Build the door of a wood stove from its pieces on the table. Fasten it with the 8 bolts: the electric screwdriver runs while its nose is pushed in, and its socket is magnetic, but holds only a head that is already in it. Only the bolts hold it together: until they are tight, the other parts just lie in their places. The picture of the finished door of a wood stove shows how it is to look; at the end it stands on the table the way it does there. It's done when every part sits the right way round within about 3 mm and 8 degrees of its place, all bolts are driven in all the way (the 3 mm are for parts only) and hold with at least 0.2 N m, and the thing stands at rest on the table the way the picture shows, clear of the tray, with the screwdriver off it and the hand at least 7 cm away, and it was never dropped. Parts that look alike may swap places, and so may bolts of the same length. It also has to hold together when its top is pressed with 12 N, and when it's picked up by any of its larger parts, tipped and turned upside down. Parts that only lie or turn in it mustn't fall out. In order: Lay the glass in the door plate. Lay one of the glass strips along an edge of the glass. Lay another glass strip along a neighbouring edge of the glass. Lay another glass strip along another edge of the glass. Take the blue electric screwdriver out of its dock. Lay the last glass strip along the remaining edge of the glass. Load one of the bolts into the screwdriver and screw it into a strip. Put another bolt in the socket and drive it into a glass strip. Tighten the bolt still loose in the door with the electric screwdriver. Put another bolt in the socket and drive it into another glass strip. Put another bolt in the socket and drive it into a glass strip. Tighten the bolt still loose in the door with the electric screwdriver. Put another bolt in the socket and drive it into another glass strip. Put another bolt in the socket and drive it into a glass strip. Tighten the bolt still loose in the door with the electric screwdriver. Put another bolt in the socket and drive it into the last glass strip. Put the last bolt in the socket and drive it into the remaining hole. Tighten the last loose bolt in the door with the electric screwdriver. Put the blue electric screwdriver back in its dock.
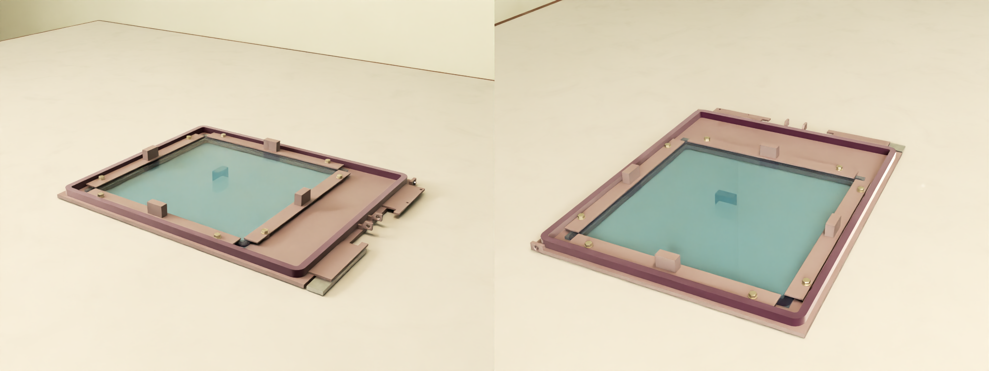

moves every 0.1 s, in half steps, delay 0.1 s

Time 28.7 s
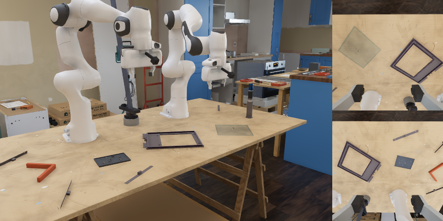C514 R471547582500600500424500436080e376478653 L564572645500600501424500436080e521478748

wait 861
R494506493500502500500 L505508504500504500500
R487516484500502500496 L510518511500508500491
R476532465500506500500 L523540523500514500500
R466544453500508500492 L532558531500520500483
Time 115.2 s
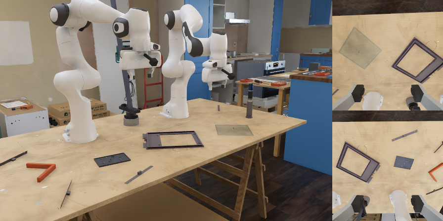C514 R469550578500600500422500437077e377477652 L567576647500600500420500440071e522478748

R457552442500510500500 L541572537500524500500
R453556438500512500496 L541574537500526500492
R452560435500512500500 L540580539500528500500
R451560437500512500496 L542582540500528500492
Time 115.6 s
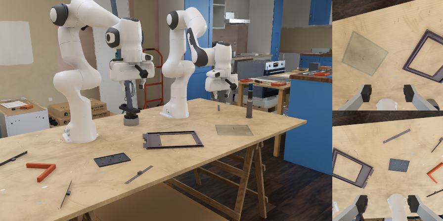C514 R460562565500600501417500444068e379477648 L575592655499600501410500457054e527479744

R452562435498512499500 L543582542500528500500
R452562435498512499497 L544580545498528499491
R454562436498512499500 L542580544498528499500
R455562437498512499496 L544580545499528497492
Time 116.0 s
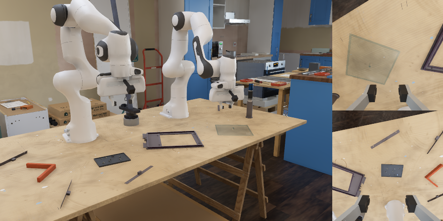C514 R450575552500600500413500451061e384477640 L584609665499600501403499478037e535482738

R455562437499512502500 L544582543501528498500
R454562434499512502496 L544582543500526500493
R453560432498512499500 L541576542500524500500
R453562434498512499496 L536566537498524499500
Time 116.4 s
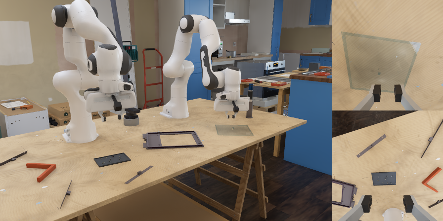C514 R440588538500600500409500459053e390479628 L593626674499600501400499498022e546488731

R454562434498512499500 L526548526498518499500
R456562435500512500497 L517532516500510500500
R453562434500512500500 L508516506501504498500
R451564433498512499496 L503506503501500498503
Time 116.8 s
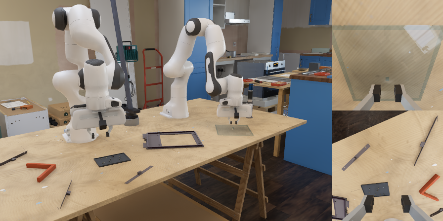C514 R431601524500600501406500467046e395484614 L597633678499600501400499508022e552492729

R448564434498512499500
R447562436498512499496 L500498500500500500500
R450562435497512501500 L500500500500500500495
R453564434497512501496
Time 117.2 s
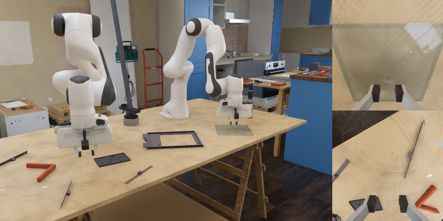C514 R420615510500600501403500475038e398493600 L597633678500600501400500508025e552492729

R453564432498512499500
R453562432498512499497
R458556436500512500500
R461550444500510500500
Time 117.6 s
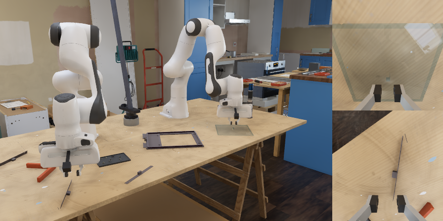C514 R410628496500600501401500484031e398505587 L597633678500600501400500507020e552492729

R470534459498508499500
R481522474498506499500
R495508487
R497504497497500501503
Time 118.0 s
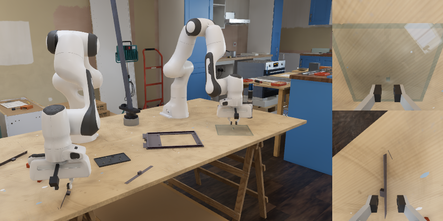C514 R405633489500600501401500488031e398511581 L597633678500600501400500507020e552492729

R501500498497500501500
R503498499500500500497
hold
hold
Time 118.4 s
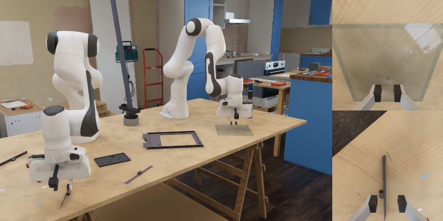C514 R406633489500600500401500488030e398511581 L597633678500600501400500507020e552492729

hold
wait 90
R500508500 L500508500
R500516500 L499516502
R497526501 L499524502
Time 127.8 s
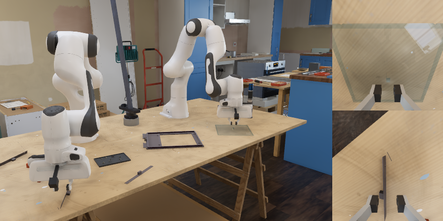C514 R406635489500600500401500488030e398512581 L597635678500600501400500507020e553493728

R496532498 L502526501
R494528499 L502526501
R491516500 L499522502500500500480
R486504498
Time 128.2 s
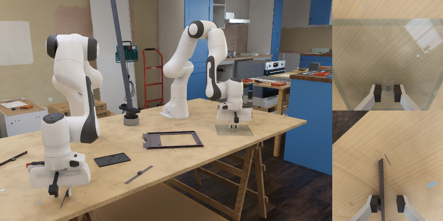C514 R404640489500600500401500488030e398515578 L597640678500600501400500507018e556496725

R483502499500502500494 L497504501
R490500498
R503500499500500500488
R513502501
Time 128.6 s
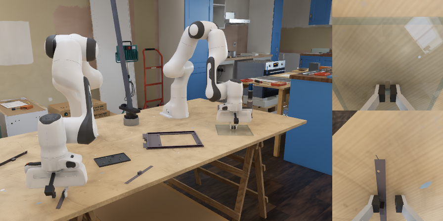C514 R403640489500600500401500489018e397515578 L597641678500600501400500507008e556496725

R514502502
R510500502
hold
hold
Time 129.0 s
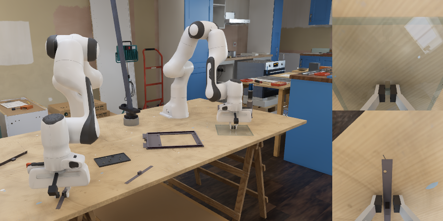C514 R405640489500600500401500488018e398515578 L597641678500600501400500507008e556496725

hold
hold
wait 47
L500498500
R499500506 L501486498
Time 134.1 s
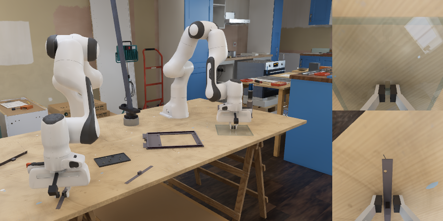C514 R405640489500600500401500488018e398515578 L597641678500600501400500507008e556496725

R498500514 L499470497
R499500523 L486446492
R498500525 L465434485500498500500
R499498523 L439444469500496500500
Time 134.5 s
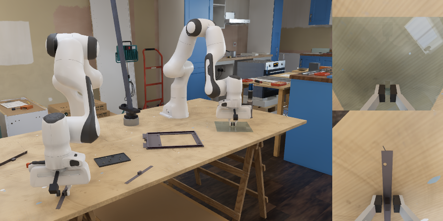C514 R404640493500600500401500488018e398512580 L593631677500600500400500507008e549490730

R497498516500500500482 L416470457
R499500508 L404488454502496501500
L406496455500496500500
L406500455499496502500
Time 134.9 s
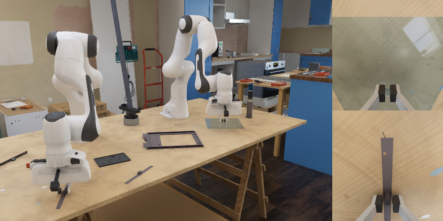C514 R404640495500600500401500488007e398511581 L575627667500600501400500503008e541487729

R500500500 L404504456499496502500
L404502456500496500500
L405502457500496500500
L406502455500496500500
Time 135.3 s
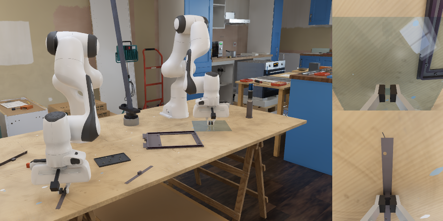C514 R404640495500600500401500488007e398511581 L555628658500600501400500499008e535487725

L404504456499496502500
L402506455499496502500
L404508454500496500500
L406510455500496500500
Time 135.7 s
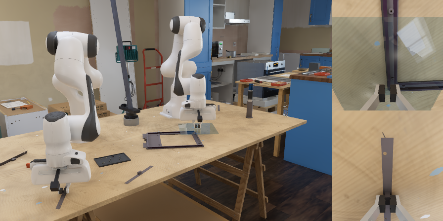C514 R404640495500600500401500488007e398511581 L535629648500600501400500495008e529490719

L407512458500496500500
L411512459497496501500
L419510465
L441506475499498502500
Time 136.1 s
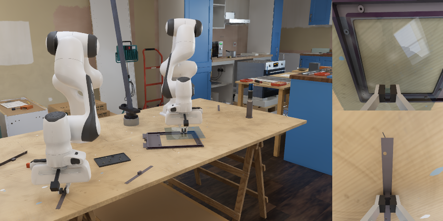C514 R404640495500600500401500488007e398511581 L516632639500600501400500492008e523493712

L463502484500498500500
L486502492
hold
hold
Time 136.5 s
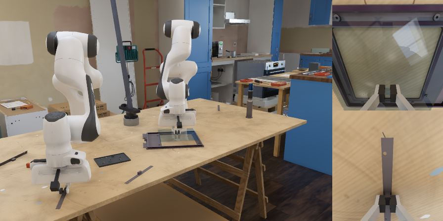C514 R404640495500600500401500488007e398511581 L512633637500600501400500491008e521495710

hold
L500498500
hold
hold
hold
hold
hold
hold
hold
hold
hold
hold
L500498500
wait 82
L500500500
L498506499501500503500
L497514501
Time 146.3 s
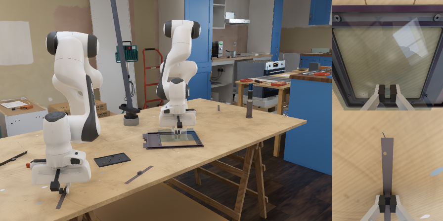C514 R404640495500600500401500488007e398511581 L511633637499600501400499491008e521495710

L497520503503500503500
L497522503
L498516499
L500512500
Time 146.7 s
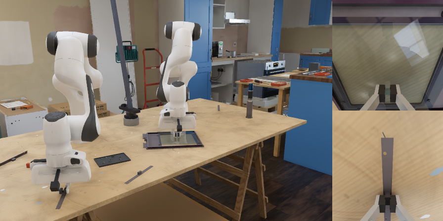C514 R404640495500600500401500488007e398511581 L511638637498600502400498491008e522498707

L500506500
L502504501
hold
L503504499
hold
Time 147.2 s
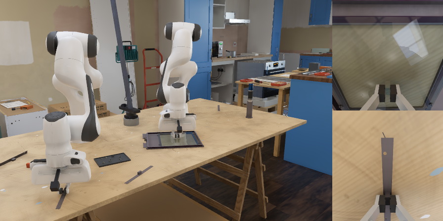C514 R404640495500600500401500488007e398511581 L511639637498600502400498491008e522498706

L503504497
L503504497
L505504498
L505504498
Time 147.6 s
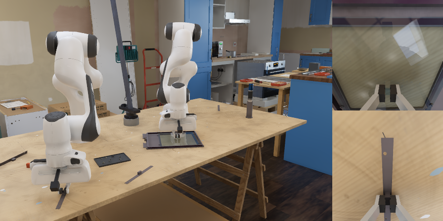C514 R404640495500600500401500488007e398511581 L512639637498600502400498491008e522499706

L503502497
L503502497500498500500
hold
L503502499
L502502501498500499500
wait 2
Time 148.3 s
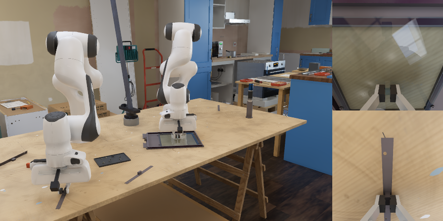C514 R404640495500600500401500488007e398511581 L512639637499600501400499490008e522499706

hold
hold
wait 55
R500498500 L502502501503500499515
R501488503 L502502501503500499509
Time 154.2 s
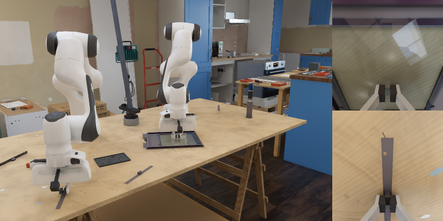C514 R404640495500600500401500488007e398511581 L512639637499600500400499491008e522499706

R503474503
R513454516500494500500 L502500501
R523444536500484500500
R537454560500466500500 L503488499
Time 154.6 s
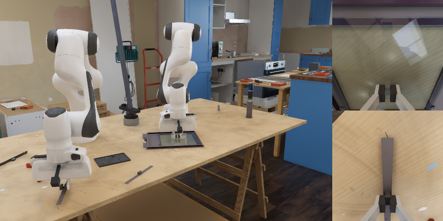C514 R405634498500600500401500485007e397504586 L512639637499600501400499491015e522499706

R545476578502452501500 L504474500
R554490587502444501500 L523458508
R556492587500442500500 L546450520
R555492589500442500500 L571460527500502500500
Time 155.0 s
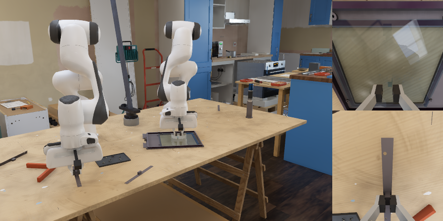C514 R415628514500600500413500451007e397496596 L515633638499600501400500491017e523493712

R551492590500442500500 L590478535500504500504
R553494588502442501500 L600494541
R555498589503444499500 L597496542500502500500
R555500589503444499500 L595500548502504501500
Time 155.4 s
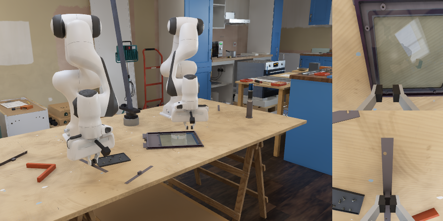C514 R426627533499600500442499419007e397490605 L534629646499600501400499493021e530490719

R553500588500444500500 L593498547500504500500
R555500589500442500500 L591498552500502500500
R555502589502442501500 L587496555500502500500
R555504589503444499500 L585498561501502498500
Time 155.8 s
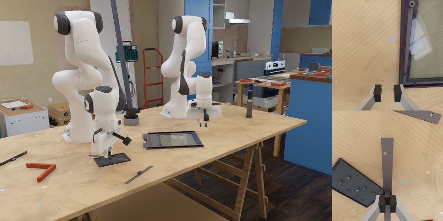C514 R438627553500600499481499402007e399487612 L553628657499600500400499496021e535487725

R555504589503444499500 L582500566501504498500
R553502588500442500500 L578500571
R553502588500442500500 L574500576500502500504
R551504588502444501500 L569500578500502500500
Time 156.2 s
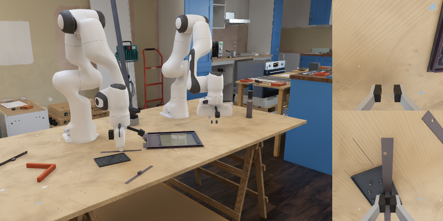C514 R449628572499600499524499403007e401485617 L570628671499600500400499498021e539486731

R552508586503444499500 L566500579501504498500
R557506586501442498500 L562500584
R559506591500442500500 L558500588500502500500
R558504593500442500500 L551502594500502500500
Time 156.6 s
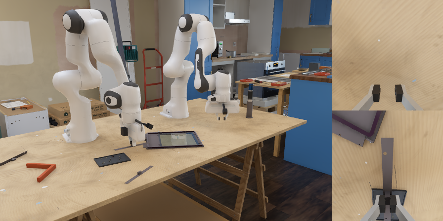C514 R460629590500600499562500421007e405485620 L583628688499600500400499501025e542484738

R554506591503444499500 L545504598502504501500
R553506588503442499500 L538502597
R554508587500442500500 L532504597501502498500
R557508586500442500500 L527504599501502498500
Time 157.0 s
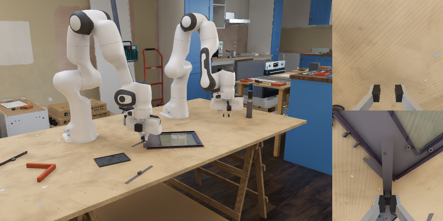C514 R471630610499600499589500455007e411486623 L592628709499600500400499504025e544483745

R557508586503444499500 L523504602503502499504
R554508582501446498500 L521504603500504500500
R548508575501452498500 L516506603500504500500
R534506558500464500500 L514506604
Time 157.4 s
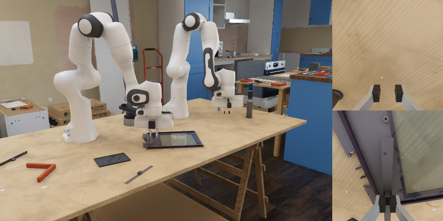C514 R483632628499600499600500494007e418490623 L596629731499600500400499507029e545482751

R521502537500476500500 L510508607503502499500
R510500517 L506506607
R504500506 L502506606502502501500
L500506605500504500500
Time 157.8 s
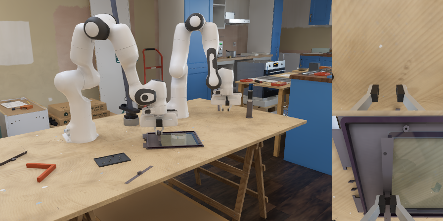C514 R487632635500600499600501509007e420491624 L598631753499600500400499509029e547482758

L501508609
L499506608500502500500
L500504607502502501500
L498506604503502499500
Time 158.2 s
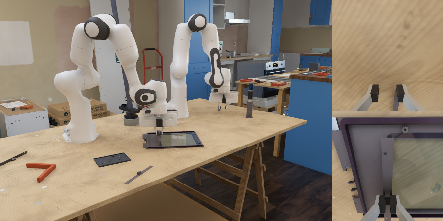C514 R487632635500600499600500509007e420491624 L597632775499600499401499512029e549483767

L496508605503502499504
L496508599500502500500
L500506591500502500500
L499504567500502500497
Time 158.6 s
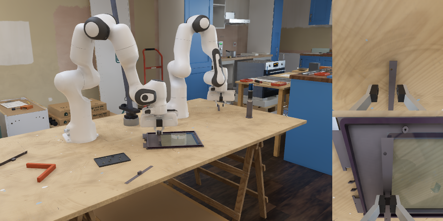C514 R487632635500600499600500509007e420491624 L597633797499600499401500515033e550485776

L499502543
L500500520
hold
hold
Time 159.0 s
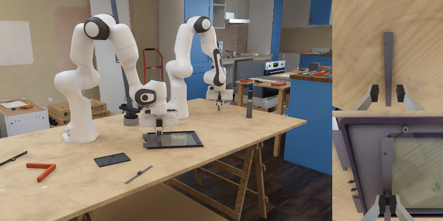C514 R487632635500600499600500509007e420491624 L596634805499600499401500515030e551486778

hold
L500500500
hold
hold
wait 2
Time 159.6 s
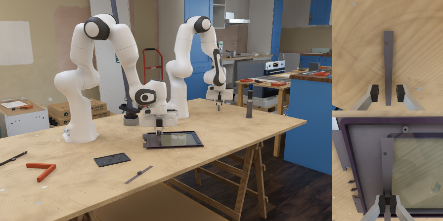C514 R487632635500600499600500509007e420491624 L596634805500600500401500515030e551486778

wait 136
R500502500 L500502500
R500506500 L503510503
R500512500 L505520504
R497518501 L503528503
R498520499501500498500 L504530502
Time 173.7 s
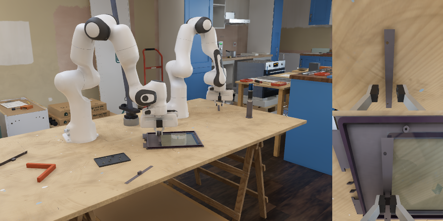C514 R487634635499600499600501509007e422492623 L597637805499600500401499515030e554488780

R500516500 L509518500
R500512500 L512506498
R500506500 L513496499
R500504500 L512492498
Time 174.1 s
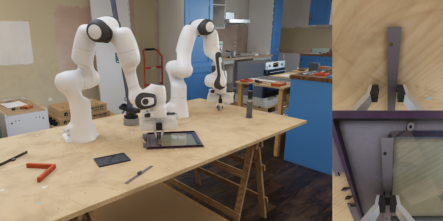C514 R486637635500600499600500509007e425494622 L599640805499600500401499515030e557490781

R500504500 L512484498
R500504500 L509480495
R500502500 L503478482
R500502500 L500480470
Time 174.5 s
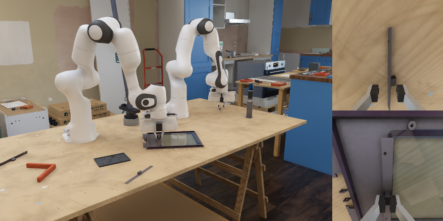C514 R487638635500600499600500509007e425495622 L601636804499600500401500515030e555488779

L500486470
L499494478
L498498488
hold
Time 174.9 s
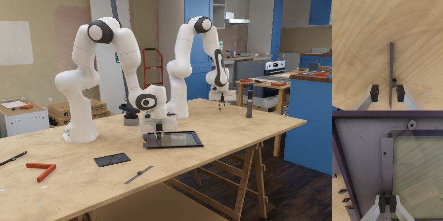C514 R487638635500600500600500509007e425495622 L601634799499600500401500515030e553486776

hold
hold
hold
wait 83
R500502500500500500514 L500502500
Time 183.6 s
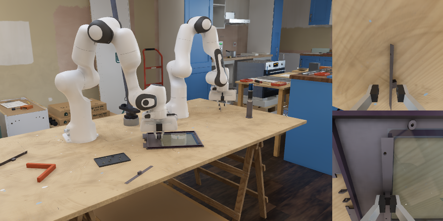C514 R487638635500600500600500509007e425495622 L601634799499600500401500515030e552486776

R500502500500500500507 L500508500
L500516500
L500526500
R500496500 L500532500
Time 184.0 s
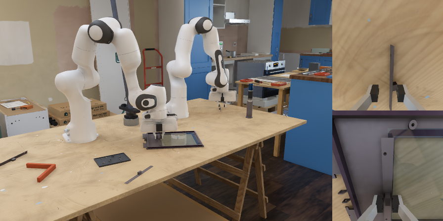C514 R487639635500600500600500509014e426495622 L601637799499600500401500515030e556488777

R498486499 L505526498
R496472494 L512514498
R486460472500510500500 L517504496
R475454448500522500505 L514500497500500500495
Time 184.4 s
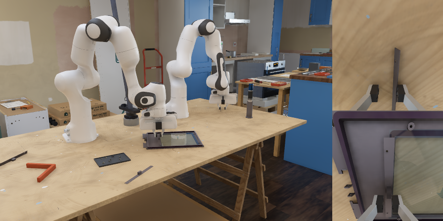C514 R485633632500600499600500507014e420491623 L603641798499600500401499515030e560491779

R461468424502536501500
R451486411502546501500 L496500500500500500489
R448496403501552503500 L488500502
R450498404499552502500 L486500503
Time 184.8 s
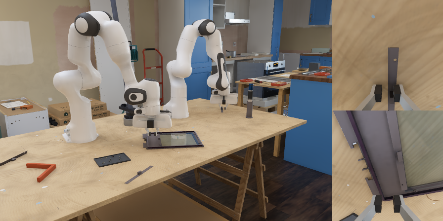C514 R476629615500600500597500476019e411487622 L603641798499600499401499515019e560491779

R449498406500552500500 L491500500
R448496410500552500500
R443494410499550502500
R438494412499550502500
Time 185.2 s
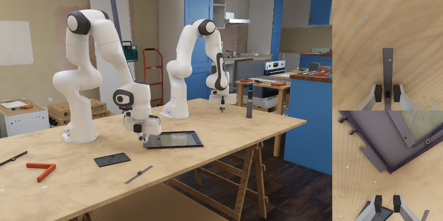C514 R465628595500600500581500441019e405485620 L601641798499600499401500515019e560491779

R435496413499552502500
R433496414497552501504
R427496418498550499500
R422496425500550500500
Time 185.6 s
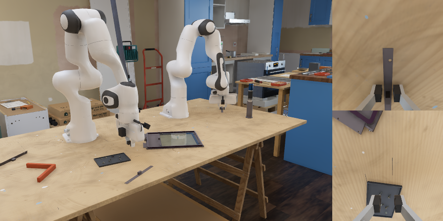C514 R451627577500600500553500415023e400485617 L602641798499600499401499515019e560491779

R417498429499550502500
R414498432499552502500
R411498439500552500500
R408498445500550500500
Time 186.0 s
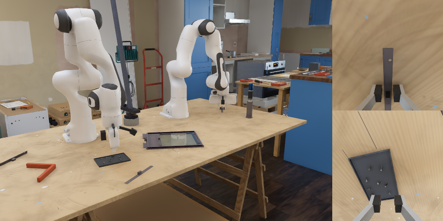C514 R433627562500600501517501401023e395484615 L602641798499600499401500515019e560491779

R404502454499550502500
R401504461499552502500
R400506470499552502500
R399506476499550502504
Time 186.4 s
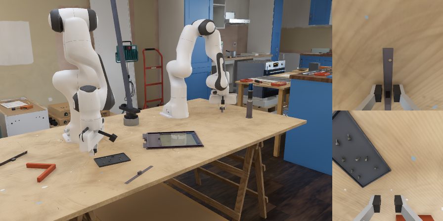C514 R412628553500600501479501402023e389484613 L602641798499600499401500515019e560491779

R396506483499550502500
R394504489500550500500
R392504497500552500500
R392506503499552502500
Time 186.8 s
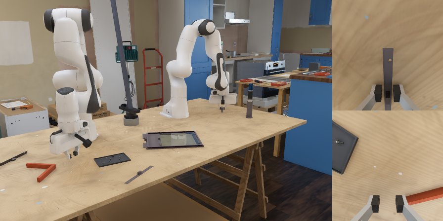C514 R390629550501600501445501417027e384484612 L602641798499600499401500515019e560491779

R391506509499550502500
R392506512500550500500
R395506516500550500500
R395508520501552503500
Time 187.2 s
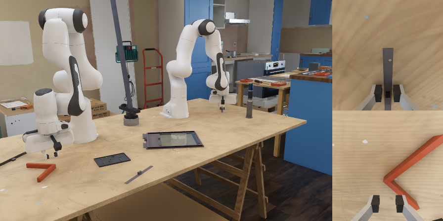C514 R367630553501600500418501443027e378484611 L602641798499600499401500515019e560491779

R396508524501552503500
R397506527499550502504
R397506532499550502500
R397508536500552500500
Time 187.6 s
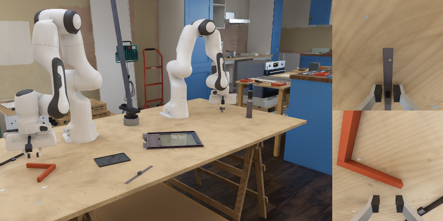C514 R345631558500600500402500478029e371485610 L602641798499600499401500515019e560491779

R399510537500552500500
R401510533500550500500
R407508529501548503500
R414508528501544503500
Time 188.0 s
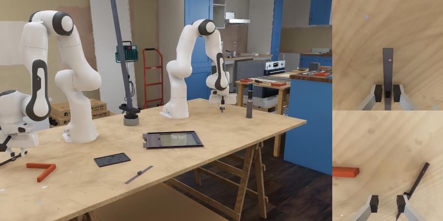C514 R324633565501600500401501515031e364488608 L602641798499600499401499515019e560491779

R437504520499532502500
R459502515500520500503
R481500505
hold
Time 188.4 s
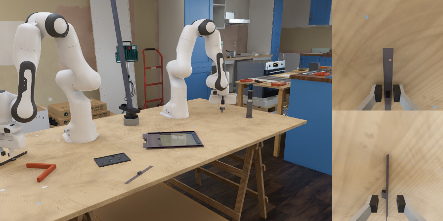C514 R314634568501600500405501532034e360489607 L602641798499600499401499515019e560491779

R501500498500500500496
hold
hold
R502500501
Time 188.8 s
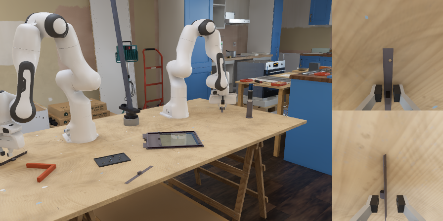C514 R314634568501600500405501532030e360489607 L602641798499600499401499515019e560491779

hold
R500500500
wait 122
R500502500 L499500502
R498508499 L500500509
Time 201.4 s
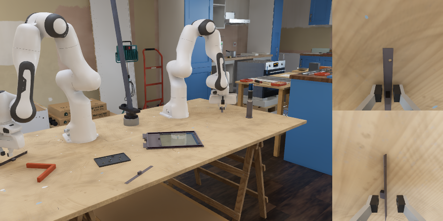C514 R314634568501600500405501532030e360489607 L601641798499600499401499515019e560491779

R498518499 L502502516
R497528501 L501502522
R497532503 L502500525
R494524504 L503498523
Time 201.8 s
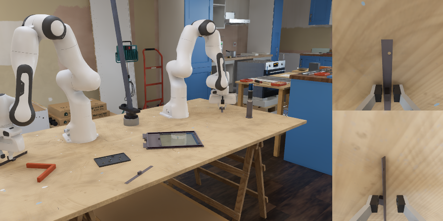C514 R313639568501600500405501532030e357493603 L602641803499600499401499515019e560491781

R488510503 L504498515500500500482
R483502504
R485500504500500500494 L501498503
R495500502
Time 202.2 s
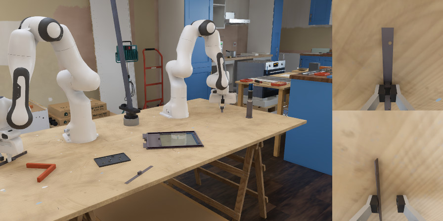C514 R311640569501600500405501532030e355494602 L602641805499600499401499515007e559492782

R503500497500502500488
R511500494 L500500500
R513500495
hold
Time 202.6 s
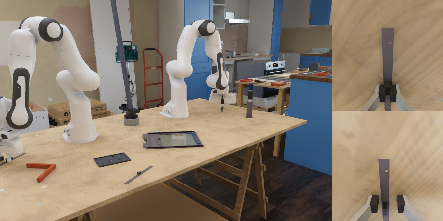C514 R312640568501600500406501533030e356494602 L602641805499600499401499515007e559491782

hold
hold
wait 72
L500498500
R504500506 L501488498
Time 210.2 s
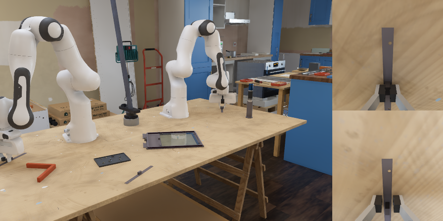C514 R312640568501600500406501533018e356494602 L602641805499600499401499515007e559491782

R506500511 L501474494
R507500518 L501454477500502500500
R508500523 L501442452500506500500
R507502525 L500452424502514501500
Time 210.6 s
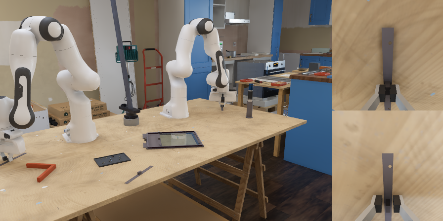C514 R314640571501600500406501533018e356493603 L603634801500600500401500516007e551486776

R505500518500500500482 L498474405502520501500
R505500509 L499492393499522502500
L501496392497522501500
R499500502502500501500 L503498392498522499500
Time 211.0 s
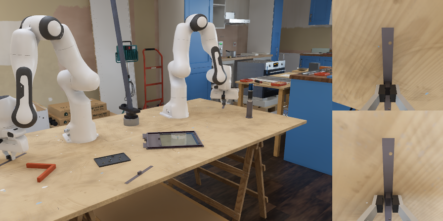C514 R315640574501600499406501533007e355492605 L603629781499600501404499529007e546482767

L502496394498522499500
L496496394500522500500
L490494393500522500500
L485498393497522501500
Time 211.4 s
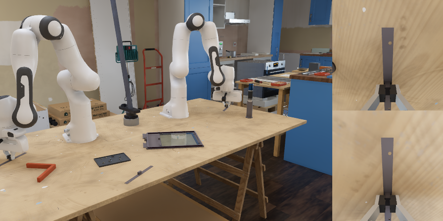C514 R315640574500600500406500533007e356492604 L602628759500600501410499544007e544481761

L483500393497522501500
L476502394500522500500
L467500394500522500500
L462500396497522501500
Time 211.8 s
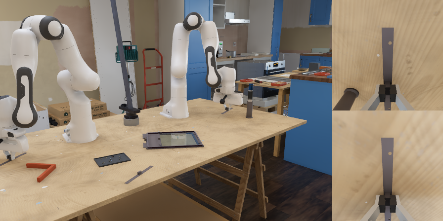C514 R315640574500600500406500533007e356492604 L598627737500600502418499558007e543481754

L459498397497524501500
L455498402498522499500
R500502500 L448500408498522499500
L440502413499522502500
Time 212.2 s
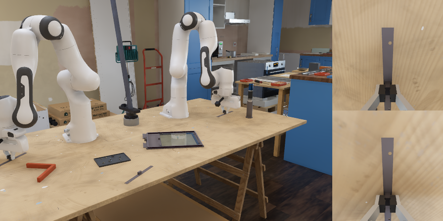C514 R315640574500600500405500533007e356492604 L589627716500600501429499570007e541481749

L434502415499522502500
L430504420499522502500
L427508422497522501500
L421510426498522499500
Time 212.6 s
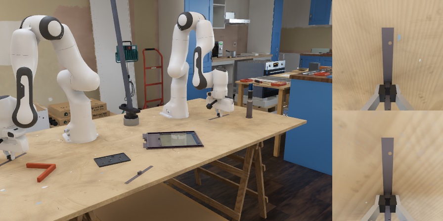C514 R315640574500600500405500533007e356492604 L576627698500600501441499581007e539482743

L415510428500522500500
L413508434499522502500
L412508442499524502500
L409508448497524501500
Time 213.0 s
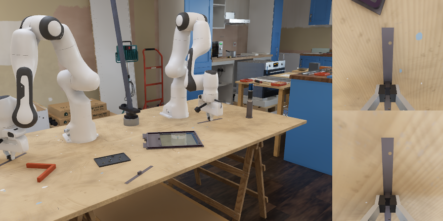C514 R315640574500600500405500533007e356492604 L558629684500600501455499589007e537483737

L409510449499522502500
L404510454499522502500
L402508460499522502500
L401508461499522502500
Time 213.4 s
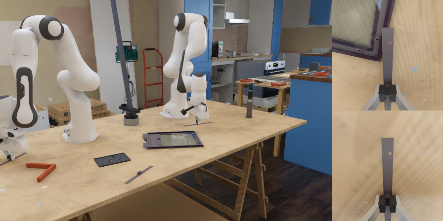C514 R315640574500600500405500533007e356492604 L538630673500600501470499595007e535485730

L401508461500522500500
L403508462500520500500
L410506465497518501500
L432504475499514502500
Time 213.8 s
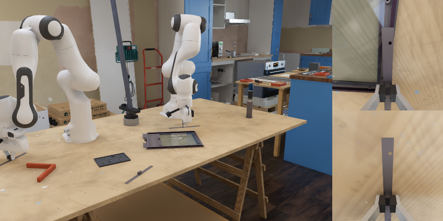C514 R315640574500600500405500533007e356492604 L518632665500600501485499599007e531488723

L457502484499510502500
L480502491
hold
hold
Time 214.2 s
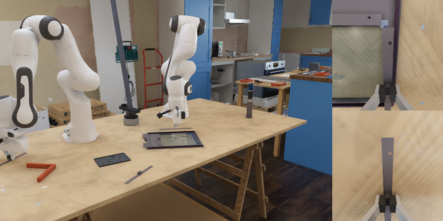C514 R315640574500600500405500533007e356492604 L510633662500600501491499600007e530489721

R500502500500500500500
hold
hold
hold
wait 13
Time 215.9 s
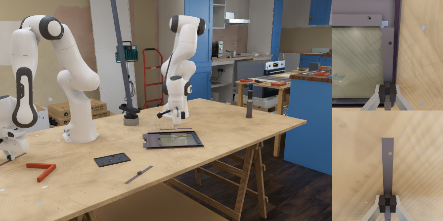C514 R315640574500600499405500533007e355492604 L510633662499600501491499600007e530489721

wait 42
L498506499
L497514501
L497520501
L500520500
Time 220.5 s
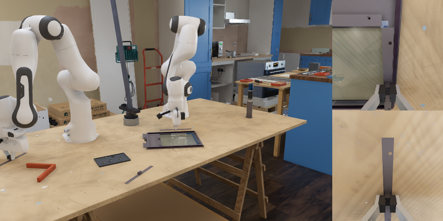C514 R315640574500600499405500533007e355492605 L510635662499600501491499600007e530490718

L500516500
L500512500
hold
L499504502
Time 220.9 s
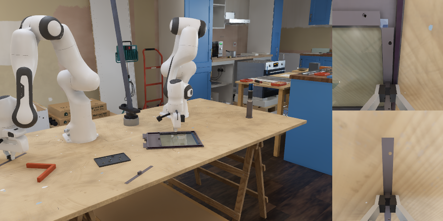C514 R315640574500600499405500533007e355492605 L510638662499600501490499600007e531492715

L498502499
L500504500
L500504500
hold
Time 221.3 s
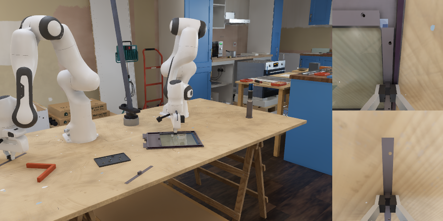C514 R315640574500600499405500533007e355492605 L509639662499600501491499600007e531493715

hold
hold
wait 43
R502496501 L500502500498500499515
R502484501 L500502500498500499507
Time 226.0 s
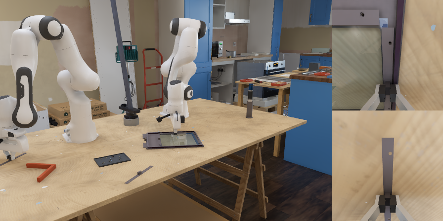C514 R315640574500600500405500533007e356492605 L509639662499600500490500600012e530493714

R508468497500498500500 L500500500500500500500
R526450491500494500500
R549446487500490500500 L500494500
R577462479500482500500 L500484500
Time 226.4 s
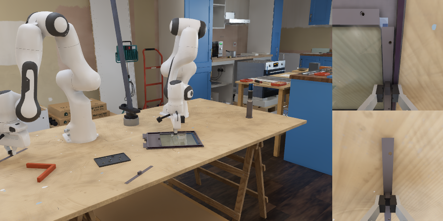C514 R320631573500600499404500529007e364486612 L509639662499600500490500600014e530492715

R595482476502474501500 L501464498
R600492476502472501500 L501436498
R597494477501472498500 L502412496500500500506
R597494477499472497500 L501402498
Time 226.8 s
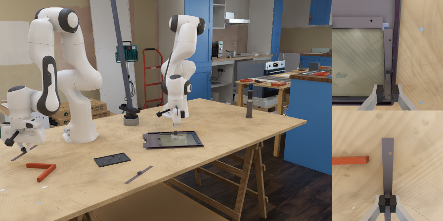C514 R341629568500600501401500510007e371483617 L510626662499600500491500600015e528485727

R597494477498474499500 L500400500501500498504
R595494476500474500500 L499396502
R595496476501472498500 L498392504
R599496473501472498500 L497390503
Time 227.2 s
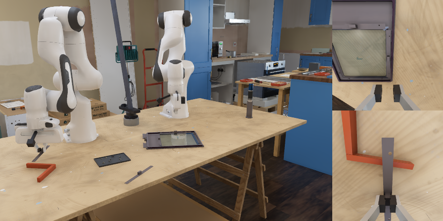C514 R361628564500600500400500490007e377482618 L510605662500600500491500600019e505479751

R602496477500472500500 L499392502502500501503
R605496480500472500500 L506392501
R606496483499472497500 L517396501502498501505
R604498486499472497500 L541410507500494500500
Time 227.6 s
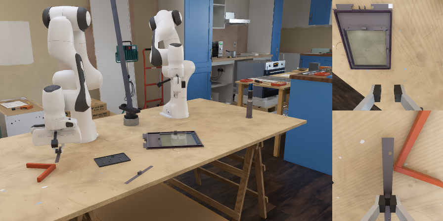C514 R383627559500600500405500470007e383482618 L512583662500600500490500600024e495481769

R602500492500472500500 L567430512502490501500
R604500493500472500500 L589456515502486501500
R605498493501472498500 L600478515502482501503
R606496498499472497500 L607494516500482500500
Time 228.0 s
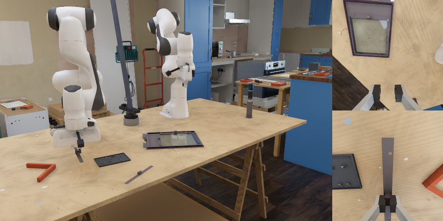C514 R405627558500600500413500451007e389483617 L528572665499600500481500598027e493482773

R603498503498472499500 L608502517501482498500
R602500505500472500500 L608504518501482498500e510494472
R603502510501472498500 L608502518501480498504
R605500515501472498500 L607500520501480498500
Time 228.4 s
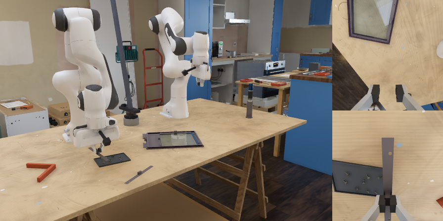C514 R427627559500600500425500434007e396484616 L551573669499600500468500595031e496480768

R607498520501474498500 L606500522500482500500
R603500523500474500500 L604500526500482500500
R600502526498472499500 L603500529501480498503
R598504531501472498500 L599498532501480498500
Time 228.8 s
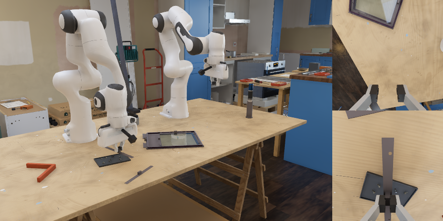C514 R449627564499600500439499421007e403486615 L572572675499600500455499590034e503478763

R597504538501472498500 L599500539501482498500
R595506543501472498500 L596500544501482498500
R593504547500472500500 L592502549501480498504e526498481
R591504551500472500500 L588500553500480500500
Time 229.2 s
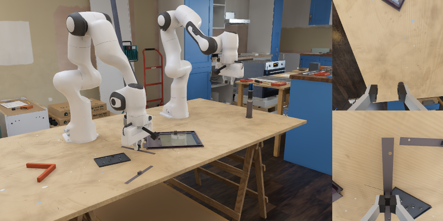C514 R469628574499600500457500410007e411489615 L592572684499600500443499582038e510478759

R591502552499472497500 L585500561500482500500
R587504555501474498500 L580498572501482498500
R586504559501474498500 L575500578501482498503
R581506564500472500500 L570500580501482498500
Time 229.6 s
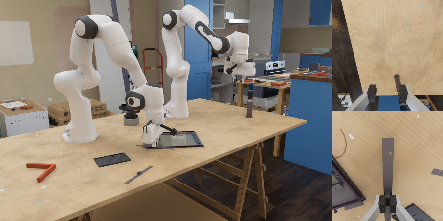C514 R488629585500600500476500403007e418493616 L609572699499600500433499574041e515477758

R577508568500472500500 L567502581501482498500
R576508572498472499500 L561502585501482498500
R574506571499474497500 L559500591500482500504
R570506570501474498500 L556498592500480500500
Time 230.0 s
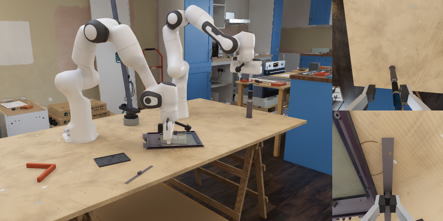C514 R504631601500600499496499400007e426497619 L622573717499600500424499565045e519477759

R562506564501476498500 L555500594500480500500
R545506548500484500500 L554502591501482498500
R527504529500490500500 L555502589501484498503
R512502512 L547514582502486501500
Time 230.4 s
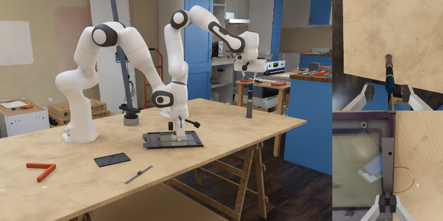C514 R514632611500600500509500400007e432500621 L634573737500600500416500554048e525477760

L540526570502490501500
L523534543
L511528516501498498500
L502516501
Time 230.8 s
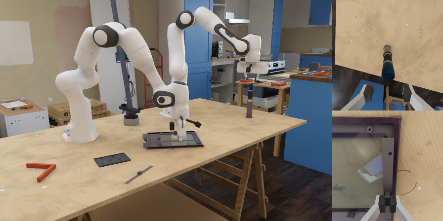C514 R514632612500600500509500400007e432501621 L639579747499600500413499550048e531478760

hold
hold
L500500500
hold
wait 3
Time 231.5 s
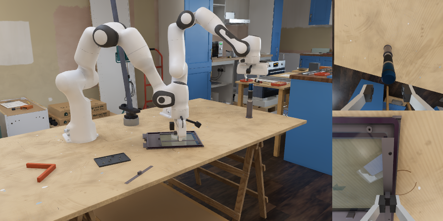C514 R514632611500600500509500400007e432500621 L639579747499600501413499550048e532478760

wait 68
R500504500 L500506500
R500510500 L497514501
R502518501 L497526501
R502522501501500498500 L500534500
R500522500 L500542500
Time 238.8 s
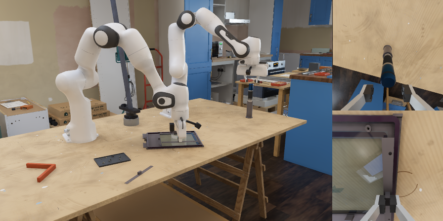C514 R514635612500600500510500400007e434502620 L639583747499600501413499550048e534479759

R500516500 L500540500
R502508501 L500534500
R500506500 L499526502500500500460
R500504500 L499514502500500500460
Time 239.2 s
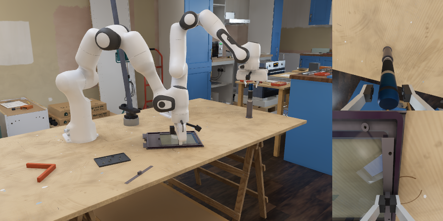C514 R515638612500600500510500400007e435504619 L639591747499600501413499550048e538480758

R500504500 L500506500500500500460
L501500498498500499464
R500504500 L500500500
L500500500500500500500
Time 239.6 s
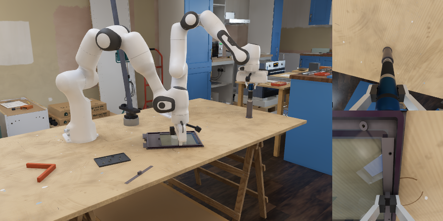C514 R515638612501600500509500400007e435504619 L639592747499600500413499550030e538480758

hold
hold
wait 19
R498500499
R498498499
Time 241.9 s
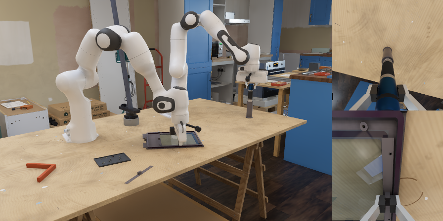C514 R515639612501600500509500400007e435504619 L639592747499600500413499550030e538480758

hold
R500500500
hold
R500502500
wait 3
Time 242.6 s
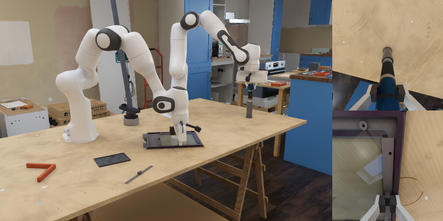C514 R514639612501600500509500400007e435504619 L639592747499600500413499550030e538480758

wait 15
R500502500499500502515
R500502500499500502507
hold
hold
R502498501
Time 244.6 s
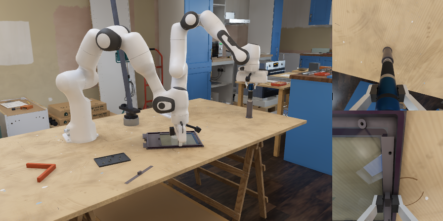C514 R514639612500600500509500400014e436504619 L639592747499600500413499550030e538480758

hold
R500494500
R499484497
R494468489500498500500
R479454467502492501500
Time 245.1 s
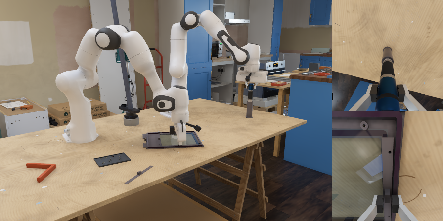C514 R514635611500600500510500401014e433502620 L639592747499600500413499550030e538480758

R464454443502484501504
R453472423500476500500
R446490413500470500500 L500500500
R445498406502468501500
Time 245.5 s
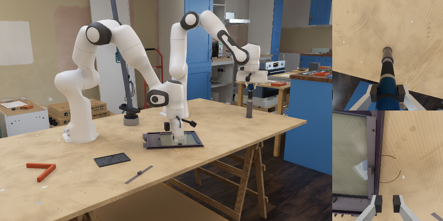C514 R505629596500600500527500404018e425497615 L639592747499600500413499550030e538480758

R445498406500468500500
R444502408500468500500
R443504410500468500500
R445504406500468500500
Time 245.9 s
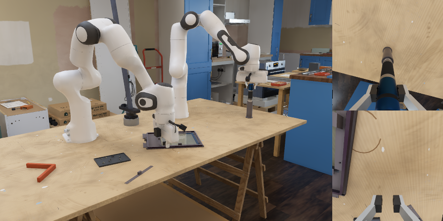C514 R493629576500600500550500413018e418497607 L639592747499600500413499550030e538480758

R446506404500468500500
R447508405500468500500
R448510408499468502504
R446512409499468502500
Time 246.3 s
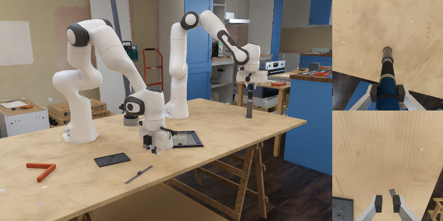C514 R482631556500600500570501428018e411499599 L639592747499600500413499550030e538480758

R445514411500470500500
R447514416498472499500
R457512429498476499505
R469508450500482500500
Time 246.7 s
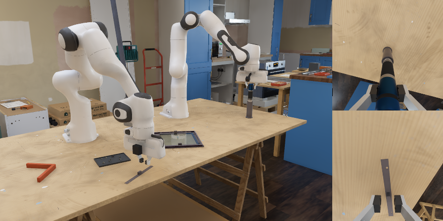C514 R472634539499600500583500445023e406503591 L639592747499600500413499550030e538480758

R480504470500490500497
hold
hold
hold
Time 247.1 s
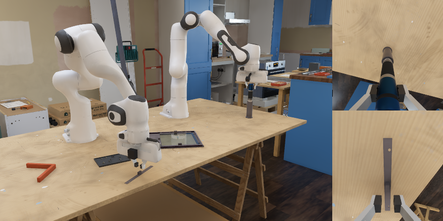C514 R469634535499600500586501449020e404504589 L639592747499600501413499550030e538480758

hold
R500500500
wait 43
R500506500
R499512502
R499522502
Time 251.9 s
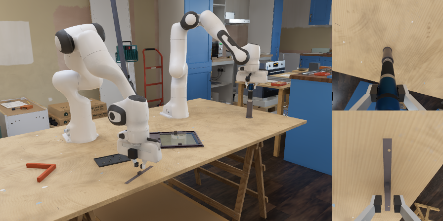C514 R469635535499600500586500449020e404505589 L639592747499600500413499550030e538480758

R500526500
R500526500
R500518500
hold
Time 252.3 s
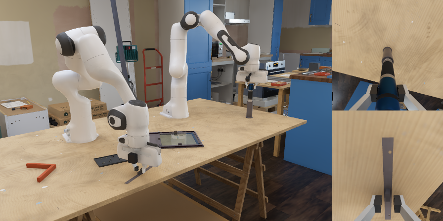C514 R469640535499600500586501449020e406508586 L639592747499600500413499550030e538480758

R500504500
hold
R500500500500500500480
hold
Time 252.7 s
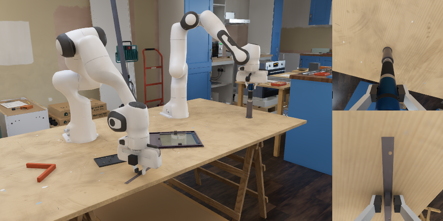C514 R469641535499600500586501449020e406508586 L639592747499600500413499550030e538480758

hold
hold
hold
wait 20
R500494500
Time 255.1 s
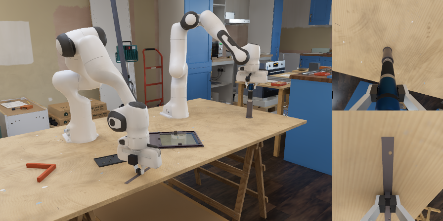C514 R469641535499600500586501449007e406508586 L639592747499600500413499550030e538480758

R501484503
R507468509
R516450524500498500500
R529446543500494500500
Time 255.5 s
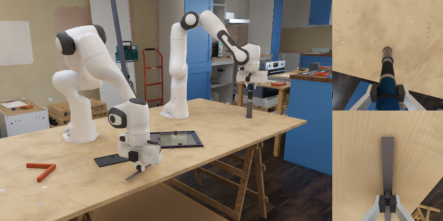C514 R471634538500600500586500449007e405504590 L639592747499600501413499550030e538480758

R545458563500488500500
R553480580502486501500
R557490584500484500500
R558494582500484500500
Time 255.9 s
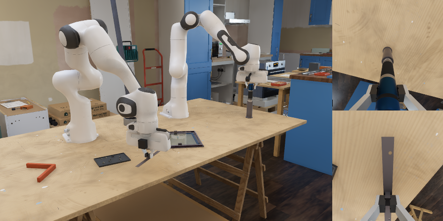C514 R481628553500600499590500457007e408499597 L639592747499600501413499550030e538480758

R557496584500484500500
R557496584500486500500
R560496583500486500500
R558498582502484501500
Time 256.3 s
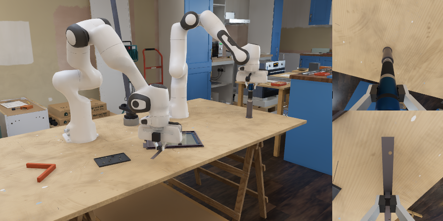C514 R493628571500600499595500467007e413498601 L639592747499600500413499550030e538480758

R554500582500484500500
R553500584500484500500
R557502586500486500500
R557504586500486500500
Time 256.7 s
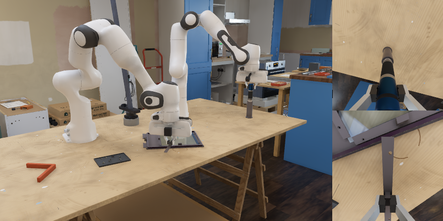C514 R504628588499600499598501478007e420499605 L639592747499600500413499550030e538480758

R557504586500484500500
R556502583499484497500
R555504585501484498500
R555506585500484500500
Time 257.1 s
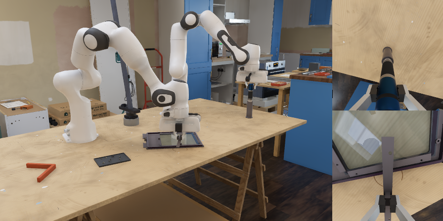C514 R516629606500600499599500490007e427502609 L639592747499600500413499550030e538480758

R555508585500486500500
R555508585499486497500
R555508585501486498500
R554508582500484500500
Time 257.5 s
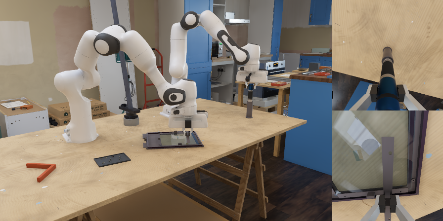C514 R528630625500600499600500500007e436508613 L639592747499600500413499550030e538480758

R550510576500486500500
R545508563499488497500
R532506542499492497500
R518502523
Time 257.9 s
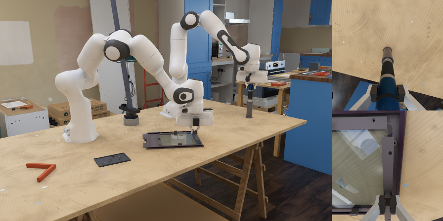C514 R537632638500600499600500509007e443514618 L639592747499600501413499550030e538480758

R508500508
hold
hold
hold
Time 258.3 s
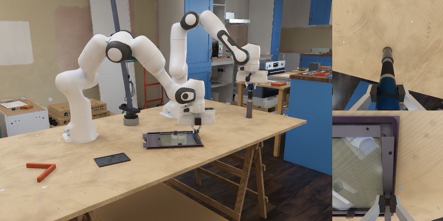C514 R537632639500600499600500509007e443514618 L639592747499600500413499550030e538480758

R500500500
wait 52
R499506502
R497512501501500503500
R497520501
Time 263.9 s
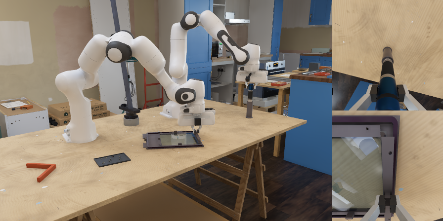C514 R537634639500600499600501509007e444515618 L639592747499600500413499550030e538480758

R498522499
R497520501
R500512500
R500508500
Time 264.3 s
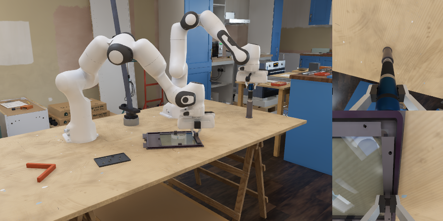C514 R537637639499600499600501509007e445517618 L639592747499600500413499550030e538480758

R500504500
R500504500
hold
R500504500
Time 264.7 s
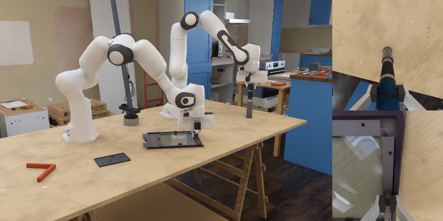C514 R537638639499600499600501509007e445518618 L639592747499600500413499550030e538480758

hold
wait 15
R500502500500500500515
R500502500500500500507
hold
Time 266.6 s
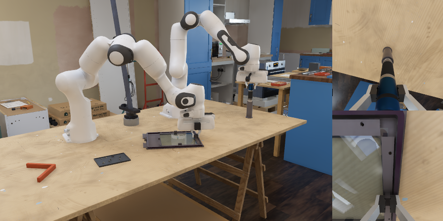C514 R537639639499600499600501509007e445518618 L639592747499600500413499550030e538480758

hold
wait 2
R500496500
R500484500
R495470496500502500500
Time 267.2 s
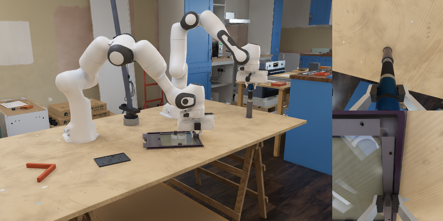C514 R537638639499600499600501509014e445517618 L639592747499600500413499550030e538480758

R477454482500514500500
R453450467500532500500
R435456450500554500500
R421472442501570503503 L500500500
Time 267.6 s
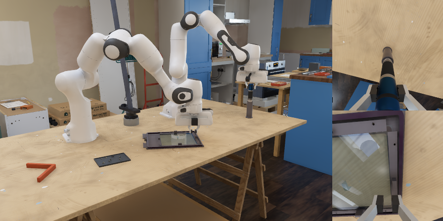C514 R530629635500600499600500493014e437506618 L639592747499600501413499550030e538480758

R416484433501578503500
R416488433502580501500
R415488435500580500495
R412486436499580502500
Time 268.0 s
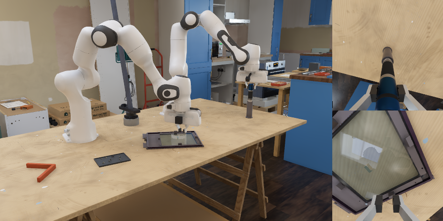C514 R513625621500600500580500440017e425496619 L639592747499600501413499550030e538480758

R412488436501580503500
R413492434502580501505
R413494434499578502500
R412494436499578502500
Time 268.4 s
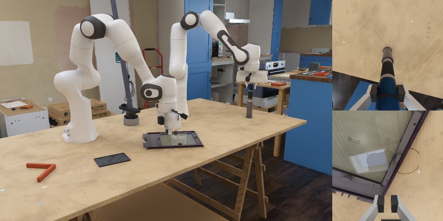C514 R495623607500600501532501405011e415489622 L639592747499600501413499550030e538480758

R414496437499578502500
R413498434499578502500
R417496436500578500500
R417496436500578500503
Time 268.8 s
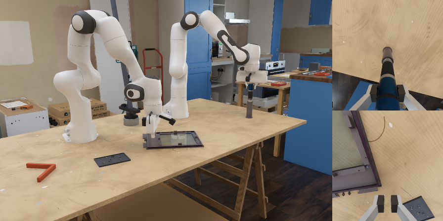C514 R477622593500600500474501403011e407485624 L639592747499600501413499550030e538480758

R417498436499578502500
R416500437499578502500
R417500436499578502496
R415500435499578502500
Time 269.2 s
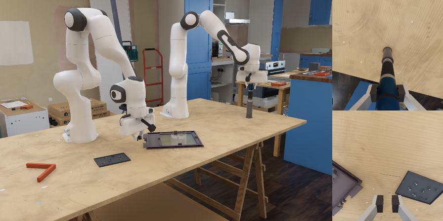C514 R459622579501600500425501434014e402483624 L639592747499600501413499550030e538480758

R415498435499578502500
R416500437500576500500
R422502444500570500500
R429504452499560502500
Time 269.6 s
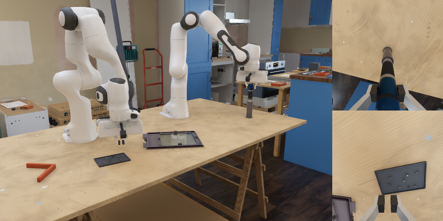C514 R442622566501600500401501486010e397482622 L639592747499600500413499550030e538480758

R450502465499542502500
R472502479500526500500
R489500491500512500500
hold
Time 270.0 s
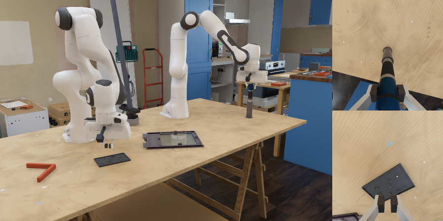C514 R432622559501600500401501515010e396483620 L639592747499600500413499550030e538480758

hold
hold
hold
hold
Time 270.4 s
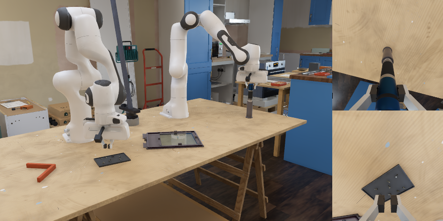C514 R432622559500600500401500515010e396483620 L639592747499600501413499550030e538480758

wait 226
R502502501500494500500
R505504504500486500500
R509504510500472500500
R513506516500456500500
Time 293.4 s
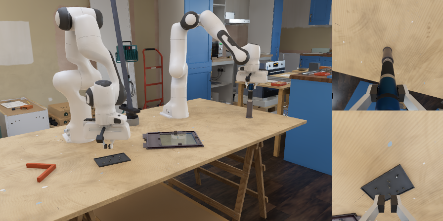C514 R433623560500600500400500504010e396483620 L639592747499600501413499550030e538480758

R516510522500440500500
R518514529500426500500
R521514533500416500500
R523514532500414500503
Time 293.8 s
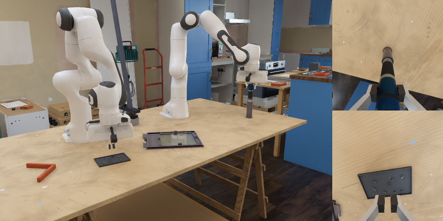C514 R437625566500600500412500453010e398483620 L639592747499600501413499550030e538480758

R524516530500414500503
R523518532500414500503
R521520531500416500497
R520522528498418499500
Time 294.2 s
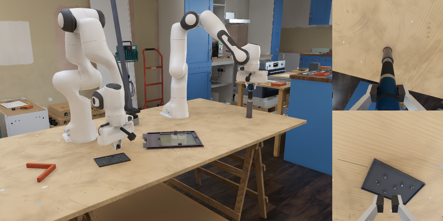C514 R442629572500600500458500409008e400484617 L639592747499600500413499550030e538480758

R517526527500432500500
R514530523500452500500
R509532515501474498500
R503530508
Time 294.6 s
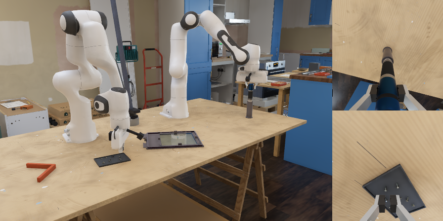C514 R445635577499600500495500400008e404488613 L639592747499600500413499550030e538480758

R499520502
R498510499
R501502498500500500500
hold
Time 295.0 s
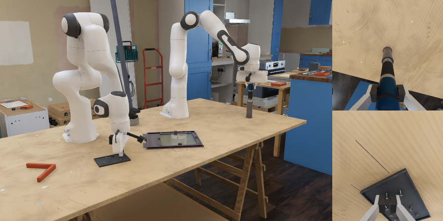C514 R445638577500600500495500400008e406489610 L639592747499600501413499550030e538480758

hold
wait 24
R500502500
R500504500
R501506503500502500500
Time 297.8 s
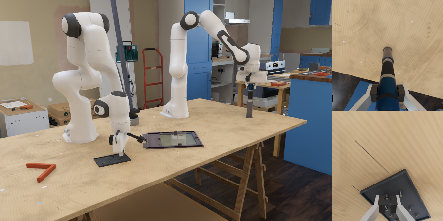C514 R445638577500600500495500400008e406490610 L639592747499600500413499550030e538480758

R501508503
R502508501
R500508500
R502508501
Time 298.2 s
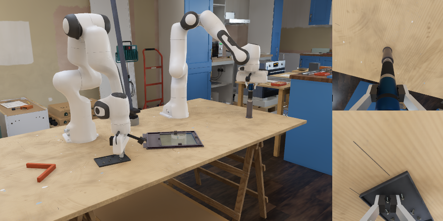C514 R445640577500600500495500400008e408491609 L639592747499600501413499550030e538480758

hold
R500504500
R498504499
R500504500
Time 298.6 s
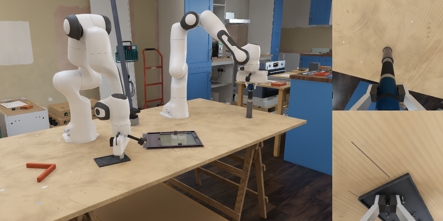C514 R445641578500600500495500400008e409492608 L639592747499600501413499550030e538480758

hold
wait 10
R500500500500500500503
R500500500500500500503
R498500499500500500503
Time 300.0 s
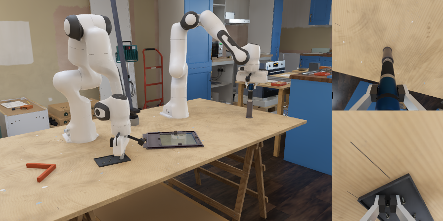C514 R445641578500600500495500400010e409492608 L639592747499600501413499550030e538480758

R498500499500500500497
R496500500
hold
hold
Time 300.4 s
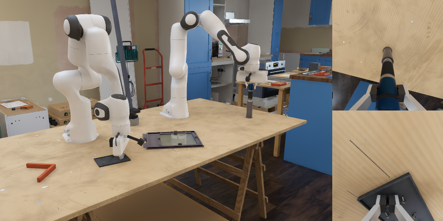C514 R444641578500600500495500400004e408492608 L639592747499600501413499550030e538480758

R500500500500500500495
hold
hold
hold
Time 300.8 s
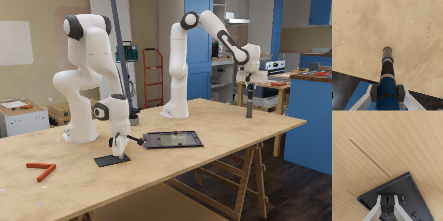C514 R444641578500600500495500400002e408492608 L639592747499600501413499550030e538480758

hold
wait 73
R500498500 L500498500
R500488500 L500488500
R500474500 L499472502
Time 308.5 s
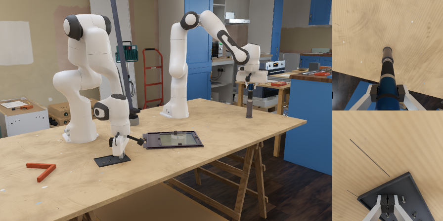C514 R444640578500600500495500400002e408491609 L639592747499600500413499550030e538480759

R508458501499508502500 L500440500
R514446504500520504500 L498414499
R517450505503544508500 L500396500
R515462505504570511500 L500392500
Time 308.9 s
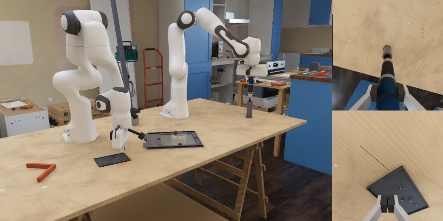C514 R447630578498600501478500403002e402485618 L639576747499600500413499550030e530478760

R517474505507584514500 L498392490
R523476503509588515500 L491398474e460496498
R524480506512588512500 L479428447500496500500
R526480505511588509500 L465462419500494500500
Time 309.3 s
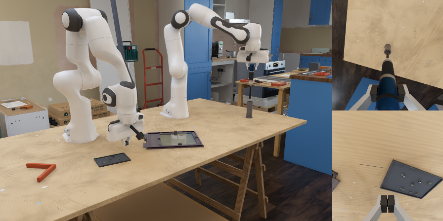C514 R451625579492599511423500436002e402484622 L637556742500600500413500548030e521477760

R526484505514586508500 L457490403500492500500
R528484506517586505500 L454498399500492500500
R530484506527580503500 L453500403500492500500
R534480508541570500500 L453498403500494500500
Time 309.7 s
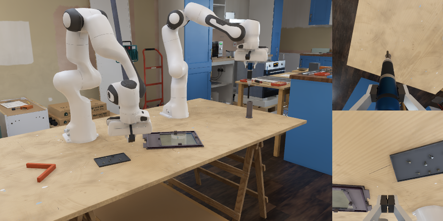C514 R457622581499596527400500495002e403484621 L628555721500600501410500543030e516477759

R537480510559558495500e503518453 L453496403500494500500
R540480513570550485500 L450496404499492502500
R542480514574548475500 L450496404499492502500
R543480516574548469500 L449498406500492500500
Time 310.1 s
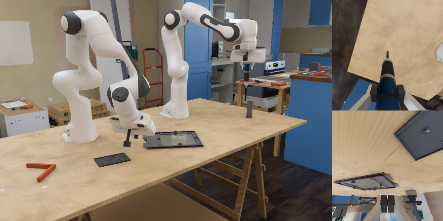C514 R465617584523574563406500534002e404488611 L617555701500600501407499537030e515477757

R542484518571548461500 L447500405500492500500
R543490521565546456500 L446500404498494499500
R550498530545534467500 L443500405497494501500
R559504545524518480500 L439498408499492502500
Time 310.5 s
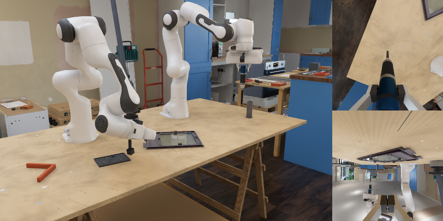C514 R475615589559532574421500562002e404496598 L606555680500600501405500532030e515477755

R564508563510506491500 L439498410500492500500
R556514566 L438500412500492500500
R542512553 L436502416500492500500
R524510535 L434502417500492500500
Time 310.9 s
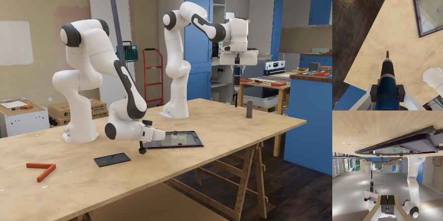C514 R487617601562526574423500564002e409499598 L593555661500600501403499525030e518478751

R511506516 L429500417498494499500
L426498420497494501500
L424496424499492502500
L422500425500492500500
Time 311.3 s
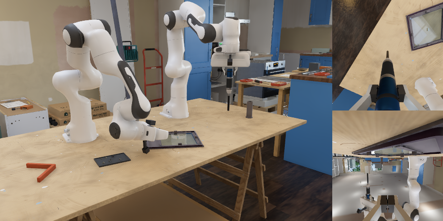C514 R488618603562526574423500564002e410499598 L578555644500600501402500519030e521478747

L419500426500492500500
L415500428498494499500
L415498435497494501500
L410498441499492502500
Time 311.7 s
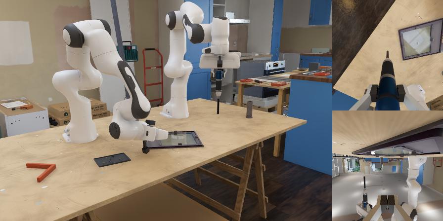C514 R488618603562526574423500564002e410499598 L560556629500600501401500514030e524480741

L409502449499492502500
L404506454500492500500
L400504459500492500500
L398502464500492500500
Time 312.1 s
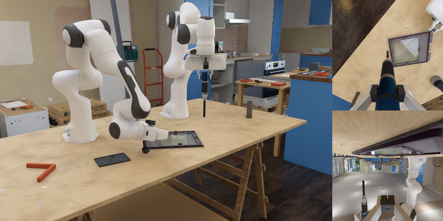C514 R488618603562526574423500564002e410499598 L540557619500600501400500507030e526481736

L395498470499494502500e504508480
L396498474499494502500
L396496472499492502500
L395498470500492500500
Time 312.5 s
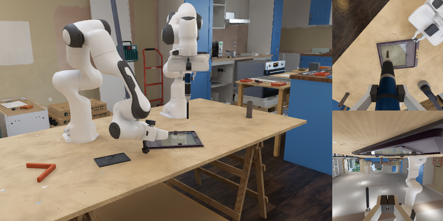C514 R488618603562526574423500564002e410499598 L518556612500600501400500501030e526483730

L395498470500492500500
L395498472500494500500
L399500471499494502500
L411506474499494502500
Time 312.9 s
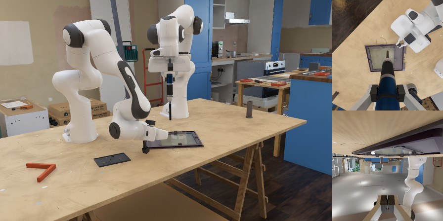C514 R488618603562526574423500564002e410499598 L496556606500600501400500495030e526488721

L440514483
L467518490
R502500501 L489514495
L498504499500498500500
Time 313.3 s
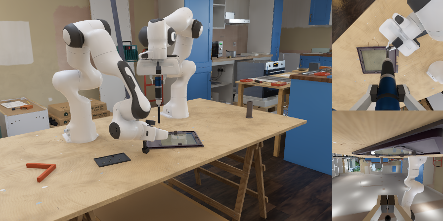C514 R488618603562526574423500564002e410499598 L487560603500600501400500493030e526491716

hold
hold
R498500499 L500498500
hold
hold
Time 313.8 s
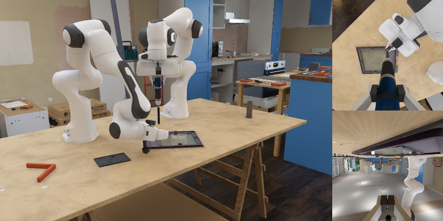C514 R488618603562526574423500564002e410499598 L488560603500600501400500492030e525491716

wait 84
L500502500
L500506500
L500512500
L503518499
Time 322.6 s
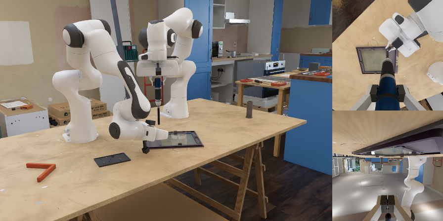C514 R488618603562526574423500564002e410499598 L488561603500600501400500492030e526491716

L503518499
L500512500
L497506501
L500504500
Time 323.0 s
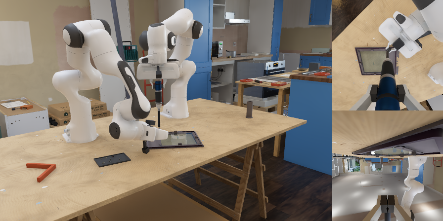C514 R488618603562526574423500564002e410499598 L488564603500600501400500493030e526491715

hold
L500500500
L498502499
L500502500
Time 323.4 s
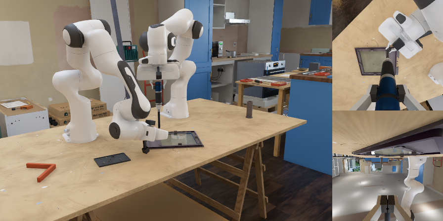C514 R488618603562526574423500564002e410499598 L488565603500600501400500493030e526492715

L500502500
L501500498
L503500499
L503500503
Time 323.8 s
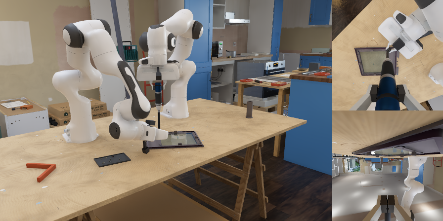C514 R488618603562526574423500564002e410499598 L488566603500600501400500493030e526492715

L500500504
R500498500 L497500503
L496500500
L496498498
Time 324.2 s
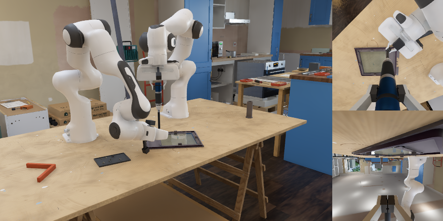C514 R488618603562526574423500564002e410499598 L488565603500600500400501493030e526491715

L499500497
L502500496499502502500
L503500499499532502500e514504497
L502500501499576502500
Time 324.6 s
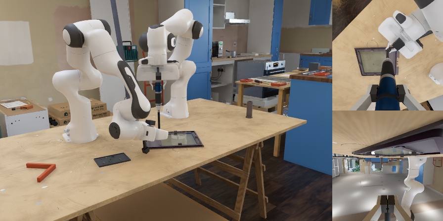C514 R488618603562526574423500564002e410499598 L488565603500600501400500502030e527492714

L499500502500602500500
L499502502500606500500
L499502502500604500500
L502500501499600502500
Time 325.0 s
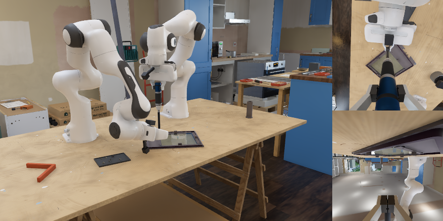C514 R488618603562526574423500564001e410499598 L488566603501600500430500571030e531493714

L500498500500562500500
L500500500500510500500
L500500500500486500500
hold
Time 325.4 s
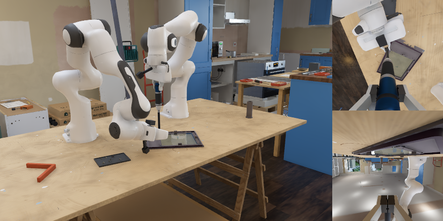C514 R488618603562526574423500564002e410499598 L488566603500600500447500585030e532493714

hold
hold
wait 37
R500500500500500500515
R500500500500500500508
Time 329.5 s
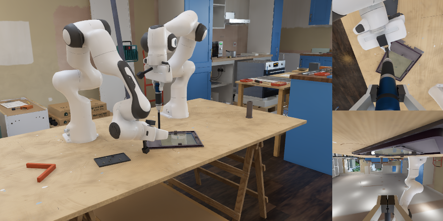C514 R488618603562526574423500564006e410499598 L488566603500600500446500584030e532493714

hold
hold
hold
hold
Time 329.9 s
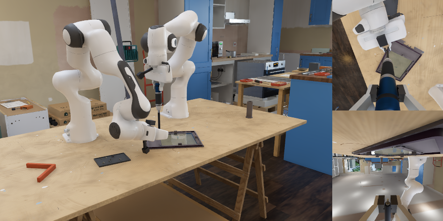C514 R488618603562526574423500564009e410499598 L488566603500600500446500584030e532494713

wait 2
L500496500
L500486500
L500478500
L507492505500488500500e506496507
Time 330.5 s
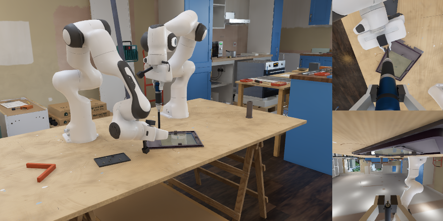C514 R488618603562526574423500564009e410499598 L488564603500600500446500584030e531493714

L515516511500476500500
L520534513500468500500
L520540513500466500500
R492496492 L520542513500464500500
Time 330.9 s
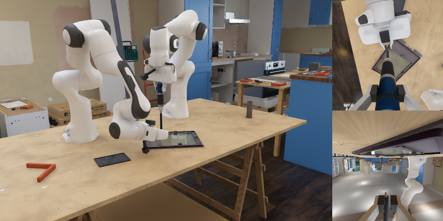C514 R488618603562526574423500564009e410499598 L491570606501600500430500571030e532492716

R484494482 L519542512500464500500
R469492467497496501500 L517542512500468500500
R457492459494486504500 L515542511500474500500
R451498461482462512500 L510536507500484500500
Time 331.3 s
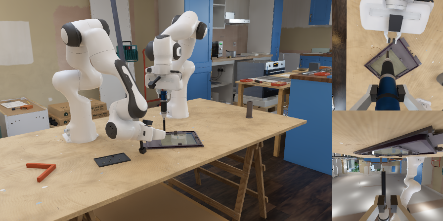C514 R482616597558529576421501561009e407498598 L495579608500600500415500552030e532491717

R454506471471438518500 L506528502
R458512475462424516500 L502516501
R457516473459420513500
R455516472458420506500
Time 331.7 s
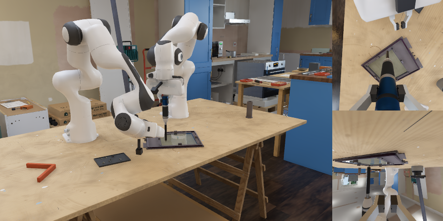C514 R472618591513553584401501515009e410498600 L496583609500600500413500550030e533492716

R457516473458426501500
R473510482472452499500e495494507 L500498500
R492504494e477502483
R498502499497496501500e468508469
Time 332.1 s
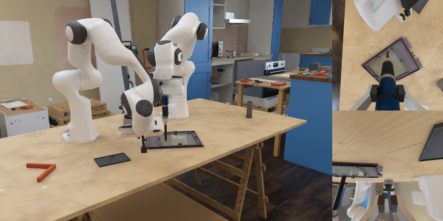C514 R466620587486568572402501480009e410497601 L496583609500600500413500550030e533492716

R501500503e466508468 L500498500
Re462510466
Re460514465
Re459516465
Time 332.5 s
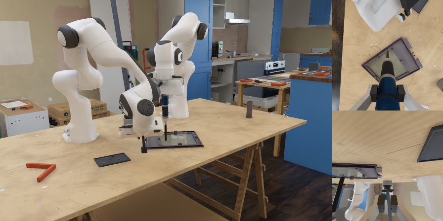C514 R466621587485569571402500479009e402499594 L496583609500600500413500550030e533492716

Re457520464
Re456524461
R500500500500500500500e455526463
R487506490487476494500e477512483
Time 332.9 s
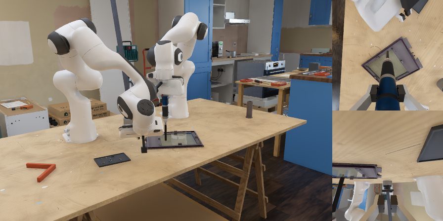C514 R466621587484569571402499479009e393504586 L496583609500600500413500550030e533492716

R470516478472444488500
R463518475464426482500
R462520473463422480500e501466538
R463518471465422474500
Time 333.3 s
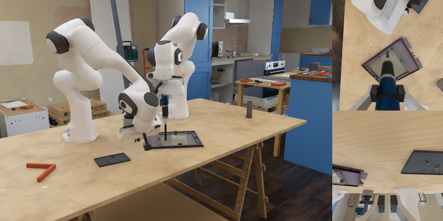C514 R459624582467585542422501437009e394499591 L496583609500600500413500550030e533492716

R464518471470422469500e479464539
R465516474476422465500 L500498500
R465520476482422462503
R466522477487424459503
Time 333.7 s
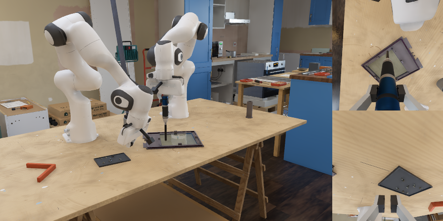C514 R453628576476597509470501405009e388493598 L496583609500600500413500550030e533492716

R470524478492428459503
R476526481496444468496e459512480
R480530485499462478500
R487532490501480487500
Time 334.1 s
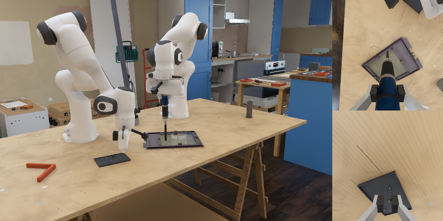C514 R448633572497600500512500401010e381494595 L496583609500600500413500550030e533492716

R493530497501492494500
R496520498
hold
hold
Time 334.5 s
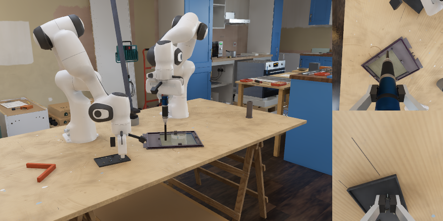C514 R446638571500600500516500401007e380497591 L496583609500600500413500550030e533492716

hold
hold
hold
hold
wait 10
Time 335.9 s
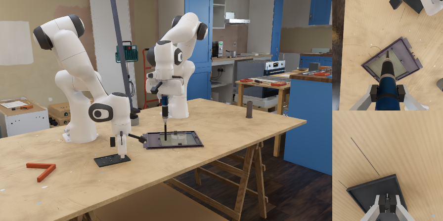C514 R446638571500600500516500401007e380497591 L496583609500600500413500550030e533492716

hold
hold
hold
hold
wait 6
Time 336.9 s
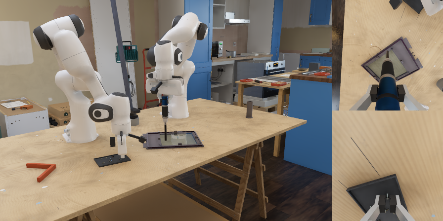C514 R446638571500600500516500401007e380497591 L496583609500600500413500550030e533492716

hold
hold
hold
hold
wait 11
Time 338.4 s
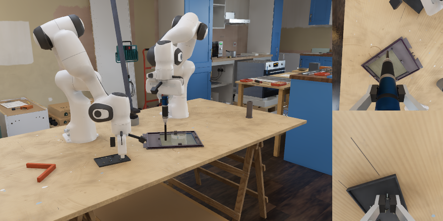C514 R446638571500600500516500401007e380497591 L496583609500600500413500550030e533492716

hold
hold
hold
hold
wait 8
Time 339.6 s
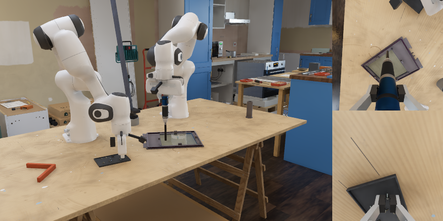C514 R446638571500600500516500401007e380497591 L496583609500600500413500550030e533492716

hold
hold
hold
hold
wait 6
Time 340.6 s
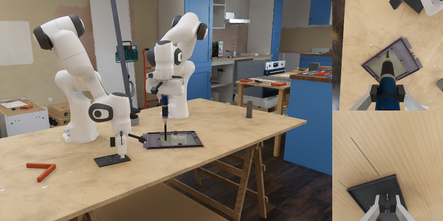C514 R446638571500600500516500401007e380497591 L496583609500600500413500550030e533492716

hold
hold
hold
hold
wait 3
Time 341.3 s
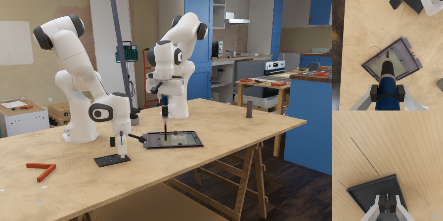C514 R446638571500600500516500401007e380497591 L496583609500600500413500550030e533492716

hold
hold
hold
hold
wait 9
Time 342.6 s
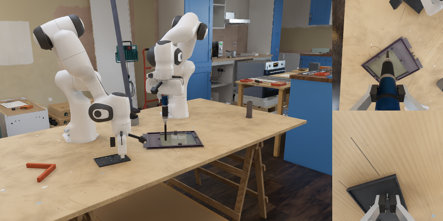C514 R446638571500600500516500401007e380497591 L496583609500600500413500550030e533492716

hold
hold
hold
hold
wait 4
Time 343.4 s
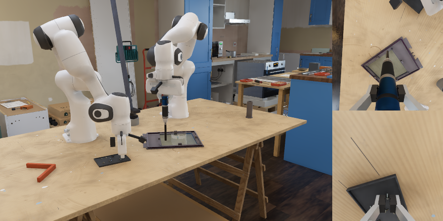C514 R446638571500600500516500401007e380497591 L496583609500600500413500550030e533492716

hold
hold
hold
hold
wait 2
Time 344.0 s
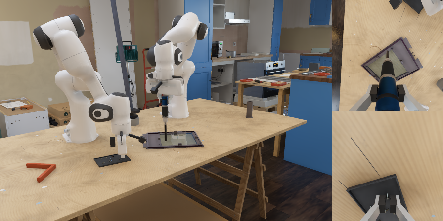C514 R446638571500600500516500401007e380497591 L496583609500600500413500550030e533492716

hold
hold
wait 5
L500500500
R502504501 L500504500
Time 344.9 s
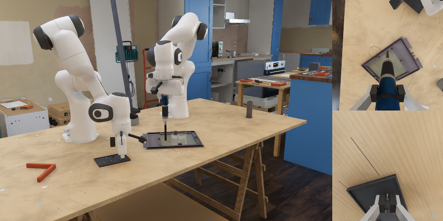C514 R446638571500600500516500401007e380497591 L496583609500600500413500550030e533492716

R502506501 L499512502
R502508501 L499518502
R502506501 L500518500
R500510500 L501514498
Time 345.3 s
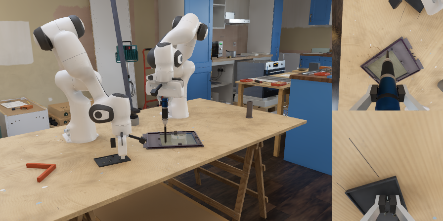C514 R447639572500600500516500401007e381498590 L495587609500600500413500550030e534493714

R498510499500502500500 L501508498
L500504500
R500504500 L500502500
R500504500 L499502502
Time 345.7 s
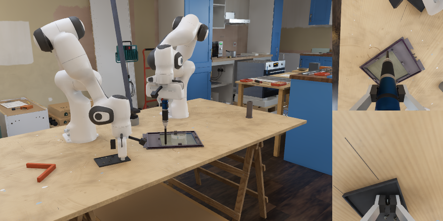C514 R447641571500600500515500401007e382500589 L496588609500600500413500550030e534494714

R500504500 L501504503
hold
L502502501
hold
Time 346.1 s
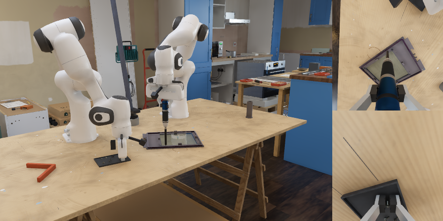C514 R447641571500600500515500401007e382500588 L496589609500600500413500550030e534494714

L500502500
hold
L500500500
hold
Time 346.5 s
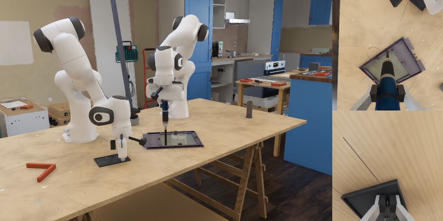C514 R447641571500600500515500401007e382500588 L496590609500600500413500550030e534494713

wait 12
R500500500500500500503
R500500500500500500503 L500500500
R500500500500500500503 L498502499
R498500499500500500497
R496498498 L497502501
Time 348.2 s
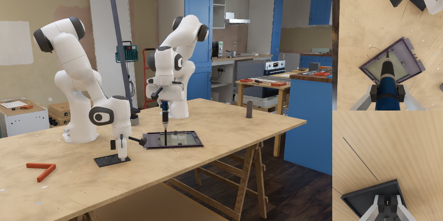C514 R447641571500600500515500401010e382500588 L496590609500600500413500550030e534494713

R496498498
R498498499500500500492 L498500499
R497500501
L501500498
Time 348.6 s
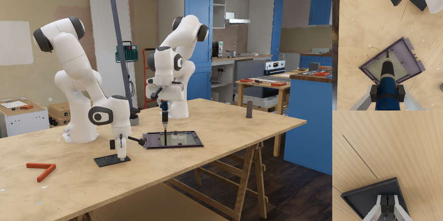C514 R446641571500600500515500401002e381500589 L495590609501600501413500550030e534494713

L502500501
L504500502
L501500503
L497500503
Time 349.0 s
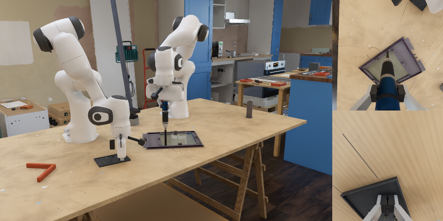C514 R446641571500600500515500401002e381500589 L496590609500600500413500550030e534494713

L497500501
L501502498
hold
hold
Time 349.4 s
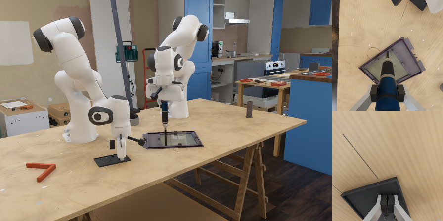C514 R446641571500600500515500401002e381500589 L496590609500600500413500550030e534494713

hold
hold
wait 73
L500506500
L498508499
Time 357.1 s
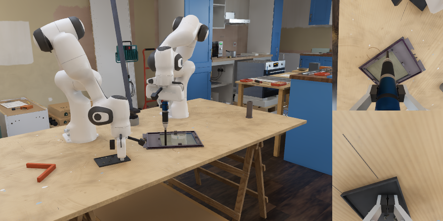C514 R446641571500600500515500401002e381500589 L496590609500600500413500550030e534494713

L500508500
L500506500
hold
L500506500
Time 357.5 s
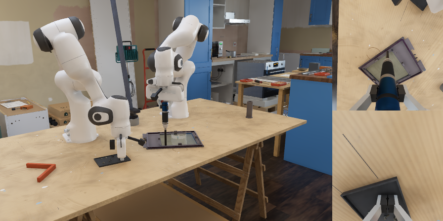C514 R446641571500600500515500401002e381500589 L496591609500600501413500550030e534495713

hold
hold
hold
hold
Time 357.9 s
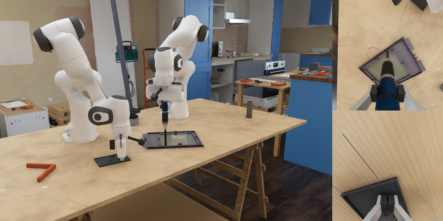C514 R446641571500600500515500401002e381500589 L495591609501600501413500550030e534495713

hold
hold
hold
hold
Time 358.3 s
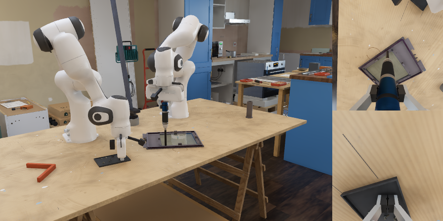C514 R446641571500600500515500401002e381500589 L495591609501600501413500550030e534495713

hold
hold
hold
hold
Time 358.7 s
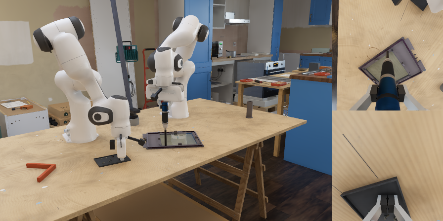C514 R446641571500600500515500401002e381500589 L495591609501600501413500550030e534495713

hold
hold
hold
hold
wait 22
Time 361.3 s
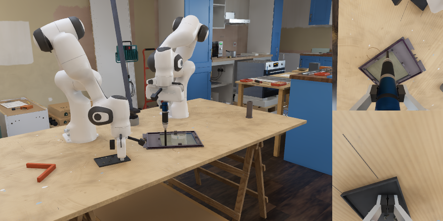C514 R446641571500600500515500401002e381500589 L495591609501600501413500550030e534495713

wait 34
R502490501 L500496500
R502476501 L501486503
R507456503498506504500 L499470502
R512446507500516509500 L497454501
R516450509501538522500 L495446496500494500500
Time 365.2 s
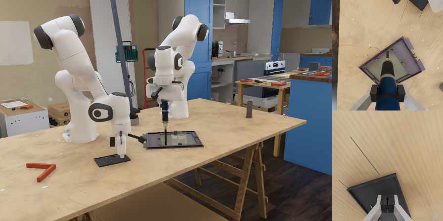C514 R447634572498600499512500401002e382493596 L495587609500600500413500550030e533493715

R515462511503562534500e532480531 L493444495500486500500
R519470512506574542500 L491446492500478500500
R522472514512578542500 L486450492500472500500
R525476517520578539500e520528463 L491460492500472500500
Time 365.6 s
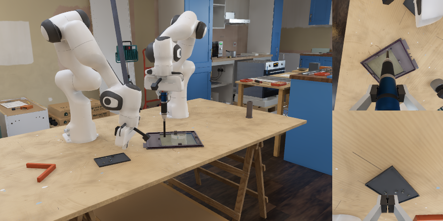C514 R450627574476597509466500406002e388491599 L494576608500600500408500539030e530490717

R527478518524574535500e509540449 L493476495500484500500
R517488512518548523500
R509494504509518510500
L500498500500500500500
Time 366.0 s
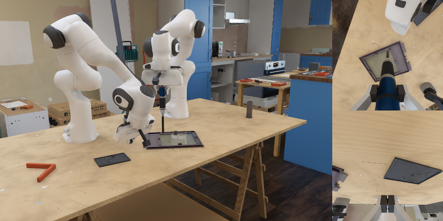C514 R454623577466588533430500429002e390497593 L493572607500600500404500529030e529490718

hold
hold
hold
hold
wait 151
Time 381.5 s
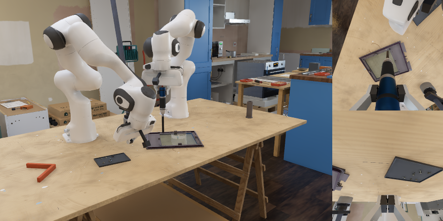C514 R455623577466588534430500429002e390497593 L493572607500600501404500529030e529490718

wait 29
R502500501502504501500
R511494505513530510500
R523486512527560518500 L500496500500498500500
R530482515537576520500 L497488497500492500500
R534480517543578516500e477542457 L493476495500484500500
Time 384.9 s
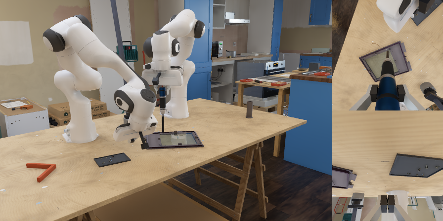C514 R458621579471580553412500452002e390501588 L493572607500600501404500528030e529490718

R534482517545578511500 L488464493500476500500
R536482518544578504500 L485454489500470500500
R538484519545580496500e439528476 L483450488500466500500
R538486519544580489500 L483452488500466500500
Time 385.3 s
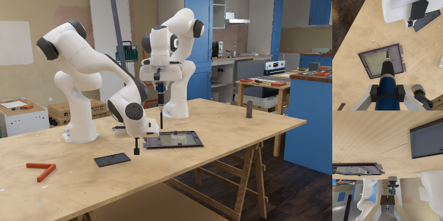C514 R465617582506558582400500507002e381508581 L490564605500600500400500509030e527490718

R538490519542580483500 L487470490500474500500
R539492521537576481500e418538484 L491490492500486500500
R543500536526554485500
R553504554513528490500
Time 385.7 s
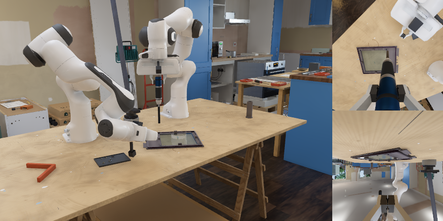C514 R473616587555531577419500558002e367515577 L488559603500600500400500493030e526491716

R560506567503510497500 L500496500500500500500
R555510565
R541510551
R527508533500500500500
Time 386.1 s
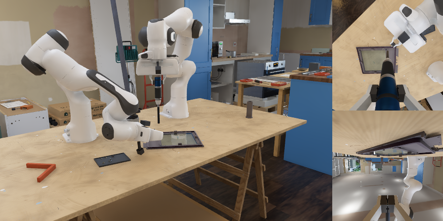C514 R485617600562526574423500564002e372520573 L487559603500600500400500493030e526491716

R513504515 L500498500
hold
hold
hold
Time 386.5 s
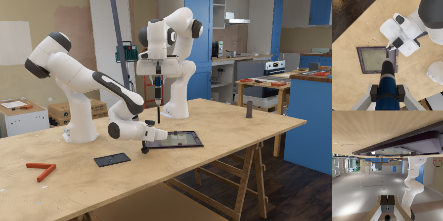C514 R487618603562526574423500564002e373521573 L487559603500600500400500493030e526490716

R500500500
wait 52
L500500500
L500504500
L500508500
L498514499
L496520498
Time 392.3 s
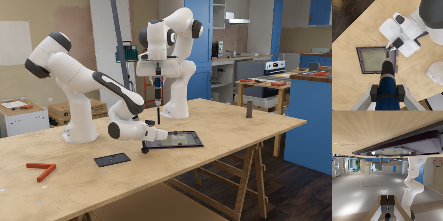C514 R487618603562526574423500564002e373521573 L487561603500600500400500493030e526491716

L499520497
L501514498
R500498500 L500508500
L500504500
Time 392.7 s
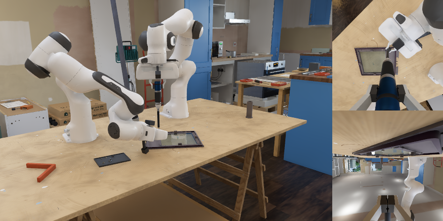C514 R487618603562526574423500564002e373521573 L487565603500600500400500493030e526492715

L500502500
L502502501
L502502501
L502502501
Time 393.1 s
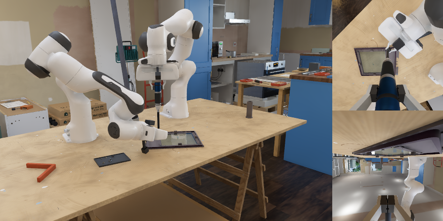C514 R487618603562527574423500564002e373521573 L487565603500600500400500493030e526492715

L501502498
L502502496
L503500499
L503500503
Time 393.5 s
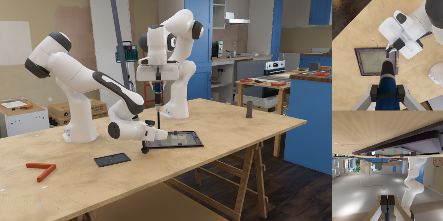C514 R487618603562527574423500564002e373521573 L488566603500600501400500493030e526492714

L498500506
L494500504
L494500499
L497500497
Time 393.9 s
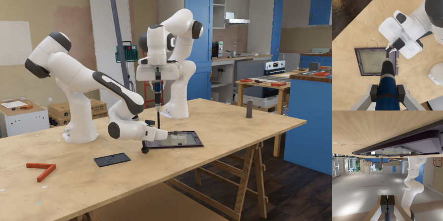C514 R487618603562527574423500564002e373521573 L487566603501600500400501493030e526491715

L502500496
L502500496499504502500
L501500498499540502500e515506496
L500500500499582502500
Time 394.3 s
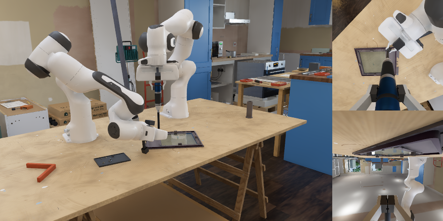C514 R487618603562527574423500564002e373521573 L487566603501600501400501504030e527492714

L500500500499604502500
L500500500500606500500
L500500500500604500500
L500498500500596500500
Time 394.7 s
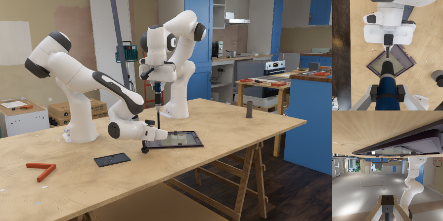C514 R487618603562527574423500564000e373521573 L487566603501600501432500574030e531494713

L500500500499552502500
L501500498499502502500
L498500499500486500500
hold
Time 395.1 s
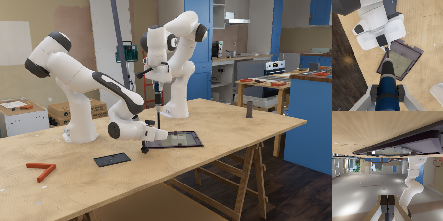C514 R487618603562527574423500564002e373521573 L487566603501600501447499585030e532494712

hold
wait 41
R500500500500500500514
R500500500500500500508
hold
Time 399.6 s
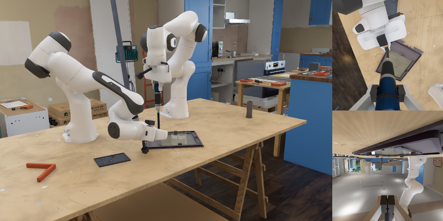C514 R487618603562527574423500564002e373521573 L487566603501600501447500584030e532494712

hold
hold
hold
L500490500
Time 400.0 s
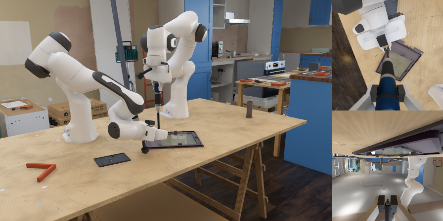C514 R487618603562527574423500564009e373521573 L487566603501600501447500584030e532494712

L502480501
L516478503500496500500
L544490508500488500500e513488521
L571508513500480500500
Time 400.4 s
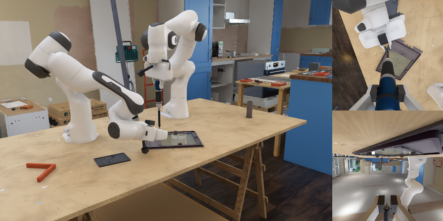C514 R487618603562526574423500564009e373521573 L491563604501600501443500582030e533493715

L587524516500474500500
R495498496 L590534519500472500500
R487496485 L594536519500470500500
R473494473497498503500 L594536519500470500500
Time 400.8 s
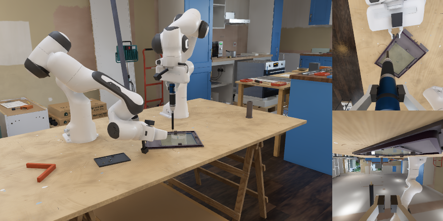C514 R486617602562526574423500564009e372520573 L510570608500600501428500569030e536489722

R458496462492492508500e489466521 L592534518500470500500
R449500462478478515500 L586534518500472500500
R446508470458460527500 L581536515501476498500
R448510480440446533500 L561536511501482498500
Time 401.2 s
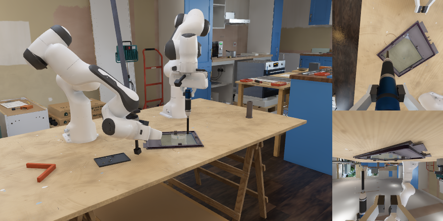C514 R476618594547545576414501552009e375508581 L528578612500600501415500553030e538488725

R446514483434442530500 L533532505
R446516483431442524500 L507520503
R447518481427442518500 L500508500
R450518480429440508500
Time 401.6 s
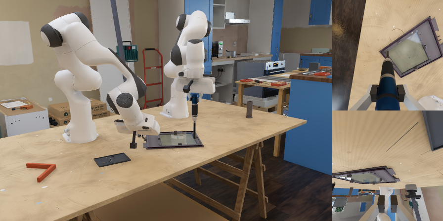C514 R465621590507584554401501512009e389491600 L532583612500600501413500550030e540489724

R452516481436436501500
R454514485450428496500
R460512487468418493500e503488528 L499498502
R464514489483410495500
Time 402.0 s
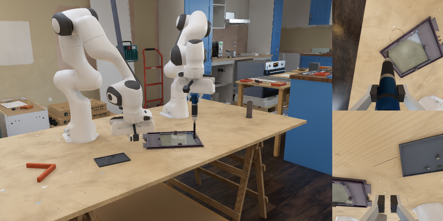C514 R455624586492597521408501460009e393485612 L532583612500600501413500550030e540489724

R464514487487408494500 L500498500
R465516489491408492500
R464516487493410491500
R464516489494412489500
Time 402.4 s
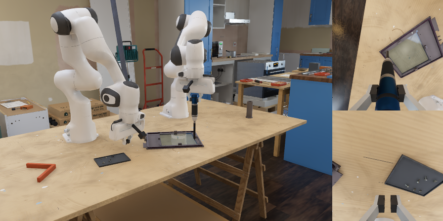C514 R448627583488599507454501411009e392485612 L532583612501600501413500550030e540489724

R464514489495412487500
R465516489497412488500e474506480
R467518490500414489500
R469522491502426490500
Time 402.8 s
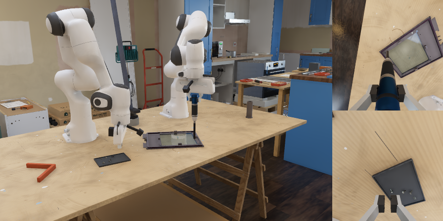C514 R441631581495600499519500402009e387486608 L532583612500600501413500550030e540489724

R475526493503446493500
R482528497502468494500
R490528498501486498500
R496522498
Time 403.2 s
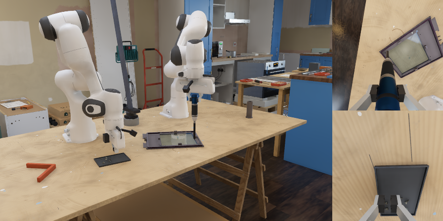C514 R436636580500600500546500411009e384491600 L532583612501600501413500550030e540489724

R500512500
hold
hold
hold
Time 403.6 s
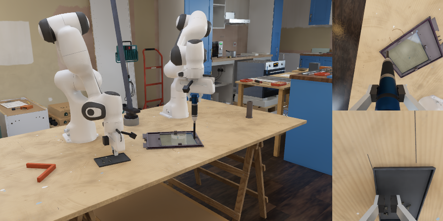C514 R436638580499600500546500411009e384492598 L532583612501600501413500550030e540489724

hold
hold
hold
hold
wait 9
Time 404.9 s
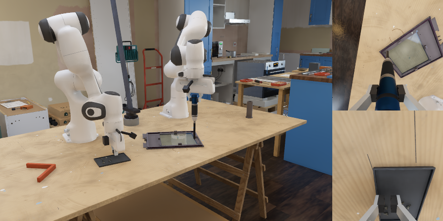C514 R436638580499600500546500411009e384492599 L532583612501600501413500550030e540489724

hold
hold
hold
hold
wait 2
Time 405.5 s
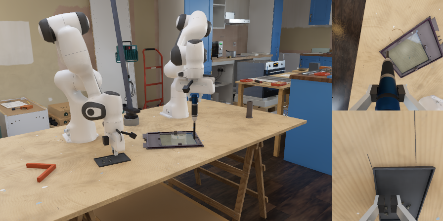C514 R436638580499600500546500411009e384492599 L532583612501600501413500550030e540489724

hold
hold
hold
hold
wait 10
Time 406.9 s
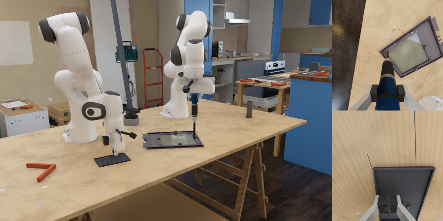C514 R436638580499600500546500411009e384492599 L532583612501600501413500550030e540489724

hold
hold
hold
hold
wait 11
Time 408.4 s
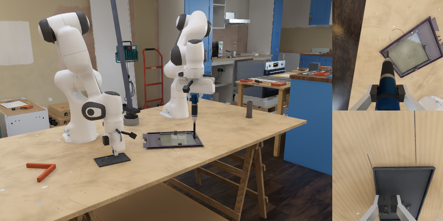C514 R436638580499600500546500411009e384492599 L532583612500600501413500550030e540489724

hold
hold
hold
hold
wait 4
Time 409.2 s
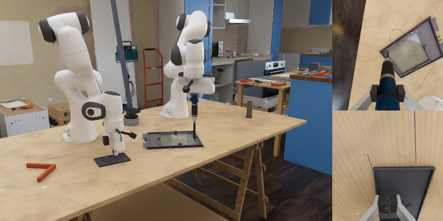C514 R436638580499600500546500411009e384492599 L532583612501600501413500550030e540489724

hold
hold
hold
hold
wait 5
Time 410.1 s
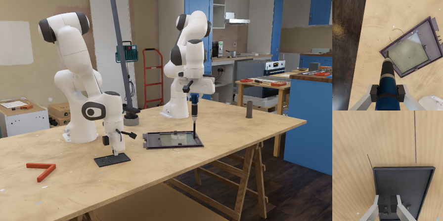C514 R436638580499600500546500411009e384492599 L532583612501600501413500550030e540489724

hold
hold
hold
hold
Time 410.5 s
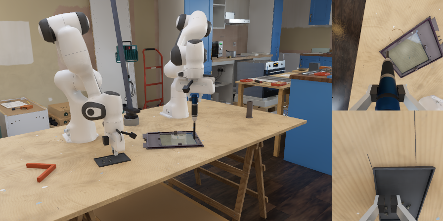C514 R436638580499600500546500411009e384492599 L532583612501600501413500550030e540489724

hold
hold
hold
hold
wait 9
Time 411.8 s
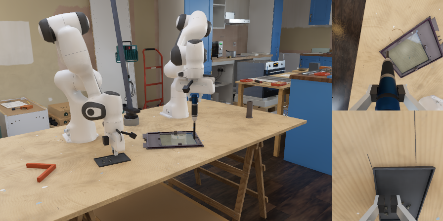C514 R436638580499600500546500411009e384492599 L532583612501600501413500550030e540489724

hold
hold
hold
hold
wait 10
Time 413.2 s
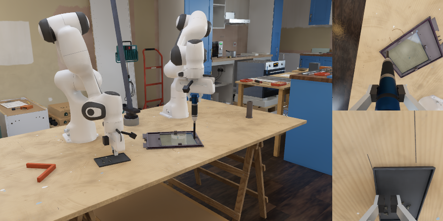C514 R436638580499600500546500411009e384492599 L532583612500600501413500550030e540489724

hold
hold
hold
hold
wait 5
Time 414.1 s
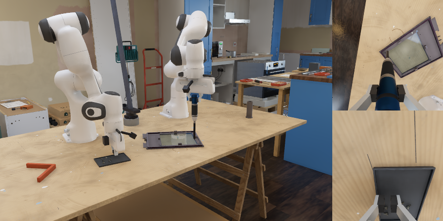C514 R436638580499600500546500411009e384492599 L532583612501600501413500550030e540489724

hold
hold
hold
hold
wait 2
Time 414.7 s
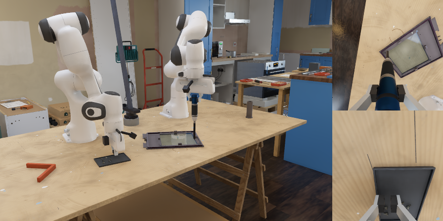C514 R436638580499600500546500411009e384492599 L532583612501600501413500550030e540489724

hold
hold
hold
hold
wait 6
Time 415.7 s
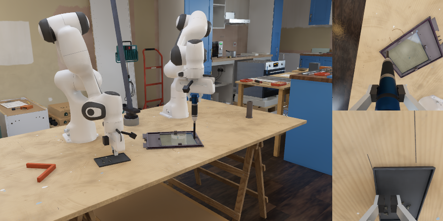C514 R436638580499600500546500411009e384492599 L532583612501600501413500550030e540489724

hold
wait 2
R501494498 L500502500
R502486496 L500506500
R507470494500502500500 L500512500
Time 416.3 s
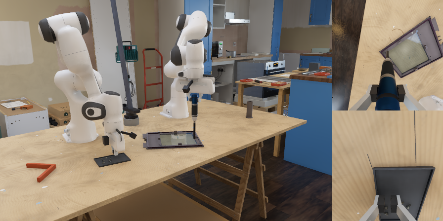C514 R436637579499600500546500411009e384491600 L532583612501600501413500550030e540489724

R514454493500504500500 L500518500
R524446489500508500500 L500520500
R537448485500512500500 L501516498
R538458484500512500500 L501508498
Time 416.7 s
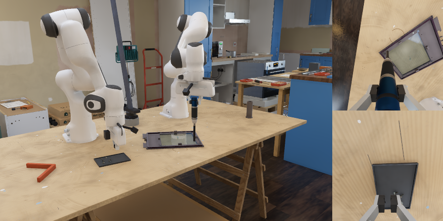C514 R440628578499600500542501409009e384485611 L532587612500600501413500550030e541491722

R530472487500510500500e500494515 L500504500
R517486492
L498502499
L499502497
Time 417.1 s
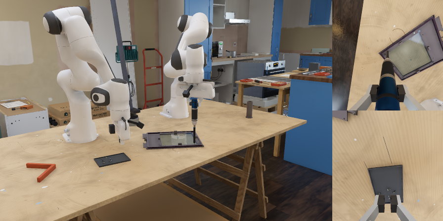C514 R446622575499600500537501407009e384484613 L532588612501600501413500550030e542491722

L500504500
L500502500
L500502500
hold
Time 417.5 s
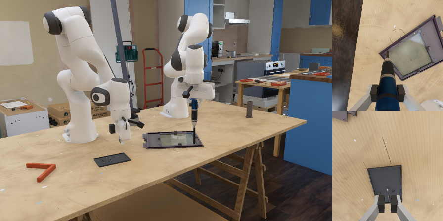C514 R446622575499600500537501407009e384484613 L532589612500600501413500550030e542491722

L500500500
L500500500
hold
hold
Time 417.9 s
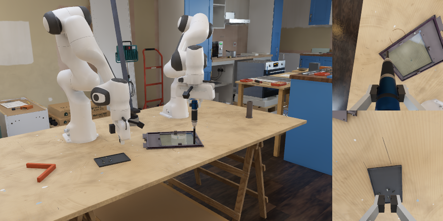C514 R446623575499600500537501407009e384484613 L532590612500600501413500550030e542491721

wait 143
R496502498
R489504495498496499500 L499500502499500502500
R476510490500490500500 L499502502
R460518482500482500500 L499502502
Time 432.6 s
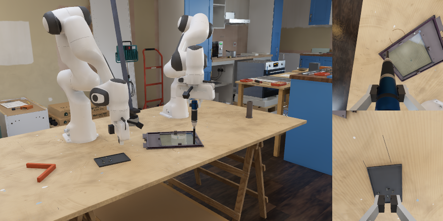C514 R443623574499600500540500408009e383484612 L532590612500600500413500550030e542491722

R445528476500476500500
R434536476500472500500 L497502501
R440542478500476500500
R456544485500484500500 L499502497
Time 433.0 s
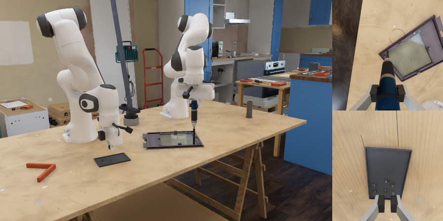C514 R431631569499600500556500417009e378488605 L532590612500600500413500550030e542491722

R477540492500492500500
R490532498 L502502496
R498518499 L503502499
R499508502500500500500 L503502503
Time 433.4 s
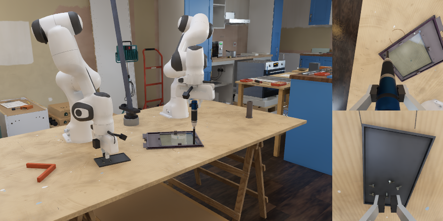C514 R428637568500600500559500420009e377492597 L532590612500600501413499550030e542492721

hold
R500500500 L499504502
L498504499
hold
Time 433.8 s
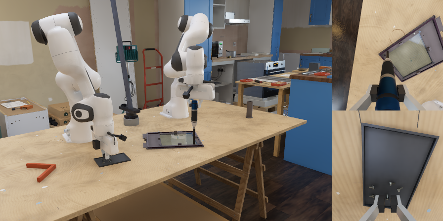C514 R428638568500600500560500420009e377493597 L532590612500600500413500550030e542491722

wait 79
L500502500
R500504500500498500500 L500500500
R498506499500496500500 L502498501
R498508499500496500500
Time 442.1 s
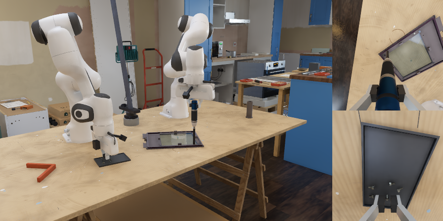C514 R428638568500600500561500420009e377493596 L532590612500600500413500550030e542491722

R498508499500496500500
R499508502 L500500500
R499508502 L500502500
R500506500 L502502501
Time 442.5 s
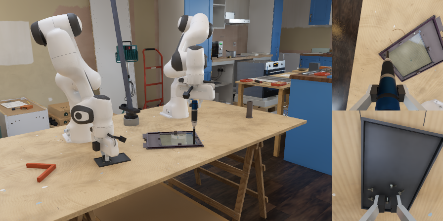C514 R427640568500600500562500422009e377494595 L532590612500600500413500550030e542491722

R498506499
R500504500
R500504500 L497502501
L498502499
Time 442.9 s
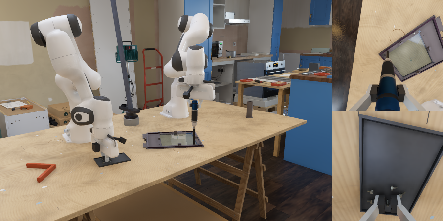C514 R427641568500600500562500421009e377495594 L532590612500600500413499550030e542491722

L499502497
hold
L503502499
hold
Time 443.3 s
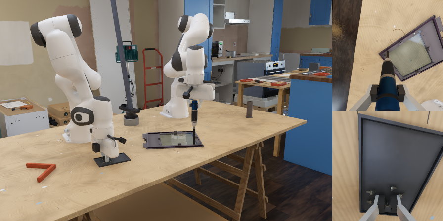C514 R427641568500600500562500421009e377495594 L532590612500600501413499550030e542491721

L500502500
L499502502
hold
hold
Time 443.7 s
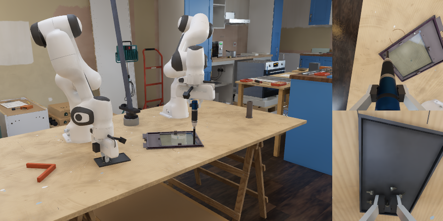C514 R427641568500600500562500421009e377495594 L532590612500600500413500550030e542491722

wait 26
R500500500500500500503
R500500500500500500503 L500500500
R501500498500500500503 L500498500
R499500497500500500495 L500500500e507504499
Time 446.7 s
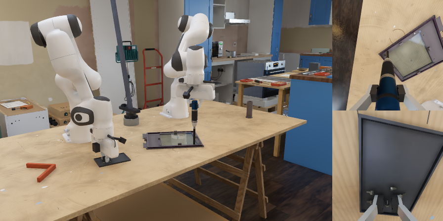C514 R427641568500600500562500421012e377495594 L532590612500600500413500550030e542491722

hold
R498498499 L500502500
R498498499500500500495 L502502501
R498500499 L501502503
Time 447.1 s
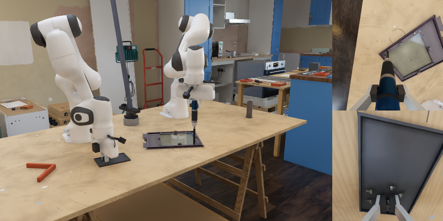C514 R427641568500600500562500422002e376495594 L532590612500600500413500550030e543492722

hold
L497502501
hold
L499502497
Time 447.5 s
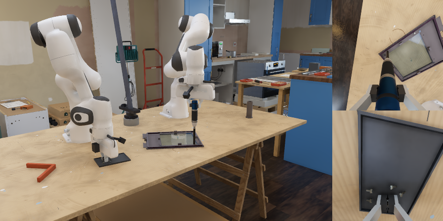C514 R427641568500600500562500422002e376495594 L532590612500600500413500550030e543491722

hold
L503502499
hold
hold
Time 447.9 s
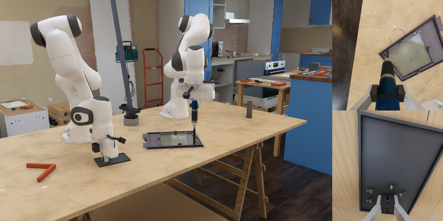C514 R427641568500600500562500422002e376495594 L533590612499600501413499550030e543492722

L497502501
hold
hold
hold
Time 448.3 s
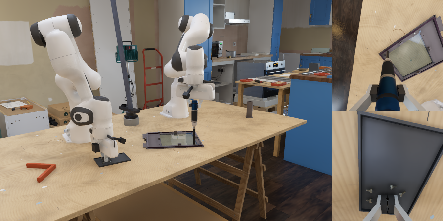C514 R427641568500600500562500422002e376495594 L532590612500600500413500550030e543492722

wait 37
L500500500
hold
hold
hold
L500502500
hold
L502502501
hold
hold
L497502501
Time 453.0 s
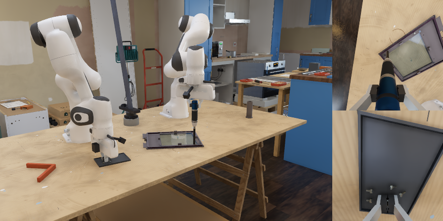C514 R427641568500600500562500422002e376495594 L533590612499600500413499550030e543492722

L496502498
hold
L499502497
L503502499
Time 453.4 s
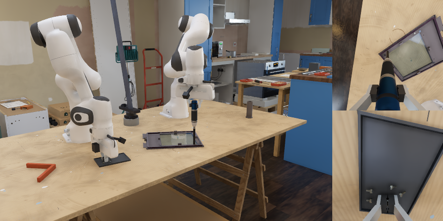C514 R427641568500600500562500422002e376495594 L532590612500600501413500550030e543492721

hold
hold
hold
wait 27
L499500502
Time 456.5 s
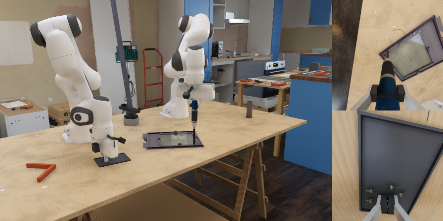C514 R427641568500600500562500422002e376495594 L532590612500600501413499550030e543492721

L499498502
hold
L500500500
hold
L502502501
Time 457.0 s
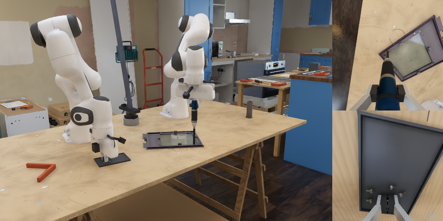C514 R427641568500600500562500422002e376495594 L532590612500600500413500550030e543491722

hold
hold
L499502502
hold
L498502499
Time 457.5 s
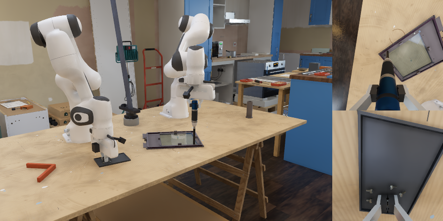C514 R427641568500600500562500422002e376495594 L532590612500600500413500550030e543491722

L499502497
L501502498
L503502499
hold
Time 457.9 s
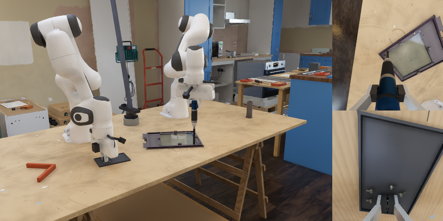C514 R427641568500600500562500422002e376495594 L532590612500600501413499550030e543492721

L499502502
hold
hold
hold
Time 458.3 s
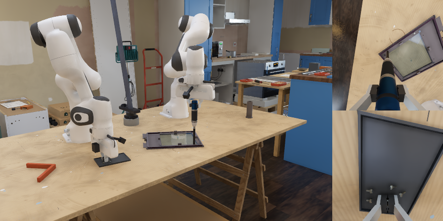C514 R427641568500600500562500422002e376495594 L532590612500600500413500550030e543491722

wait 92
L500500500
hold
L500498500
L501496498
hold
L501496498
hold
hold
hold
hold
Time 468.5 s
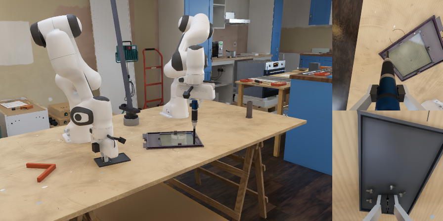C514 R427641568500600500562500422002e376495594 L532590612500600500413500550030e543491722

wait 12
L501498503
L501500503
hold
L500502500
L501502498
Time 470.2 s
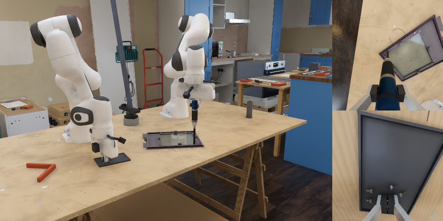C514 R427641568500600500562500422002e376495594 L533590612500600500413500550030e543491722

hold
L500502500
hold
L501502503
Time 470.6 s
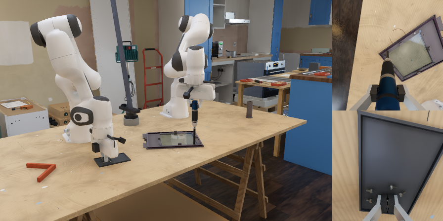C514 R427641568500600500562500422002e376495594 L533590612500600501413500550030e543492722

L499502502
L497502501
L496502498
L500502496
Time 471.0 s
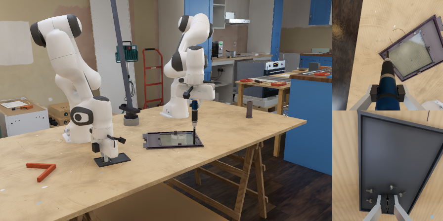C514 R427641568500600500562500422002e376495594 L532590612500600500413500550030e543491722

L503500497
L504500500
L501500503
hold
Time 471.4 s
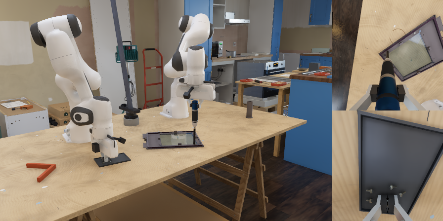C514 R427641568500600500562500422002e376495594 L533590612499600501413499550030e543492722

hold
hold
L500500500
hold
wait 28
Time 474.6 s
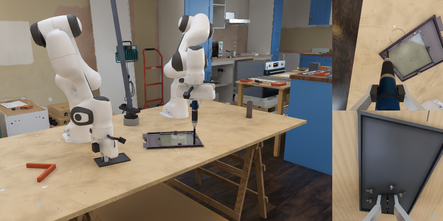C514 R427641568500600500562500422002e376495594 L533590612500600500413500550030e543491722

hold
hold
hold
hold
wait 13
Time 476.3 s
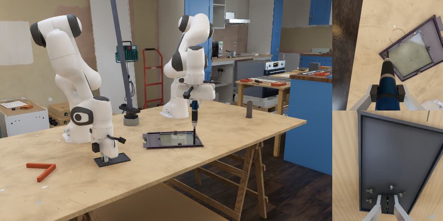C514 R427641568500600500562500422002e376495594 L533590612500600500413500550030e543491722

hold
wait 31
L500504500
L500508500
L500510500
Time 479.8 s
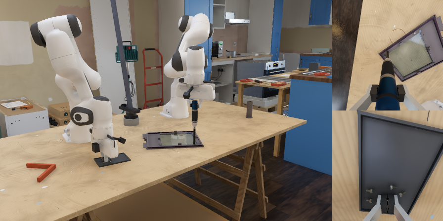C514 R427641568500600500562500422002e376495594 L533590612500600500413500550030e543492721

L499510502
L499510502
L501512503
hold
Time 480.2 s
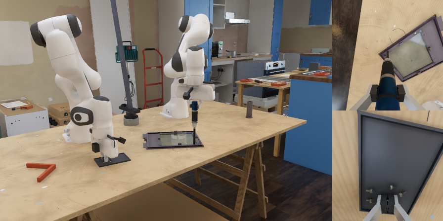C514 R427641568500600500562500422002e376495594 L533591612500600500413500550030e543492721

L502512501
hold
hold
hold
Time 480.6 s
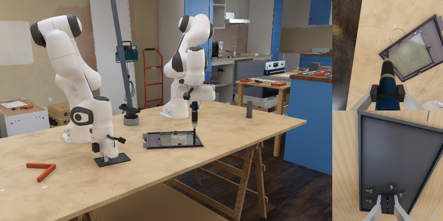C514 R427641568500600500562500422002e376495594 L533591612500600501413499550030e544492721

hold
hold
hold
hold
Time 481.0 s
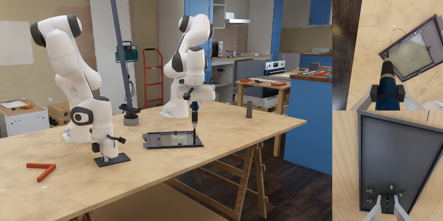C514 R427641568500600500562500422002e376495594 L533591612500600501413499550030e544492721

hold
hold
hold
hold
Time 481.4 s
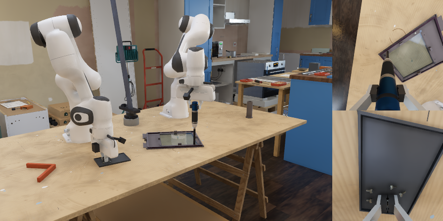C514 R427641568500600500562500422002e376495594 L533592612500600501413499550030e544492721

hold
hold
hold
hold
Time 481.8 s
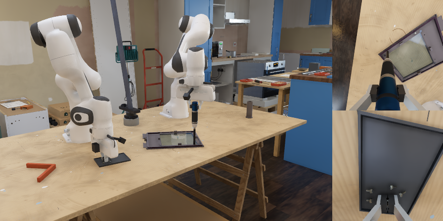C514 R427641568500600500562500422002e376495594 L533592612500600501413499550030e544492721

hold
hold
hold
hold
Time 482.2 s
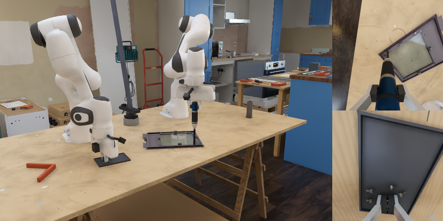C514 R427641568500600500562500422002e376495594 L533592612500600501413499550030e544492721

hold
hold
hold
hold
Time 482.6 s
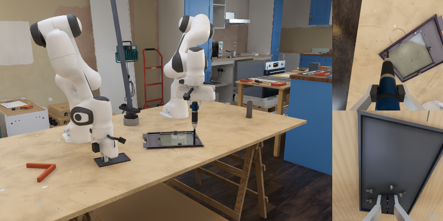C514 R427641568500600500562500422002e376495594 L533592612500600500413499550030e544492721

hold
hold
hold
hold
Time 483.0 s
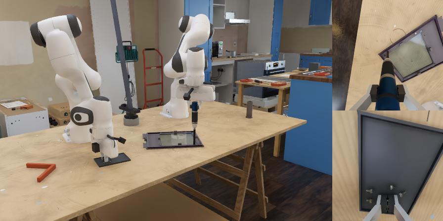C514 R427641568500600500562500422002e376495594 L533592612500600500413499550030e544492721

hold
hold
hold
hold
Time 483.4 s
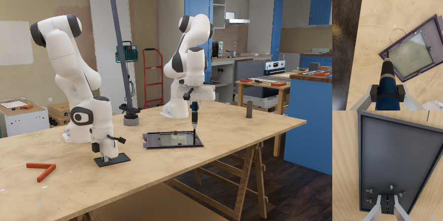C514 R427641568500600500562500422002e376495594 L533592612500600500413499550030e544492721

hold
hold
hold
hold
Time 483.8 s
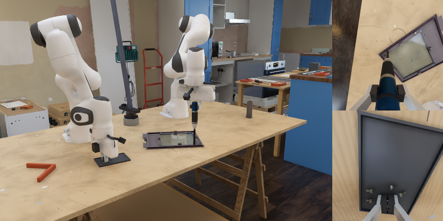C514 R427641568500600500562500422002e376495594 L533592612500600500413499550030e544492721

hold
hold
hold
hold
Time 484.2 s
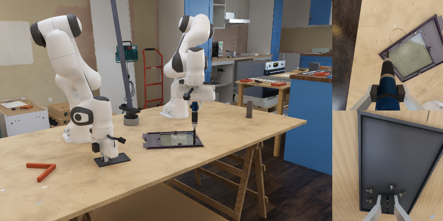C514 R427641568500600500562500422002e376495594 L533592612500600500413499550030e544492721

hold
hold
hold
hold
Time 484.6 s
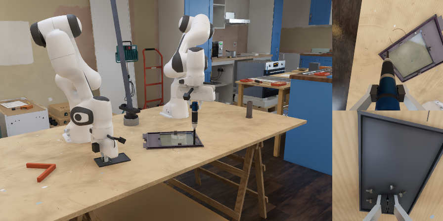C514 R427641568500600500562500422002e376495594 L533592612500600500413499550030e544492721

hold
hold
L499504502
L501494503
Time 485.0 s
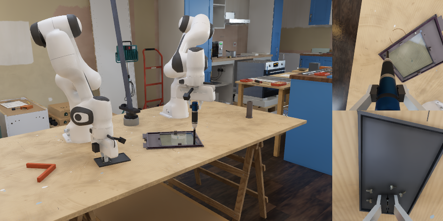C514 R427641568500600500562500422002e376495594 L533592612500600500413499550030e543492721

L499482502
L500470500
L487454499
L462452497
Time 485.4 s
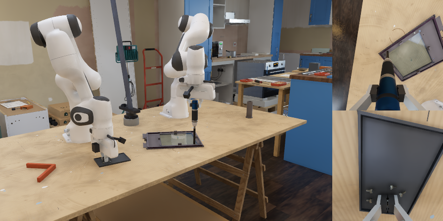C514 R427641568500600500562500422002e376495594 L533587613500600500413500550030e541490723

L433460495
L414474493
L409488493
L405494492
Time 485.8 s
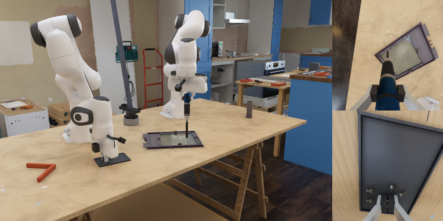C514 R427641568500600500562500422002e376495594 L518581611500600501413500550030e536489722

L408496491
L414498491
L433504495
L460514498
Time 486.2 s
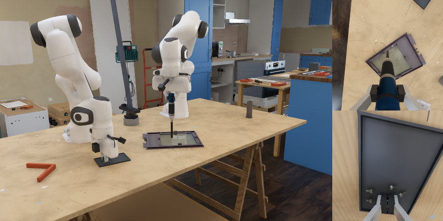C514 R427641568500600500562500422002e376495594 L500580609500600501413500550030e533491718

L483516499
Le509506493
hold
hold
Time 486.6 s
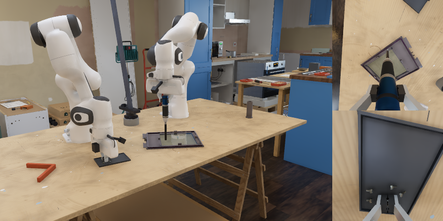C514 R427641568500600500562500422002e376495594 L496583609500600500413500550030e534492716

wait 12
L500500500
hold
hold
hold
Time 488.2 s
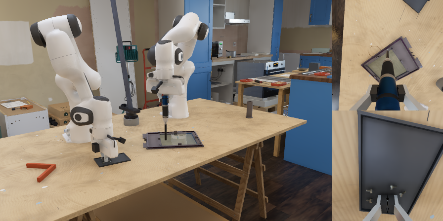C514 R427641568500600500562500422002e376495594 L496583609500600500413500550030e534492716

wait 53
L500502500
L499508497
L499518497
L499524497
L500522500
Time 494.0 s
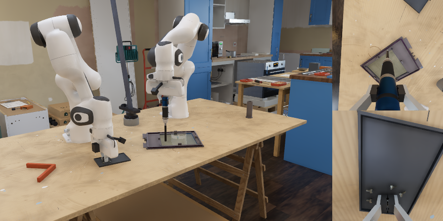C514 R427641568500600500562500422002e376495594 L496586609500600500413500550030e535494714

L502514501
L502506501
L500504500
hold
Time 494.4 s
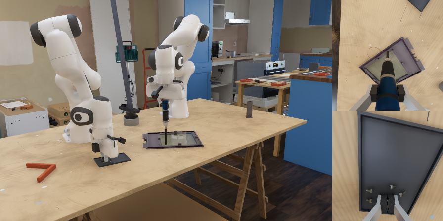C514 R427641568500600500562500422002e376495594 L496589609500600500413500550030e535494713

L500502500
L500502500
L500504500
hold
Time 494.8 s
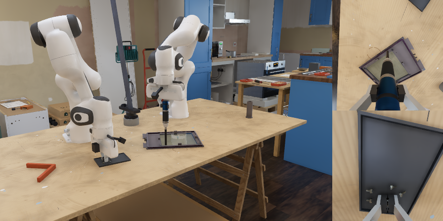C514 R427641568500600500562500422002e376495594 L496590609500600500413500550030e535495713

L499502502
L499504502
L499506502
L500508500
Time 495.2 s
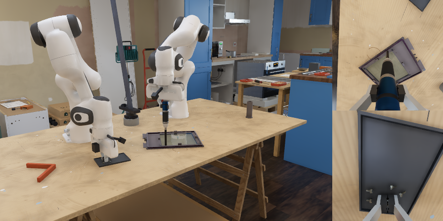C514 R427641568500600500562500422002e376495594 L496590609500600500413500550030e535495713

hold
hold
L502508501
L502510501
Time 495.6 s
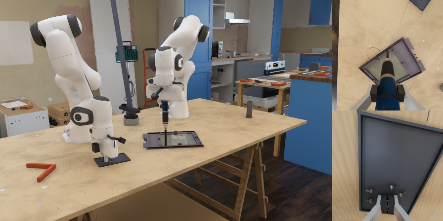C514 R427641568500600500562500422002e376495594 L496590609500600500413500550030e535495713

L500512500
L499512502
L501512503
hold
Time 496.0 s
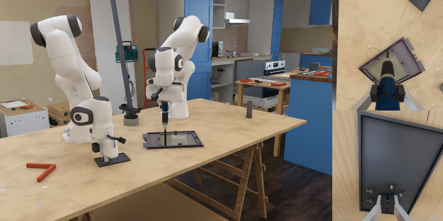C514 R427641568500600500562500422002e376495594 L495591609499600501413499550030e535495712

hold
hold
hold
hold
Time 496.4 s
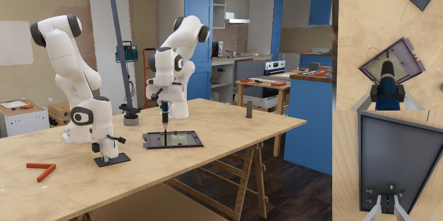C514 R427641568500600500562500422002e376495594 L496591609500600500413500550030e535495713

hold
hold
hold
hold
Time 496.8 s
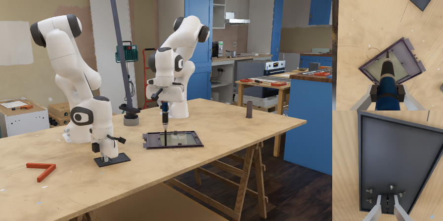C514 R427641568500600500562500422002e376495594 L496591609500600500413500550030e535495713

hold
hold
hold
hold
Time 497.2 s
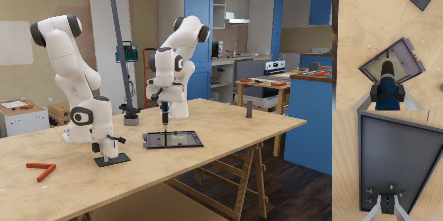C514 R427641568500600500562500422002e376495594 L496591609500600500413500550030e535495712

hold
hold
hold
hold
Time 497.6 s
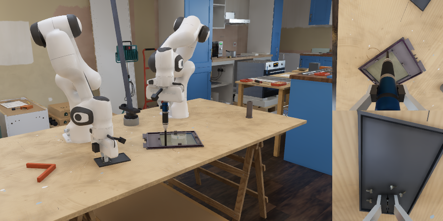C514 R427641568500600500562500422002e376495594 L496591609500600500413500550030e535495712

hold
hold
hold
hold
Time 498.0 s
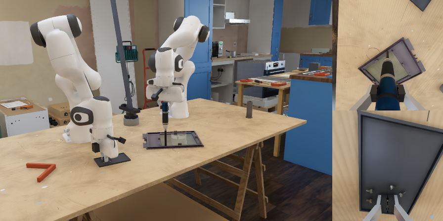C514 R427641568500600500562500422002e376495594 L496591609500600500413500550030e535495712

hold
hold
hold
hold
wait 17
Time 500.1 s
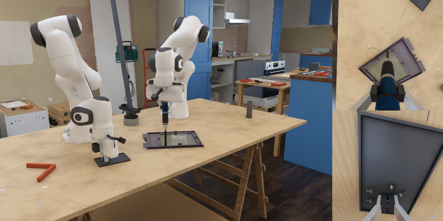C514 R427641568500600500562500422002e376495594 L496591609500600500413500550030e535495712

hold
hold
hold
hold
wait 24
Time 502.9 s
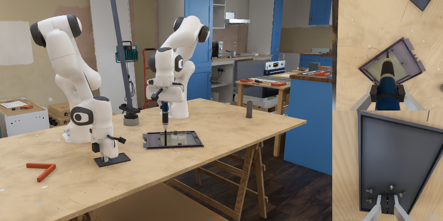C514 R427641568500600500562500422002e376495594 L496591609500600500413500550030e535495712

hold
hold
hold
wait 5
R500492500 L502502501
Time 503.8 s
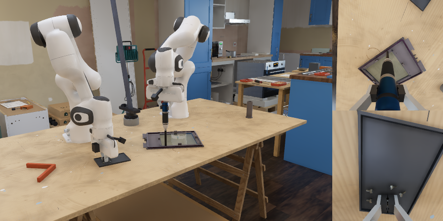C514 R427641568500600500562500422002e376495594 L496591609500600500413500550030e535495712

R501478503 L501492503
R509460504497506503500 L501480503
R521444507496514505500 L501464503
R527444507492536514500 L495440496501502498500
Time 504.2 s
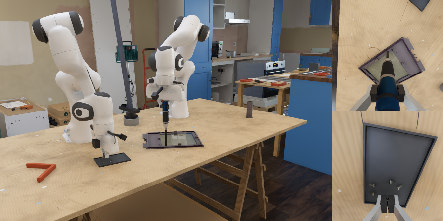C514 R429633569498600498558500418002e379489602 L496588609500600500413500550030e535494714

R528458510489562526500e552468562 L489422491500506500500
R531470514489578535500 L481412488500510500500
R534474512492582538500 L475408483500514500500
R537478514499582539500 L471414481500516500500
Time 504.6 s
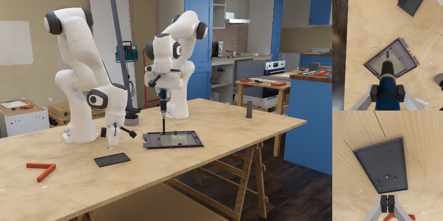C514 R435626571475597498508500400002e388485612 L492571607500600500417500556030e532491717

R541480516505582539500 L470420483500514500500
R542482518512582538500e518536438 L477444488500510500500
R545484517517582536500 L486476492
R545486517522584534500 L493500495500502500500
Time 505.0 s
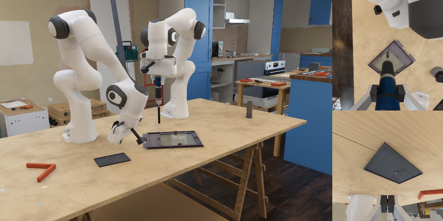C514 R444622575457587525449500414002e393491602 L488559604500600500422500562030e530492716

R545486517528584530500
R544486519534584523500
R547486518536584518500e485546443
R549488517538584512500
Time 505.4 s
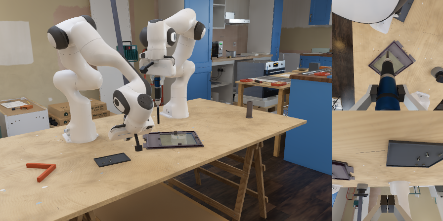C514 R454618579471570565408500460002e394500590 L487559604500600500422500562030e530492715

R549488517541586507500
R550490515541586500500
R548492514539586495500 L500498500
R547496516538586488500e440514483
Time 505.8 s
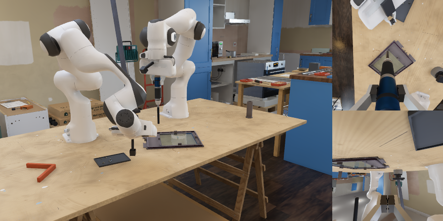C514 R465616584518547587402500520002e387504585 L487559604500600500422500562030e530492715

R547496518536586483500
R553500529526568485500
R563504547513538490500
R567510562506516496500
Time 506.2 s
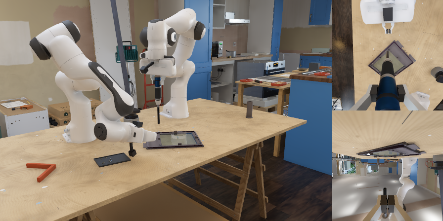C514 R477615590560527575422500562002e379507582 L487559604500600500422500562030e530492715

R561514566 L500498500
R548514556e522520484
R531512540
R515508520 L500498500
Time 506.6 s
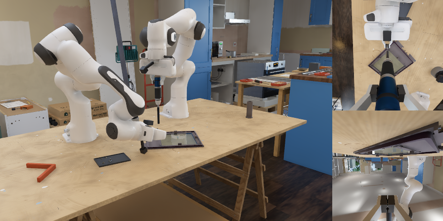C514 R487617602562526574423500564002e384511579 L487559604500600500422500562030e530492715

hold
hold
R500500500
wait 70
L500502500
L501508498
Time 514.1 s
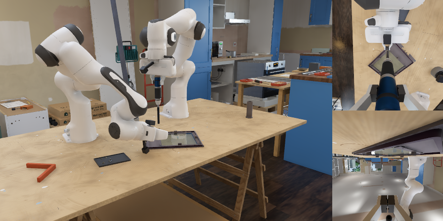C514 R488618603562526574423500564002e384511579 L487559604500600500422500562030e530492715

L503516499
L503520499
L502516501
L500510500
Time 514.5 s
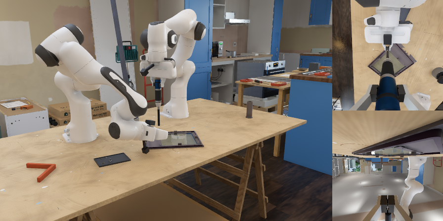C514 R488618603562526574423500564002e384511579 L488563603500600500422500562030e530493714

L500504500
L500504500
L500504500
hold
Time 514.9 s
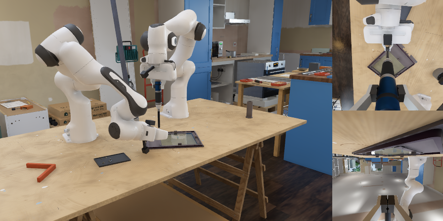C514 R488618603562526574423500564002e384511579 L488565603500600500422500562030e531493714

L500502500
L500502500
L501502498
L502500496
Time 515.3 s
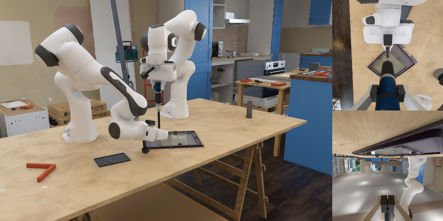C514 R488618603562526574423500564002e384511579 L488565603500600500422500562030e531493714

R500498500 L503500499
L503500503
L498500504
L497500503501500498500
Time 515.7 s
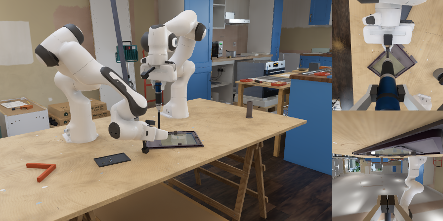C514 R488618603562526574423500564002e384511579 L488565603499600500422499562030e531493714

L496500498
L499500497
L502502496
L503500497
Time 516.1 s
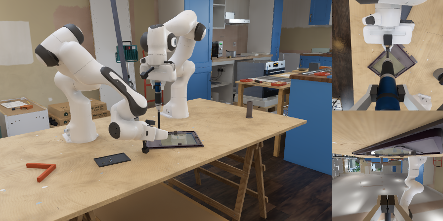C514 R488618603562526574423500564002e384511579 L488565603500600500422500562030e531493714

L503502499500494500500
L500502500500490500500
L497502501498502499500
L497502501498518499500
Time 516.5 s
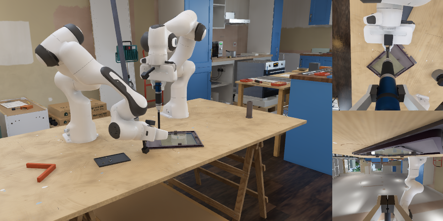C514 R488618603562526574423500564002e384511579 L488565603500600501420499559030e530493714

L499502502500526500500e511504496
L500502500500526500500
L500502500500526500500
L500502500500524500500
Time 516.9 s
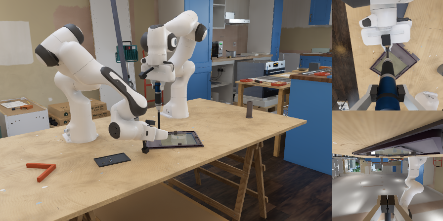C514 R488618603562526574423500564002e384511579 L488566603500600501432500573030e532494713

L500500500500508500500
L500500500500492500500
L500502500500490500500
hold
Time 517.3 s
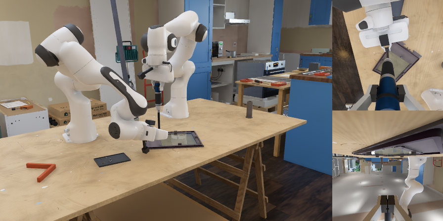C514 R488618603562526574423500564002e384511579 L488566603500600501434500575030e532494713

hold
L500500500
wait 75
R500500500500500500514
R500500500500500500508
hold
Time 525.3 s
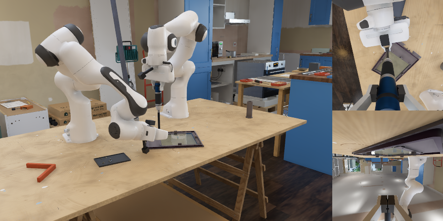C514 R488618603562526574423500564002e384511579 L488566603500600501434500575030e532494713

hold
hold
hold
hold
L500490500
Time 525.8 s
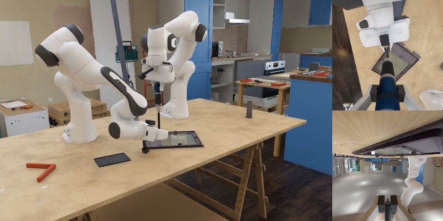C514 R488618603562526574423500564010e384511579 L488566603500600501434500575030e532494713

L500480500
L515478505500496500500
L541486511500492500500
L567502521500488500500
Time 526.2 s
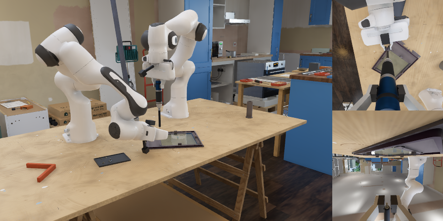C514 R488618603562526574423500564009e384511579 L491563604500600500432500573030e532492716

L582518527500486500500
R496498494 L589528530500484500500
R489494486 L592528529500484500500
R471492472497498501500 L590528528500484500500
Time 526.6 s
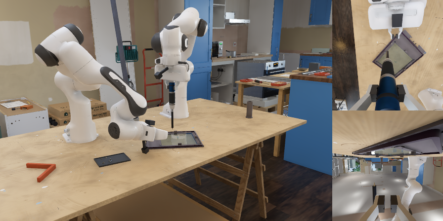C514 R487617602562526574423500564009e383511579 L509568610500600500424500566030e533487725

R455494459494492504500 L589530530501482498500e510488528
R436502451481478514500 L591532531503482499500
R424510454463458525500 L590532528502484501500
R417516460448444530500 L583532525500486500500
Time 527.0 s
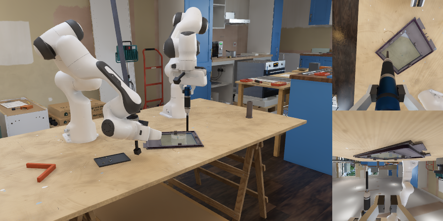C514 R474618592547542578414501551009e384502586 L528575617499600501417499556030e535485730

R415520461441438527500 L574532526500486500500
R414526458437438520500 L551530518
R414528458433438514500 L526526509501496498500
R415530459431438507500 L506518502
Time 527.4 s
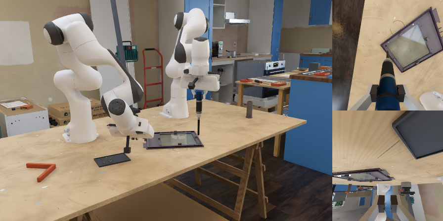C514 R456623583507579561400501509009e391492600 L539582621499600501413499550030e537485731

R418530458433438499500
R420532459435438494500
R424532458436440487500
R438532467446450483500 L500498500
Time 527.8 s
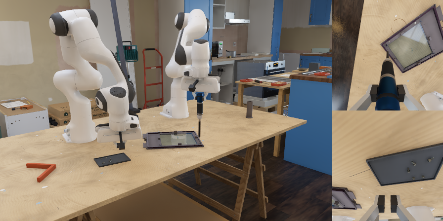C514 R439629574493598519406500465009e392486610 L540583621500600501413500550030e538485731

R455536478463464484500
R474536491478478490500e503520464
R486532496
R496522498
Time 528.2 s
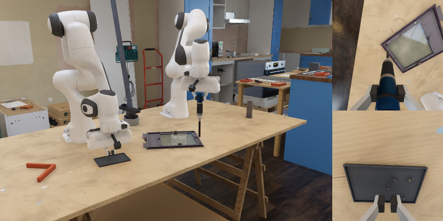C514 R433636571499600500414500448009e393489605 L540583621500600501413500550030e538485731

hold
hold
hold
hold
R500500500
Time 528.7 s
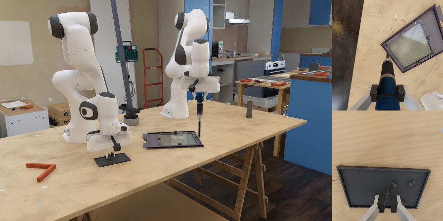C514 R433638571499600500414500449009e393490603 L540583621500600501413500550030e538485731

hold
hold
hold
hold
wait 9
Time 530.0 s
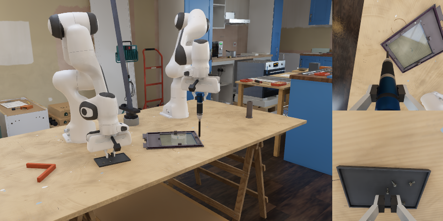C514 R433638571499600500414500449009e393490603 L540583621500600501413500550030e538485731

hold
hold
hold
hold
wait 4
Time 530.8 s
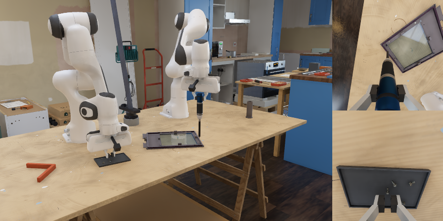C514 R433638571499600500414500449009e393490603 L540583621500600501413500550030e538485731

hold
hold
hold
hold
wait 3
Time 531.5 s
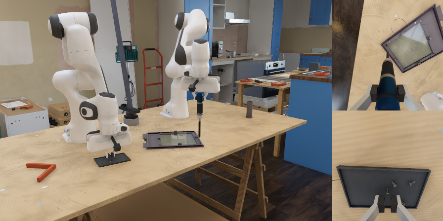C514 R433638571499600500414500449009e393490603 L540583621500600501413500550030e538485731

hold
hold
hold
hold
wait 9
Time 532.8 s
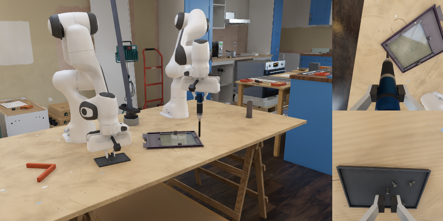C514 R433638571499600500414500449009e393490603 L540583621500600501413500550030e538485731

hold
hold
hold
hold
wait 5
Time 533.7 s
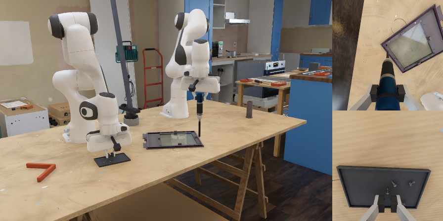C514 R433638571499600500414500449009e393490603 L540583621500600501413500550030e538485731

hold
hold
hold
hold
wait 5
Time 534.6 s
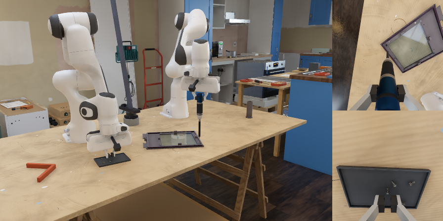C514 R433638571499600500414500449009e393490603 L540583621500600501413500550030e538485731

hold
hold
hold
hold
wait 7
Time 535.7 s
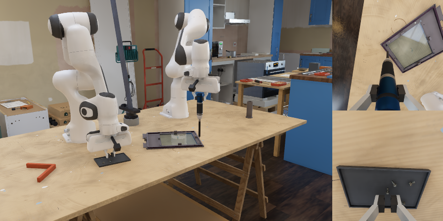C514 R433638571499600500414500449009e393490603 L540583621500600501413500550030e538485731

hold
hold
hold
hold
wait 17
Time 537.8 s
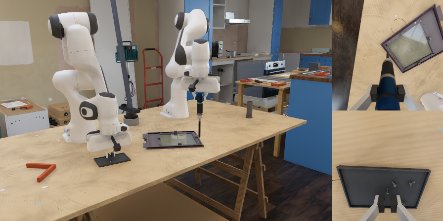C514 R433638571499600500414500449009e393490603 L540583621500600501413500550030e538485731

hold
hold
hold
hold
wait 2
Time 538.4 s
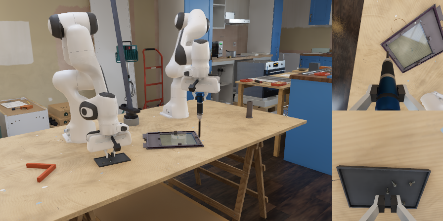C514 R433638571499600500414500449009e393490603 L540583621500600501413500550030e538485731

hold
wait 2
R500502500 L498502499
R500504500 L498508499
R500506500500502500500 L498516499
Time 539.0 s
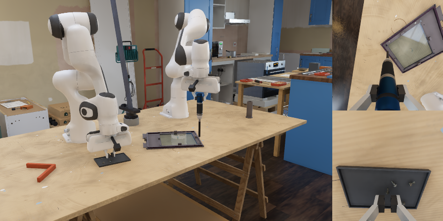C514 R433638571499600500414500449009e394490603 L539584620500600501413500550030e538486730

R498508499500504500500 L499520497499500502500
R498510499 L499520497
R500510500 L498514499
R502508501 L498506499
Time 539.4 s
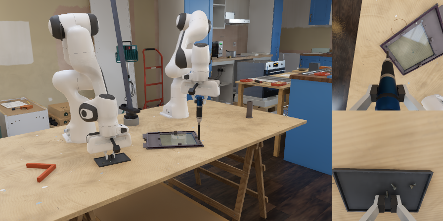C514 R432640571499600500413500450009e395491601 L539588620499600501413499550030e540487729

R500504500 L500502500
R500502500 L500502500
R500502500 L500502500
R500504500 L500502500
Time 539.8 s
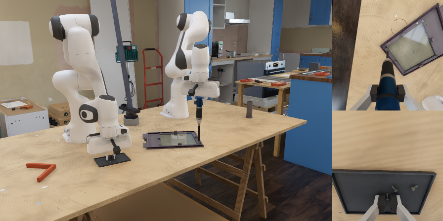C514 R432641571499600500413500450009e396492601 L539589620499600501413499550030e541487728

hold
L500502500
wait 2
L503504499
hold
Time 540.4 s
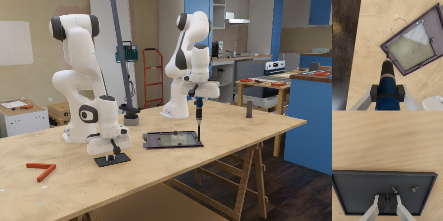C514 R432641570499600500413500450009e396492601 L539589620499600501413499550030e541488728

hold
hold
hold
hold
hold
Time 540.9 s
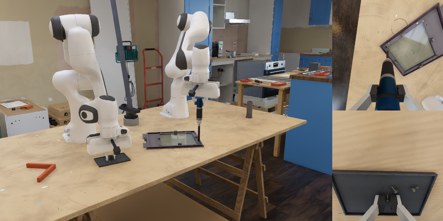C514 R432641570499600500413500450009e396492601 L539589620499600501413499550030e541488728

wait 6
R500500500500500500503
R500500500500500500503 L499498502
R500500500500500500488 L498494504
hold
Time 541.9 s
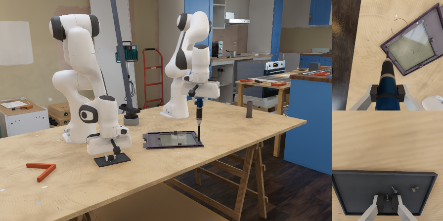C514 R432641570499600500413500450012e396492601 L539589620499600501413499550030e541487728

hold
L501500498
R500498500
R504492502 L498502499
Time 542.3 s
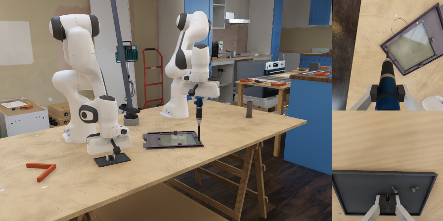C514 R432641571499600500413500450006e396492601 L539589620499600501413499550030e541487728

R509488504
R513494506 L500500500
R515506506 L500502500
R508510506
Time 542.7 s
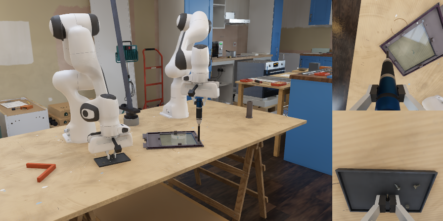C514 R434640571499600500413499450006e396491602 L539589620500600501413499550030e541487728

R504506502501500498515 L500504500
R502502501501500498505
R500502500500500500500
hold
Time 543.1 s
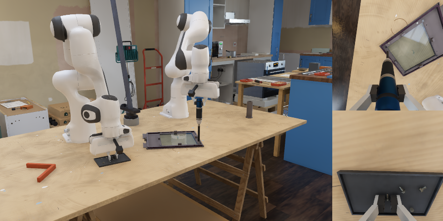C514 R435641572500600500413500450020e397492601 L539589620499600501413499550030e541487728

R500500500
hold
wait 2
R500498500
R501490498
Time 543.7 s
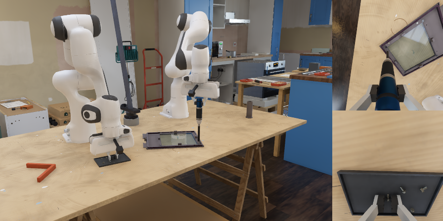C514 R435641572500600500413500450011e397492601 L539589620500600501413499550030e541487728

R502480496500500500503
R506482487
R511492481
R509498484500500500495
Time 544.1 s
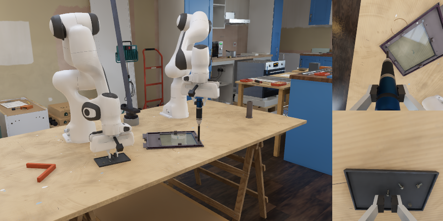C514 R436638570500600500413500450014e395490603 L539589620499600501413499550030e541487728

hold
hold
hold
hold
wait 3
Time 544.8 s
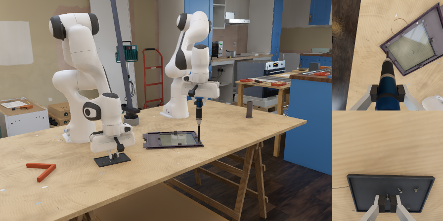C514 R437638569500600500413500450008e395491602 L539589620500600501413499550030e541487728

hold
hold
hold
hold
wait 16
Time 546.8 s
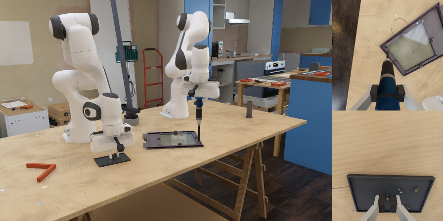C514 R437638569500600500413500450008e395491602 L539589620500600501413499550030e541487728

hold
hold
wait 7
R500502500 L502502501
R500504500500498500500 L502498501
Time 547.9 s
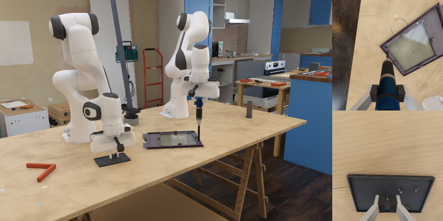C514 R437638569500600500413500450008e395491602 L539589620499600501413499550030e541487728

R500506500500496500500 L499492502
R501506498500496500500 L499494502
R501506498500496500500
R500508500 L500502500
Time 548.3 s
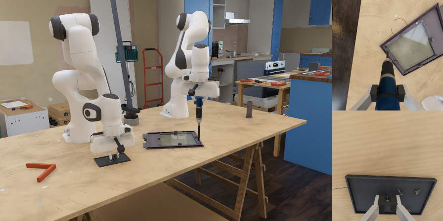C514 R437639569500600500415500448008e395492601 L539588620500600501413499550030e540487729

R500508500 L500502500
R500508500
R501504498 L501500498
R502504501
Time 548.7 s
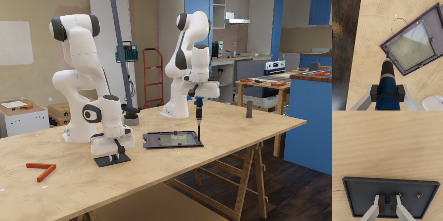C514 R437641569500600500415500447008e396493600 L539589620499600501413499550030e541487728

L501502498
R500502500 L501502498
hold
hold
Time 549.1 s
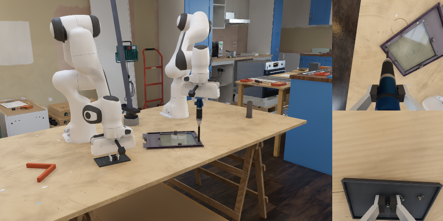C514 R437641568500600500415500447008e397493599 L539590620499600501413499550030e541488728

hold
hold
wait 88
R500500500500500500503
R500500500500500500503 L502500501
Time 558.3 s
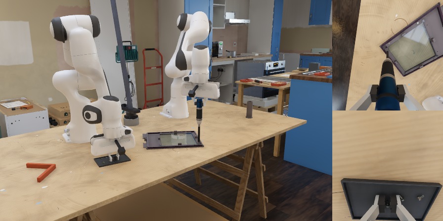C514 R437641568500600500415500447008e397493599 L539590620499600501413499550030e541488728

R500500500500500500503 L501502503
R497500501500500500496 L501502503
R497500503
R498500504 L502502501
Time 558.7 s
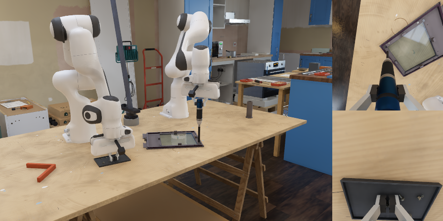C514 R437641569500600500415500447005e397493600 L539590620499600501413499550030e541488728

R499500502500500500495 L501502503
hold
L497502501
hold
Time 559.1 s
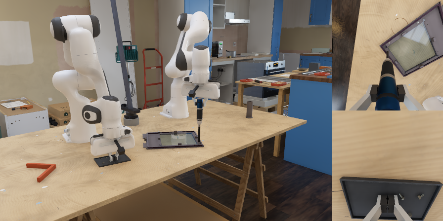C514 R437641569500600500415500447002e397493600 L539590620500600500413499550030e541487728

L499500497
L503500499
L504500500
L502500501
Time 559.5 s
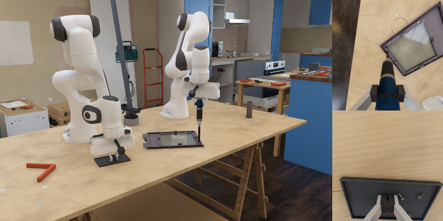C514 R437641569500600500415500447002e397493600 L540590620499600501413499550030e541488728

L499500502
hold
hold
hold
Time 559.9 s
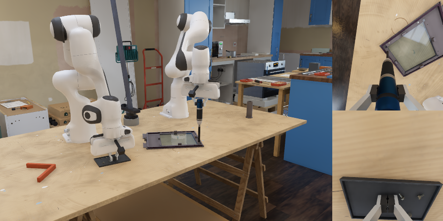C514 R437641569500600500415500447002e397493600 L540590620499600500413499550030e541487728

hold
hold
hold
hold
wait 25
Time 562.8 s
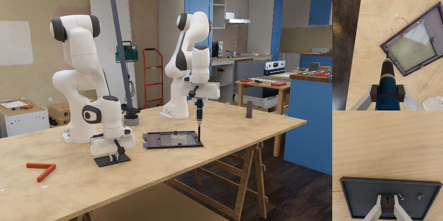C514 R437641569500600500415500447002e397493600 L540590620499600500413499550030e541487728

hold
hold
hold
hold
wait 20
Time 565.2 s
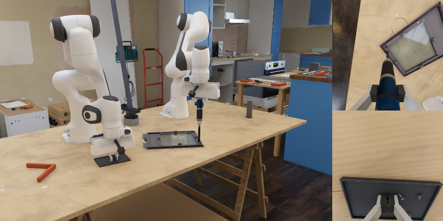C514 R437641569500600500415500447002e397493600 L540590620499600500413499550030e541487728

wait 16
L500502500
L500506500
L500508500
L500508500
hold
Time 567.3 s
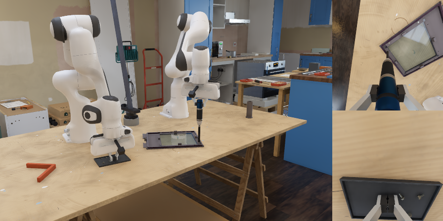C514 R437641569500600500415500447002e397493600 L540591620500600501413499550030e541488728

hold
L500506500
hold
hold
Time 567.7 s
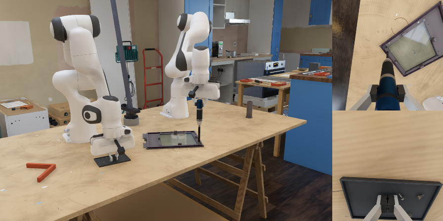C514 R437641569500600500415500447002e397493600 L539591620500600501413499550030e542488728

hold
hold
hold
hold
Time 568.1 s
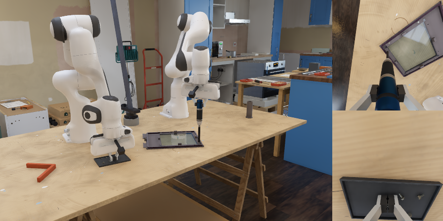C514 R437641569500600500415500447002e397493600 L540591620500600501413499550030e542488728

hold
hold
hold
hold
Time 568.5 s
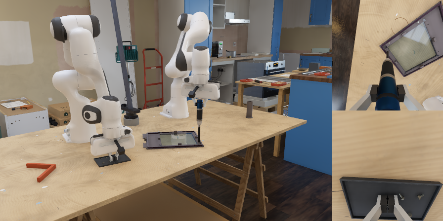C514 R437641569500600500415500447002e397493600 L540591620500600501413499550030e542488728

hold
hold
hold
hold
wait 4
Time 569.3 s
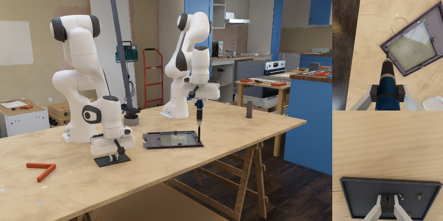C514 R437641569500600500415500447002e397493600 L540591620500600501413499550030e542488728

hold
hold
hold
hold
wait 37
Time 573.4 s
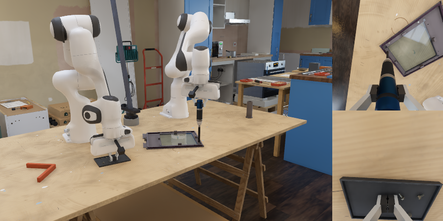C514 R437641569500600500415500447002e397493600 L540591620500600501413499550030e542488728

hold
hold
hold
hold
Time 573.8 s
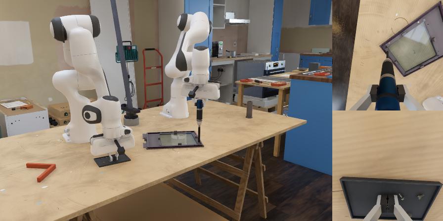C514 R437641569500600500415500447002e397493600 L540591620500600501413499550030e542488728

hold
hold
hold
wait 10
R499492502 L502498501
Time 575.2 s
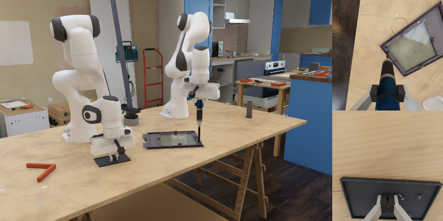C514 R437641569500600500415500447002e397493600 L540591620500600501413499550030e542488728

R501478503 L502488501
R511458505504504502500 L499474502
R521442507511510505500 L496458500
R529440513525526513500 L479446493500494500500
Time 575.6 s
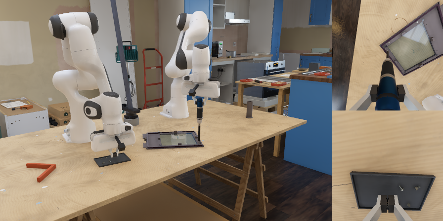C514 R439633570499600503413500450002e393488606 L539586620499600501413499550030e539486730

R538450519542544518500 L461444485501488498500
R548460525557556518500 L440444478501482498500
R557462529566560513500 L424452474500476500500
R563464532569560506500 L416458472500472500500
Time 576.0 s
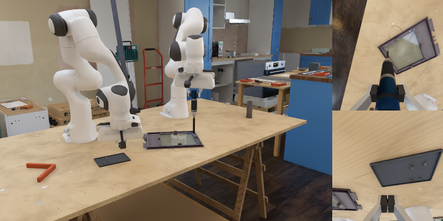C514 R448624575494592540401500486002e391488606 L528575616500600501407500538030e534485730

R568468529571562498500e476542429 L416460472500472500500
R569472526570564489500 L415458474500472500500
R569474526569564482500 L413458473500472500500
R569476528566564474500 L412460473500472500500
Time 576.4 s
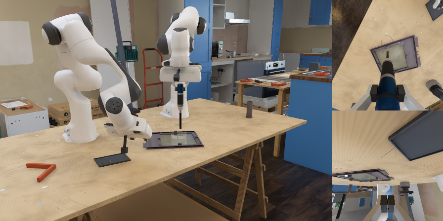C514 R462617581525562574405500531002e386496593 L510567610500600501401500517030e531486725

R567482531562564468500e442556438 L413462469500472500500
R566490539548552471500 L417464470499474502500
R566500553528532481500 L422468475499476502500
R568508564512514492500 L441480481500482500500
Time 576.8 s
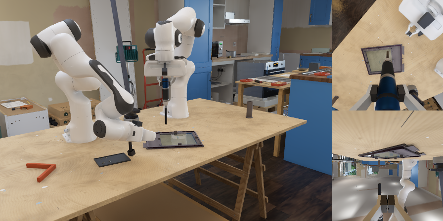C514 R476615590560529575422501563002e379506583 L493559604500600501400500496030e528490718

R564512569 L464498489500492500500
R553512560 L486508496
R534512543
R517510525 L498500499
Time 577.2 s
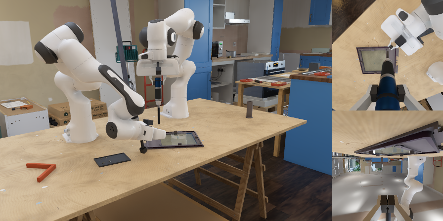C514 R487617602562526574423500564002e384510580 L487560603500600501400500493030e527492715

hold
L500498500
hold
R500500500
L500498500
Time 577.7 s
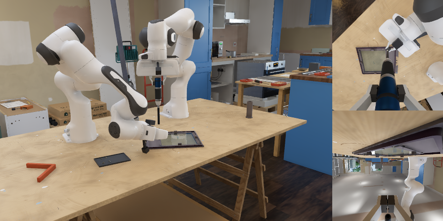C514 R488618603562527574423500564002e385510580 L488560603500600501400500493030e527492715

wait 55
L500502500
L502512501
L502518501e511504496
L502518501
L500514500
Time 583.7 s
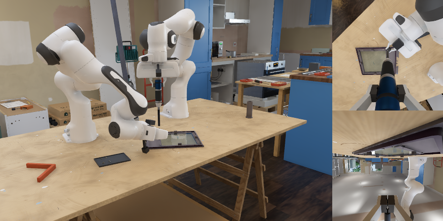C514 R488618603562527574423500564002e385510580 L488563603500600500400500493030e529492715

L500508500
L500504500
L500500500
L500502500
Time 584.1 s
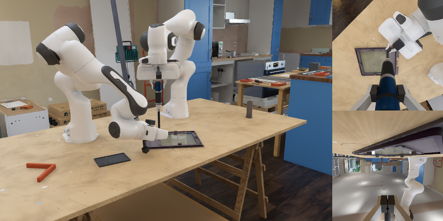C514 R488618603562527574423500564002e385510580 L488565603500600500400500493030e529492714

hold
L500502500
R500498500 L501500498
L503500499
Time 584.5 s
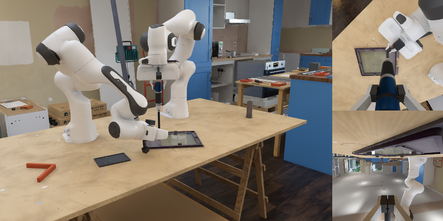C514 R488618603562527574423500564002e385510580 L488565603500600501400500493030e529493714

L504500502
L500500504
L497500503
hold
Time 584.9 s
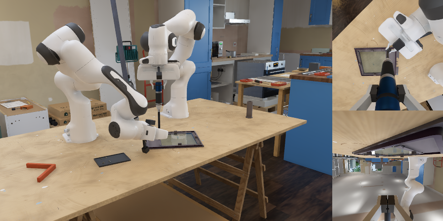C514 R488617603562527574423500564002e385510580 L488565603500600500400500493030e529492715

L496500498
L499500497
L502500496
L503500499499524502500
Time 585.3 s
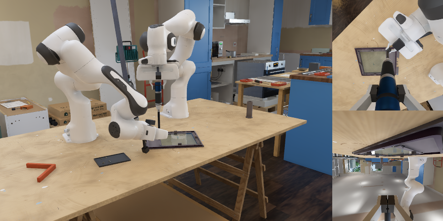C514 R488617603562527574423500564002e385510580 L488565603500600501400500493030e529493714

L500502500500566500500
L497502503498598499500
L497502501500606500500
L500502500500604500500e527512492
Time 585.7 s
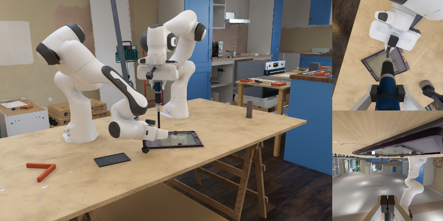C514 R488617603562527574423500564002e385510580 L487565603500600500415500553030e532494713

L500502500500604500500
L502500501499574502500
L500500500499520502500
L500500500500488500500
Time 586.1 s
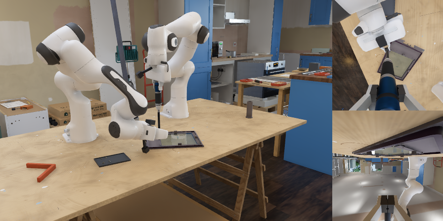C514 R488617603562527574423500564001e385510580 L488565603500600500451500587030e536496712

hold
L500500500
hold
hold
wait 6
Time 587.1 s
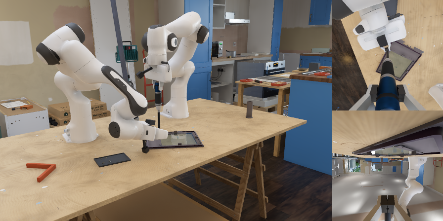C514 R488617603562527574423500564001e385510580 L488566603500600500447500585030e535495712

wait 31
R500500500500500500514
R500500500500500500509
hold
hold
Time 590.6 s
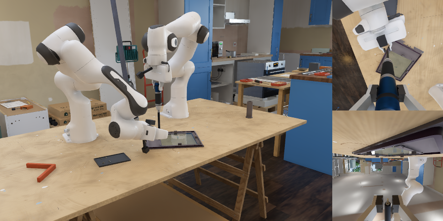C514 R488617603562527574423500564010e385510580 L488566603500600501447500585030e535495712

hold
hold
L500496500
L500486500
L503476503
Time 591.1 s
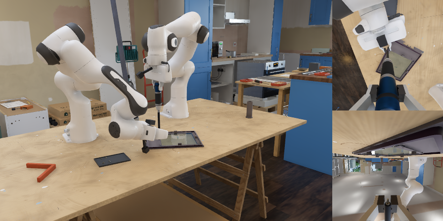C514 R488617603562527574423500564010e385510580 L488565603500600501447500585030e535495712

L521478522500494500500
L542492544500488500500
L561508561500484500500
L567520573500482500500
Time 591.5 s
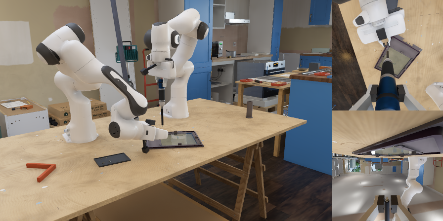C514 R488617603562527574423500564010e385510580 L495563611500600500441500581030e534488723

R493498491 L570526574500480500500
R484494482 L568526573502480501500
R469492467497494503500 L567528571503480499500
R456492461493486506500e487480516 L565528567502480496500e356490562
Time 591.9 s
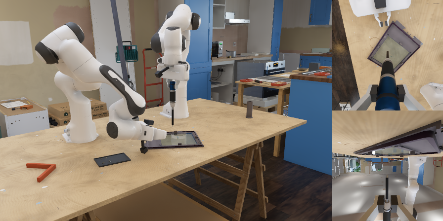C514 R484616599561528575422500563010e384508581 L509569627498600501430499572030e515480740

R445500456482470512500 L565522567500480496500
R435510459468446519500 L567516571499480497500
R430514461454428519500 L564520574501480498500
R424518458449424517500 L567524573503480499500e452510536
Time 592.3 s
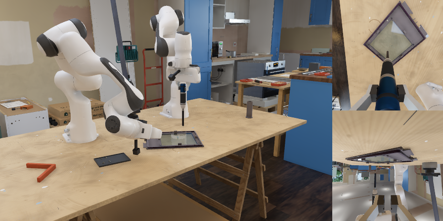C514 R471618590530549582406501533010e388502587 L523574642500600500420500561030e496481751

R424520458445424511500 L566524570502480501500
R425520457444422504500 L560524567500482500500
R428520456444422498500 L545526552501488498500
R430522456446424490500 L525526528
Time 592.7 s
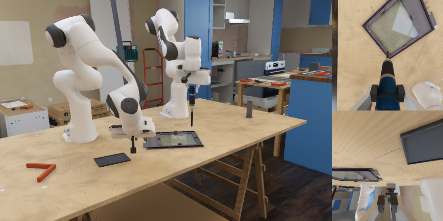C514 R455622581488579560402502478010e393494597 L535580655499600500414500550030e490482757

R431524457447424481500 L510520511
R431528457450424474500
R433530458454424469500e479474539
R437530460459426463500
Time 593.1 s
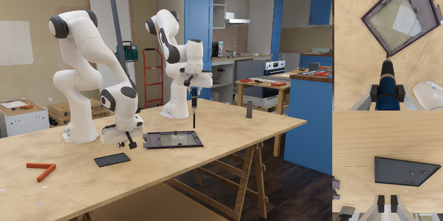C514 R441628571482596520429501430010e391487607 L536583657500600500413500550030e491482756

R449530467469436465500
R463534475480452472500
R477536488488472482500
R487534494495488491500
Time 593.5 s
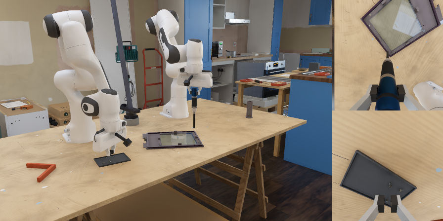C514 R433634565498600501459500409010e387489602 L536583657500600500413500550030e491482756

R496524498
hold
hold
R499500502
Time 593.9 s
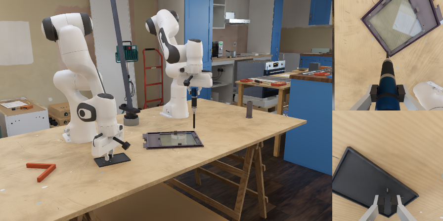C514 R432637565499600500460500408010e388491599 L536583657500600501414500550030e491482756

hold
hold
hold
hold
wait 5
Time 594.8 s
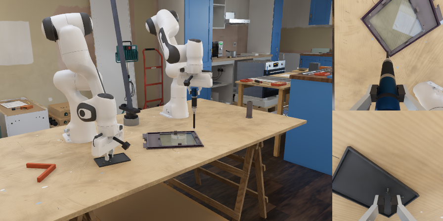C514 R432638565499600500460500408010e388491599 L536583657500600501413500550030e491482756

hold
hold
hold
hold
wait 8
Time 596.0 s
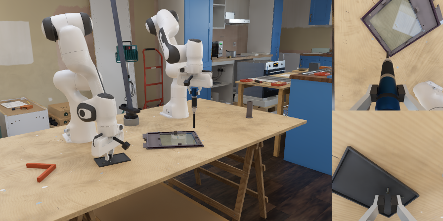C514 R432638565499600500460500408010e388491599 L536583657500600501413500550030e491482756

hold
hold
hold
hold
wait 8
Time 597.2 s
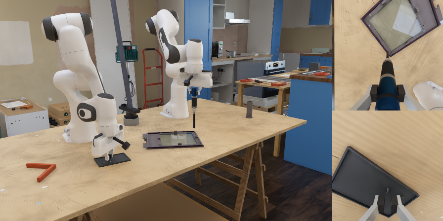C514 R432638565499600500460500408010e388491599 L536583657500600501413500550030e491482756

hold
hold
hold
hold
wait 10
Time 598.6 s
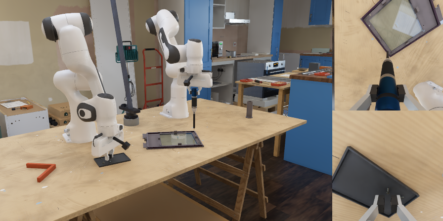C514 R432638565499600500460500408010e388491599 L536583657500600501413500550030e491482756

hold
hold
hold
hold
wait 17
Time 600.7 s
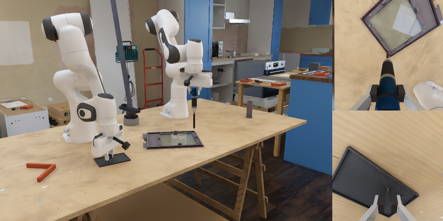C514 R432638565499600500460500408010e388491599 L536583657500600501413500550030e491482756

hold
hold
hold
hold
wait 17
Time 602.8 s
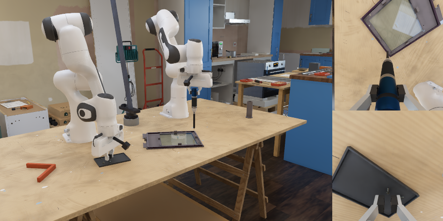C514 R432638565499600500460500408010e388491599 L536583657500600501413500550030e491482756

hold
hold
hold
hold
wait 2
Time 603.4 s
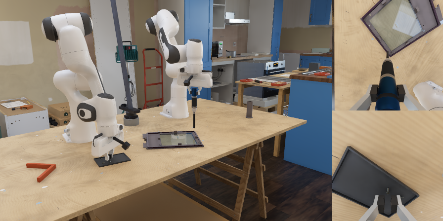C514 R432638565499600500460500408010e388491599 L536583657500600501413500550030e491482756

hold
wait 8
L500500500
R501502498 L500504500
R501504498 L500510500
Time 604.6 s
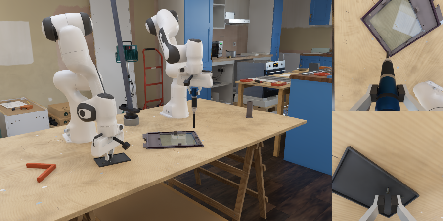C514 R432638565499600500460500408010e388491599 L536583657500600500414500550030e491482756

R501508498 L500516500
R500508500 L500520500
R500508500 L500518500
R502508501 L500512500
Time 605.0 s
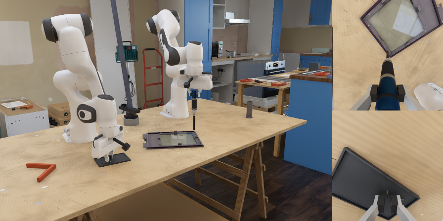C514 R432639565499600500460500408010e388493598 L536587657500600501413500550030e494481754

R500508500 L502506501
R498506499500498500500 L502504501
R498504499 L500502500
L500502500
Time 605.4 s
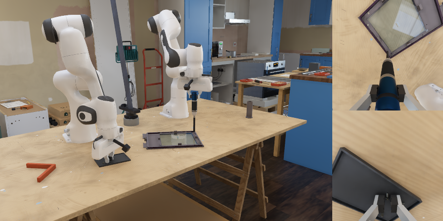C514 R432641565499600500461500408010e389494596 L536588657500600501414500550030e495481753

R500502500 L500502500
L500502500
R500500500 L500502500
hold
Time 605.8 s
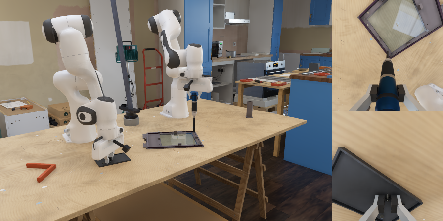C514 R432641565499600500461500408010e389494596 L536589657500600500414500550030e495481753

L500502500
Le494502498
hold
hold
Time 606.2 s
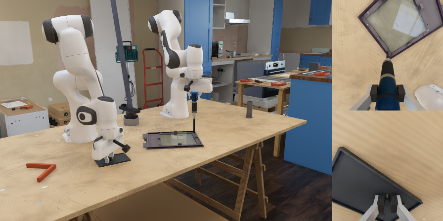C514 R432641565499600500461500408010e389494596 L536590657500600501413500550030e495481752

hold
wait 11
R500500500500500500503
L500500500
R500500500500500500490 L500502500
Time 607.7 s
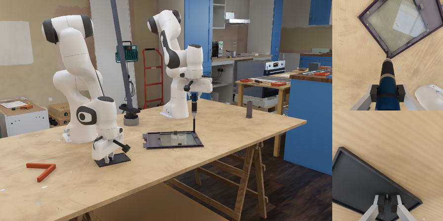C514 R432641565499600500461500408013e389494596 L536590657500600500414500550030e495481752

hold
L499502502
hold
R500498500
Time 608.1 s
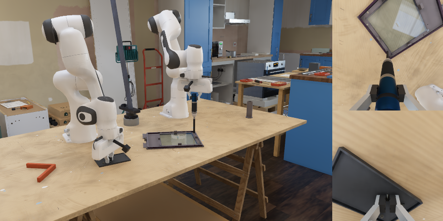C514 R432641565499600500461500408006e389494596 L536590657500600500414500550030e495481752

R497490503 L500502500
R493488506 L501502498
R495498507 L503502499
R495508507 L504502502
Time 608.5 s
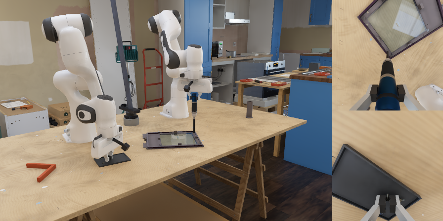C514 R431639566499600500461500408006e388492598 L536590657500600501414500550030e495481752

R498510504 L503502503
R500506500500500500514 L500502504
R500502500500500500505 L497502501
hold
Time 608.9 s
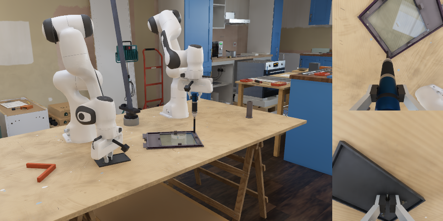C514 R431641566499600500461500408013e389493597 L536590657500600500413500550030e495481752

hold
R501496498 L500502500
R503486499
R508478497
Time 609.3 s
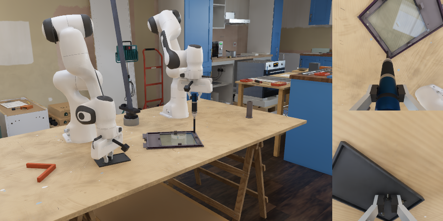C514 R431640566499600500461500408011e388492598 L536590657500600500414500550030e495481752

R517484492
R520492489
R513498495500500500503
hold
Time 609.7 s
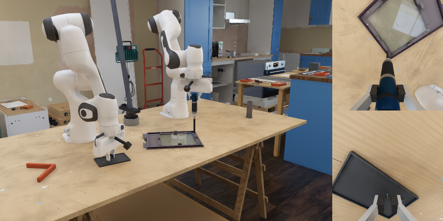C514 R434637565499600500461500408011e388492599 L536590657500600500414500550030e495481752

hold
R500500500500500500495
hold
hold
hold
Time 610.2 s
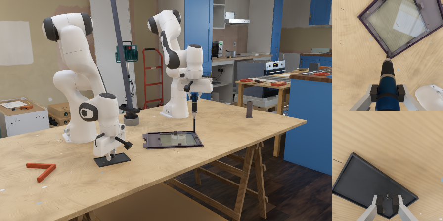C514 R434637565499600500461500408008e388492599 L536590657500600500413500550030e495481752

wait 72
R500502500 L500500500
R500506500 L500498500
R500508500500502500500
R498508499 L498500499
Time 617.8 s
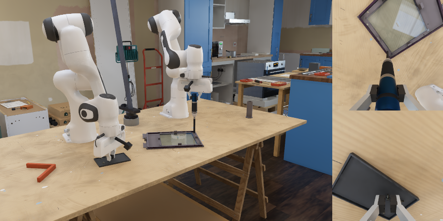C514 R434638565499600500460500408008e389492598 L536590657500600500413500550030e495481752

R499508497
R498510499 L500502500
R500510500 L499502502
hold
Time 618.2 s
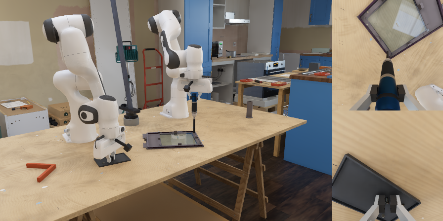C514 R434640565499600500460500408008e390494597 L536590657500600500413500550030e495481752

R500504500 L498502499
L501502498
R499504502 L503502499
R500502500
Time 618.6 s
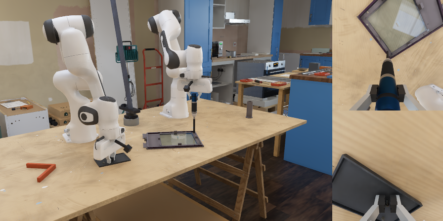C514 R434641565499600500460500408008e390494596 L536590657500600501414500550030e495481752

L501502503
L498502504
L497502503
L498502499
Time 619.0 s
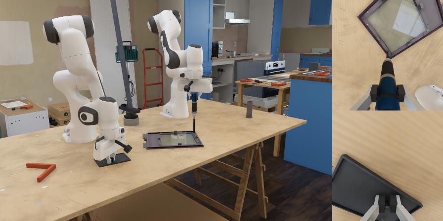C514 R434641565499600500460500408008e390494596 L536590657500600500413500550030e494481753

hold
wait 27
R500500500500500500503
R500500500500500500503 L499500502
R500500500500500500503 L497498501
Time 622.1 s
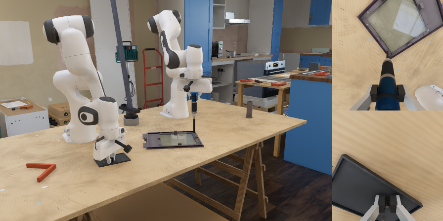C514 R434641565499600500460500408008e390494596 L536590657500600500414500550030e494481753

R497500501500500500496
L501500498
R497498503
R497498501500500500495 L500502500
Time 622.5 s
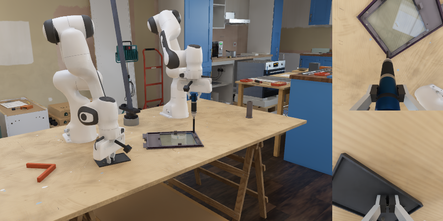C514 R434641565499600500460500408004e390494596 L536590657500600501414500550030e495481752

L498502499
R500500500
L501502498
L503502499
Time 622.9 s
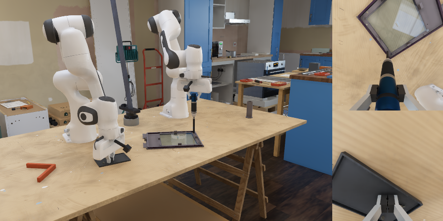C514 R433641565499600500460500408002e390494596 L535590657500600501414500550030e495481752

L504504500
L504504502
L498502504
L497500503
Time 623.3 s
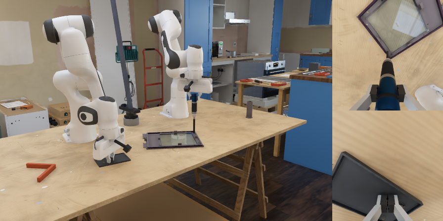C514 R433641565499600500460500408002e390494596 L536590657500600500413499550030e495481752

hold
L501500498
hold
hold
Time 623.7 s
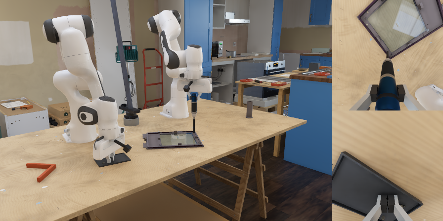C514 R433641565499600500460500408002e390494596 L536590657500600500413500550030e495481752

hold
hold
hold
hold
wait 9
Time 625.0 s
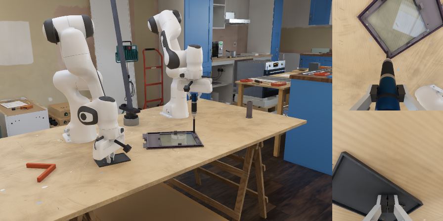C514 R433641565499600500460500408002e390494596 L536590657500600501414500550030e495481752

hold
hold
hold
hold
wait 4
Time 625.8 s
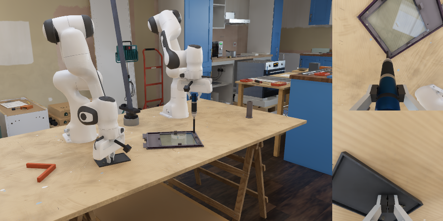C514 R433641565499600500460500408002e390494596 L536590657500600501414500550030e495481752

hold
hold
hold
hold
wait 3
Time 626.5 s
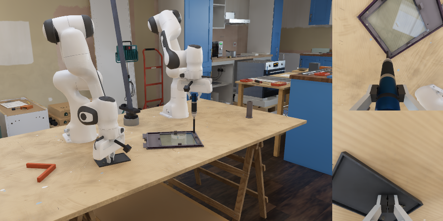C514 R433641565499600500460500408002e390494596 L536590657500600501414500550030e495481752

hold
hold
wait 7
L500504500
L500506500
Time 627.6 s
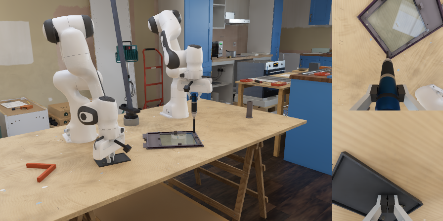C514 R433641565499600500460500408002e390494596 L536590657500600501414500550030e495481752

L500510500
L499510502
L499512502
L499512502
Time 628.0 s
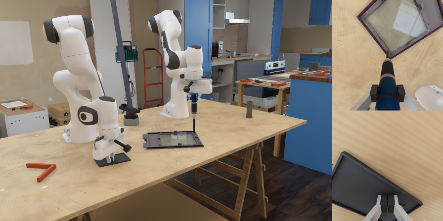C514 R433641565499600500460500408002e390494596 L536591657500600501414500550030e496481752

hold
L499512502
hold
hold
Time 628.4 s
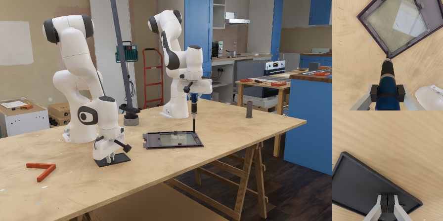C514 R433641565499600500460500408002e390494596 L536591657500600501413500550030e496481751

hold
hold
hold
hold
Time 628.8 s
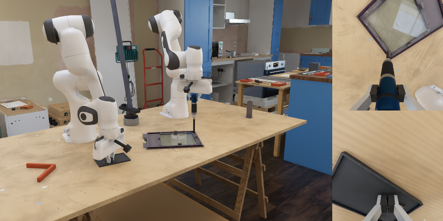C514 R433641565499600500460500408002e390494596 L536591657500600501413500550030e496481751

hold
hold
hold
hold
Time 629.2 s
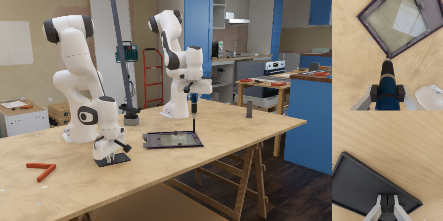C514 R433641565499600500460500408002e390494596 L536592657500600501413500550030e496481751

hold
hold
hold
hold
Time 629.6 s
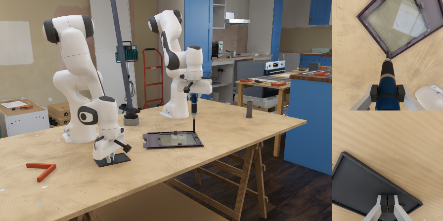C514 R433641565499600500460500408002e390494596 L536592657500600501413500550030e496481751

hold
hold
hold
hold
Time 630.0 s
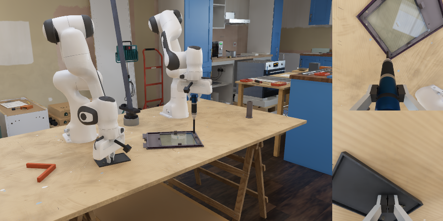C514 R433641565499600500460500408002e390494596 L536592657500600501413500550030e496481751

hold
hold
hold
hold
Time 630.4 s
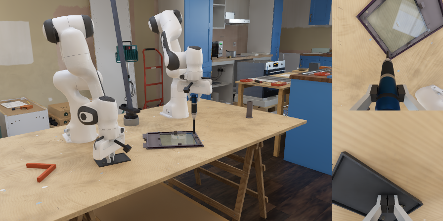C514 R433641565499600500460500408002e390494596 L536592657500600501413500550030e496481751

hold
hold
hold
hold
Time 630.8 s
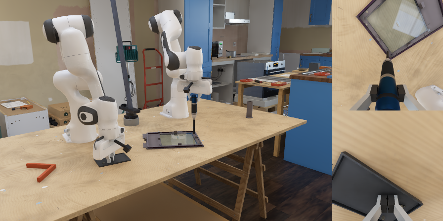C514 R433641565499600500460500408002e390494596 L536592657500600501413500550030e496481751

hold
hold
hold
hold
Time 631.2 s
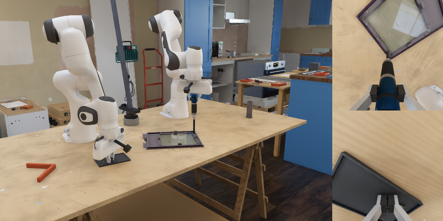C514 R433641565499600500460500408002e390494596 L536592657500600501413500550030e496481751

hold
hold
hold
hold
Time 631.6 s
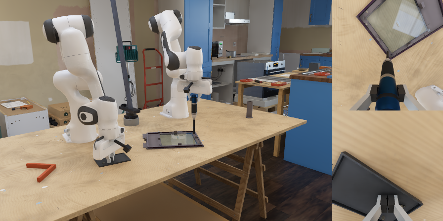C514 R433641565499600500460500408002e390494596 L536592657500600501413500550030e496481751

hold
hold
hold
hold
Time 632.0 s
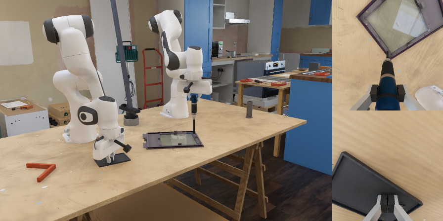C514 R433641565499600500460500408002e390494596 L536592657500600501413500550030e496481751

hold
hold
hold
hold
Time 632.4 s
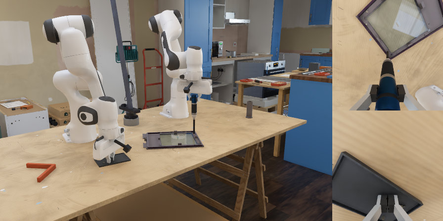C514 R433641565499600500460500408002e390494596 L536592657500600501413500550030e496481751

hold
hold
hold
hold
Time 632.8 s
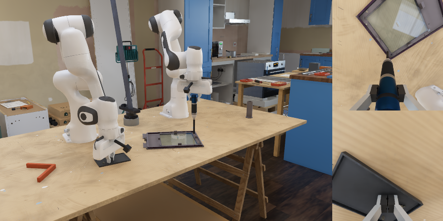C514 R433641565499600500460500408002e390494596 L536592657500600501413500550030e496481751

hold
L499504502
L502494501
L500484500
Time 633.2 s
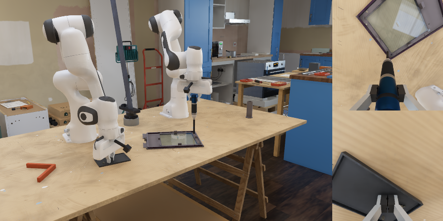C514 R433641565499600500460500408002e390494596 L536592657500600501413500550030e496481752

L501472498
L502458486e482504507
L505452459
L507460433
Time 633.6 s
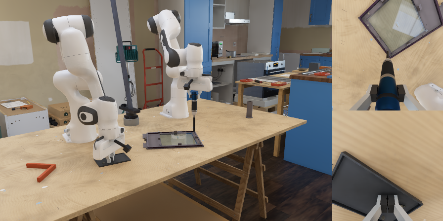C514 R433641565500600500460500408002e390494596 L536585655500600501414500550030e494481752

L509476419
L510490411
L508492407499500502500
L506490407
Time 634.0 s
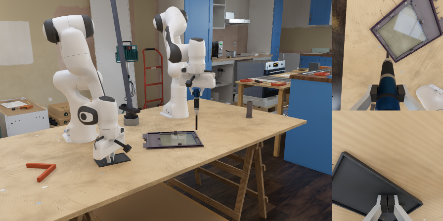C514 R433641565499600500460500408002e390494596 L538581638501600502413500550030e517479741

L507494414
L506506431
L503516458
L501518483
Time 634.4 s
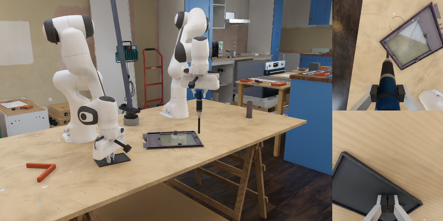C514 R433641565499600500460500408002e390494596 L540581622500600501413499550030e542486732

hold
L498500499498500499500
hold
hold
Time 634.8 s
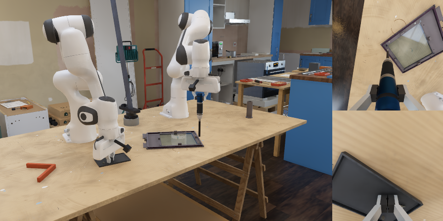C514 R433641565499600500460500408002e390494596 L540583620500600500413500550030e543487731

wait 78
L500500500
L498506499
L498514499
L500522500
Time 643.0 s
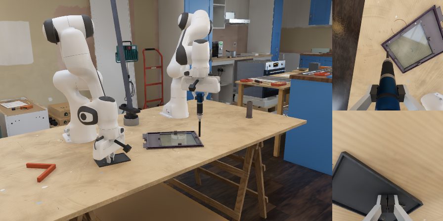C514 R433641565499600500460500408002e390494596 L539584620500600500413500550030e543487731

L502524501
L499520502
L497512501
L500506500
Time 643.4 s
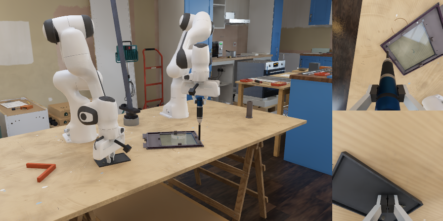C514 R433641565499600500460500408002e390494596 L539588621500600500413500550030e545488729

L500502500
L500500500
L500502500
hold
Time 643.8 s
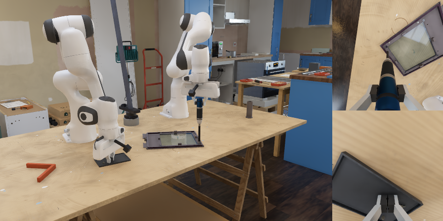C514 R433641565499600500460500408002e390494596 L539589620500600500413500550030e546489729

L500502500
L498502499
L498504499
L500506500
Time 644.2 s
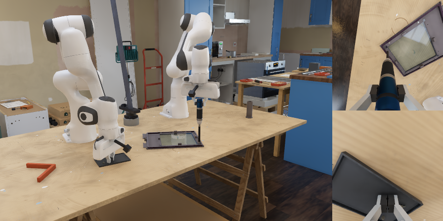C514 R433641565499600500460500408002e390494596 L539590620500600500413500550030e546489729

L500508500
L500508500
L500508500
hold
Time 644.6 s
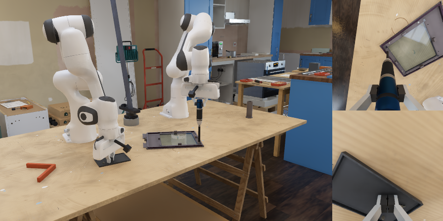C514 R433641565499600500460500408002e390494596 L539590620500600501413500550030e546489728

L502508501
L500508500
L499510502
L499510502
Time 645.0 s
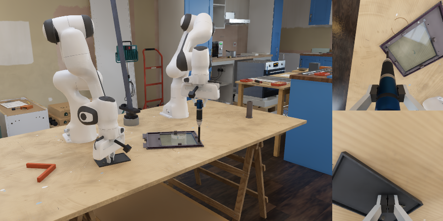C514 R433641565499600500460500408002e390494596 L539591620500600501413500550030e546489728

L500510500
hold
hold
hold
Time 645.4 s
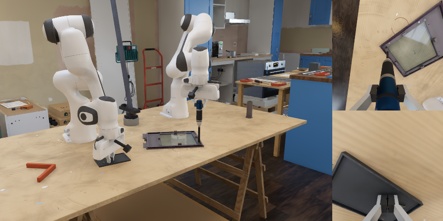C514 R433641565499600500460500408002e390494596 L539592620500600501413500550030e547490728

hold
hold
hold
hold
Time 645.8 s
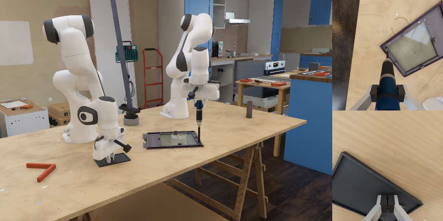C514 R433641565499600500460500408002e390494596 L539592620500600501413500550030e547490728

hold
hold
hold
hold
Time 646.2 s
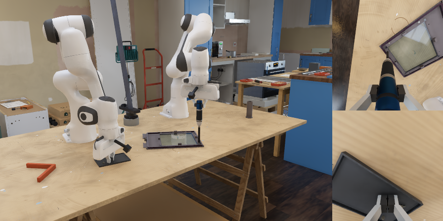C514 R433641565499600500460500408002e390494596 L539592620500600501413500550030e547490728

hold
hold
hold
hold
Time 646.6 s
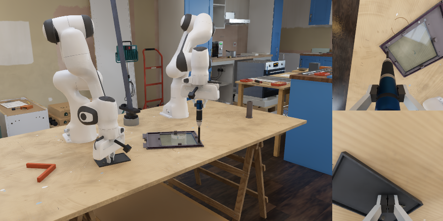C514 R433641565499600500460500408002e390494596 L539592620500600501413500550030e547490728

L499508502
L499506502
hold
hold
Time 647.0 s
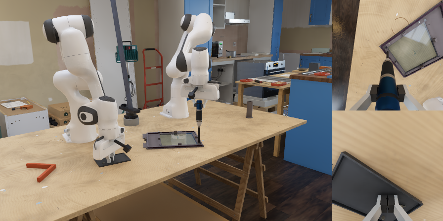C514 R433641565499600500460500408002e390494596 L539592620500600501413500550030e546490728

hold
hold
hold
hold
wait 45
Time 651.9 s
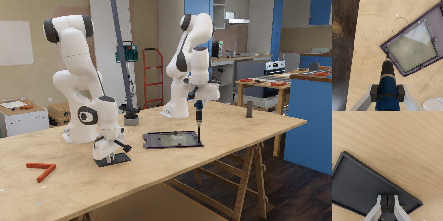C514 R433641565499600500460500408002e390494596 L539592620500600501413500550030e546490728

hold
hold
hold
hold
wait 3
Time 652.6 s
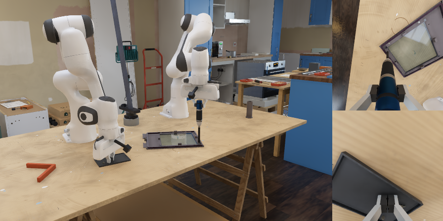C514 R433641565499600500460500408002e390494596 L539592620500600501413500550030e546490728

hold
hold
hold
hold
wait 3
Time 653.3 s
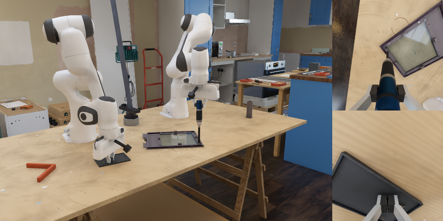C514 R433641565499600500460500408002e390494596 L539592620500600501413500550030e546490728

hold
hold
hold
hold
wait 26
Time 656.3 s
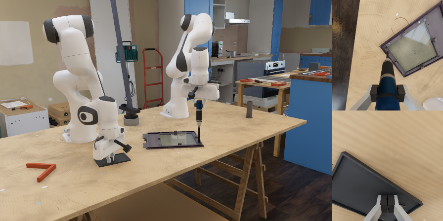C514 R433641565499600500460500408002e390494596 L539592620500600501413500550030e546490728

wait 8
R500496500 L502504501
R501484503 L502496501
R507466503500502500500 L500484500
R517448507502510505500 L497470501
R526440511508526517500 L490452498
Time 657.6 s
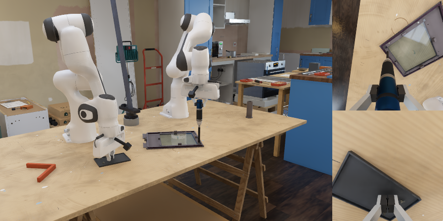C514 R434636565499600500459500409002e388489603 L539590620500600500413500550030e545488729

R533448519520548530500 L472442490500496500500
R540460524532568538500 L449438482500494500500
R548466530541576537500e514516473 L427444477500492500500
R552468531547576533500 L418450473500492500500
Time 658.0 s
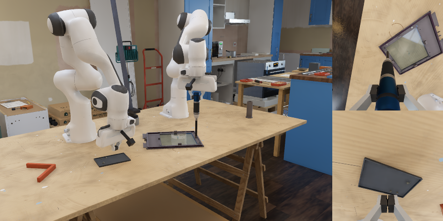C514 R441626570482596520426500432002e392487607 L531578618500600500412500547030e539486730

R556472531552576527500 L415456470500492500500e492508477
R559474530557576520500 L415456470500492500500
R561476531558576512500 L412458473500490500500
R563478530557578503500 L409458474500490500500
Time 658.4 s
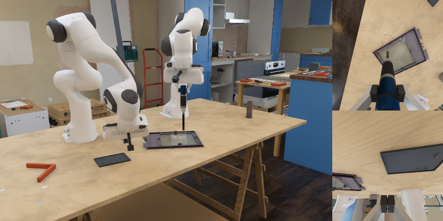C514 R453620576489578561402500482002e392495595 L514569611500600500409500541030e537488725

R564480528557578494500 L412458473500492500500
R562484529558578486500e453536453 L418458473500492500500
R559488530555578478500 L422464475500492500500
R557492535547572477500 L433474478500494500500
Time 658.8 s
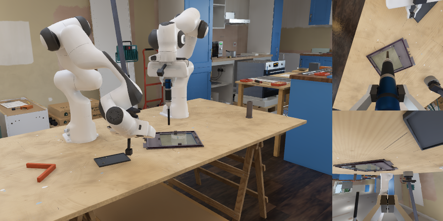C514 R466616583533547582407500537002e384502586 L495560606500600500406500534030e533491717

R561498546529550482500 L458494486
R566504559516526489500 L481506494499498502500
R566512568 L494508498
R559516565e526524481
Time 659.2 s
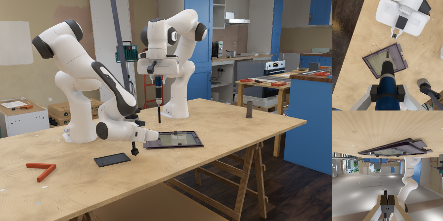C514 R480615594561527574423500564002e383507582 L488559603500600500405500532030e532493714

R543514551
R526510531500502500500 L500498500
R511506514
hold
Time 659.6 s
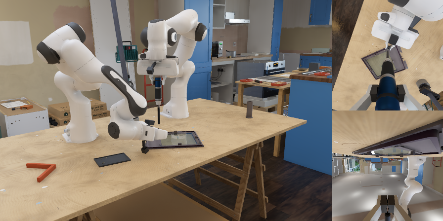C514 R488618603562526574423500564002e386510580 L487560603500600500405500532030e532493714

hold
R500500500
L500498500
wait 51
L500500500
L502504501
L502510501
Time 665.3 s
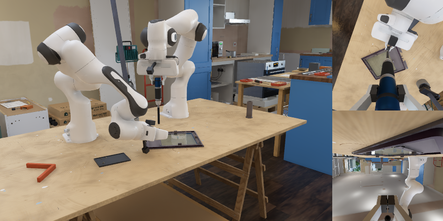C514 R488618603562526574423500564002e386510580 L488560603500600500405500532030e532493714

L502516501
L501518503
L501514503
L502508501
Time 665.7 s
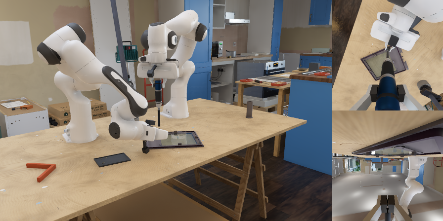C514 R488618603562526574423500564002e386510580 L488564603500600500405500532030e532493714

L500504500
L498504499
L498504499
hold
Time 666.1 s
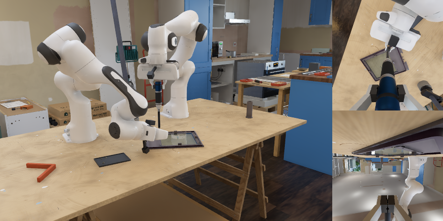C514 R488618603562526574423500564002e386510580 L488565603500600500405500532030e532494714

L502502501
L502502501
L501502498
L501500498
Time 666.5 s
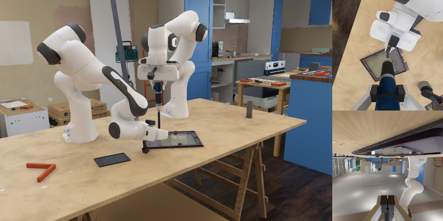C514 R488618603562526574423500564002e386510580 L488566603500600500405500532030e533494713

L502500501
R500498500 L501500503
L498500504
L495500502
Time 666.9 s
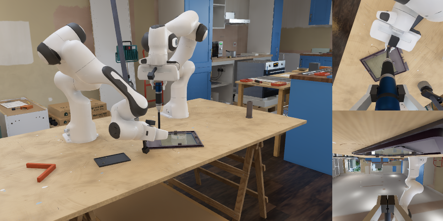C514 R488618603562526574423500564002e386510580 L488566603500600500405500532030e533493714

L496500500
L499500497
L502500496
L503500497500504500500
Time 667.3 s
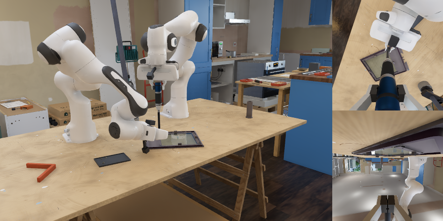C514 R488618603562526574423500564002e386510580 L488566603500600500405500532030e532494713

L500500500500512500500
L499500502500520500500e512504498
L499502502500524500500
L500502500500524500500
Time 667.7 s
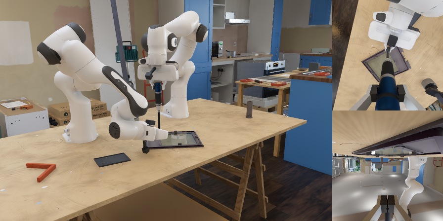C514 R488618603562526574423500564002e386510580 L488566603500600500410500544030e534495713

L500498500500524500500
L500498500500518500500
L500500500500502500500
L501500498500490500500
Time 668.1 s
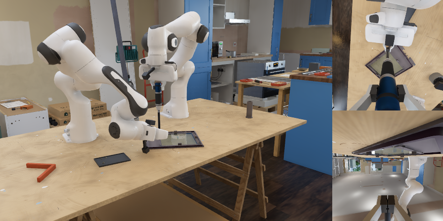C514 R488618603562526574423500564002e386510580 L488566603500600500415500553030e535495713

hold
hold
L500500500
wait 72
R500500500500500500514
R500500500500500500508
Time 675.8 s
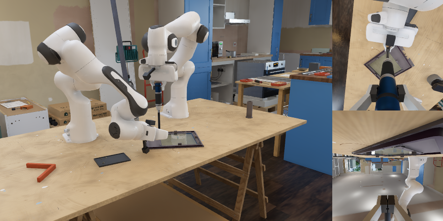C514 R488618603562526574423500564002e386510580 L488566603500600501414500551030e534495712

hold
hold
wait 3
L500488500
L501476503
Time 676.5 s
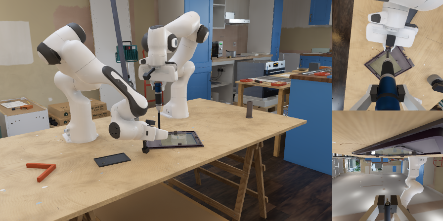C514 R488618603562526574423500564009e386510580 L488566603500600500414500551030e534495713

L515468522
L533470549
L550478572
L557486586
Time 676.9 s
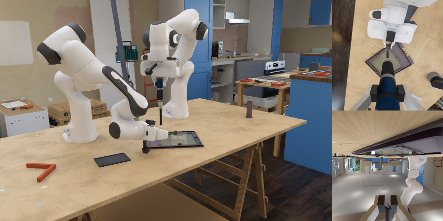C514 R488618603562526574423500564009e386510580 L492560610500600500414500551030e532487725

R497498497 L556496583
R492496492 L546508570
R489494486 L542514560
R478494475497500503500 L545512563
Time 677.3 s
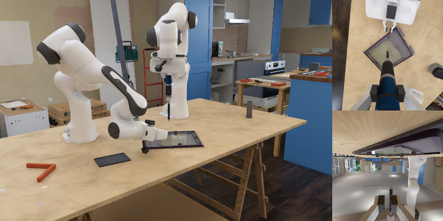C514 R487617602562526574423500564009e385509580 L502561626499600500414499551030e506480744

R457492458493500506500 L551510574
R435496444482500516500 L551518583501498498500
R420506443468500530500 L552532586
R414514447457502538500 L555544585
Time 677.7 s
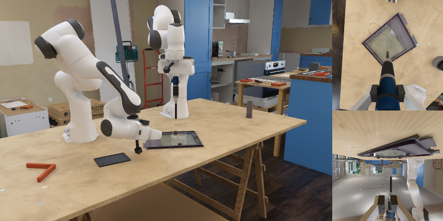C514 R477616593560538571424500565009e384499590 L513565642499600500413499550030e490482758

R410520446454502541500 L556550581e466514544
R408524445454502541500 L554552576
R410526446453500543500 L549554569
R410528446452500545500 L536548553
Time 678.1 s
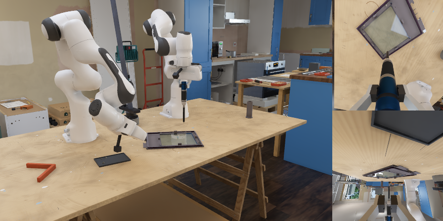C514 R458621581545573551425500566009e388487607 L524576659499600500413499550030e485484766

R412530447452502545500 L520538528
R415530450454502541500 L507524509
R422530453457502538500
R430530455460500537500
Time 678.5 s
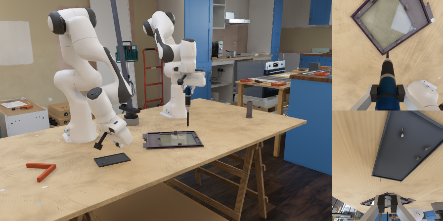C514 R439627570520595523426500567009e391485612 L528583665500600501413499550030e486484765

R441534461467500531500
R450538470473500523500
R468538484484500513500
R485532495
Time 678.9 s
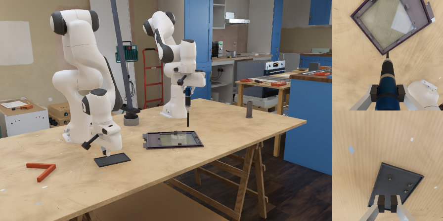C514 R427634562501600501427500568009e396488607 L528583664500600501413499550030e486484766

R496518498
R498508499499500502500
hold
hold
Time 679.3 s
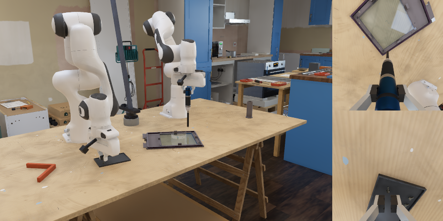C514 R426637561500600500426500568009e397489605 L528583664500600501413499550030e486484765

hold
hold
hold
hold
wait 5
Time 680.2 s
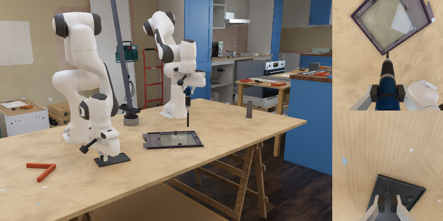C514 R426637561500600500426500568009e397489605 L528583664500600501413499550030e486484765

hold
hold
hold
hold
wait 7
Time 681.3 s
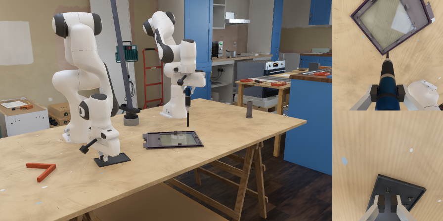C514 R426637561500600500426500568009e397489605 L528583664500600501413499550030e486484765

hold
hold
hold
hold
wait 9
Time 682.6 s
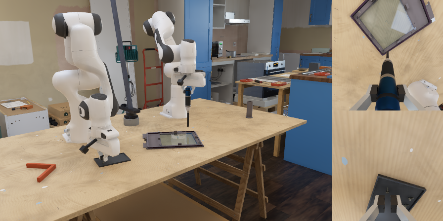C514 R426637561500600500426500568009e397489605 L528583664500600501413499550030e486484765

hold
hold
hold
hold
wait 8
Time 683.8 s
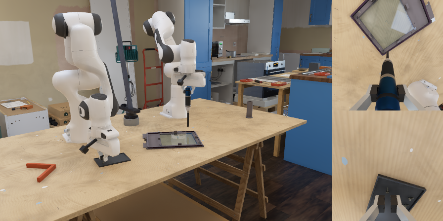C514 R426637561500600500426500568009e397489605 L528583664500600501413499550030e486484765

hold
hold
hold
hold
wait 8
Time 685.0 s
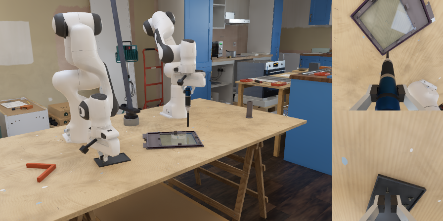C514 R426637561500600500426500568009e397489605 L528583664500600501413499550030e486484765

hold
hold
hold
hold
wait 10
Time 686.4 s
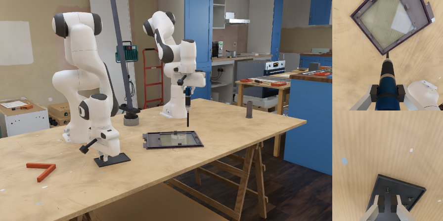C514 R426637561500600500426500568009e397489605 L528583664500600501413499550030e486484765

hold
hold
hold
hold
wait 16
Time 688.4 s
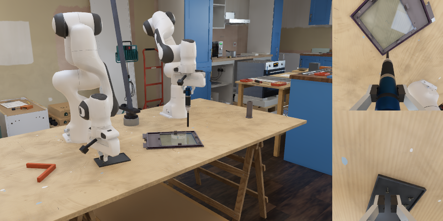C514 R426637561500600500426500568009e397489605 L528583664500600501413499550030e486484765

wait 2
R500502500 L500504500
R500506500500498500500 L501510498
R502508501 L501516498
R500508500500498500500 L499518497
R501508498 L499518497
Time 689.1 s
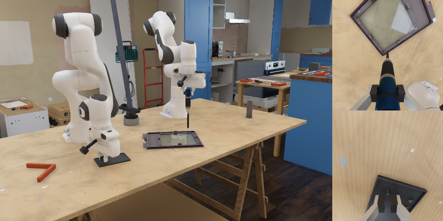C514 R427638561500600500426500567009e398490604 L528586664500600501413499550030e488483763

R500510500 L501512498
R500508500 L503506499
R500506500 L500504500
R500504500
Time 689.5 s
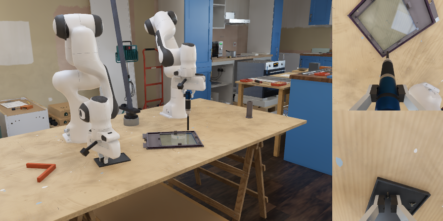C514 R426640561500600500426500567009e399491603 L528588664500600501413499550030e489482762

L500502500
R500502500 L500502500
L500504500
hold
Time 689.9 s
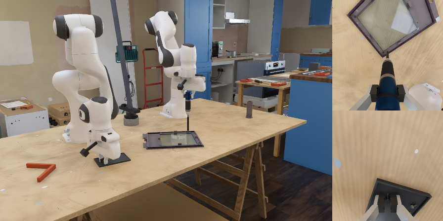C514 R427641561500600500426500567009e400492602 L528589664500600501413499550030e489482761

L499500502
L499500502
hold
hold
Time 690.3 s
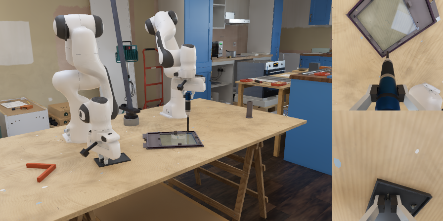C514 R427641561500600500426500567009e400492602 L528590664500600501413499550030e489482761

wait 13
R500500500500500500503
R500500500500500500503 L498500499
R500500500500500500487 L499502497
L499504497
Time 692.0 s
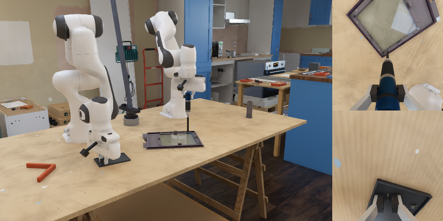C514 R427641561500600500426500567009e400492602 L527590664500600501413499550030e490482761

hold
hold
hold
R501496503 L501502498
R502488505 L503502499
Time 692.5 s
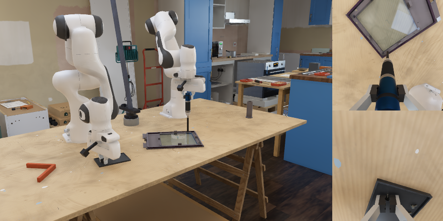C514 R427641561500600500426500567006e399492603 L527590664500600501413499550030e490482760

R506490507 L502502501
R508502506 L500502504e489504504
R507512505 L498502504
R502510501500500500514 L496502500
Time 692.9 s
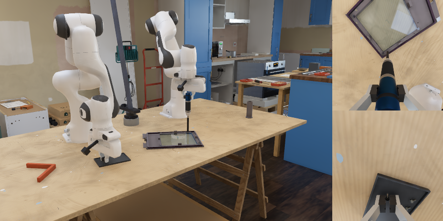C514 R428640563500600500425500567006e400491603 L528590664500600501413499550030e489482761

R501504498500500500505
R500500500 L501502498
hold
hold
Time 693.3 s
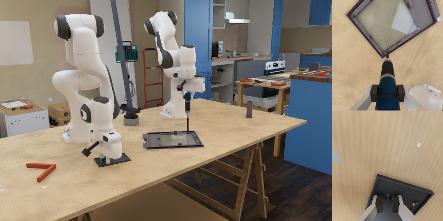C514 R428641563500600500426500567011e400492603 L527590663500600501413499550030e489482760

R500492500
R499482497
R495480491
R485488485500500500503
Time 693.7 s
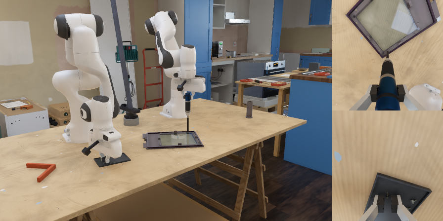C514 R428638562500600500425500567011e399490605 L527590663500600501413499550030e489482760

R485496485
hold
R501500498500500500496
hold
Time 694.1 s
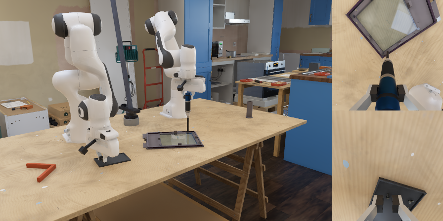C514 R426637560500600500425500567014e397490605 L527590663500600501413499550030e489482760

R500500500
R500500500500500500504
hold
hold
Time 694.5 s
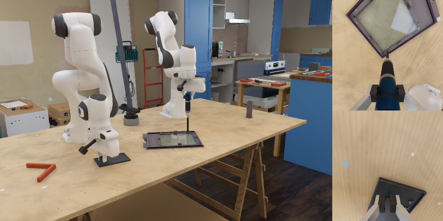C514 R426637560500600500426500567007e397490605 L527590663500600501413499550030e489482760

hold
hold
hold
hold
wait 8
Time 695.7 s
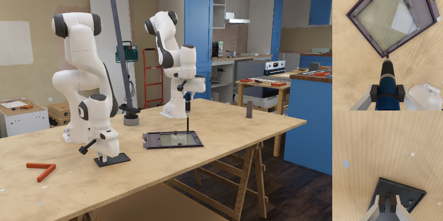C514 R426637560500600500426500567007e397490605 L527590663500600501413499550030e489482760

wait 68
R498504499 L500506500
R498506499500502500500 L500508500
R498508499 L500508500
R500508500500502500500 L500508500
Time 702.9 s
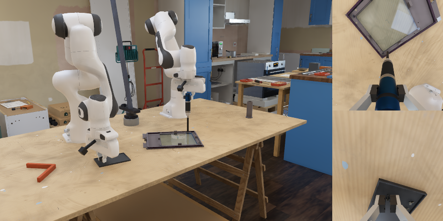C514 R425638560500600500426500567007e398490604 L527591663500600501413499550030e490482760

R499510502
R499510502
hold
R500504500
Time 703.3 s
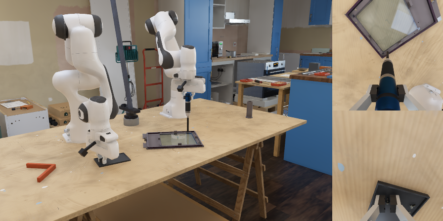C514 R425640560500600500426500568007e399492602 L527591663500600501413499550030e490482760

R501504498
hold
hold
hold
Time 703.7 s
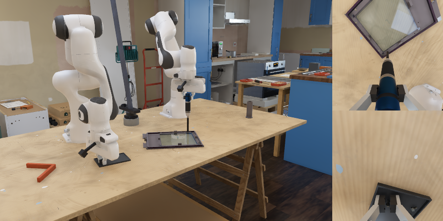C514 R425641560500600500426500568007e399492602 L527591663500600501413499550030e490482760

hold
hold
hold
hold
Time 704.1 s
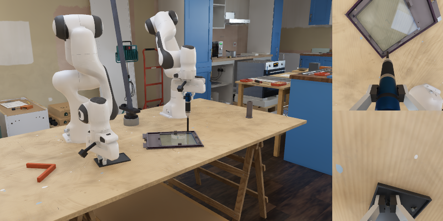C514 R425641560500600500426500568007e399492602 L527591663500600501413499550030e490482760

hold
hold
hold
hold
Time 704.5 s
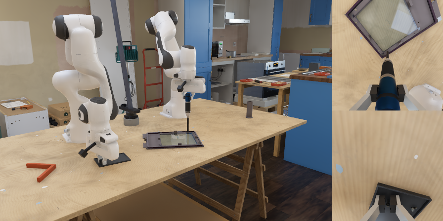C514 R425641560500600500426500568007e399492602 L527591663500600501413499550030e490482760

hold
hold
hold
hold
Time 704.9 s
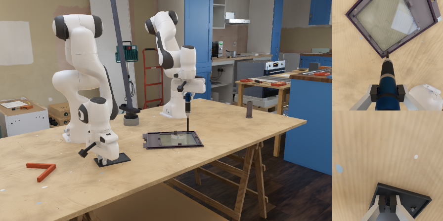C514 R425641560500600500426500568007e399492602 L527591663500600501413499550030e490482760

hold
hold
hold
hold
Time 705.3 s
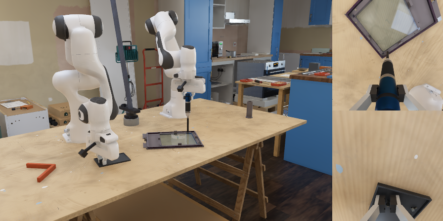C514 R425641560500600500426500568007e399492602 L527591663500600501413499550030e490482760

hold
hold
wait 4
R500500500500500500503 L500500500
R500500500500500500503 L498494499
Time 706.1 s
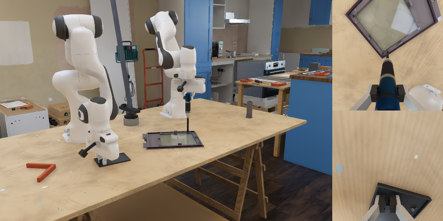C514 R425641560500600500426500568007e399492602 L527591663500600501413499550030e490482760

R499500502500500500503 L498486499
R501500503500500500497 L500474500
R503500503 L502462501
R505500504 L503458499
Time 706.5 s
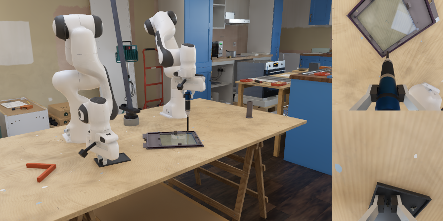C514 R426641560500600500426500568005e399492602 L527587664500600501413499550030e488483763

R503500503500500500495e494500498 L501462498
L499472497
L498484499
hold
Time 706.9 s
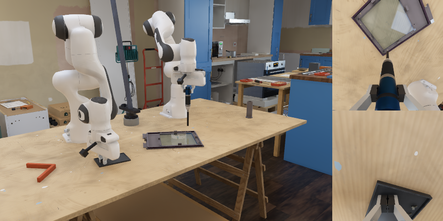C514 R426641561500600500426500568002e399492602 L527581663500600501413499550030e486484766

hold
L500498500
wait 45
R500496500 L499498497500498500500
R502486501 L495496487500496500500
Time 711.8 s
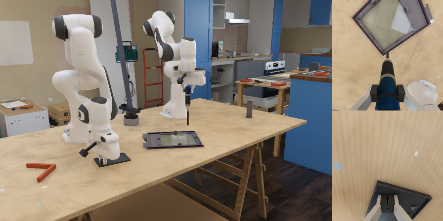C514 R426641561500600500426500568002e398492602 L527581663500600501413499549030e486484766

R506468502 L486490472500494500500
R518446508 L477484448500488500500e510494467
R535432515 L469482432498482499500
R556438527500496500500 L463478419498480499500
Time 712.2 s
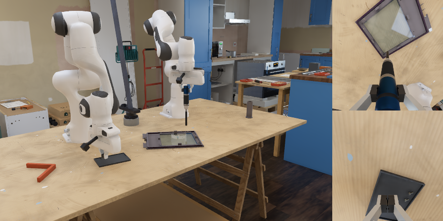C514 R430631562500600500427500568002e395486612 L523578653500600501409500541030e488483759

R572450536500494500500 L459474413497478501500
R583460540502494501500 L457474409499478502500
R580468537506494496500 L458478416499480502500e561492439
R560480528517496486500 L466482433499484502500
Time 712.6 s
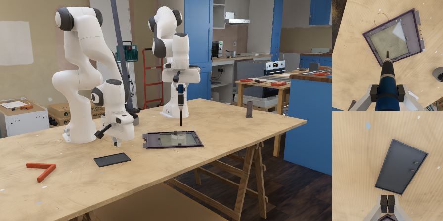C514 R446622570501600501424500565002e396482622 L514573635500600502404500526030e500480746

R537490520527500477500 L472484449497488501500e551498463
R530492515532500470500 L476482455497488501500e529502469
R535492520538500467500 L469478450497486501500e476514465
R548488525554500456500 L459472434498482499500
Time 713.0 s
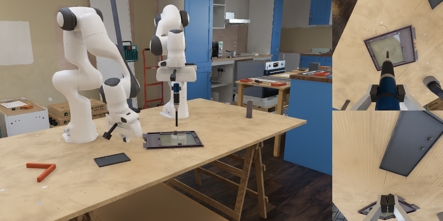C514 R453619575520595523423500564002e396482621 L509569624500600500401500516030e504481739

R558486532565500445500e482524427 L445472426500480500500
R562484533570500439500 L438466427500478500500
R559484534570502439500 L436460435500478500500
R555486535570502439500 L434458445498480499500
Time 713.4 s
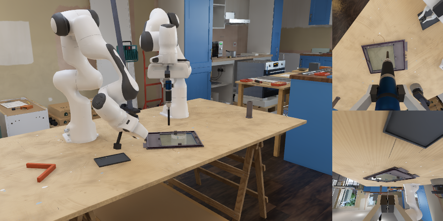C514 R466616582551560561423500564002e393490603 L497562609500600501400500500030e488490728

R554490541561500450500 L444468458498484499500
R563498551537500470500 L464490473
R571504563 L484504487
R566512570 L496506494
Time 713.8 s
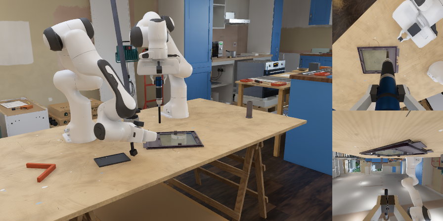C514 R479615593562526574423501564002e393501589 L488560603500600500400500493030e483495723

R551516564 L498500499
R535512546
R519508526
R506504511 L500498500
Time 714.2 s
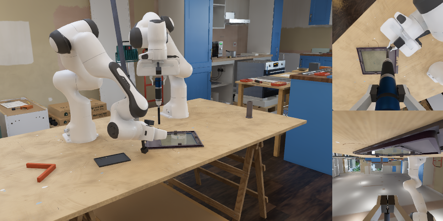C514 R487618603562527574423500564002e398502589 L488560603500600500400500493030e483495723

hold
R500500500500500500500 L498498499502498501500
hold
L500498500500500500500
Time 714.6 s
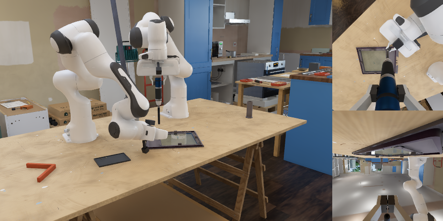C514 R488618603562527574423500564002e398502589 L488560603500600501400500492030e483496722

hold
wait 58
L500500500
L500504500
L498512499
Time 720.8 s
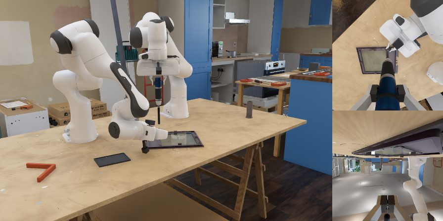C514 R487618603562527574423500564002e398502589 L488560603500600500400500493030e483496722

L497518501
L499518502
L500510500
L500506500
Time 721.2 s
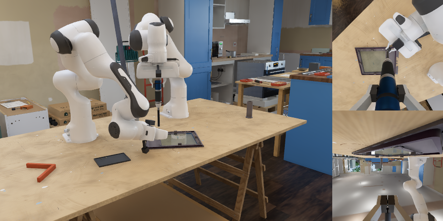C514 R487618603562527574423500564002e398502589 L488564603500600500400500493030e482496722

L500504500
L500504500
L500502500
L500502500
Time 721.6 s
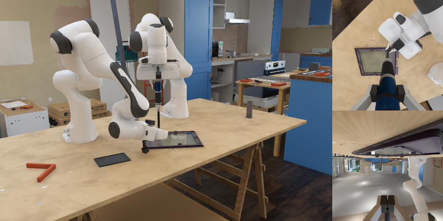C514 R487618603562527574423500564002e398502589 L488565603500600500400500493030e482496722

Le507496499
L501500498
L503500497
hold
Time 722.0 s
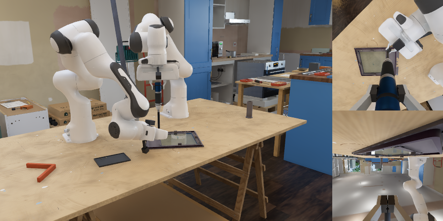C514 R487618603562527574423500564002e398502589 L488565603500600501400500493030e483496722

L504500502
L502500505
L498498504
L496498500
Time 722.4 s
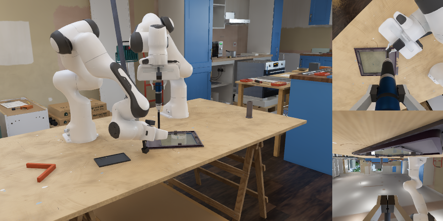C514 R487618603562527574423500564002e398502589 L488565603499600500400499493030e483496722

hold
L499500497
L502500496
L501500498500524500500
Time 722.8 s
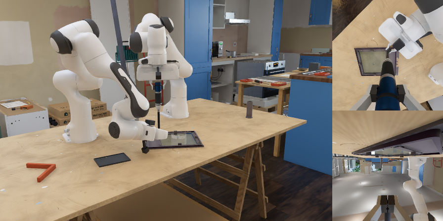C514 R487618603562527574423500564002e398502589 L488565603500600501400500493030e483496722

L499500502500566500500
L499500502500596500500
L499498502500606500500
L499498502500606500500e529486499
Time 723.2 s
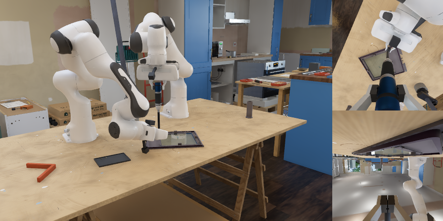C514 R487618603562527574423500564002e398502589 L487566603500600501410500543030e486494722

L497498501500604500500
L497500501500572500500
L500500500500520500500
L500500500499490502500
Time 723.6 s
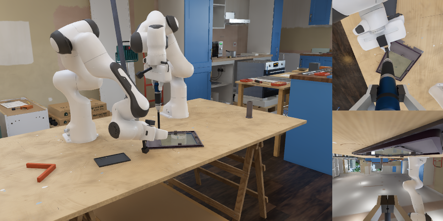C514 R487618603562527574423500564002e398502589 L487566603501600501452500588030e489493722

L500500500499490502500
L498500499500496500500
hold
hold
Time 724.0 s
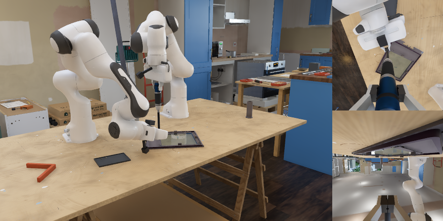C514 R487618603562527574423500564001e398502589 L487566603500600501446500584030e489493721

hold
hold
hold
hold
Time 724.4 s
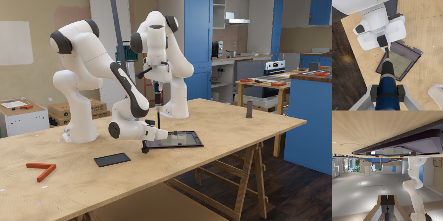C514 R487618603562527574423500564001e398502589 L487566603500600501446500584030e489493722

hold
hold
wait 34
R500500500500500500515
R500500500500500500508
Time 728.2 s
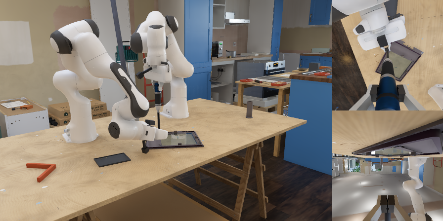C514 R487618603562527574423500564002e398502589 L487566603500600501446500584030e489493721

hold
hold
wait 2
L500490500
L500480500
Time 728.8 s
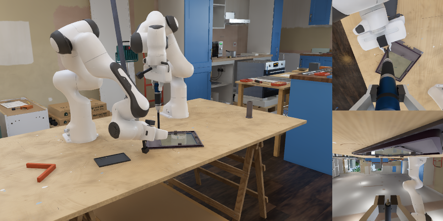C514 R487618603562527574423500564009e398502589 L487566603500600501446499584030e489493722

L502476516500498500500
L504486545500490500500
L506502572498484499500
L507520590500480500500e568450569
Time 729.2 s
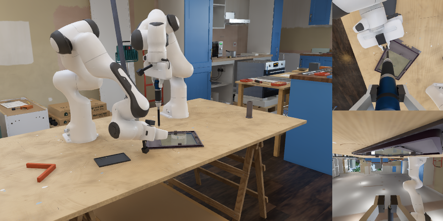C514 R487618603562527574423500564009e398502589 L488563609500600500442500582030e494487730

R495498496 L506530596502476501500
R490496487 L508532597502476501500
R475492472500504500500 L506532596504478502500
R457490459499512502500 L509530595504478502500e631492539
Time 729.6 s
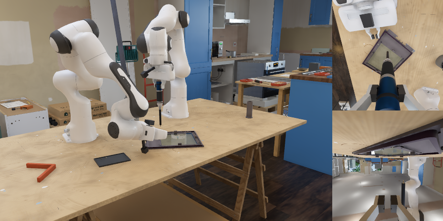C514 R486617601562527574423500564009e397501589 L489569629501600499429501570030e518479742

R442494453495532507500 L509528595502476501500
R438502456491560511500 L510526594502476501500
R434512461488578517500 L509528589502478501500
R428518464491586520500 L508528582502480501500
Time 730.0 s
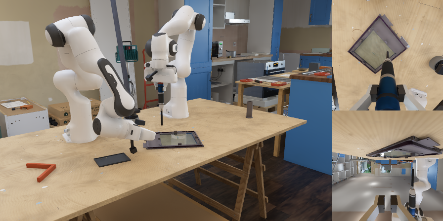C514 R474617592580534550447500585009e391492600 L490576649500600499418501557030e539480752

R425520467494586524500 L506526561502486501500
R425520467498586525500 L505526535e507502514
R424522469501574538500 L503520514
R421526470509552560500
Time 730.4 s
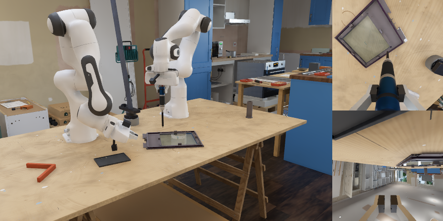C514 R458621584586550494507500600009e391484614 L491582660500600500413500550030e543481756

R423528471517538577500
R425530472523534582500 L501498498
R424532478531532579504
R424530480536532577500 L500500500
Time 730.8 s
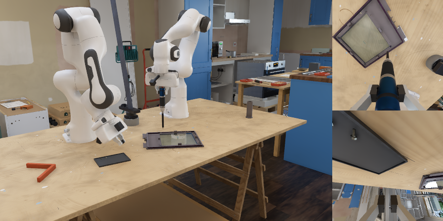C514 R442627578545588482537500593009e395486612 L491582660500600500413500550030e543481756

R433530479533528564500
R447536481525520548500
R465538485515512531500e524552439 L500498500
R484536491
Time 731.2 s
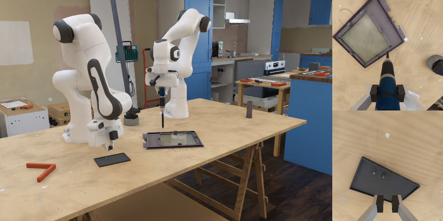C514 R429633575504600498554500584013e401497595 L491583660500600500413500550030e543481756

R498524495500500504500
R501512498499498502503
hold
R501500498
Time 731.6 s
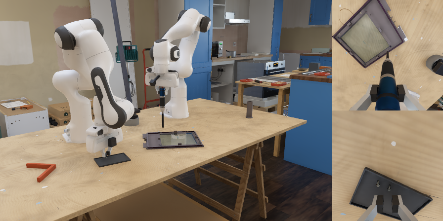C514 R427637574500600500554500584015e403500593 L491582660500600500413500550030e543481756

R501500498500500500494
hold
hold
hold
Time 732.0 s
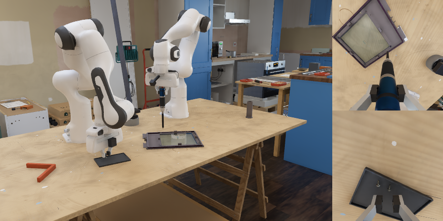C514 R427637574500600500554500584010e402500593 L491583661500600500413500550030e543481756

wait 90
L500500500
R499502502500506500500 L500504500
R498502504500514500500 L498510499
R496504505500524500500 L498518499
R494506504500528500500 L497522501
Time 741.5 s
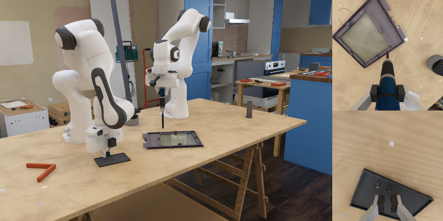C514 R427638574500600500560500580010e403500594 L491584660500600500413500550030e542481754

R496506505500524500500 L499518502
R496504505500518500500 L498512499
R498506504 L500506500
R499510502 L499504502
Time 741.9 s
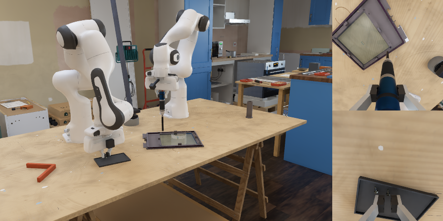C514 R426639575500600500573500569010e405500594 L491588660500600500413500550030e540480753

L500502500
R502504501 L498502499
R502502501 L498502499
R500504500 L500502500
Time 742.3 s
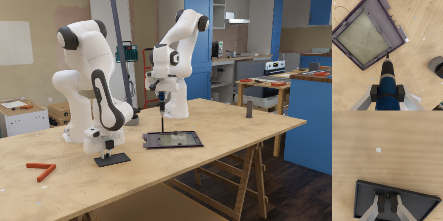C514 R426640575500600500572500569010e406500594 L491589660500600500413500550030e539480752

L500502500
R500500500
L499500502
L500500500
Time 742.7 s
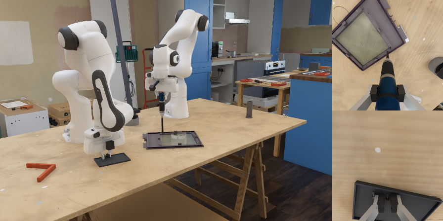C514 R426641575500600500572500569010e406500594 L490589660500600500413500550030e539480752

L500500500
hold
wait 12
R500500500500500500503 L500500500
hold
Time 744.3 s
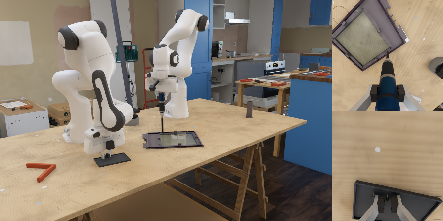C514 R426641575500600500572500569010e406500594 L490590661500600500413500550030e539480752

R500500500500500500490 L500502500
hold
L502500501
L504500500
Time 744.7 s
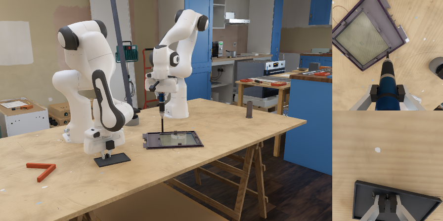C514 R426641575500600500572500569006e406500594 L491590661500600500413500550030e539480752

R503496497 L502500501
R508488492 L497500501
R512490488
R517502486 L496502498
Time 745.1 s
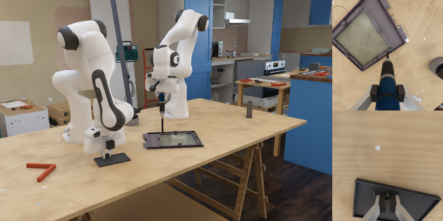C514 R427639574500600499572500569006e405500594 L490590661500600500413500550030e539480752

R514510489 L499502497
R508508492 L502502496
R502504496498500499515
R500502500498500499505 L502502501
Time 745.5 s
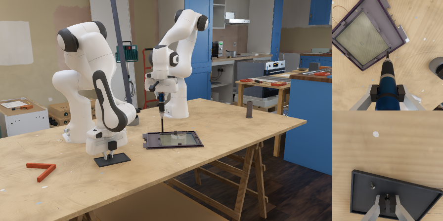C514 R430640572500600500572500569006e406502592 L491590660500600501413500550030e538480751

L499502502
R500500500
R500494500
R499482502
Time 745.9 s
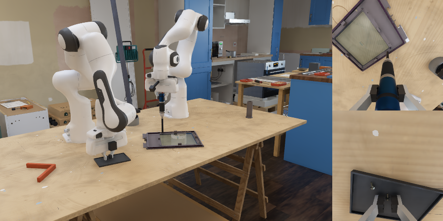C514 R430641572500600499572500569011e406502592 L491590660500600501413500550030e538480752

R493478506
R485486515
R486496518
R493500510500500500503
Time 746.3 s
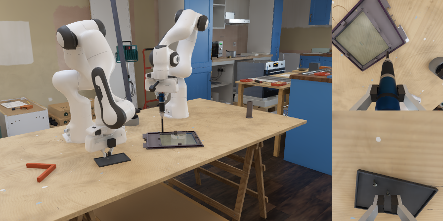C514 R428637574500600499572501569011e404499595 L491590660500600501413500550030e538480752

hold
hold
R500500500502500501495
hold
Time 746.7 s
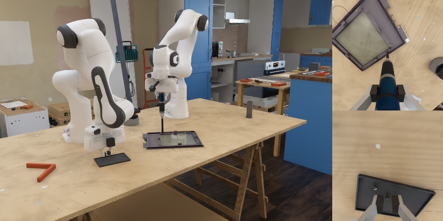C514 R427637575500600499572501569014e404499595 L490590660500600501413500550030e538480752

hold
hold
hold
hold
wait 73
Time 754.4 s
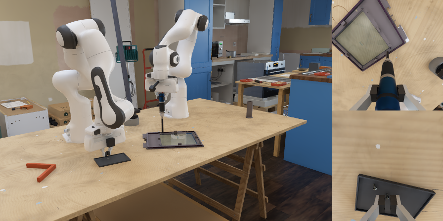C514 R427637575500600500572500569008e404499595 L491590660500600500413500550030e538480752

L500504500
R501504498500498500500 L500506500
R501508498500496500500 L500510500
R499510497500496500500 L500510500
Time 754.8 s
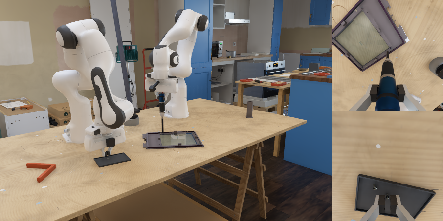C514 R427638575500600500572500570008e404500594 L491591660500600501413500550030e538480751

R498510499 L500510500
R498510499 L500510500
R500508500 L499510502
R500506500 L501512503
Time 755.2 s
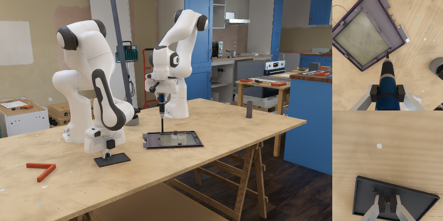C514 R427640575500600500571500571008e405501593 L490591660500600501413500550030e537480751

R500504500
R500504500 L502512501
R500502500
hold
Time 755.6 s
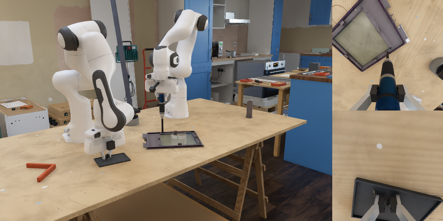C514 R427641575500600500571500571008e406501593 L491591660500600501413500550030e537480751

hold
hold
hold
hold
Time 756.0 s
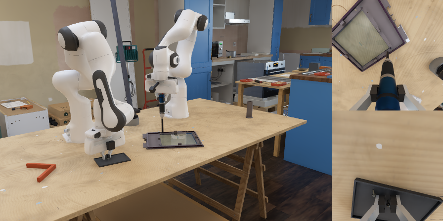C514 R427641575500600500571500571008e406501593 L491591660500600501413500550030e537480751

hold
hold
hold
hold
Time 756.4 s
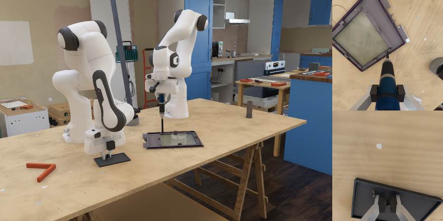C514 R427641575500600500571500571008e406501593 L491592660500600501413500550030e537480751

hold
hold
hold
hold
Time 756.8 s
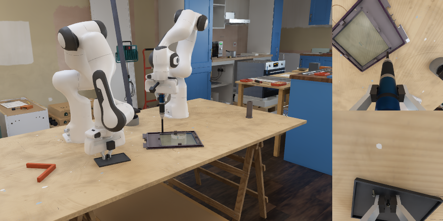C514 R427641575500600500571500571008e406501593 L491592660500600501413500550030e537480751

hold
hold
hold
hold
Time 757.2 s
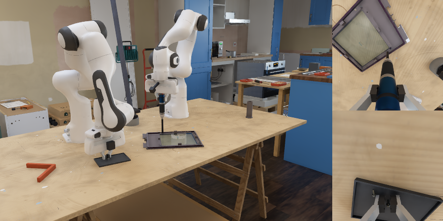C514 R427641575500600500571500571008e406501593 L491592660500600501413500550030e537480751

hold
hold
hold
hold
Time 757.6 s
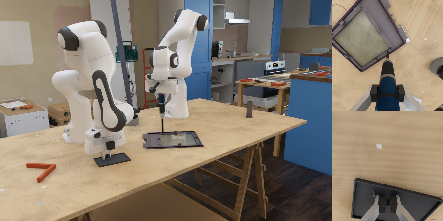C514 R427641575500600500571500571008e406501593 L491592660500600501413500550030e537480751

hold
hold
hold
hold
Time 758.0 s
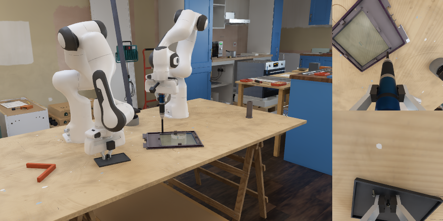C514 R427641575500600500571500571008e406501593 L491592660500600501413500550030e537480751

hold
hold
hold
hold
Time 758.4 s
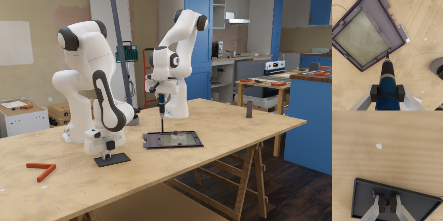C514 R427641575500600500571500571008e406501593 L491592660500600501413500550030e537480751

hold
hold
hold
hold
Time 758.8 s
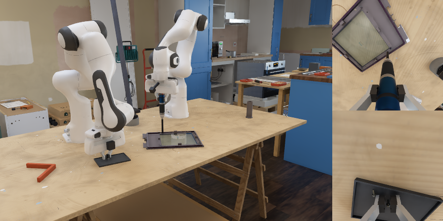C514 R427641575500600500571500571008e406501593 L491592660500600501413500550030e537480751

hold
hold
hold
hold
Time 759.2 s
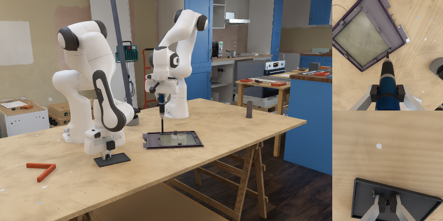C514 R427641575500600500571500571008e406501593 L491592660500600501413500550030e537480751

hold
hold
hold
hold
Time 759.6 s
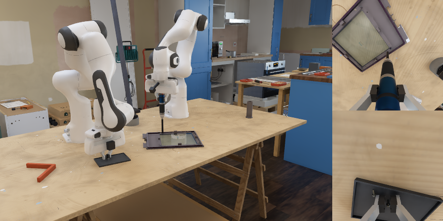C514 R427641575500600500571500571008e406501593 L491592660500600501413500550030e537480751

hold
hold
hold
hold
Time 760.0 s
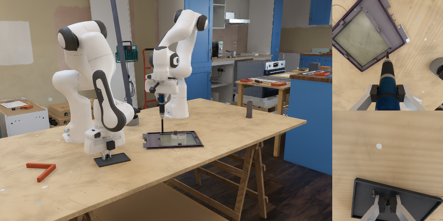C514 R427641575500600500571500571008e406501593 L491592660500600501413500550030e537480751

hold
R500500500500500500503
R500500500500498500503 L500500500
R500500500500498500497 L502490501
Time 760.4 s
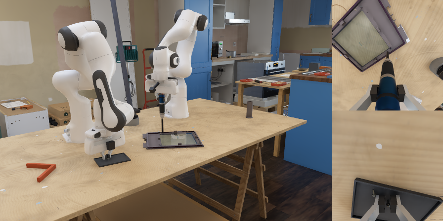C514 R427641575500600500571500571011e406501593 L491592660500600501413500550030e537480751

R502500501 L502476501
R503500499 L506464501e520504520
R503500499 L524454500
R503500499500500500495 L549454502
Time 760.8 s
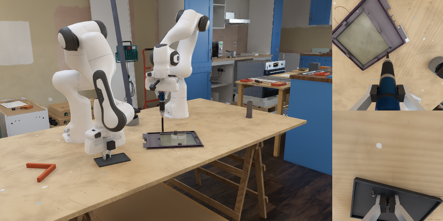C514 R427641574500600500570500571004e406501593 L492586661500600500413500550030e542481755

L573464503
L588480508
L595490508e537518546
L595492508
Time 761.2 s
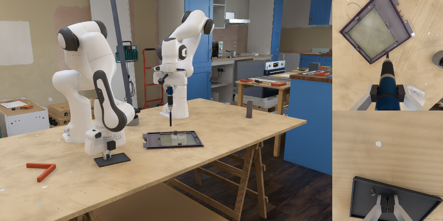C514 R428641574500600500570500571002e406501593 L508581662500600500414500550030e553485765

L589496506
L583500505
L557510505
L529516504
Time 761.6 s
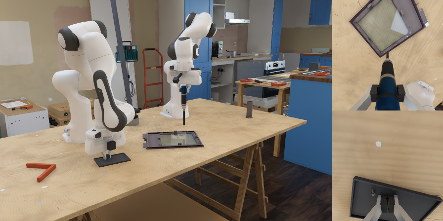C514 R428641574500600500570500571002e406501593 L526580663500600500413500550030e557488772

L508514501
L503506499
hold
hold
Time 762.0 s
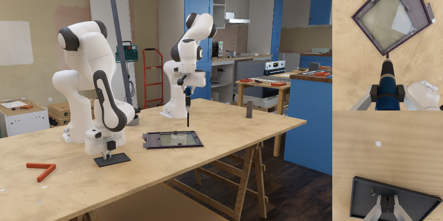C514 R428641574500600500570500571002e406501593 L528583664500600500413500550030e557488771

hold
hold
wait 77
L499502502e492496499
L497510501
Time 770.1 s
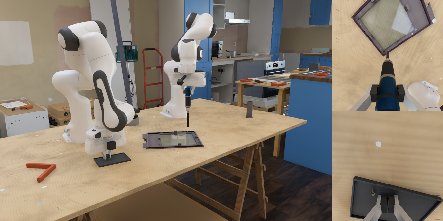C514 R428641574500600500570500571002e406501593 L528583664500600500413500550030e556487771

L497520501
L500526500
L500522500
L500516500
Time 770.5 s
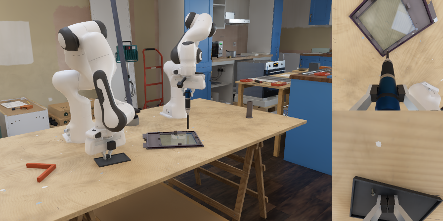C514 R428641574500600500570500571002e406501593 L527588664500600500413500550030e555486768

L500508500
L500504500
L500502500
L500502500
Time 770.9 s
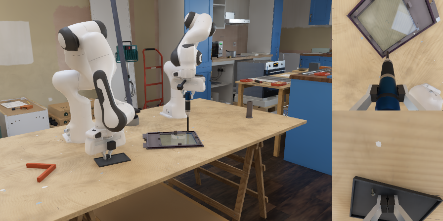C514 R428641574500600500570500571002e406501593 L527590664500600500413500550030e554486767

L500502500
L500502500
L500502500
L500502500
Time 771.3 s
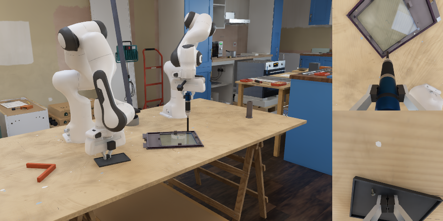C514 R428641574500600500570500571002e406501593 L527590664500600500413500550030e554486767

L500504500
L500508500
L500510500
hold
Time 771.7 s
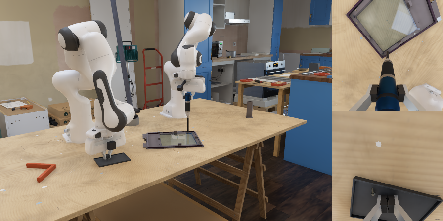C514 R428641574500600500570500571002e406501593 L527591664500600500413500550030e554485766

L500506500
hold
L499508502
hold
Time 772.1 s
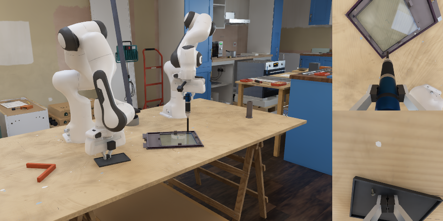C514 R428641574500600500570500571002e406501593 L527591664500600501413500550030e554485766

L501508503
L502508501
hold
hold
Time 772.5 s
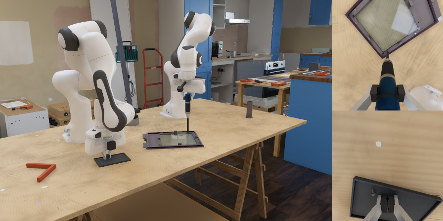C514 R428641574500600500570500571002e406501593 L527592664500600500413500550030e553485766

hold
hold
hold
hold
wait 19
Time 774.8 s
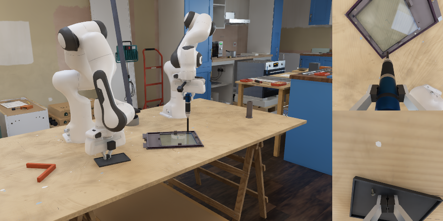C514 R428641574500600500570500571002e406501593 L527592664500600501413500550030e554485766

hold
hold
hold
hold
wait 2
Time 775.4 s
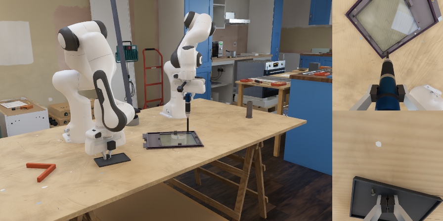C514 R428641574500600500570500571002e406501593 L527592664500600501413500550030e554485766

hold
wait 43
R500498500
R501488498 L500498500
R504474500498500499500 L500486500
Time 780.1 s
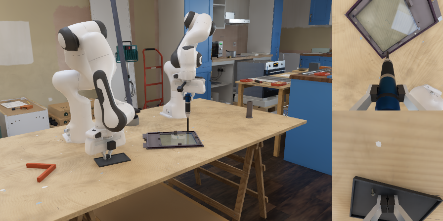C514 R428641574500600500570500571002e405501593 L527592664500600501413500550030e554485766

R514456502495498496500 L498468499
R525444502490494489500 L492452494
R537448501475482472500 L477442473500496500500e493496495
R544460504462470453500 L463444449500492500500
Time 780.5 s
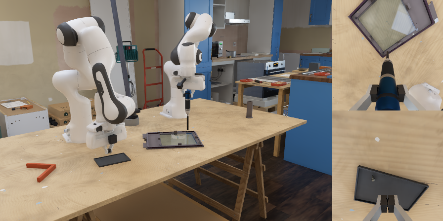C514 R432631575506600493568501574002e402492604 L526585663500600500413500550030e555486768

R551464507456464440500e483438624 L451450431500490500500
R559464506455464433500 L447456420500488500500
R559470504459464428500 L446462418498490499500
R561472509466462427500 L446464418498490499500e422480438
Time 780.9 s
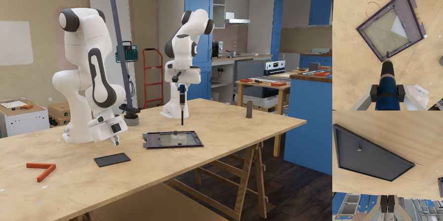C514 R443624576552581473546501589002e397482623 L516575648500600501409499542030e545482754

R560472513478450436500 L447464420498488499500
R559474515487438449500 L446464418498488499500
R559478519497426462500 L447464416498488499500
R557482520502418470500 L445462415496488498500e340510452
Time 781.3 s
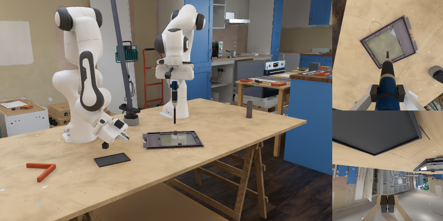C514 R456619579587548492508501600002e396484616 L505568631499600501406499535030e521479742

R554484521505414478500 L444460417496488498500
R551488522506412481500 L445464420498488499500e381538448
R550492526510414482500 L446470424498490499500
R547498531511418485500 L451476431498490499500
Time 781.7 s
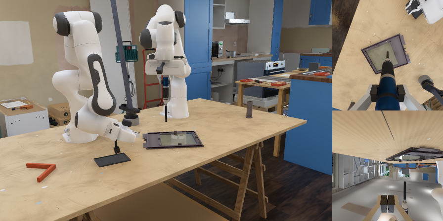C514 R467615584581534549448501585002e400492603 L494560613500600500403500526030e494487730

R553504543508446491500 L465492450
R565510556504476495500 L484506471
R566512564 L496510489
R560512563
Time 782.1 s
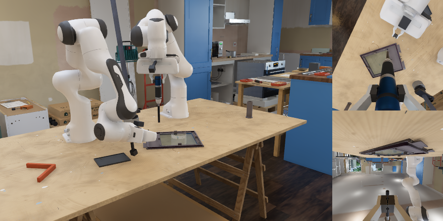C514 R479616594561526574423500564002e408498598 L487559604500600499403500523030e488492724

R542508549
R528506532
R513502515 L500498500500498500500
R505502504
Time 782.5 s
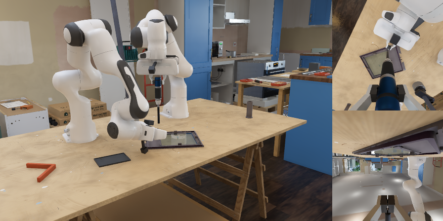C514 R487618603562526574423501564002e411498600 L487559604500600499403500523030e488492724

hold
hold
R500500500
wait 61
L500504500
L500510500
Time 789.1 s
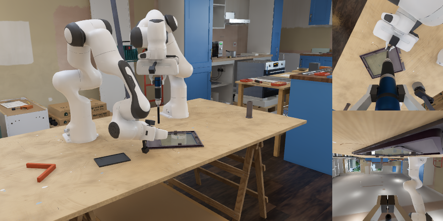C514 R487618603562527574423501564002e411498600 L487560604500600499402500522030e488492724

L500518500
L500518500
L501516498
L501510498
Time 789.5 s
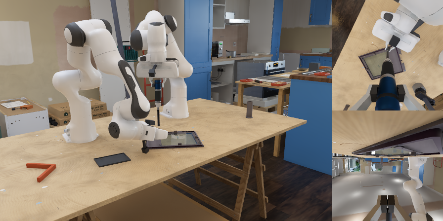C514 R487618603562527574423501564002e411498600 L487563604500600499402500522030e487493724

hold
L500502500
L500502500
L500504500
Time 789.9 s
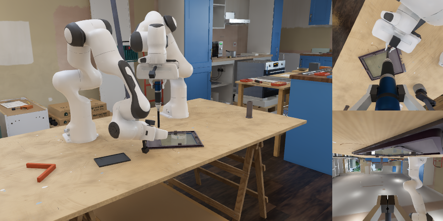C514 R487618603562527574423501564002e411498600 L487565604500600499402500522030e487493723

hold
L503502499
L503500497
hold
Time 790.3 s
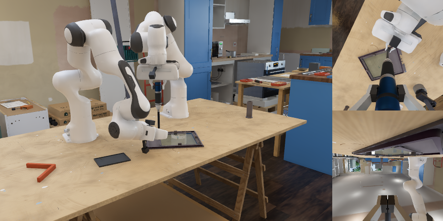C514 R487618603562527574423501564002e411498600 L488565604500600499402500522030e487493723

L502498501
L500500504
L498498504
L496498500
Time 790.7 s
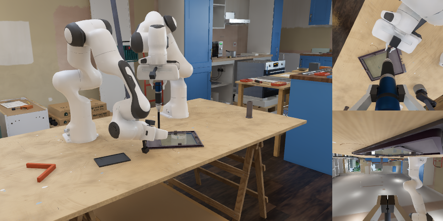C514 R487618603562527574423501564002e411498600 L488565604500600498402500522030e487493724

hold
L497500497
hold
L501498498500504500500
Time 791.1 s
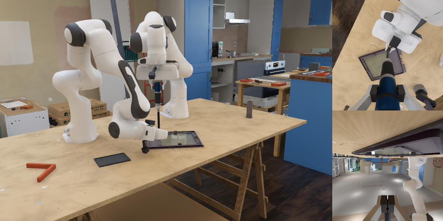C514 R487618603562527574423501564002e411498600 L487565604501600499402501522030e486494723

L502498501499514502500
L501500503499524502500
L499500502499526502500
L497500501500526500500e512496498
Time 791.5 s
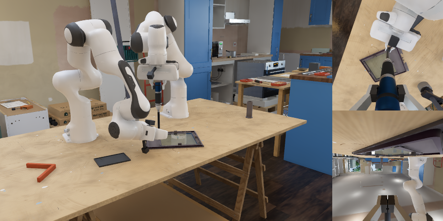C514 R487618603562527574423501564002e411498600 L487565604500600499407500536030e487493723

L500498500500526500500
L502498501501520503500
L502498501501502503500
R500500500 L500500500500490500500
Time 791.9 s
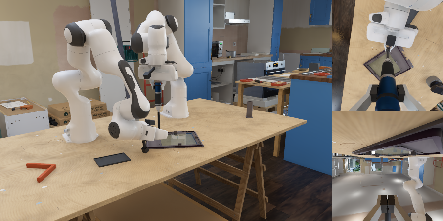C514 R487618603562527574423501564002e411498600 L488566604499600499412500547030e489492723

hold
L500500500500496500500
hold
hold
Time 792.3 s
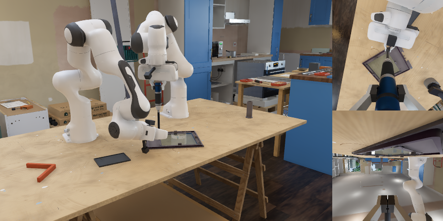C514 R487618603562527574423501564002e411498600 L487566604500600499410500543030e488493723

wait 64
R500500500500500500514
R500500500500500500508
hold
hold
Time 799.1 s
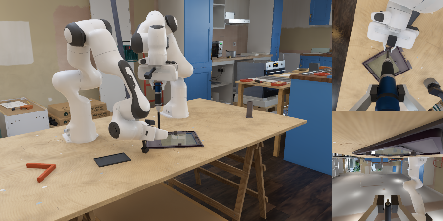C514 R487618603562527574423501564009e411498600 L487566604500600499410500543030e488493723

hold
hold
L500496500
L500486500
L500476504
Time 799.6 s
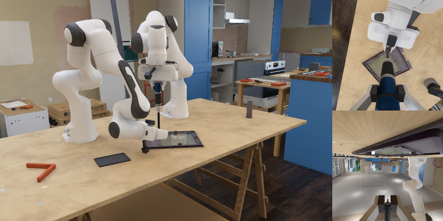C514 R487618603562527574423501564009e411498600 L488565604500600499410500543030e488492723

L498480530500502500500
L495498561500504500500
L494518585e557452564
L494534593502504501500
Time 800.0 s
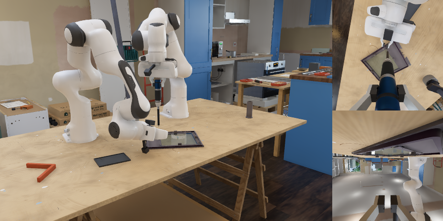C514 R487618603562527574423501564009e411498600 L487565615500600498411501545030e495485733

R493496491 L495538598502504501500
R483494479500498500500 L492540599502504501500
R463492464499490502500 L492538599502504501500e637486531
R447492457497478503500 L492538599504506502500
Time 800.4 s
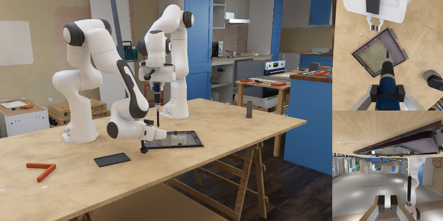C514 R484617599560527576421500562009e409498599 L485574635500600498412501547030e521479742

R432496460491452505500 L495532592502506501500
R420504468486424507500 L498534580
R414512472482410507500 L498532554502502501500
R413516473479406504500 L501528527
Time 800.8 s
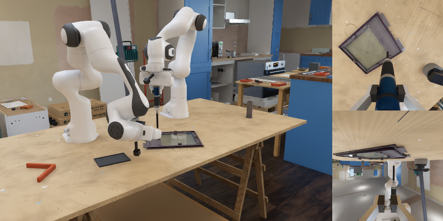C514 R468617592519537591402501520009e410501596 L484581652500600498413501550030e536480748

R417518475478404501500 L504516506
R418518473477406499500 L502504501502500501500
R418522469459422489500
R414524467441438475500
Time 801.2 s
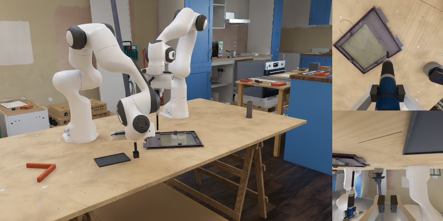C514 R448622584464561571411501454009e414500599 L484583653499600499413500550030e536480748

R416524463432450462500
R417528464432458455500
R426530466437462449500
R432530471444464447500
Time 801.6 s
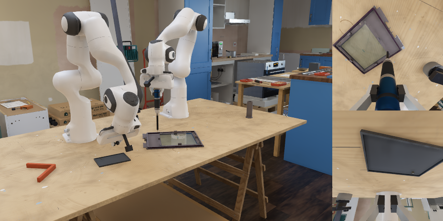C514 R434627577472591531427502431009e402486615 L484583653499600499413500550030e536480748

R441530475451468453500
R450534479461474459500
R463536486474482469500
R477534492487492485500
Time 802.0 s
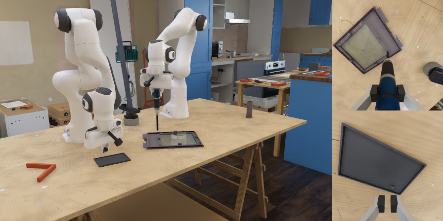C514 R423634573498600503443501418009e396485614 L484583653499600499413500550030e536480748

R492526499
hold
hold
R500500500
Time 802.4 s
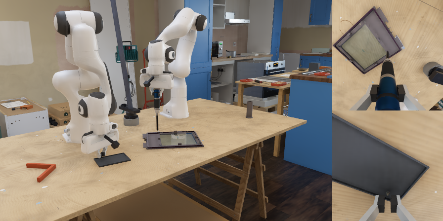C514 R422638572500600500443500418009e398487610 L484583653499600499413500550030e536480748

hold
hold
hold
hold
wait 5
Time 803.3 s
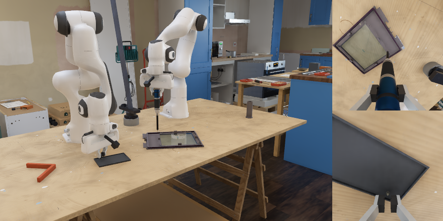C514 R422638573500600500443500418009e398487610 L484583653499600499413500550030e536480748

hold
hold
R500500500
hold
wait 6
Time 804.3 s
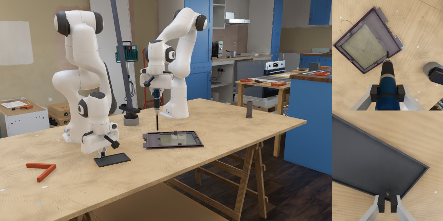C514 R422638572500600500443500418009e398487610 L484583653499600499413500550030e536480748

hold
hold
hold
hold
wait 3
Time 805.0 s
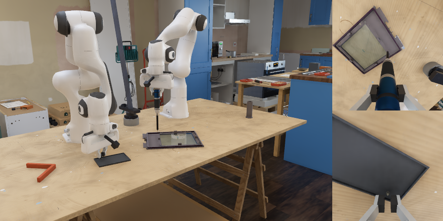C514 R422638572500600500443500418009e398487610 L484583653499600499413500550030e536480748

hold
hold
hold
hold
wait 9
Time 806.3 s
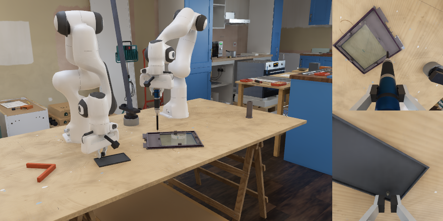C514 R422638572500600500443500418009e398487610 L484583653499600499413500550030e536480748

hold
hold
hold
hold
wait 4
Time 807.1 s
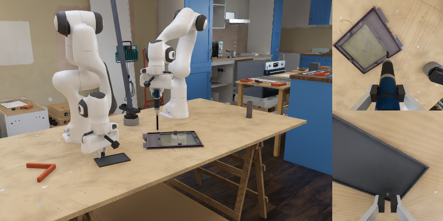C514 R422638572500600500443500418009e398487610 L484583653499600499413500550030e536480748

hold
hold
hold
hold
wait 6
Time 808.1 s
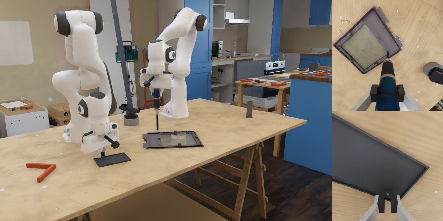C514 R422638572500600500443500418009e398487610 L484583653499600499413500550030e536480748

hold
hold
hold
hold
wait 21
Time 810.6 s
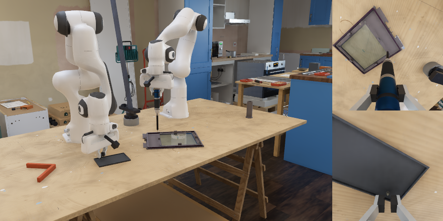C514 R422638572500600500443500418009e398487610 L484583653499600499413500550030e536480748

hold
hold
hold
hold
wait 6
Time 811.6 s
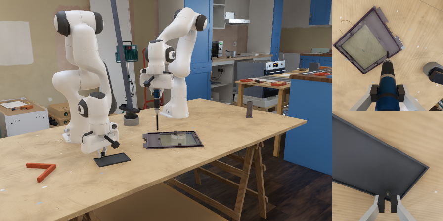C514 R422638572500600500443500418009e398487610 L484583653499600499413500550030e536480748

hold
hold
hold
hold
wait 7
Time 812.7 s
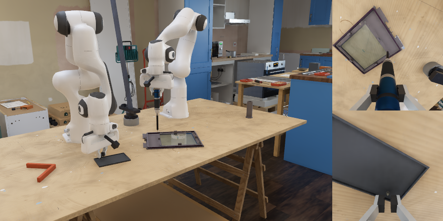C514 R422638572500600500443500418009e398487610 L484583653499600499413500550030e536480748

hold
hold
hold
hold
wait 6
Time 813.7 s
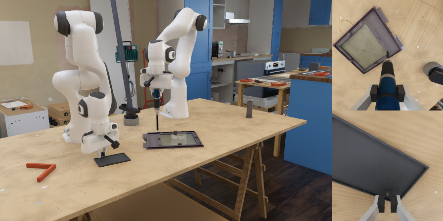C514 R422638572500600500443500418009e398487610 L484583653499600499413500550030e536480748

hold
L500500500
R500502500500502500500 L501504498
R500506500500504500500 L501510498
R500508500500504500500 L501516498
R503508499500504500500 L501518498
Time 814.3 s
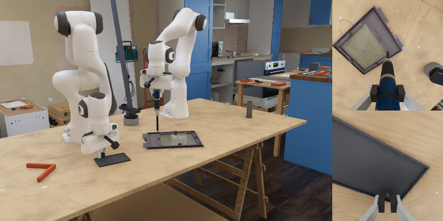C514 R422639573500600500441500419009e399488609 L484585653499600499413500550030e534480747

R501508498 L500516500
R500508500 L500510500
R500508500 L500506500
hold
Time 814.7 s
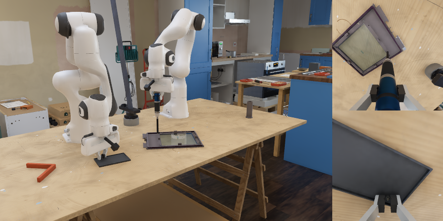C514 R422640572500600500441500420009e400489607 L484588652499600499413500550030e532480746

R500504500 L500502500
R500502500 L500502500
L500502500
L500502500
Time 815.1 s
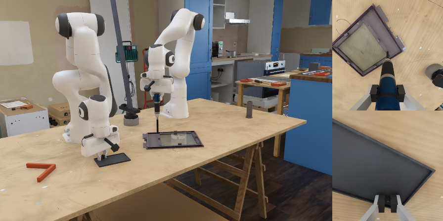C514 R422641572500600501441500420009e401490606 L484589652499600499413500550030e531480745

hold
L499502502
hold
hold
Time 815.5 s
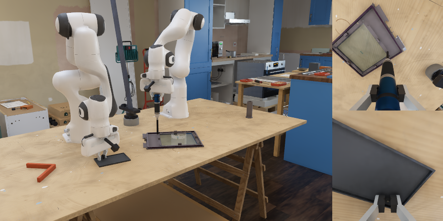C514 R422641572500600500441500420009e401490606 L484590653499600499413500550030e531480745

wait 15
R500500500500500500503 L500500500
R500500500500500500503
R500500500500500500491 L500502500
L500502500e488498502
L500502500
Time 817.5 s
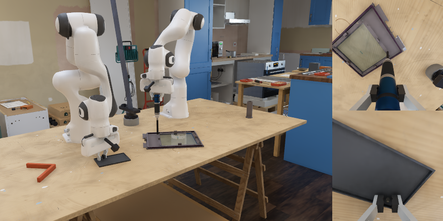C514 R422641572500600500441500420007e401490606 L484590653499600499413500550030e530479745

L502500501
R500498500500502500500
R501492498500504500500 L499500502
R502488494500514500500
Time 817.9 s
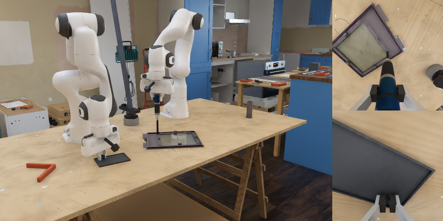C514 R422641572500600500440500420006e400489607 L484590653499600499413500550030e530479745

R503490493500532500500 L499500497
R504496491500546500500
R506498492500550500500 L501500498
R506502492500540500500 L502500501
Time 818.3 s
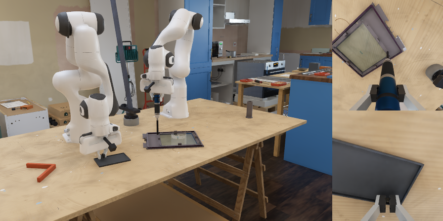C514 R423639571500600500422500438006e401489608 L484590652499600499413500550030e529479745

R503508493500524500500
R502510496500512500500 L500500500
R501508498
R501504498498502499515
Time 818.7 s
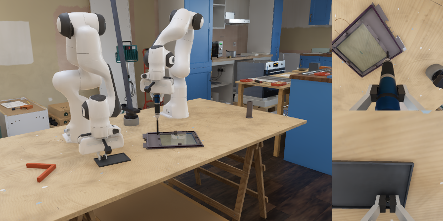C514 R424640570500600501412500452006e402490607 L484590653499600499413500550030e529479745

R501502498500500500505
hold
hold
hold
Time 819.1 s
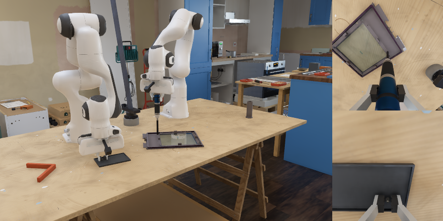C514 R424641569500600501412500452011e402490607 L484590653499600499413500550030e529479745

hold
R500496500
R499486502
R499480502500492500500
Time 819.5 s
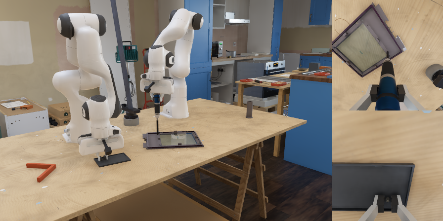C514 R424640569500600501412500452011e402489608 L484590653499600499413500550030e529479745

R499486502500474500500
R498494504500452500503
R497498503500434500500
R497498503500422500500
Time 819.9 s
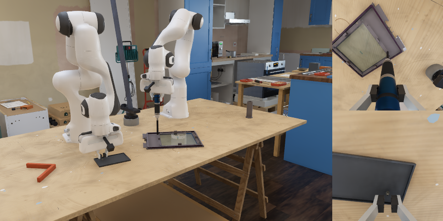C514 R424637570500600500427500432014e399488609 L484590653499600499413500550030e529479745

R498500504500416500496
R500500504500412500500
R498500504500410500500
R497500503501410498500
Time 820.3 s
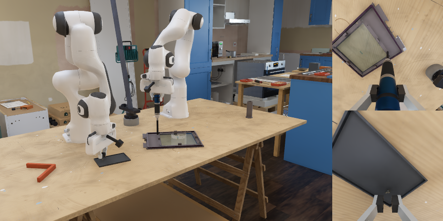C514 R423637571499600500482500402010e396488608 L484590653499600499413500550030e529479745

R498502504501410498500
R498502504500410500500
R498500506500410500500
R497500503500412500500
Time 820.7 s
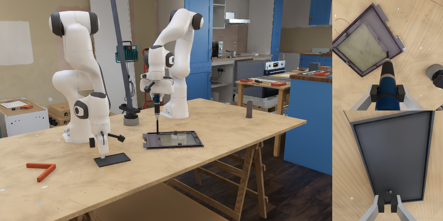C514 R423637571499600500549500413010e392488606 L484590653499600499413500550030e529479745

R497500503502412501500
R498502504502410501503
R498500504501410498500
R496500505501412498500
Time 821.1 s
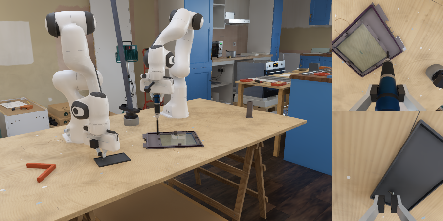C514 R422638572499600500593501463011e388488604 L484590653499600499413500550030e529479745

R497500503500414500496
R498502504500422500500
R499500502500440500500
R499500502501456498500
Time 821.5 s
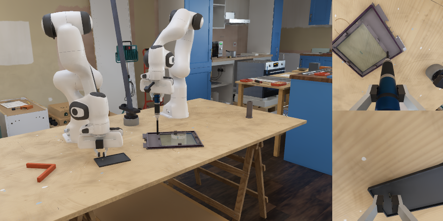C514 R421638573499600499597501523008e385489603 L484590653499600499413500550030e529479745

R499500502500460500500
R499500502502468501500
R498500499500484500500
hold
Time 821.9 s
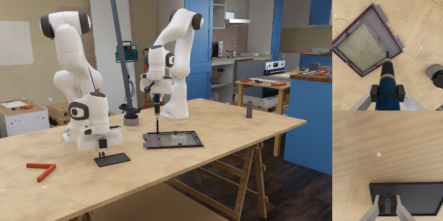C514 R421637573499600500588501548008e384489603 L484590653499600499413500550030e529479745

R499500502
hold
hold
hold
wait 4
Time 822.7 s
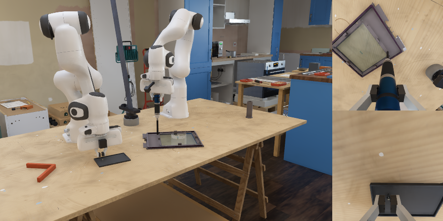C514 R421637573500600499588501548008e384489603 L484590653499600499413500550030e529479745

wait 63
R501502498 L500502500
R503506499500498500500 L500506500
R503508499 L500508500
R503508499500498500500
R501508498500498500500 L499506502
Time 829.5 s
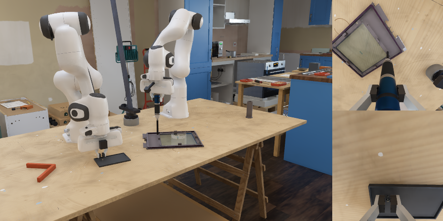C514 R422639573500600499587501549008e385490601 L484591653499600499413499550030e529479745

R500510500
R500508500
R500506500
hold
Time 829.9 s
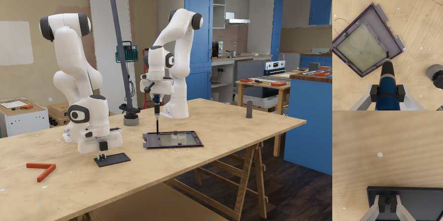C514 R422641573500600499587501549008e385491599 L484591653499600499413500550030e529479745

R500504500
hold
hold
hold
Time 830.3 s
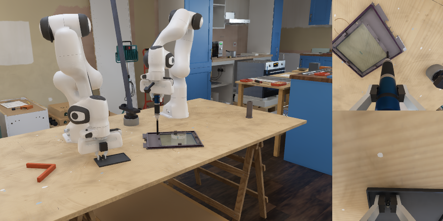C514 R422641573500600499587501549008e386492598 L484591653499600499413500550030e529479745

hold
hold
hold
hold
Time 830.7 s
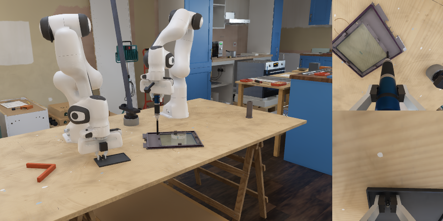C514 R422641573500600499587501549008e386492598 L484591653499600499413500550030e529479745

hold
hold
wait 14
R500500500500500500503
R501500498500500500503 L502500501
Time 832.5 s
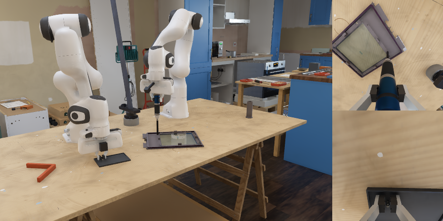C514 R422641573500600499587501549008e386492598 L484591653499600499413500550030e529479745

R501500498500500500503 L502492501
R501500498500500500496 L502484501
R501498498 L500472500
R502498496 L500460500
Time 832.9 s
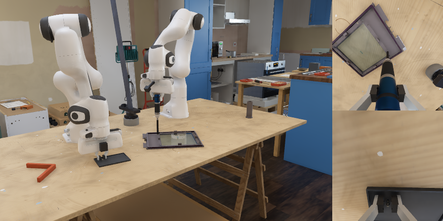C514 R422641573500600499587501549011e385492598 L484588653499600499413500550030e532480746

R502498496500500500489 L497456501
L498464499
L501476498
L502488501
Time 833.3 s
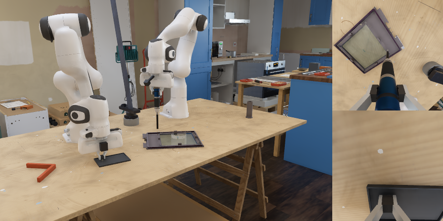C514 R422640572500600499587501549000e385492599 L484581653499600499413500550030e537480749

R500500500 L498504499
hold
hold
L500496500
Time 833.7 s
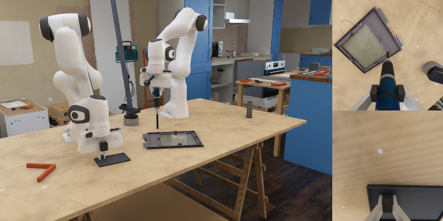C514 R422640572500600499587501549000e385491599 L484582653499600499413500550030e537480748

hold
hold
hold
hold
hold
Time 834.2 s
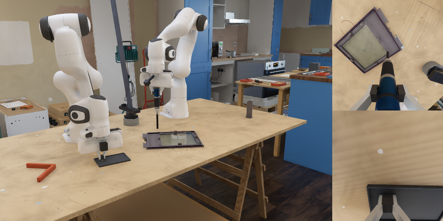C514 R422640572500600499587501549000e385491599 L484581653499600499413500550030e537480748

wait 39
L500496500
L500490500
hold
hold
hold
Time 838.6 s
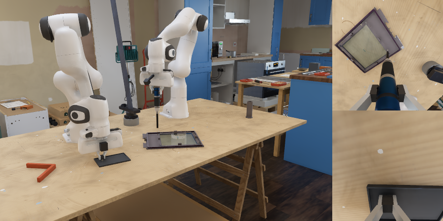C514 R422640572500600499587501549000e385491599 L484580653499600499413500550030e537480749

hold
hold
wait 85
R500500500500504500500
R502498501500512500514
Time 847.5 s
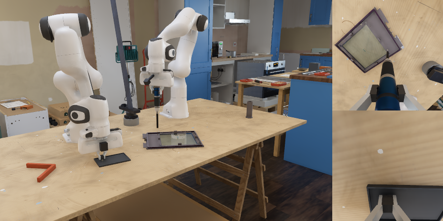C514 R422640572500600499588501548000e385491599 L484580653499600499413500550030e537480749

R503494499500524500507
R503490497500534500508
R503490497500540500500
R503490499500544500505
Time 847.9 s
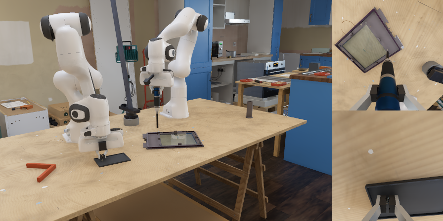C514 R423639572500600499596501527006e386490601 L484580653499600499413500550030e537480749

R502492501500536500500
R503494499500524500500
R501498498500512500500
hold
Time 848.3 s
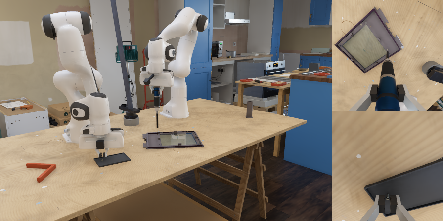C514 R423638572500600500600500507008e386489603 L484580653499600499413500550030e537480749

hold
R500500500500500500500
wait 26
R500502500
R500504500500498500500
R500508500
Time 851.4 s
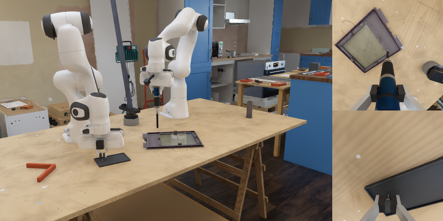C514 R423638572500600500600500507008e387489602 L484580653499600499413500550030e537480749

R500508500500498500500
R500508500
R500508500
R500508500
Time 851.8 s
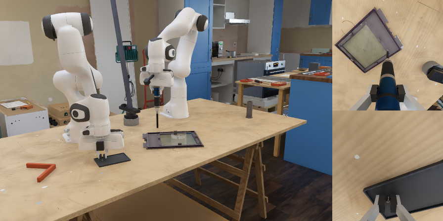C514 R423640571500600500600500508008e387491600 L484580653499600499413500550030e537480749

R500506500
R500504500
R500504500
R500502500
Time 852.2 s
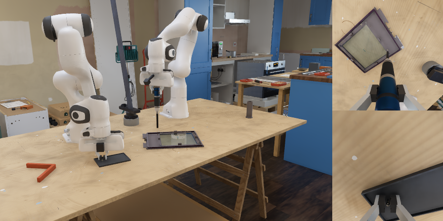C514 R423641572500600500600500508008e388492599 L484580653499600499413500550030e537480749

hold
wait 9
R500500500500500500503
R500500500500500500503
R500500500500500500503
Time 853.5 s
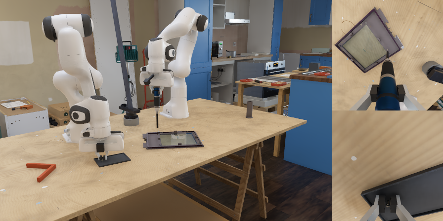C514 R423641572500600500600500508011e388492599 L484580653499600499413500550030e537480749

R501500498500500500496
R502498496
R500498496
hold
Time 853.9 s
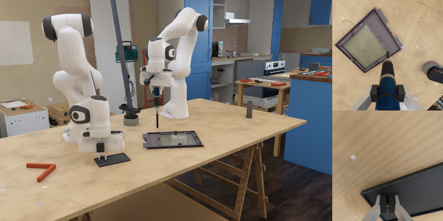C514 R423641571500600500600501508004e388492599 L484580653499600499413500550030e537480749

hold
R500500500500500500495
hold
hold
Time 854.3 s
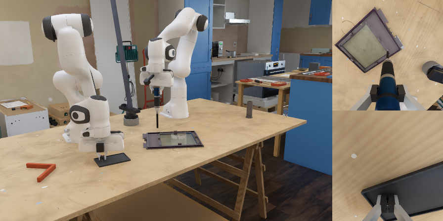C514 R423641571500600500600501508002e388492599 L484580653499600499413500550030e537480749

hold
hold
hold
hold
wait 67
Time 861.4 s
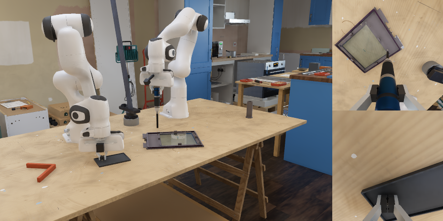C514 R423641571500600500600501508002e388492599 L484580653499600499413500550030e537480749

Re480504491
Re463506486
Re454510485
Re453510484 L500498500
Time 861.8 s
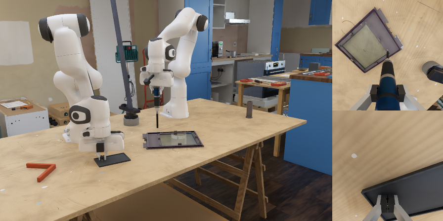C514 R423641571499600499600501508002e382493597 L484580653499600499413500550030e537480749

Re450512485
R500502500e447514486
Re443518486
Re438520486
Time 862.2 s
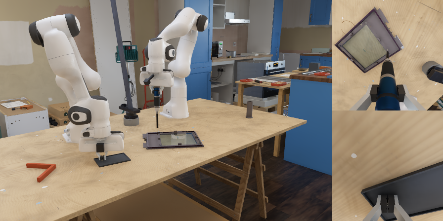C514 R423641571499600499600501508002e371495594 L484580653499600499413500550030e537480749

Re431526488
Re427532488
Re424538489
Re423542493
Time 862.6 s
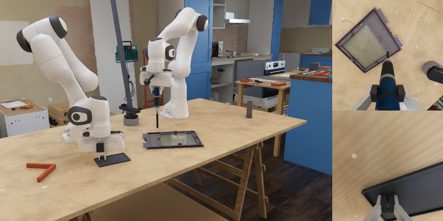C514 R423641571499600499600501508002e357501592 L484580653499600499413500550030e537480749

R500490500 L500494491500498500500
R504478502 L500486480500494500500
R512460503500508500500 L500476459500486500500
R520448504498520499500 L503468438498478499500
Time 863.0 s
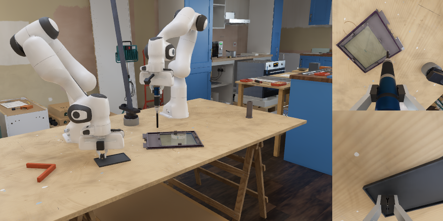C514 R424636571499600499600501506002e352500595 L484578648499600499411500545030e534480747

R524454506496546500500 L505460419498472499500
R522470505493574501500 L509456410498468499500
R520480504492590503500e548470521 L508454407498468499500
R520482504494592504500 L508454407498468499500e368516469
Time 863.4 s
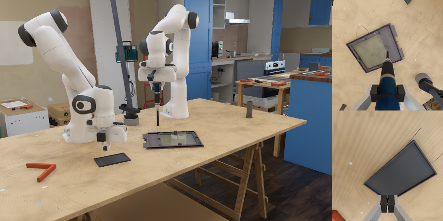C514 R429629572497600495591501458002e361491603 L486569630499600499403499524030e515480741

R524486506494590504500 L507454409499468497500
R524488506493590506500 L509454410499468497500
R524490504494590508500 L504456415498470499500
R524490504496590509500 L504462421498474499500
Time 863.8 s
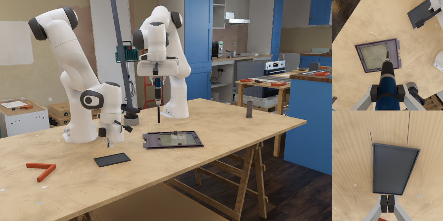C514 R434626573489599495543500410002e372487607 L487560612500600499400500501030e492487731

R525490507499590508500e530496502 L502484444498484499500
R525488507500590509500 L503504468498492499500
R527490507502590510500 L501510487
R526490509502590510500
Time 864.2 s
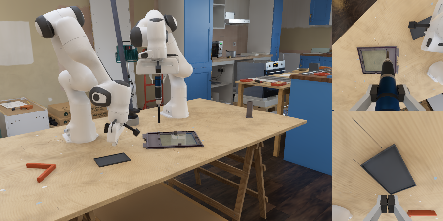C514 R439624575482598505476500403002e378486607 L488559603501600499400501493030e487493724

R526492509503592508500e512504492
R525492507506592507500
R528492510513588510500
R534488512520584513500e496518470
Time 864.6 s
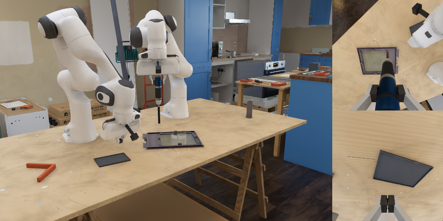C514 R445622577484597521420500440002e381487605 L488559604501600498400501493030e487493724

R542486514537578516500e471542435 L500500500502500501500
R548484514552572516500e459562413
R552484516561568509500
R557482518565568502500
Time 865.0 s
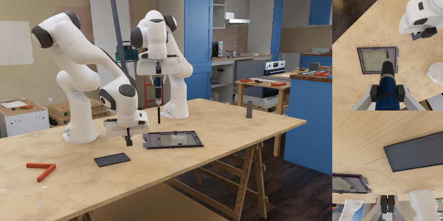C514 R454619580495582557400500491002e375498591 L488559604500600499400500493030e487493724

R557484518564568493500e445576435 L500498500
R556488518563570486500
R555492519561570476500
R553494523557568470500
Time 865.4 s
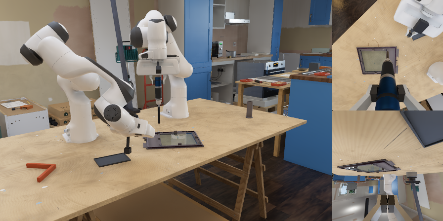C514 R467616584536549580409500541002e363514579 L488559604500600499400500493030e487493724

R558496536540552474500
R565498550520530485500e474572474
R571504563506510492500
R565512565 L500498500
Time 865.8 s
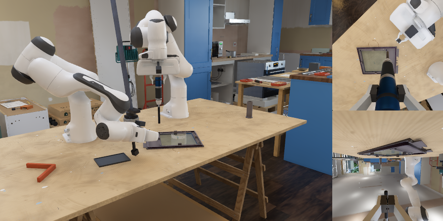C514 R480616594561527575422500563002e357530572 L488559604500600499400500493030e487493724

R551512557498500499500
R532508538
R514504517 L500498500
hold
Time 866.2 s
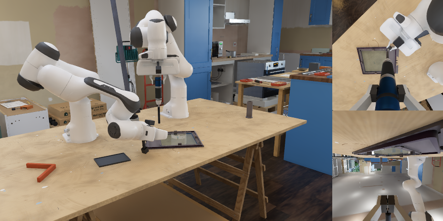C514 R487617603561527575422500563002e363533569 L488559604500600499400500493030e487493724

hold
R500500500500502500500
hold
hold
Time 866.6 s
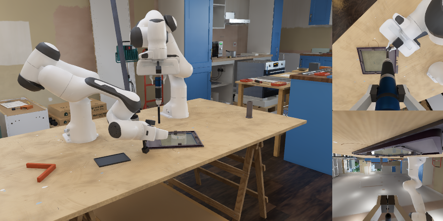C514 R488618603561527574423500564002e363534569 L488559604500600499400500493030e487493724

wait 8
R500500500500502500500
hold
hold
hold
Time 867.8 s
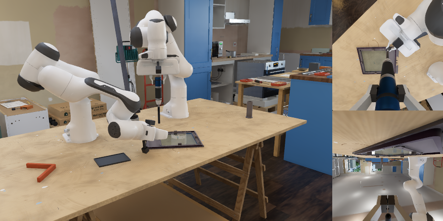C514 R488618603562527574423500564002e363534569 L488559604500600499400500493030e487493724

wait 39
L500502500
L500508500e504498500
L499514497
L499518497
L499516497
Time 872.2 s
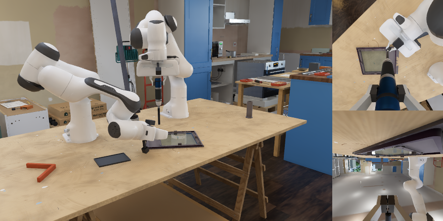C514 R488618603562527574423500564002e363534569 L488561603500600499400500493030e487493723

L500510500
L500504500
L500504500
L500502500
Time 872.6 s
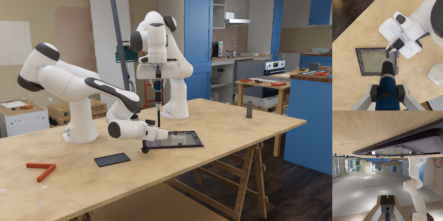C514 R488618603562527574423500564002e363534569 L488564603500600499400500493030e486494723

L500502500
L500502500
L502504501
L503504499
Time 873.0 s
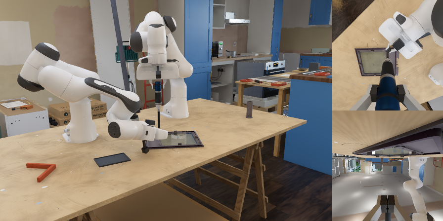C514 R488618603562527574423500564002e363534569 L488565603500600499400500493030e486494723

hold
L502500501
hold
L499498502
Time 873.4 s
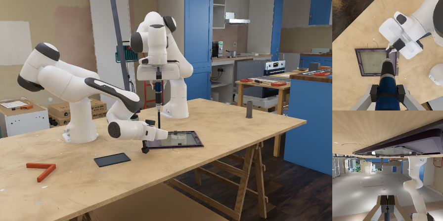C514 R488618603562527574423500564002e363534569 L488565603500600499400500493030e486494723

L495498502
L496498500
L497498497
L500500496
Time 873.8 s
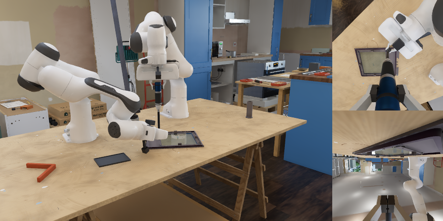C514 R488618603562527574423500564002e363534569 L487565603501600499400501493030e486494722

L502500496499504502500
L503500499497540501500
L501500503498582499500
L500502504500604500500e528488501
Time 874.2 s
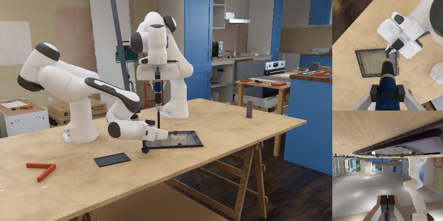C514 R488618603562527574423500564002e363534569 L488565603500600498401500513030e488493722

L501502503500606500500
L501500503500604500500
L497500501500596500500
R500498500 L500502500500554500500
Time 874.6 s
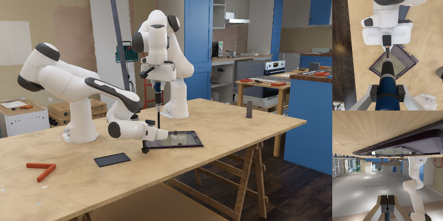C514 R488618603562527574423500564002e363534569 L488565603499600499440500580030e492491722

L503504499500504500500e506500496
L500504500500486500500
hold
L500502500
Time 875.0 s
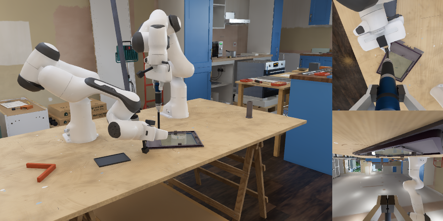C514 R488618603562527574423500564002e363534569 L488565603499600499447500585030e493491722

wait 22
L500498500500498500500
L500490500500496500500
L500488500500486500500
L500488500500472500500
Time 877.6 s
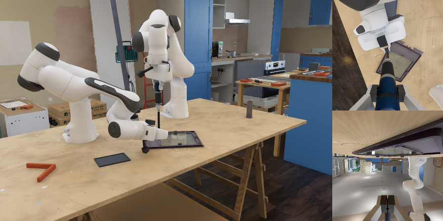C514 R488617603562527574423500564002e363534569 L488564603499600500446500584030e493491722

L500490500500456500500
L498490499500444500500
L498488499500434500500e492502503
L500486500501430498500
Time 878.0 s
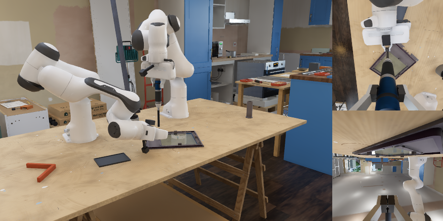C514 R488617603562527574423500564002e363534569 L488563603499600499420500559030e491492723

L500484500500432500500
L500488500500436500500
L500490500500448500500
L500492500501462498500e497502501
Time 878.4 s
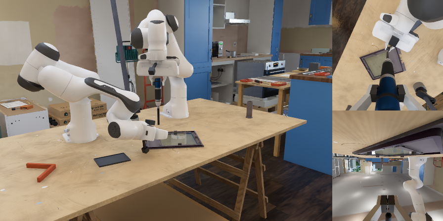C514 R488618603562527574423500564002e363534569 L488560603500600499401500513030e488492723

L500492500500474500500
L500496500500480500500
L500498500500488500500
hold
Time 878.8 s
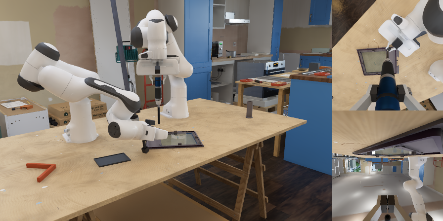C514 R488618603562527574423500564002e363534569 L488559603500600499400500494030e488493723

hold
hold
L500498500500498500500
hold
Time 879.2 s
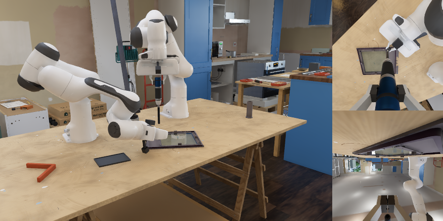C514 R488618603562527574423500564002e363534569 L488559603500600499400500493030e488493723

hold
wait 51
L500504500
L500514500
L500520500
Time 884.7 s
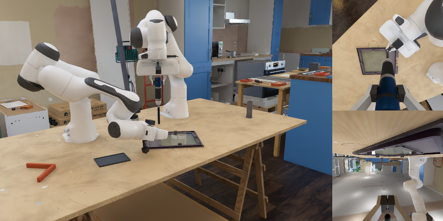C514 R488618603562527574423500564002e363534569 L488561603500600499400500493030e488493723

L500520500
L500514500
L500508500
L499504502
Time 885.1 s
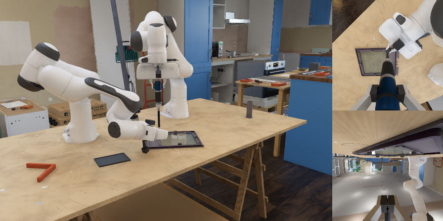C514 R488618603562527574423500564002e363534569 L488564603500600499400500493030e487494723

L499502502
L500502500
L500500500
L499502502
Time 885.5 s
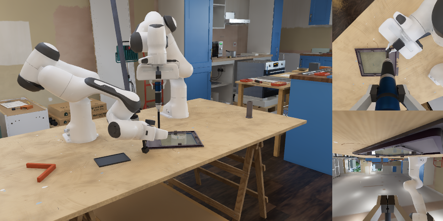C514 R488618603562527574423500564002e363534569 L488565603500600499400500493030e486494723

L500500504
hold
L497498501
L497500497
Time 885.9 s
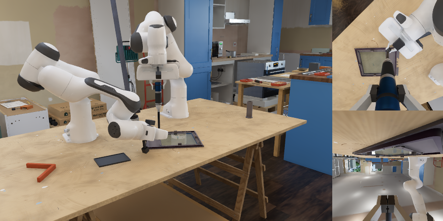C514 R488618603562527574423500564002e363534569 L487565604500600499400500493030e487493723

L498500495
L504500495
L504500500
L504500502
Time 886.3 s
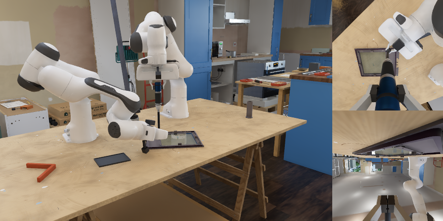C514 R488618603562527574423500564002e363534569 L488565603500600499400500493030e486494723

L500498504
L499498502500524500500
L500498500500566500500
L501500498502598501500e525492493
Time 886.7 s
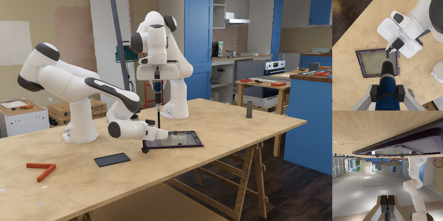C514 R488618603562527574423500564002e363534569 L488565603500600498401500515030e488493723

L501498498500606500500
L498498499500606500500
L500496500500604500500
L500498500499572502500e518494499
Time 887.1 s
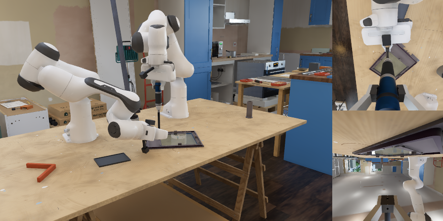C514 R488617603562527574423500564000e363534569 L488565603499600500442500581030e492492722

L500500500499520502500
L500500500500490500500
L500500500500490500500
hold
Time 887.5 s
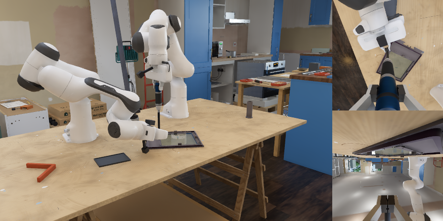C514 R488618603562527574423500564002e363534569 L488566603499600499447500585030e493491722

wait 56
R500500500500500500514
R500500500500500500508
hold
hold
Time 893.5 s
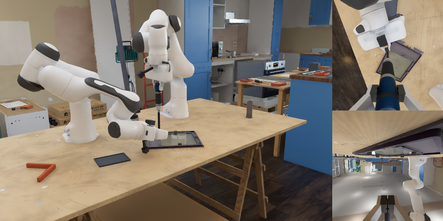C514 R488618603562527574423500564009e363534569 L488566603499600499447500585030e493491722

hold
hold
hold
L500488500
L497478501
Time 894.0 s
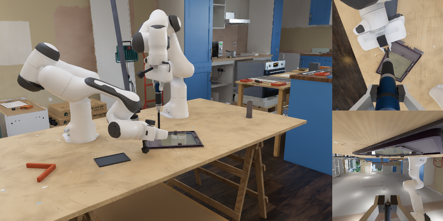C514 R488618603562527574423500564009e363534569 L488565603499600500447500585030e493491722

L499486508500490500500
L500508520500478500500
L502528529500470500500
L502538531500468500500
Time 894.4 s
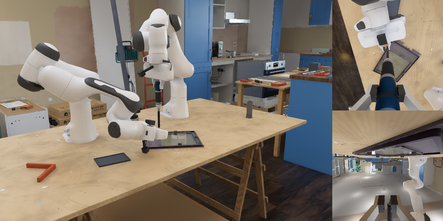C514 R488618603562527574423500564009e363534569 L488566607499600499436500577030e494489725

R494498493 L502544531500466500500
R485494485500500500505 L499542532500466500500e504492515
R468488462495500502500 L500544530502466501500
R453484443488500508507 L499544528502470501500
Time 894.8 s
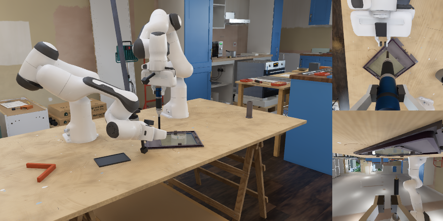C514 R484616599562528573423501564014e360531571 L488576613499600499418500558030e494488728

R442484423475500522500 L498540519501480498500
R437486414463498534505 L500530511
R435488409454498541500e537372579 L502518505
R435488409451500542506 L502506501
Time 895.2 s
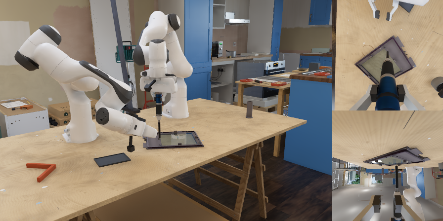C514 R472613581553557563423500564022e362507584 L488583616500600499414501550030e492488729

R437490409449500541500
R438490408450498544505 L500498500
R436490407450498544500
R433486408449500543505e567448577
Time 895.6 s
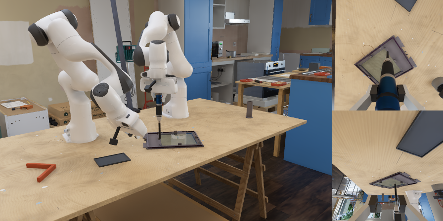C514 R458611562530588537423500564033e376489602 L488583616500600499414500550030e492488728

R434484410451500542500
R441484415455500539500
R454488430462500532500
R468492453473500521500
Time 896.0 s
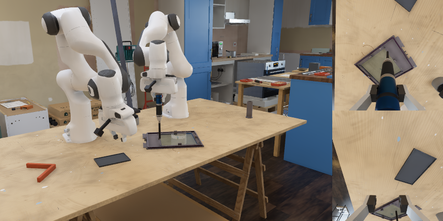C514 R446608545505600507423500564038e385484612 L488583616500600499414501550030e492488728

R484496478484498513500
R495498491493498506505
hold
hold
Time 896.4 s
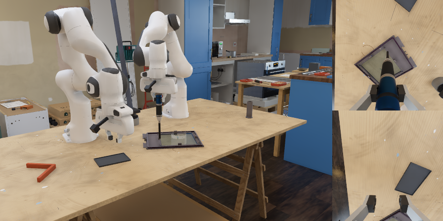C514 R444608541500600500423500564043e386484612 L488583616500600499414500550030e492488728

R501500503500500500497
hold
R500500500
hold
hold
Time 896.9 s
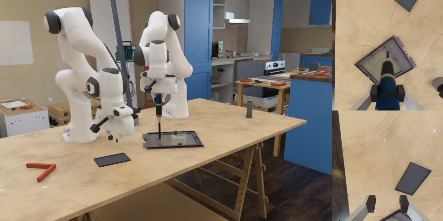C514 R444608542500600500423500564040e386484612 L488583616500600499414500550030e492488728

hold
hold
hold
hold
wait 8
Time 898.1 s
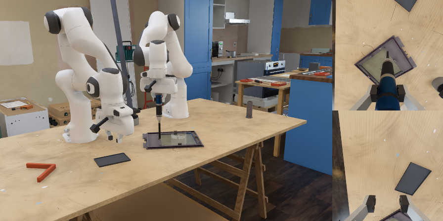C514 R444608542500600500423500564040e386484612 L488583616500600499414500550030e492488728

hold
hold
hold
hold
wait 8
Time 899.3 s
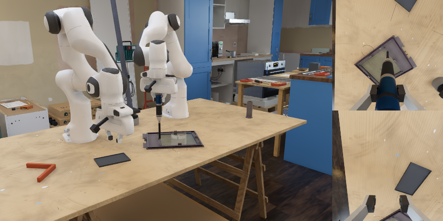C514 R444608542500600500423500564040e386484612 L488583616500600499414500550030e492488728

hold
hold
hold
hold
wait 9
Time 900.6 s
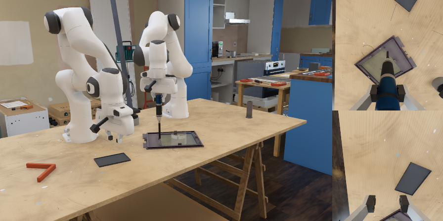C514 R444608542500600500423500564040e386484612 L488583616500600499414500550030e492488728

hold
hold
hold
hold
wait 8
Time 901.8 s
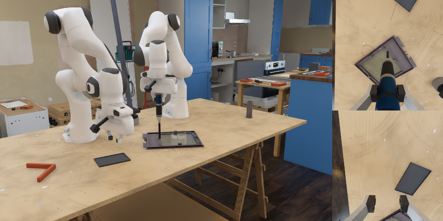C514 R444608542500600500423500564040e386484612 L488583616500600499414500550030e492488728

hold
hold
hold
hold
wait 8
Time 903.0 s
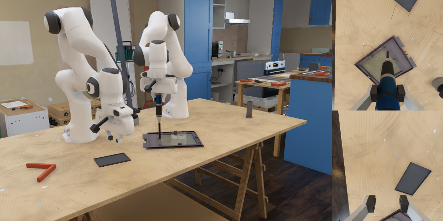C514 R444608542500600500423500564040e386484612 L488583616500600499414500550030e492488728

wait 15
L500500500
L500504500
L497510501
L496516500
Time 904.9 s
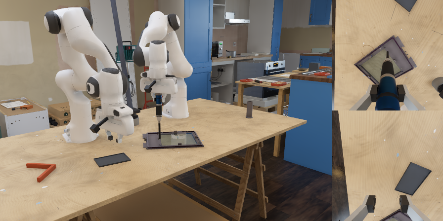C514 R444608542500600500423500564040e386484612 L488584616500600499414500550030e491489728

L496520500e499504493
L498516499
L500508500
L500504500499500502500
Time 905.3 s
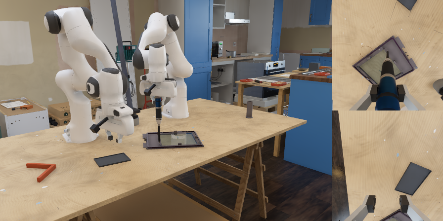C514 R444608542500600500423500564040e386484612 L487588616500600499414500550030e491490727

hold
L500502500
hold
L500502500
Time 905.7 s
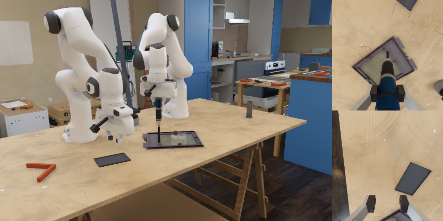C514 R444608542500600500423500564040e386484612 L487588616499600499414500550030e491490727

hold
L500502500
hold
hold
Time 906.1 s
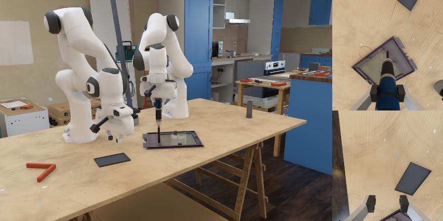C514 R444608542500600500423500564040e386484612 L487589616499600499413500550030e490490726

L500500500
hold
hold
hold
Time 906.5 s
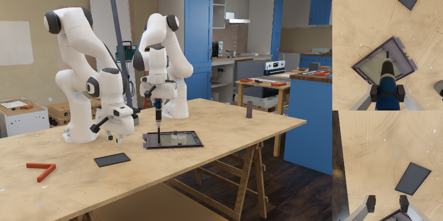C514 R444608542500600500423500564040e386484612 L487589616499600499413500550030e490490726

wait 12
L501500498
L501502498
L500502500
L502500501
hold
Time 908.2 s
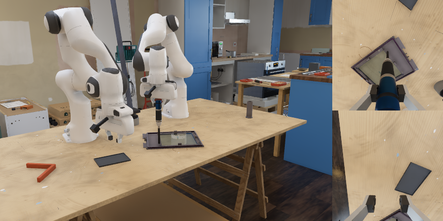C514 R444608542500600500423500564040e386484612 L487590616499600499414500550030e490490726

L502500501
L499500502
L497500501
L496500498
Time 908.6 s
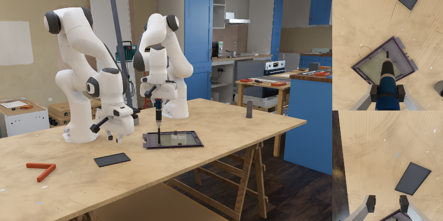C514 R444608542500600500423500564040e386484612 L487590616499600498413500550030e490490726

hold
L501500498
hold
L502502501
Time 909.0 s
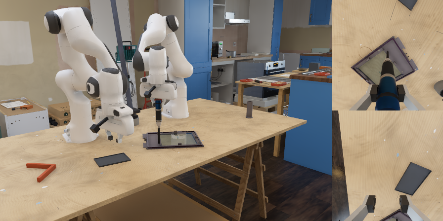C514 R444608542500600500423500564040e386484612 L487590616499600499413500550030e490490726

L499502502
hold
hold
hold
hold
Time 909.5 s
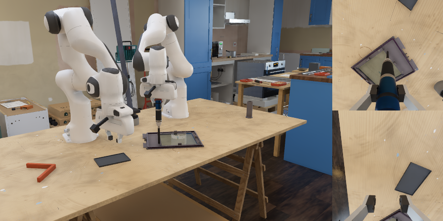C514 R444608542500600500423500564040e386484612 L487590616499600499413500550030e490490726

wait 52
L500500500
hold
L502496501
hold
L500498500
hold
L500502500
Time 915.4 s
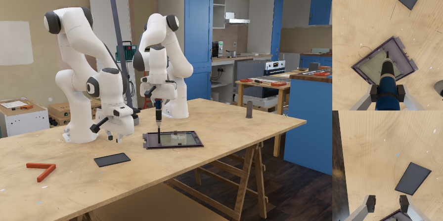C514 R444608542500600500423500564040e386484612 L487590616499600499413500550030e490490726

hold
L501502503
hold
L499502502
L498502499
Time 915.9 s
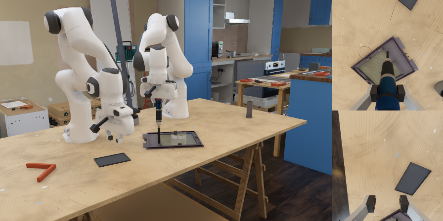C514 R444608542500600500423500564040e386484612 L487590616499600498413500550030e490490726

L499502497
L502502496
L503502497
L502502501
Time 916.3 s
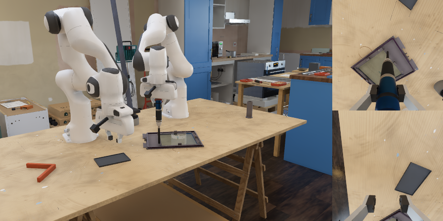C514 R444608542500600500423500564040e386484612 L488590616499600499414500550030e490490726

hold
L499500502
hold
hold
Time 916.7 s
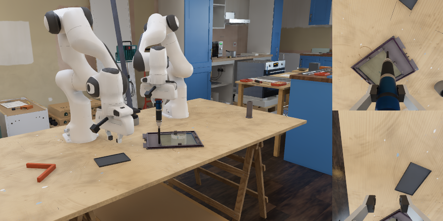C514 R444608542500600500423500564040e386484612 L487590616499600498413500550030e490490726

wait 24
L500502500
L500506500
L500508500
L500510500
L500510500
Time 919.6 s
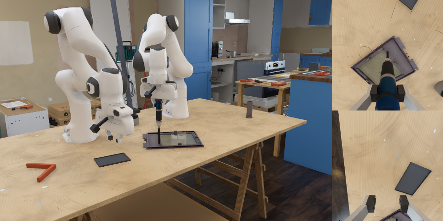C514 R444608542500600500423500564040e386484612 L487591616499600499413500550030e490491726

L500512500
L500512500
hold
L500512500
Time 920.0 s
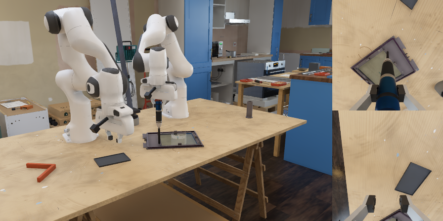C514 R444608542500600500423500564040e386484612 L487591616499600499414500550030e489491725

hold
hold
hold
hold
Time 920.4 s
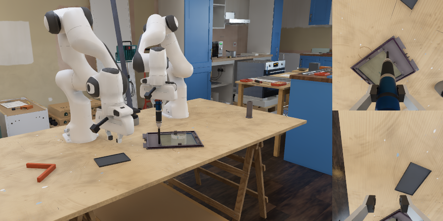C514 R444608542500600500423500564040e386484612 L487591616499600499414500550030e489491725

hold
hold
hold
hold
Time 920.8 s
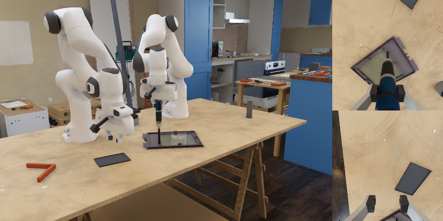C514 R444608542500600500423500564040e386484612 L487591616499600499414500550030e489491725

hold
hold
hold
hold
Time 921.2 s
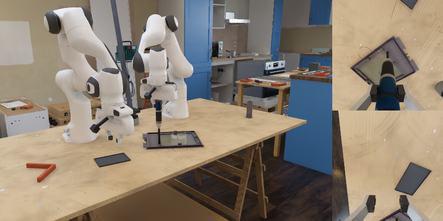C514 R444608542500600500423500564040e386484612 L487591616499600499414500550030e489491725

hold
hold
hold
hold
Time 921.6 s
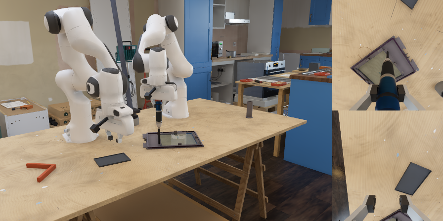C514 R444608542500600500423500564040e386484612 L487592616499600499414500550030e489491725

hold
hold
hold
hold
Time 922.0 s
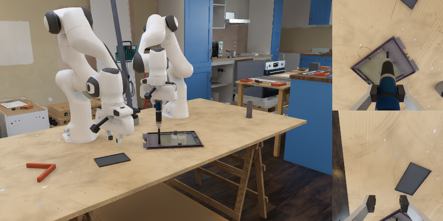C514 R444608542500600500423500564040e386484612 L487592616499600499414500550030e489491725

hold
hold
hold
hold
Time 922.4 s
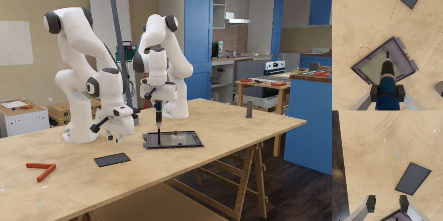C514 R444608542500600500423500564040e386484612 L487592616499600499414500550030e489491725

hold
hold
hold
hold
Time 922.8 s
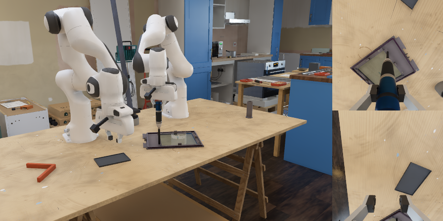C514 R444608542500600500423500564040e386484612 L487592616499600499414500550030e489491725

hold
hold
hold
hold
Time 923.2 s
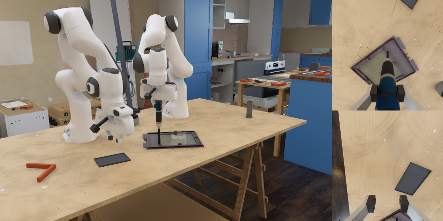C514 R444608542500600500423500564040e386484612 L487592616499600499414500550030e489491725

hold
hold
hold
hold
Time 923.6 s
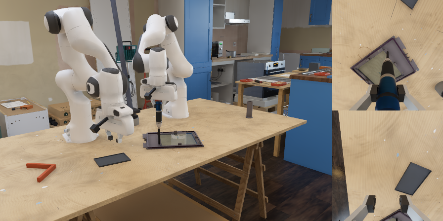C514 R444608542500600500423500564040e386484612 L487592616499600499414500550030e489491725

hold
hold
hold
hold
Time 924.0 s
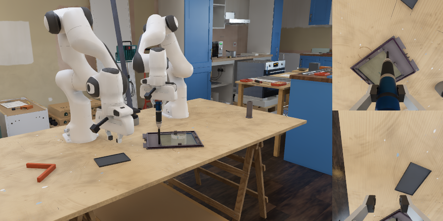C514 R444608542500600500423500564040e386484612 L487592616499600499414500550030e489491725

hold
hold
hold
hold
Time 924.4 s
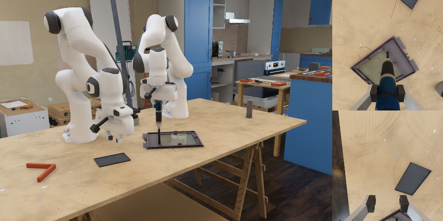C514 R444608542500600500423500564040e386484612 L487592616499600499414500550030e489491725

hold
hold
hold
L500504500
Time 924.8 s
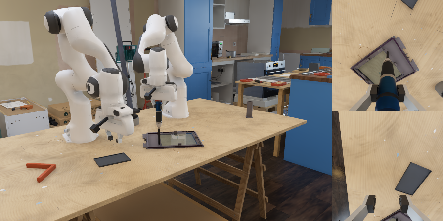C514 R444608542500600500423500564040e386484612 L487592616499600499414500550030e489491725

L500498500
L500488500
L499474502
L499460506
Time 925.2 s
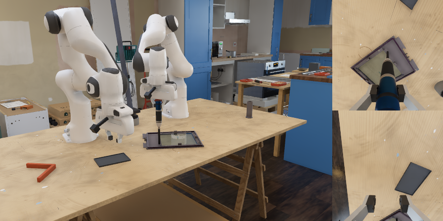C514 R444608542500600500423500564040e386484612 L487590616499600499413500550030e490490726

L499450528
L498454554
L493468576503500499500
L492486588
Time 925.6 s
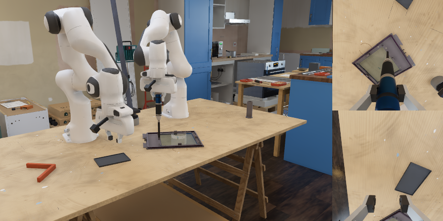C514 R444608542500600500423500564040e386484612 L487581624499600498413501550030e501483736

L491494596
L491494596e636484544
L491498590504500502500
L493500576
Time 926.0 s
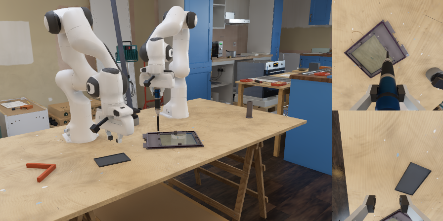C514 R444608542500600500423500564040e386484612 L485580643500600499413501550030e527479746

L498510549
R500500500 L499514523
L499512508
hold
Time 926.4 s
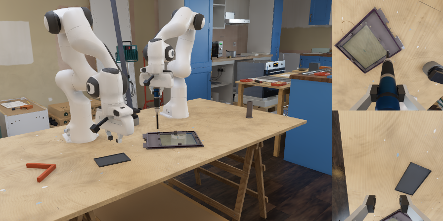C514 R444608542500600500423500564040e386484612 L484582652500600500413500550030e532479748

hold
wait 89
L500500500
L501506498
L500514500
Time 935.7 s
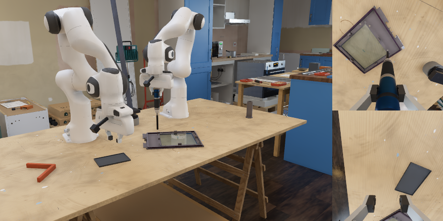C514 R444608542500600500423500564040e386484612 L484583652500600500413500550030e531479748

L499522502
L499524502
L499520502
L500512500
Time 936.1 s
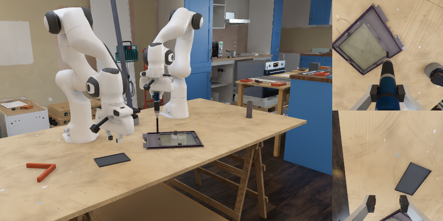C514 R444608542500600500423500564040e386484612 L484588652500600500413500550030e528479746

L500506500
L501502498
L498502499
hold
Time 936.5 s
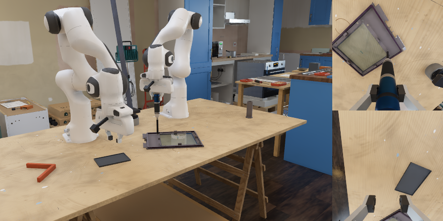C514 R444608542500600500423500564040e386484612 L484589652500600500413500550030e527479746

L500502500
hold
L500502500
L500504500
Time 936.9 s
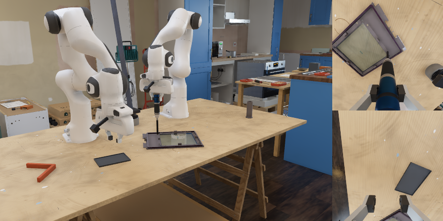C514 R444608542500600500423500564040e386484612 L484590652500600500413500550030e527479745

L500506500
L502508501
L502508501
L502508501
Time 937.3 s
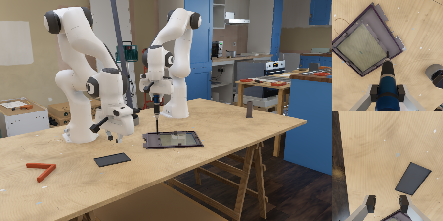C514 R444608542500600500423500564040e386484612 L484590652500600500413500550030e526479745

L500508500
L499508502
L499508502
L499510502
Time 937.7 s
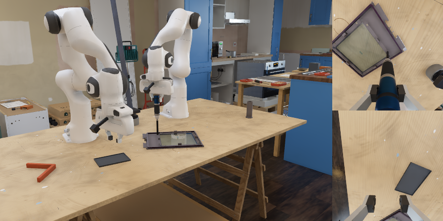C514 R444608542500600500423500564040e386484612 L484591652500600500413500550030e525479745

L500510500500500500500
hold
L502508501
hold
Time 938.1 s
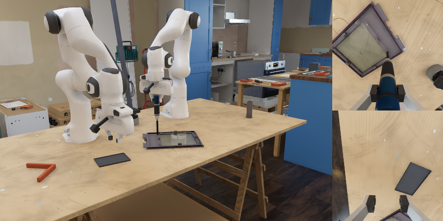C514 R444608542500600500423500564040e386484612 L484592652500600501413500550030e524479744

hold
hold
hold
hold
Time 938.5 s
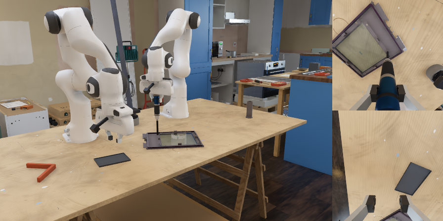C514 R444608542500600500423500564040e386484612 L484592652500600501413500550030e524479744

hold
hold
hold
hold
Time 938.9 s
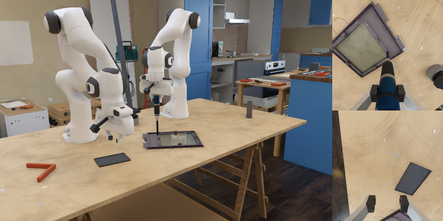C514 R444608542500600500423500564040e386484612 L484592652500600501413500550030e524479744

hold
hold
hold
hold
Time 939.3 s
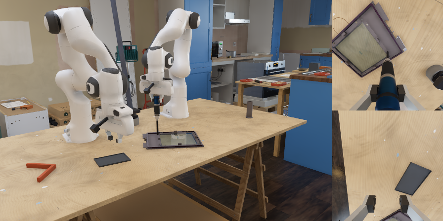C514 R444608542500600500423500564040e386484612 L484592652500600501413500549030e524479744

hold
hold
hold
hold
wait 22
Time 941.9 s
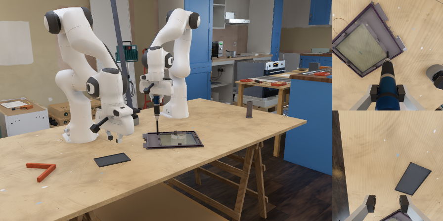C514 R444608542500600500423500564040e386484612 L484592652500600501413500550030e524479744

hold
hold
hold
hold
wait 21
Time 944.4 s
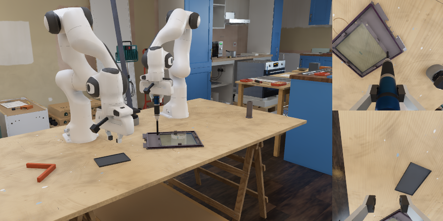C514 R444608542500600500423500564040e386484612 L484592652500600501413500550030e524479744

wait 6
L499504502
L499496502
L502484501
L506466501
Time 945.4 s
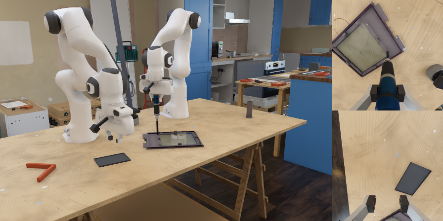C514 R444608542500600500423500564040e386484612 L484590652500600500413500550030e526479745

L518452499
L545450496e553504528
L575458493
L595470493
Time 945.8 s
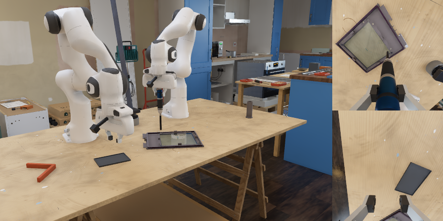C514 R444608542500600500423500564040e386484612 L493581652500600500413500550030e537480751

L604480493
L608486492
L606488492e530508526
L605488493
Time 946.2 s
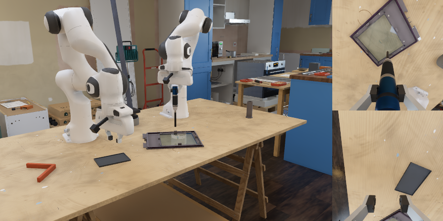C514 R444608542500600500423500564040e386484612 L515578650500600500413500550030e547482757

L603488494
L604486497
L602484501e519508526
L604482502
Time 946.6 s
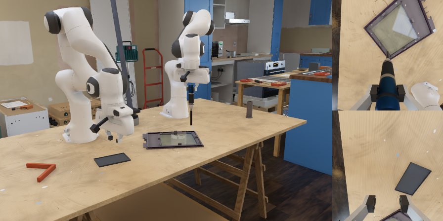C514 R444608542500600500423500564040e386484612 L536575650500600500413500550030e552485762

L603482503
L603482508
L602482511e513508525
L602480516
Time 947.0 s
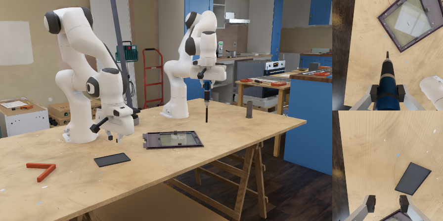C514 R444608542500600500423500564040e386484612 L558572652500600500413500550030e556487767

L600480520
L598482525e510510526
L597482529498500499500
L595480532
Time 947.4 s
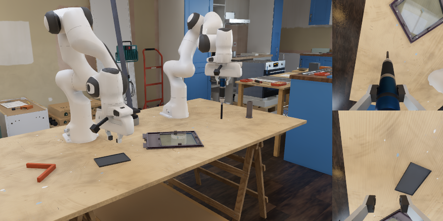C514 R444608542500600500423500564040e386484612 L579568657500600500414500550030e559489773

L594480541
L591480551e503510534
L587480560
L582480566
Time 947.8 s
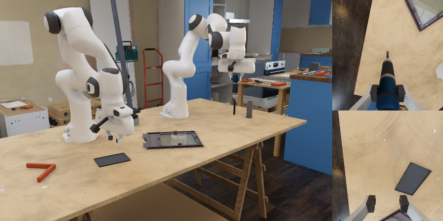C514 R444608542500600500423500564040e386484612 L599564668500600499414500550030e560492781

L576484572
L569484578
L565482581
L557482584
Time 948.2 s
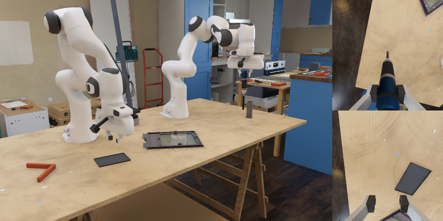C514 R444608542500600500423500564040e386484612 L613561684500600499414500550030e560496792

L550482587
L541482592
L539482596e471516553
L538484597
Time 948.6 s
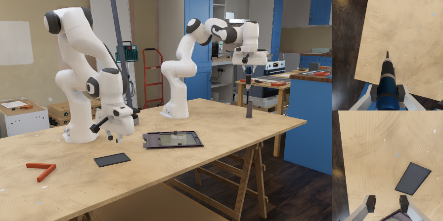C514 R444608542500600500423500564040e386484612 L623557704500600499414501550030e555500803

L539484596
L541482596
L542480594499498502500
L541484596
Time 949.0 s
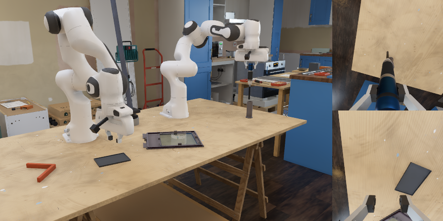C514 R444608542500600500423500564040e386484612 L631554724500600499413500550030e549504812

L537490597
L534500593
L531512579
L519534552
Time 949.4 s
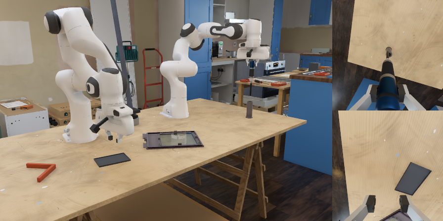C514 R444608542500600500423500564040e386484612 L638554744499600498413500550030e545508819

L507550525
L499548508
L497538501
L498528499
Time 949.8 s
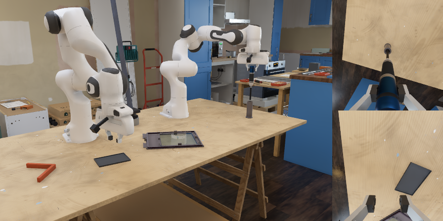C514 R444608542500600500423500564040e386484612 L639564747499600499413500549030e544510821

L500522500
L500510500
hold
hold
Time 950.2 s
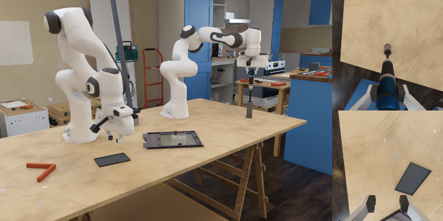C514 R444608542500600500423500564040e386484612 L639567747499600499413500550030e544511821

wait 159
L500500500
L500506500
L501518498
L501534498
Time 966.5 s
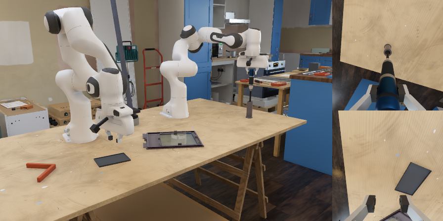C514 R444608542500600500423500564040e386484612 L639569747499600499413500549030e545511821

L500548500
L499558502
L497562501
L497558501
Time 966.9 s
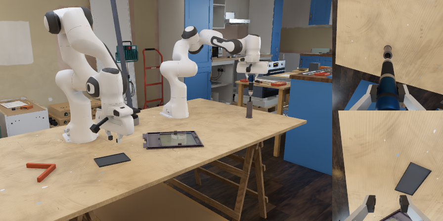C514 R444608542500600500423500564040e386484612 L639581747499600499413500550030e546513822

L498550499
L500536500
L500524500
L500514500
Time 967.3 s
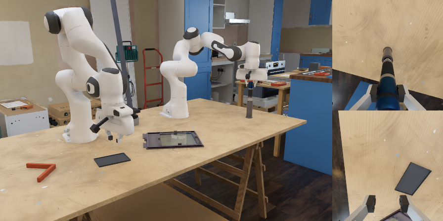C514 R444608542500600500423500564040e386484612 L639589747499600499413500550030e548515823

L500510500
L500506500
L500502500
hold
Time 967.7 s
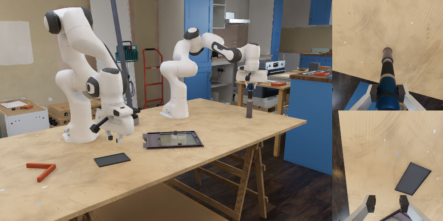C514 R444608542500600500423500564040e386484612 L639591747499600499413500550030e549515823

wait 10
L500500500500500500526
hold
hold
hold
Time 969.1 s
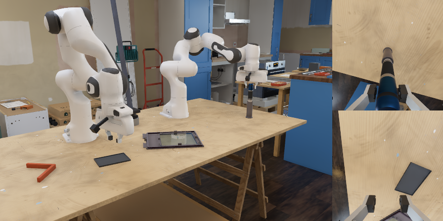C514 R444608542500600500423500564040e386484612 L639591747499600499413500550051e548515823

hold
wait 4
L500494500
L500486500
L500468500
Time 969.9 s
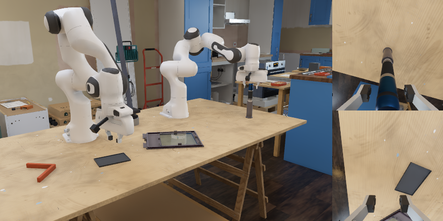C514 R444608542500600500423500564040e386484612 L639591747499600499413500550056e548515823

L500450500
L500438500
L499438502
L499452502
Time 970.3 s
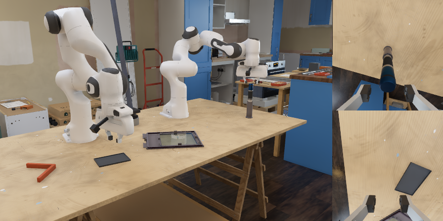C514 R444608542500600500423500564040e386484612 L639580747500600499413500550056e545512822

L500470500
L499486497
hold
L500498500
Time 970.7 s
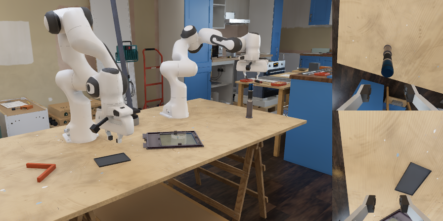C514 R444608542500600500423500564040e386484612 L639574747499600499413500550056e544511822

hold
hold
hold
hold
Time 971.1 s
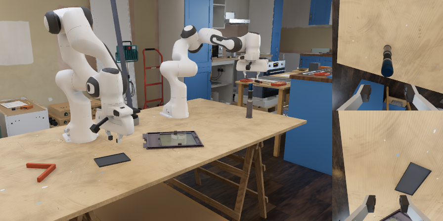C514 R444608542500600500423500564040e386484612 L639574747499600499413500550056e544511821

hold
hold
hold
hold
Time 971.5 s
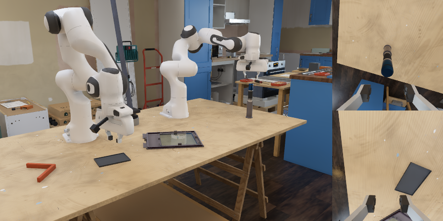C514 R444608542500600500423500564040e386484612 L639574747499600499413500550056e544511821

done
